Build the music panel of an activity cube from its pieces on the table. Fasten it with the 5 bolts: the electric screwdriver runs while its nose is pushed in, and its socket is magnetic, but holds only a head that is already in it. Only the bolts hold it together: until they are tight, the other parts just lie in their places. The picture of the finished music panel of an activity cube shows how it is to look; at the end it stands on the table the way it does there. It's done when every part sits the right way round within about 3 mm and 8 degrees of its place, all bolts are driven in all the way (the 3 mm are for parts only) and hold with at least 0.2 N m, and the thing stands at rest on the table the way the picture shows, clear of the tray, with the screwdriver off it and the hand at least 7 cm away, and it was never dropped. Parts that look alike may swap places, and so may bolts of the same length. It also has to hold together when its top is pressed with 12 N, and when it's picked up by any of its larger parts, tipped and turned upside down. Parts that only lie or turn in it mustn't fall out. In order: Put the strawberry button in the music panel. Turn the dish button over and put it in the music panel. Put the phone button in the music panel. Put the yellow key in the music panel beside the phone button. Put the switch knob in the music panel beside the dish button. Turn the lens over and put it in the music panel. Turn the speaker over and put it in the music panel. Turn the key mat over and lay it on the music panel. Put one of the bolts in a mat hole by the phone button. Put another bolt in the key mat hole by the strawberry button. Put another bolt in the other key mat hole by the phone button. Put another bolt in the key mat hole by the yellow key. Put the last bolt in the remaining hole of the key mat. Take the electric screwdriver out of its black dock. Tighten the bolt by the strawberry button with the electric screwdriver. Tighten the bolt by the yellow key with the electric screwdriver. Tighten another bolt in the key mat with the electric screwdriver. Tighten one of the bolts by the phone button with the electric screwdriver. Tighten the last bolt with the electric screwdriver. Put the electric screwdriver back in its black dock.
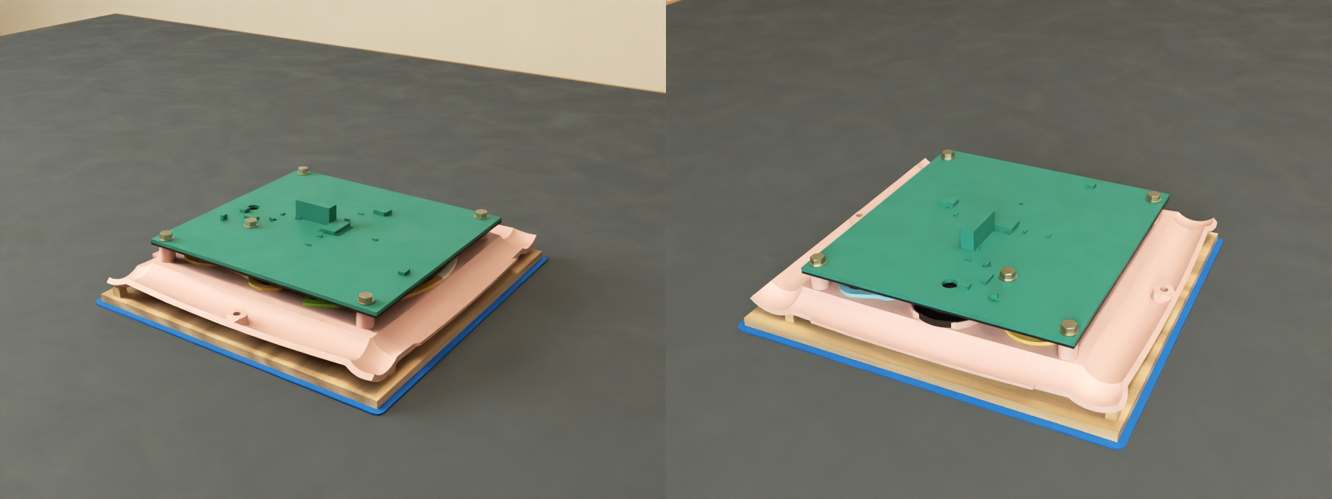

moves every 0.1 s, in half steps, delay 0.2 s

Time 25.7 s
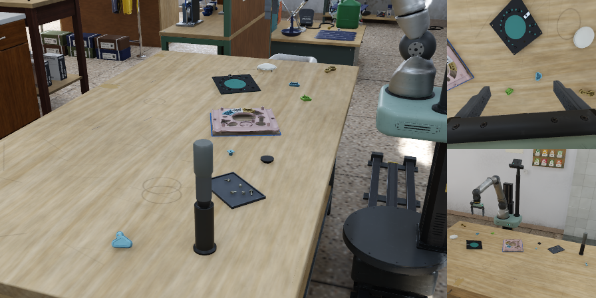C525 R547579717501600500530500595110e629508680

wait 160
R501504501500498500500
R506510503500496500500
R515524505500488500500
R526544511500476500500
R536560516500464500500
R540570517500450500500
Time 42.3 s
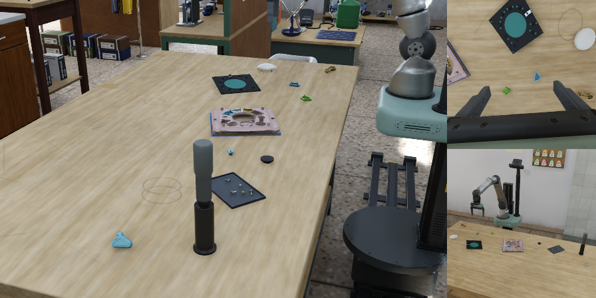C525 R549583718501600500524500597110e630507680

R542574516500440500460
R542576516500436500460
R542576516500434500460
R539576516500432500460
R536576516500432500467
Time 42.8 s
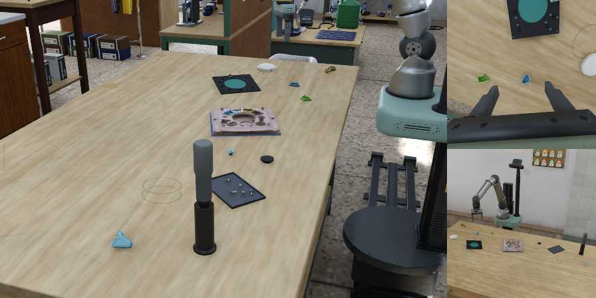C525 R561603722501600500471501596070e633507683

R535576514500434500500
R533580513500436500500
R532582514501440501500
R528580513501450501500
R520570507500460500500
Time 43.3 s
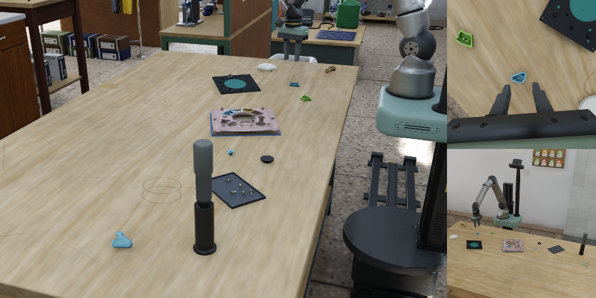C525 R571625726501600500420501560037e632509690

R510556505500474500500
R506540503500488500500
R503524500500494500500
R500514500
R500508500
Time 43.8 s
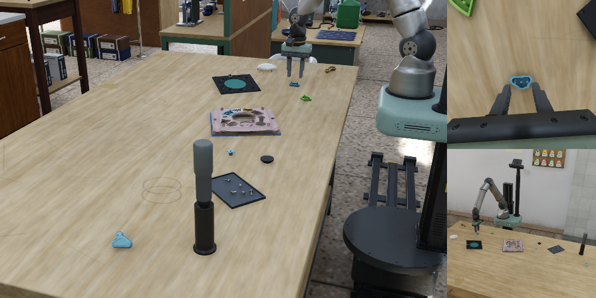C525 R574640728501600500407501537037e627514699

hold
hold
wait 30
R500506500
R500514500
R500518500
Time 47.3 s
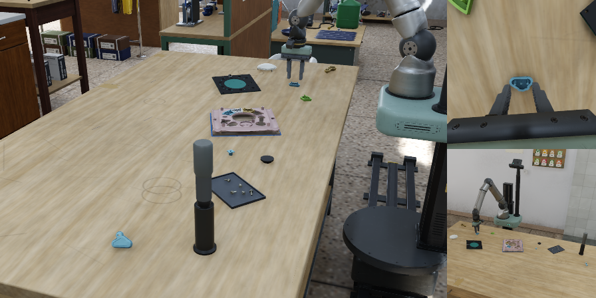C525 R574642728501600500407500536037e626515700

R501518501
R501514501
R500510500
hold
hold
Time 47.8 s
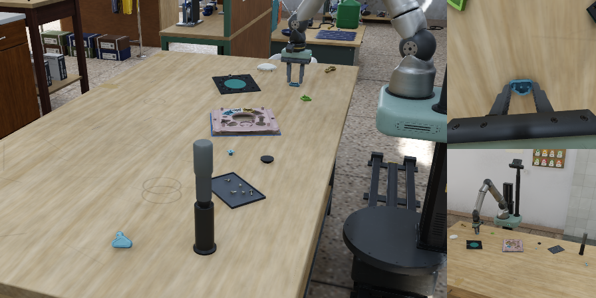C525 R575646728501600500407501536037e624517702

R500500500501500499463
hold
hold
hold
hold
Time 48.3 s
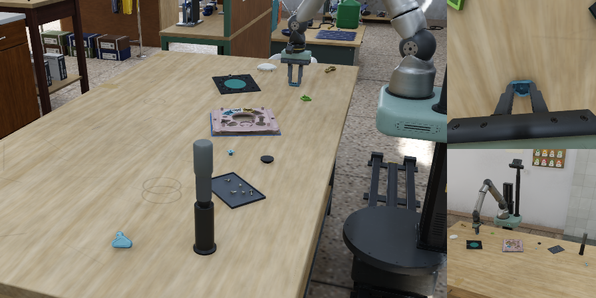C525 R575647728501600501407501536027e624517701

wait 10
R500498500
R500490500
R499480499
R495460494500504500500
R489444483500510500500
R477442456500518500500
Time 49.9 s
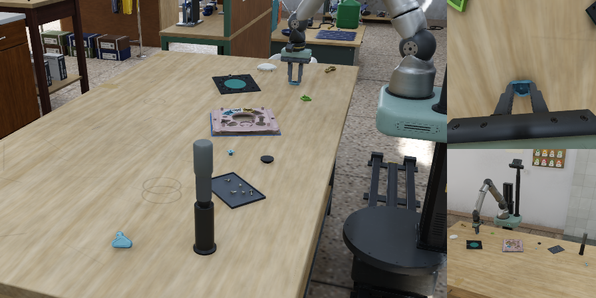C525 R574644728501600501407501536027e625516700

R463452433500524500500
R455466422500526500500
R454476417499528501500
R453482416499532501500
R454486414500534500500
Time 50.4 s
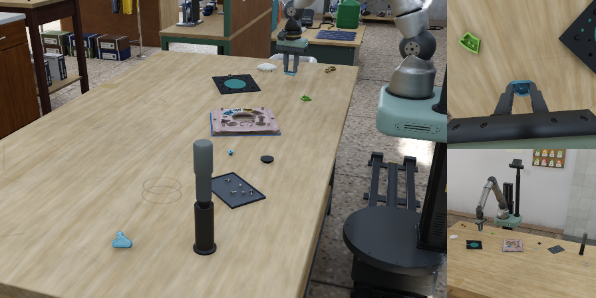C525 R567631715501600501415500552027e627510689

R454490414500536500500
R454492414500538500500
R453494416500538500500
R454496414499538501500
R454496414499540501500
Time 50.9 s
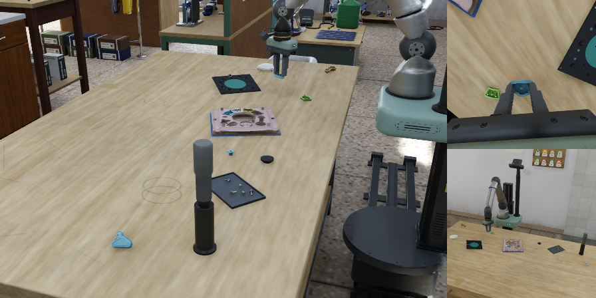C525 R554627691501600501436500577027e622510678

R453496416500542500500
R451496417500542500500
R454496417499540501500
R454496417499540501500
R453498416500540500500
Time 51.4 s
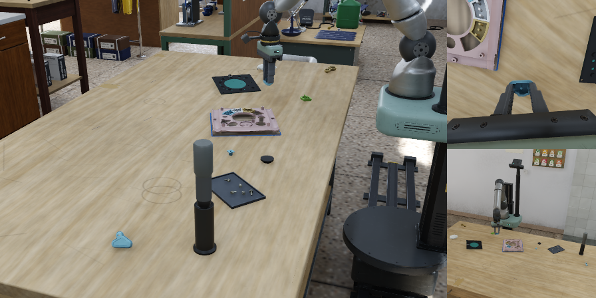C525 R541626667501600501470500596027e614514668

R451498417500540500500
R451500417499538501500
R452502414499536501500
R453504416500534500500
R454506414500532500500
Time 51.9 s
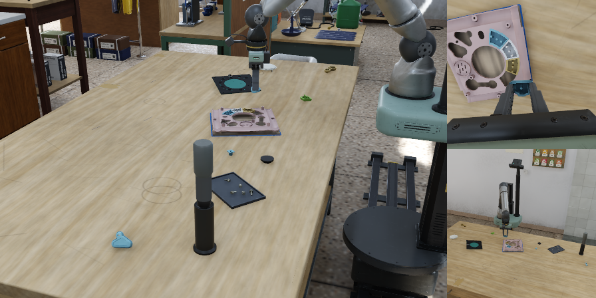C525 R528625644501600500508500600027e605521656

R454510414500530500500
R454518417501528501500
R458528424500524503500
R470540446499518501500
R482548468499514501500
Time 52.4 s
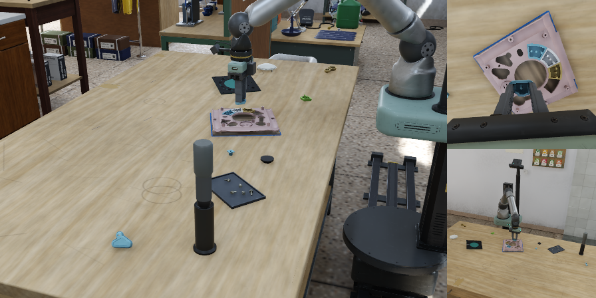C525 R515628621502600501538499593027e595533642

R492542485499508501500
R499530496
R499520501500500500500
R499512501
R500504500
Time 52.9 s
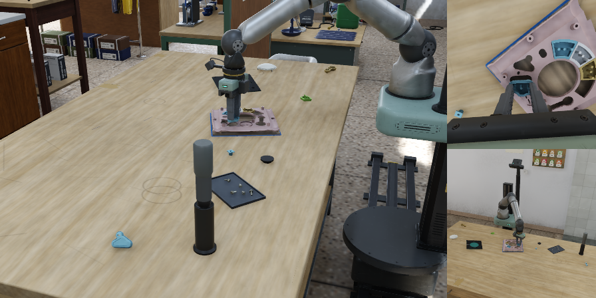C525 R511638612501600500548500588027e590543637

hold
hold
R500500500
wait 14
R497502500
R496504501
R499508501
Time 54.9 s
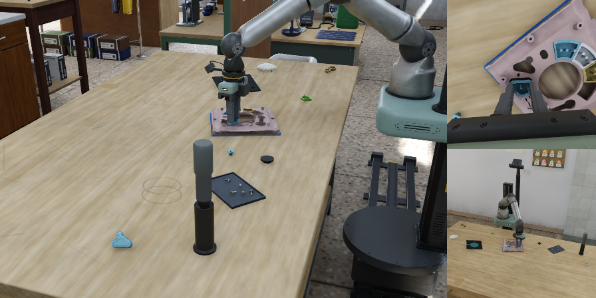C525 R511640612501600500548500588027e589544636

R500510500
R500510500
R500512500
R500508500
hold
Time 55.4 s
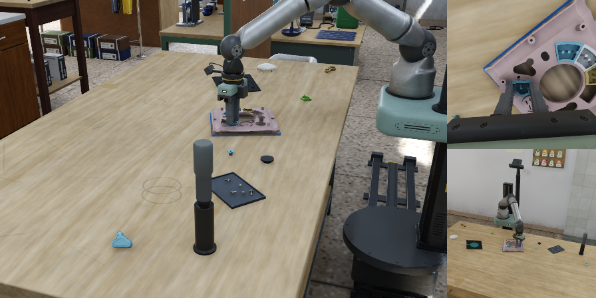C525 R510642612501600500548500588027e589545636

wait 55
R500500500500500500514
R500500500500500500505
hold
hold
hold
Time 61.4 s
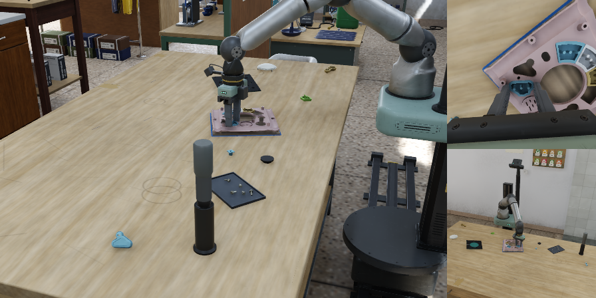C525 R510643612501600500548500588040e588545636

R500496500
R500488500
R500472500
R500456500
R500446500
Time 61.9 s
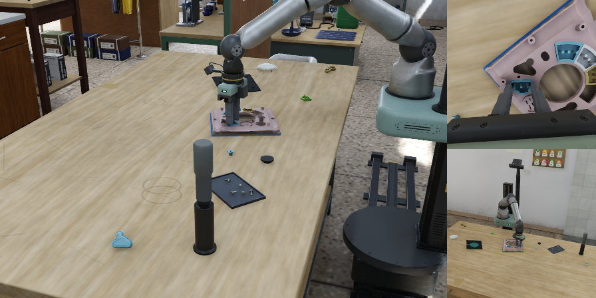C525 R510641612501600500548500588032e589545636

R500446500
R500462500
R500482500
R500494500
R500496500
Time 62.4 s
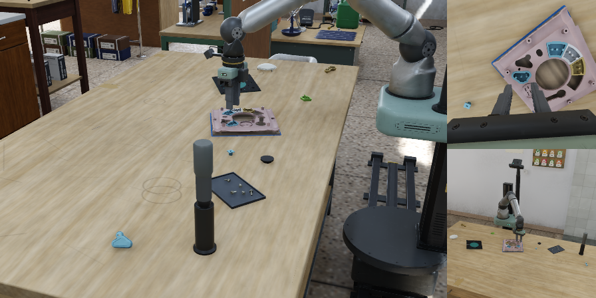C525 R510629612501600500548500588032e592540637

R500496500
hold
hold
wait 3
B500503500
B500510500
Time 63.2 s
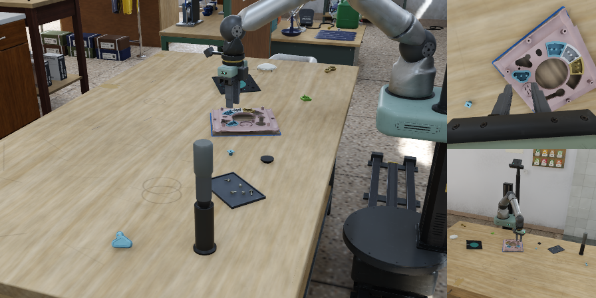C525 R510628612501600500548500588032e592539637

B500519500
B500527500
B500534500
B500541500
B500548500
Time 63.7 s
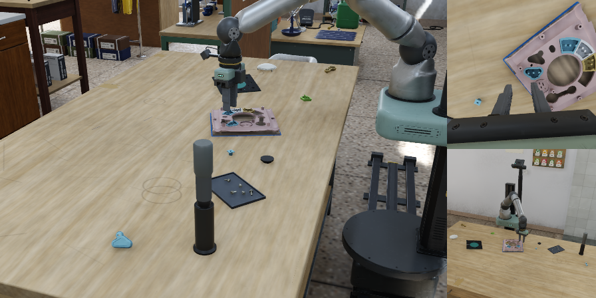C525 R507628604501600500548500588032e590539630

B500554500
B500559500
B499563500
B499565500
B500567500
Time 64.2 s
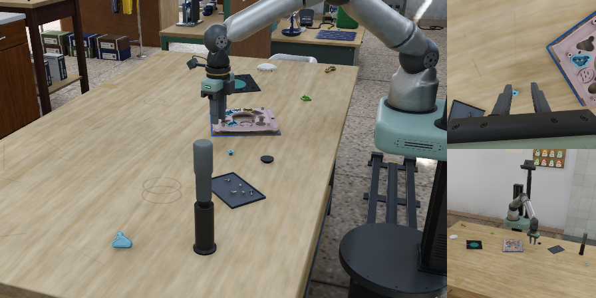C525 R498628576501600500548500588032e581539604

B500569500
B500570500
B500568500
B500566500
B500564500
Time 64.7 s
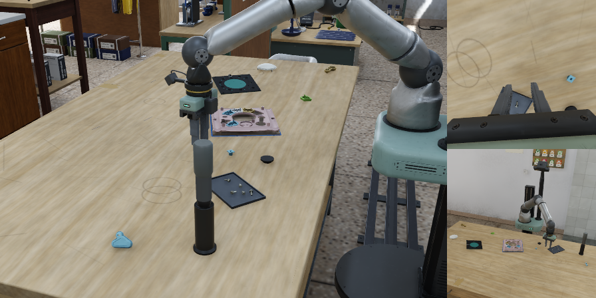C525 R487628540501600500548500588032e570539568

R500500500 B500561500
B500555500
B500550500
B500544499
B500537500
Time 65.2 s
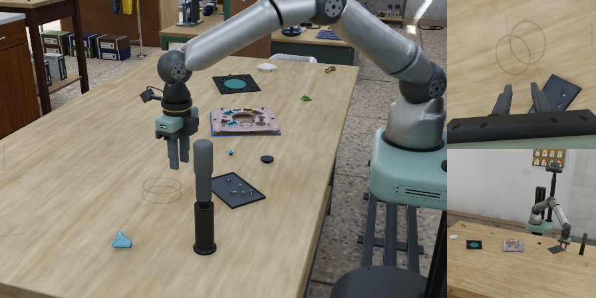C525 R476628508501600500548500588032e559539536

B500530500
B500522500
B500514500
hold
hold
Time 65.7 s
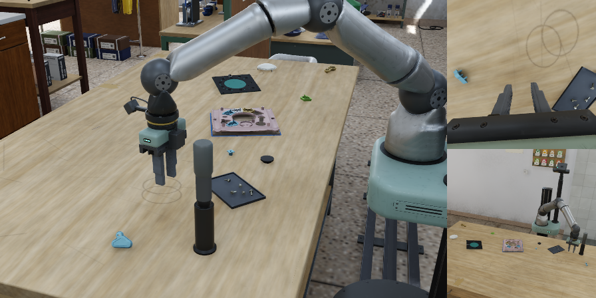C525 R471628492501600500548500588032e553539517

hold
hold
hold
hold
hold
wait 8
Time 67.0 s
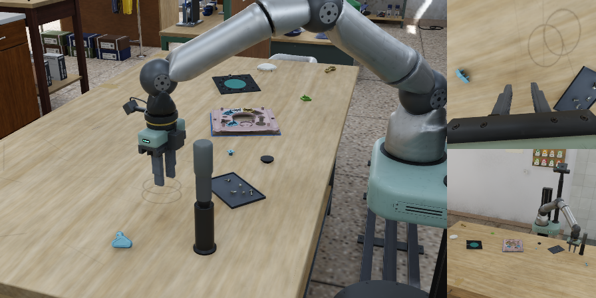C525 R471628491501600500548500588032e553539516

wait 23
R497500497499502501500
R495502491496504501500
R488504481489512499500
R477506466477526499500
R472508458466538498520
R470510455459544497500
R470510455455548492500
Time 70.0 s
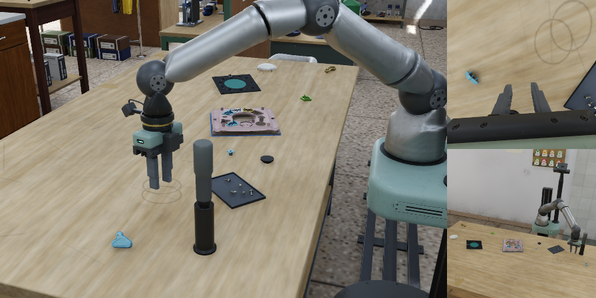C525 R468628487500600490557508582032e551542517

R469508458452548486500
R471510459451546482500
R471512459451546479500
R472514458452544477500
R472516458450540472500
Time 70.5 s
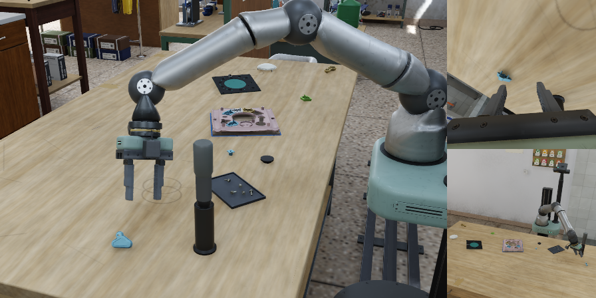C525 R461631476498590456585525547052e544549526

R471522456453534470500
R474528459459528473500
R480530467467522479500
R490528480479514486500
R496522487
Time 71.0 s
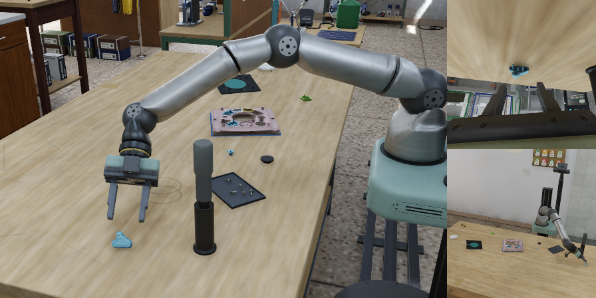C525 R453636464495564423599511503052e536565533

R499516493
R500508497499500499500
hold
hold
hold
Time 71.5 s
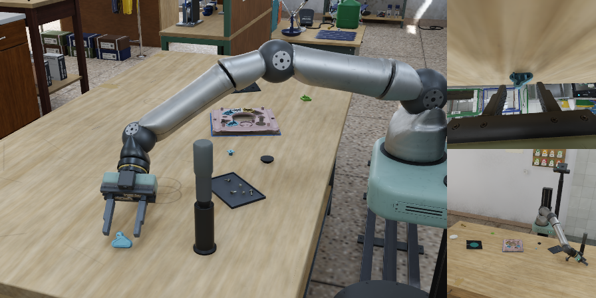C525 R451642460493554416600502493052e534572534

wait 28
R499502499
R500508497501500501500
R502514496503498500500
R500516494
R500516494
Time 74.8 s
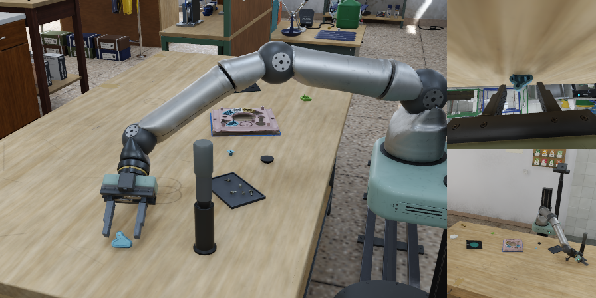C525 R451643460493554416600502494052e534573533

R500512497
R500508497
hold
R500502500
R500500500500500500460
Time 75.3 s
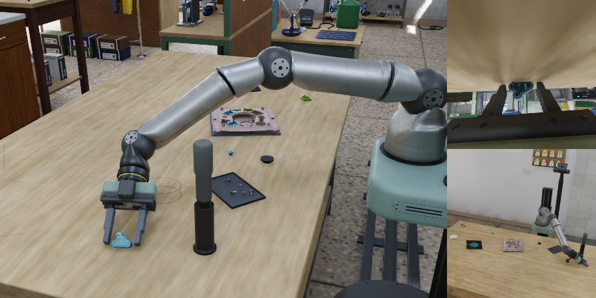C525 R451646458494555417600502494052e533576532

R500500500500500500460
R500500500500500500460
R500500500500500500490
R500500500500500500490
R500500500500500500490
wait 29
R500496500
R500490500
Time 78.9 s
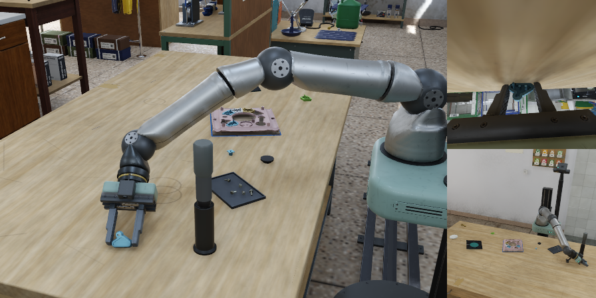C525 R451646458494555417600502494042e533576532

R501476501504500499500
R504456507514502495500
R513446520523504490500
R528458542535504485500
R538476563545506481500
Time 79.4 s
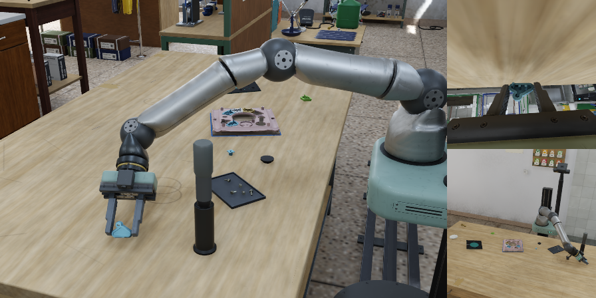C525 R452639460495561421600500493042e535571531

R544486566549508480500
R541496566552510480500
R540502564553512481500
R540502561555512483500
R540500561556512484500
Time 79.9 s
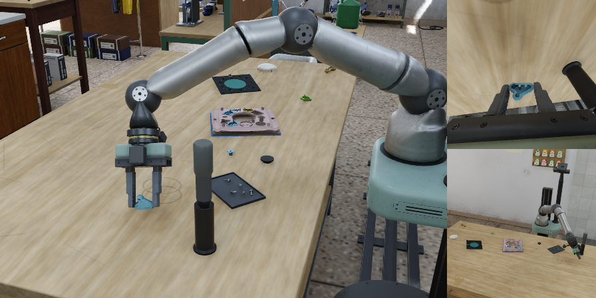C525 R462634476503588453598488482042e543552523

R540502561554512486500
R541500563553512487500
R541504566554512488500
R542510567553512490500
R540520561549512491500
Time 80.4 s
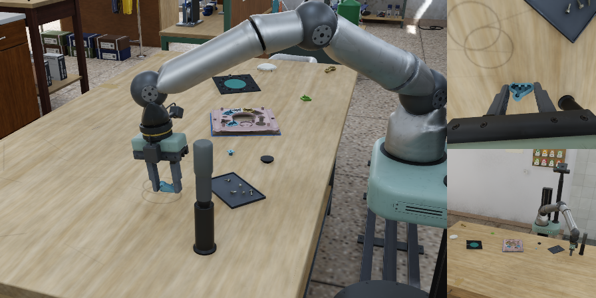C525 R473634494512599500593489464042e550547511

R530536545541510495500
R519546526531506496500
R508542512519502497500
R503530503509500498500
R501518501503500500500
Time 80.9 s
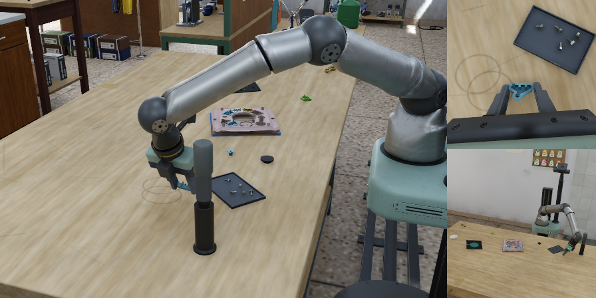C525 R481642506519592535589499454042e552552500

R500512500
R500512500
R500512500
R500508500
R500506500500500500514
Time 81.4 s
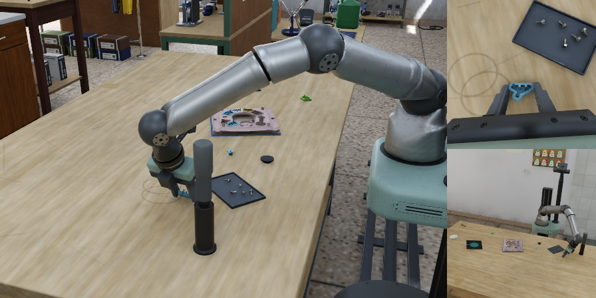C525 R481647506519591537589500454042e551556498

R500504500500500500510
hold
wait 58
R500498500
R500494500
R500486500499502501500
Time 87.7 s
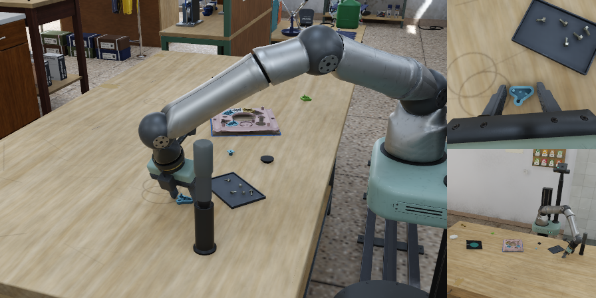C525 R481648506519591537589500454052e551557498

R501474499491508508500
R499466499482516516500
R499468499475526523500
R497474500469532525482
R494482497466532525500
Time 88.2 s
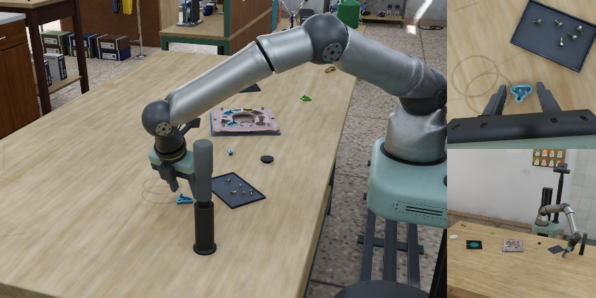C525 R481642506516594530586502448052e553550500

R493494495468530521500
R494508497480520513500
R499516499491508505500
R501516499
R500510500
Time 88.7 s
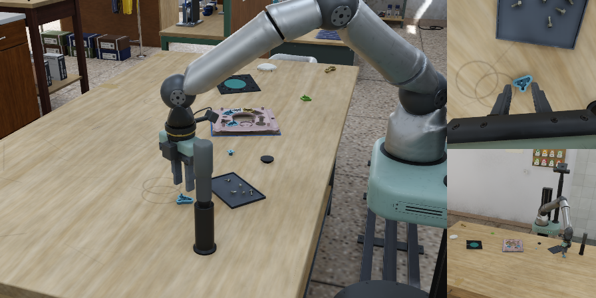C525 R480639505500600501568501427034e558536509

hold
hold
hold
hold
hold
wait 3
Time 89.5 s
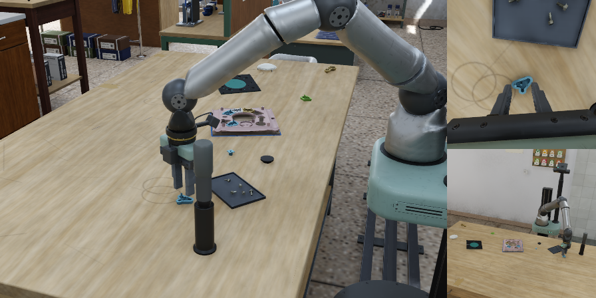C525 R480642505500600500568500426034e558537509

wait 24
R500506500499500501500
R500512500
R499516501
R499518501
R499514501
R500510500
hold
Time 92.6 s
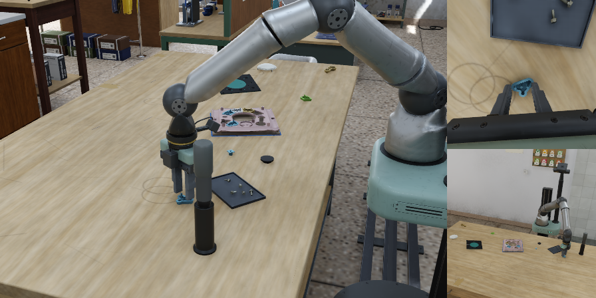C525 R479645505499600500568500426034e557538509

hold
R500500500500498500466
hold
hold
hold
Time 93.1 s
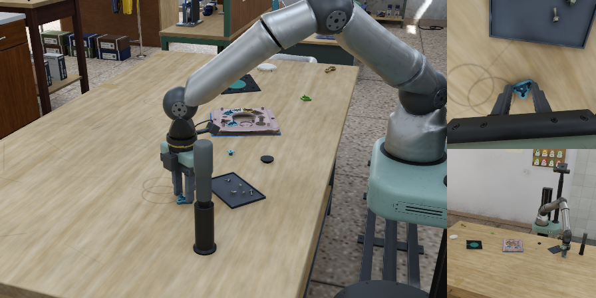C525 R480646505499600500568500427025e556539509

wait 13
R500496500
R500488500
R501468504500492500500
R502446511500478500500
R507434529500462500500
R511436547500446500500
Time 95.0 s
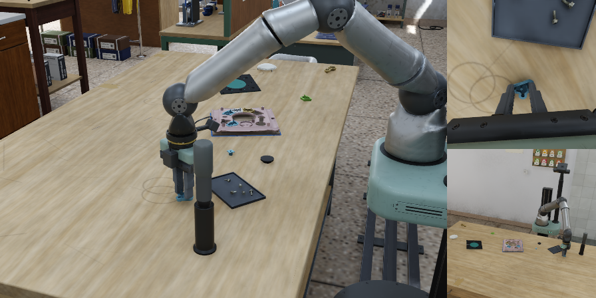C525 R480643505499600500570500429025e557537509

R514446563500434500500
R517458572501430499500
R516468574501426499500
R516474574500422497500
R515480573499422499500
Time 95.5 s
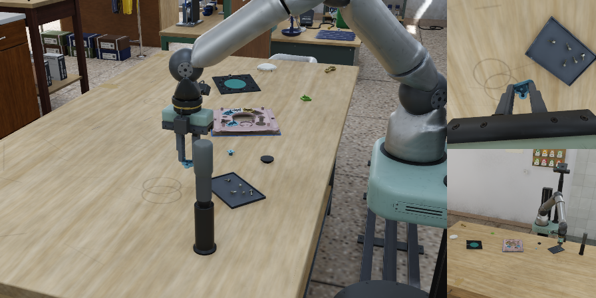C525 R482627519499600499596501474025e563526521

R517484572500422500500
R517486569500420500500
R515488567500418500500
R514488569500418500500
R517490569501418499500
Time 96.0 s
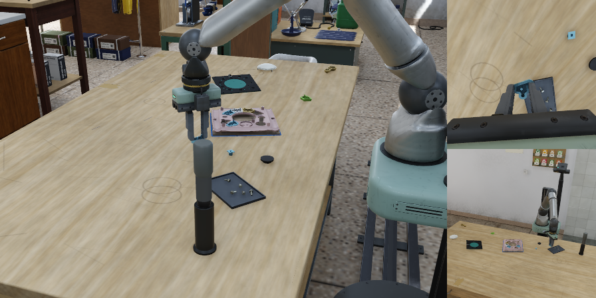C525 R487622539500600499588500547025e567520536

R517494566501418499500
R515496564500418500500
R514496566500418500500
R515496567500418500500
R517498566500418500500
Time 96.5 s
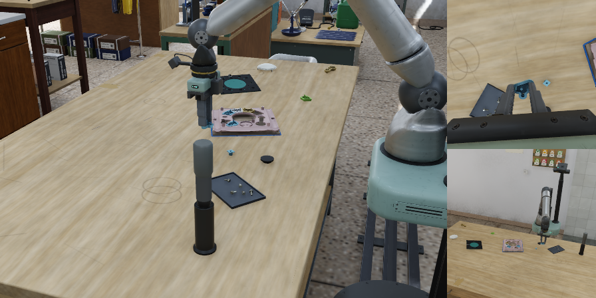C525 R491620555501600500537500593025e570517550

R515498567500418500500
R512500567500418500500
R514502569500418500500
R517504569500420500500
R518506570500420500500
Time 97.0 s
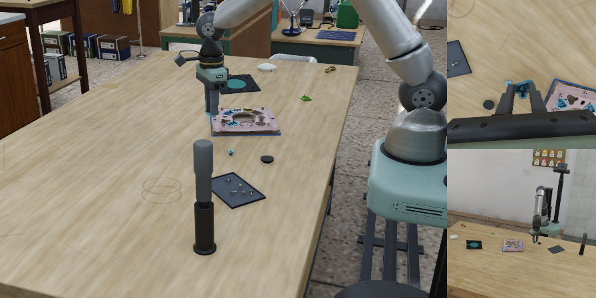C525 R496619576501600500453501588025e574517562

R517508572500420500500
R517510572500420500500
R516514574501422501500
R516520577501424501500
R518528579500426500500
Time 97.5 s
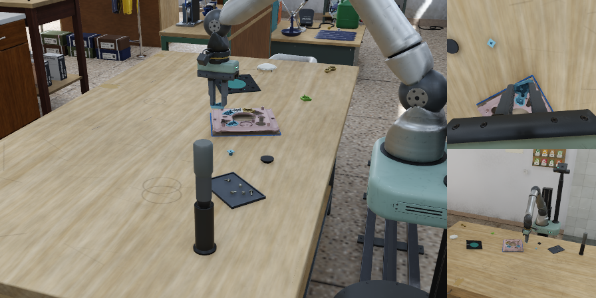C525 R500621596501600500405501530025e577520575

R518538576500430500500
R513548561500440500500
R509556540500452500500
R506552522501468501500
R502540509501486501500
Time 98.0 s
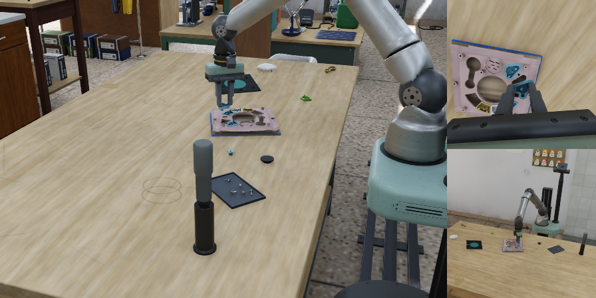C525 R505630616500600500406500465025e579527591

R500528500500496500500
R500518500
hold
R500502500
hold
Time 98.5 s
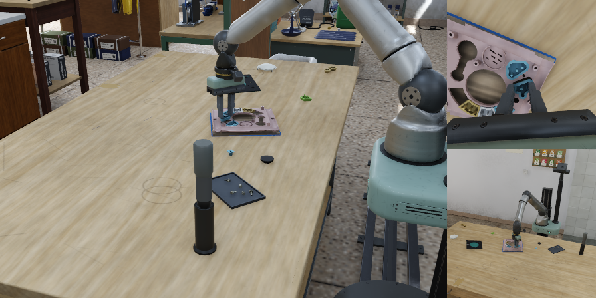C525 R505640619500600501413500451025e577532595

R500500500500498500500
hold
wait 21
R499502499
R499504499
R500508500
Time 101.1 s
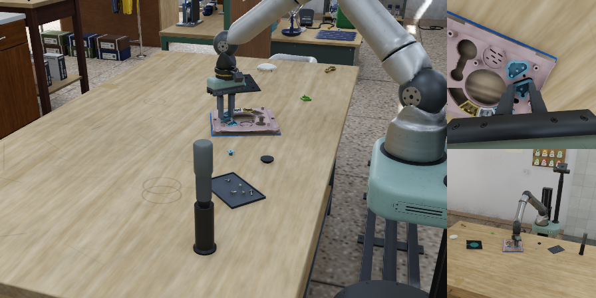C525 R505640619500600501413500450025e577532595

R501510501
R500510500
R500510500
hold
hold
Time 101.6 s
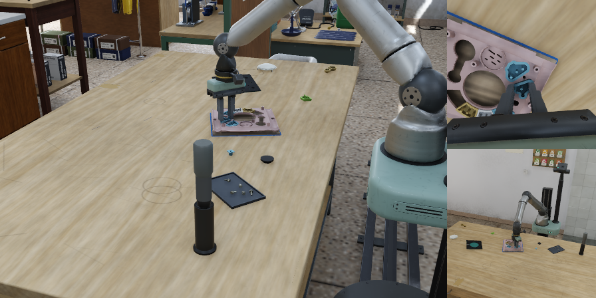C525 R505642619500600500413500450025e576533596

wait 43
R500500500500500500515
R500500500500500500505
hold
hold
hold
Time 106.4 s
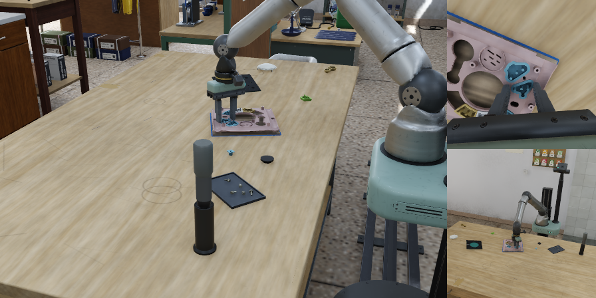C525 R505643619500600501413500450030e576533596

R500494500
R500486500
R500468500
R497452500
R499446499
R500448500
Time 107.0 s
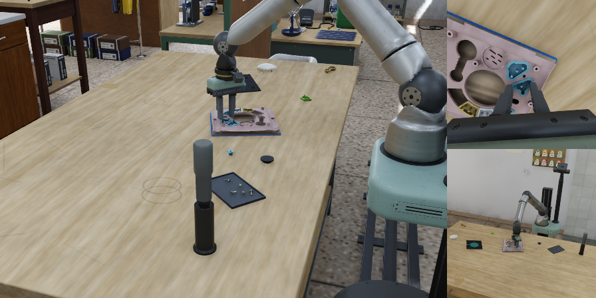C525 R505639619500600501413500450030e577531595

R501464501
hold
R500498500
R500496500
hold
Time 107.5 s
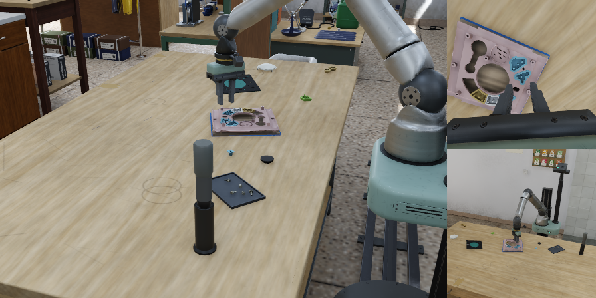C525 R505628619500600501413500450030e581527593

hold
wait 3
B500498500
B500490500
B500477500
B500464500
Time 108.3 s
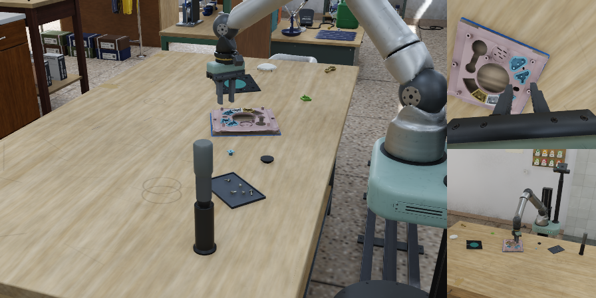C525 R505628619500600501413500450030e581527593

B500453500
B500445500
B500440500
B500438500
B500440500
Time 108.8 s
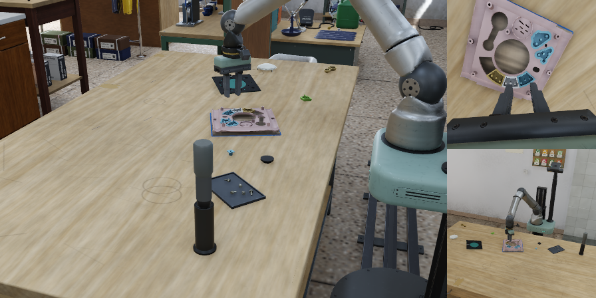C525 R512628639500600501413500450030e587527613

B500445500
B500452500
B500462500
B500474500
B500487500
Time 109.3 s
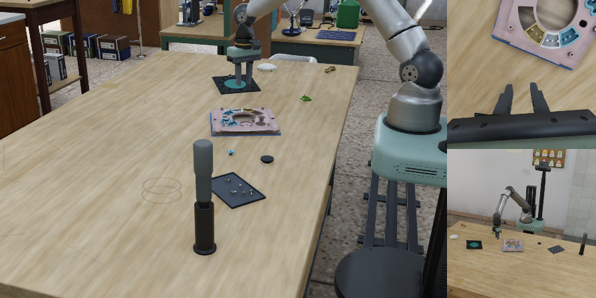C525 R522628669500600500413500450030e597527643

hold
hold
hold
hold
hold
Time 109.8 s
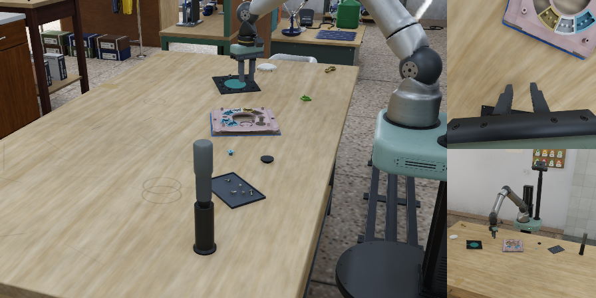C525 R524628676500600501413500450030e599527650

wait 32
R501500501
R507500507500502500500
R516500518500508500500
R534498534500516500500
R549496550500524500500
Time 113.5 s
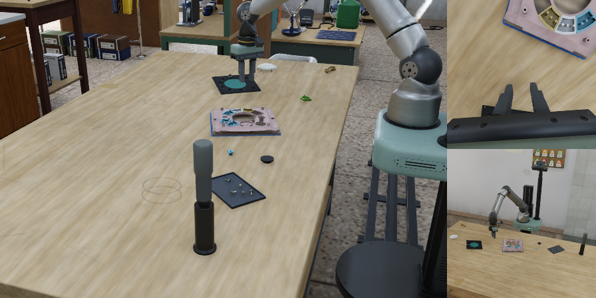C525 R524628677500600501413500451030e600527650

R558496564500532500500
R563498567500540500536
R565498568500546500500
R566498570500548500500
R563498569499550501500
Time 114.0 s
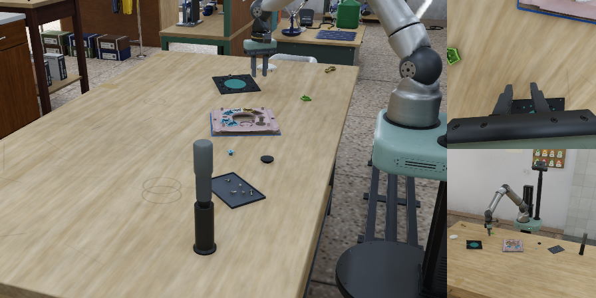C525 R538627691500600501403500475044e607525652

R565496568499554501500
R565496568499556499500
R565496568499558499500
R563498567499558499500
R563498567500558500500
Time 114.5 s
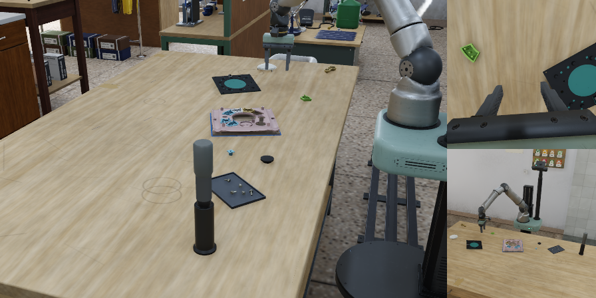C525 R556626710500600500403500525066e614524656

R561498566500560500500
R561498566499560499500
R561500566499560499500
R562498568500560497500
R565498568499560499500
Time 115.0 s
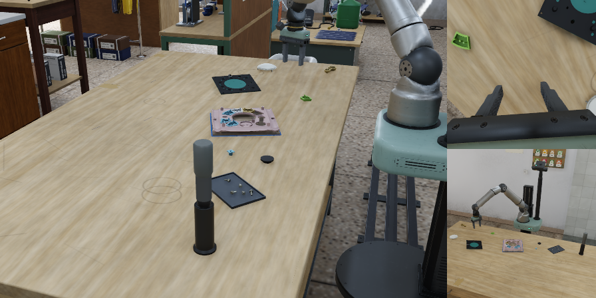C525 R573626728500600498432501573066e618527662

R565498568500560500500
R565500568500558500500
R561500566499556499500
R562504568499556499500
R563506569501554499500
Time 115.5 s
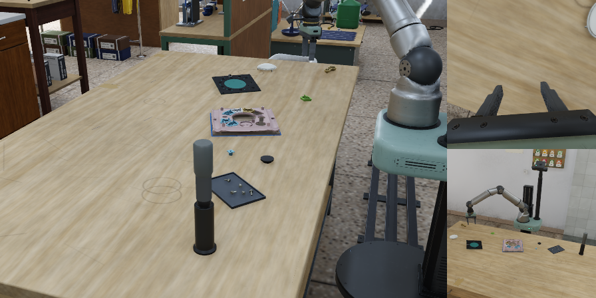C525 R590625747500600498483502599066e621534669

R565506571501550499500
R566510570499546499500
R565518568499544499500
R561526566500540500500
R547538552500530500500
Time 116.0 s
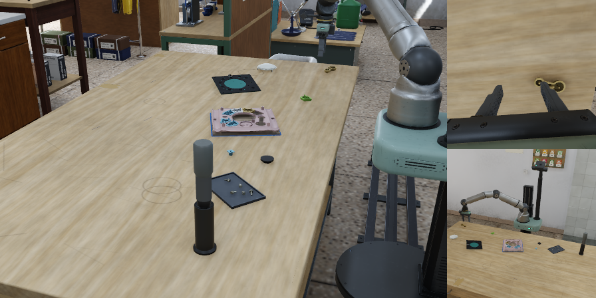C525 R608627766500600497533503594066e625549681

R532546533500522500500
R513540515501514499500
R505528506501506499500
R499518501500502500500
R500512500
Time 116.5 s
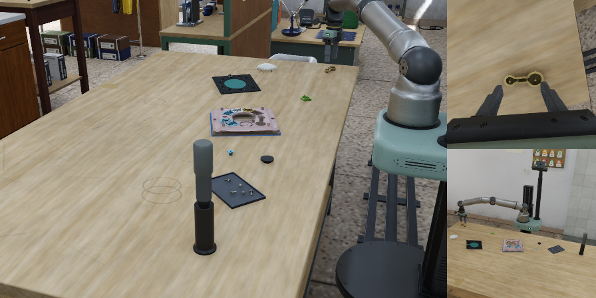C525 R619637778499600496557503582066e630569690

R500506500
hold
R500500500
hold
hold
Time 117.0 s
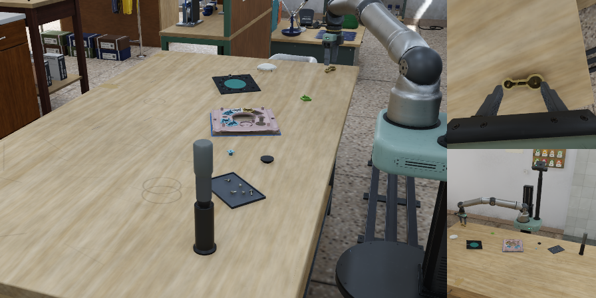C525 R619640778499600496558503581066e630571691

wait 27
R500504500
R500512500
R500520500
R500520500
R500516500
R500512500
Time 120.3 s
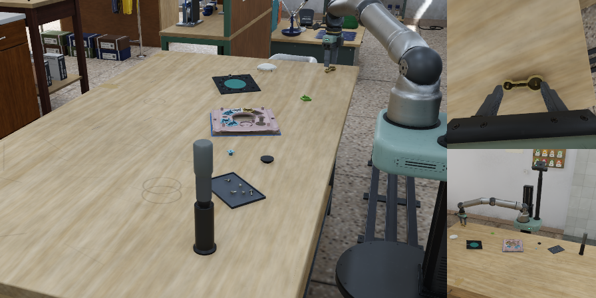C525 R619642778499600496558504581066e630572691

R500508500
hold
R500500500501500499460
R500500500501500499460
R500500500500500500460
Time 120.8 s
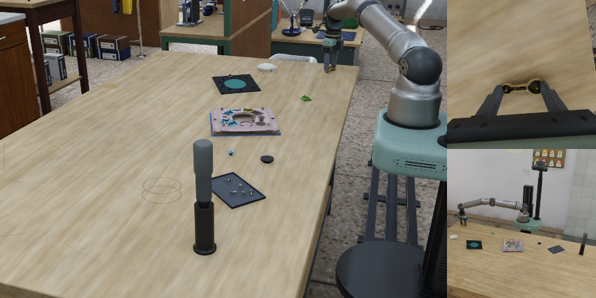C525 R619645778499600496558503581066e630572691

R500500500500500500490
R500500500500500500490
R500500500500500500490
hold
hold
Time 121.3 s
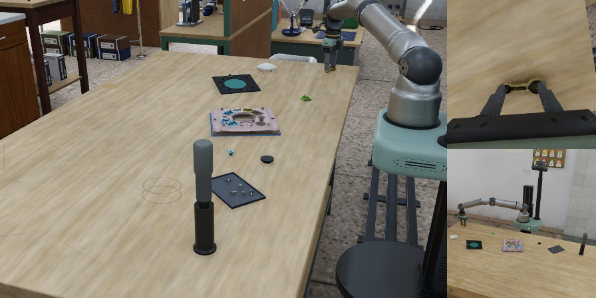C525 R619645778500600497558503581057e630572691

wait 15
R500496500
R500488500
R497474494500504500500
R492454485500508500500
R482440468500514500500
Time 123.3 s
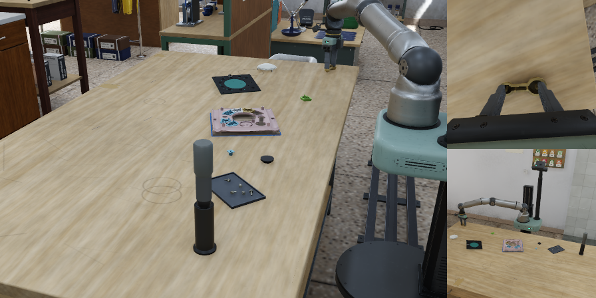C525 R619643778500600497558503581057e630571691

R469444445499522499500
R460454426499526499500
R456466419499530499500
R454476414499534499500
R453484413499536499500
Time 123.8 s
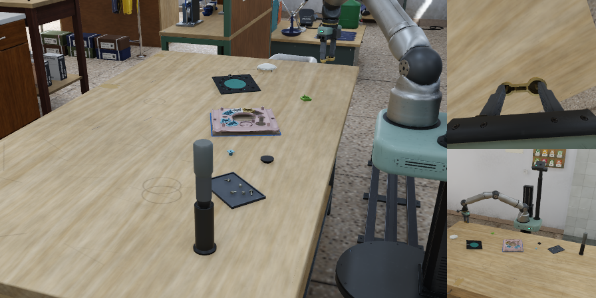C525 R611630764500600497572502569057e625549681

R453488413500536500500
R453488413500538500500
R453488413499540499500
R452492414499544499500
R453494416499544499500
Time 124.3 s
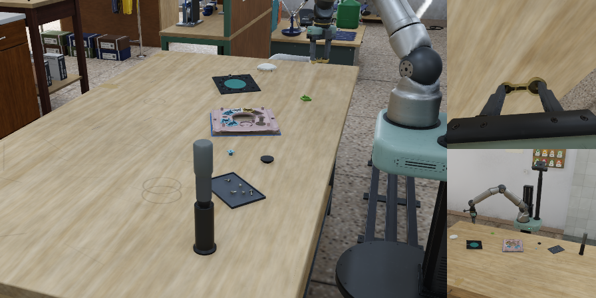C525 R598625740499600497592502539057e617529663

R454492414499544499500
R453492416499546499500
R453494416500548500500
R454496417500548500500
R454496414499548499500
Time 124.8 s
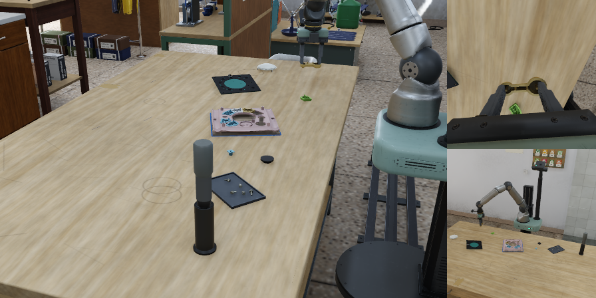C525 R586624719500600497600500501057e610518646

R452498414499548499500
R453498416500548500500
R453496416500548500500
R452498414500548500500
R452498414499548499500
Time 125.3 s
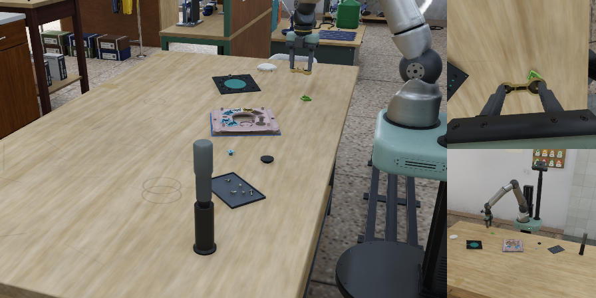C525 R572623693499600498588500452057e607512630

R453498416497546500500
R454498417499546501500
R454500414500546500500
R453500413500544500500
R452502414499542499500
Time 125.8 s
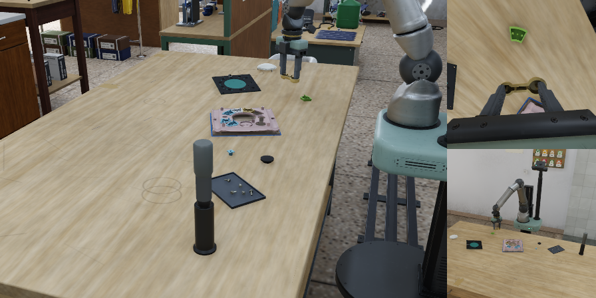C525 R559622670499600498558500419057e606509616

R453504416499542499500
R452506414500540500500
R453506413500536500500
R453510413500534500500
R452516414500534500500
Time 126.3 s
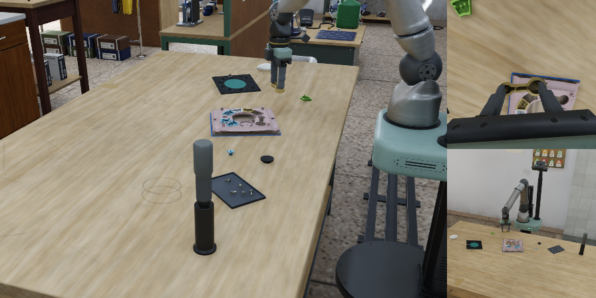C525 R546623646499600499522500403057e604508604

R453524416499530501500
R460532426499526501500
R471542448500520500500
R483546469500514500500
R491540487
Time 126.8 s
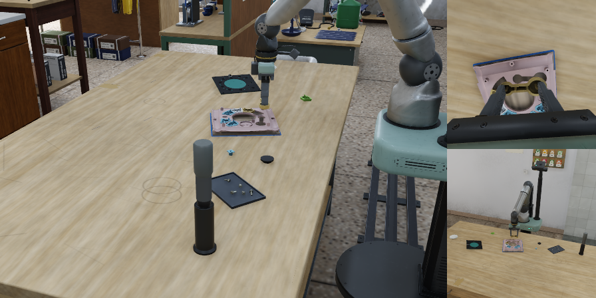C525 R535630624499600500494500400057e597512593

R497528497500502500500
R500518500
R501510501
hold
R500500500
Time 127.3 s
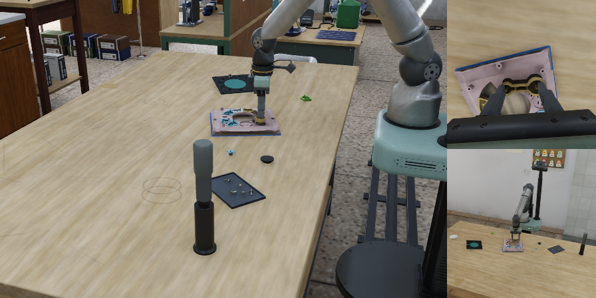C525 R533638621499600500489500401057e591516590

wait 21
R500500500501502501500
R500500500500502503500
R501504499
R500510500
R500514500
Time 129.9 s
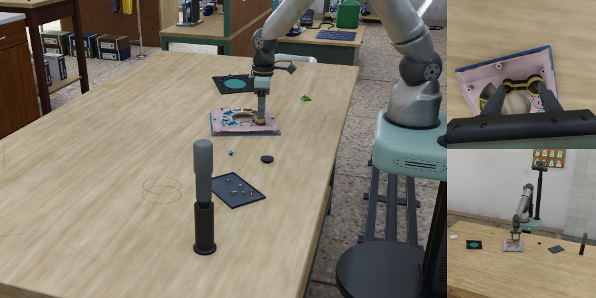C525 R533638621498600500489500401057e591516590

R500516500
R500514500
R500510500
R500508500
hold
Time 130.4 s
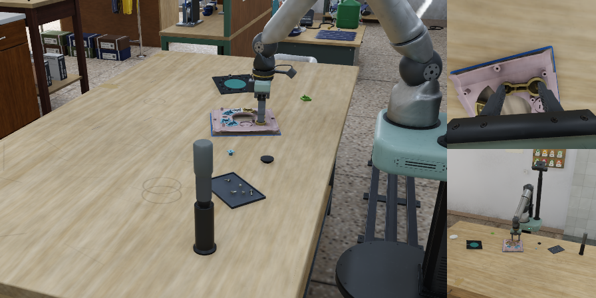C525 R533642621498600500489499401057e589517591

hold
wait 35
R500500500500500500515
R500500500500500500505
hold
R500494500
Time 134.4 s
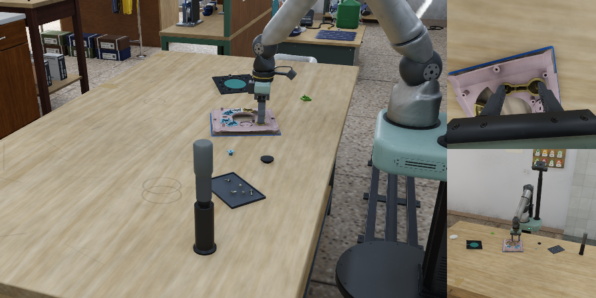C525 R533643621498600500488500401068e588518591

R500484500
R503462503500494500500
R507446510500484500500
R523444531500470500500
R540456553501456499460
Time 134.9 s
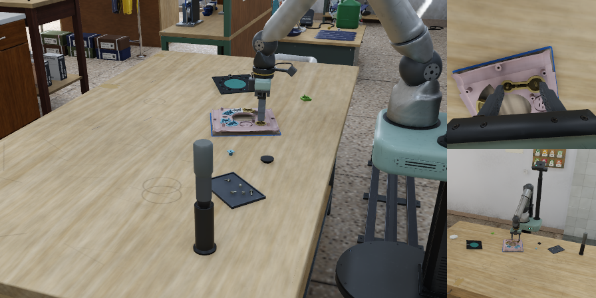C525 R534638621498600500490500400062e591516591

R549474566501448499460
R551490570501444499460
R551498570500440500486
R552500569500436500500
R549500569501434499500
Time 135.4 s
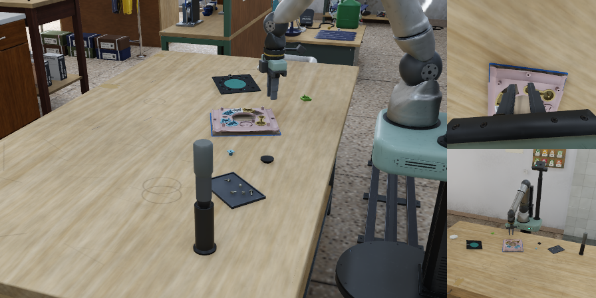C525 R543628636498600500531500405017e601509600

R549502569501432499500
R548502567501432499500
R551500567501432499500
R549500566500432500500
R549502569500434500500
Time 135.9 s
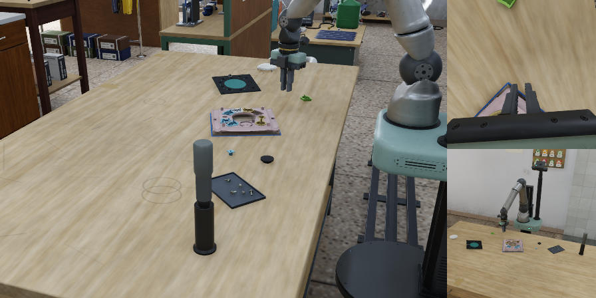C525 R557629654499600499582500442012e607507611

R551502570501436499500
R551504570501438499500
R551514570500442500500
R549524569500448500500
R537536550500458500500
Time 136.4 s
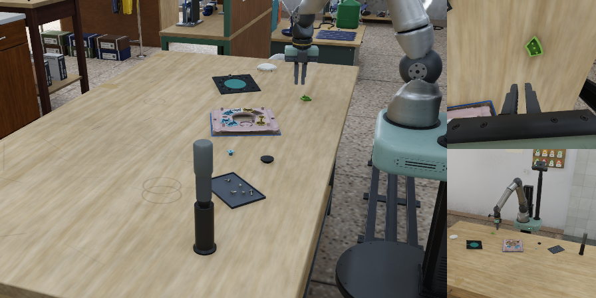C525 R571629673500600499600500501012e611508622

R521544529501470499500
R509542513501482499500
R504532504
R501520501500498500500
R500512500
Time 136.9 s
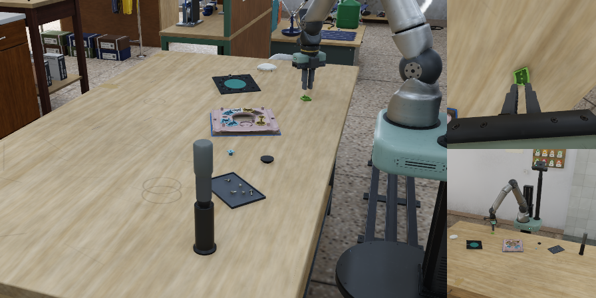C525 R579639685501600499594500535012e609512633

hold
hold
hold
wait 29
R500506500
R500512500
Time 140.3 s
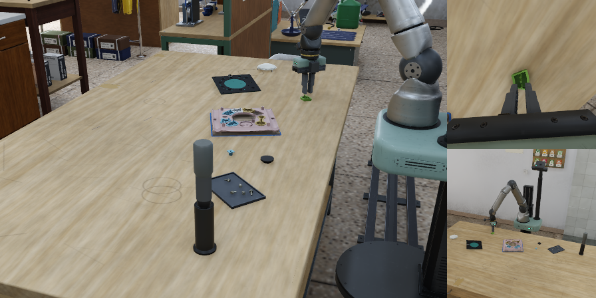C525 R579642685501600499593500536012e608514635

R500516500
R500516500
R500516500
R500510500
R500506500
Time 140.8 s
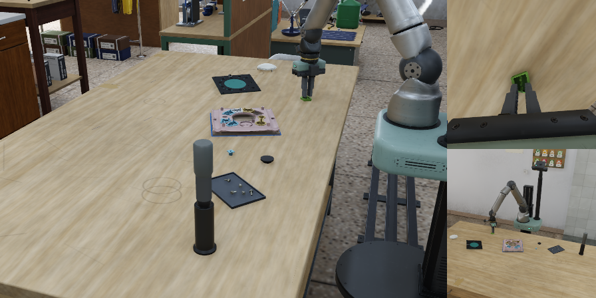C525 R579645685501600499593500536012e607515637

hold
hold
R500498500500500500488
hold
R500500500
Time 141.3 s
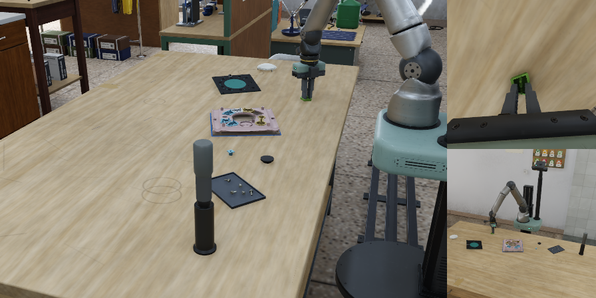C525 R579647685501600499593500536012e606516638

hold
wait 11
R500494500
R499486499
R496466496501498501500
R493444493500496500500
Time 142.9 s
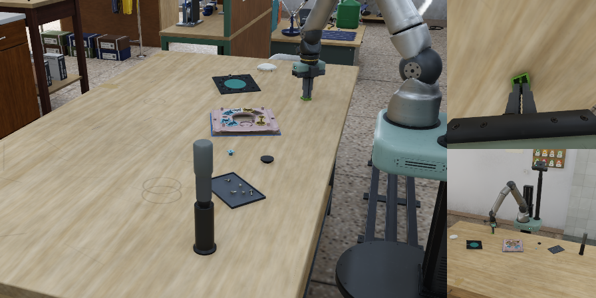C525 R579646685501600499593500536003e606515637

R477438475500494500500
R455444457500492500500
R440460441499490499500
R434476433499488499500
R431486430500486500500
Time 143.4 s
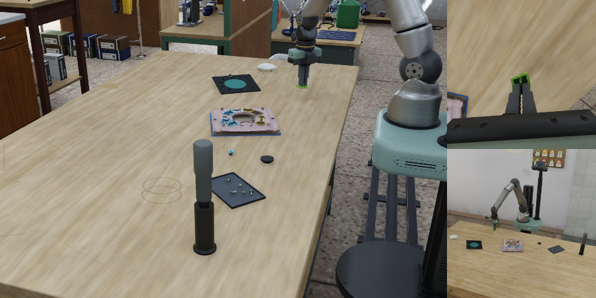C525 R572631678500600499591500541003e611509628

R431490430500486500500
R430492432500486500500
R430492432499486501500
R430494429499486501500
R428496430500486500500
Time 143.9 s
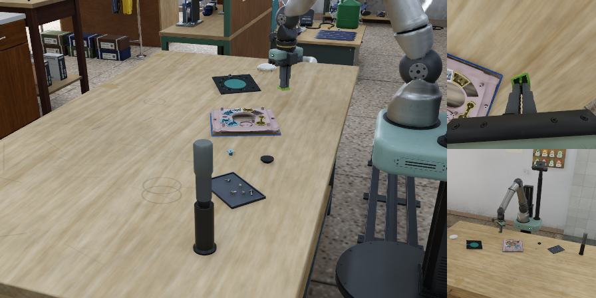C525 R553628658501600499585499553003e608508619

R430502432500488500500
R434512433500490500500
R449530447499490501500
R468548467499492501500
R485548487
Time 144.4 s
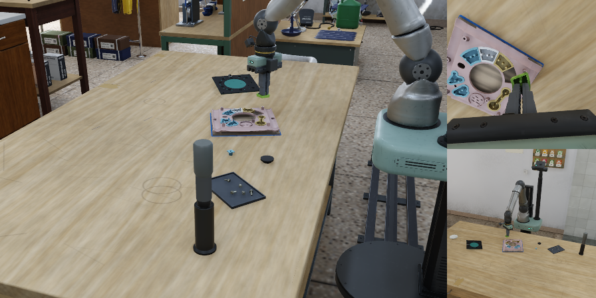C525 R535629639501600499578499562003e599511613

R493538495
R500524500
R501514501
R501506499
R500502500
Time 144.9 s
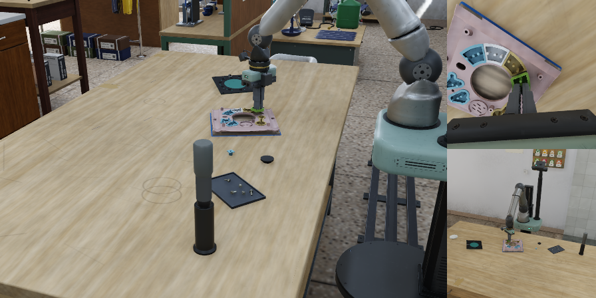C525 R532639637501600499577500564003e591516614

hold
hold
R500500500
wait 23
R500502500
R500504500501500499500
R501510499
R501512499
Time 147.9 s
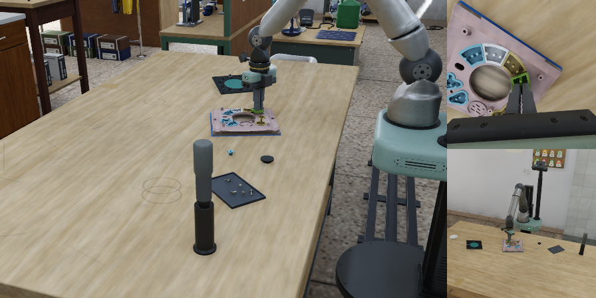C525 R532640637501600499577500564003e591517614

R500510500
R500508500
hold
hold
hold
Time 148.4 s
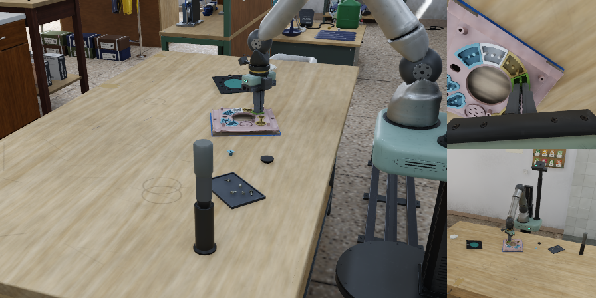C525 R532642636501600499577499564003e589518614

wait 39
R500500500500500500514
R500500500500500500506
hold
hold
R500498500
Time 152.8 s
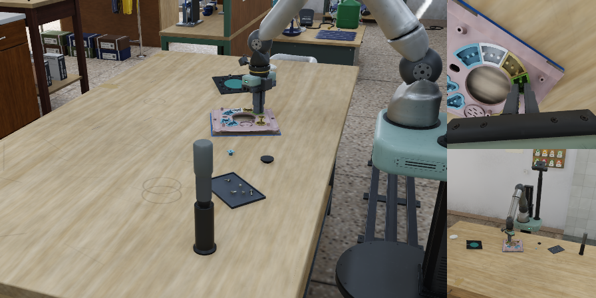C525 R532643636501600499577499564009e589518614

R500490500
R499474499
R497450494
R492436480
R481438452
R471450429500500500513
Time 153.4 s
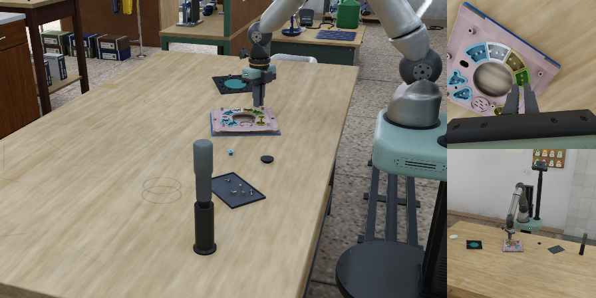C525 R531635635501600499577499564009e593515613

R467466416
R464480411
R462486408
R460488406
R462492408
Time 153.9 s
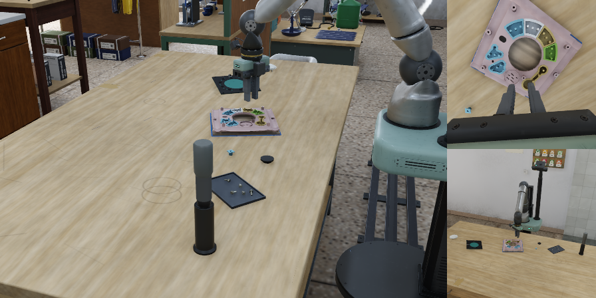C525 R523624614501600500577499564022e596512604

R463494409
R463494409
R463498406
R463504406
R467514416
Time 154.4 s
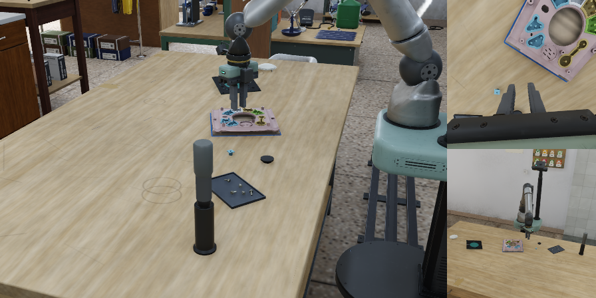C525 R513622589501600500577499564022e590516594

R474530439
R483538461
R491534481
R497524494
R500516500
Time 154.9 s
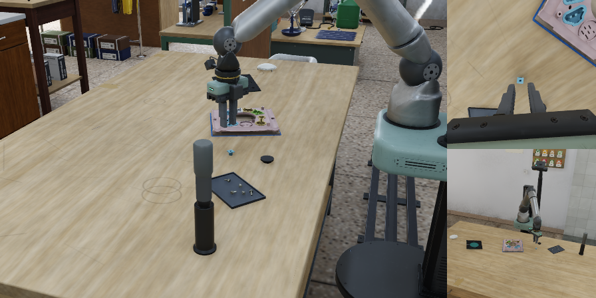C525 R506629571501600500577499564022e583523586

R500510500
R500504500
hold
R500500500
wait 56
R503504497500502500500
R505510493500508500500
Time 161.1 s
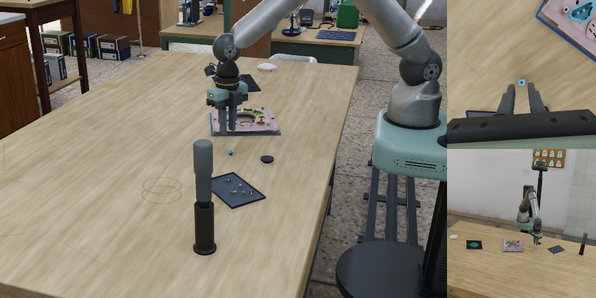C525 R506632571501600500577499564022e581525585

R509524489500520500500
R511536485501530501505
R508536488501524501500
R504530496500514500497
R501520499
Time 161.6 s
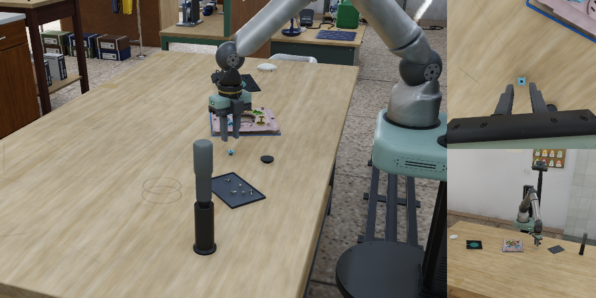C525 R508638568501600500586499551027e580526582

R500512497
R499506499
hold
hold
hold
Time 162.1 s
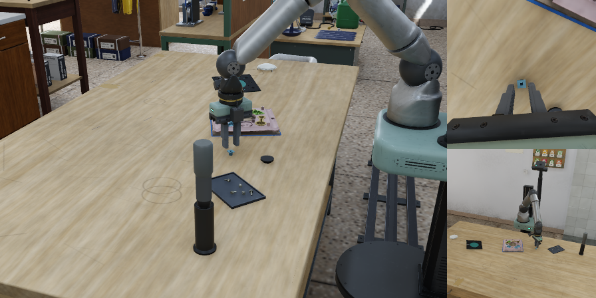C525 R508642568501600500588499547024e579528581

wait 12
R500502500
R501508501
R501514501
R500518500
R500516500
R500512500
R500508500
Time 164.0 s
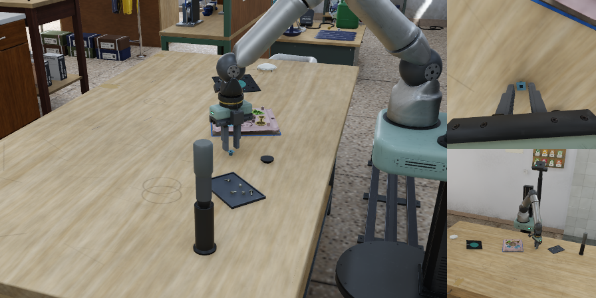C525 R508645568501600500588499547024e577529581

hold
hold
R500500500500500500476
hold
hold
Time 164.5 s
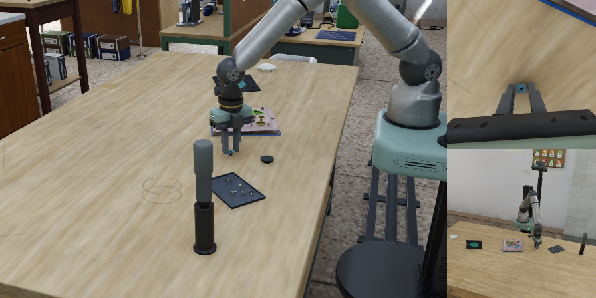C525 R508646568501600500588499547024e577530580

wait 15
R500498500
R500492500
R499484501
R500464503
R498446510499504501500
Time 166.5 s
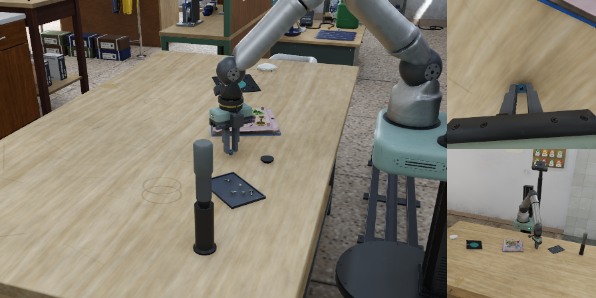C525 R508646568501600500588499547016e577530581

R498440534500510500500
R496444561500514500500
R495460578500516500500
R496476588500516500500
R496488590500518500500
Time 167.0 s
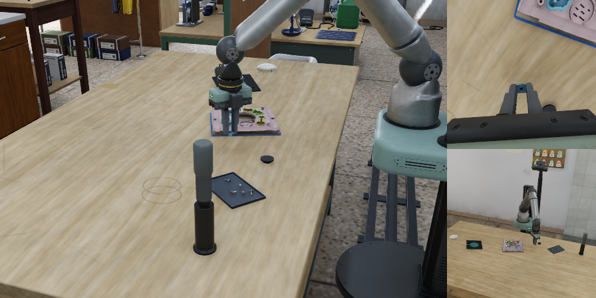C525 R507632575500600499591500541016e582523585

R494490592500520500500
R494492592500520500500
R494492592500520500500
R496494593500518500500
R494498592500518500500
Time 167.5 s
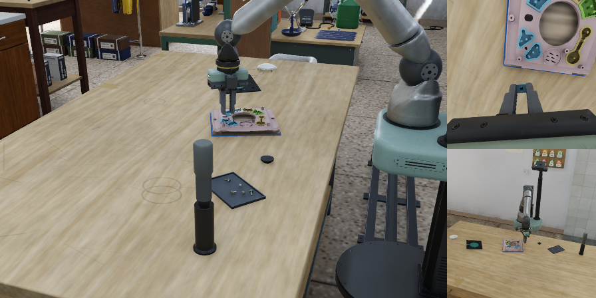C525 R506628600500600499597500525016e583522594

R493510587500516500500
R494524579500514500500
R496540552501510501500
R499546525501508501500
R500540508
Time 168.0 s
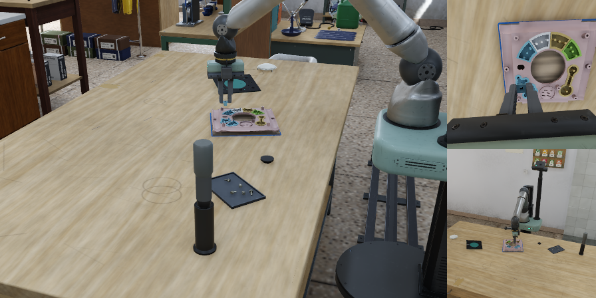C525 R504630625500600499600500509016e579525604

R500528503
R501518499
R500512500
R500506500
hold
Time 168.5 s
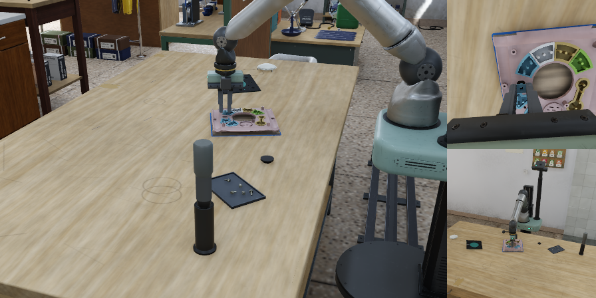C525 R504639628500600499600500505016e575529605

hold
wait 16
R500502500
R500504500
R500508500
R500508500
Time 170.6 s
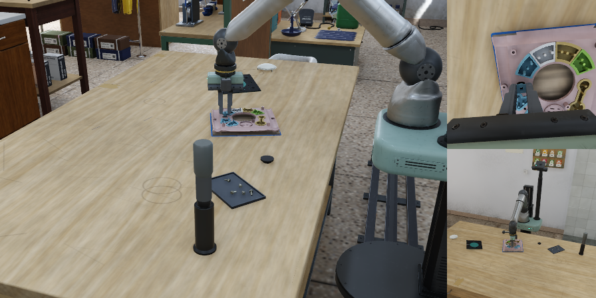C525 R504640628500600499600500505016e575529605

R500508500
hold
hold
hold
hold
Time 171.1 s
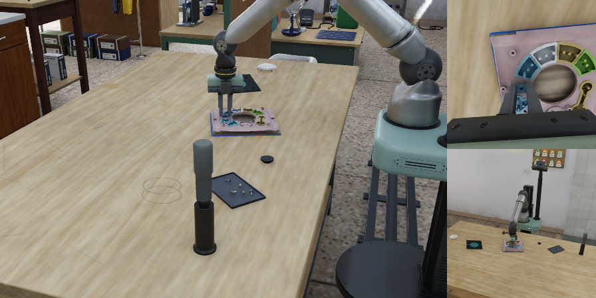C525 R504642628500600499600500505016e574530606

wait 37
R500502500
R501506499
R503508500
R503506500
R500504500499500499514
R500502500499500499505
R500500500500500500500
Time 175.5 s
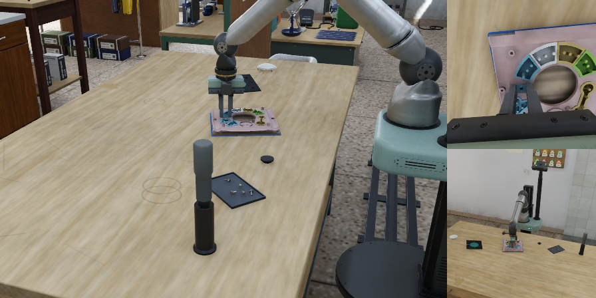C525 R504643628500600499600500505016e574530606

hold
R500496500
R500488500
R501472504503500500500
R504454513506500500500
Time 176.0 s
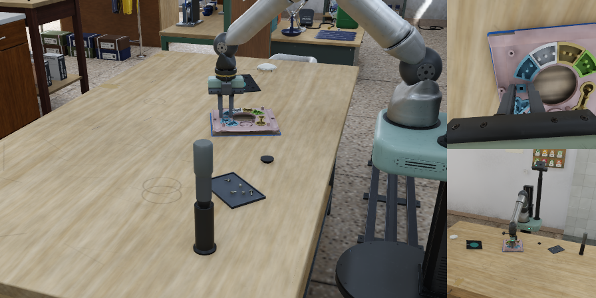C525 R505643628500600499600500505021e574530606

R510446532508500500500
R517450560514500501500
R523464582520500498540
R526476588524502500540
R527486589525502501540
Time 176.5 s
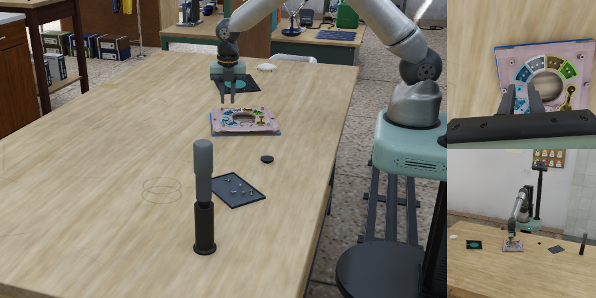C525 R507632636499600506600500505021e579525605

R529492588527500500535
R526496590530500500500
R528496590530500500500
R530496592530500500500
R528496590530500500500
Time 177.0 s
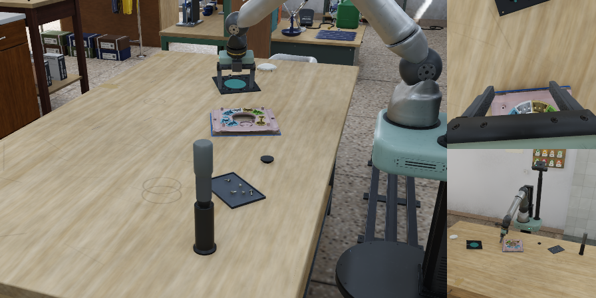C525 R514628660499595530600499505096e581523604

R527496589531502501500
R528498590531502501500
R526500590530500500500
R527500592527500500500
R526500590524500500500
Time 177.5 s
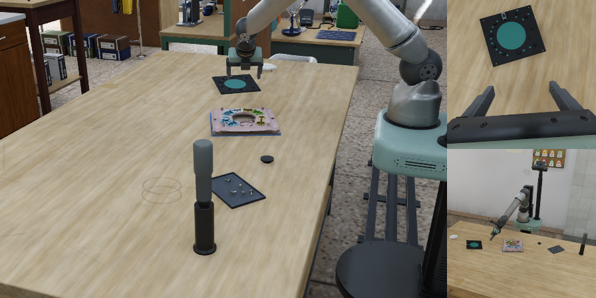C525 R521627686499583556600499504096e577527601

R527500592521500500500
R528500593517500501500e477530529
R528500593513500502500
R527500592
R527502592503500500500
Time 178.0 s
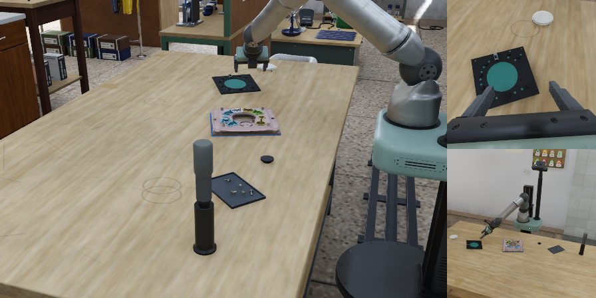C525 R529627711499570571600498503096e569536605

R530502595
R527504592
R528504590
R528504590
R528504590500502503500
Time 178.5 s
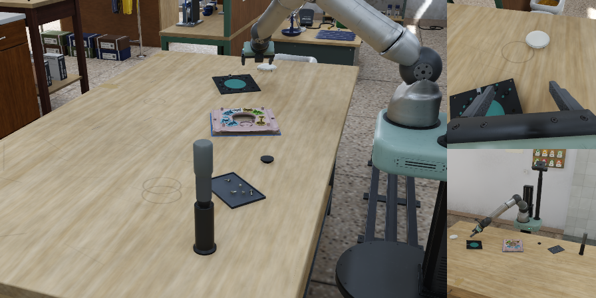C525 R536628737499568574600498503096e570541624

R528504590
R528508590
R528510590
R527518589
R526524588
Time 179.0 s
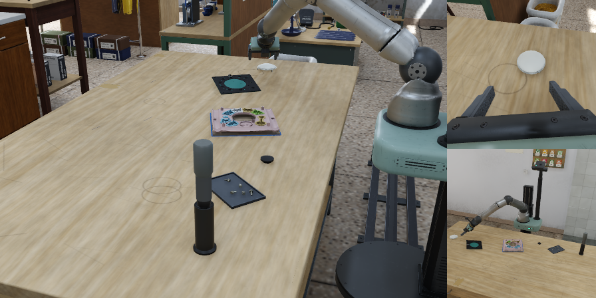C525 R544629762499568573600499502096e576547646

R519532574
R513538556
R507538534
R503532519
R500522508
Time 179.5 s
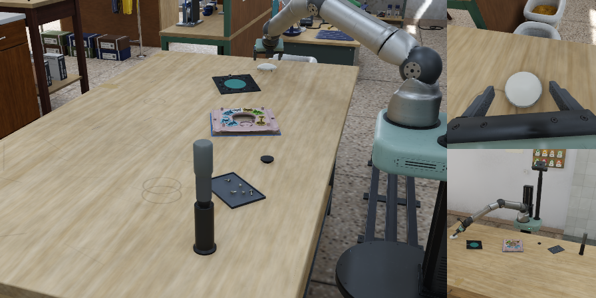C525 R550637784499568573600499502096e584560664

R498516504
hold
R500502500
hold
hold
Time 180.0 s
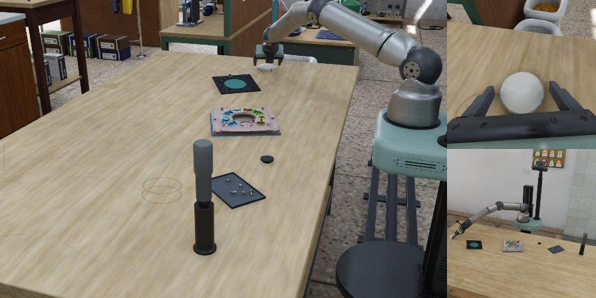C525 R551642787499568573600500502096e584566667

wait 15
R500506503
R501514504
R500518506
R500516506
R500514503
R500508503
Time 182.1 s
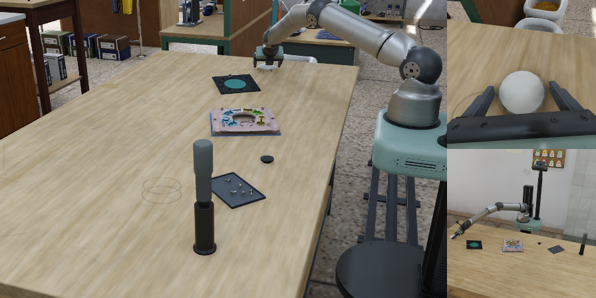C525 R551645787499568573600500502096e584568668

hold
R500502500
R500502500500500500493
R500500500
R501500499500500500493
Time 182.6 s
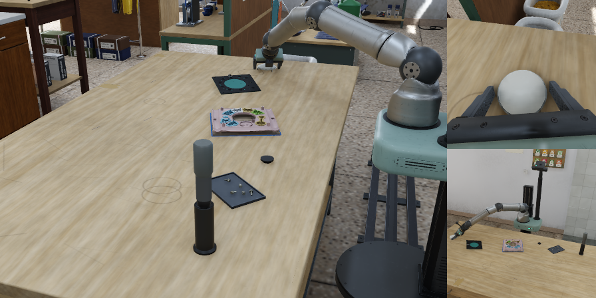C525 R550647788499568573600500502096e584570669

R500500500
R500500500500500500493
hold
hold
R500498500500500500504
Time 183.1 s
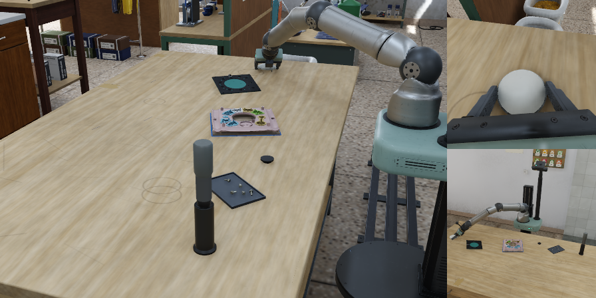C525 R551647788499568573600500502084e584570669

hold
hold
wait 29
R500492500
R500478500500498494500e508484500
R502456493501490480500
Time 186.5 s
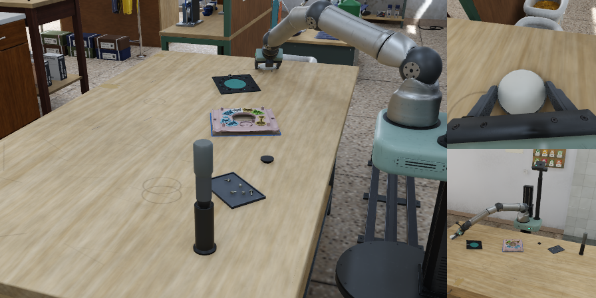C525 R551647788499568573600500502083e584570669

R502442482499482463500
R503444459497476449500
R511456444494472437500
R513468437492470432500
R514478436490470430500
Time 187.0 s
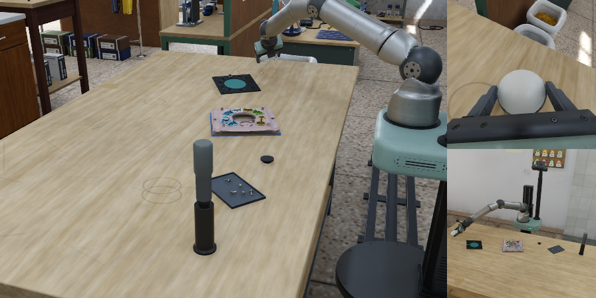C525 R552634782509567573593469518083e584561665

R513488434486470429500
R513492434483470428500
R513494437481470428500
R513494440478470428500
R511496438475472428500
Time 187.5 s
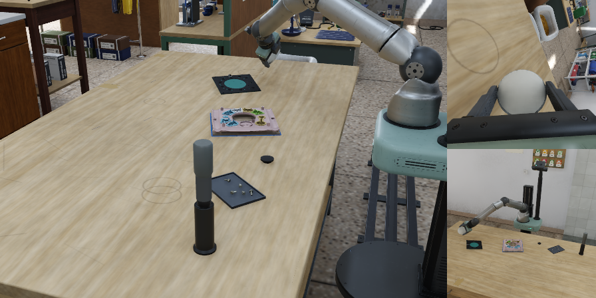C525 R555629764531562572545424547083e578551652

R511496438474474429500
R511496438471474429500
R513496437469476431500
R511498435468478432500
R512502433466480433500
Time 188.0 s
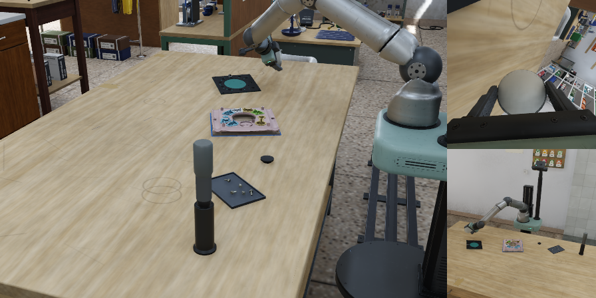C525 R559628747551552569477431569083e574549645

R515508430463482436500
R513518431465486440500
R511534450471490451500
R507544469478492464500
R503540486485496478500
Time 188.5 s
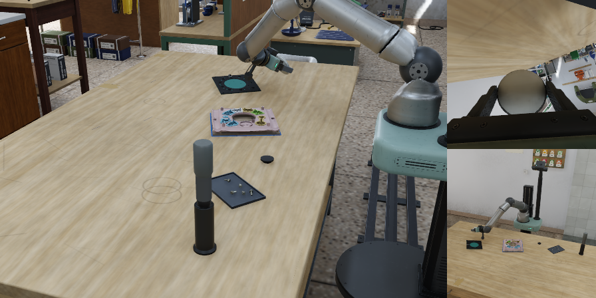C525 R563630729566538564437483575083e570549638

R502530496492498488500
R500518500
R499510501
R499512501
R501514501
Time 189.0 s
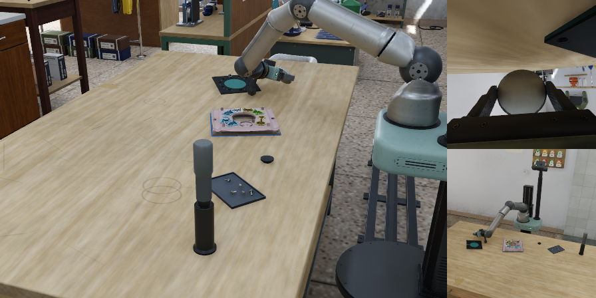C525 R563638726570533563433501574083e566557639

R500510500
R499506499499500501500
R496506496493500507500
R493510493488500514500
R492512491483500520500
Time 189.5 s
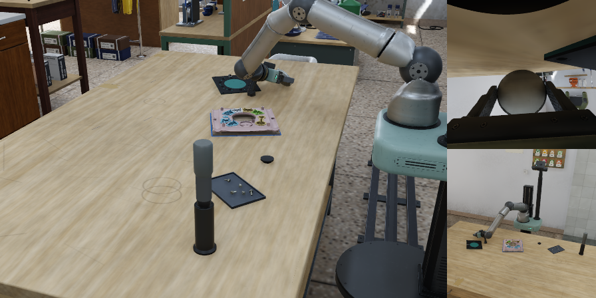C525 R563641726570535563433501574084e566558639

R492512491479500522500
R493512493478500523500
R493512493476500524500
R493512493478500526500
R493512495478500526500
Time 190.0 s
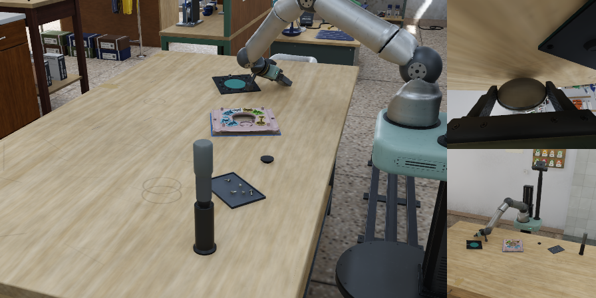C525 R561643723561557555433501574084e572550642

R493512495476500524500
R493510495478500526500
R493510495476500527500
R494506497478500526500
R496504498482500522500
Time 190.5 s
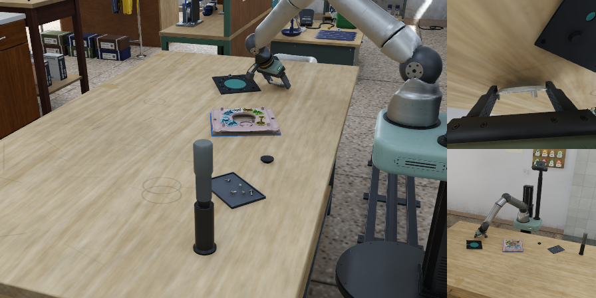C525 R559646722544580540433500574084e582542649

R496504498485500516514
R499502499491500508512
hold
R500500500
hold
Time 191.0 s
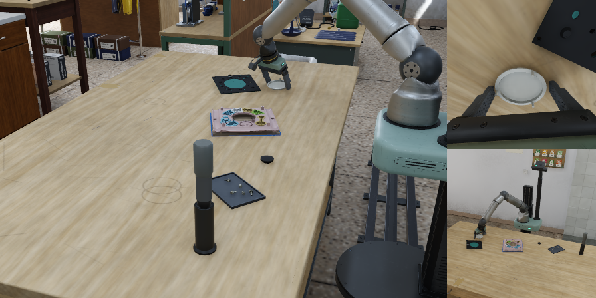C525 R558647721532590529433501574096e591538655

hold
hold
hold
hold
hold
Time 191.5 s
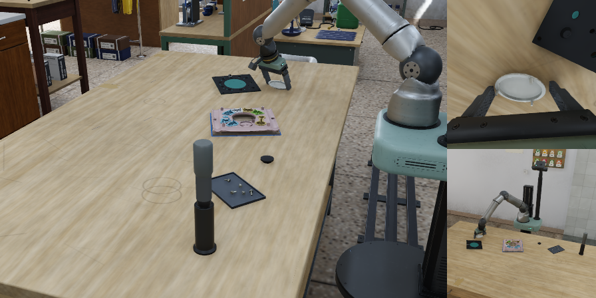C525 R558647721532590529433501574096e591538655

hold
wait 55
R500496500
R500488500
R501476499498508510500
R504466499495520527500
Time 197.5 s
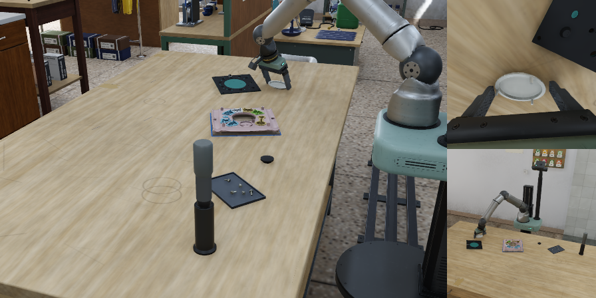C525 R558646721532590529433501574096e591538655

R508462500490530539500
R510466499485536546493
R514476501484540547500
R521488500481540544493
R518504499481532536493
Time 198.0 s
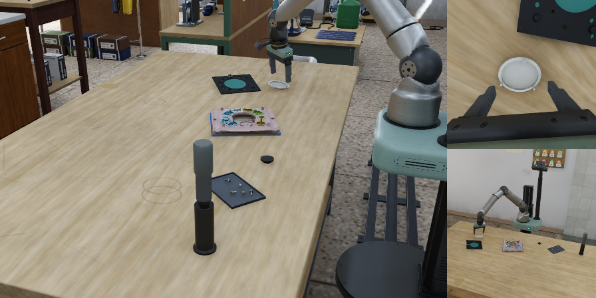C525 R560637721508598516455490588089e604529656

R510518502488518522500
R503522500494508511500
R499516499
R500510500
hold
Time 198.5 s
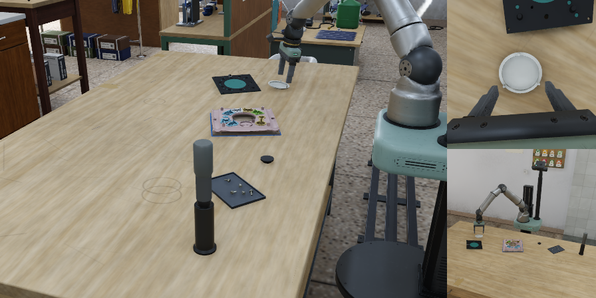C525 R563640721487599505476492597082e617528662

hold
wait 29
R500502500
R500508500499500501500
R499514501497502500500
R500516503
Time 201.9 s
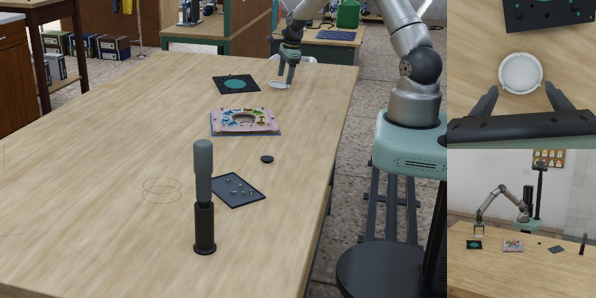C525 R563641721487599505476492597082e617528663

R499516501
R500512500
R499506499
R500502500
hold
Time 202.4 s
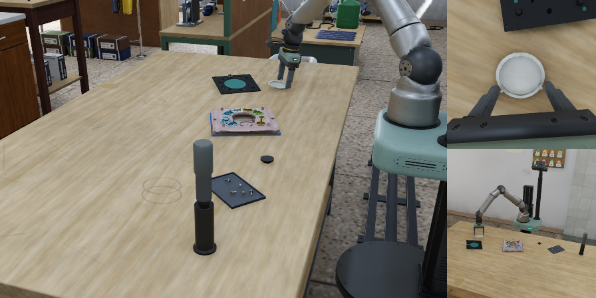C525 R563645721487599504477493597082e616531665

R500500500500500500460
R500500500500500500460
R500500500500500500490
R500500500500500500490
R500500500500500500490
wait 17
R500494500
R500484500
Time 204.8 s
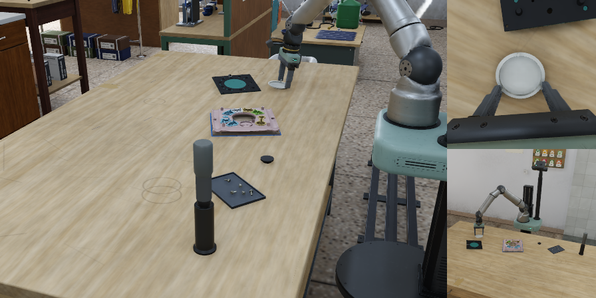C525 R563645721487599504477493597071e616531665

R497464494
R494444487499504499500
R485438465499508499500
R474446439499512499500
R467460419497514497500
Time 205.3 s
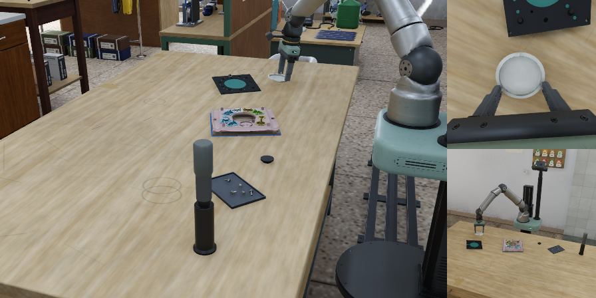C525 R562635719488599504479494598071e617527661

R463474412494516497500
R463484409494518497500
R463486409497520497500
R463490409497520497500e485482454
R463492409496520496500
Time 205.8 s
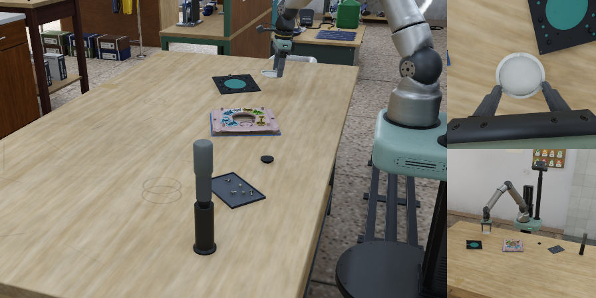C525 R552627696491600503494497600071e613517646

R463494409496522496500
R460494406499522496500
R462494408499522496500
R463496406497522497500
R462496408497520497500
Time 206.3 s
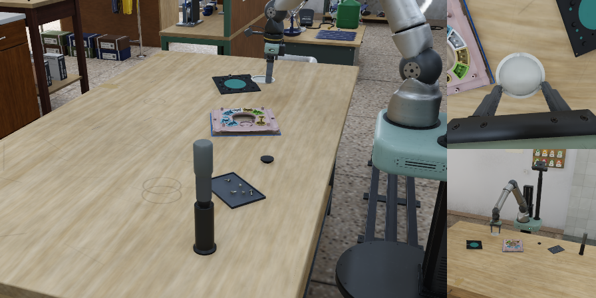C525 R542625670495600503515498599071e608513633

R462496405497520497500
R463500406497520497500
R463504406499518496500
R460512409499516496500
R462518410499514499500
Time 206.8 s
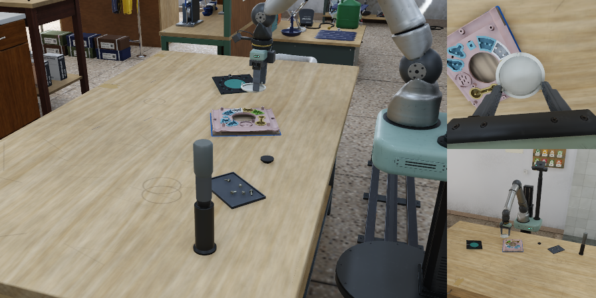C525 R532624645499600501534499594071e603512622

R471532429499512499500
R481546452499510499500
R488548478
R496536493500502500500
R500524500
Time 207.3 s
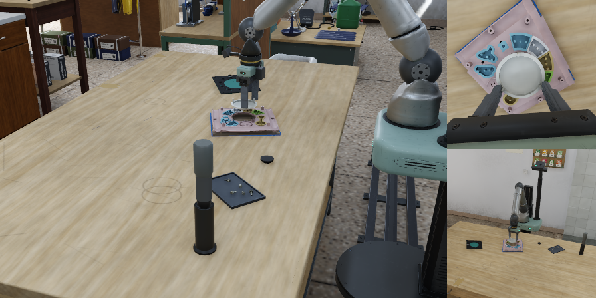C525 R524633626502600501545499589071e593516615

R501514501
R501508501
hold
hold
hold
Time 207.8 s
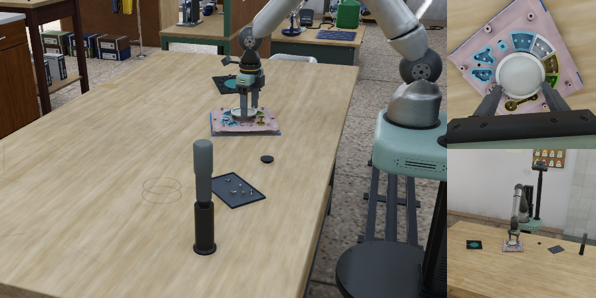C525 R524638625502600501545499589071e590518615

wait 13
R500500500501500504500
R499502501506500513500
R499506501510500520500
R499508499
R500512500501500504500
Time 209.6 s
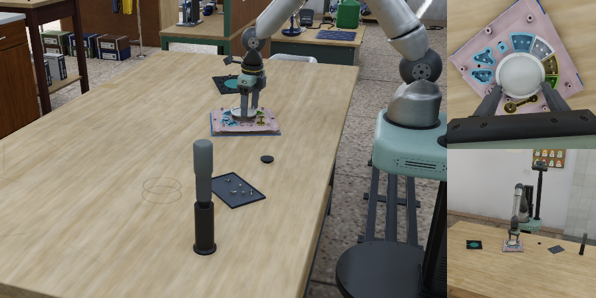C525 R524638626495600504545499589071e591517614

R500514500
R501512499
R504506499
R504502499
R504502499499500496500
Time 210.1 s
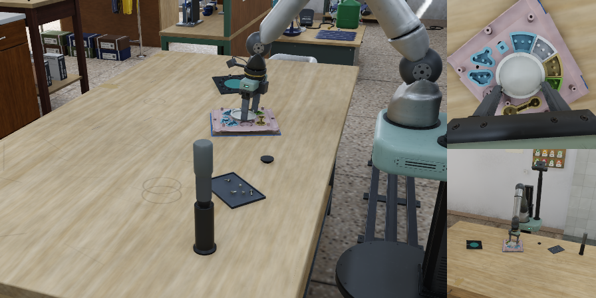C525 R524641626491599505545499589071e591517613

R501504499496500493500
R501504499495500491500
R501504499493500490500
R500506500495500488500
R500506500498500491500
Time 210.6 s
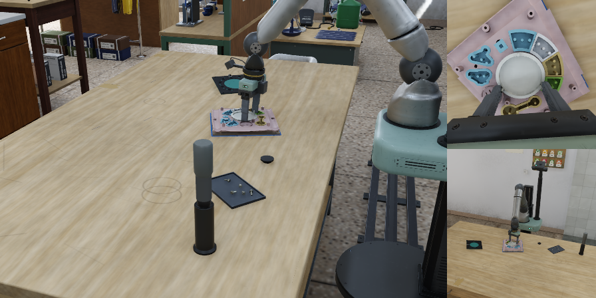C525 R524642625496600503545499589071e590518615

R500504500
hold
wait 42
R500504500500500500514
R500504500500500500505
hold
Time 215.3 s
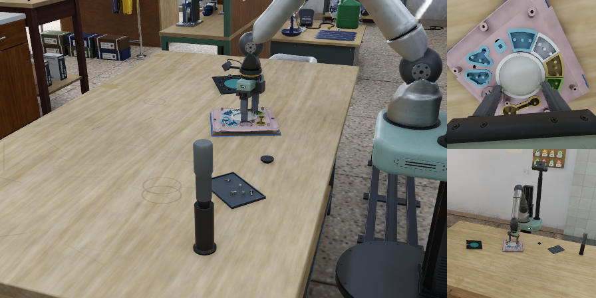C525 R524642625501600500545499589071e588520616

hold
R500500500
R499494499
R499476499
R500452497500502500500
R502438482500506500500
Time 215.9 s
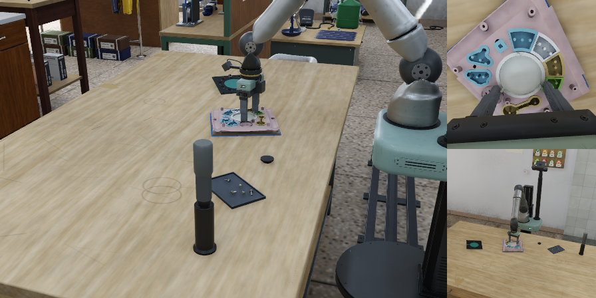C525 R524642625501600500545499589076e588519616

R505438452500510500500
R506450427500512500460
R510466413500512500460
R510480407499512499464
R509486406499514499500
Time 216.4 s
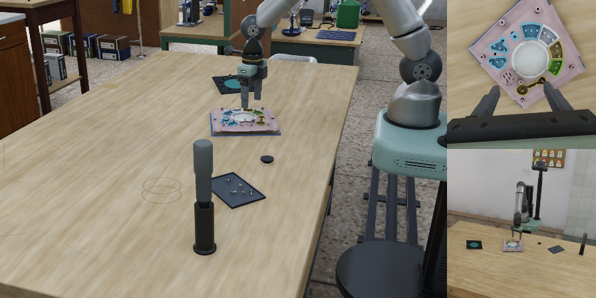C525 R525627616500600500551499586068e596513610

R509490406500516500500
R509490403500516500500
R507490404500516500500e503498473
R507494407500514500500
R510500407497514500500
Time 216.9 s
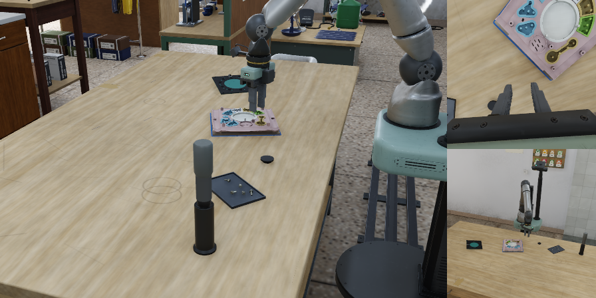C525 R528623590501600500562499578032e600510599

R510508407497512500500
R506518421500510500500
R505532444500508500500
R503538468
R501532486499502501500
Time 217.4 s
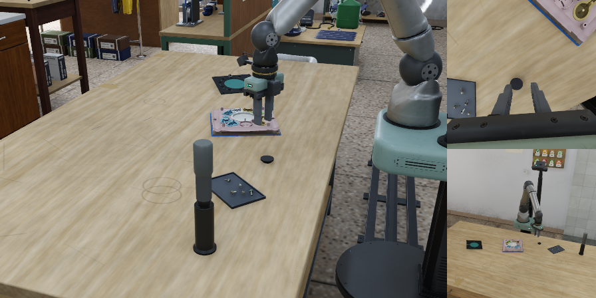C525 R530624565501600500572499570032e598511590

R500522494499502501500
R500514500500502500500
R500508500
hold
hold
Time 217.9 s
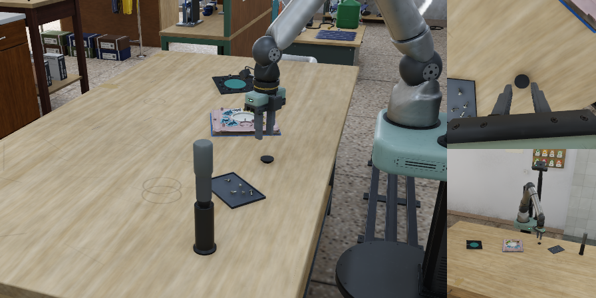C525 R531632560501600500574500567032e594514587

hold
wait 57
R501502499504500504500
R503506497510500508500
R507508493519500518500
R507510493531498528514
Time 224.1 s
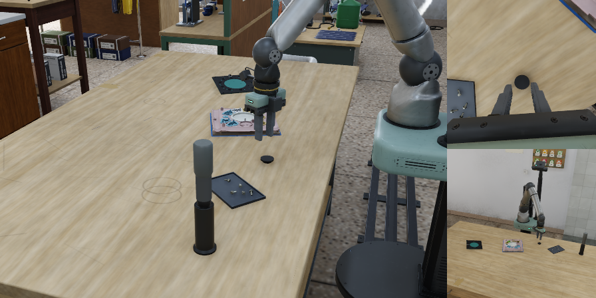C525 R531632560499600501574500567032e594514587

R509512492538498536500
R506514492541500539500
R506512492542498540500
R505512490545498540500
R505514493545498540500
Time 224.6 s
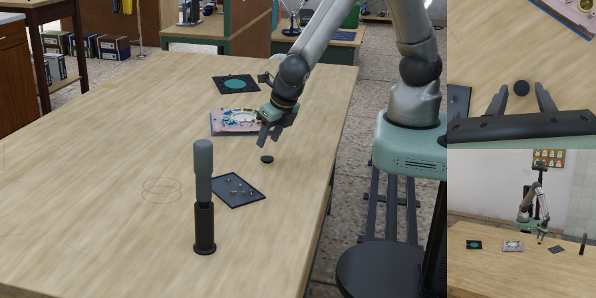C525 R533636559474592529573500568046e603514568

R505516493542498540500
R503516497531500531500
R497518500520500519500
R497516503512500510500
R499512501
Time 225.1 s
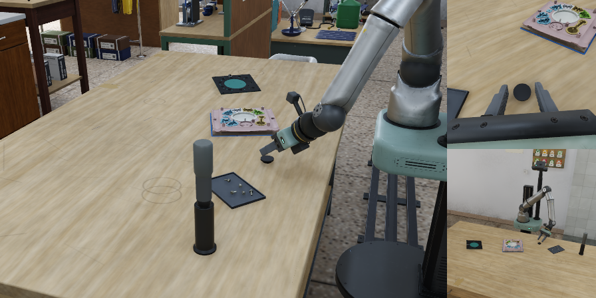C525 R534640557446562557572500569046e612528539

hold
R499502501
hold
hold
hold
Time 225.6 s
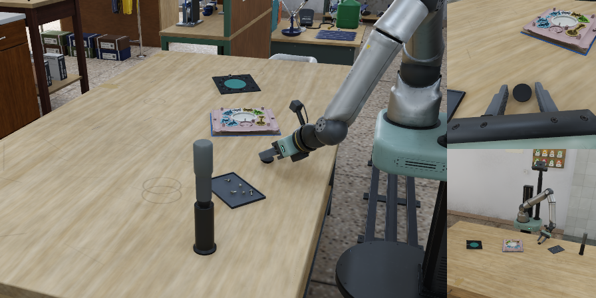C525 R533643557443556560572499569046e613533534

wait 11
R500504500
R497510503
R496514504
R497516506
R498514504
R497510503
R497506500
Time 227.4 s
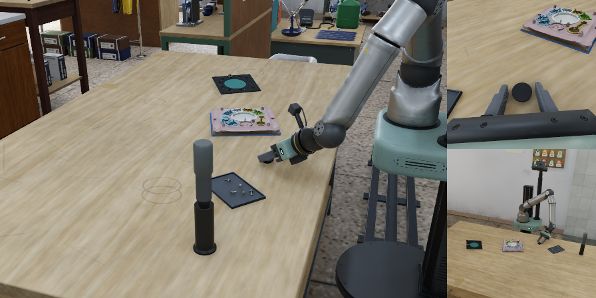C525 R533645558443556560572499569046e612535532

hold
hold
R501500501500500500493
hold
R500500500500500500493
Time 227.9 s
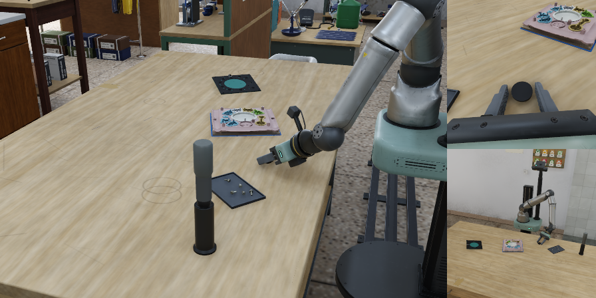C525 R532647558443556560572499569046e611536531

hold
hold
hold
R500500500500500500493
R500500500500500500504
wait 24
R500494500
R500486500500498500500
R499480501512488486500
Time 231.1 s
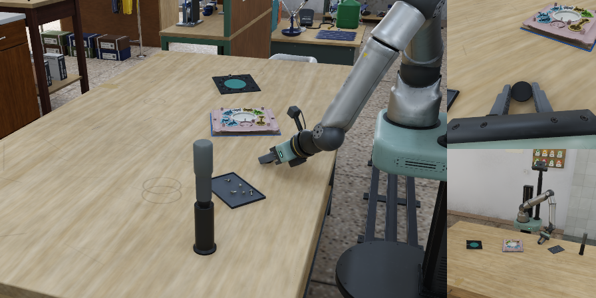C525 R532647558443556560572499569036e611536531

R497476503530476470500
R494478505543466458500
R493482507549460450500
R490488509551458446500
R490492509552458444500
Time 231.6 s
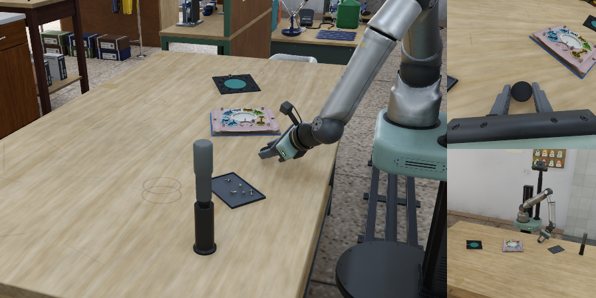C525 R532641559444555562552465578036e610532536

R490492509552458444500
R488494511552460444500
R488496511551460443500
R488498508549460441500
R488498508549460441500
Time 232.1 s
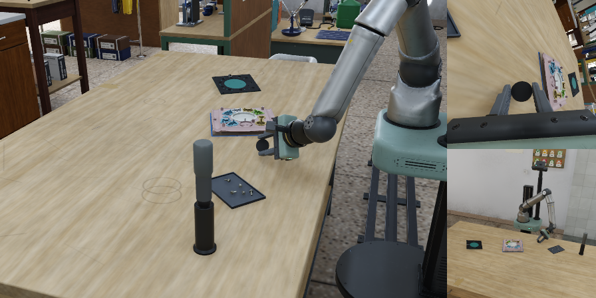C525 R529639562447552567491418556036e603531541

R488498511549460441500
R490498512548462440500
R488500511550462439500
R487504509550462439500
R488504511548464437500
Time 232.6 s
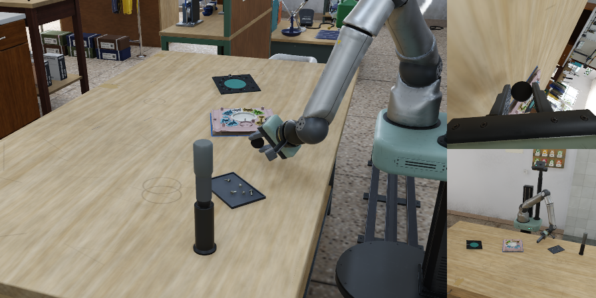C525 R526639565450548572432426502036e597532545

R488506511545464437500
R488512511544466438500
R493518507538472449500
R496520501526480466500
R499516501515488481500
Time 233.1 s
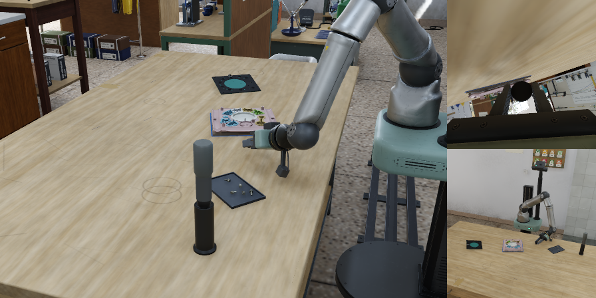C525 R523641568452544576413485454036e590536547

R500512503
R500510500
R501512499
R500510500499500499500
R500506500
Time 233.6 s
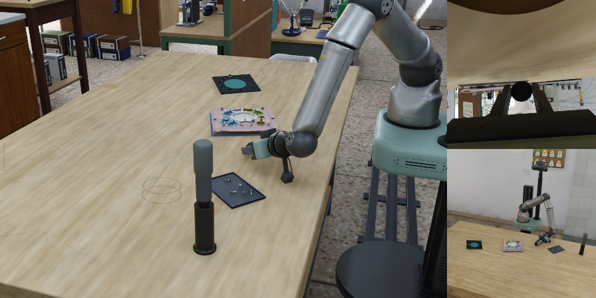C525 R522644568452543576415500447036e588540546

R501504499493500495500
R502506496483500491500
R503506494475500485500
R505508493471500480500
R505508493468500480500
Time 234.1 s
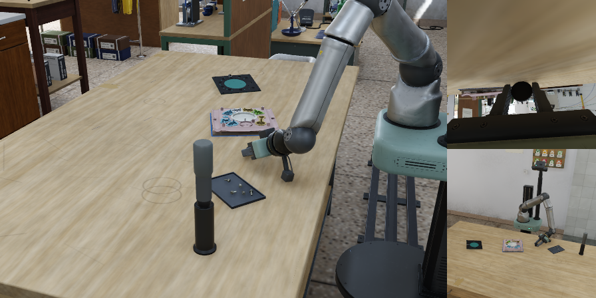C525 R522646568453549574415500447036e587538548

R503508494468500480500
R502508496468500480500
R502508496467500479500
R502508496466500480500
R502508496467500481500
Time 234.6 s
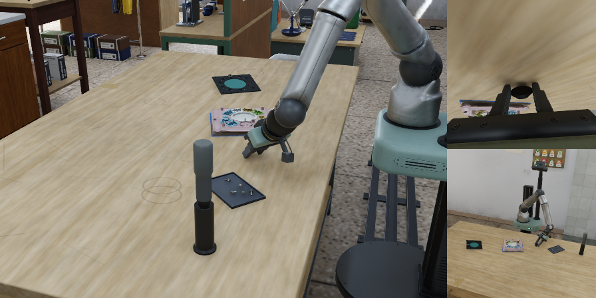C525 R523647566466576555415501447036e586529562

R500506497471500483500
R500506497477500486514
R499506499486498491510
R500502500493498495500
hold
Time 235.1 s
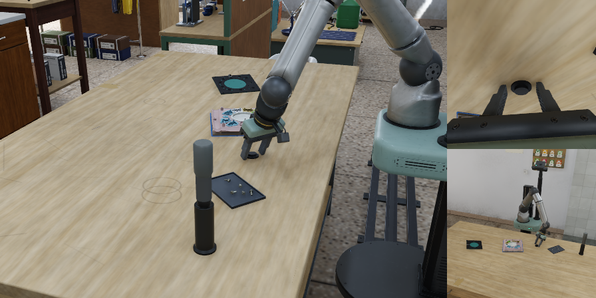C525 R524648566479592534415500447050e584524577

hold
hold
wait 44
R500496500
R500490500
R500478500493504495500
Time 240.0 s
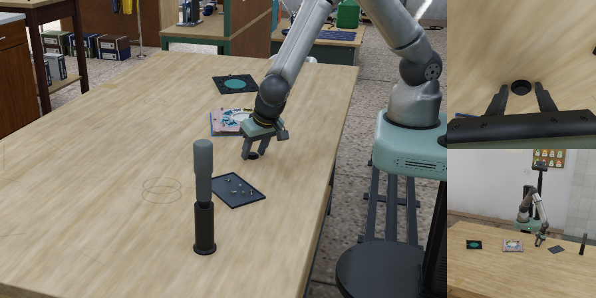C525 R524648566480593532416500446046e583524579

R499468501479506489500
R498466504467510481500
R500472503457512477493
R499490499463510480500
R499510499478506488493
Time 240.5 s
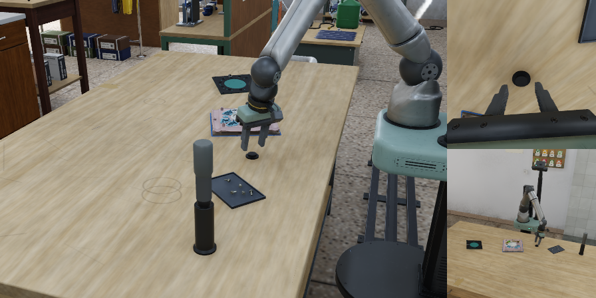C525 R524641566491598516413500451046e584521589

R500520497489504494500
R500514500
R500506500499500499500
R500504500
hold
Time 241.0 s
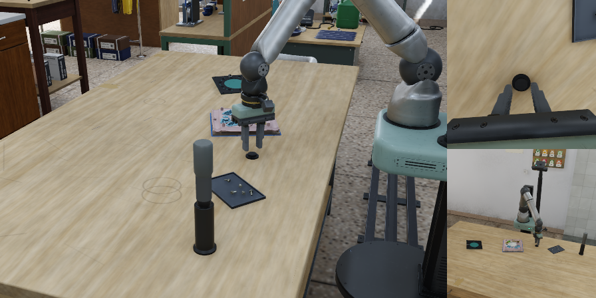C525 R524643566500600501410500455032e581523600

hold
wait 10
R500504500
R500510500
R500516500
R500518500
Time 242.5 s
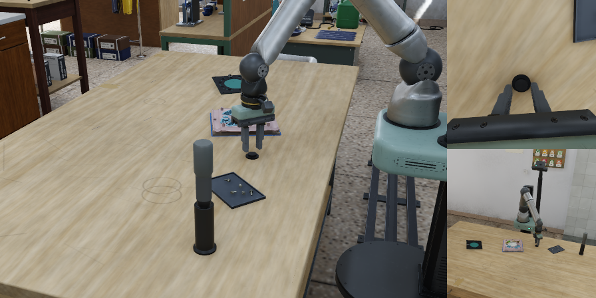C525 R524644566500600500411500455032e580524600

R500514500501500501500
R500510500
R500506500
hold
hold
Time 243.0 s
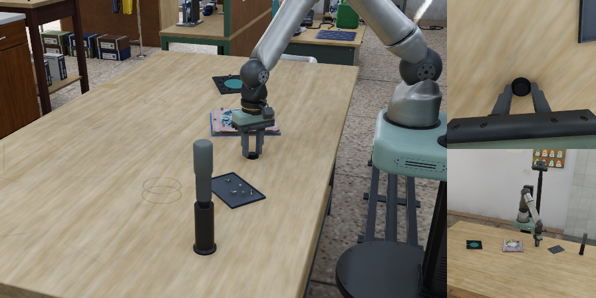C525 R523647566500600501411500455032e578526599

R501500501500500500468
hold
R500500500
hold
hold
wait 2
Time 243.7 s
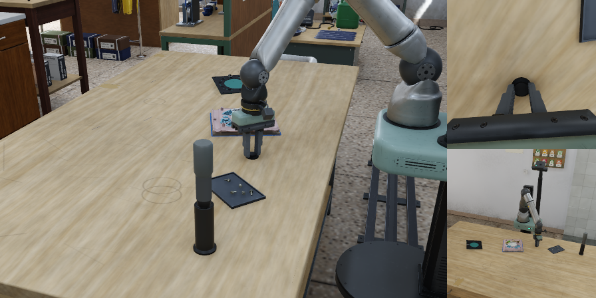C525 R524648566500600501411500455023e578526599

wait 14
R500496500
R500488500
R501474501500504500500
R501452507497510500500
R500438524496520501500
R498442554496532501500
R497456576493542501500
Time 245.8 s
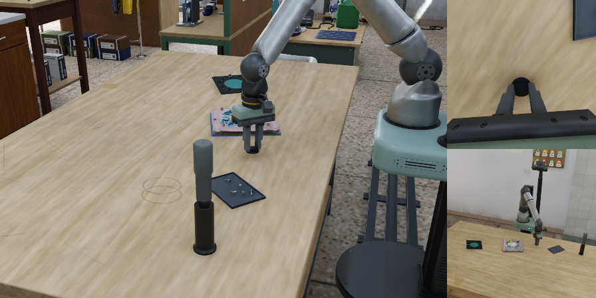C525 R524641566499600500409500459023e582522601

R496470588490550501500
R494480592490552501500
R493488593492552500500
R493492593492552500500
R494496595492550500500
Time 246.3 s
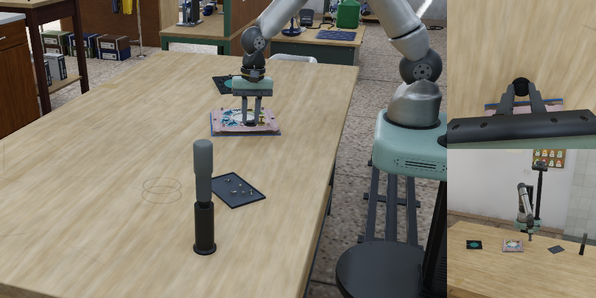C525 R523630587497600494400497498023e592515610

R495508589492544500500
R496532564493534498500
R500546538496522498500
R499542517497512500500
R500530506
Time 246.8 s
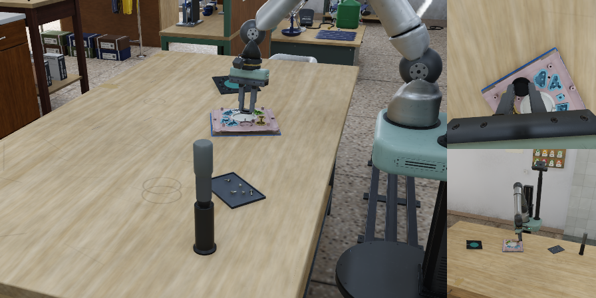C525 R521632610494599488409500541023e594516619

R500520500
R501510499
R500504500
R500502500
hold
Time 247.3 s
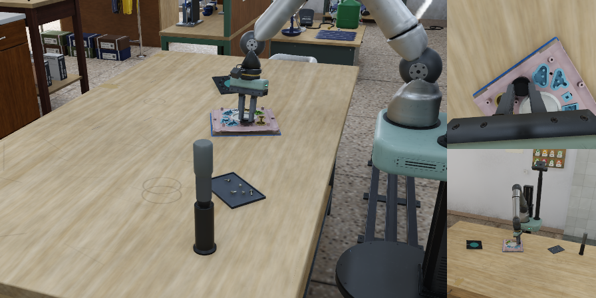C525 R521640612493599487411500546023e590519622

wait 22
R500502500
R500504500
R501504499
R501502501
R503502503
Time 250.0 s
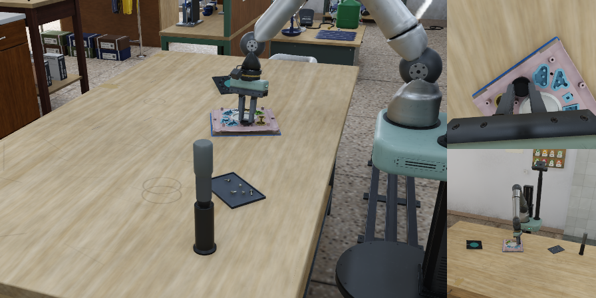C525 R521640612493599487411500545023e590520622

R503504503506500497500
R501504501513500494500
R501506501516500491500
R500506500516500491500
R500506500513500494500
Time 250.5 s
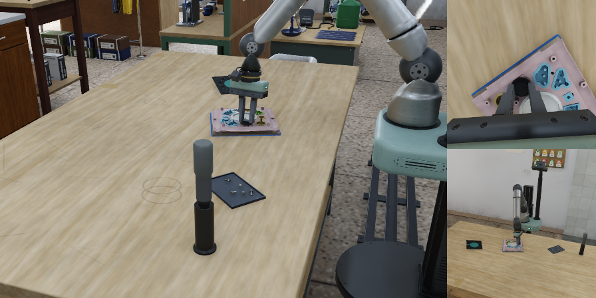C525 R521641612496600492411500545023e589520619

hold
hold
hold
hold
hold
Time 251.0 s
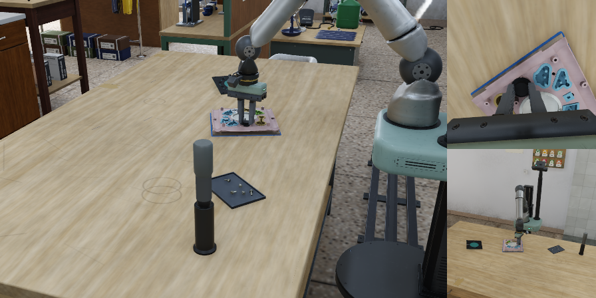C525 R521642612500600500411500545023e586520614

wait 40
R501502501500500500515
R501502501500500500505
R499498501
R499490501
R499480499
R500460497
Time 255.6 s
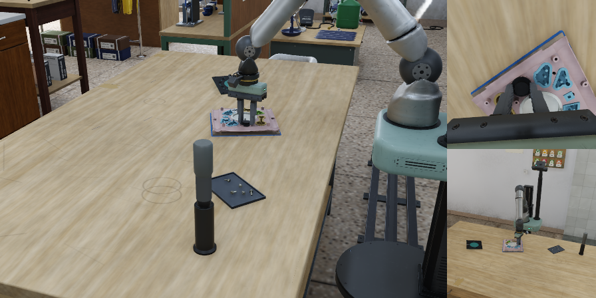C525 R521642612500600500411500545028e586520614

R499446496
R497442494
R496454493
R497480494500500497500
R497502494
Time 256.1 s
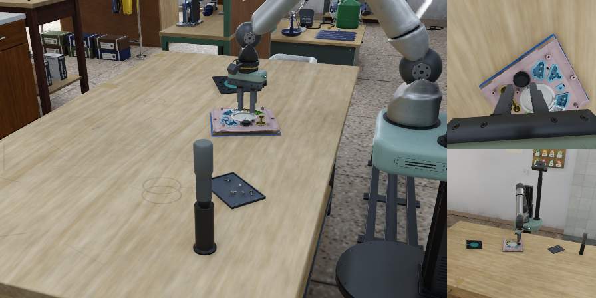C525 R521631612500600500411500545028e592516613

R497510497
R499506499
R500504500
hold
hold
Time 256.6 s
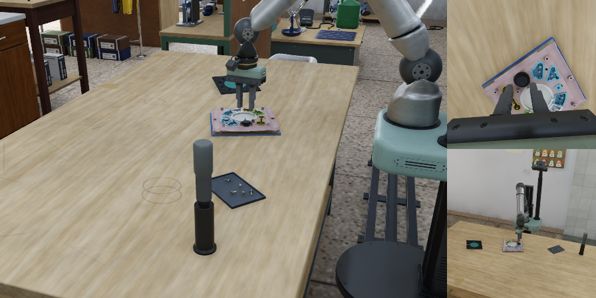C525 R520629610501600500411501545028e592516612

hold
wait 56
R500500508500502503500
R501498518500506503500
R504494540497512506500
R505494565497520511500
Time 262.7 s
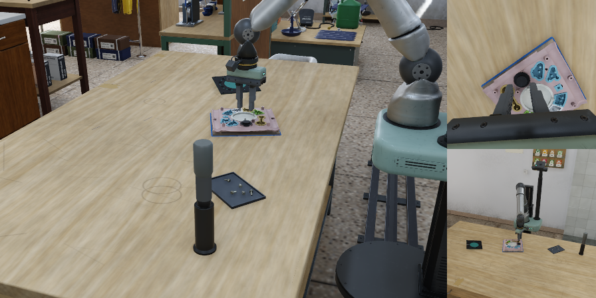C525 R521630611500600500411500546028e592516613

R510494585495528515500
R513494591492534518528
R513494594489540518500
R513494594486542521500
R514496593485544522500
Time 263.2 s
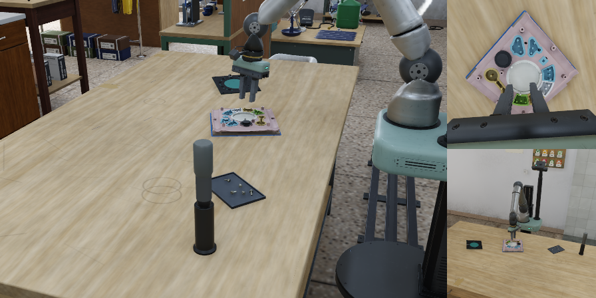C525 R523628629489599497424493564040e599513619

R514496590482546522500
R513498588479546522500
R514500587476546522500
R514500587474546521500e537514561
R516500588471546521500
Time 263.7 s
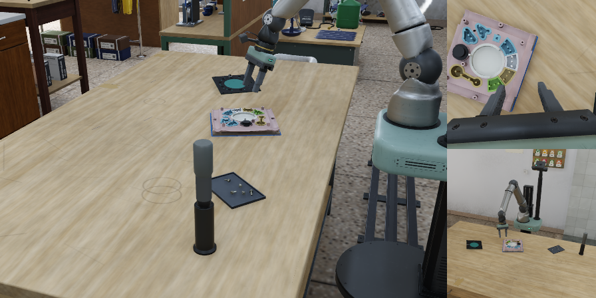C525 R526627654467594491459495591056e608513633

R516498586466546523500
R517500584465544521500
R516502583461542519500
R515502584459540521500
R516502586458538519500
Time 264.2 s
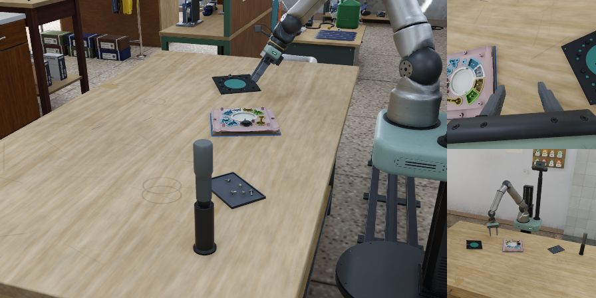C525 R530627678444581484501519598056e620518651

R516502586457536518500
R517504587455534516500
R520504587454532518500
R519504589455528516500
R517506590454526515500
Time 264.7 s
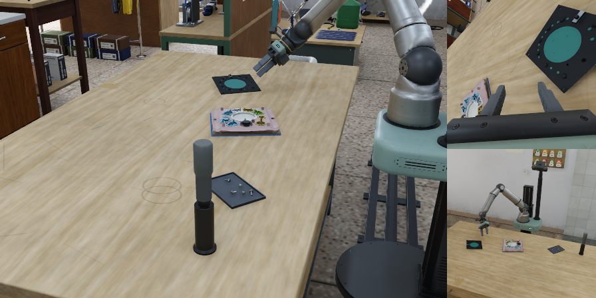C525 R534627702425562478527559576056e629531669

R514508590454522515500
R517510593455520514500
R511512593460518512500
R506516589463516512500
R492524575468512510500
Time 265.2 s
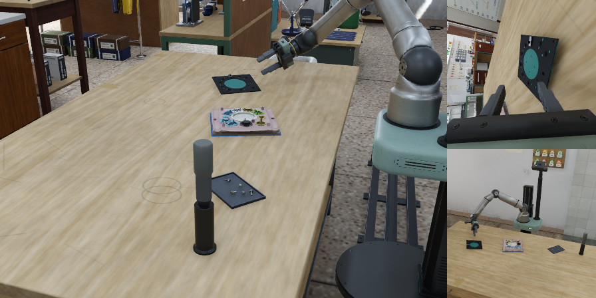C525 R539629727412541475531588536056e633551683

R475532550474508507500
R466532523483504505500
R471524504
R480514496
R487508498
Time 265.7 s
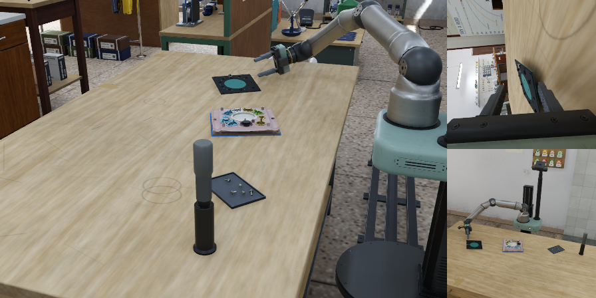C525 R536636744407527474526596507056e628574691

R493504498
hold
hold
hold
hold
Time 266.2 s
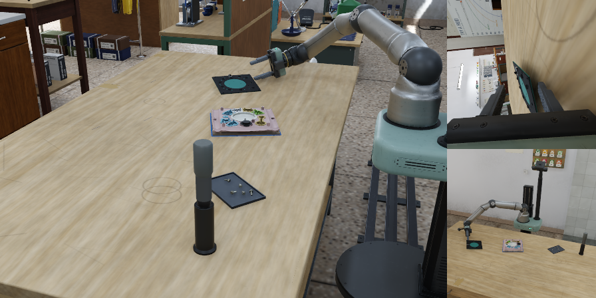C525 R533638744407527474526596507056e627577691

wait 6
R497500500
R492500497
R485502495
R479502495
R478502496
R479502495
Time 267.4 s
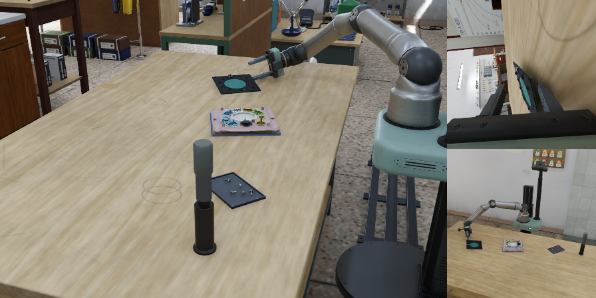C525 R530638743407527474526596507056e626577691

R482502495
R487502495
R493502498
hold
hold
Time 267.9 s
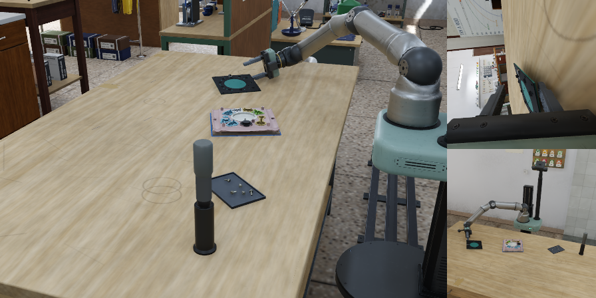C525 R526639742407527474526596507056e623578691

R500500500500502500460
R500500500500502500460
R500498500500500500460
R500500500500500500484
hold
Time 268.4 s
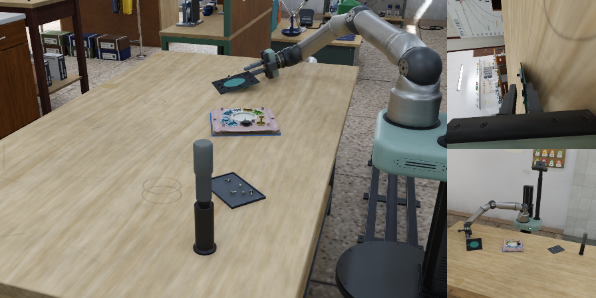C525 R525639742407527475526596507017e623578691

hold
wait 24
R500496500
R500486500
R501470499493500498500
R501450499482500495500
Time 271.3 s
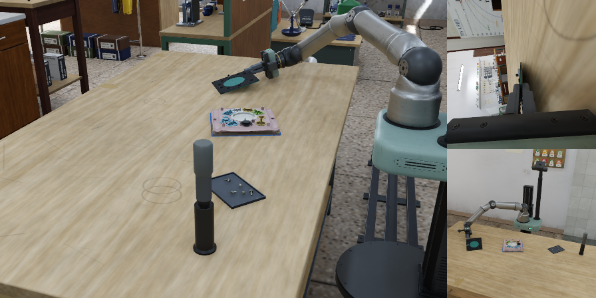C525 R525639742407527475526596507003e623577691

R506442495468500489500
R512448484450500481500
R519462477439500475500
R523476471435500473500
R525488471436500472500
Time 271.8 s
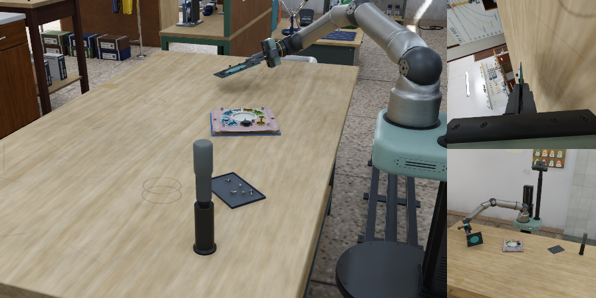C525 R527627740410529468535592483003e622570689

R525492471436500469500
R525494471436502466500
R525498471438502465500
R525498471438504465500
R524498470439504463500
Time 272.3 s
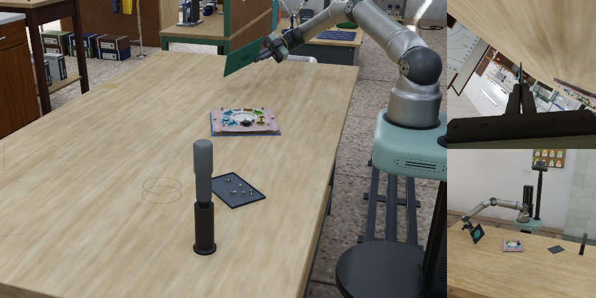C525 R533623734417530453555558440003e620568688

R525498471440504460500
R525500471440506458500
R525498471441510456500
R528496469445512455500
R530498467445514455500
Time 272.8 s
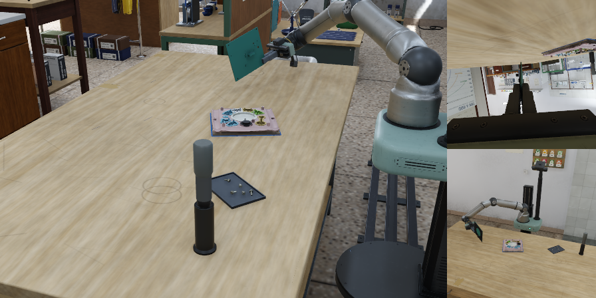C525 R541623725426527438561487422003e619567687

R531498466447516454500
R531500463447518454500
R534500461447520454500
R536504459448518452500
R537512458450518454500
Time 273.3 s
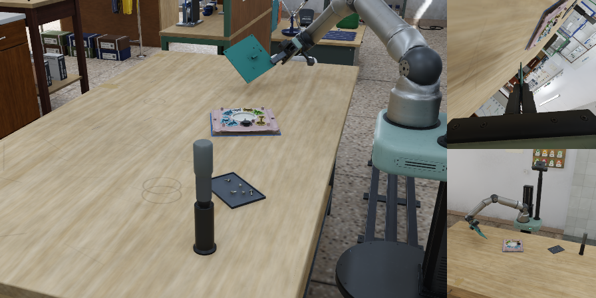C525 R549623716428526435530427438003e620557684

R531528463451516458500
R522546477459514464500
R509554489473510476500
R503544497488504490500
R501532501
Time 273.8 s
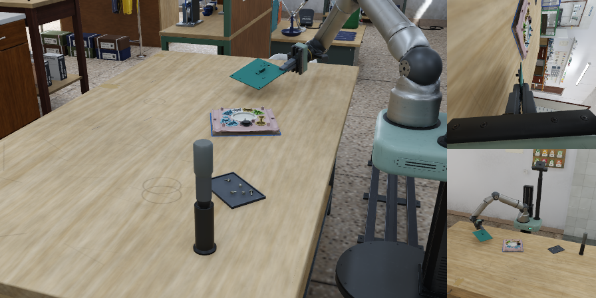C525 R558629706429527435485404477003e620551681

R500520500
R500512500
hold
hold
hold
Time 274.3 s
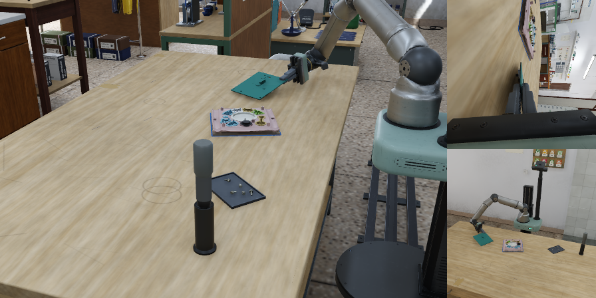C525 R558637705429527435480404482003e619557683

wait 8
R500502500
R500506500
R500508500
R500506500499500501514
R500504500
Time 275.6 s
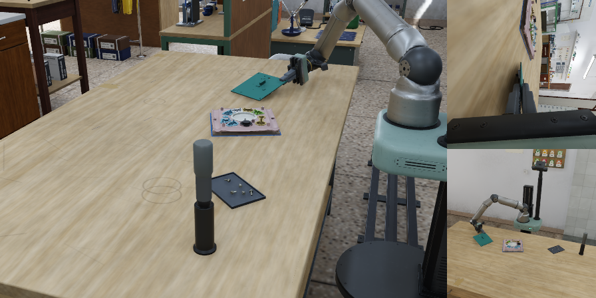C525 R558638705429527435480404482003e619557683

R500500500497500503532
R499498499497500506500
R499496499495500507518
R500494500494500505500
R500494500494500505514
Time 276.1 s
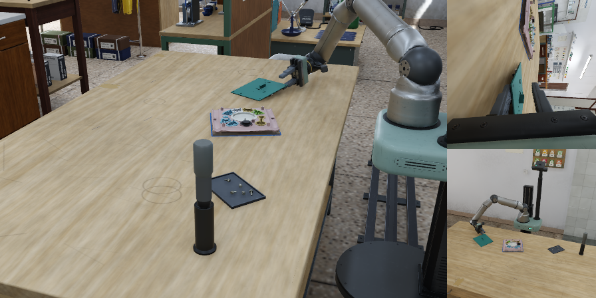C525 R558639705428523434483403484050e619559684

R500496500496500504500
R500498500496500504508
R500498500496500504500
R500498500
R504498504500500503500
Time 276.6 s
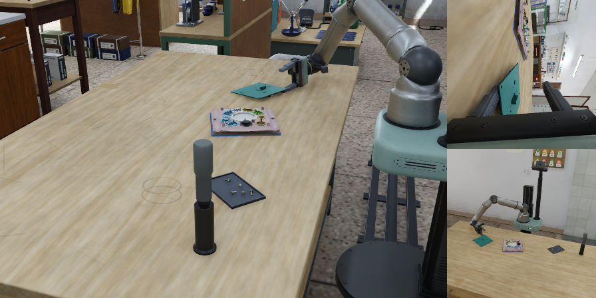C525 R558638705427517434487401489076e621561685

R511498509
R516500515
R520500517
R519500515
R512500513
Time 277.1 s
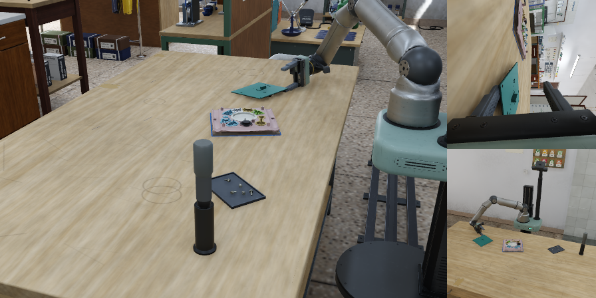C525 R561637708427515433489401490076e622563686

R507500507
hold
R500500500
hold
hold
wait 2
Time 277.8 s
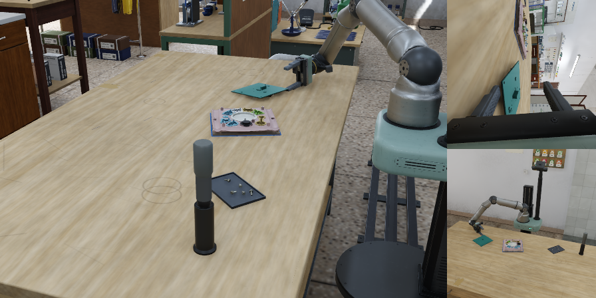C525 R563637710427515433489401490076e624564687

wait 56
R504498504
R509492510501500499500
R511486515516498499500
R508480515533494500500
R493482507547488501500
R475486499557484500460
R466492493560480497460
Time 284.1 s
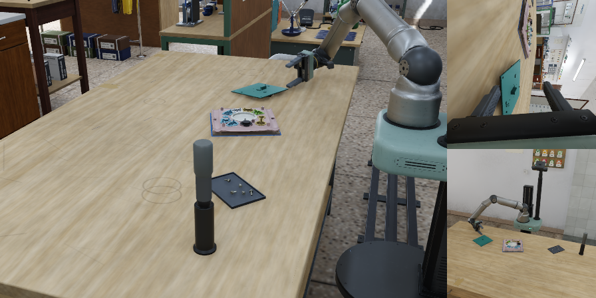C525 R565634713428523434489403477076e624560686

R471496494561476496460
R472498496558472496484
R473496495557468494500
R473498495554466491500
R473498495553464490500
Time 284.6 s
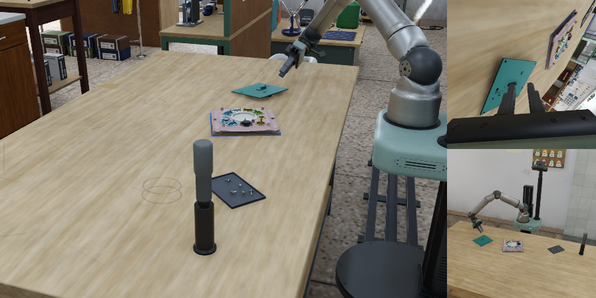C525 R557632712442559444499430428019e616544675

R472498496549460488500
R475498496546458485500
R472502496545456484500
R471504494540454482500
R472508496538452479500
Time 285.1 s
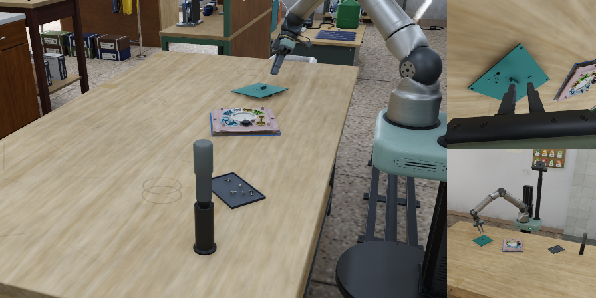C525 R550632711466587463525470408019e605535662

R472512496535452479500
R475520496531454477500
R483530496525460477500
R492530500513474485500
R497526500505490493500
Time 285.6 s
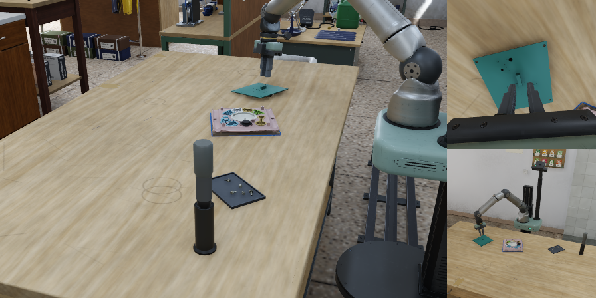C525 R542635709496599487562493422019e592534651

R503518500
R500512497
R500506500
hold
hold
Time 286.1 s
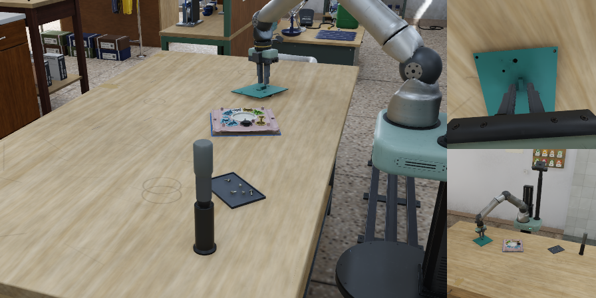C525 R541641709504600494571493430019e587537650

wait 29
R500504500
R500510500
R500514500
R500516500
R500516500
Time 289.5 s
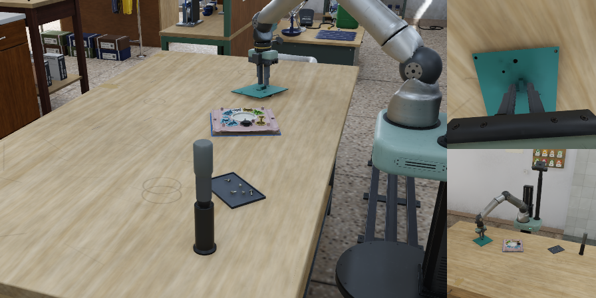C525 R541642709504600493571493430019e587538650

R500512497
hold
R500502500
R500500500501500501481
R500500500
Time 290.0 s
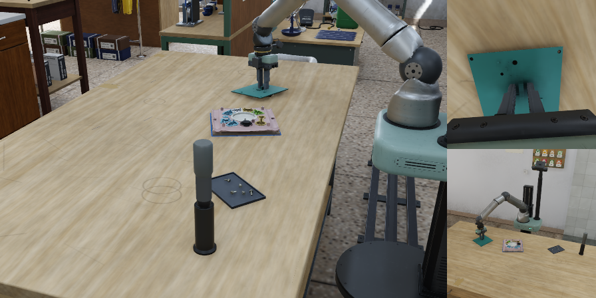C525 R541645709504600493571493430019e586539651

R500500500
hold
hold
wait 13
R500494500
R500486500
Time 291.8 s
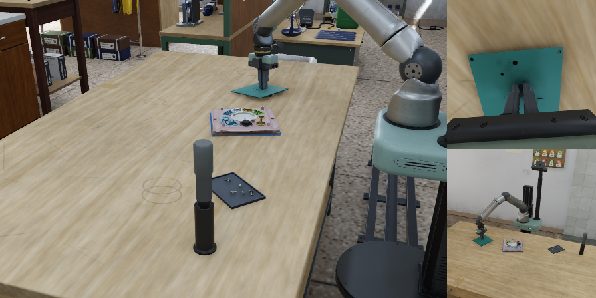C525 R541645709503600494571493429007e586539651

R499468499500494500500
R497448497499484501500
R495438483499468501500
R492440464499450501500
R484452447497438503500
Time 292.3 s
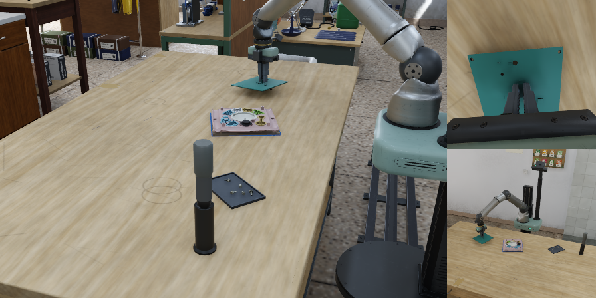C525 R541637708503600494577494436007e588536649

R483466443497434503500
R483480443496432501500
R484486444496432501500
R484488447497432503500
R487490447497432503500
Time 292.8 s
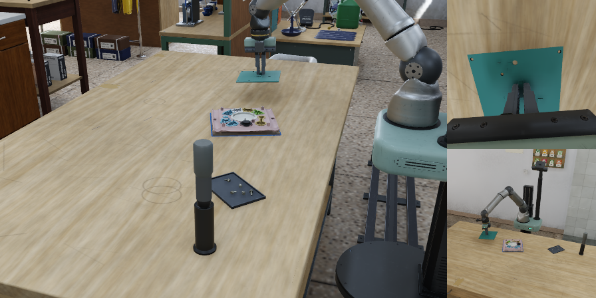C525 R537627693505600494600495492007e593527643

R485492448497432503500
R485494448496432501500
R488494448496430501500
R488494451496430504500
R488494451496432504500
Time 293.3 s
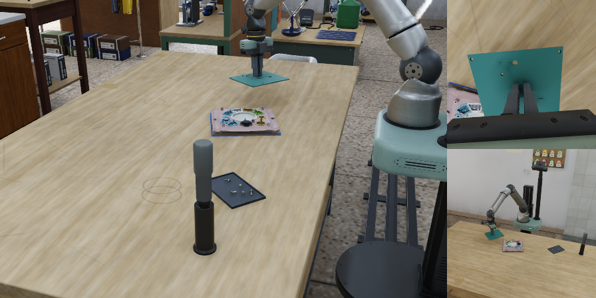C525 R533624679507600495583497555007e596522639

R485494451496430501500
R487496450496430501500
R487496453496430501500
R488496454496430501500
R488498451494432503500
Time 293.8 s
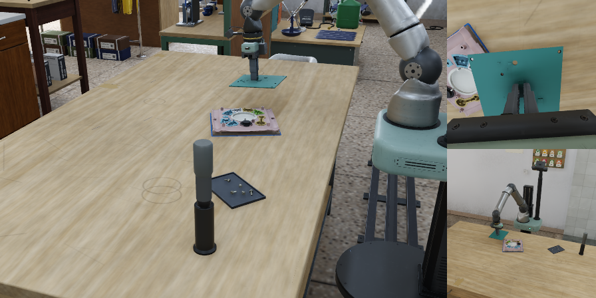C525 R530623665507600495531502595007e598520636

R488498451494432503500e504498504
R485498451496430501500
R485498451496430501500
R487498447494430503500
R487498447494432503500
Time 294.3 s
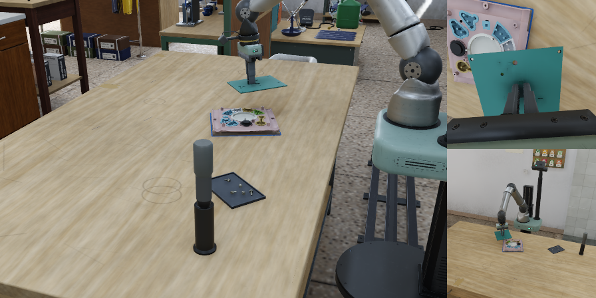C525 R526622652509600496464507593007e598519636

R486500446496432501500
R483500443496432501500
R483502440494432503500
R483508437493434501500
R483518437494436500500
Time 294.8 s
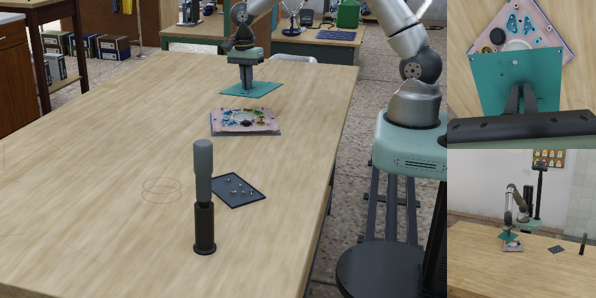C525 R522622637509600497414509551007e597520636

R484532447496442501500
R490544466496452501500e474528516
R495544483496468501500
R499536496499486501500
R500524500500496500500
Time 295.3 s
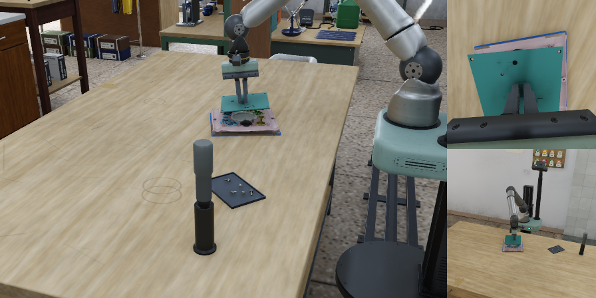C525 R519631623510599497400510499007e590525637

R500516500
R500508500
hold
hold
hold
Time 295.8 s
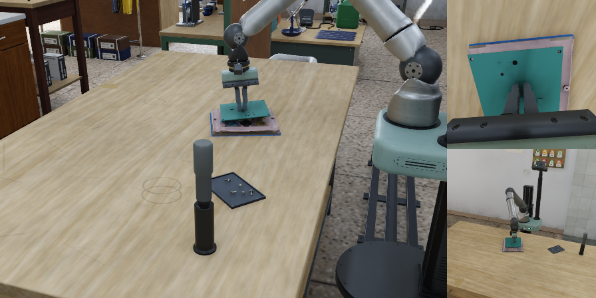C525 R519636623510599497401510495007e588529639

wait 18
R500500500
R500504500501500501500
R499506501
R499506501
R500506500
R500502500
R499502501
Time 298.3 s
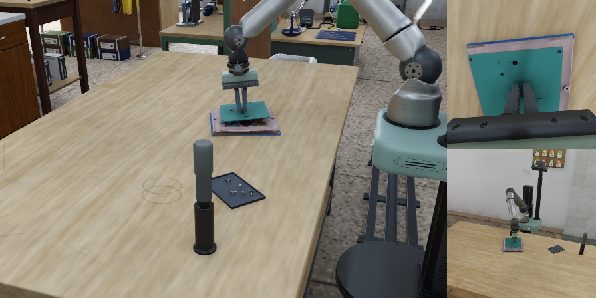C525 R518637623509600498401509495007e587529639

R498504504500500503500
R498506504501500504500
R501508501503500506500
R501506499502500509500
R504506499502500509500
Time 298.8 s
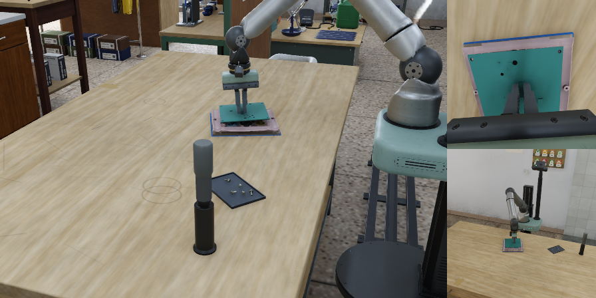C525 R518638624506600499400506495007e588529639

R504504499501500507500
hold
R501500499
R500500500500500500500
hold
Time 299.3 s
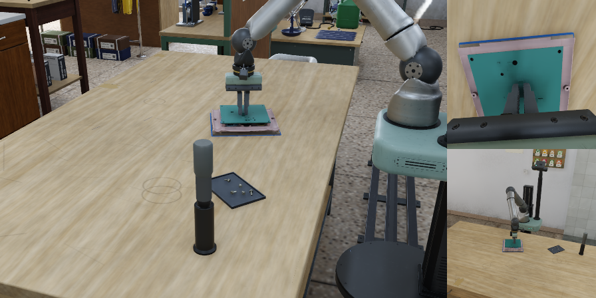C525 R519639624500600500400500495007e590526638

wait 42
R500500500500500500514
R500500500500500500509
hold
hold
R500496500
R500488500
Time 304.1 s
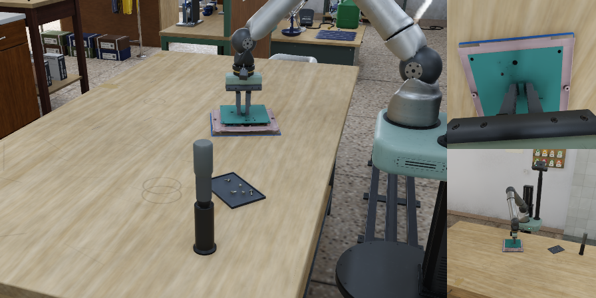C525 R519639624500600500400500495016e590526638

R500470497
R498446491
R496434474
R495436447
R495446426
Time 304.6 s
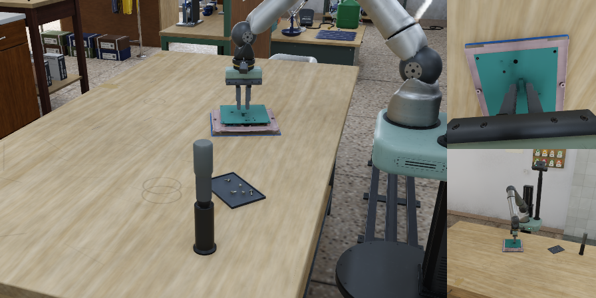C525 R519632623500600500400500495016e592523636

R494458413
R491468408
R490476406
R490482403
R492484405
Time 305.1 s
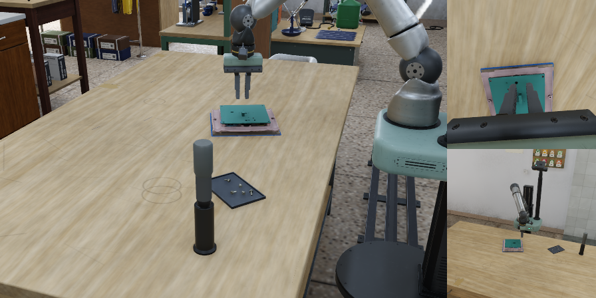C525 R518619605500600501400500495016e594518626

R492486402
R492488402e475512463
R490490403
R490490406
R490492403
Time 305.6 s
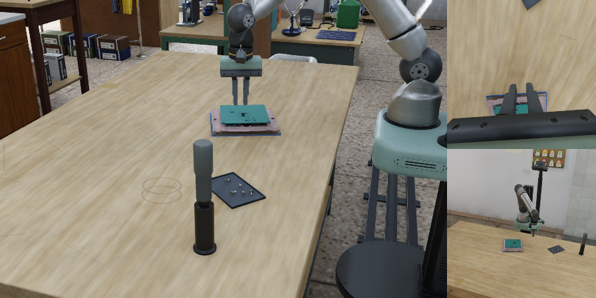C525 R515614576500600501400501495016e588519615

R490494403
R490494403
R490494403
R492498402
R492502402
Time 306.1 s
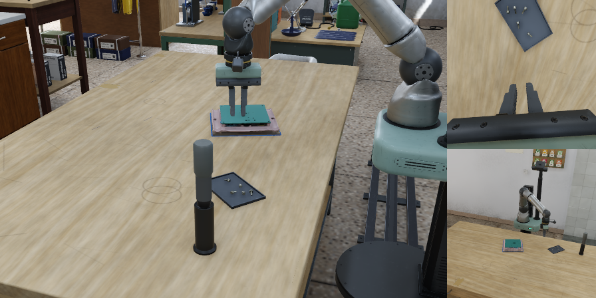C525 R512612549501600501400501495016e580525602

R493506403
R493512403
R491522416
R493534439
R498536462
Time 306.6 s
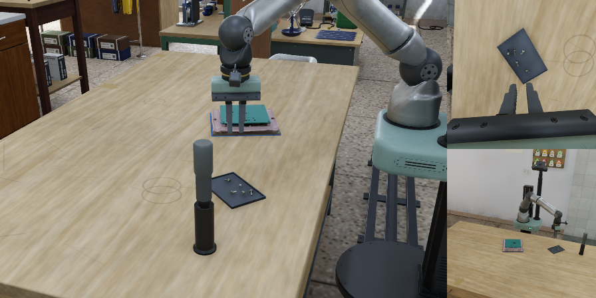C525 R510613522501600501400501495016e572534584

R498530480
R497522494e492512500
R500516500
hold
R500502500
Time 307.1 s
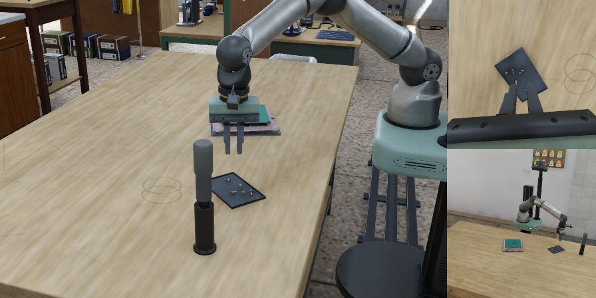C525 R509621512501600501400501495016e568542577

hold
R500500500
hold
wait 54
R499502501500504500500
R500506506500512500500
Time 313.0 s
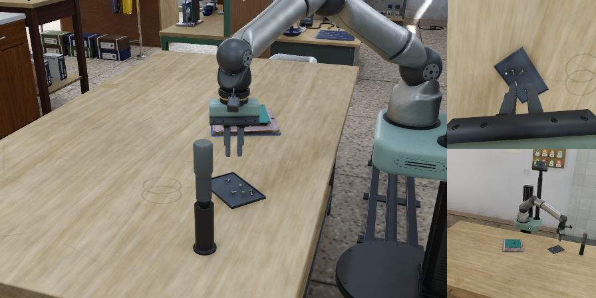C525 R509622512500600500400501495016e568542577

R499510511500526500500
R498514518500546500500
R498520521500564500500
R496520520500576500500
R498520518500580500500
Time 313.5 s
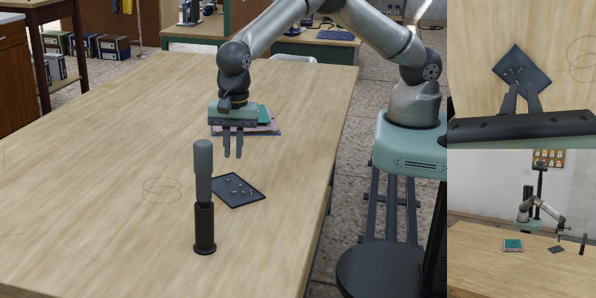C525 R509625515501600500403500522016e569541578

R498518518500582500500
R496518517500584500500
R498520515501584499500e505498493
R499520514500582500500
R498520515500582500500
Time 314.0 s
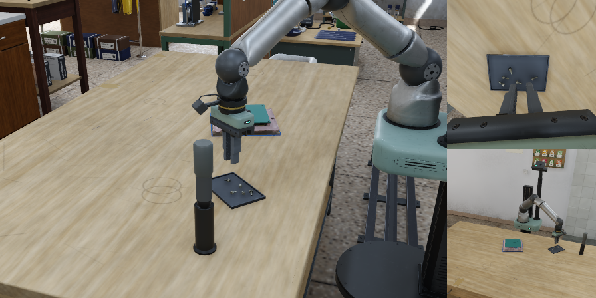C525 R508630520501600500447500585016e571538576

R498520515500584500500
R499522514500582500500
R499522514500582500500
R498528513500580500500
R498530513500566500500
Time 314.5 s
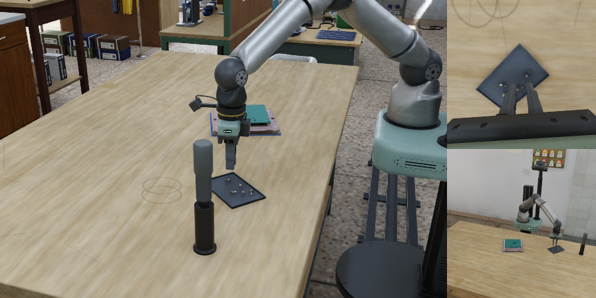C525 R508636524501600500523500597016e573538573

R498528507500542500500
R500522503500522500500
R500516500
R500508500
R500504500
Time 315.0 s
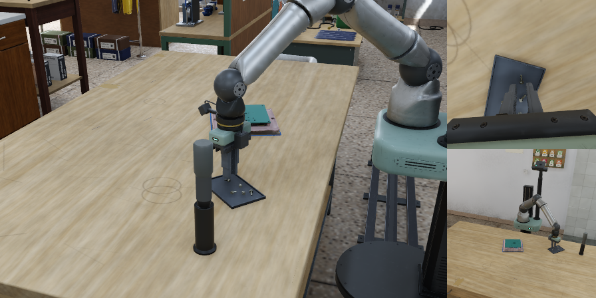C525 R507643526501600499563500578016e573539569

hold
hold
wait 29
R500506500
R500512500500502500500
R501516501
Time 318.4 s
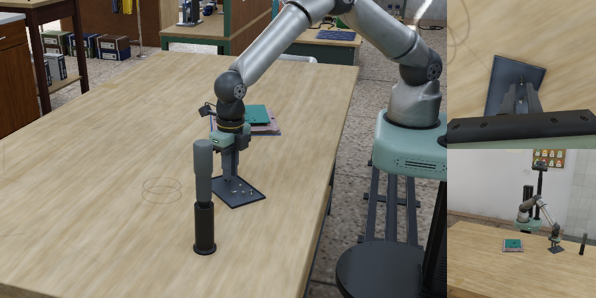C525 R507644526501600499562500578016e573540569

R501516501
R500512500
R499508499
hold
R500502500
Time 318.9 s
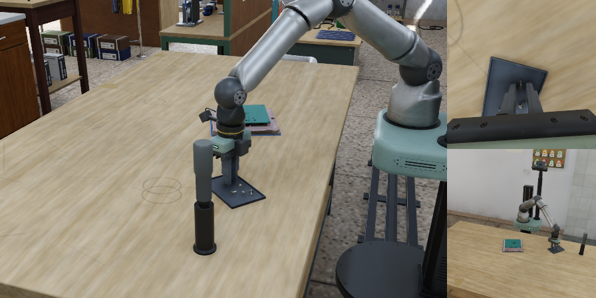C525 R507648526501600499563500578016e572541568

R500500500500500500484
hold
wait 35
R500498500
R500492500
R501478501501498501500
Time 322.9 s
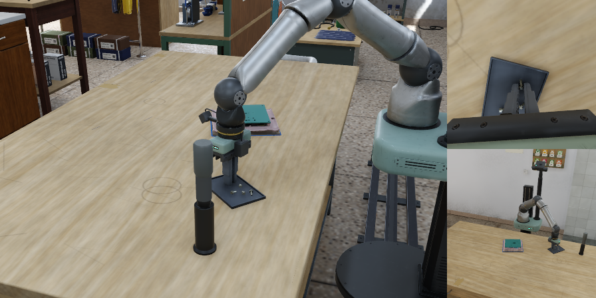C525 R507648526501600499563500578008e571542568

R503458506507490502500
R505442517513478502500
R508438539518466502500
R512442557523456501500
R515454567527452500500
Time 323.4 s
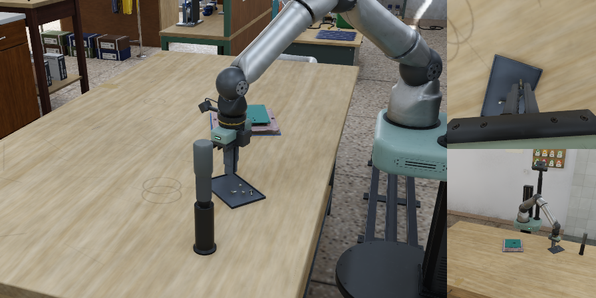C525 R508640528499600504556497583008e575537569

R515468573530450497500e523470517
R516476574533446494500
R514482574536446492500
R515484570537446488500
R514486569538448485500
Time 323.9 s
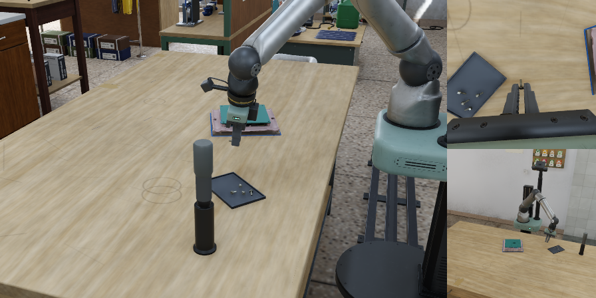C525 R512628546493596528513473596008e582527573

R515488570538448482500
R514490569541450479500
R514494569541452476500
R514494569541454474500
R514492569541456471500
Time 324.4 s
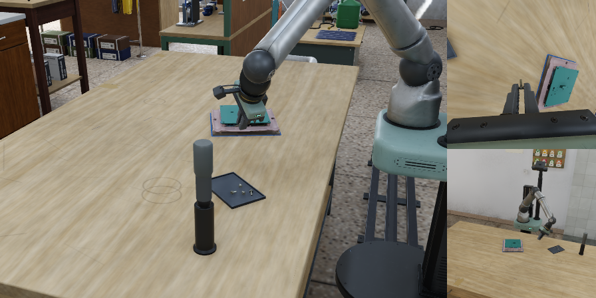C525 R516625566485582555462444574008e586523574

R515494567544460468500
R515496570544462465500
R515496570543464464500
R516496574543468464500
R516498574541472462500
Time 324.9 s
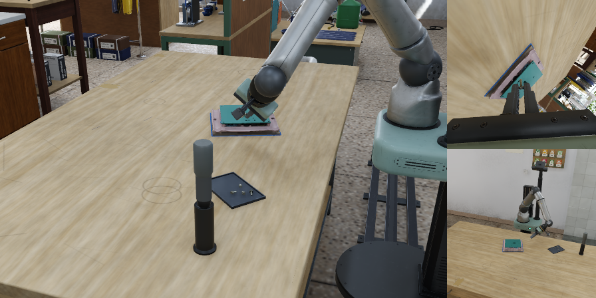C525 R520623585479561576423442525008e587523573

R516500577543476461500
R518504579543478461500
R518514579539482462500
R517526572534486466500
R510538550527490473500
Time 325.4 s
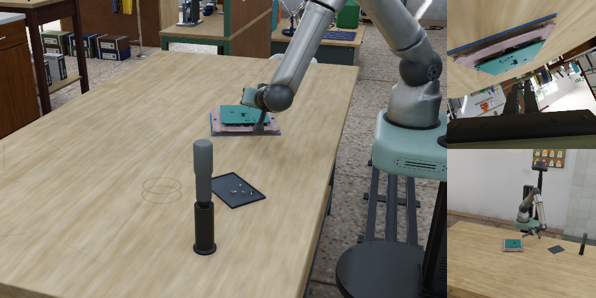C525 R524623606474535590405473483008e584526574

R507544526518494481500
R504536510510498491500
R500526503504498496500
R500516500
R500510500
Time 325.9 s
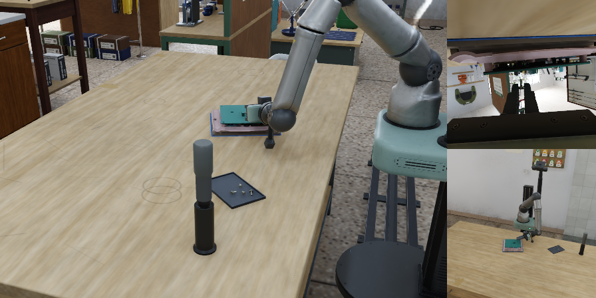C525 R527632618473520594404500472008e575536571

hold
hold
hold
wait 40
R500502500501500499500
hold
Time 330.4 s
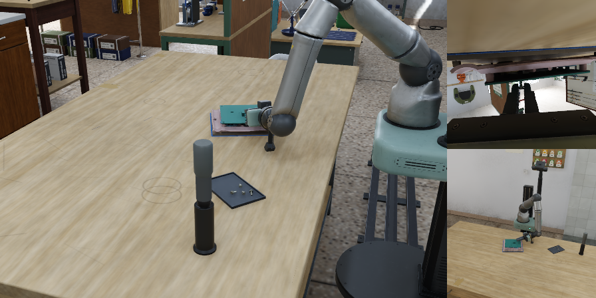C525 R527635618472520594404501472008e574538571

R500506500501500499500
R501508501
R500506500
R500504500
hold
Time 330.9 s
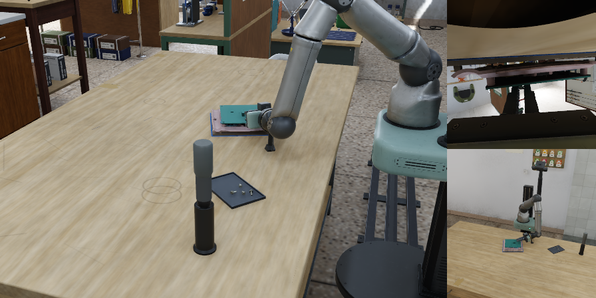C525 R527636618472520594404502472008e573539570

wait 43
R500502500
R500504500
hold
R500502500499500499514
R500502500499500499507
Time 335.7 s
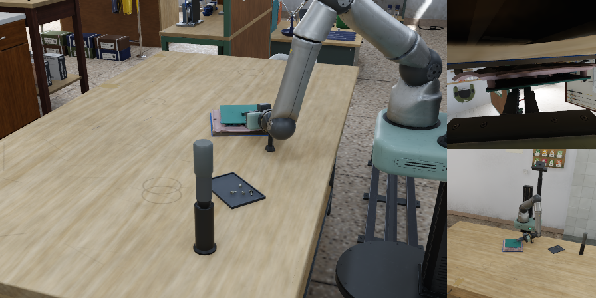C525 R527637618472520594404502472008e572540570

R500498500500500500500
R502492496
R502482490499500501500
R503466476491504511500e522466510
R503452462483506520500
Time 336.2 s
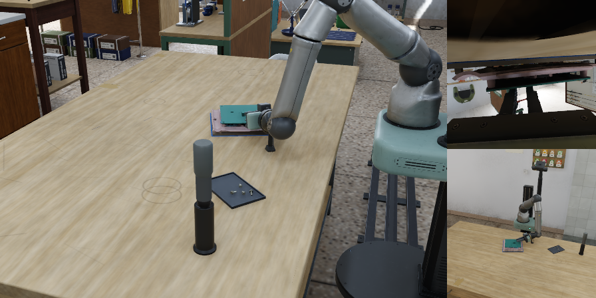C525 R527636618473520594404502472015e573539570

R500454446474512534500
R493466430465516542500
R491478425462520548500
R491486422459524551500
R488494424457528550500
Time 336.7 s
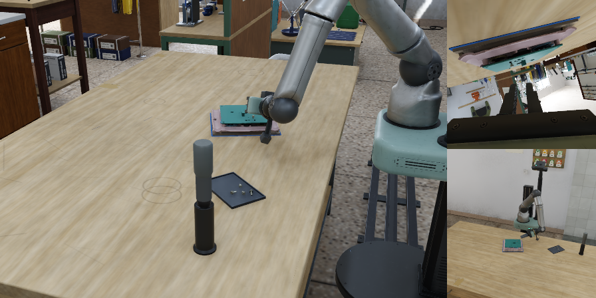C525 R527626605474532591405474482015e582528572

R488498430458532549500
R489500432458534546500
R490502433458538546500
R490502436458542546500
R489504437458544543500
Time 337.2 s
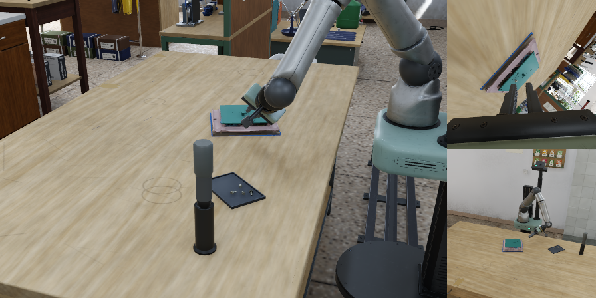C525 R524624585478555580429434525015e587524571

R489502437459548541500
R489504437459550538500
R489504437460552534500
R489504437462554532500
R490504439462556529500
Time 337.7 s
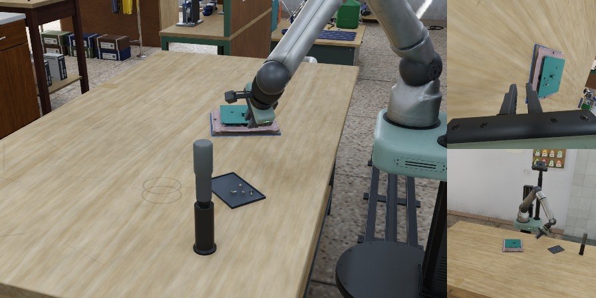C525 R521625567483576563480435573015e589523570

R490506436462558527500
R490506436464562522500
R490506433467562520500
R492508434467562517500
R490512433467564514500
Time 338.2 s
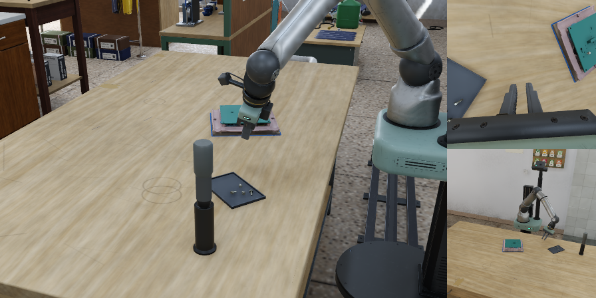C525 R518626549489591540541467585015e588524569

R488514430468564510500
R489520426470562506500
R489528426473560503500
R488536433476558500500
R491546451480548499500
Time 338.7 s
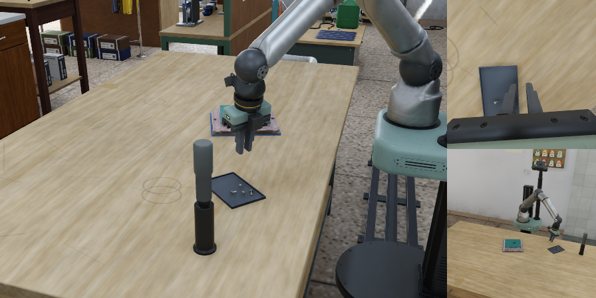C525 R515630530496599516586495550015e584529565

R496550471483534499500
R498542486489520499500e481518503
R499530496494510500500
R500518500
R503512500500500500500
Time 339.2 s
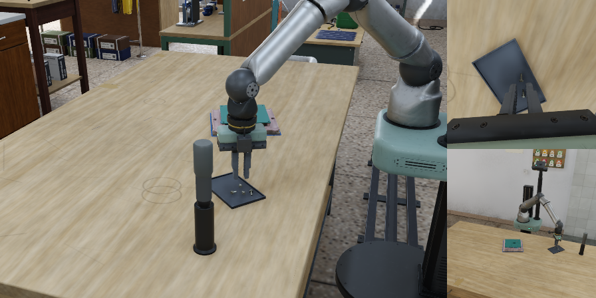C525 R513641518500600500599500513015e578537562

hold
hold
hold
hold
hold
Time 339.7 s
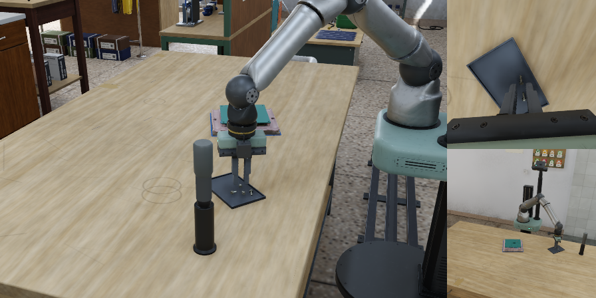C525 R513644518500600499599500512015e578538562

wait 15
R500504500
R500510500
R500516500
R500516500
R500514500
R500510500
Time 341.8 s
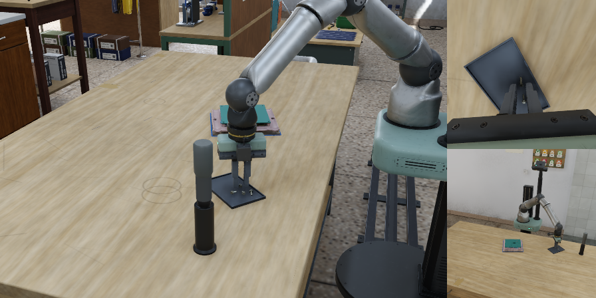C525 R513646519500600499599500512015e577539561

hold
hold
R500500500500500500485
hold
hold
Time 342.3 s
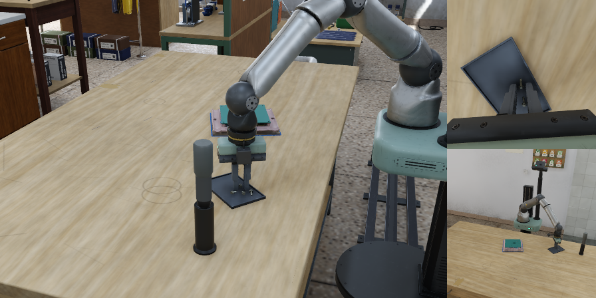C525 R513648519500600499599500512015e576540561

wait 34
R500494500
R499484501
R500464506504490499500
R498444513510478499500
R497436530517464498500
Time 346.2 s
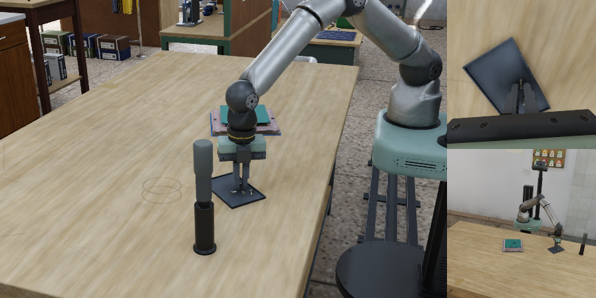C525 R513646519500600499599500512008e577539561

R495440551523452493500
R491452565526444490500
R492466572529440487500
R491474573529438484500
R491478573528438480500
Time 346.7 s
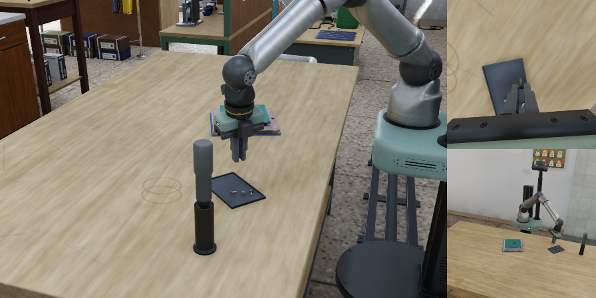C525 R512631529501599516588491547008e580534564

R492482572528438474500
R493486569531440472500
R493490566531442469500
R493492566530442465500
R493492566529444460500
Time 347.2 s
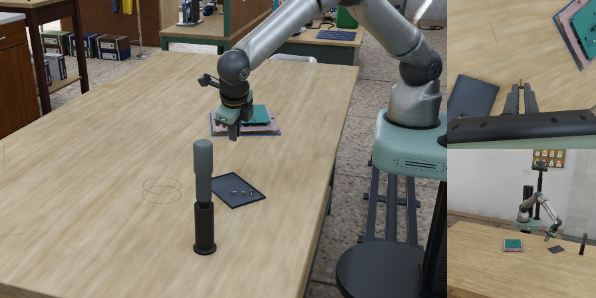C525 R510626549503590544543459581008e578534566

R493492566529446457500
R493492566529448455500
R493494566529450452500e481516512
R493496566526454449500
R493496566527458446500
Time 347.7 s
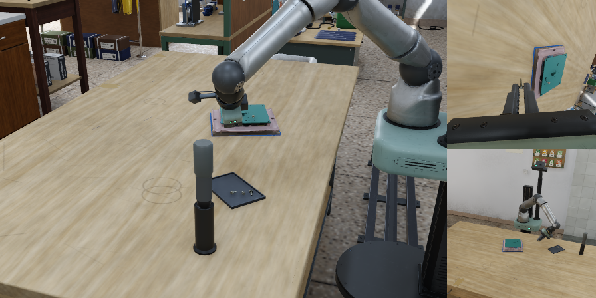C525 R508623567504573569479434572008e575538568

R493496569528462445500
R492494572528464445500
R492498575527468443500
R494502573525472442500
R492508578525476442500
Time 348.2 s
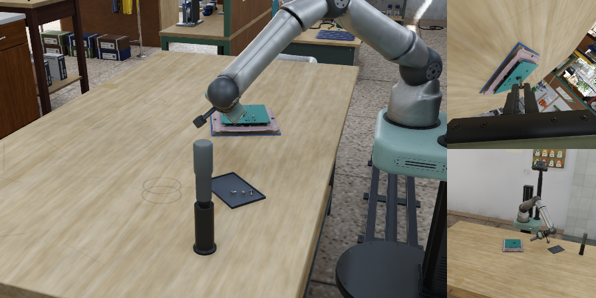C525 R506622586505549587424446535008e570543571

R492516580522480444500
R493532563519484453500
R495544539516488464500
R498542518510492478500
R498532507505498487500
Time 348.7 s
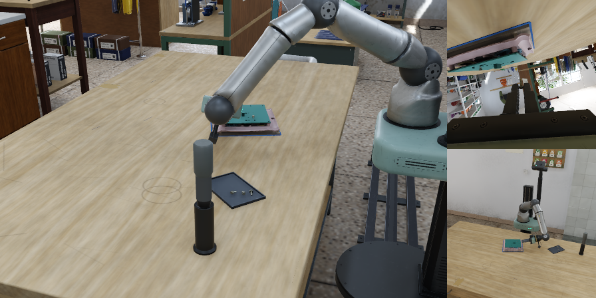C525 R504626607506526596401489509008e564550575

R499522501
R500514500
R500506500
hold
hold
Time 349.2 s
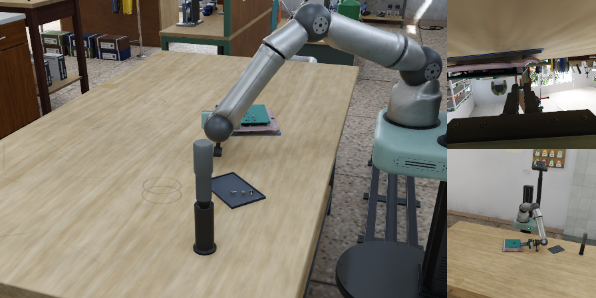C525 R503634609505520598400500505008e560558574

hold
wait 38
R501502501500498497500
R501504501
R500506500
R500508500
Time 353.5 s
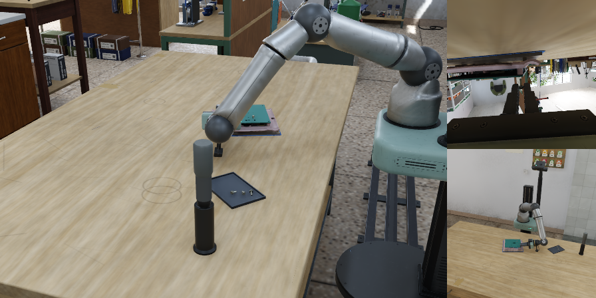C525 R504634609505520598400501505008e560558574

R500506500
R500504500
hold
hold
hold
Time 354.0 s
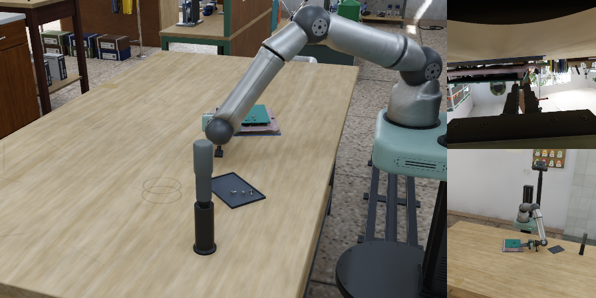C525 R504636609505520598400502505008e560559574

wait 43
R500502500
R500506500
R500506500
R500504500
R500502500500500500514
R500502500499500499507
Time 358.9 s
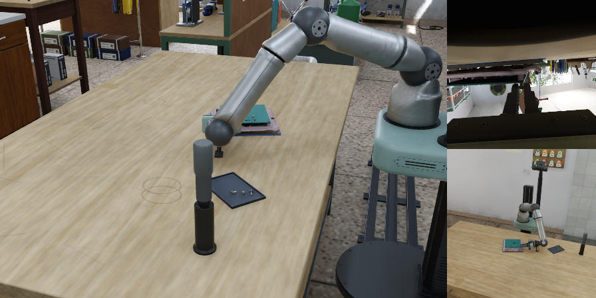C525 R504637609505520598400502505008e560560574

hold
R500500500500500500500
R500496497
R500490494
R499476487495502507500
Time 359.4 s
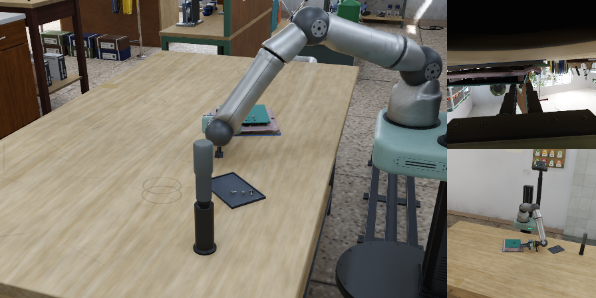C525 R504637609505521598400502505015e559560574

R498462477489504518500
R499456463480508532500
R502462449470514541500
R503470443464520546500
R503480443461524549500e525452521
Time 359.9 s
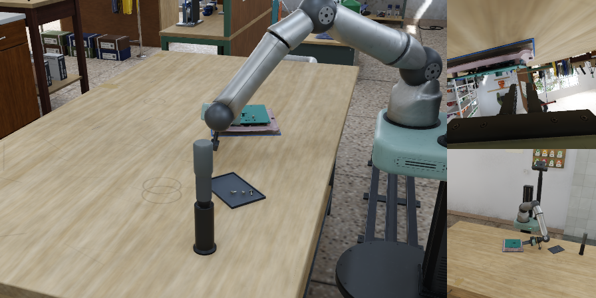C525 R503629603505533594402485510015e563552574

R501490445460528548500
R502494446460532545500
R502496446461536544500
R502498449461540541500
R502500449461544538500
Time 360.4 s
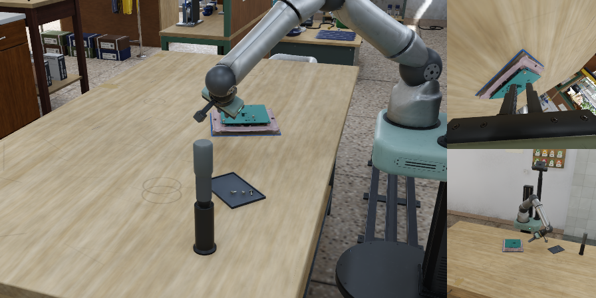C525 R504625587504567574423454545015e570539578

R501500450462546535500
R501500450462550532500
R502500452462552529500
R502502452462556527500
R502502452464560522500
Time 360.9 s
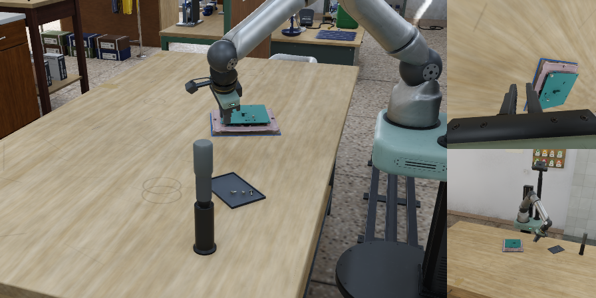C525 R505624573503590543470460586015e575531583

R502502449465562518500
R502502449468566513500
R502502446471568510500
R503502443476572509500
R503502441483576505500
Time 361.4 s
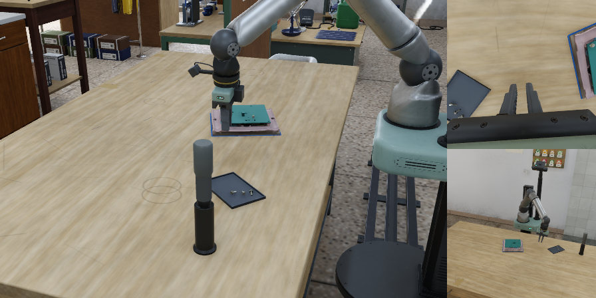C525 R505625559502599511532489594015e578527586

R501504439491578502500
R502506436497580500500
R504506434500580500500
R503508432500580500500
R505510431500580500500
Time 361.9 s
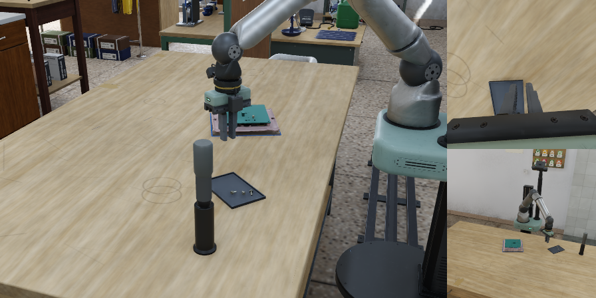C525 R506626542501600499588499548015e579528579

R502512431501578501500
R500516429501576501500e498526450
R502522428499574501500
R503532429499572501500
R506542438500564500500
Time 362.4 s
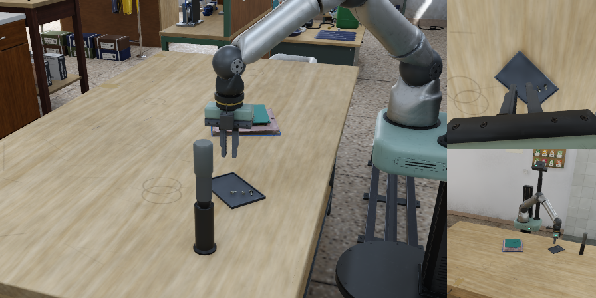C525 R506629523500600500597500475015e580534563

R503548459500550500500
R500546479500536500500
R499536490500520500500
R500524497499508501500
R500516500
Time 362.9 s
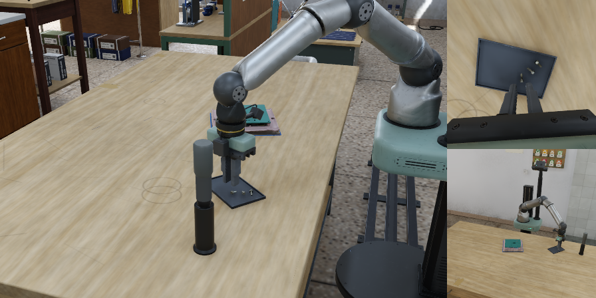C525 R507641511500600500574500433015e579544552

R499508501
hold
R500500500
hold
hold
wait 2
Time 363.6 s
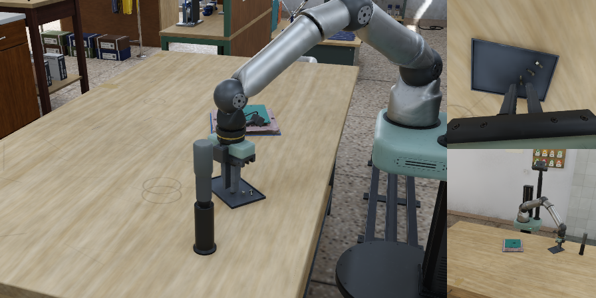C525 R507644511500600499573500432015e578546551

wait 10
R500506500
R500514500
R500518500
R500516500
R501512501
R500508500
hold
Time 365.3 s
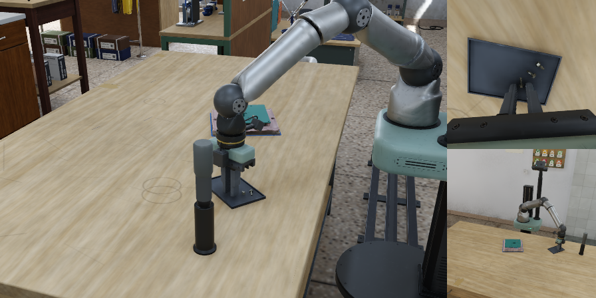C525 R507647511500600499573500432015e577547550

hold
R500502500500500500485
hold
hold
hold
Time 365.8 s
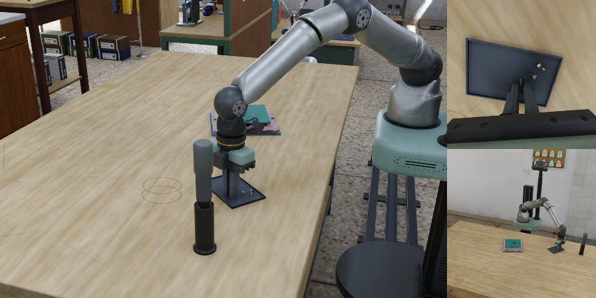C525 R507648511500600499573500432008e577548550

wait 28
R500500500
R500494500
R500482503501498501500
R501458507506484503500
R505442514510468502500
R511438533515452502500
R517446552520438504500
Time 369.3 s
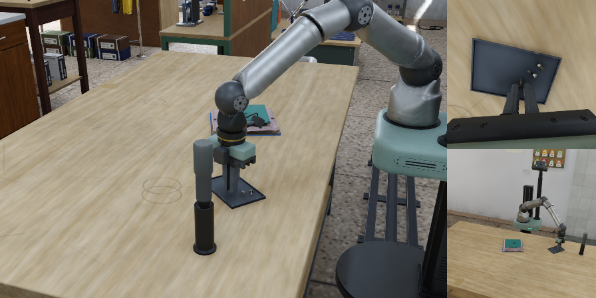C525 R507644512499600501576502435008e579545551

R520458563522432504500
R521470565526430498500
R520478563529428496500
R520482563530428494500
R520484560532428490500
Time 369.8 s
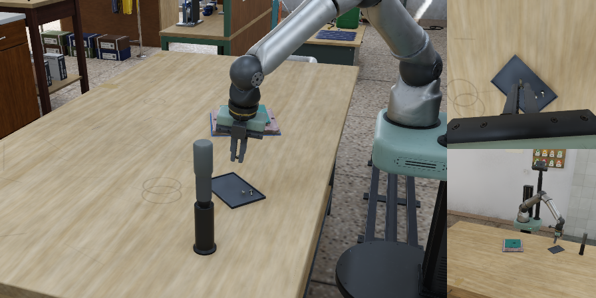C525 R512630526491598517599511489008e587532556

R519486559532430487500
R517488560535430485500
R519488559536430483500e515482519
R517490555538432479500
R516492556538434476500
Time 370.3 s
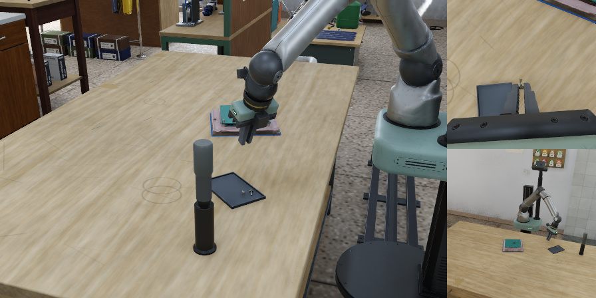C525 R517626542482591536582494556008e593524560

R516494556541436474500
R516494556542438472500
R517494555542440469500
R517494555544442465500
R517494555546446464500
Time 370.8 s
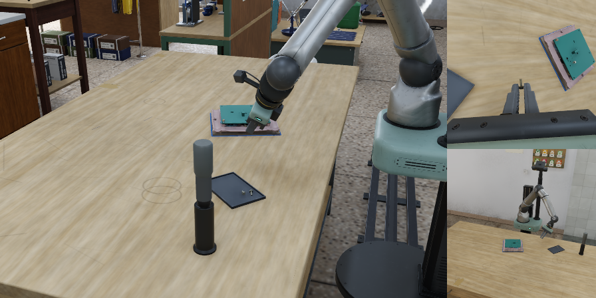C525 R521624558472580554529453584008e597520564

R519494556547448463500
R520496558547450460500
R519496559549452456500
R517498557549456456500
R519498559549458456500
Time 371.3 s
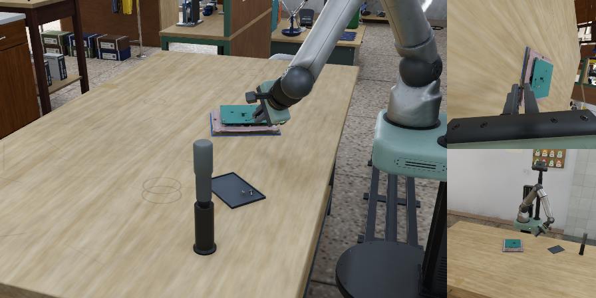C525 R527623573465563569467423554008e598518566

R518500562552460453500
R520500563552464453500
R521502565550468451500
R522504569552472450500
R521512573550476451500
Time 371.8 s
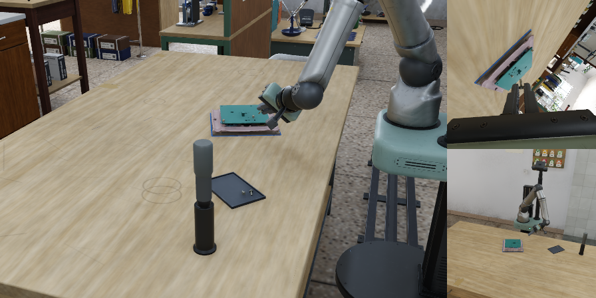C525 R532622590459544580423436495008e597519566

R521522570546480453500
R516534556539484459500
R512542537531488469500
R506540519521494481500
R503530506510498491500
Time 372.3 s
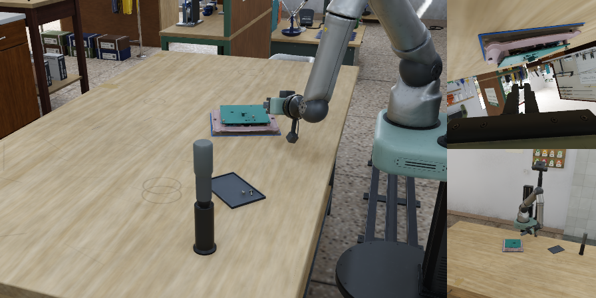C525 R537627609456525586410486458008e589525564

R500520500
R500512500
R500506500
R500502500500500500500
hold
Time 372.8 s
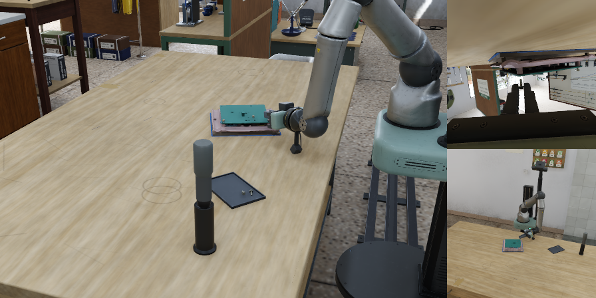C525 R538634611455520587411500454008e583534560

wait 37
R500500500500500497500
R500502500500498497500
R500504500500498497500
R500506500
R500506500
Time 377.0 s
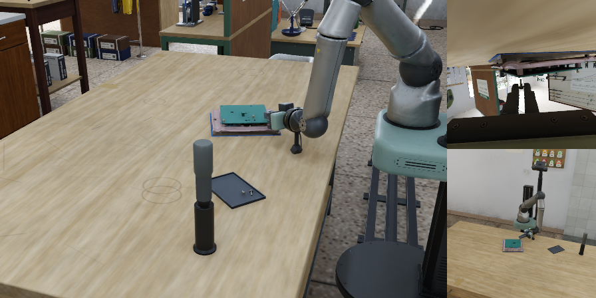C525 R538635611455521587411501454008e582534560

R500506500
hold
R500502500
hold
hold
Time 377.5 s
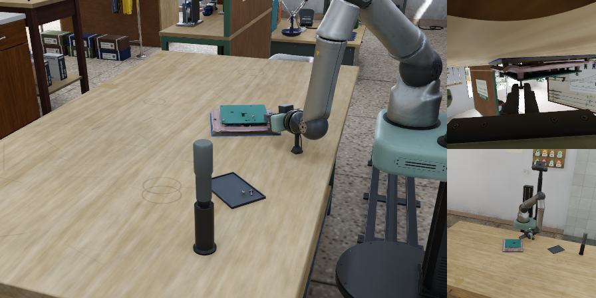C525 R538636611455521587411502454008e582535560

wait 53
R500502500
R500504500
R500506500
hold
R500502500500500500515
R500502500500500500507
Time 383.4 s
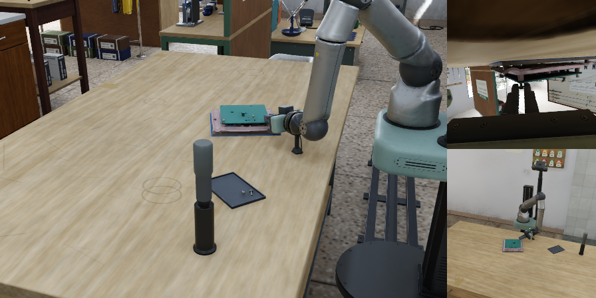C525 R538637611455521587411502454008e581535559

hold
hold
R500496497
R503490494
R505476487496502504500
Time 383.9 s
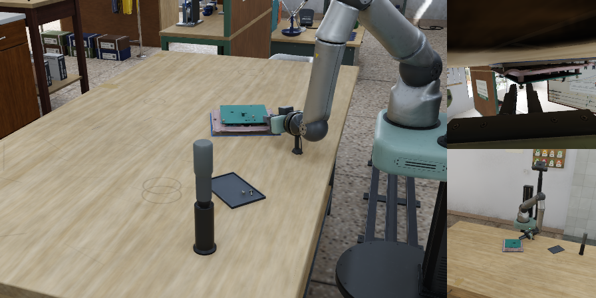C525 R538637611455521587411502454015e581536559

R507460475487504512500
R503452456475508523500
R496458436463514534500
R486470426456520538500
R481484423451522542500
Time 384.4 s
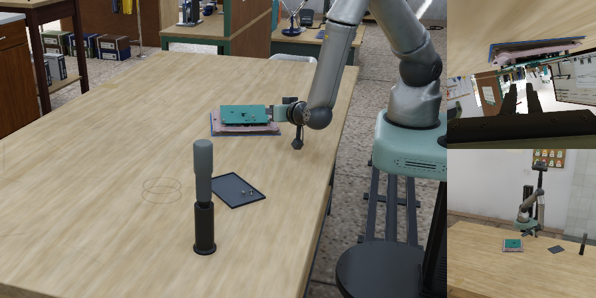C525 R539628603456528585410484459015e589527562

R479492424450526543500
R481494426449530542500
R479496430449534542500
R479500430449538542500
R482502433449540539500
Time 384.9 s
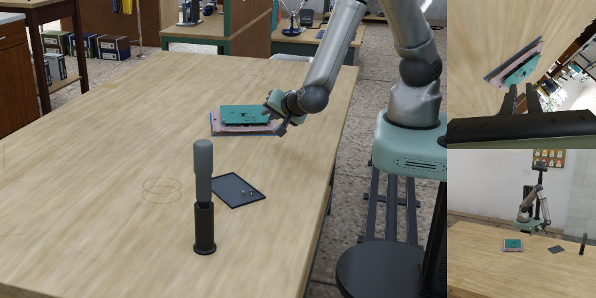C525 R534625582461550577421439500015e597519565

R482502435450544537500
R482502438452548533500
R482504438453550532500
R483504437455552530500
R483504437455554528500
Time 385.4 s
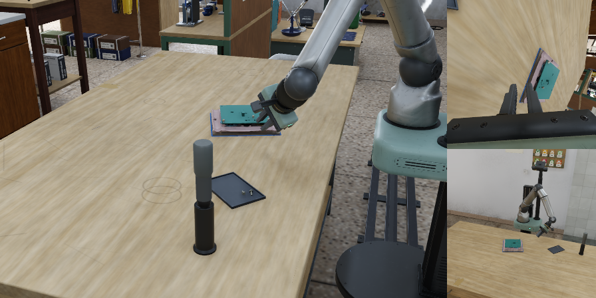C525 R529625564469572563459431560015e598518566

R483504437455556525500
R483502437456560523500
R483504437458562519500
R482506435460562515500
R483506434463564512500
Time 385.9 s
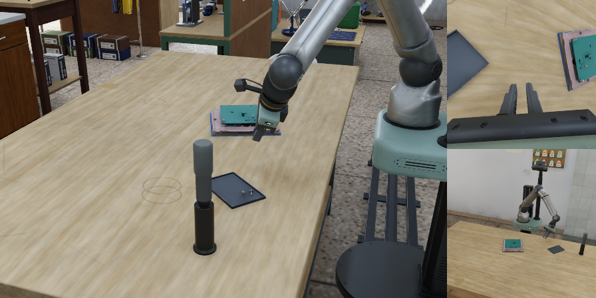C525 R524626546479588543518460590015e596520565

R485508433466566510500
R483512428466566507500
R482516427467564503500
R482520427470564500500
R481528426473562497500
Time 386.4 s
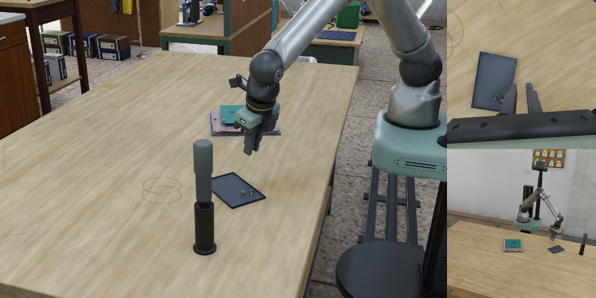C525 R519628527490597521573493568015e590526561

R483538434478556496500
R487550453480546496500
R493550471486534497500
R496540487493520498500
R499526496497508500500
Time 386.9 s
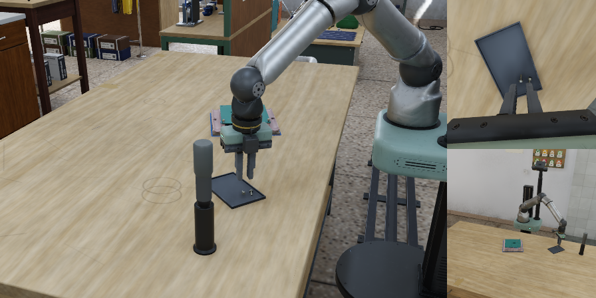C525 R515638511499600502597500523015e582537556

R500518500
R501510501
R500504500
hold
R500500500
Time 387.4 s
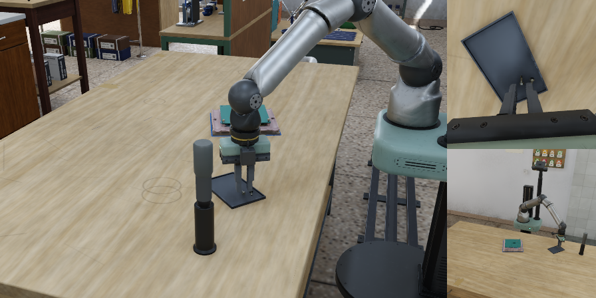C525 R515644510500600500599500517015e580541554

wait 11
R500506500
R499512501
R499516501
R500516500
R500512500
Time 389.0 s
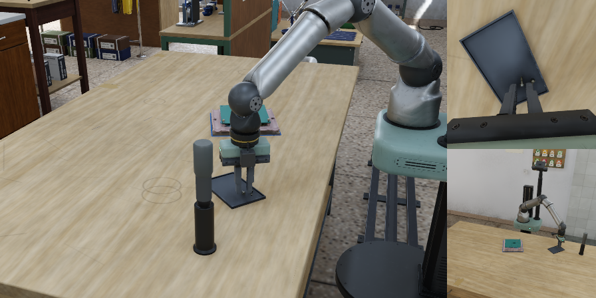C525 R515646510500600500599500517015e580541554

R500508500
R500504500
R500502500
R500500500499500499485
hold
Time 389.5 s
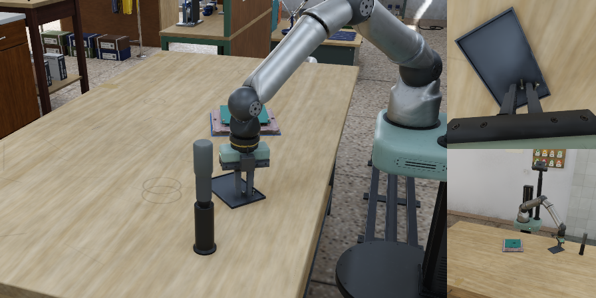C525 R515648510500600500599500517015e579543553

hold
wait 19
R500494500
R501482501
R501460507497502503500
R502440517494504505500
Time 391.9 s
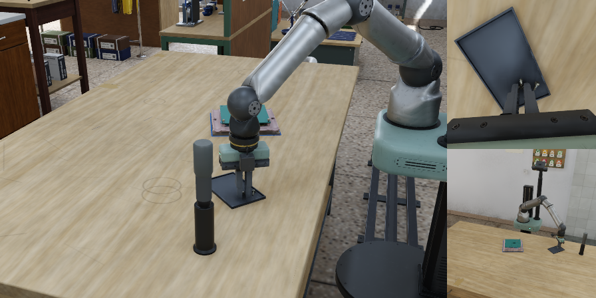C525 R515648510501600499599499517008e579543554

R505430538490506507500
R509434560485510508500
R512442576483512508500
R515452581481510509500
R515460584481512509500
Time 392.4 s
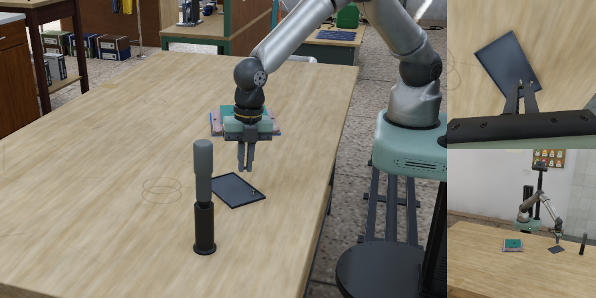C525 R516632518495600492599506512008e586529564

R513466588480514510500
R513472588477512510500
R514476590476512509500
R513480591474514510500
R513482591474514510500
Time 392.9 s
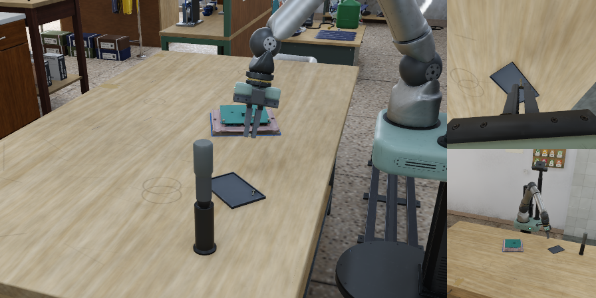C525 R520621541483595474599517498008e597513585

R513486591473514509500
R513488591470514509500
R513490594470512509500
R516492594470512509500e519500574
R514494593469512507500
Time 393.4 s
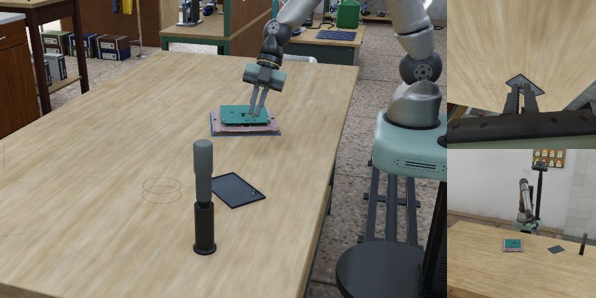C525 R523617567470583453595522479008e607507606

R516494594469512507500
R516498594469510507500
R516500594470510506500
R514502595469508504500
R514504593469508504500
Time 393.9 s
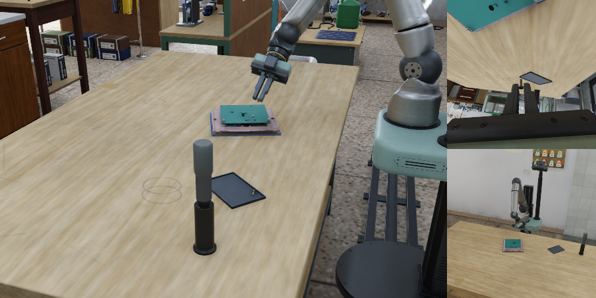C525 R528615593459564435590520462008e611509625

R516510594470508503500
R516512594471506504500
R516516594473504503500
R514522593474504502500
R513532591477504502500
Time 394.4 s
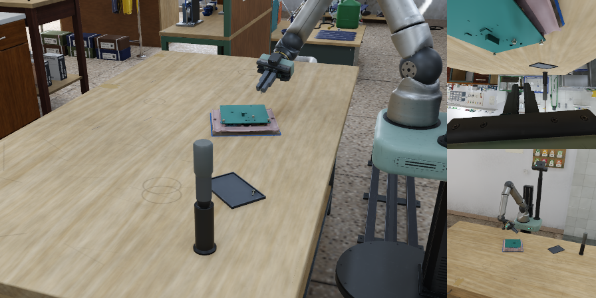C525 R532616619451542423586511451008e610518645

R512540584479504503500
R508548563483504502500
R505552541487502501500
R503546521493500501500
R501534507496500501500
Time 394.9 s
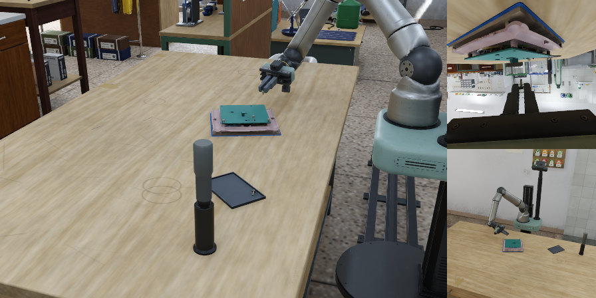C525 R535626642448524418584502446008e608535665

R500520500
R500512500
R500506500
hold
hold
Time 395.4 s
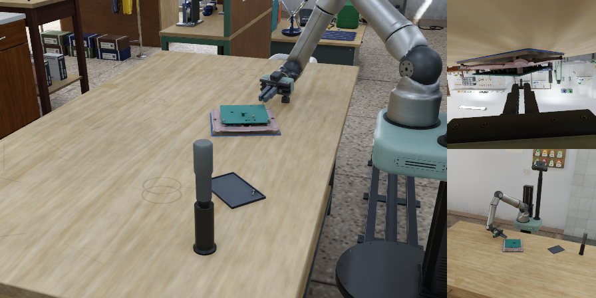C525 R535634645447520417584500446008e606544671

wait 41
R499502499504500504500
R499504499507498507500
R499506499505498506500
R500508500
R500508500
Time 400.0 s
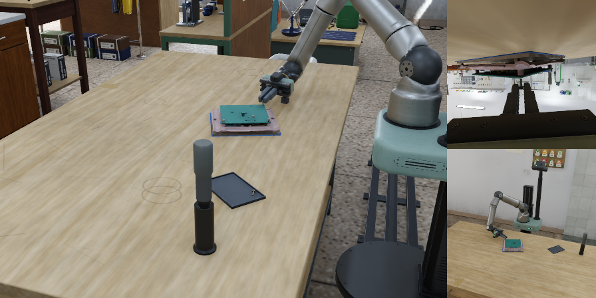C525 R535635645447520418585504447008e606544671

R500506500
hold
hold
hold
hold
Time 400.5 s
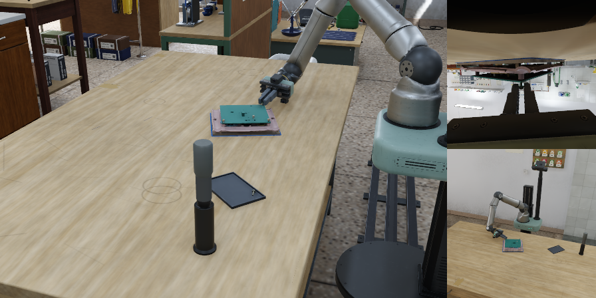C525 R535636645447521418585505447008e606545671

hold
hold
hold
hold
hold
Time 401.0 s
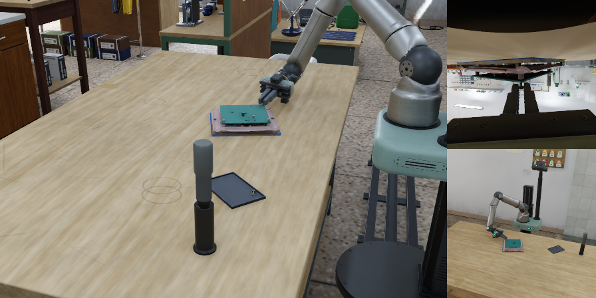C525 R535636645447521418585505447008e606545671

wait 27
R500502500
R500504500
R500506500
R500504500500500500515
R500502500500500500507
R500500500
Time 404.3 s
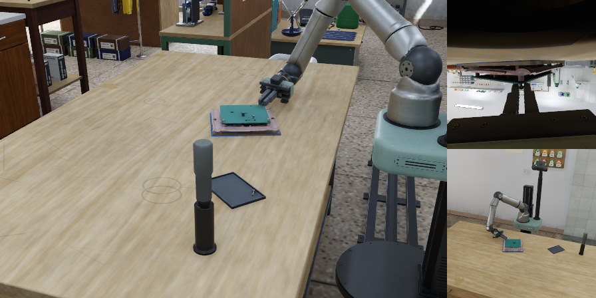C525 R535637645447521418585505447008e606546672

R501494501
R504484504
R508466503507498505500
R510450499515496511500
R504452469526492520500
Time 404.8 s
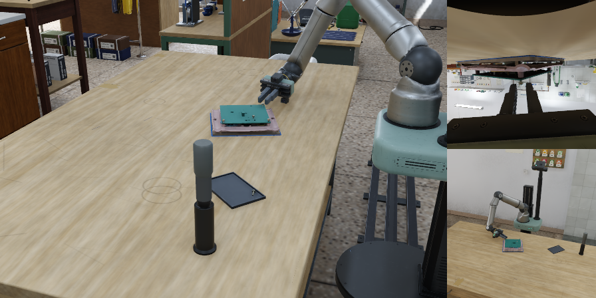C525 R536636645447521418585505447015e606545671

R497462438534488526500
R492476418540486529500
R488486413544482530500
R487492414547478533500
R489494420547476533500
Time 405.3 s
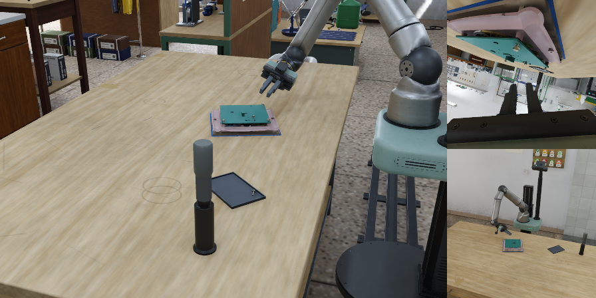C525 R536625631449534421584539463015e610529660

R489496423548472532500e504464451
R489498423548470532500
R489500423548468532500
R489500426548464532500
R489502426548460529500
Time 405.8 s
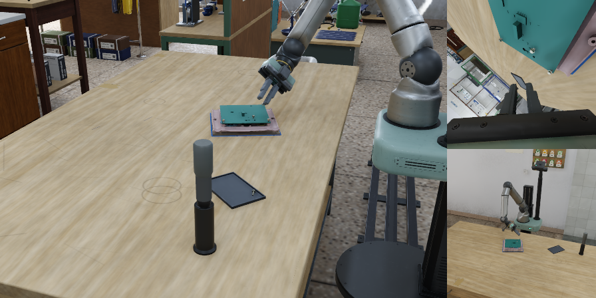C525 R533623609455553428569571509015e610518646

R489502426548460529500
R488500427547456528500
R491500427546454526500
R491502427543452523500
R490502430541450522500
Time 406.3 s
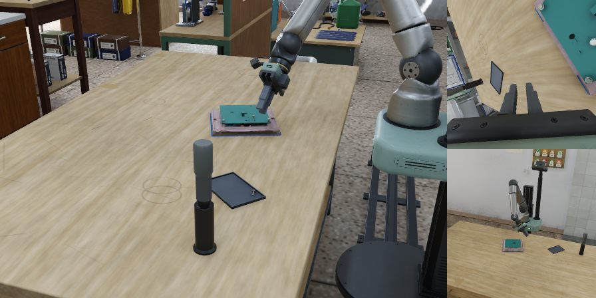C525 R530624588463572441533570564015e608512631

R488502430542448519500
R488502430540448517500
R489502429539446516500
R491504427538444514500
R492504426535442512500
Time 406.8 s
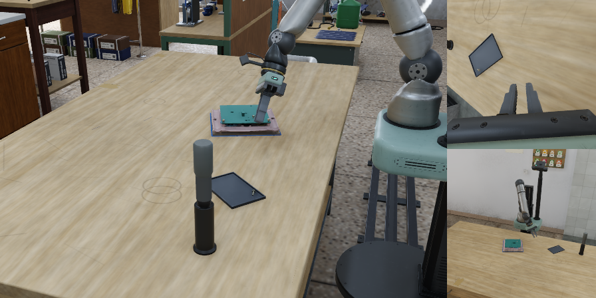C525 R527625568474586456481540590015e603510615

R491506427534442510500
R489506426532442509500
R489508423531442504500
R489510423528442501500
R489512420527444500500
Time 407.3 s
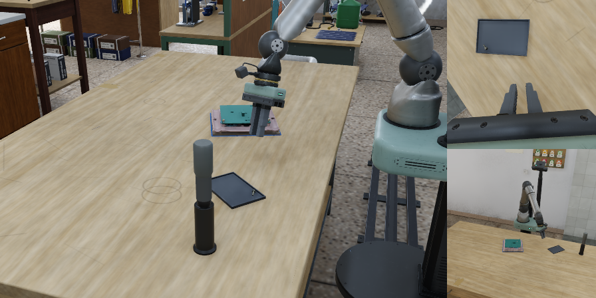C525 R525626547484595474431509572015e597512596

R489516420524444500500
R488518419521446497500
R488526422520450495500
R489534426517454495500
R494544443512460495500
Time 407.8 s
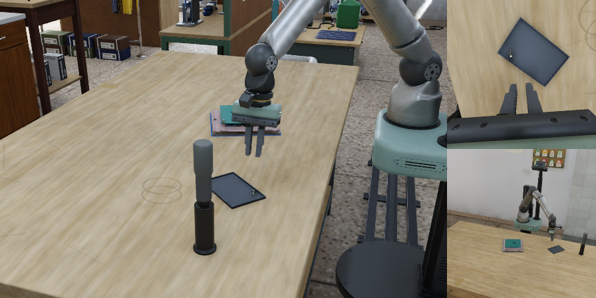C525 R521630526495600492404498527015e586522580

R496548463509470495500
R499540482506482497500
R500530492501492499500
R500520500500496500500
R497514500
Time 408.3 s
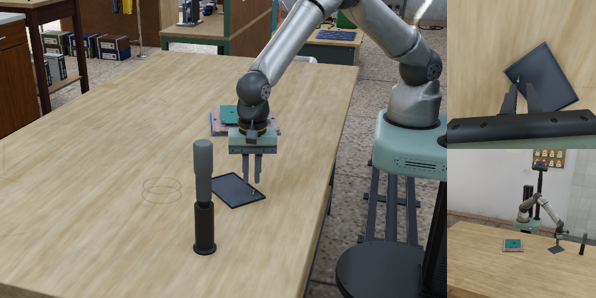C525 R521642514501600501400501499015e576536568

hold
R500500500
hold
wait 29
R500502500500504500500
R503506500500512503500
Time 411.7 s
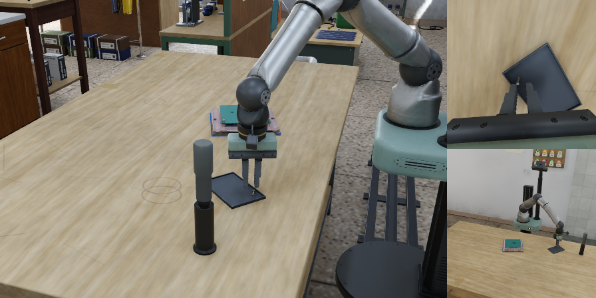C525 R520644514501600501400501497015e575537568

R506510500500518506500
R507510499498524507500
R507510499498522504500
R506508500500516503500
R501504501500506503500
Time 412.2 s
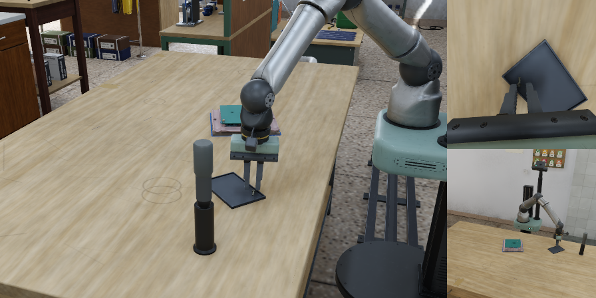C525 R521645514498600500400498508015e577536566

R497502500499492501500
R494500500500482500500
R493500501503478500500
R493500501503478500500
R493500501500478500500
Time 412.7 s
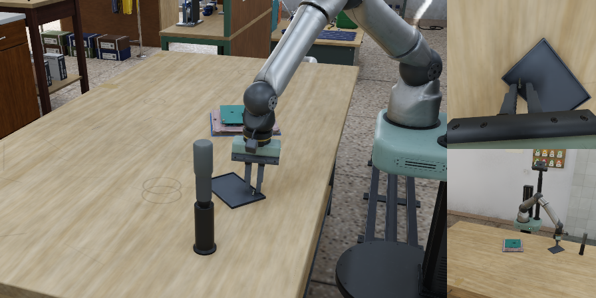C525 R521647514496600500401496511015e577536566

R494500500500478500500
R494500500501478501500
R494502500500484500500
R496504501500492500500
R499506501
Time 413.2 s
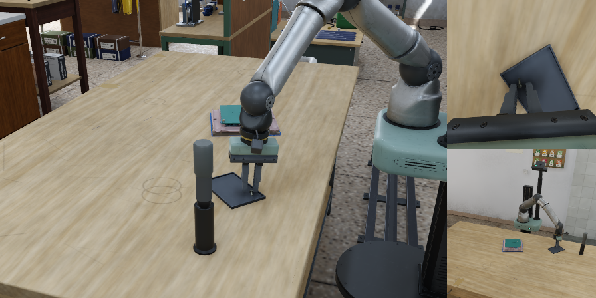C525 R519647514495600500401495490015e575537567

R500508500
R500508500500500500485
hold
R499508501
hold
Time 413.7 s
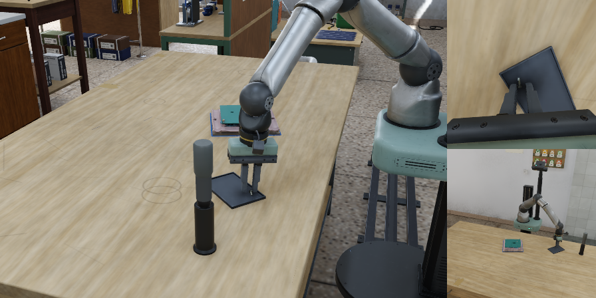C525 R519647514495600500401495486014e575538568

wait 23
R496506501
R496498501
R496484504501502501500
R498458510504504499500
R499440523509506495500
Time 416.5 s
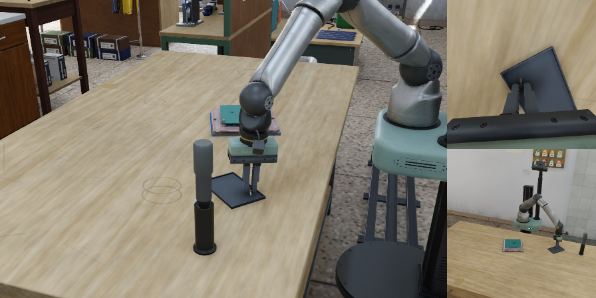C525 R519647514496600500401496486008e575538568

R493438549513508491500
R490444572515510489500
R489456583518512487500
R489466589520512487500
R489476592523514487500
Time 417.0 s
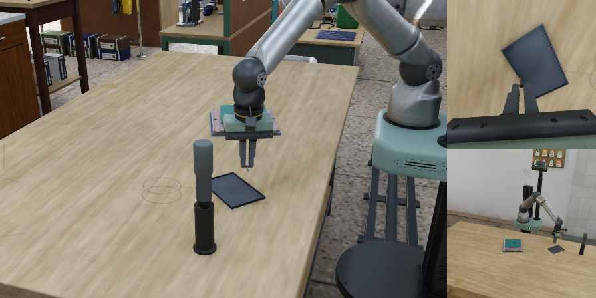C525 R518633525501600509400502492008e578532572

R490478596526516487500
R489484594528514486500
R486488594529514487500
R487490596530516489500
R489488594530516489500
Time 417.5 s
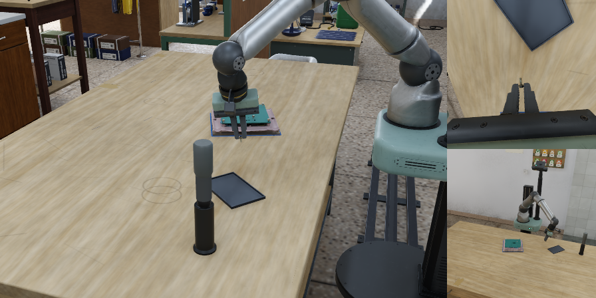C525 R514625550516594529401514507008e576533576

R490490593532514487500
R490492593533514489500
R489494594534514490500
R489494594533514492500
R489494594533512492500
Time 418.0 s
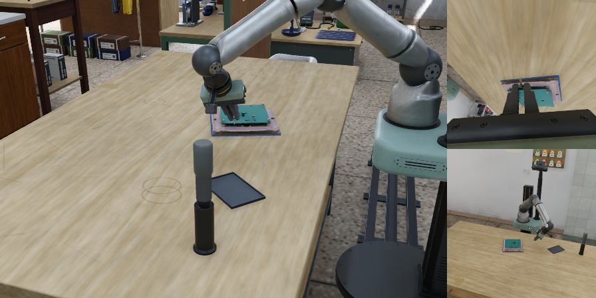C525 R511622576531580552406520526008e570540577

R489494594534510493500
R487498593534510493500
R487498593534510493500
R489500594533508494500
R488502597530506494500
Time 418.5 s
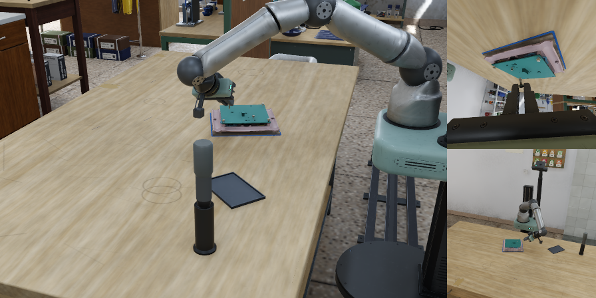C525 R508621602544557569411515543008e563550579

R486504597529506496500
R486510594527506497500
R487516593524504497500
R490526585521502497500
R493538563517500498500
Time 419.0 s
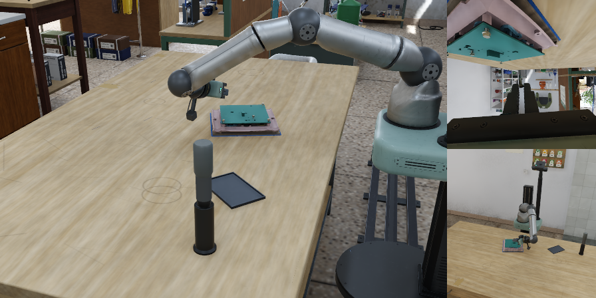C525 R504622629552534579415506553008e556564585

R494544538513500499500
R498538518507500499500
R500528506
R500518500
R501512499500500500500
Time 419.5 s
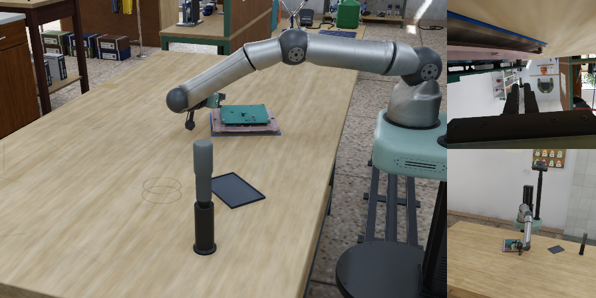C525 R502632644553521582416500555008e551578590

hold
hold
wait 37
R500500500501500501500
R500502500503500503500
R500502500504502504500
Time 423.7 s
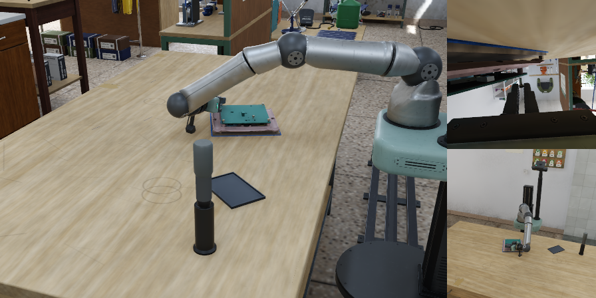C525 R502634644553521582416500555008e551580590

R500506500
R500508500
R500506500
R500504500
hold
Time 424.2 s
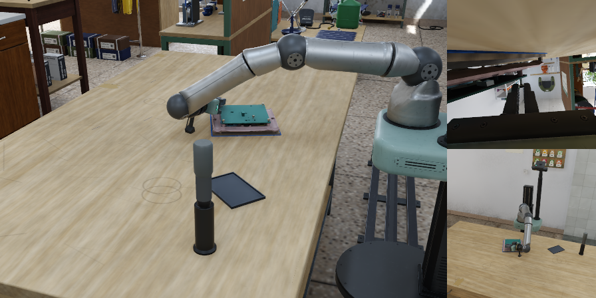C525 R502635644554521582417497555008e551581590

hold
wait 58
R500502500
R499504501
R499506501
R500506500
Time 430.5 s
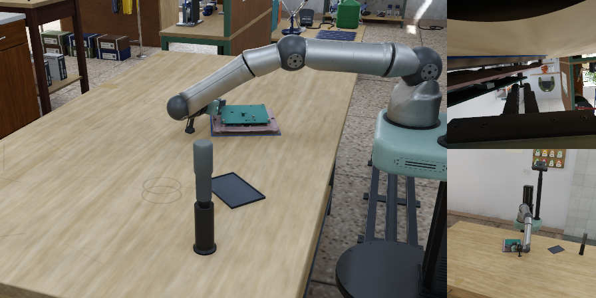C525 R502636644553521582417497555008e551581590

R500504500499500501515
R500500500499500501507
hold
hold
R499498499
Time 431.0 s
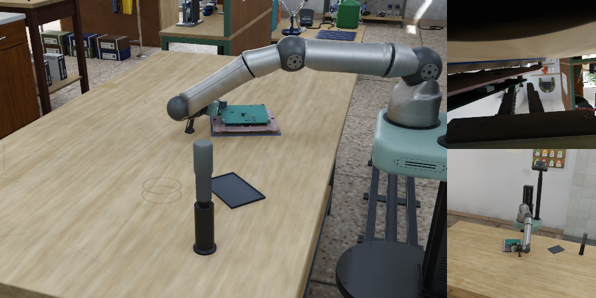C525 R502637644553521582417496555015e551582591

R497492497
R495482491496500501500
R491468484488500508500
R490462477478500515500
R489462473466500523500
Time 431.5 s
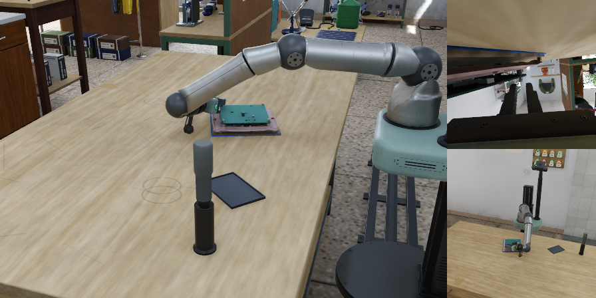C525 R501634642553524581417497555015e551581590

R490470468458500528500
R490476466456500529500
R490486466453500529500
R489494464453500529500
R489498464455500530500
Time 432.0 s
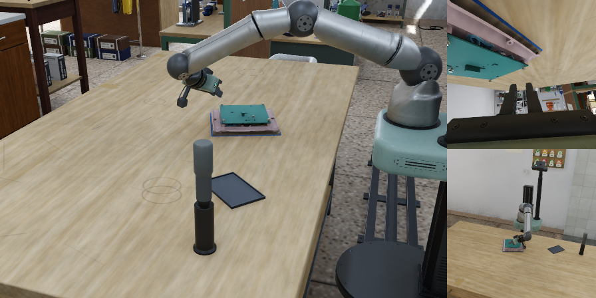C525 R498626634543562566417497556015e557559593

R488502463455500530500
R489506464453500529500
R489510461453500529500
R489512461458500528500
R488510463461500525500
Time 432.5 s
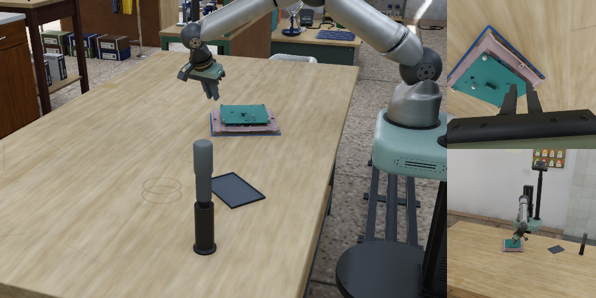C525 R495626624521593532418499557015e566540604

R487508465468500521500
R491502473477502516500
R494498481485500508500
R496498490493500504500
R497500494
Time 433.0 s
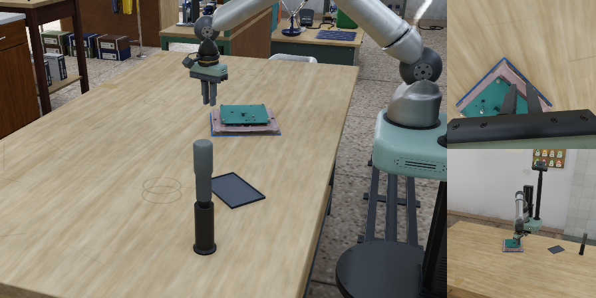C525 R493628614502600503418500557015e574532613

R500500497
hold
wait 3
B500506500
B500516500
B500529500
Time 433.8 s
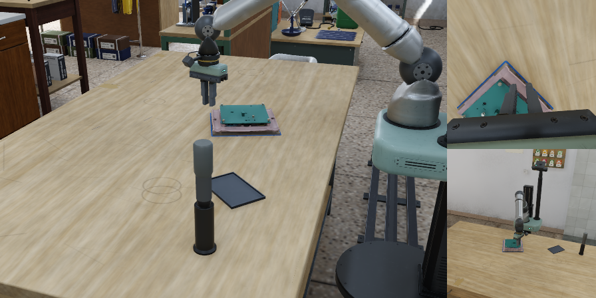C525 R492628613501600501418500557015e574532614

B500540500
B500550500
B500557500
B500561500
B500563500
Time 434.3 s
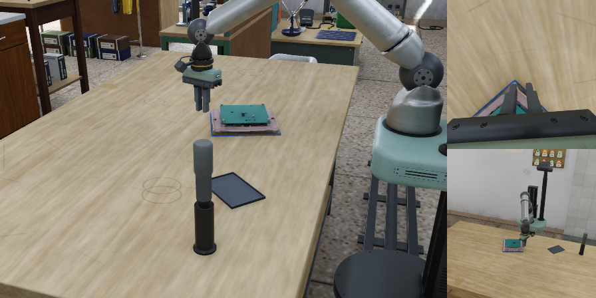C525 R487628597501600501418500557015e569532597

B500562500
B500559500
B500554500
B499546500
B499537500
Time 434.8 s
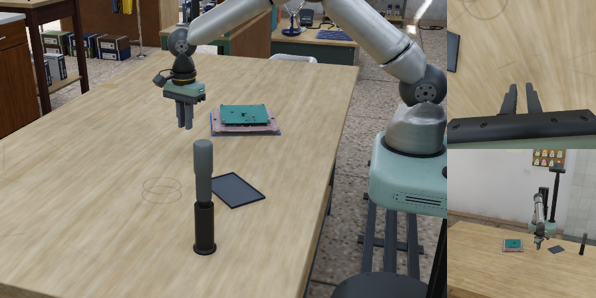C525 R476628564501600501418500557015e558532565

B501525500
B501513500
hold
hold
hold
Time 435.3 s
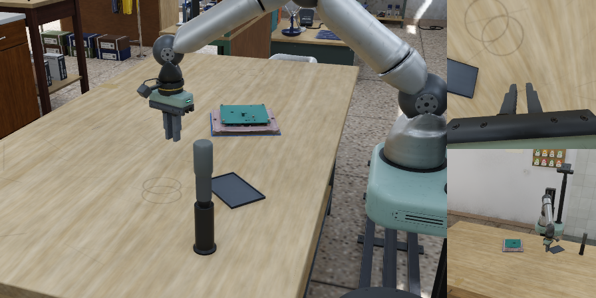C525 R470628547501600501418500557015e553532548

hold
hold
hold
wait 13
R500492497500502500500
R503482492500504500500
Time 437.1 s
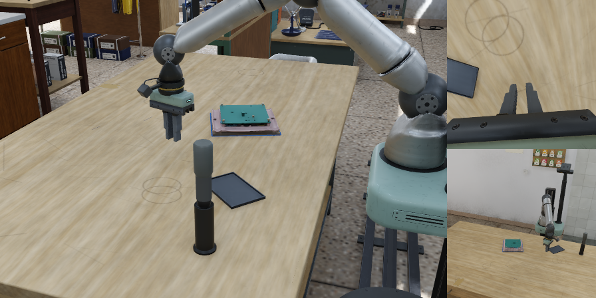C525 R471628548501600501418500557015e553532548

R505460479500508500500
R507438469500514500500
R510426458500520500500
R512422454500524500540
R514422444500528500540
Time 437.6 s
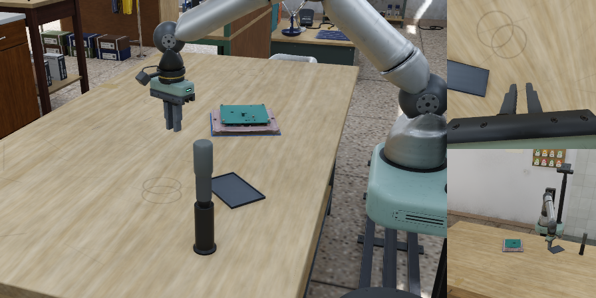C525 R472617542501600501423500564015e556528545

R516424437500530500533
R516428431500532500500
R517434427499534499500
R519442426499536499500
R519446423500536500500
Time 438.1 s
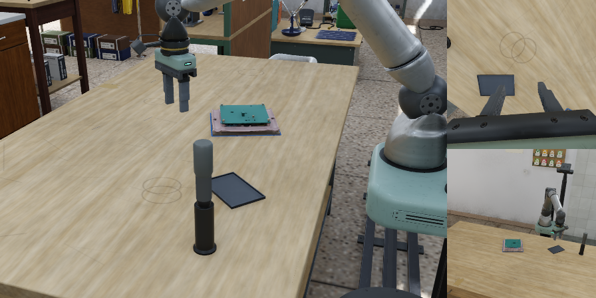C525 R476596525500600501445499583056e564520536

R522450417500536500500
R524456416500538500500
R524460413500538500500
R522466412499536499500
R523470409499536499500
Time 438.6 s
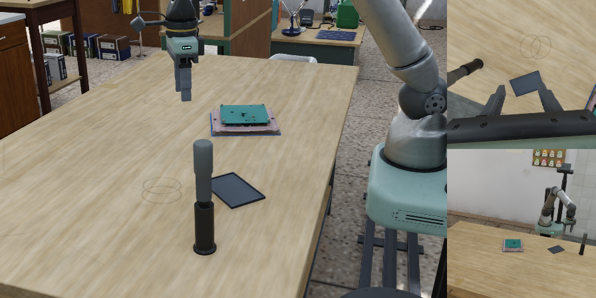C525 R482582503500600501477499597056e569516526

R524474408500534500500
R527482405500532500500
R526490406500532500500
R523500406500528500500
R524512408499524499500
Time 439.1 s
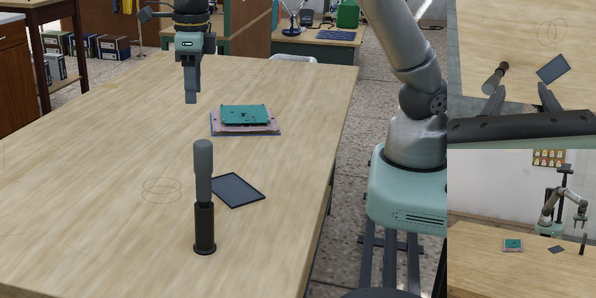C525 R489575477501600501510499599056e572516516

R517530427497520500500
R509548457499516501500
R504548480500510500500
R500536492
R499522499
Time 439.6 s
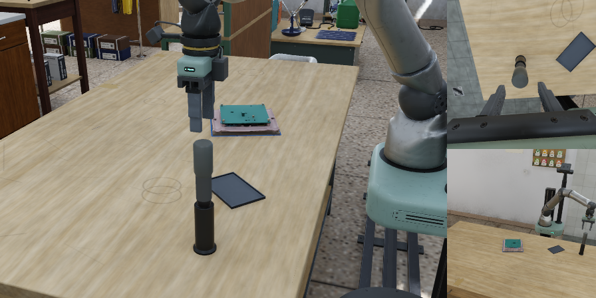C525 R494583459501600500530500595056e571519506

R499514501
R499508501
hold
hold
hold
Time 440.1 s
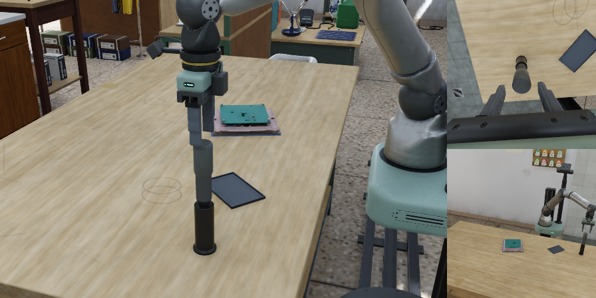C525 R493587458501600500530500595056e570520506

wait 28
R500506500
R501522501
R501538501
R500546500
R500548500
R501546499
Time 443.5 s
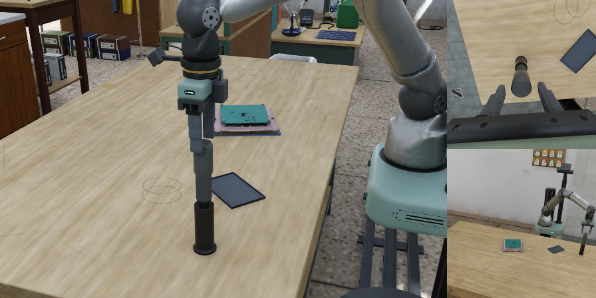C525 R494592458501600500530500595056e570520505

R501538499
R500526500
R499516501
hold
hold
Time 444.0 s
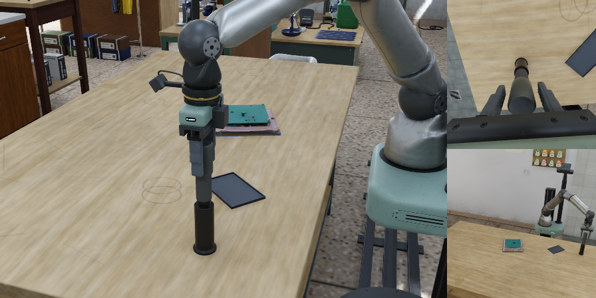C525 R494603458501600500530500595056e568522505

R500500500500500500460
R500500500500500500460
R501500499500500500460
R500500500500500500490
R500500500500500500490
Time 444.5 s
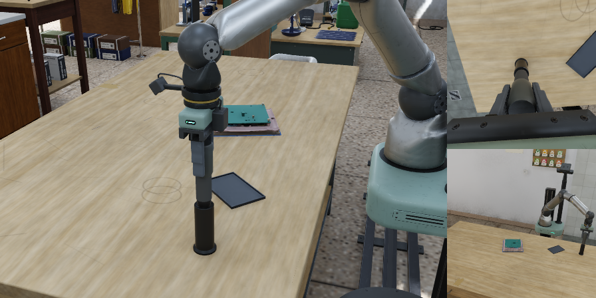C525 R494604458501600500530500595037e568522505

R500500500500500500490
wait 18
R500496500
R500482500
R501458499
R501428499
R500410500
R500400500
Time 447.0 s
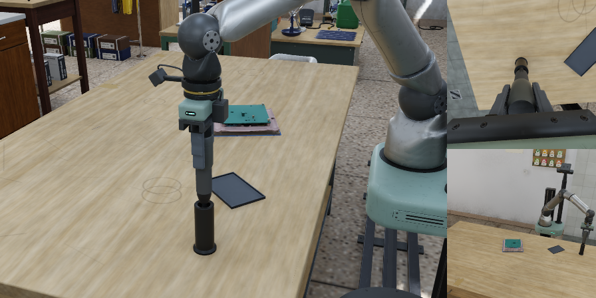C525 R494598458501600500530500595037e569521505

R501402507
R502410523
R502424547
R504446572
R506468589
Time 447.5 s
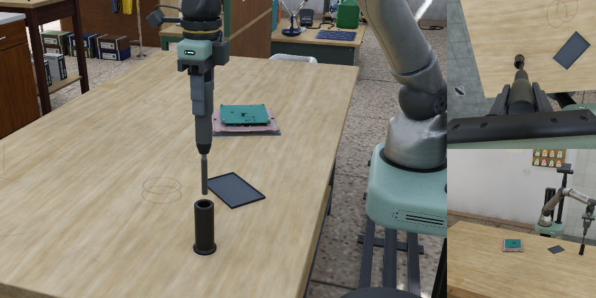C525 R494573462501600500530500595037e572518507

R508482598
R507488599
R505494601
R507496599
R507498599
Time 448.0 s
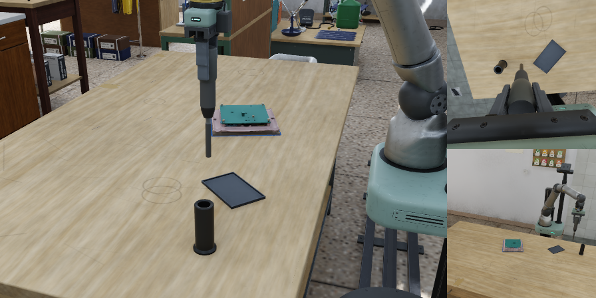C525 R495566487501600500530500595037e580511518

R507498599
R510500600
R510502600
R507502599
R505504598
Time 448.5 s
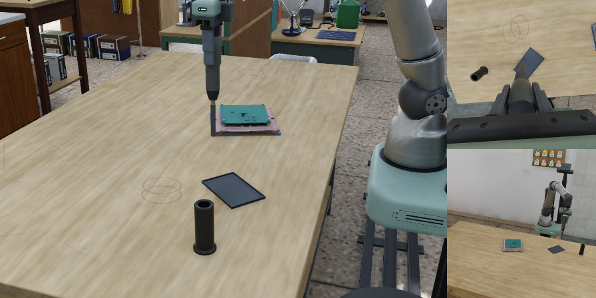C525 R497566515501600500530500595037e587506528

R507506597
R507506599
R507506599
R507506599
R507508597
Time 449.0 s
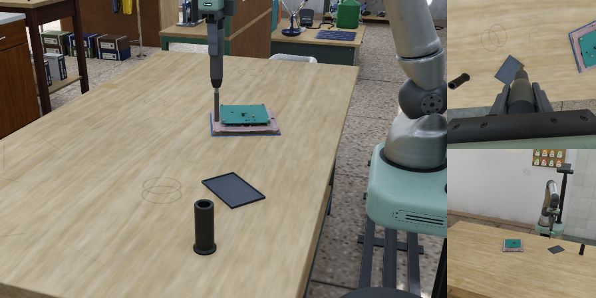C525 R499568539501600500530500595037e589505535

R507510599
R507512599
R505514598
R507516597
R507518597
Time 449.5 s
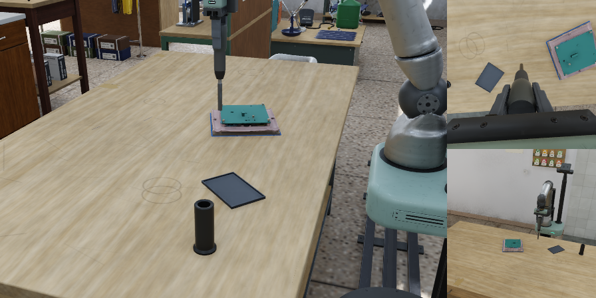C525 R501572570501600499530500595037e587506541

R507522597
R508528595
R509536590
R506544578
R503548560
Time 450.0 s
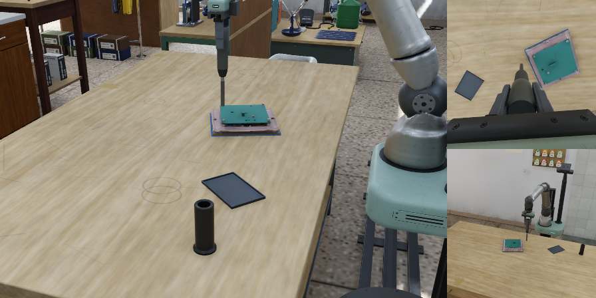C525 R503579596501600499530500595037e581510551

R502546538
R502538517
R501526504
R501516499
R501508499
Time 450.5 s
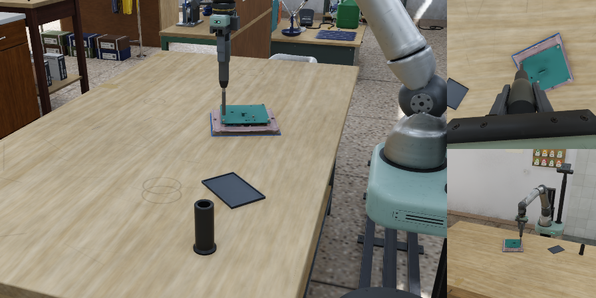C525 R503591608501600499530500595037e577515558

hold
hold
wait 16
R499500499
R497502500
R497504500
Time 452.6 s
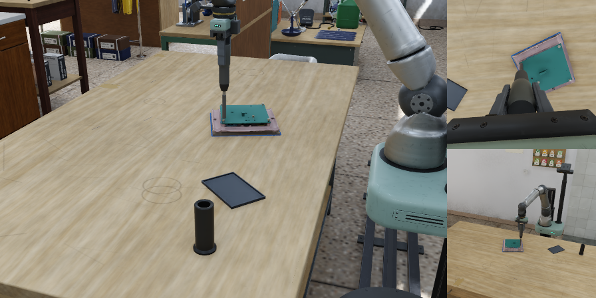C525 R503593608501600500530500595037e576515558

R500506500
R500504500
R499502501
hold
R499502501
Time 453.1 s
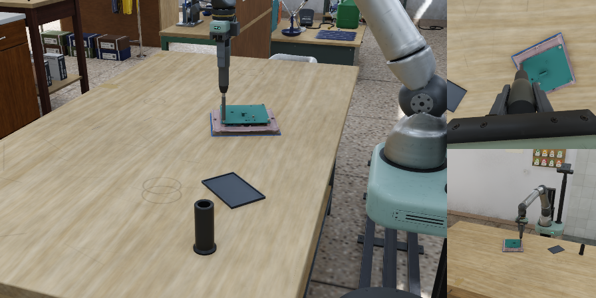C525 R503594608501600500530500595037e576515558

R500504500
R499506499
R499508499
R500510500
hold
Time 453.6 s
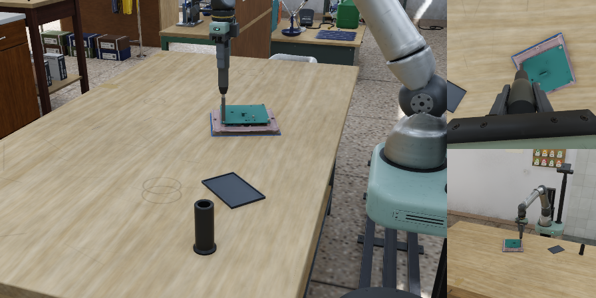C525 R503595608501600500530500595037e575516558

R500508500
hold
hold
R500508500
hold
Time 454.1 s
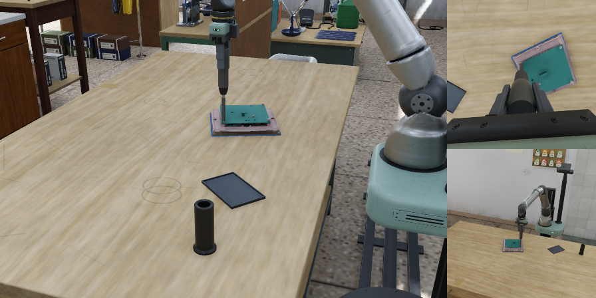C525 R503596608501600500530500595037e575516558

hold
R500508500
hold
R500508500
hold
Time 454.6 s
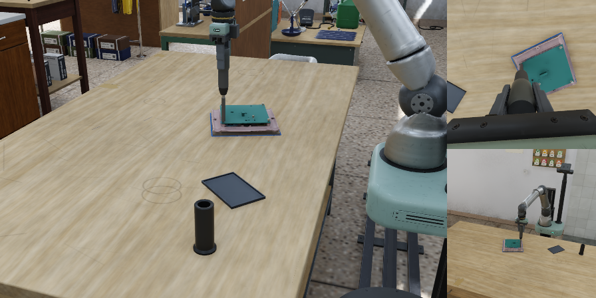C525 R503596608501600500530500595037e575516558

R500508500
hold
R500510500
hold
hold
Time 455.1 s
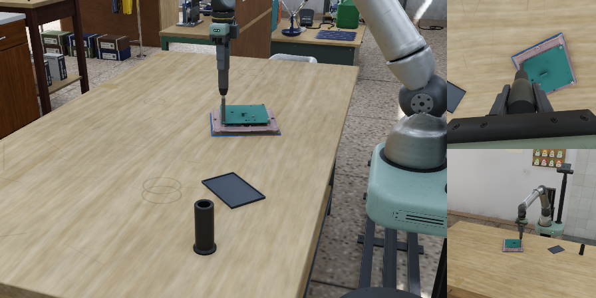C525 R503596608501600499530500595037e575516558

hold
hold
R500510500
hold
hold
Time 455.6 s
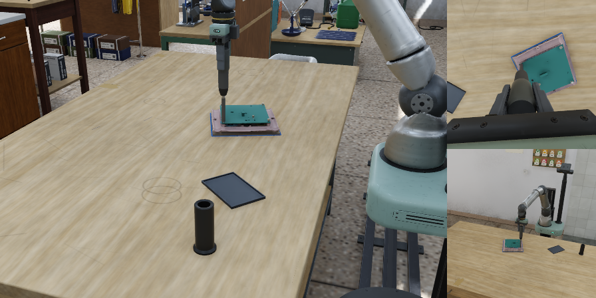C525 R503596608501600499530500595037e575516558

hold
hold
hold
R500510500
hold
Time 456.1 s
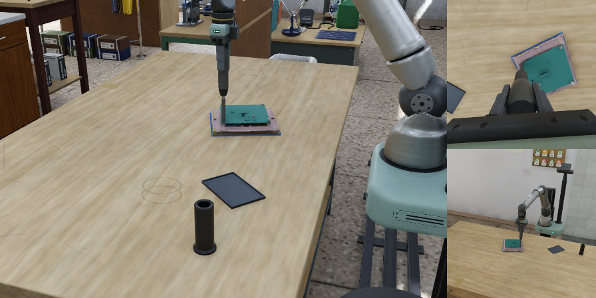C525 R503597608501600499530500595037e575516558

hold
hold
hold
hold
hold
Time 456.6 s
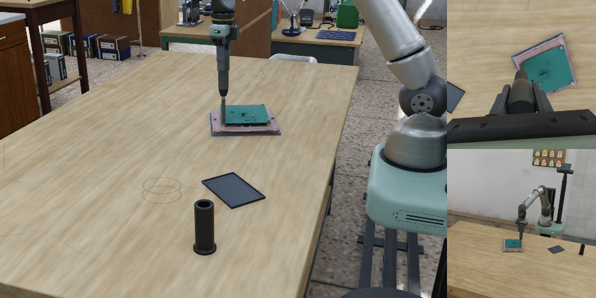C525 R503597608501600499530500595037e575516558

hold
hold
hold
hold
hold
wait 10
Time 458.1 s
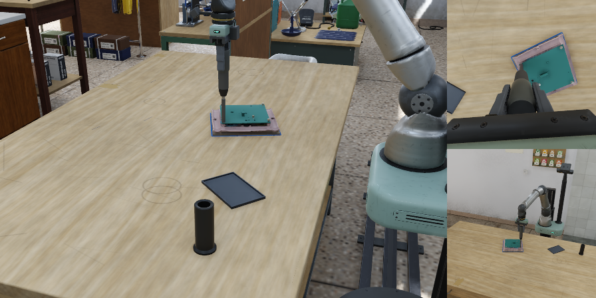C525 R503597608501600499530500595037e575516558

hold
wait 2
R500504500
R500496500
R501482501
R505456506
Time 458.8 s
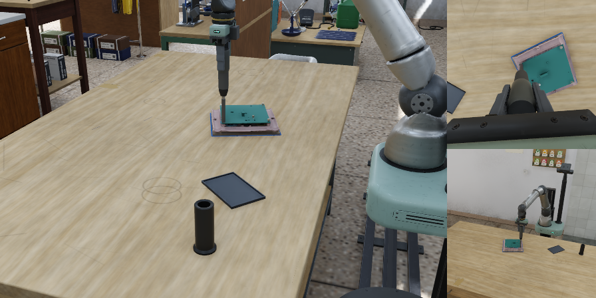C525 R503597608501600499530500595037e575516558

R516434518
R539442540
R557464562
R566478572
R567488574
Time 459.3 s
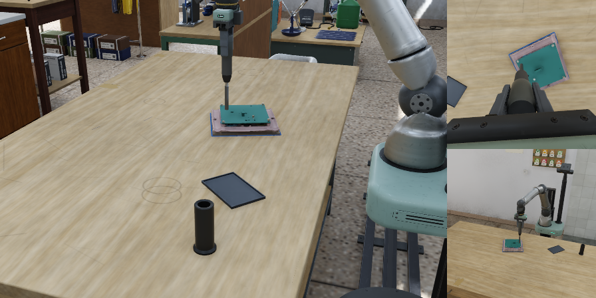C525 R507586612501600500530500595037e579514559

R569492575
R567494577
R566498575
R561510566
R546528550
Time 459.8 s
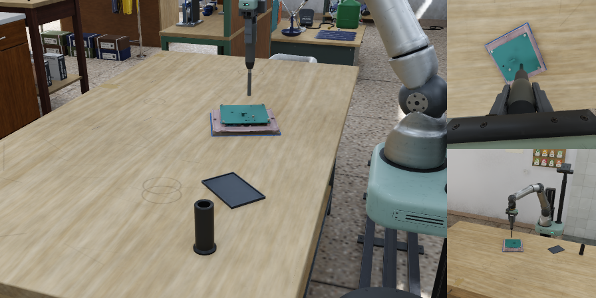C525 R525582633501600499530500595037e585513566

R528540531
R513536515
R504526504
R500516500
R499508499
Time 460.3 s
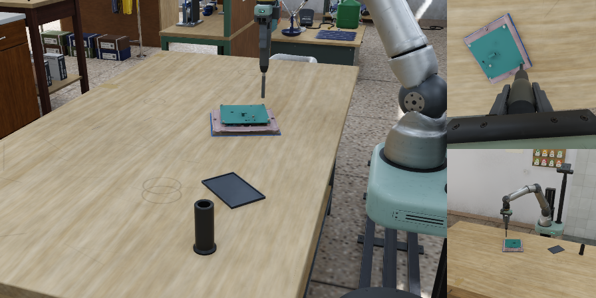C525 R536590645501600499530500595037e586515572

hold
hold
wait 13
R500500500
R500502500
R500504500
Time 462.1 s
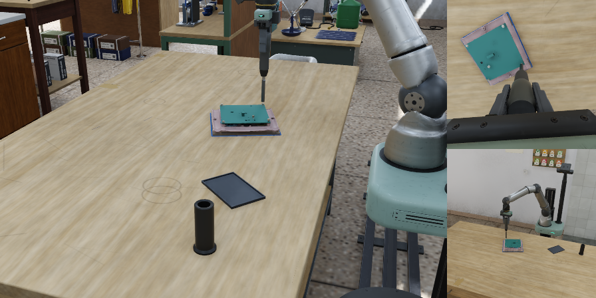C525 R536593645501600499530500595037e586515572

R500506500
R500504500
R499500499
R499500499
R500504500
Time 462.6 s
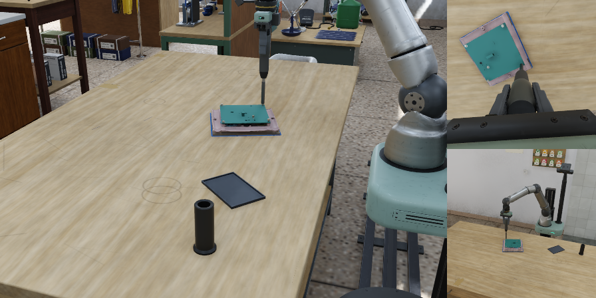C525 R536594645501600499530500595037e586516572

R500504500
R501504499
R500506500
R500508500
R500510500
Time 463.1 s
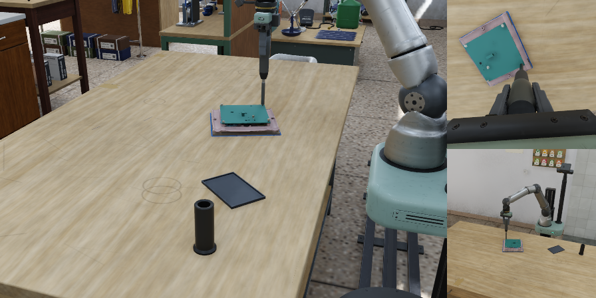C525 R536595645501600499530500595037e585516572

hold
hold
hold
R500508500
hold
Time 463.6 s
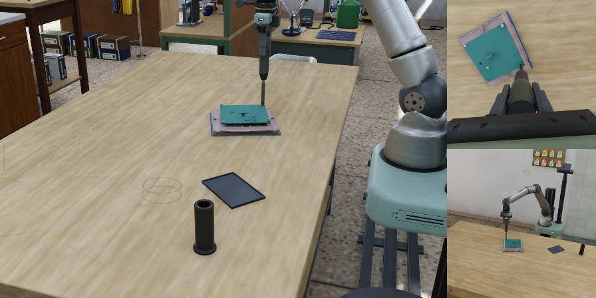C525 R536596645501600500530500595037e585516572

hold
hold
R500508500
hold
R500508500
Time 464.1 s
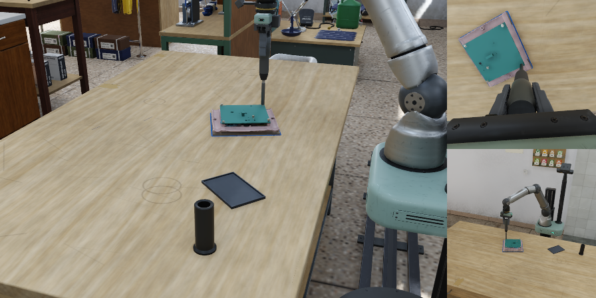C525 R536596645501600499530500595037e585516573

hold
R500508500
hold
hold
R500508500
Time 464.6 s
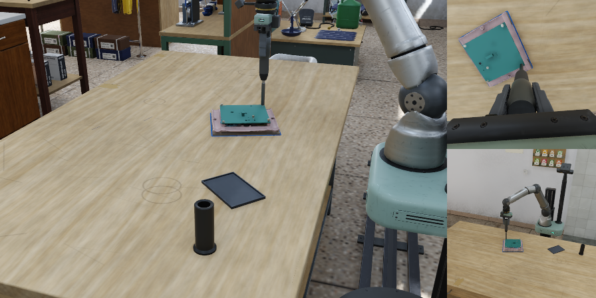C525 R536596645501600499530500595037e585516573

hold
R500508500
hold
R500508500
hold
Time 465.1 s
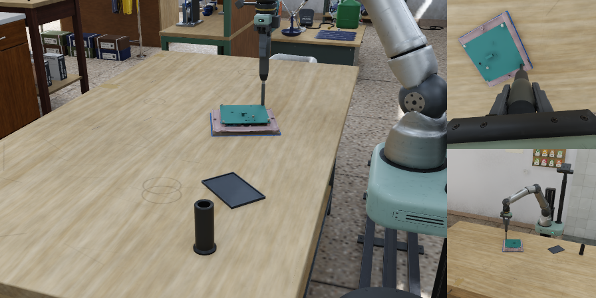C525 R536596645501600499530500595037e585516573

R500510500
hold
hold
hold
R500508500
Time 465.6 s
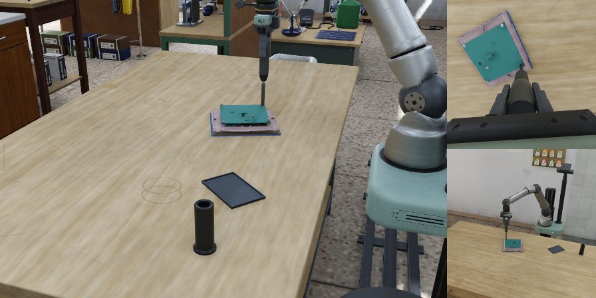C525 R536597645501600499530500595037e585516573

R500510500
hold
hold
hold
hold
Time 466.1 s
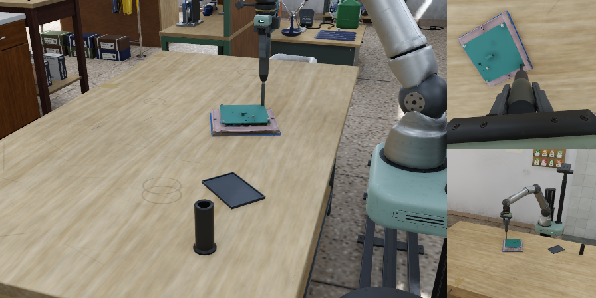C525 R536597645501600499530500595037e585516573

hold
hold
hold
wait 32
R500504500
R500496500
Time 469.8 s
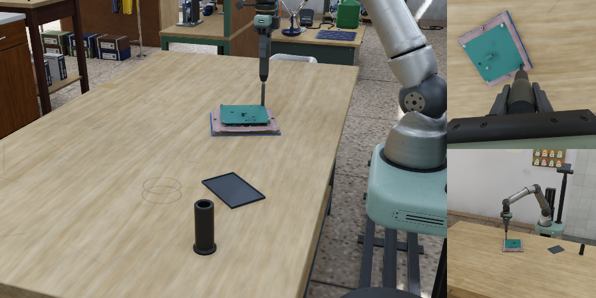C525 R536597645501600499530500595037e585516573

R497476500
R492456500500498500500
R469444499501494501500
R438454497501492501500
R415470496500490500500
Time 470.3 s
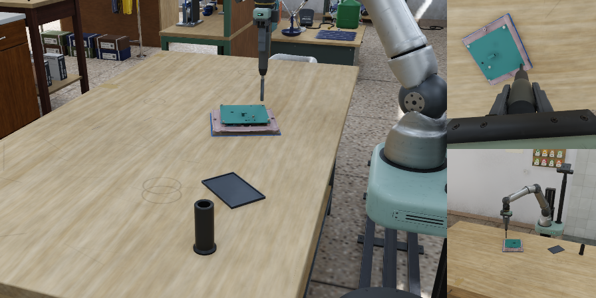C525 R534590645501600499529500596037e586516572

R408484494500488500500
R410494496500486500500
R412498496500488500500
R429512497500490503500
R451528496500492503500
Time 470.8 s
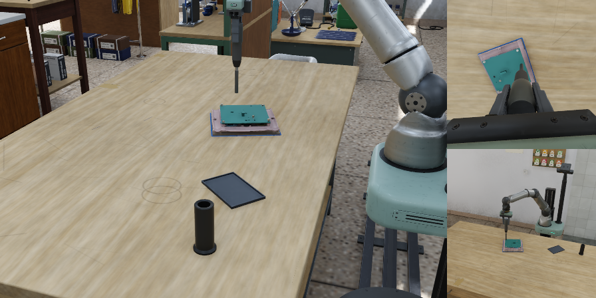C525 R511585644501600499519500598037e574525577

R475530499
R489526499
R500518500
R501510501
R500504500
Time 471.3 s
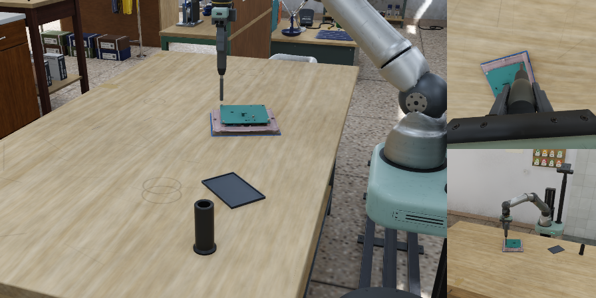C525 R502592643500600499514501599037e567533580

R500500500
hold
hold
hold
hold
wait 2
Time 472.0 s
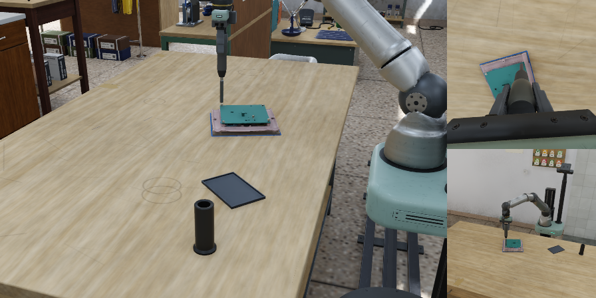C525 R502593644500600499514501599037e567533580

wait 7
R501500501
R501504501
R501506501
R501506499
R500506497
R499506499
R500504500
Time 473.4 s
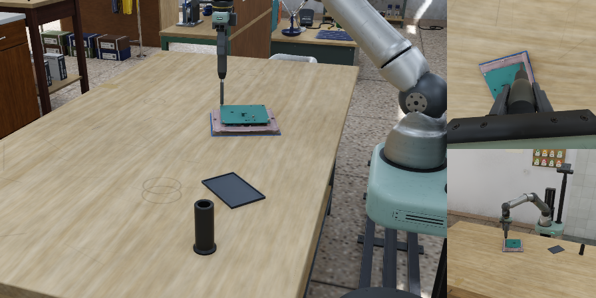C525 R502595644500600499514501599037e567533580

R500506500
R500508500
hold
R500508500
hold
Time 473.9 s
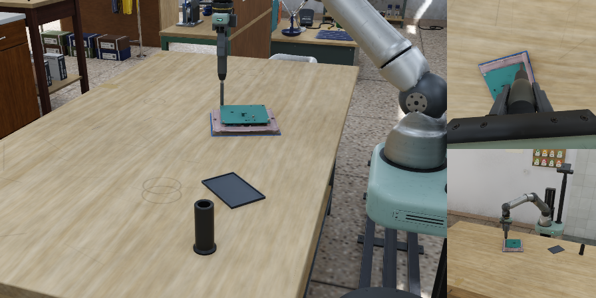C525 R502595644500600499514500599037e567533580

hold
hold
hold
R499508501
hold
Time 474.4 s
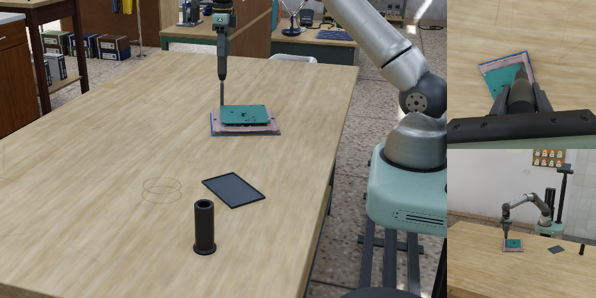C525 R502596644500600499514501599037e567533580

R500508500
hold
hold
hold
R500508500
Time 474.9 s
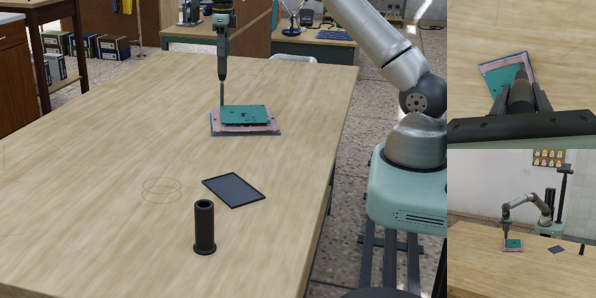C525 R502596644500600499514501599037e567533580

hold
hold
R500508500
Re492504494
R499508501
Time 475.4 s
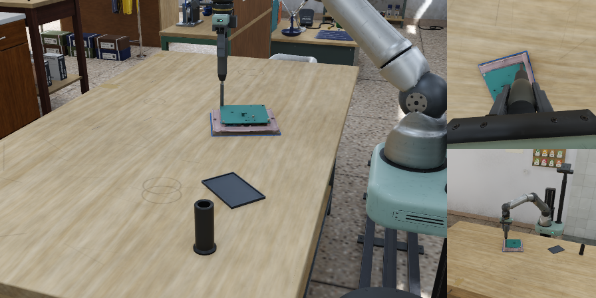C525 R502596644500600499514501599037e567533580

hold
R500508500
R500508500500500500500
hold
hold
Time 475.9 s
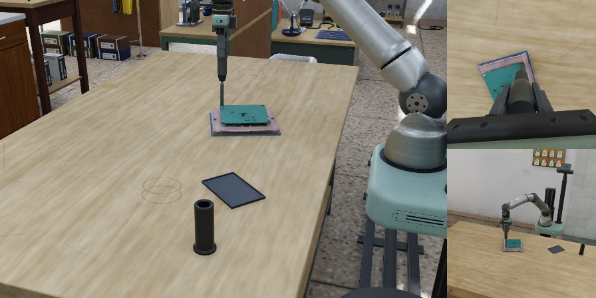C525 R502596644500600499514500599037e566534580

R500508500
R500510500
hold
hold
hold
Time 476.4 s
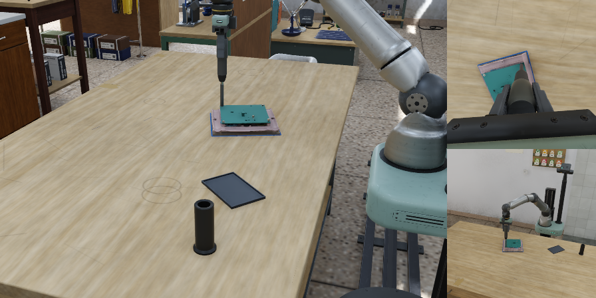C525 R502597643501600500514500599037e566534579

hold
hold
R500508500
hold
hold
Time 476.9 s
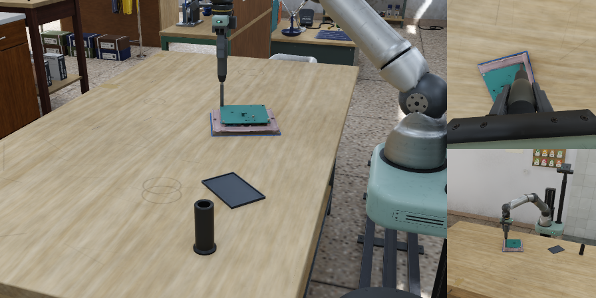C525 R502597643501600500513500599037e566534579

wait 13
R500504500
R500498500
R501480499
R506456495
R521440478500498500500
R543450455
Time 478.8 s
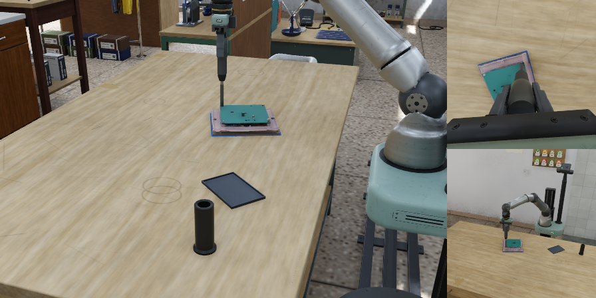C525 R502596643501600500514500599037e566534579

R557468437
R564478431500498500500
R564490431
R564496428499498499500
R554508437
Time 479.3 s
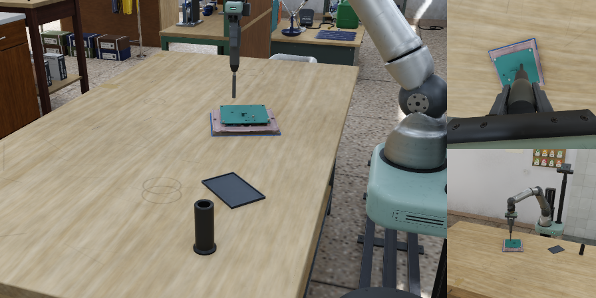C525 R513585631500600500513500599037e578518567

R539524456
R522532474
R509528489500498500500
R503518497
R500512500
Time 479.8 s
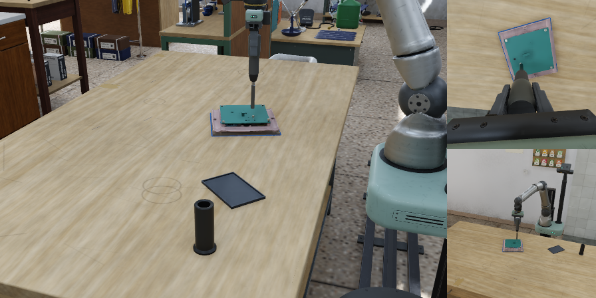C525 R526589617501600500512500599037e590508556

R500506500
hold
hold
hold
hold
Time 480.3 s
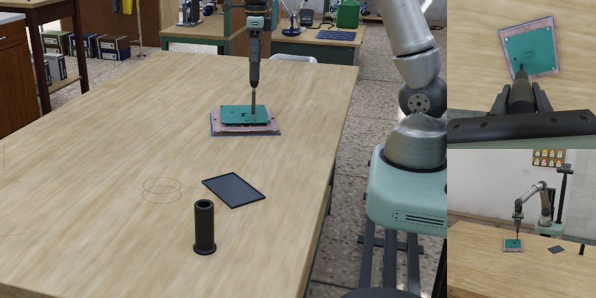C525 R527593616501600500511500599037e590508557

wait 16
R500500500
R500504500
R500508500
R500508500
R500506500
R500506500
R500510500
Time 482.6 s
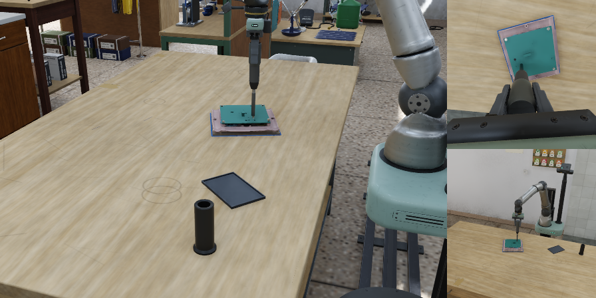C525 R527594616501600500511500599037e589508557

R500510500
R500510500
R500510500
R499510499
hold
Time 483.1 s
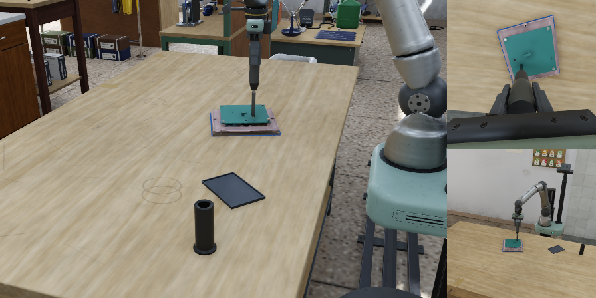C525 R527595617501600500511499599037e589509557

R497510500
hold
hold
R500510500
hold
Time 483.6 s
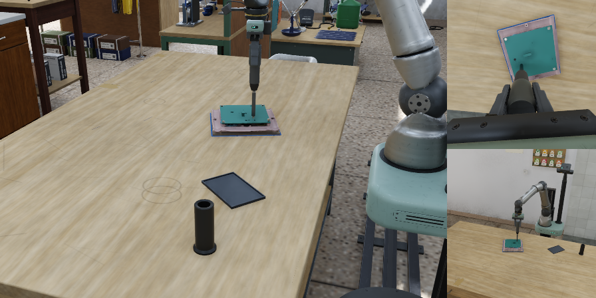C525 R527595616501600500511500599037e589509557

R500508500
hold
hold
R500508500
hold
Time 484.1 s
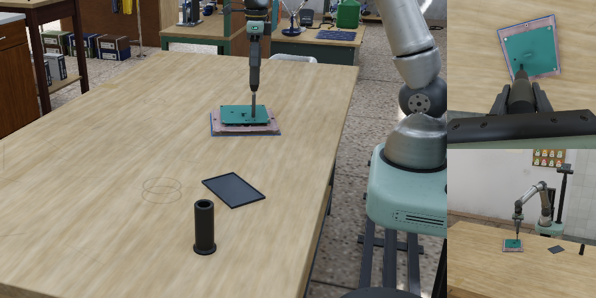C525 R527596616501600500511500599037e589509557

hold
hold
R499508501
hold
hold
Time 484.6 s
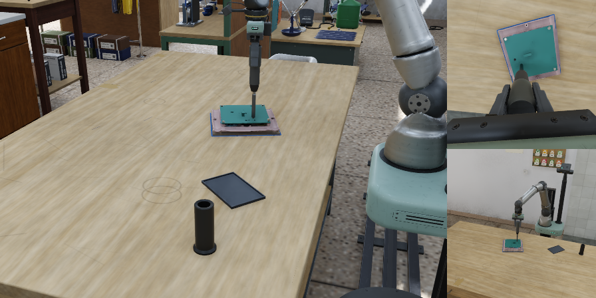C525 R527596616501600500511500599037e589509557

R500508500
hold
R500508500
hold
hold
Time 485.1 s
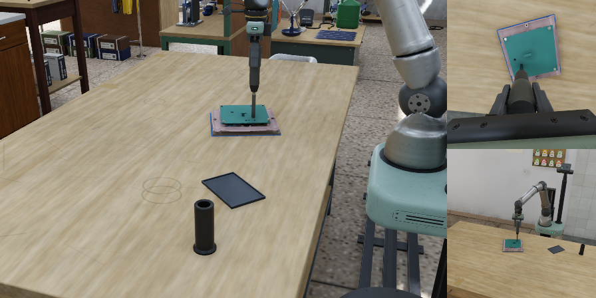C525 R527596616501600500511500599037e589509557

hold
R500508500
hold
R500508500
hold
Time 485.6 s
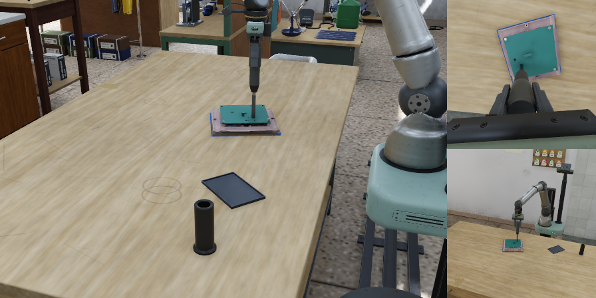C525 R527597616501600500511500599037e589509557

R500508500
hold
R500508500
hold
hold
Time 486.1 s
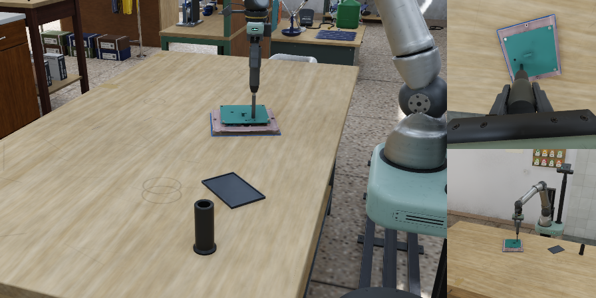C525 R527597616501600500510500599037e589509557

hold
hold
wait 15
R500502500
R500492500
R503476497
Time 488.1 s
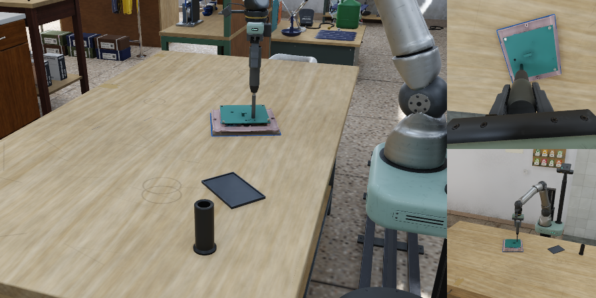C525 R527597616501600500511500599037e589509557

R509458495
R531452483
R549466471
R550490468
R536510478
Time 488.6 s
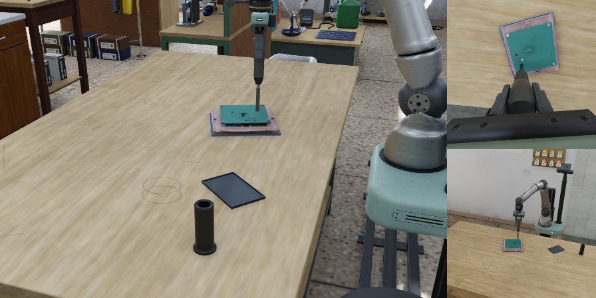C525 R531589614501600500511500599037e593506554

R519520488
R507516496
R501512499
R500508500
R500502500
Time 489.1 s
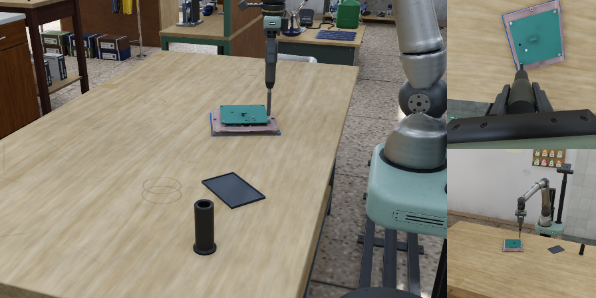C525 R538592610501600500511500599037e600503550

hold
hold
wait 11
R500500500
R499504499
R499506499
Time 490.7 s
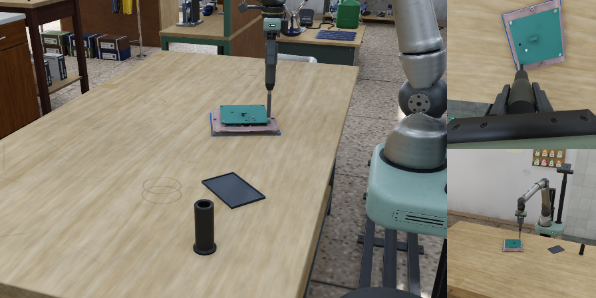C525 R538593610501600500511500599037e600504550

R500506500
R501506501
R501506501
R500510500
R501510499
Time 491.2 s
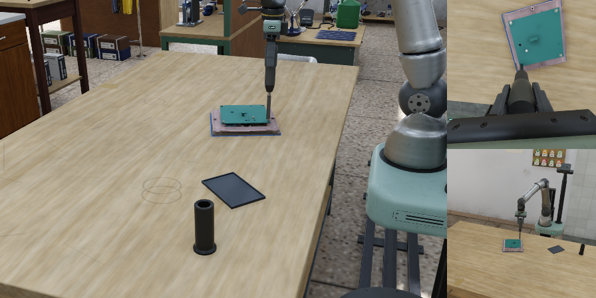C525 R538594610500600500511500599037e599504551

R501510499
R501510499
R499510499
R499510499
hold
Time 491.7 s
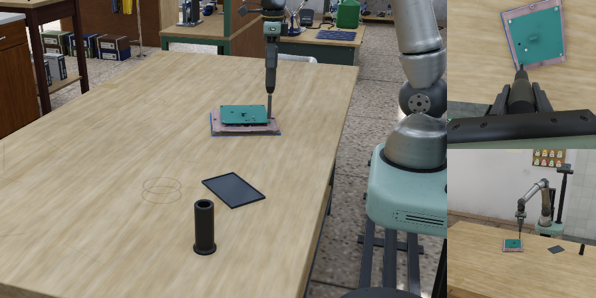C525 R538595610502600500511500599037e599504551

hold
hold
R500508500
R500508500
hold
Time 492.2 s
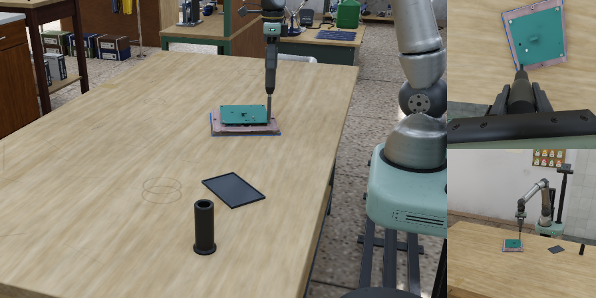C525 R538596609501600500511500599037e599504551

hold
hold
R500508500
hold
hold
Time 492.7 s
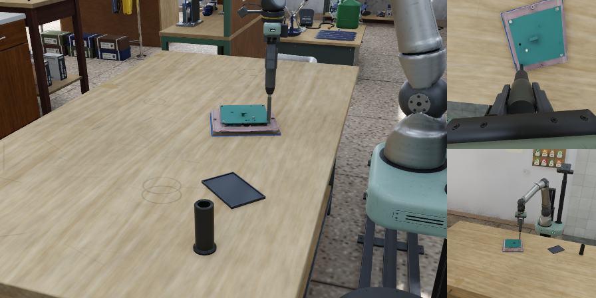C525 R538596609501600500511500599037e599504551

hold
R500508500
hold
R500508500
hold
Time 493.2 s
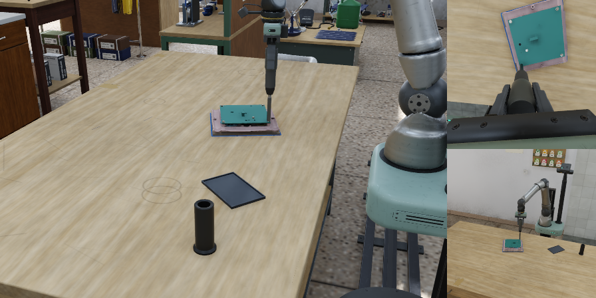C525 R538596609501600500511500599037e599504551

hold
R500508500
hold
hold
R500508500
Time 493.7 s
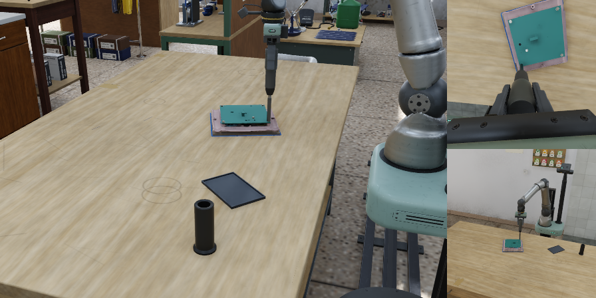C525 R538597609501600500511500599037e599504551

hold
R499508501
hold
R500508500
hold
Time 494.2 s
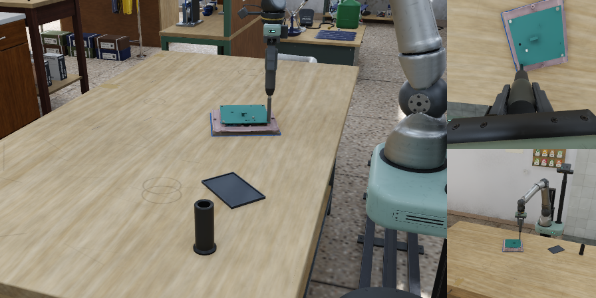C525 R538597610501600500511500599037e598504551

hold
hold
R500508500
hold
hold
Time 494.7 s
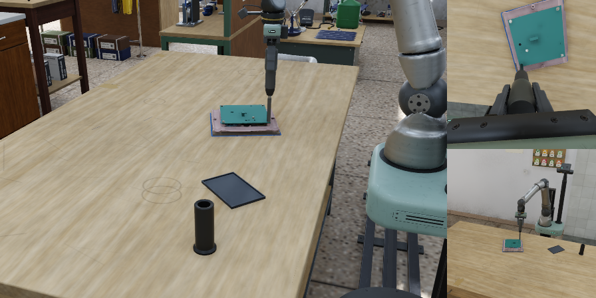C525 R538597609501600500510500599037e598504551

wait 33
R500500500
R499488499
R498464491
R494438481
R489426456
R482434435
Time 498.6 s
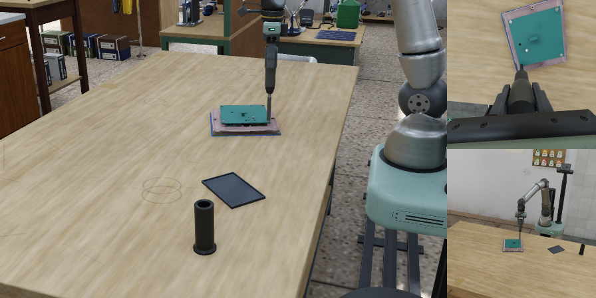C525 R538594609501600500511500599037e600504550

R477446421
R473458414
R472464410
R475468407
R473474408
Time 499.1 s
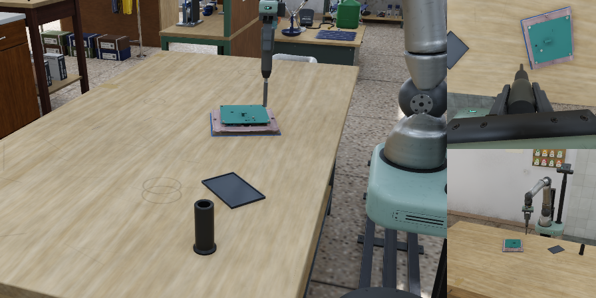C525 R533577591501600500511500599037e607501542

R472478407
R470480405
R473482405
R472484407
R470484405
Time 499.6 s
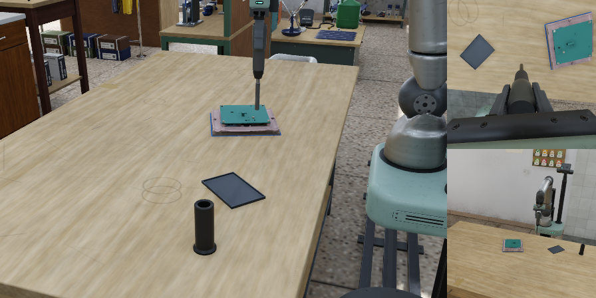C525 R525571565501600501511499599037e611500537

R472486407
R473486405
R470488405
R470490405
R472492407
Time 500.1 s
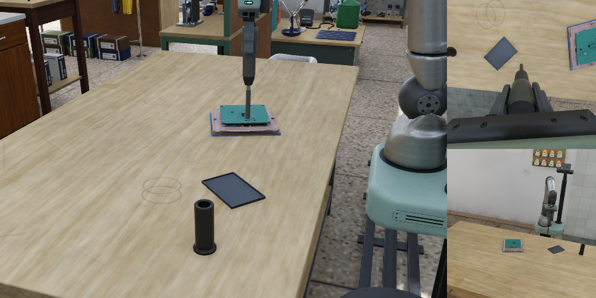C525 R518567539501600501511499599037e608500535

R472492404
R472492404
R472494404
R472496404
R472498404
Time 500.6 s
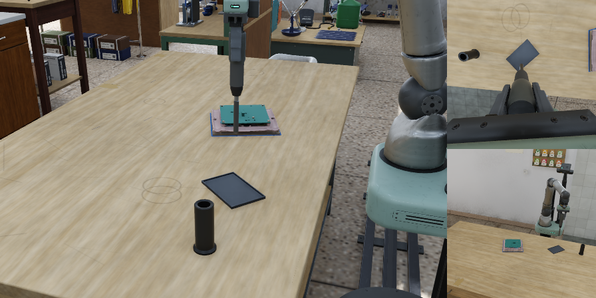C525 R510565512501600501511499599037e598502531

R472498404
R470500402
R470504405
R472508407
R473514408
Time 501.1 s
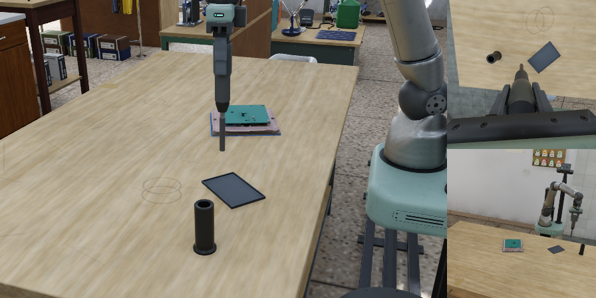C525 R502565485501600501511499599037e584508524

R473522411
R479534433
R485542454
R493538477
R498528491
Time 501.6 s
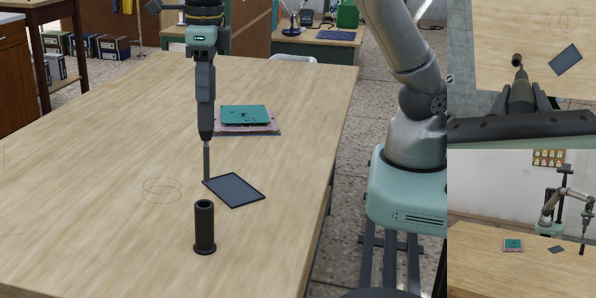C525 R494571462501600501511499599037e570518512

R500518500
R500510500
hold
hold
hold
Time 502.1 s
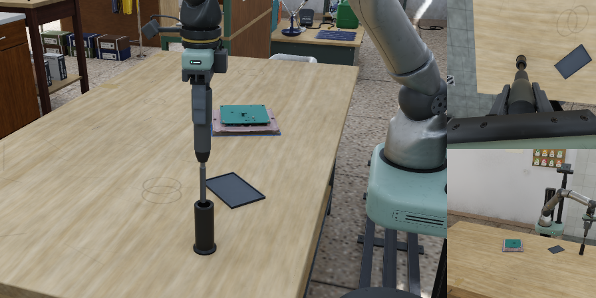C525 R493578458500600500511500599037e568520510

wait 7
R500504500
R500516500
R500530500
R500542500
R501552501
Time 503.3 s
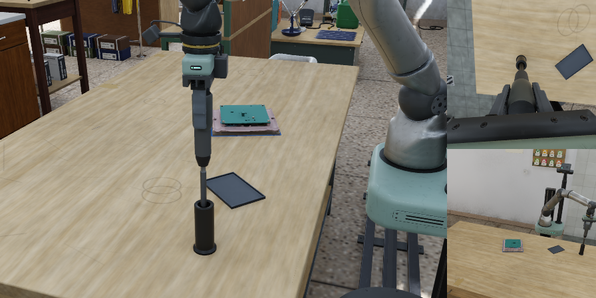C525 R493581458500600500511500599037e568520510

R501556501
R500552500
R500546500
R503538500
R503532500499500499500
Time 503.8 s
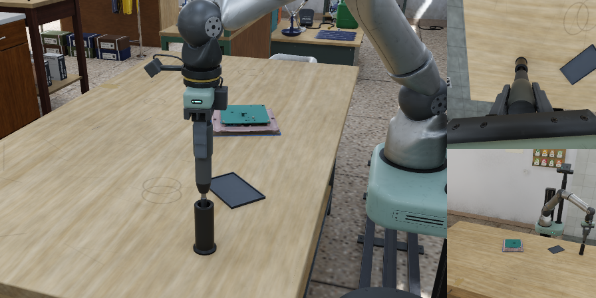C525 R494596458500600500511500599037e567521510

R500524500
R499516501
R500510500
hold
hold
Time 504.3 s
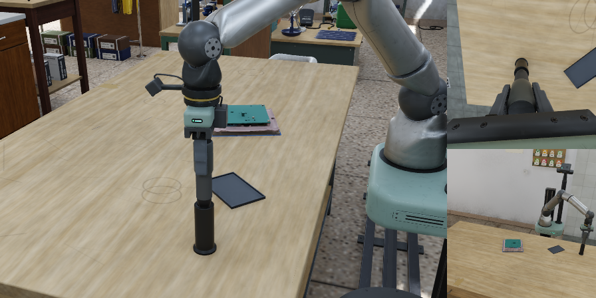C525 R494603458501600500511500599037e565523510

hold
hold
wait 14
R501500499500500500519
hold
R501500501
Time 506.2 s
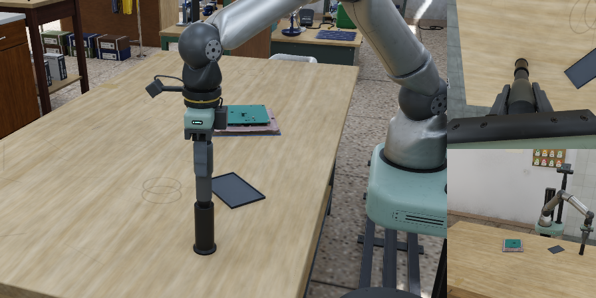C525 R494604458501600500511500599038e565523510

hold
R500498500
R500484500
R500466500
R500452500
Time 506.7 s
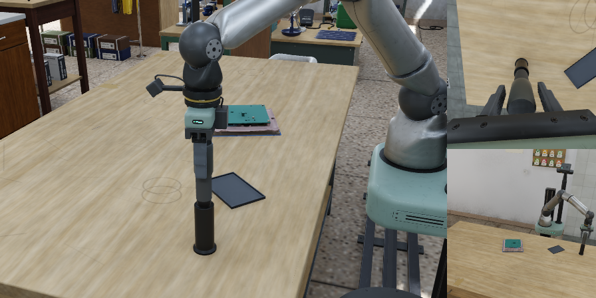C525 R494603458501600500511500599056e565523510

R499444499
R500440500
R500442500
R500452500
R500466500
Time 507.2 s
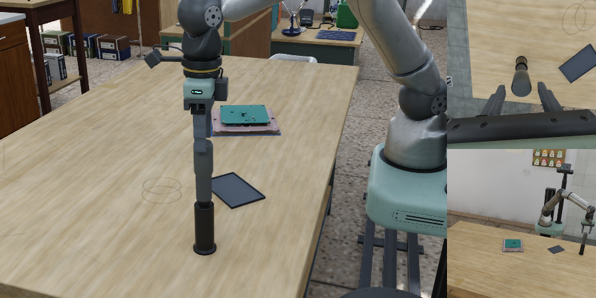C525 R494589458501600500511500599056e568521510

R500482500
hold
hold
R500500500
hold
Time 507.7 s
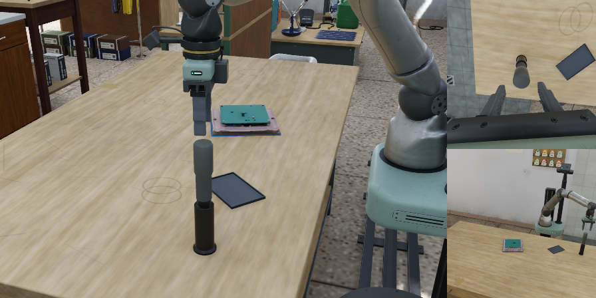C525 R494583458501600500511500599056e568520510

hold
hold
hold
hold
hold
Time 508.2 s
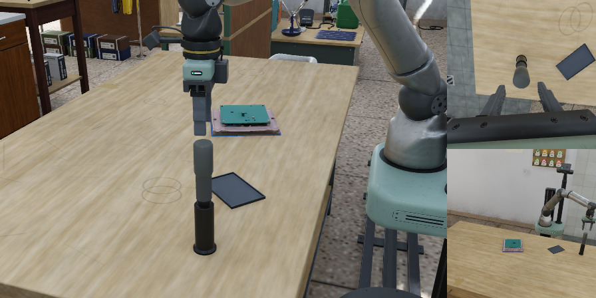C525 R494582458501600500511500599056e568520510

done
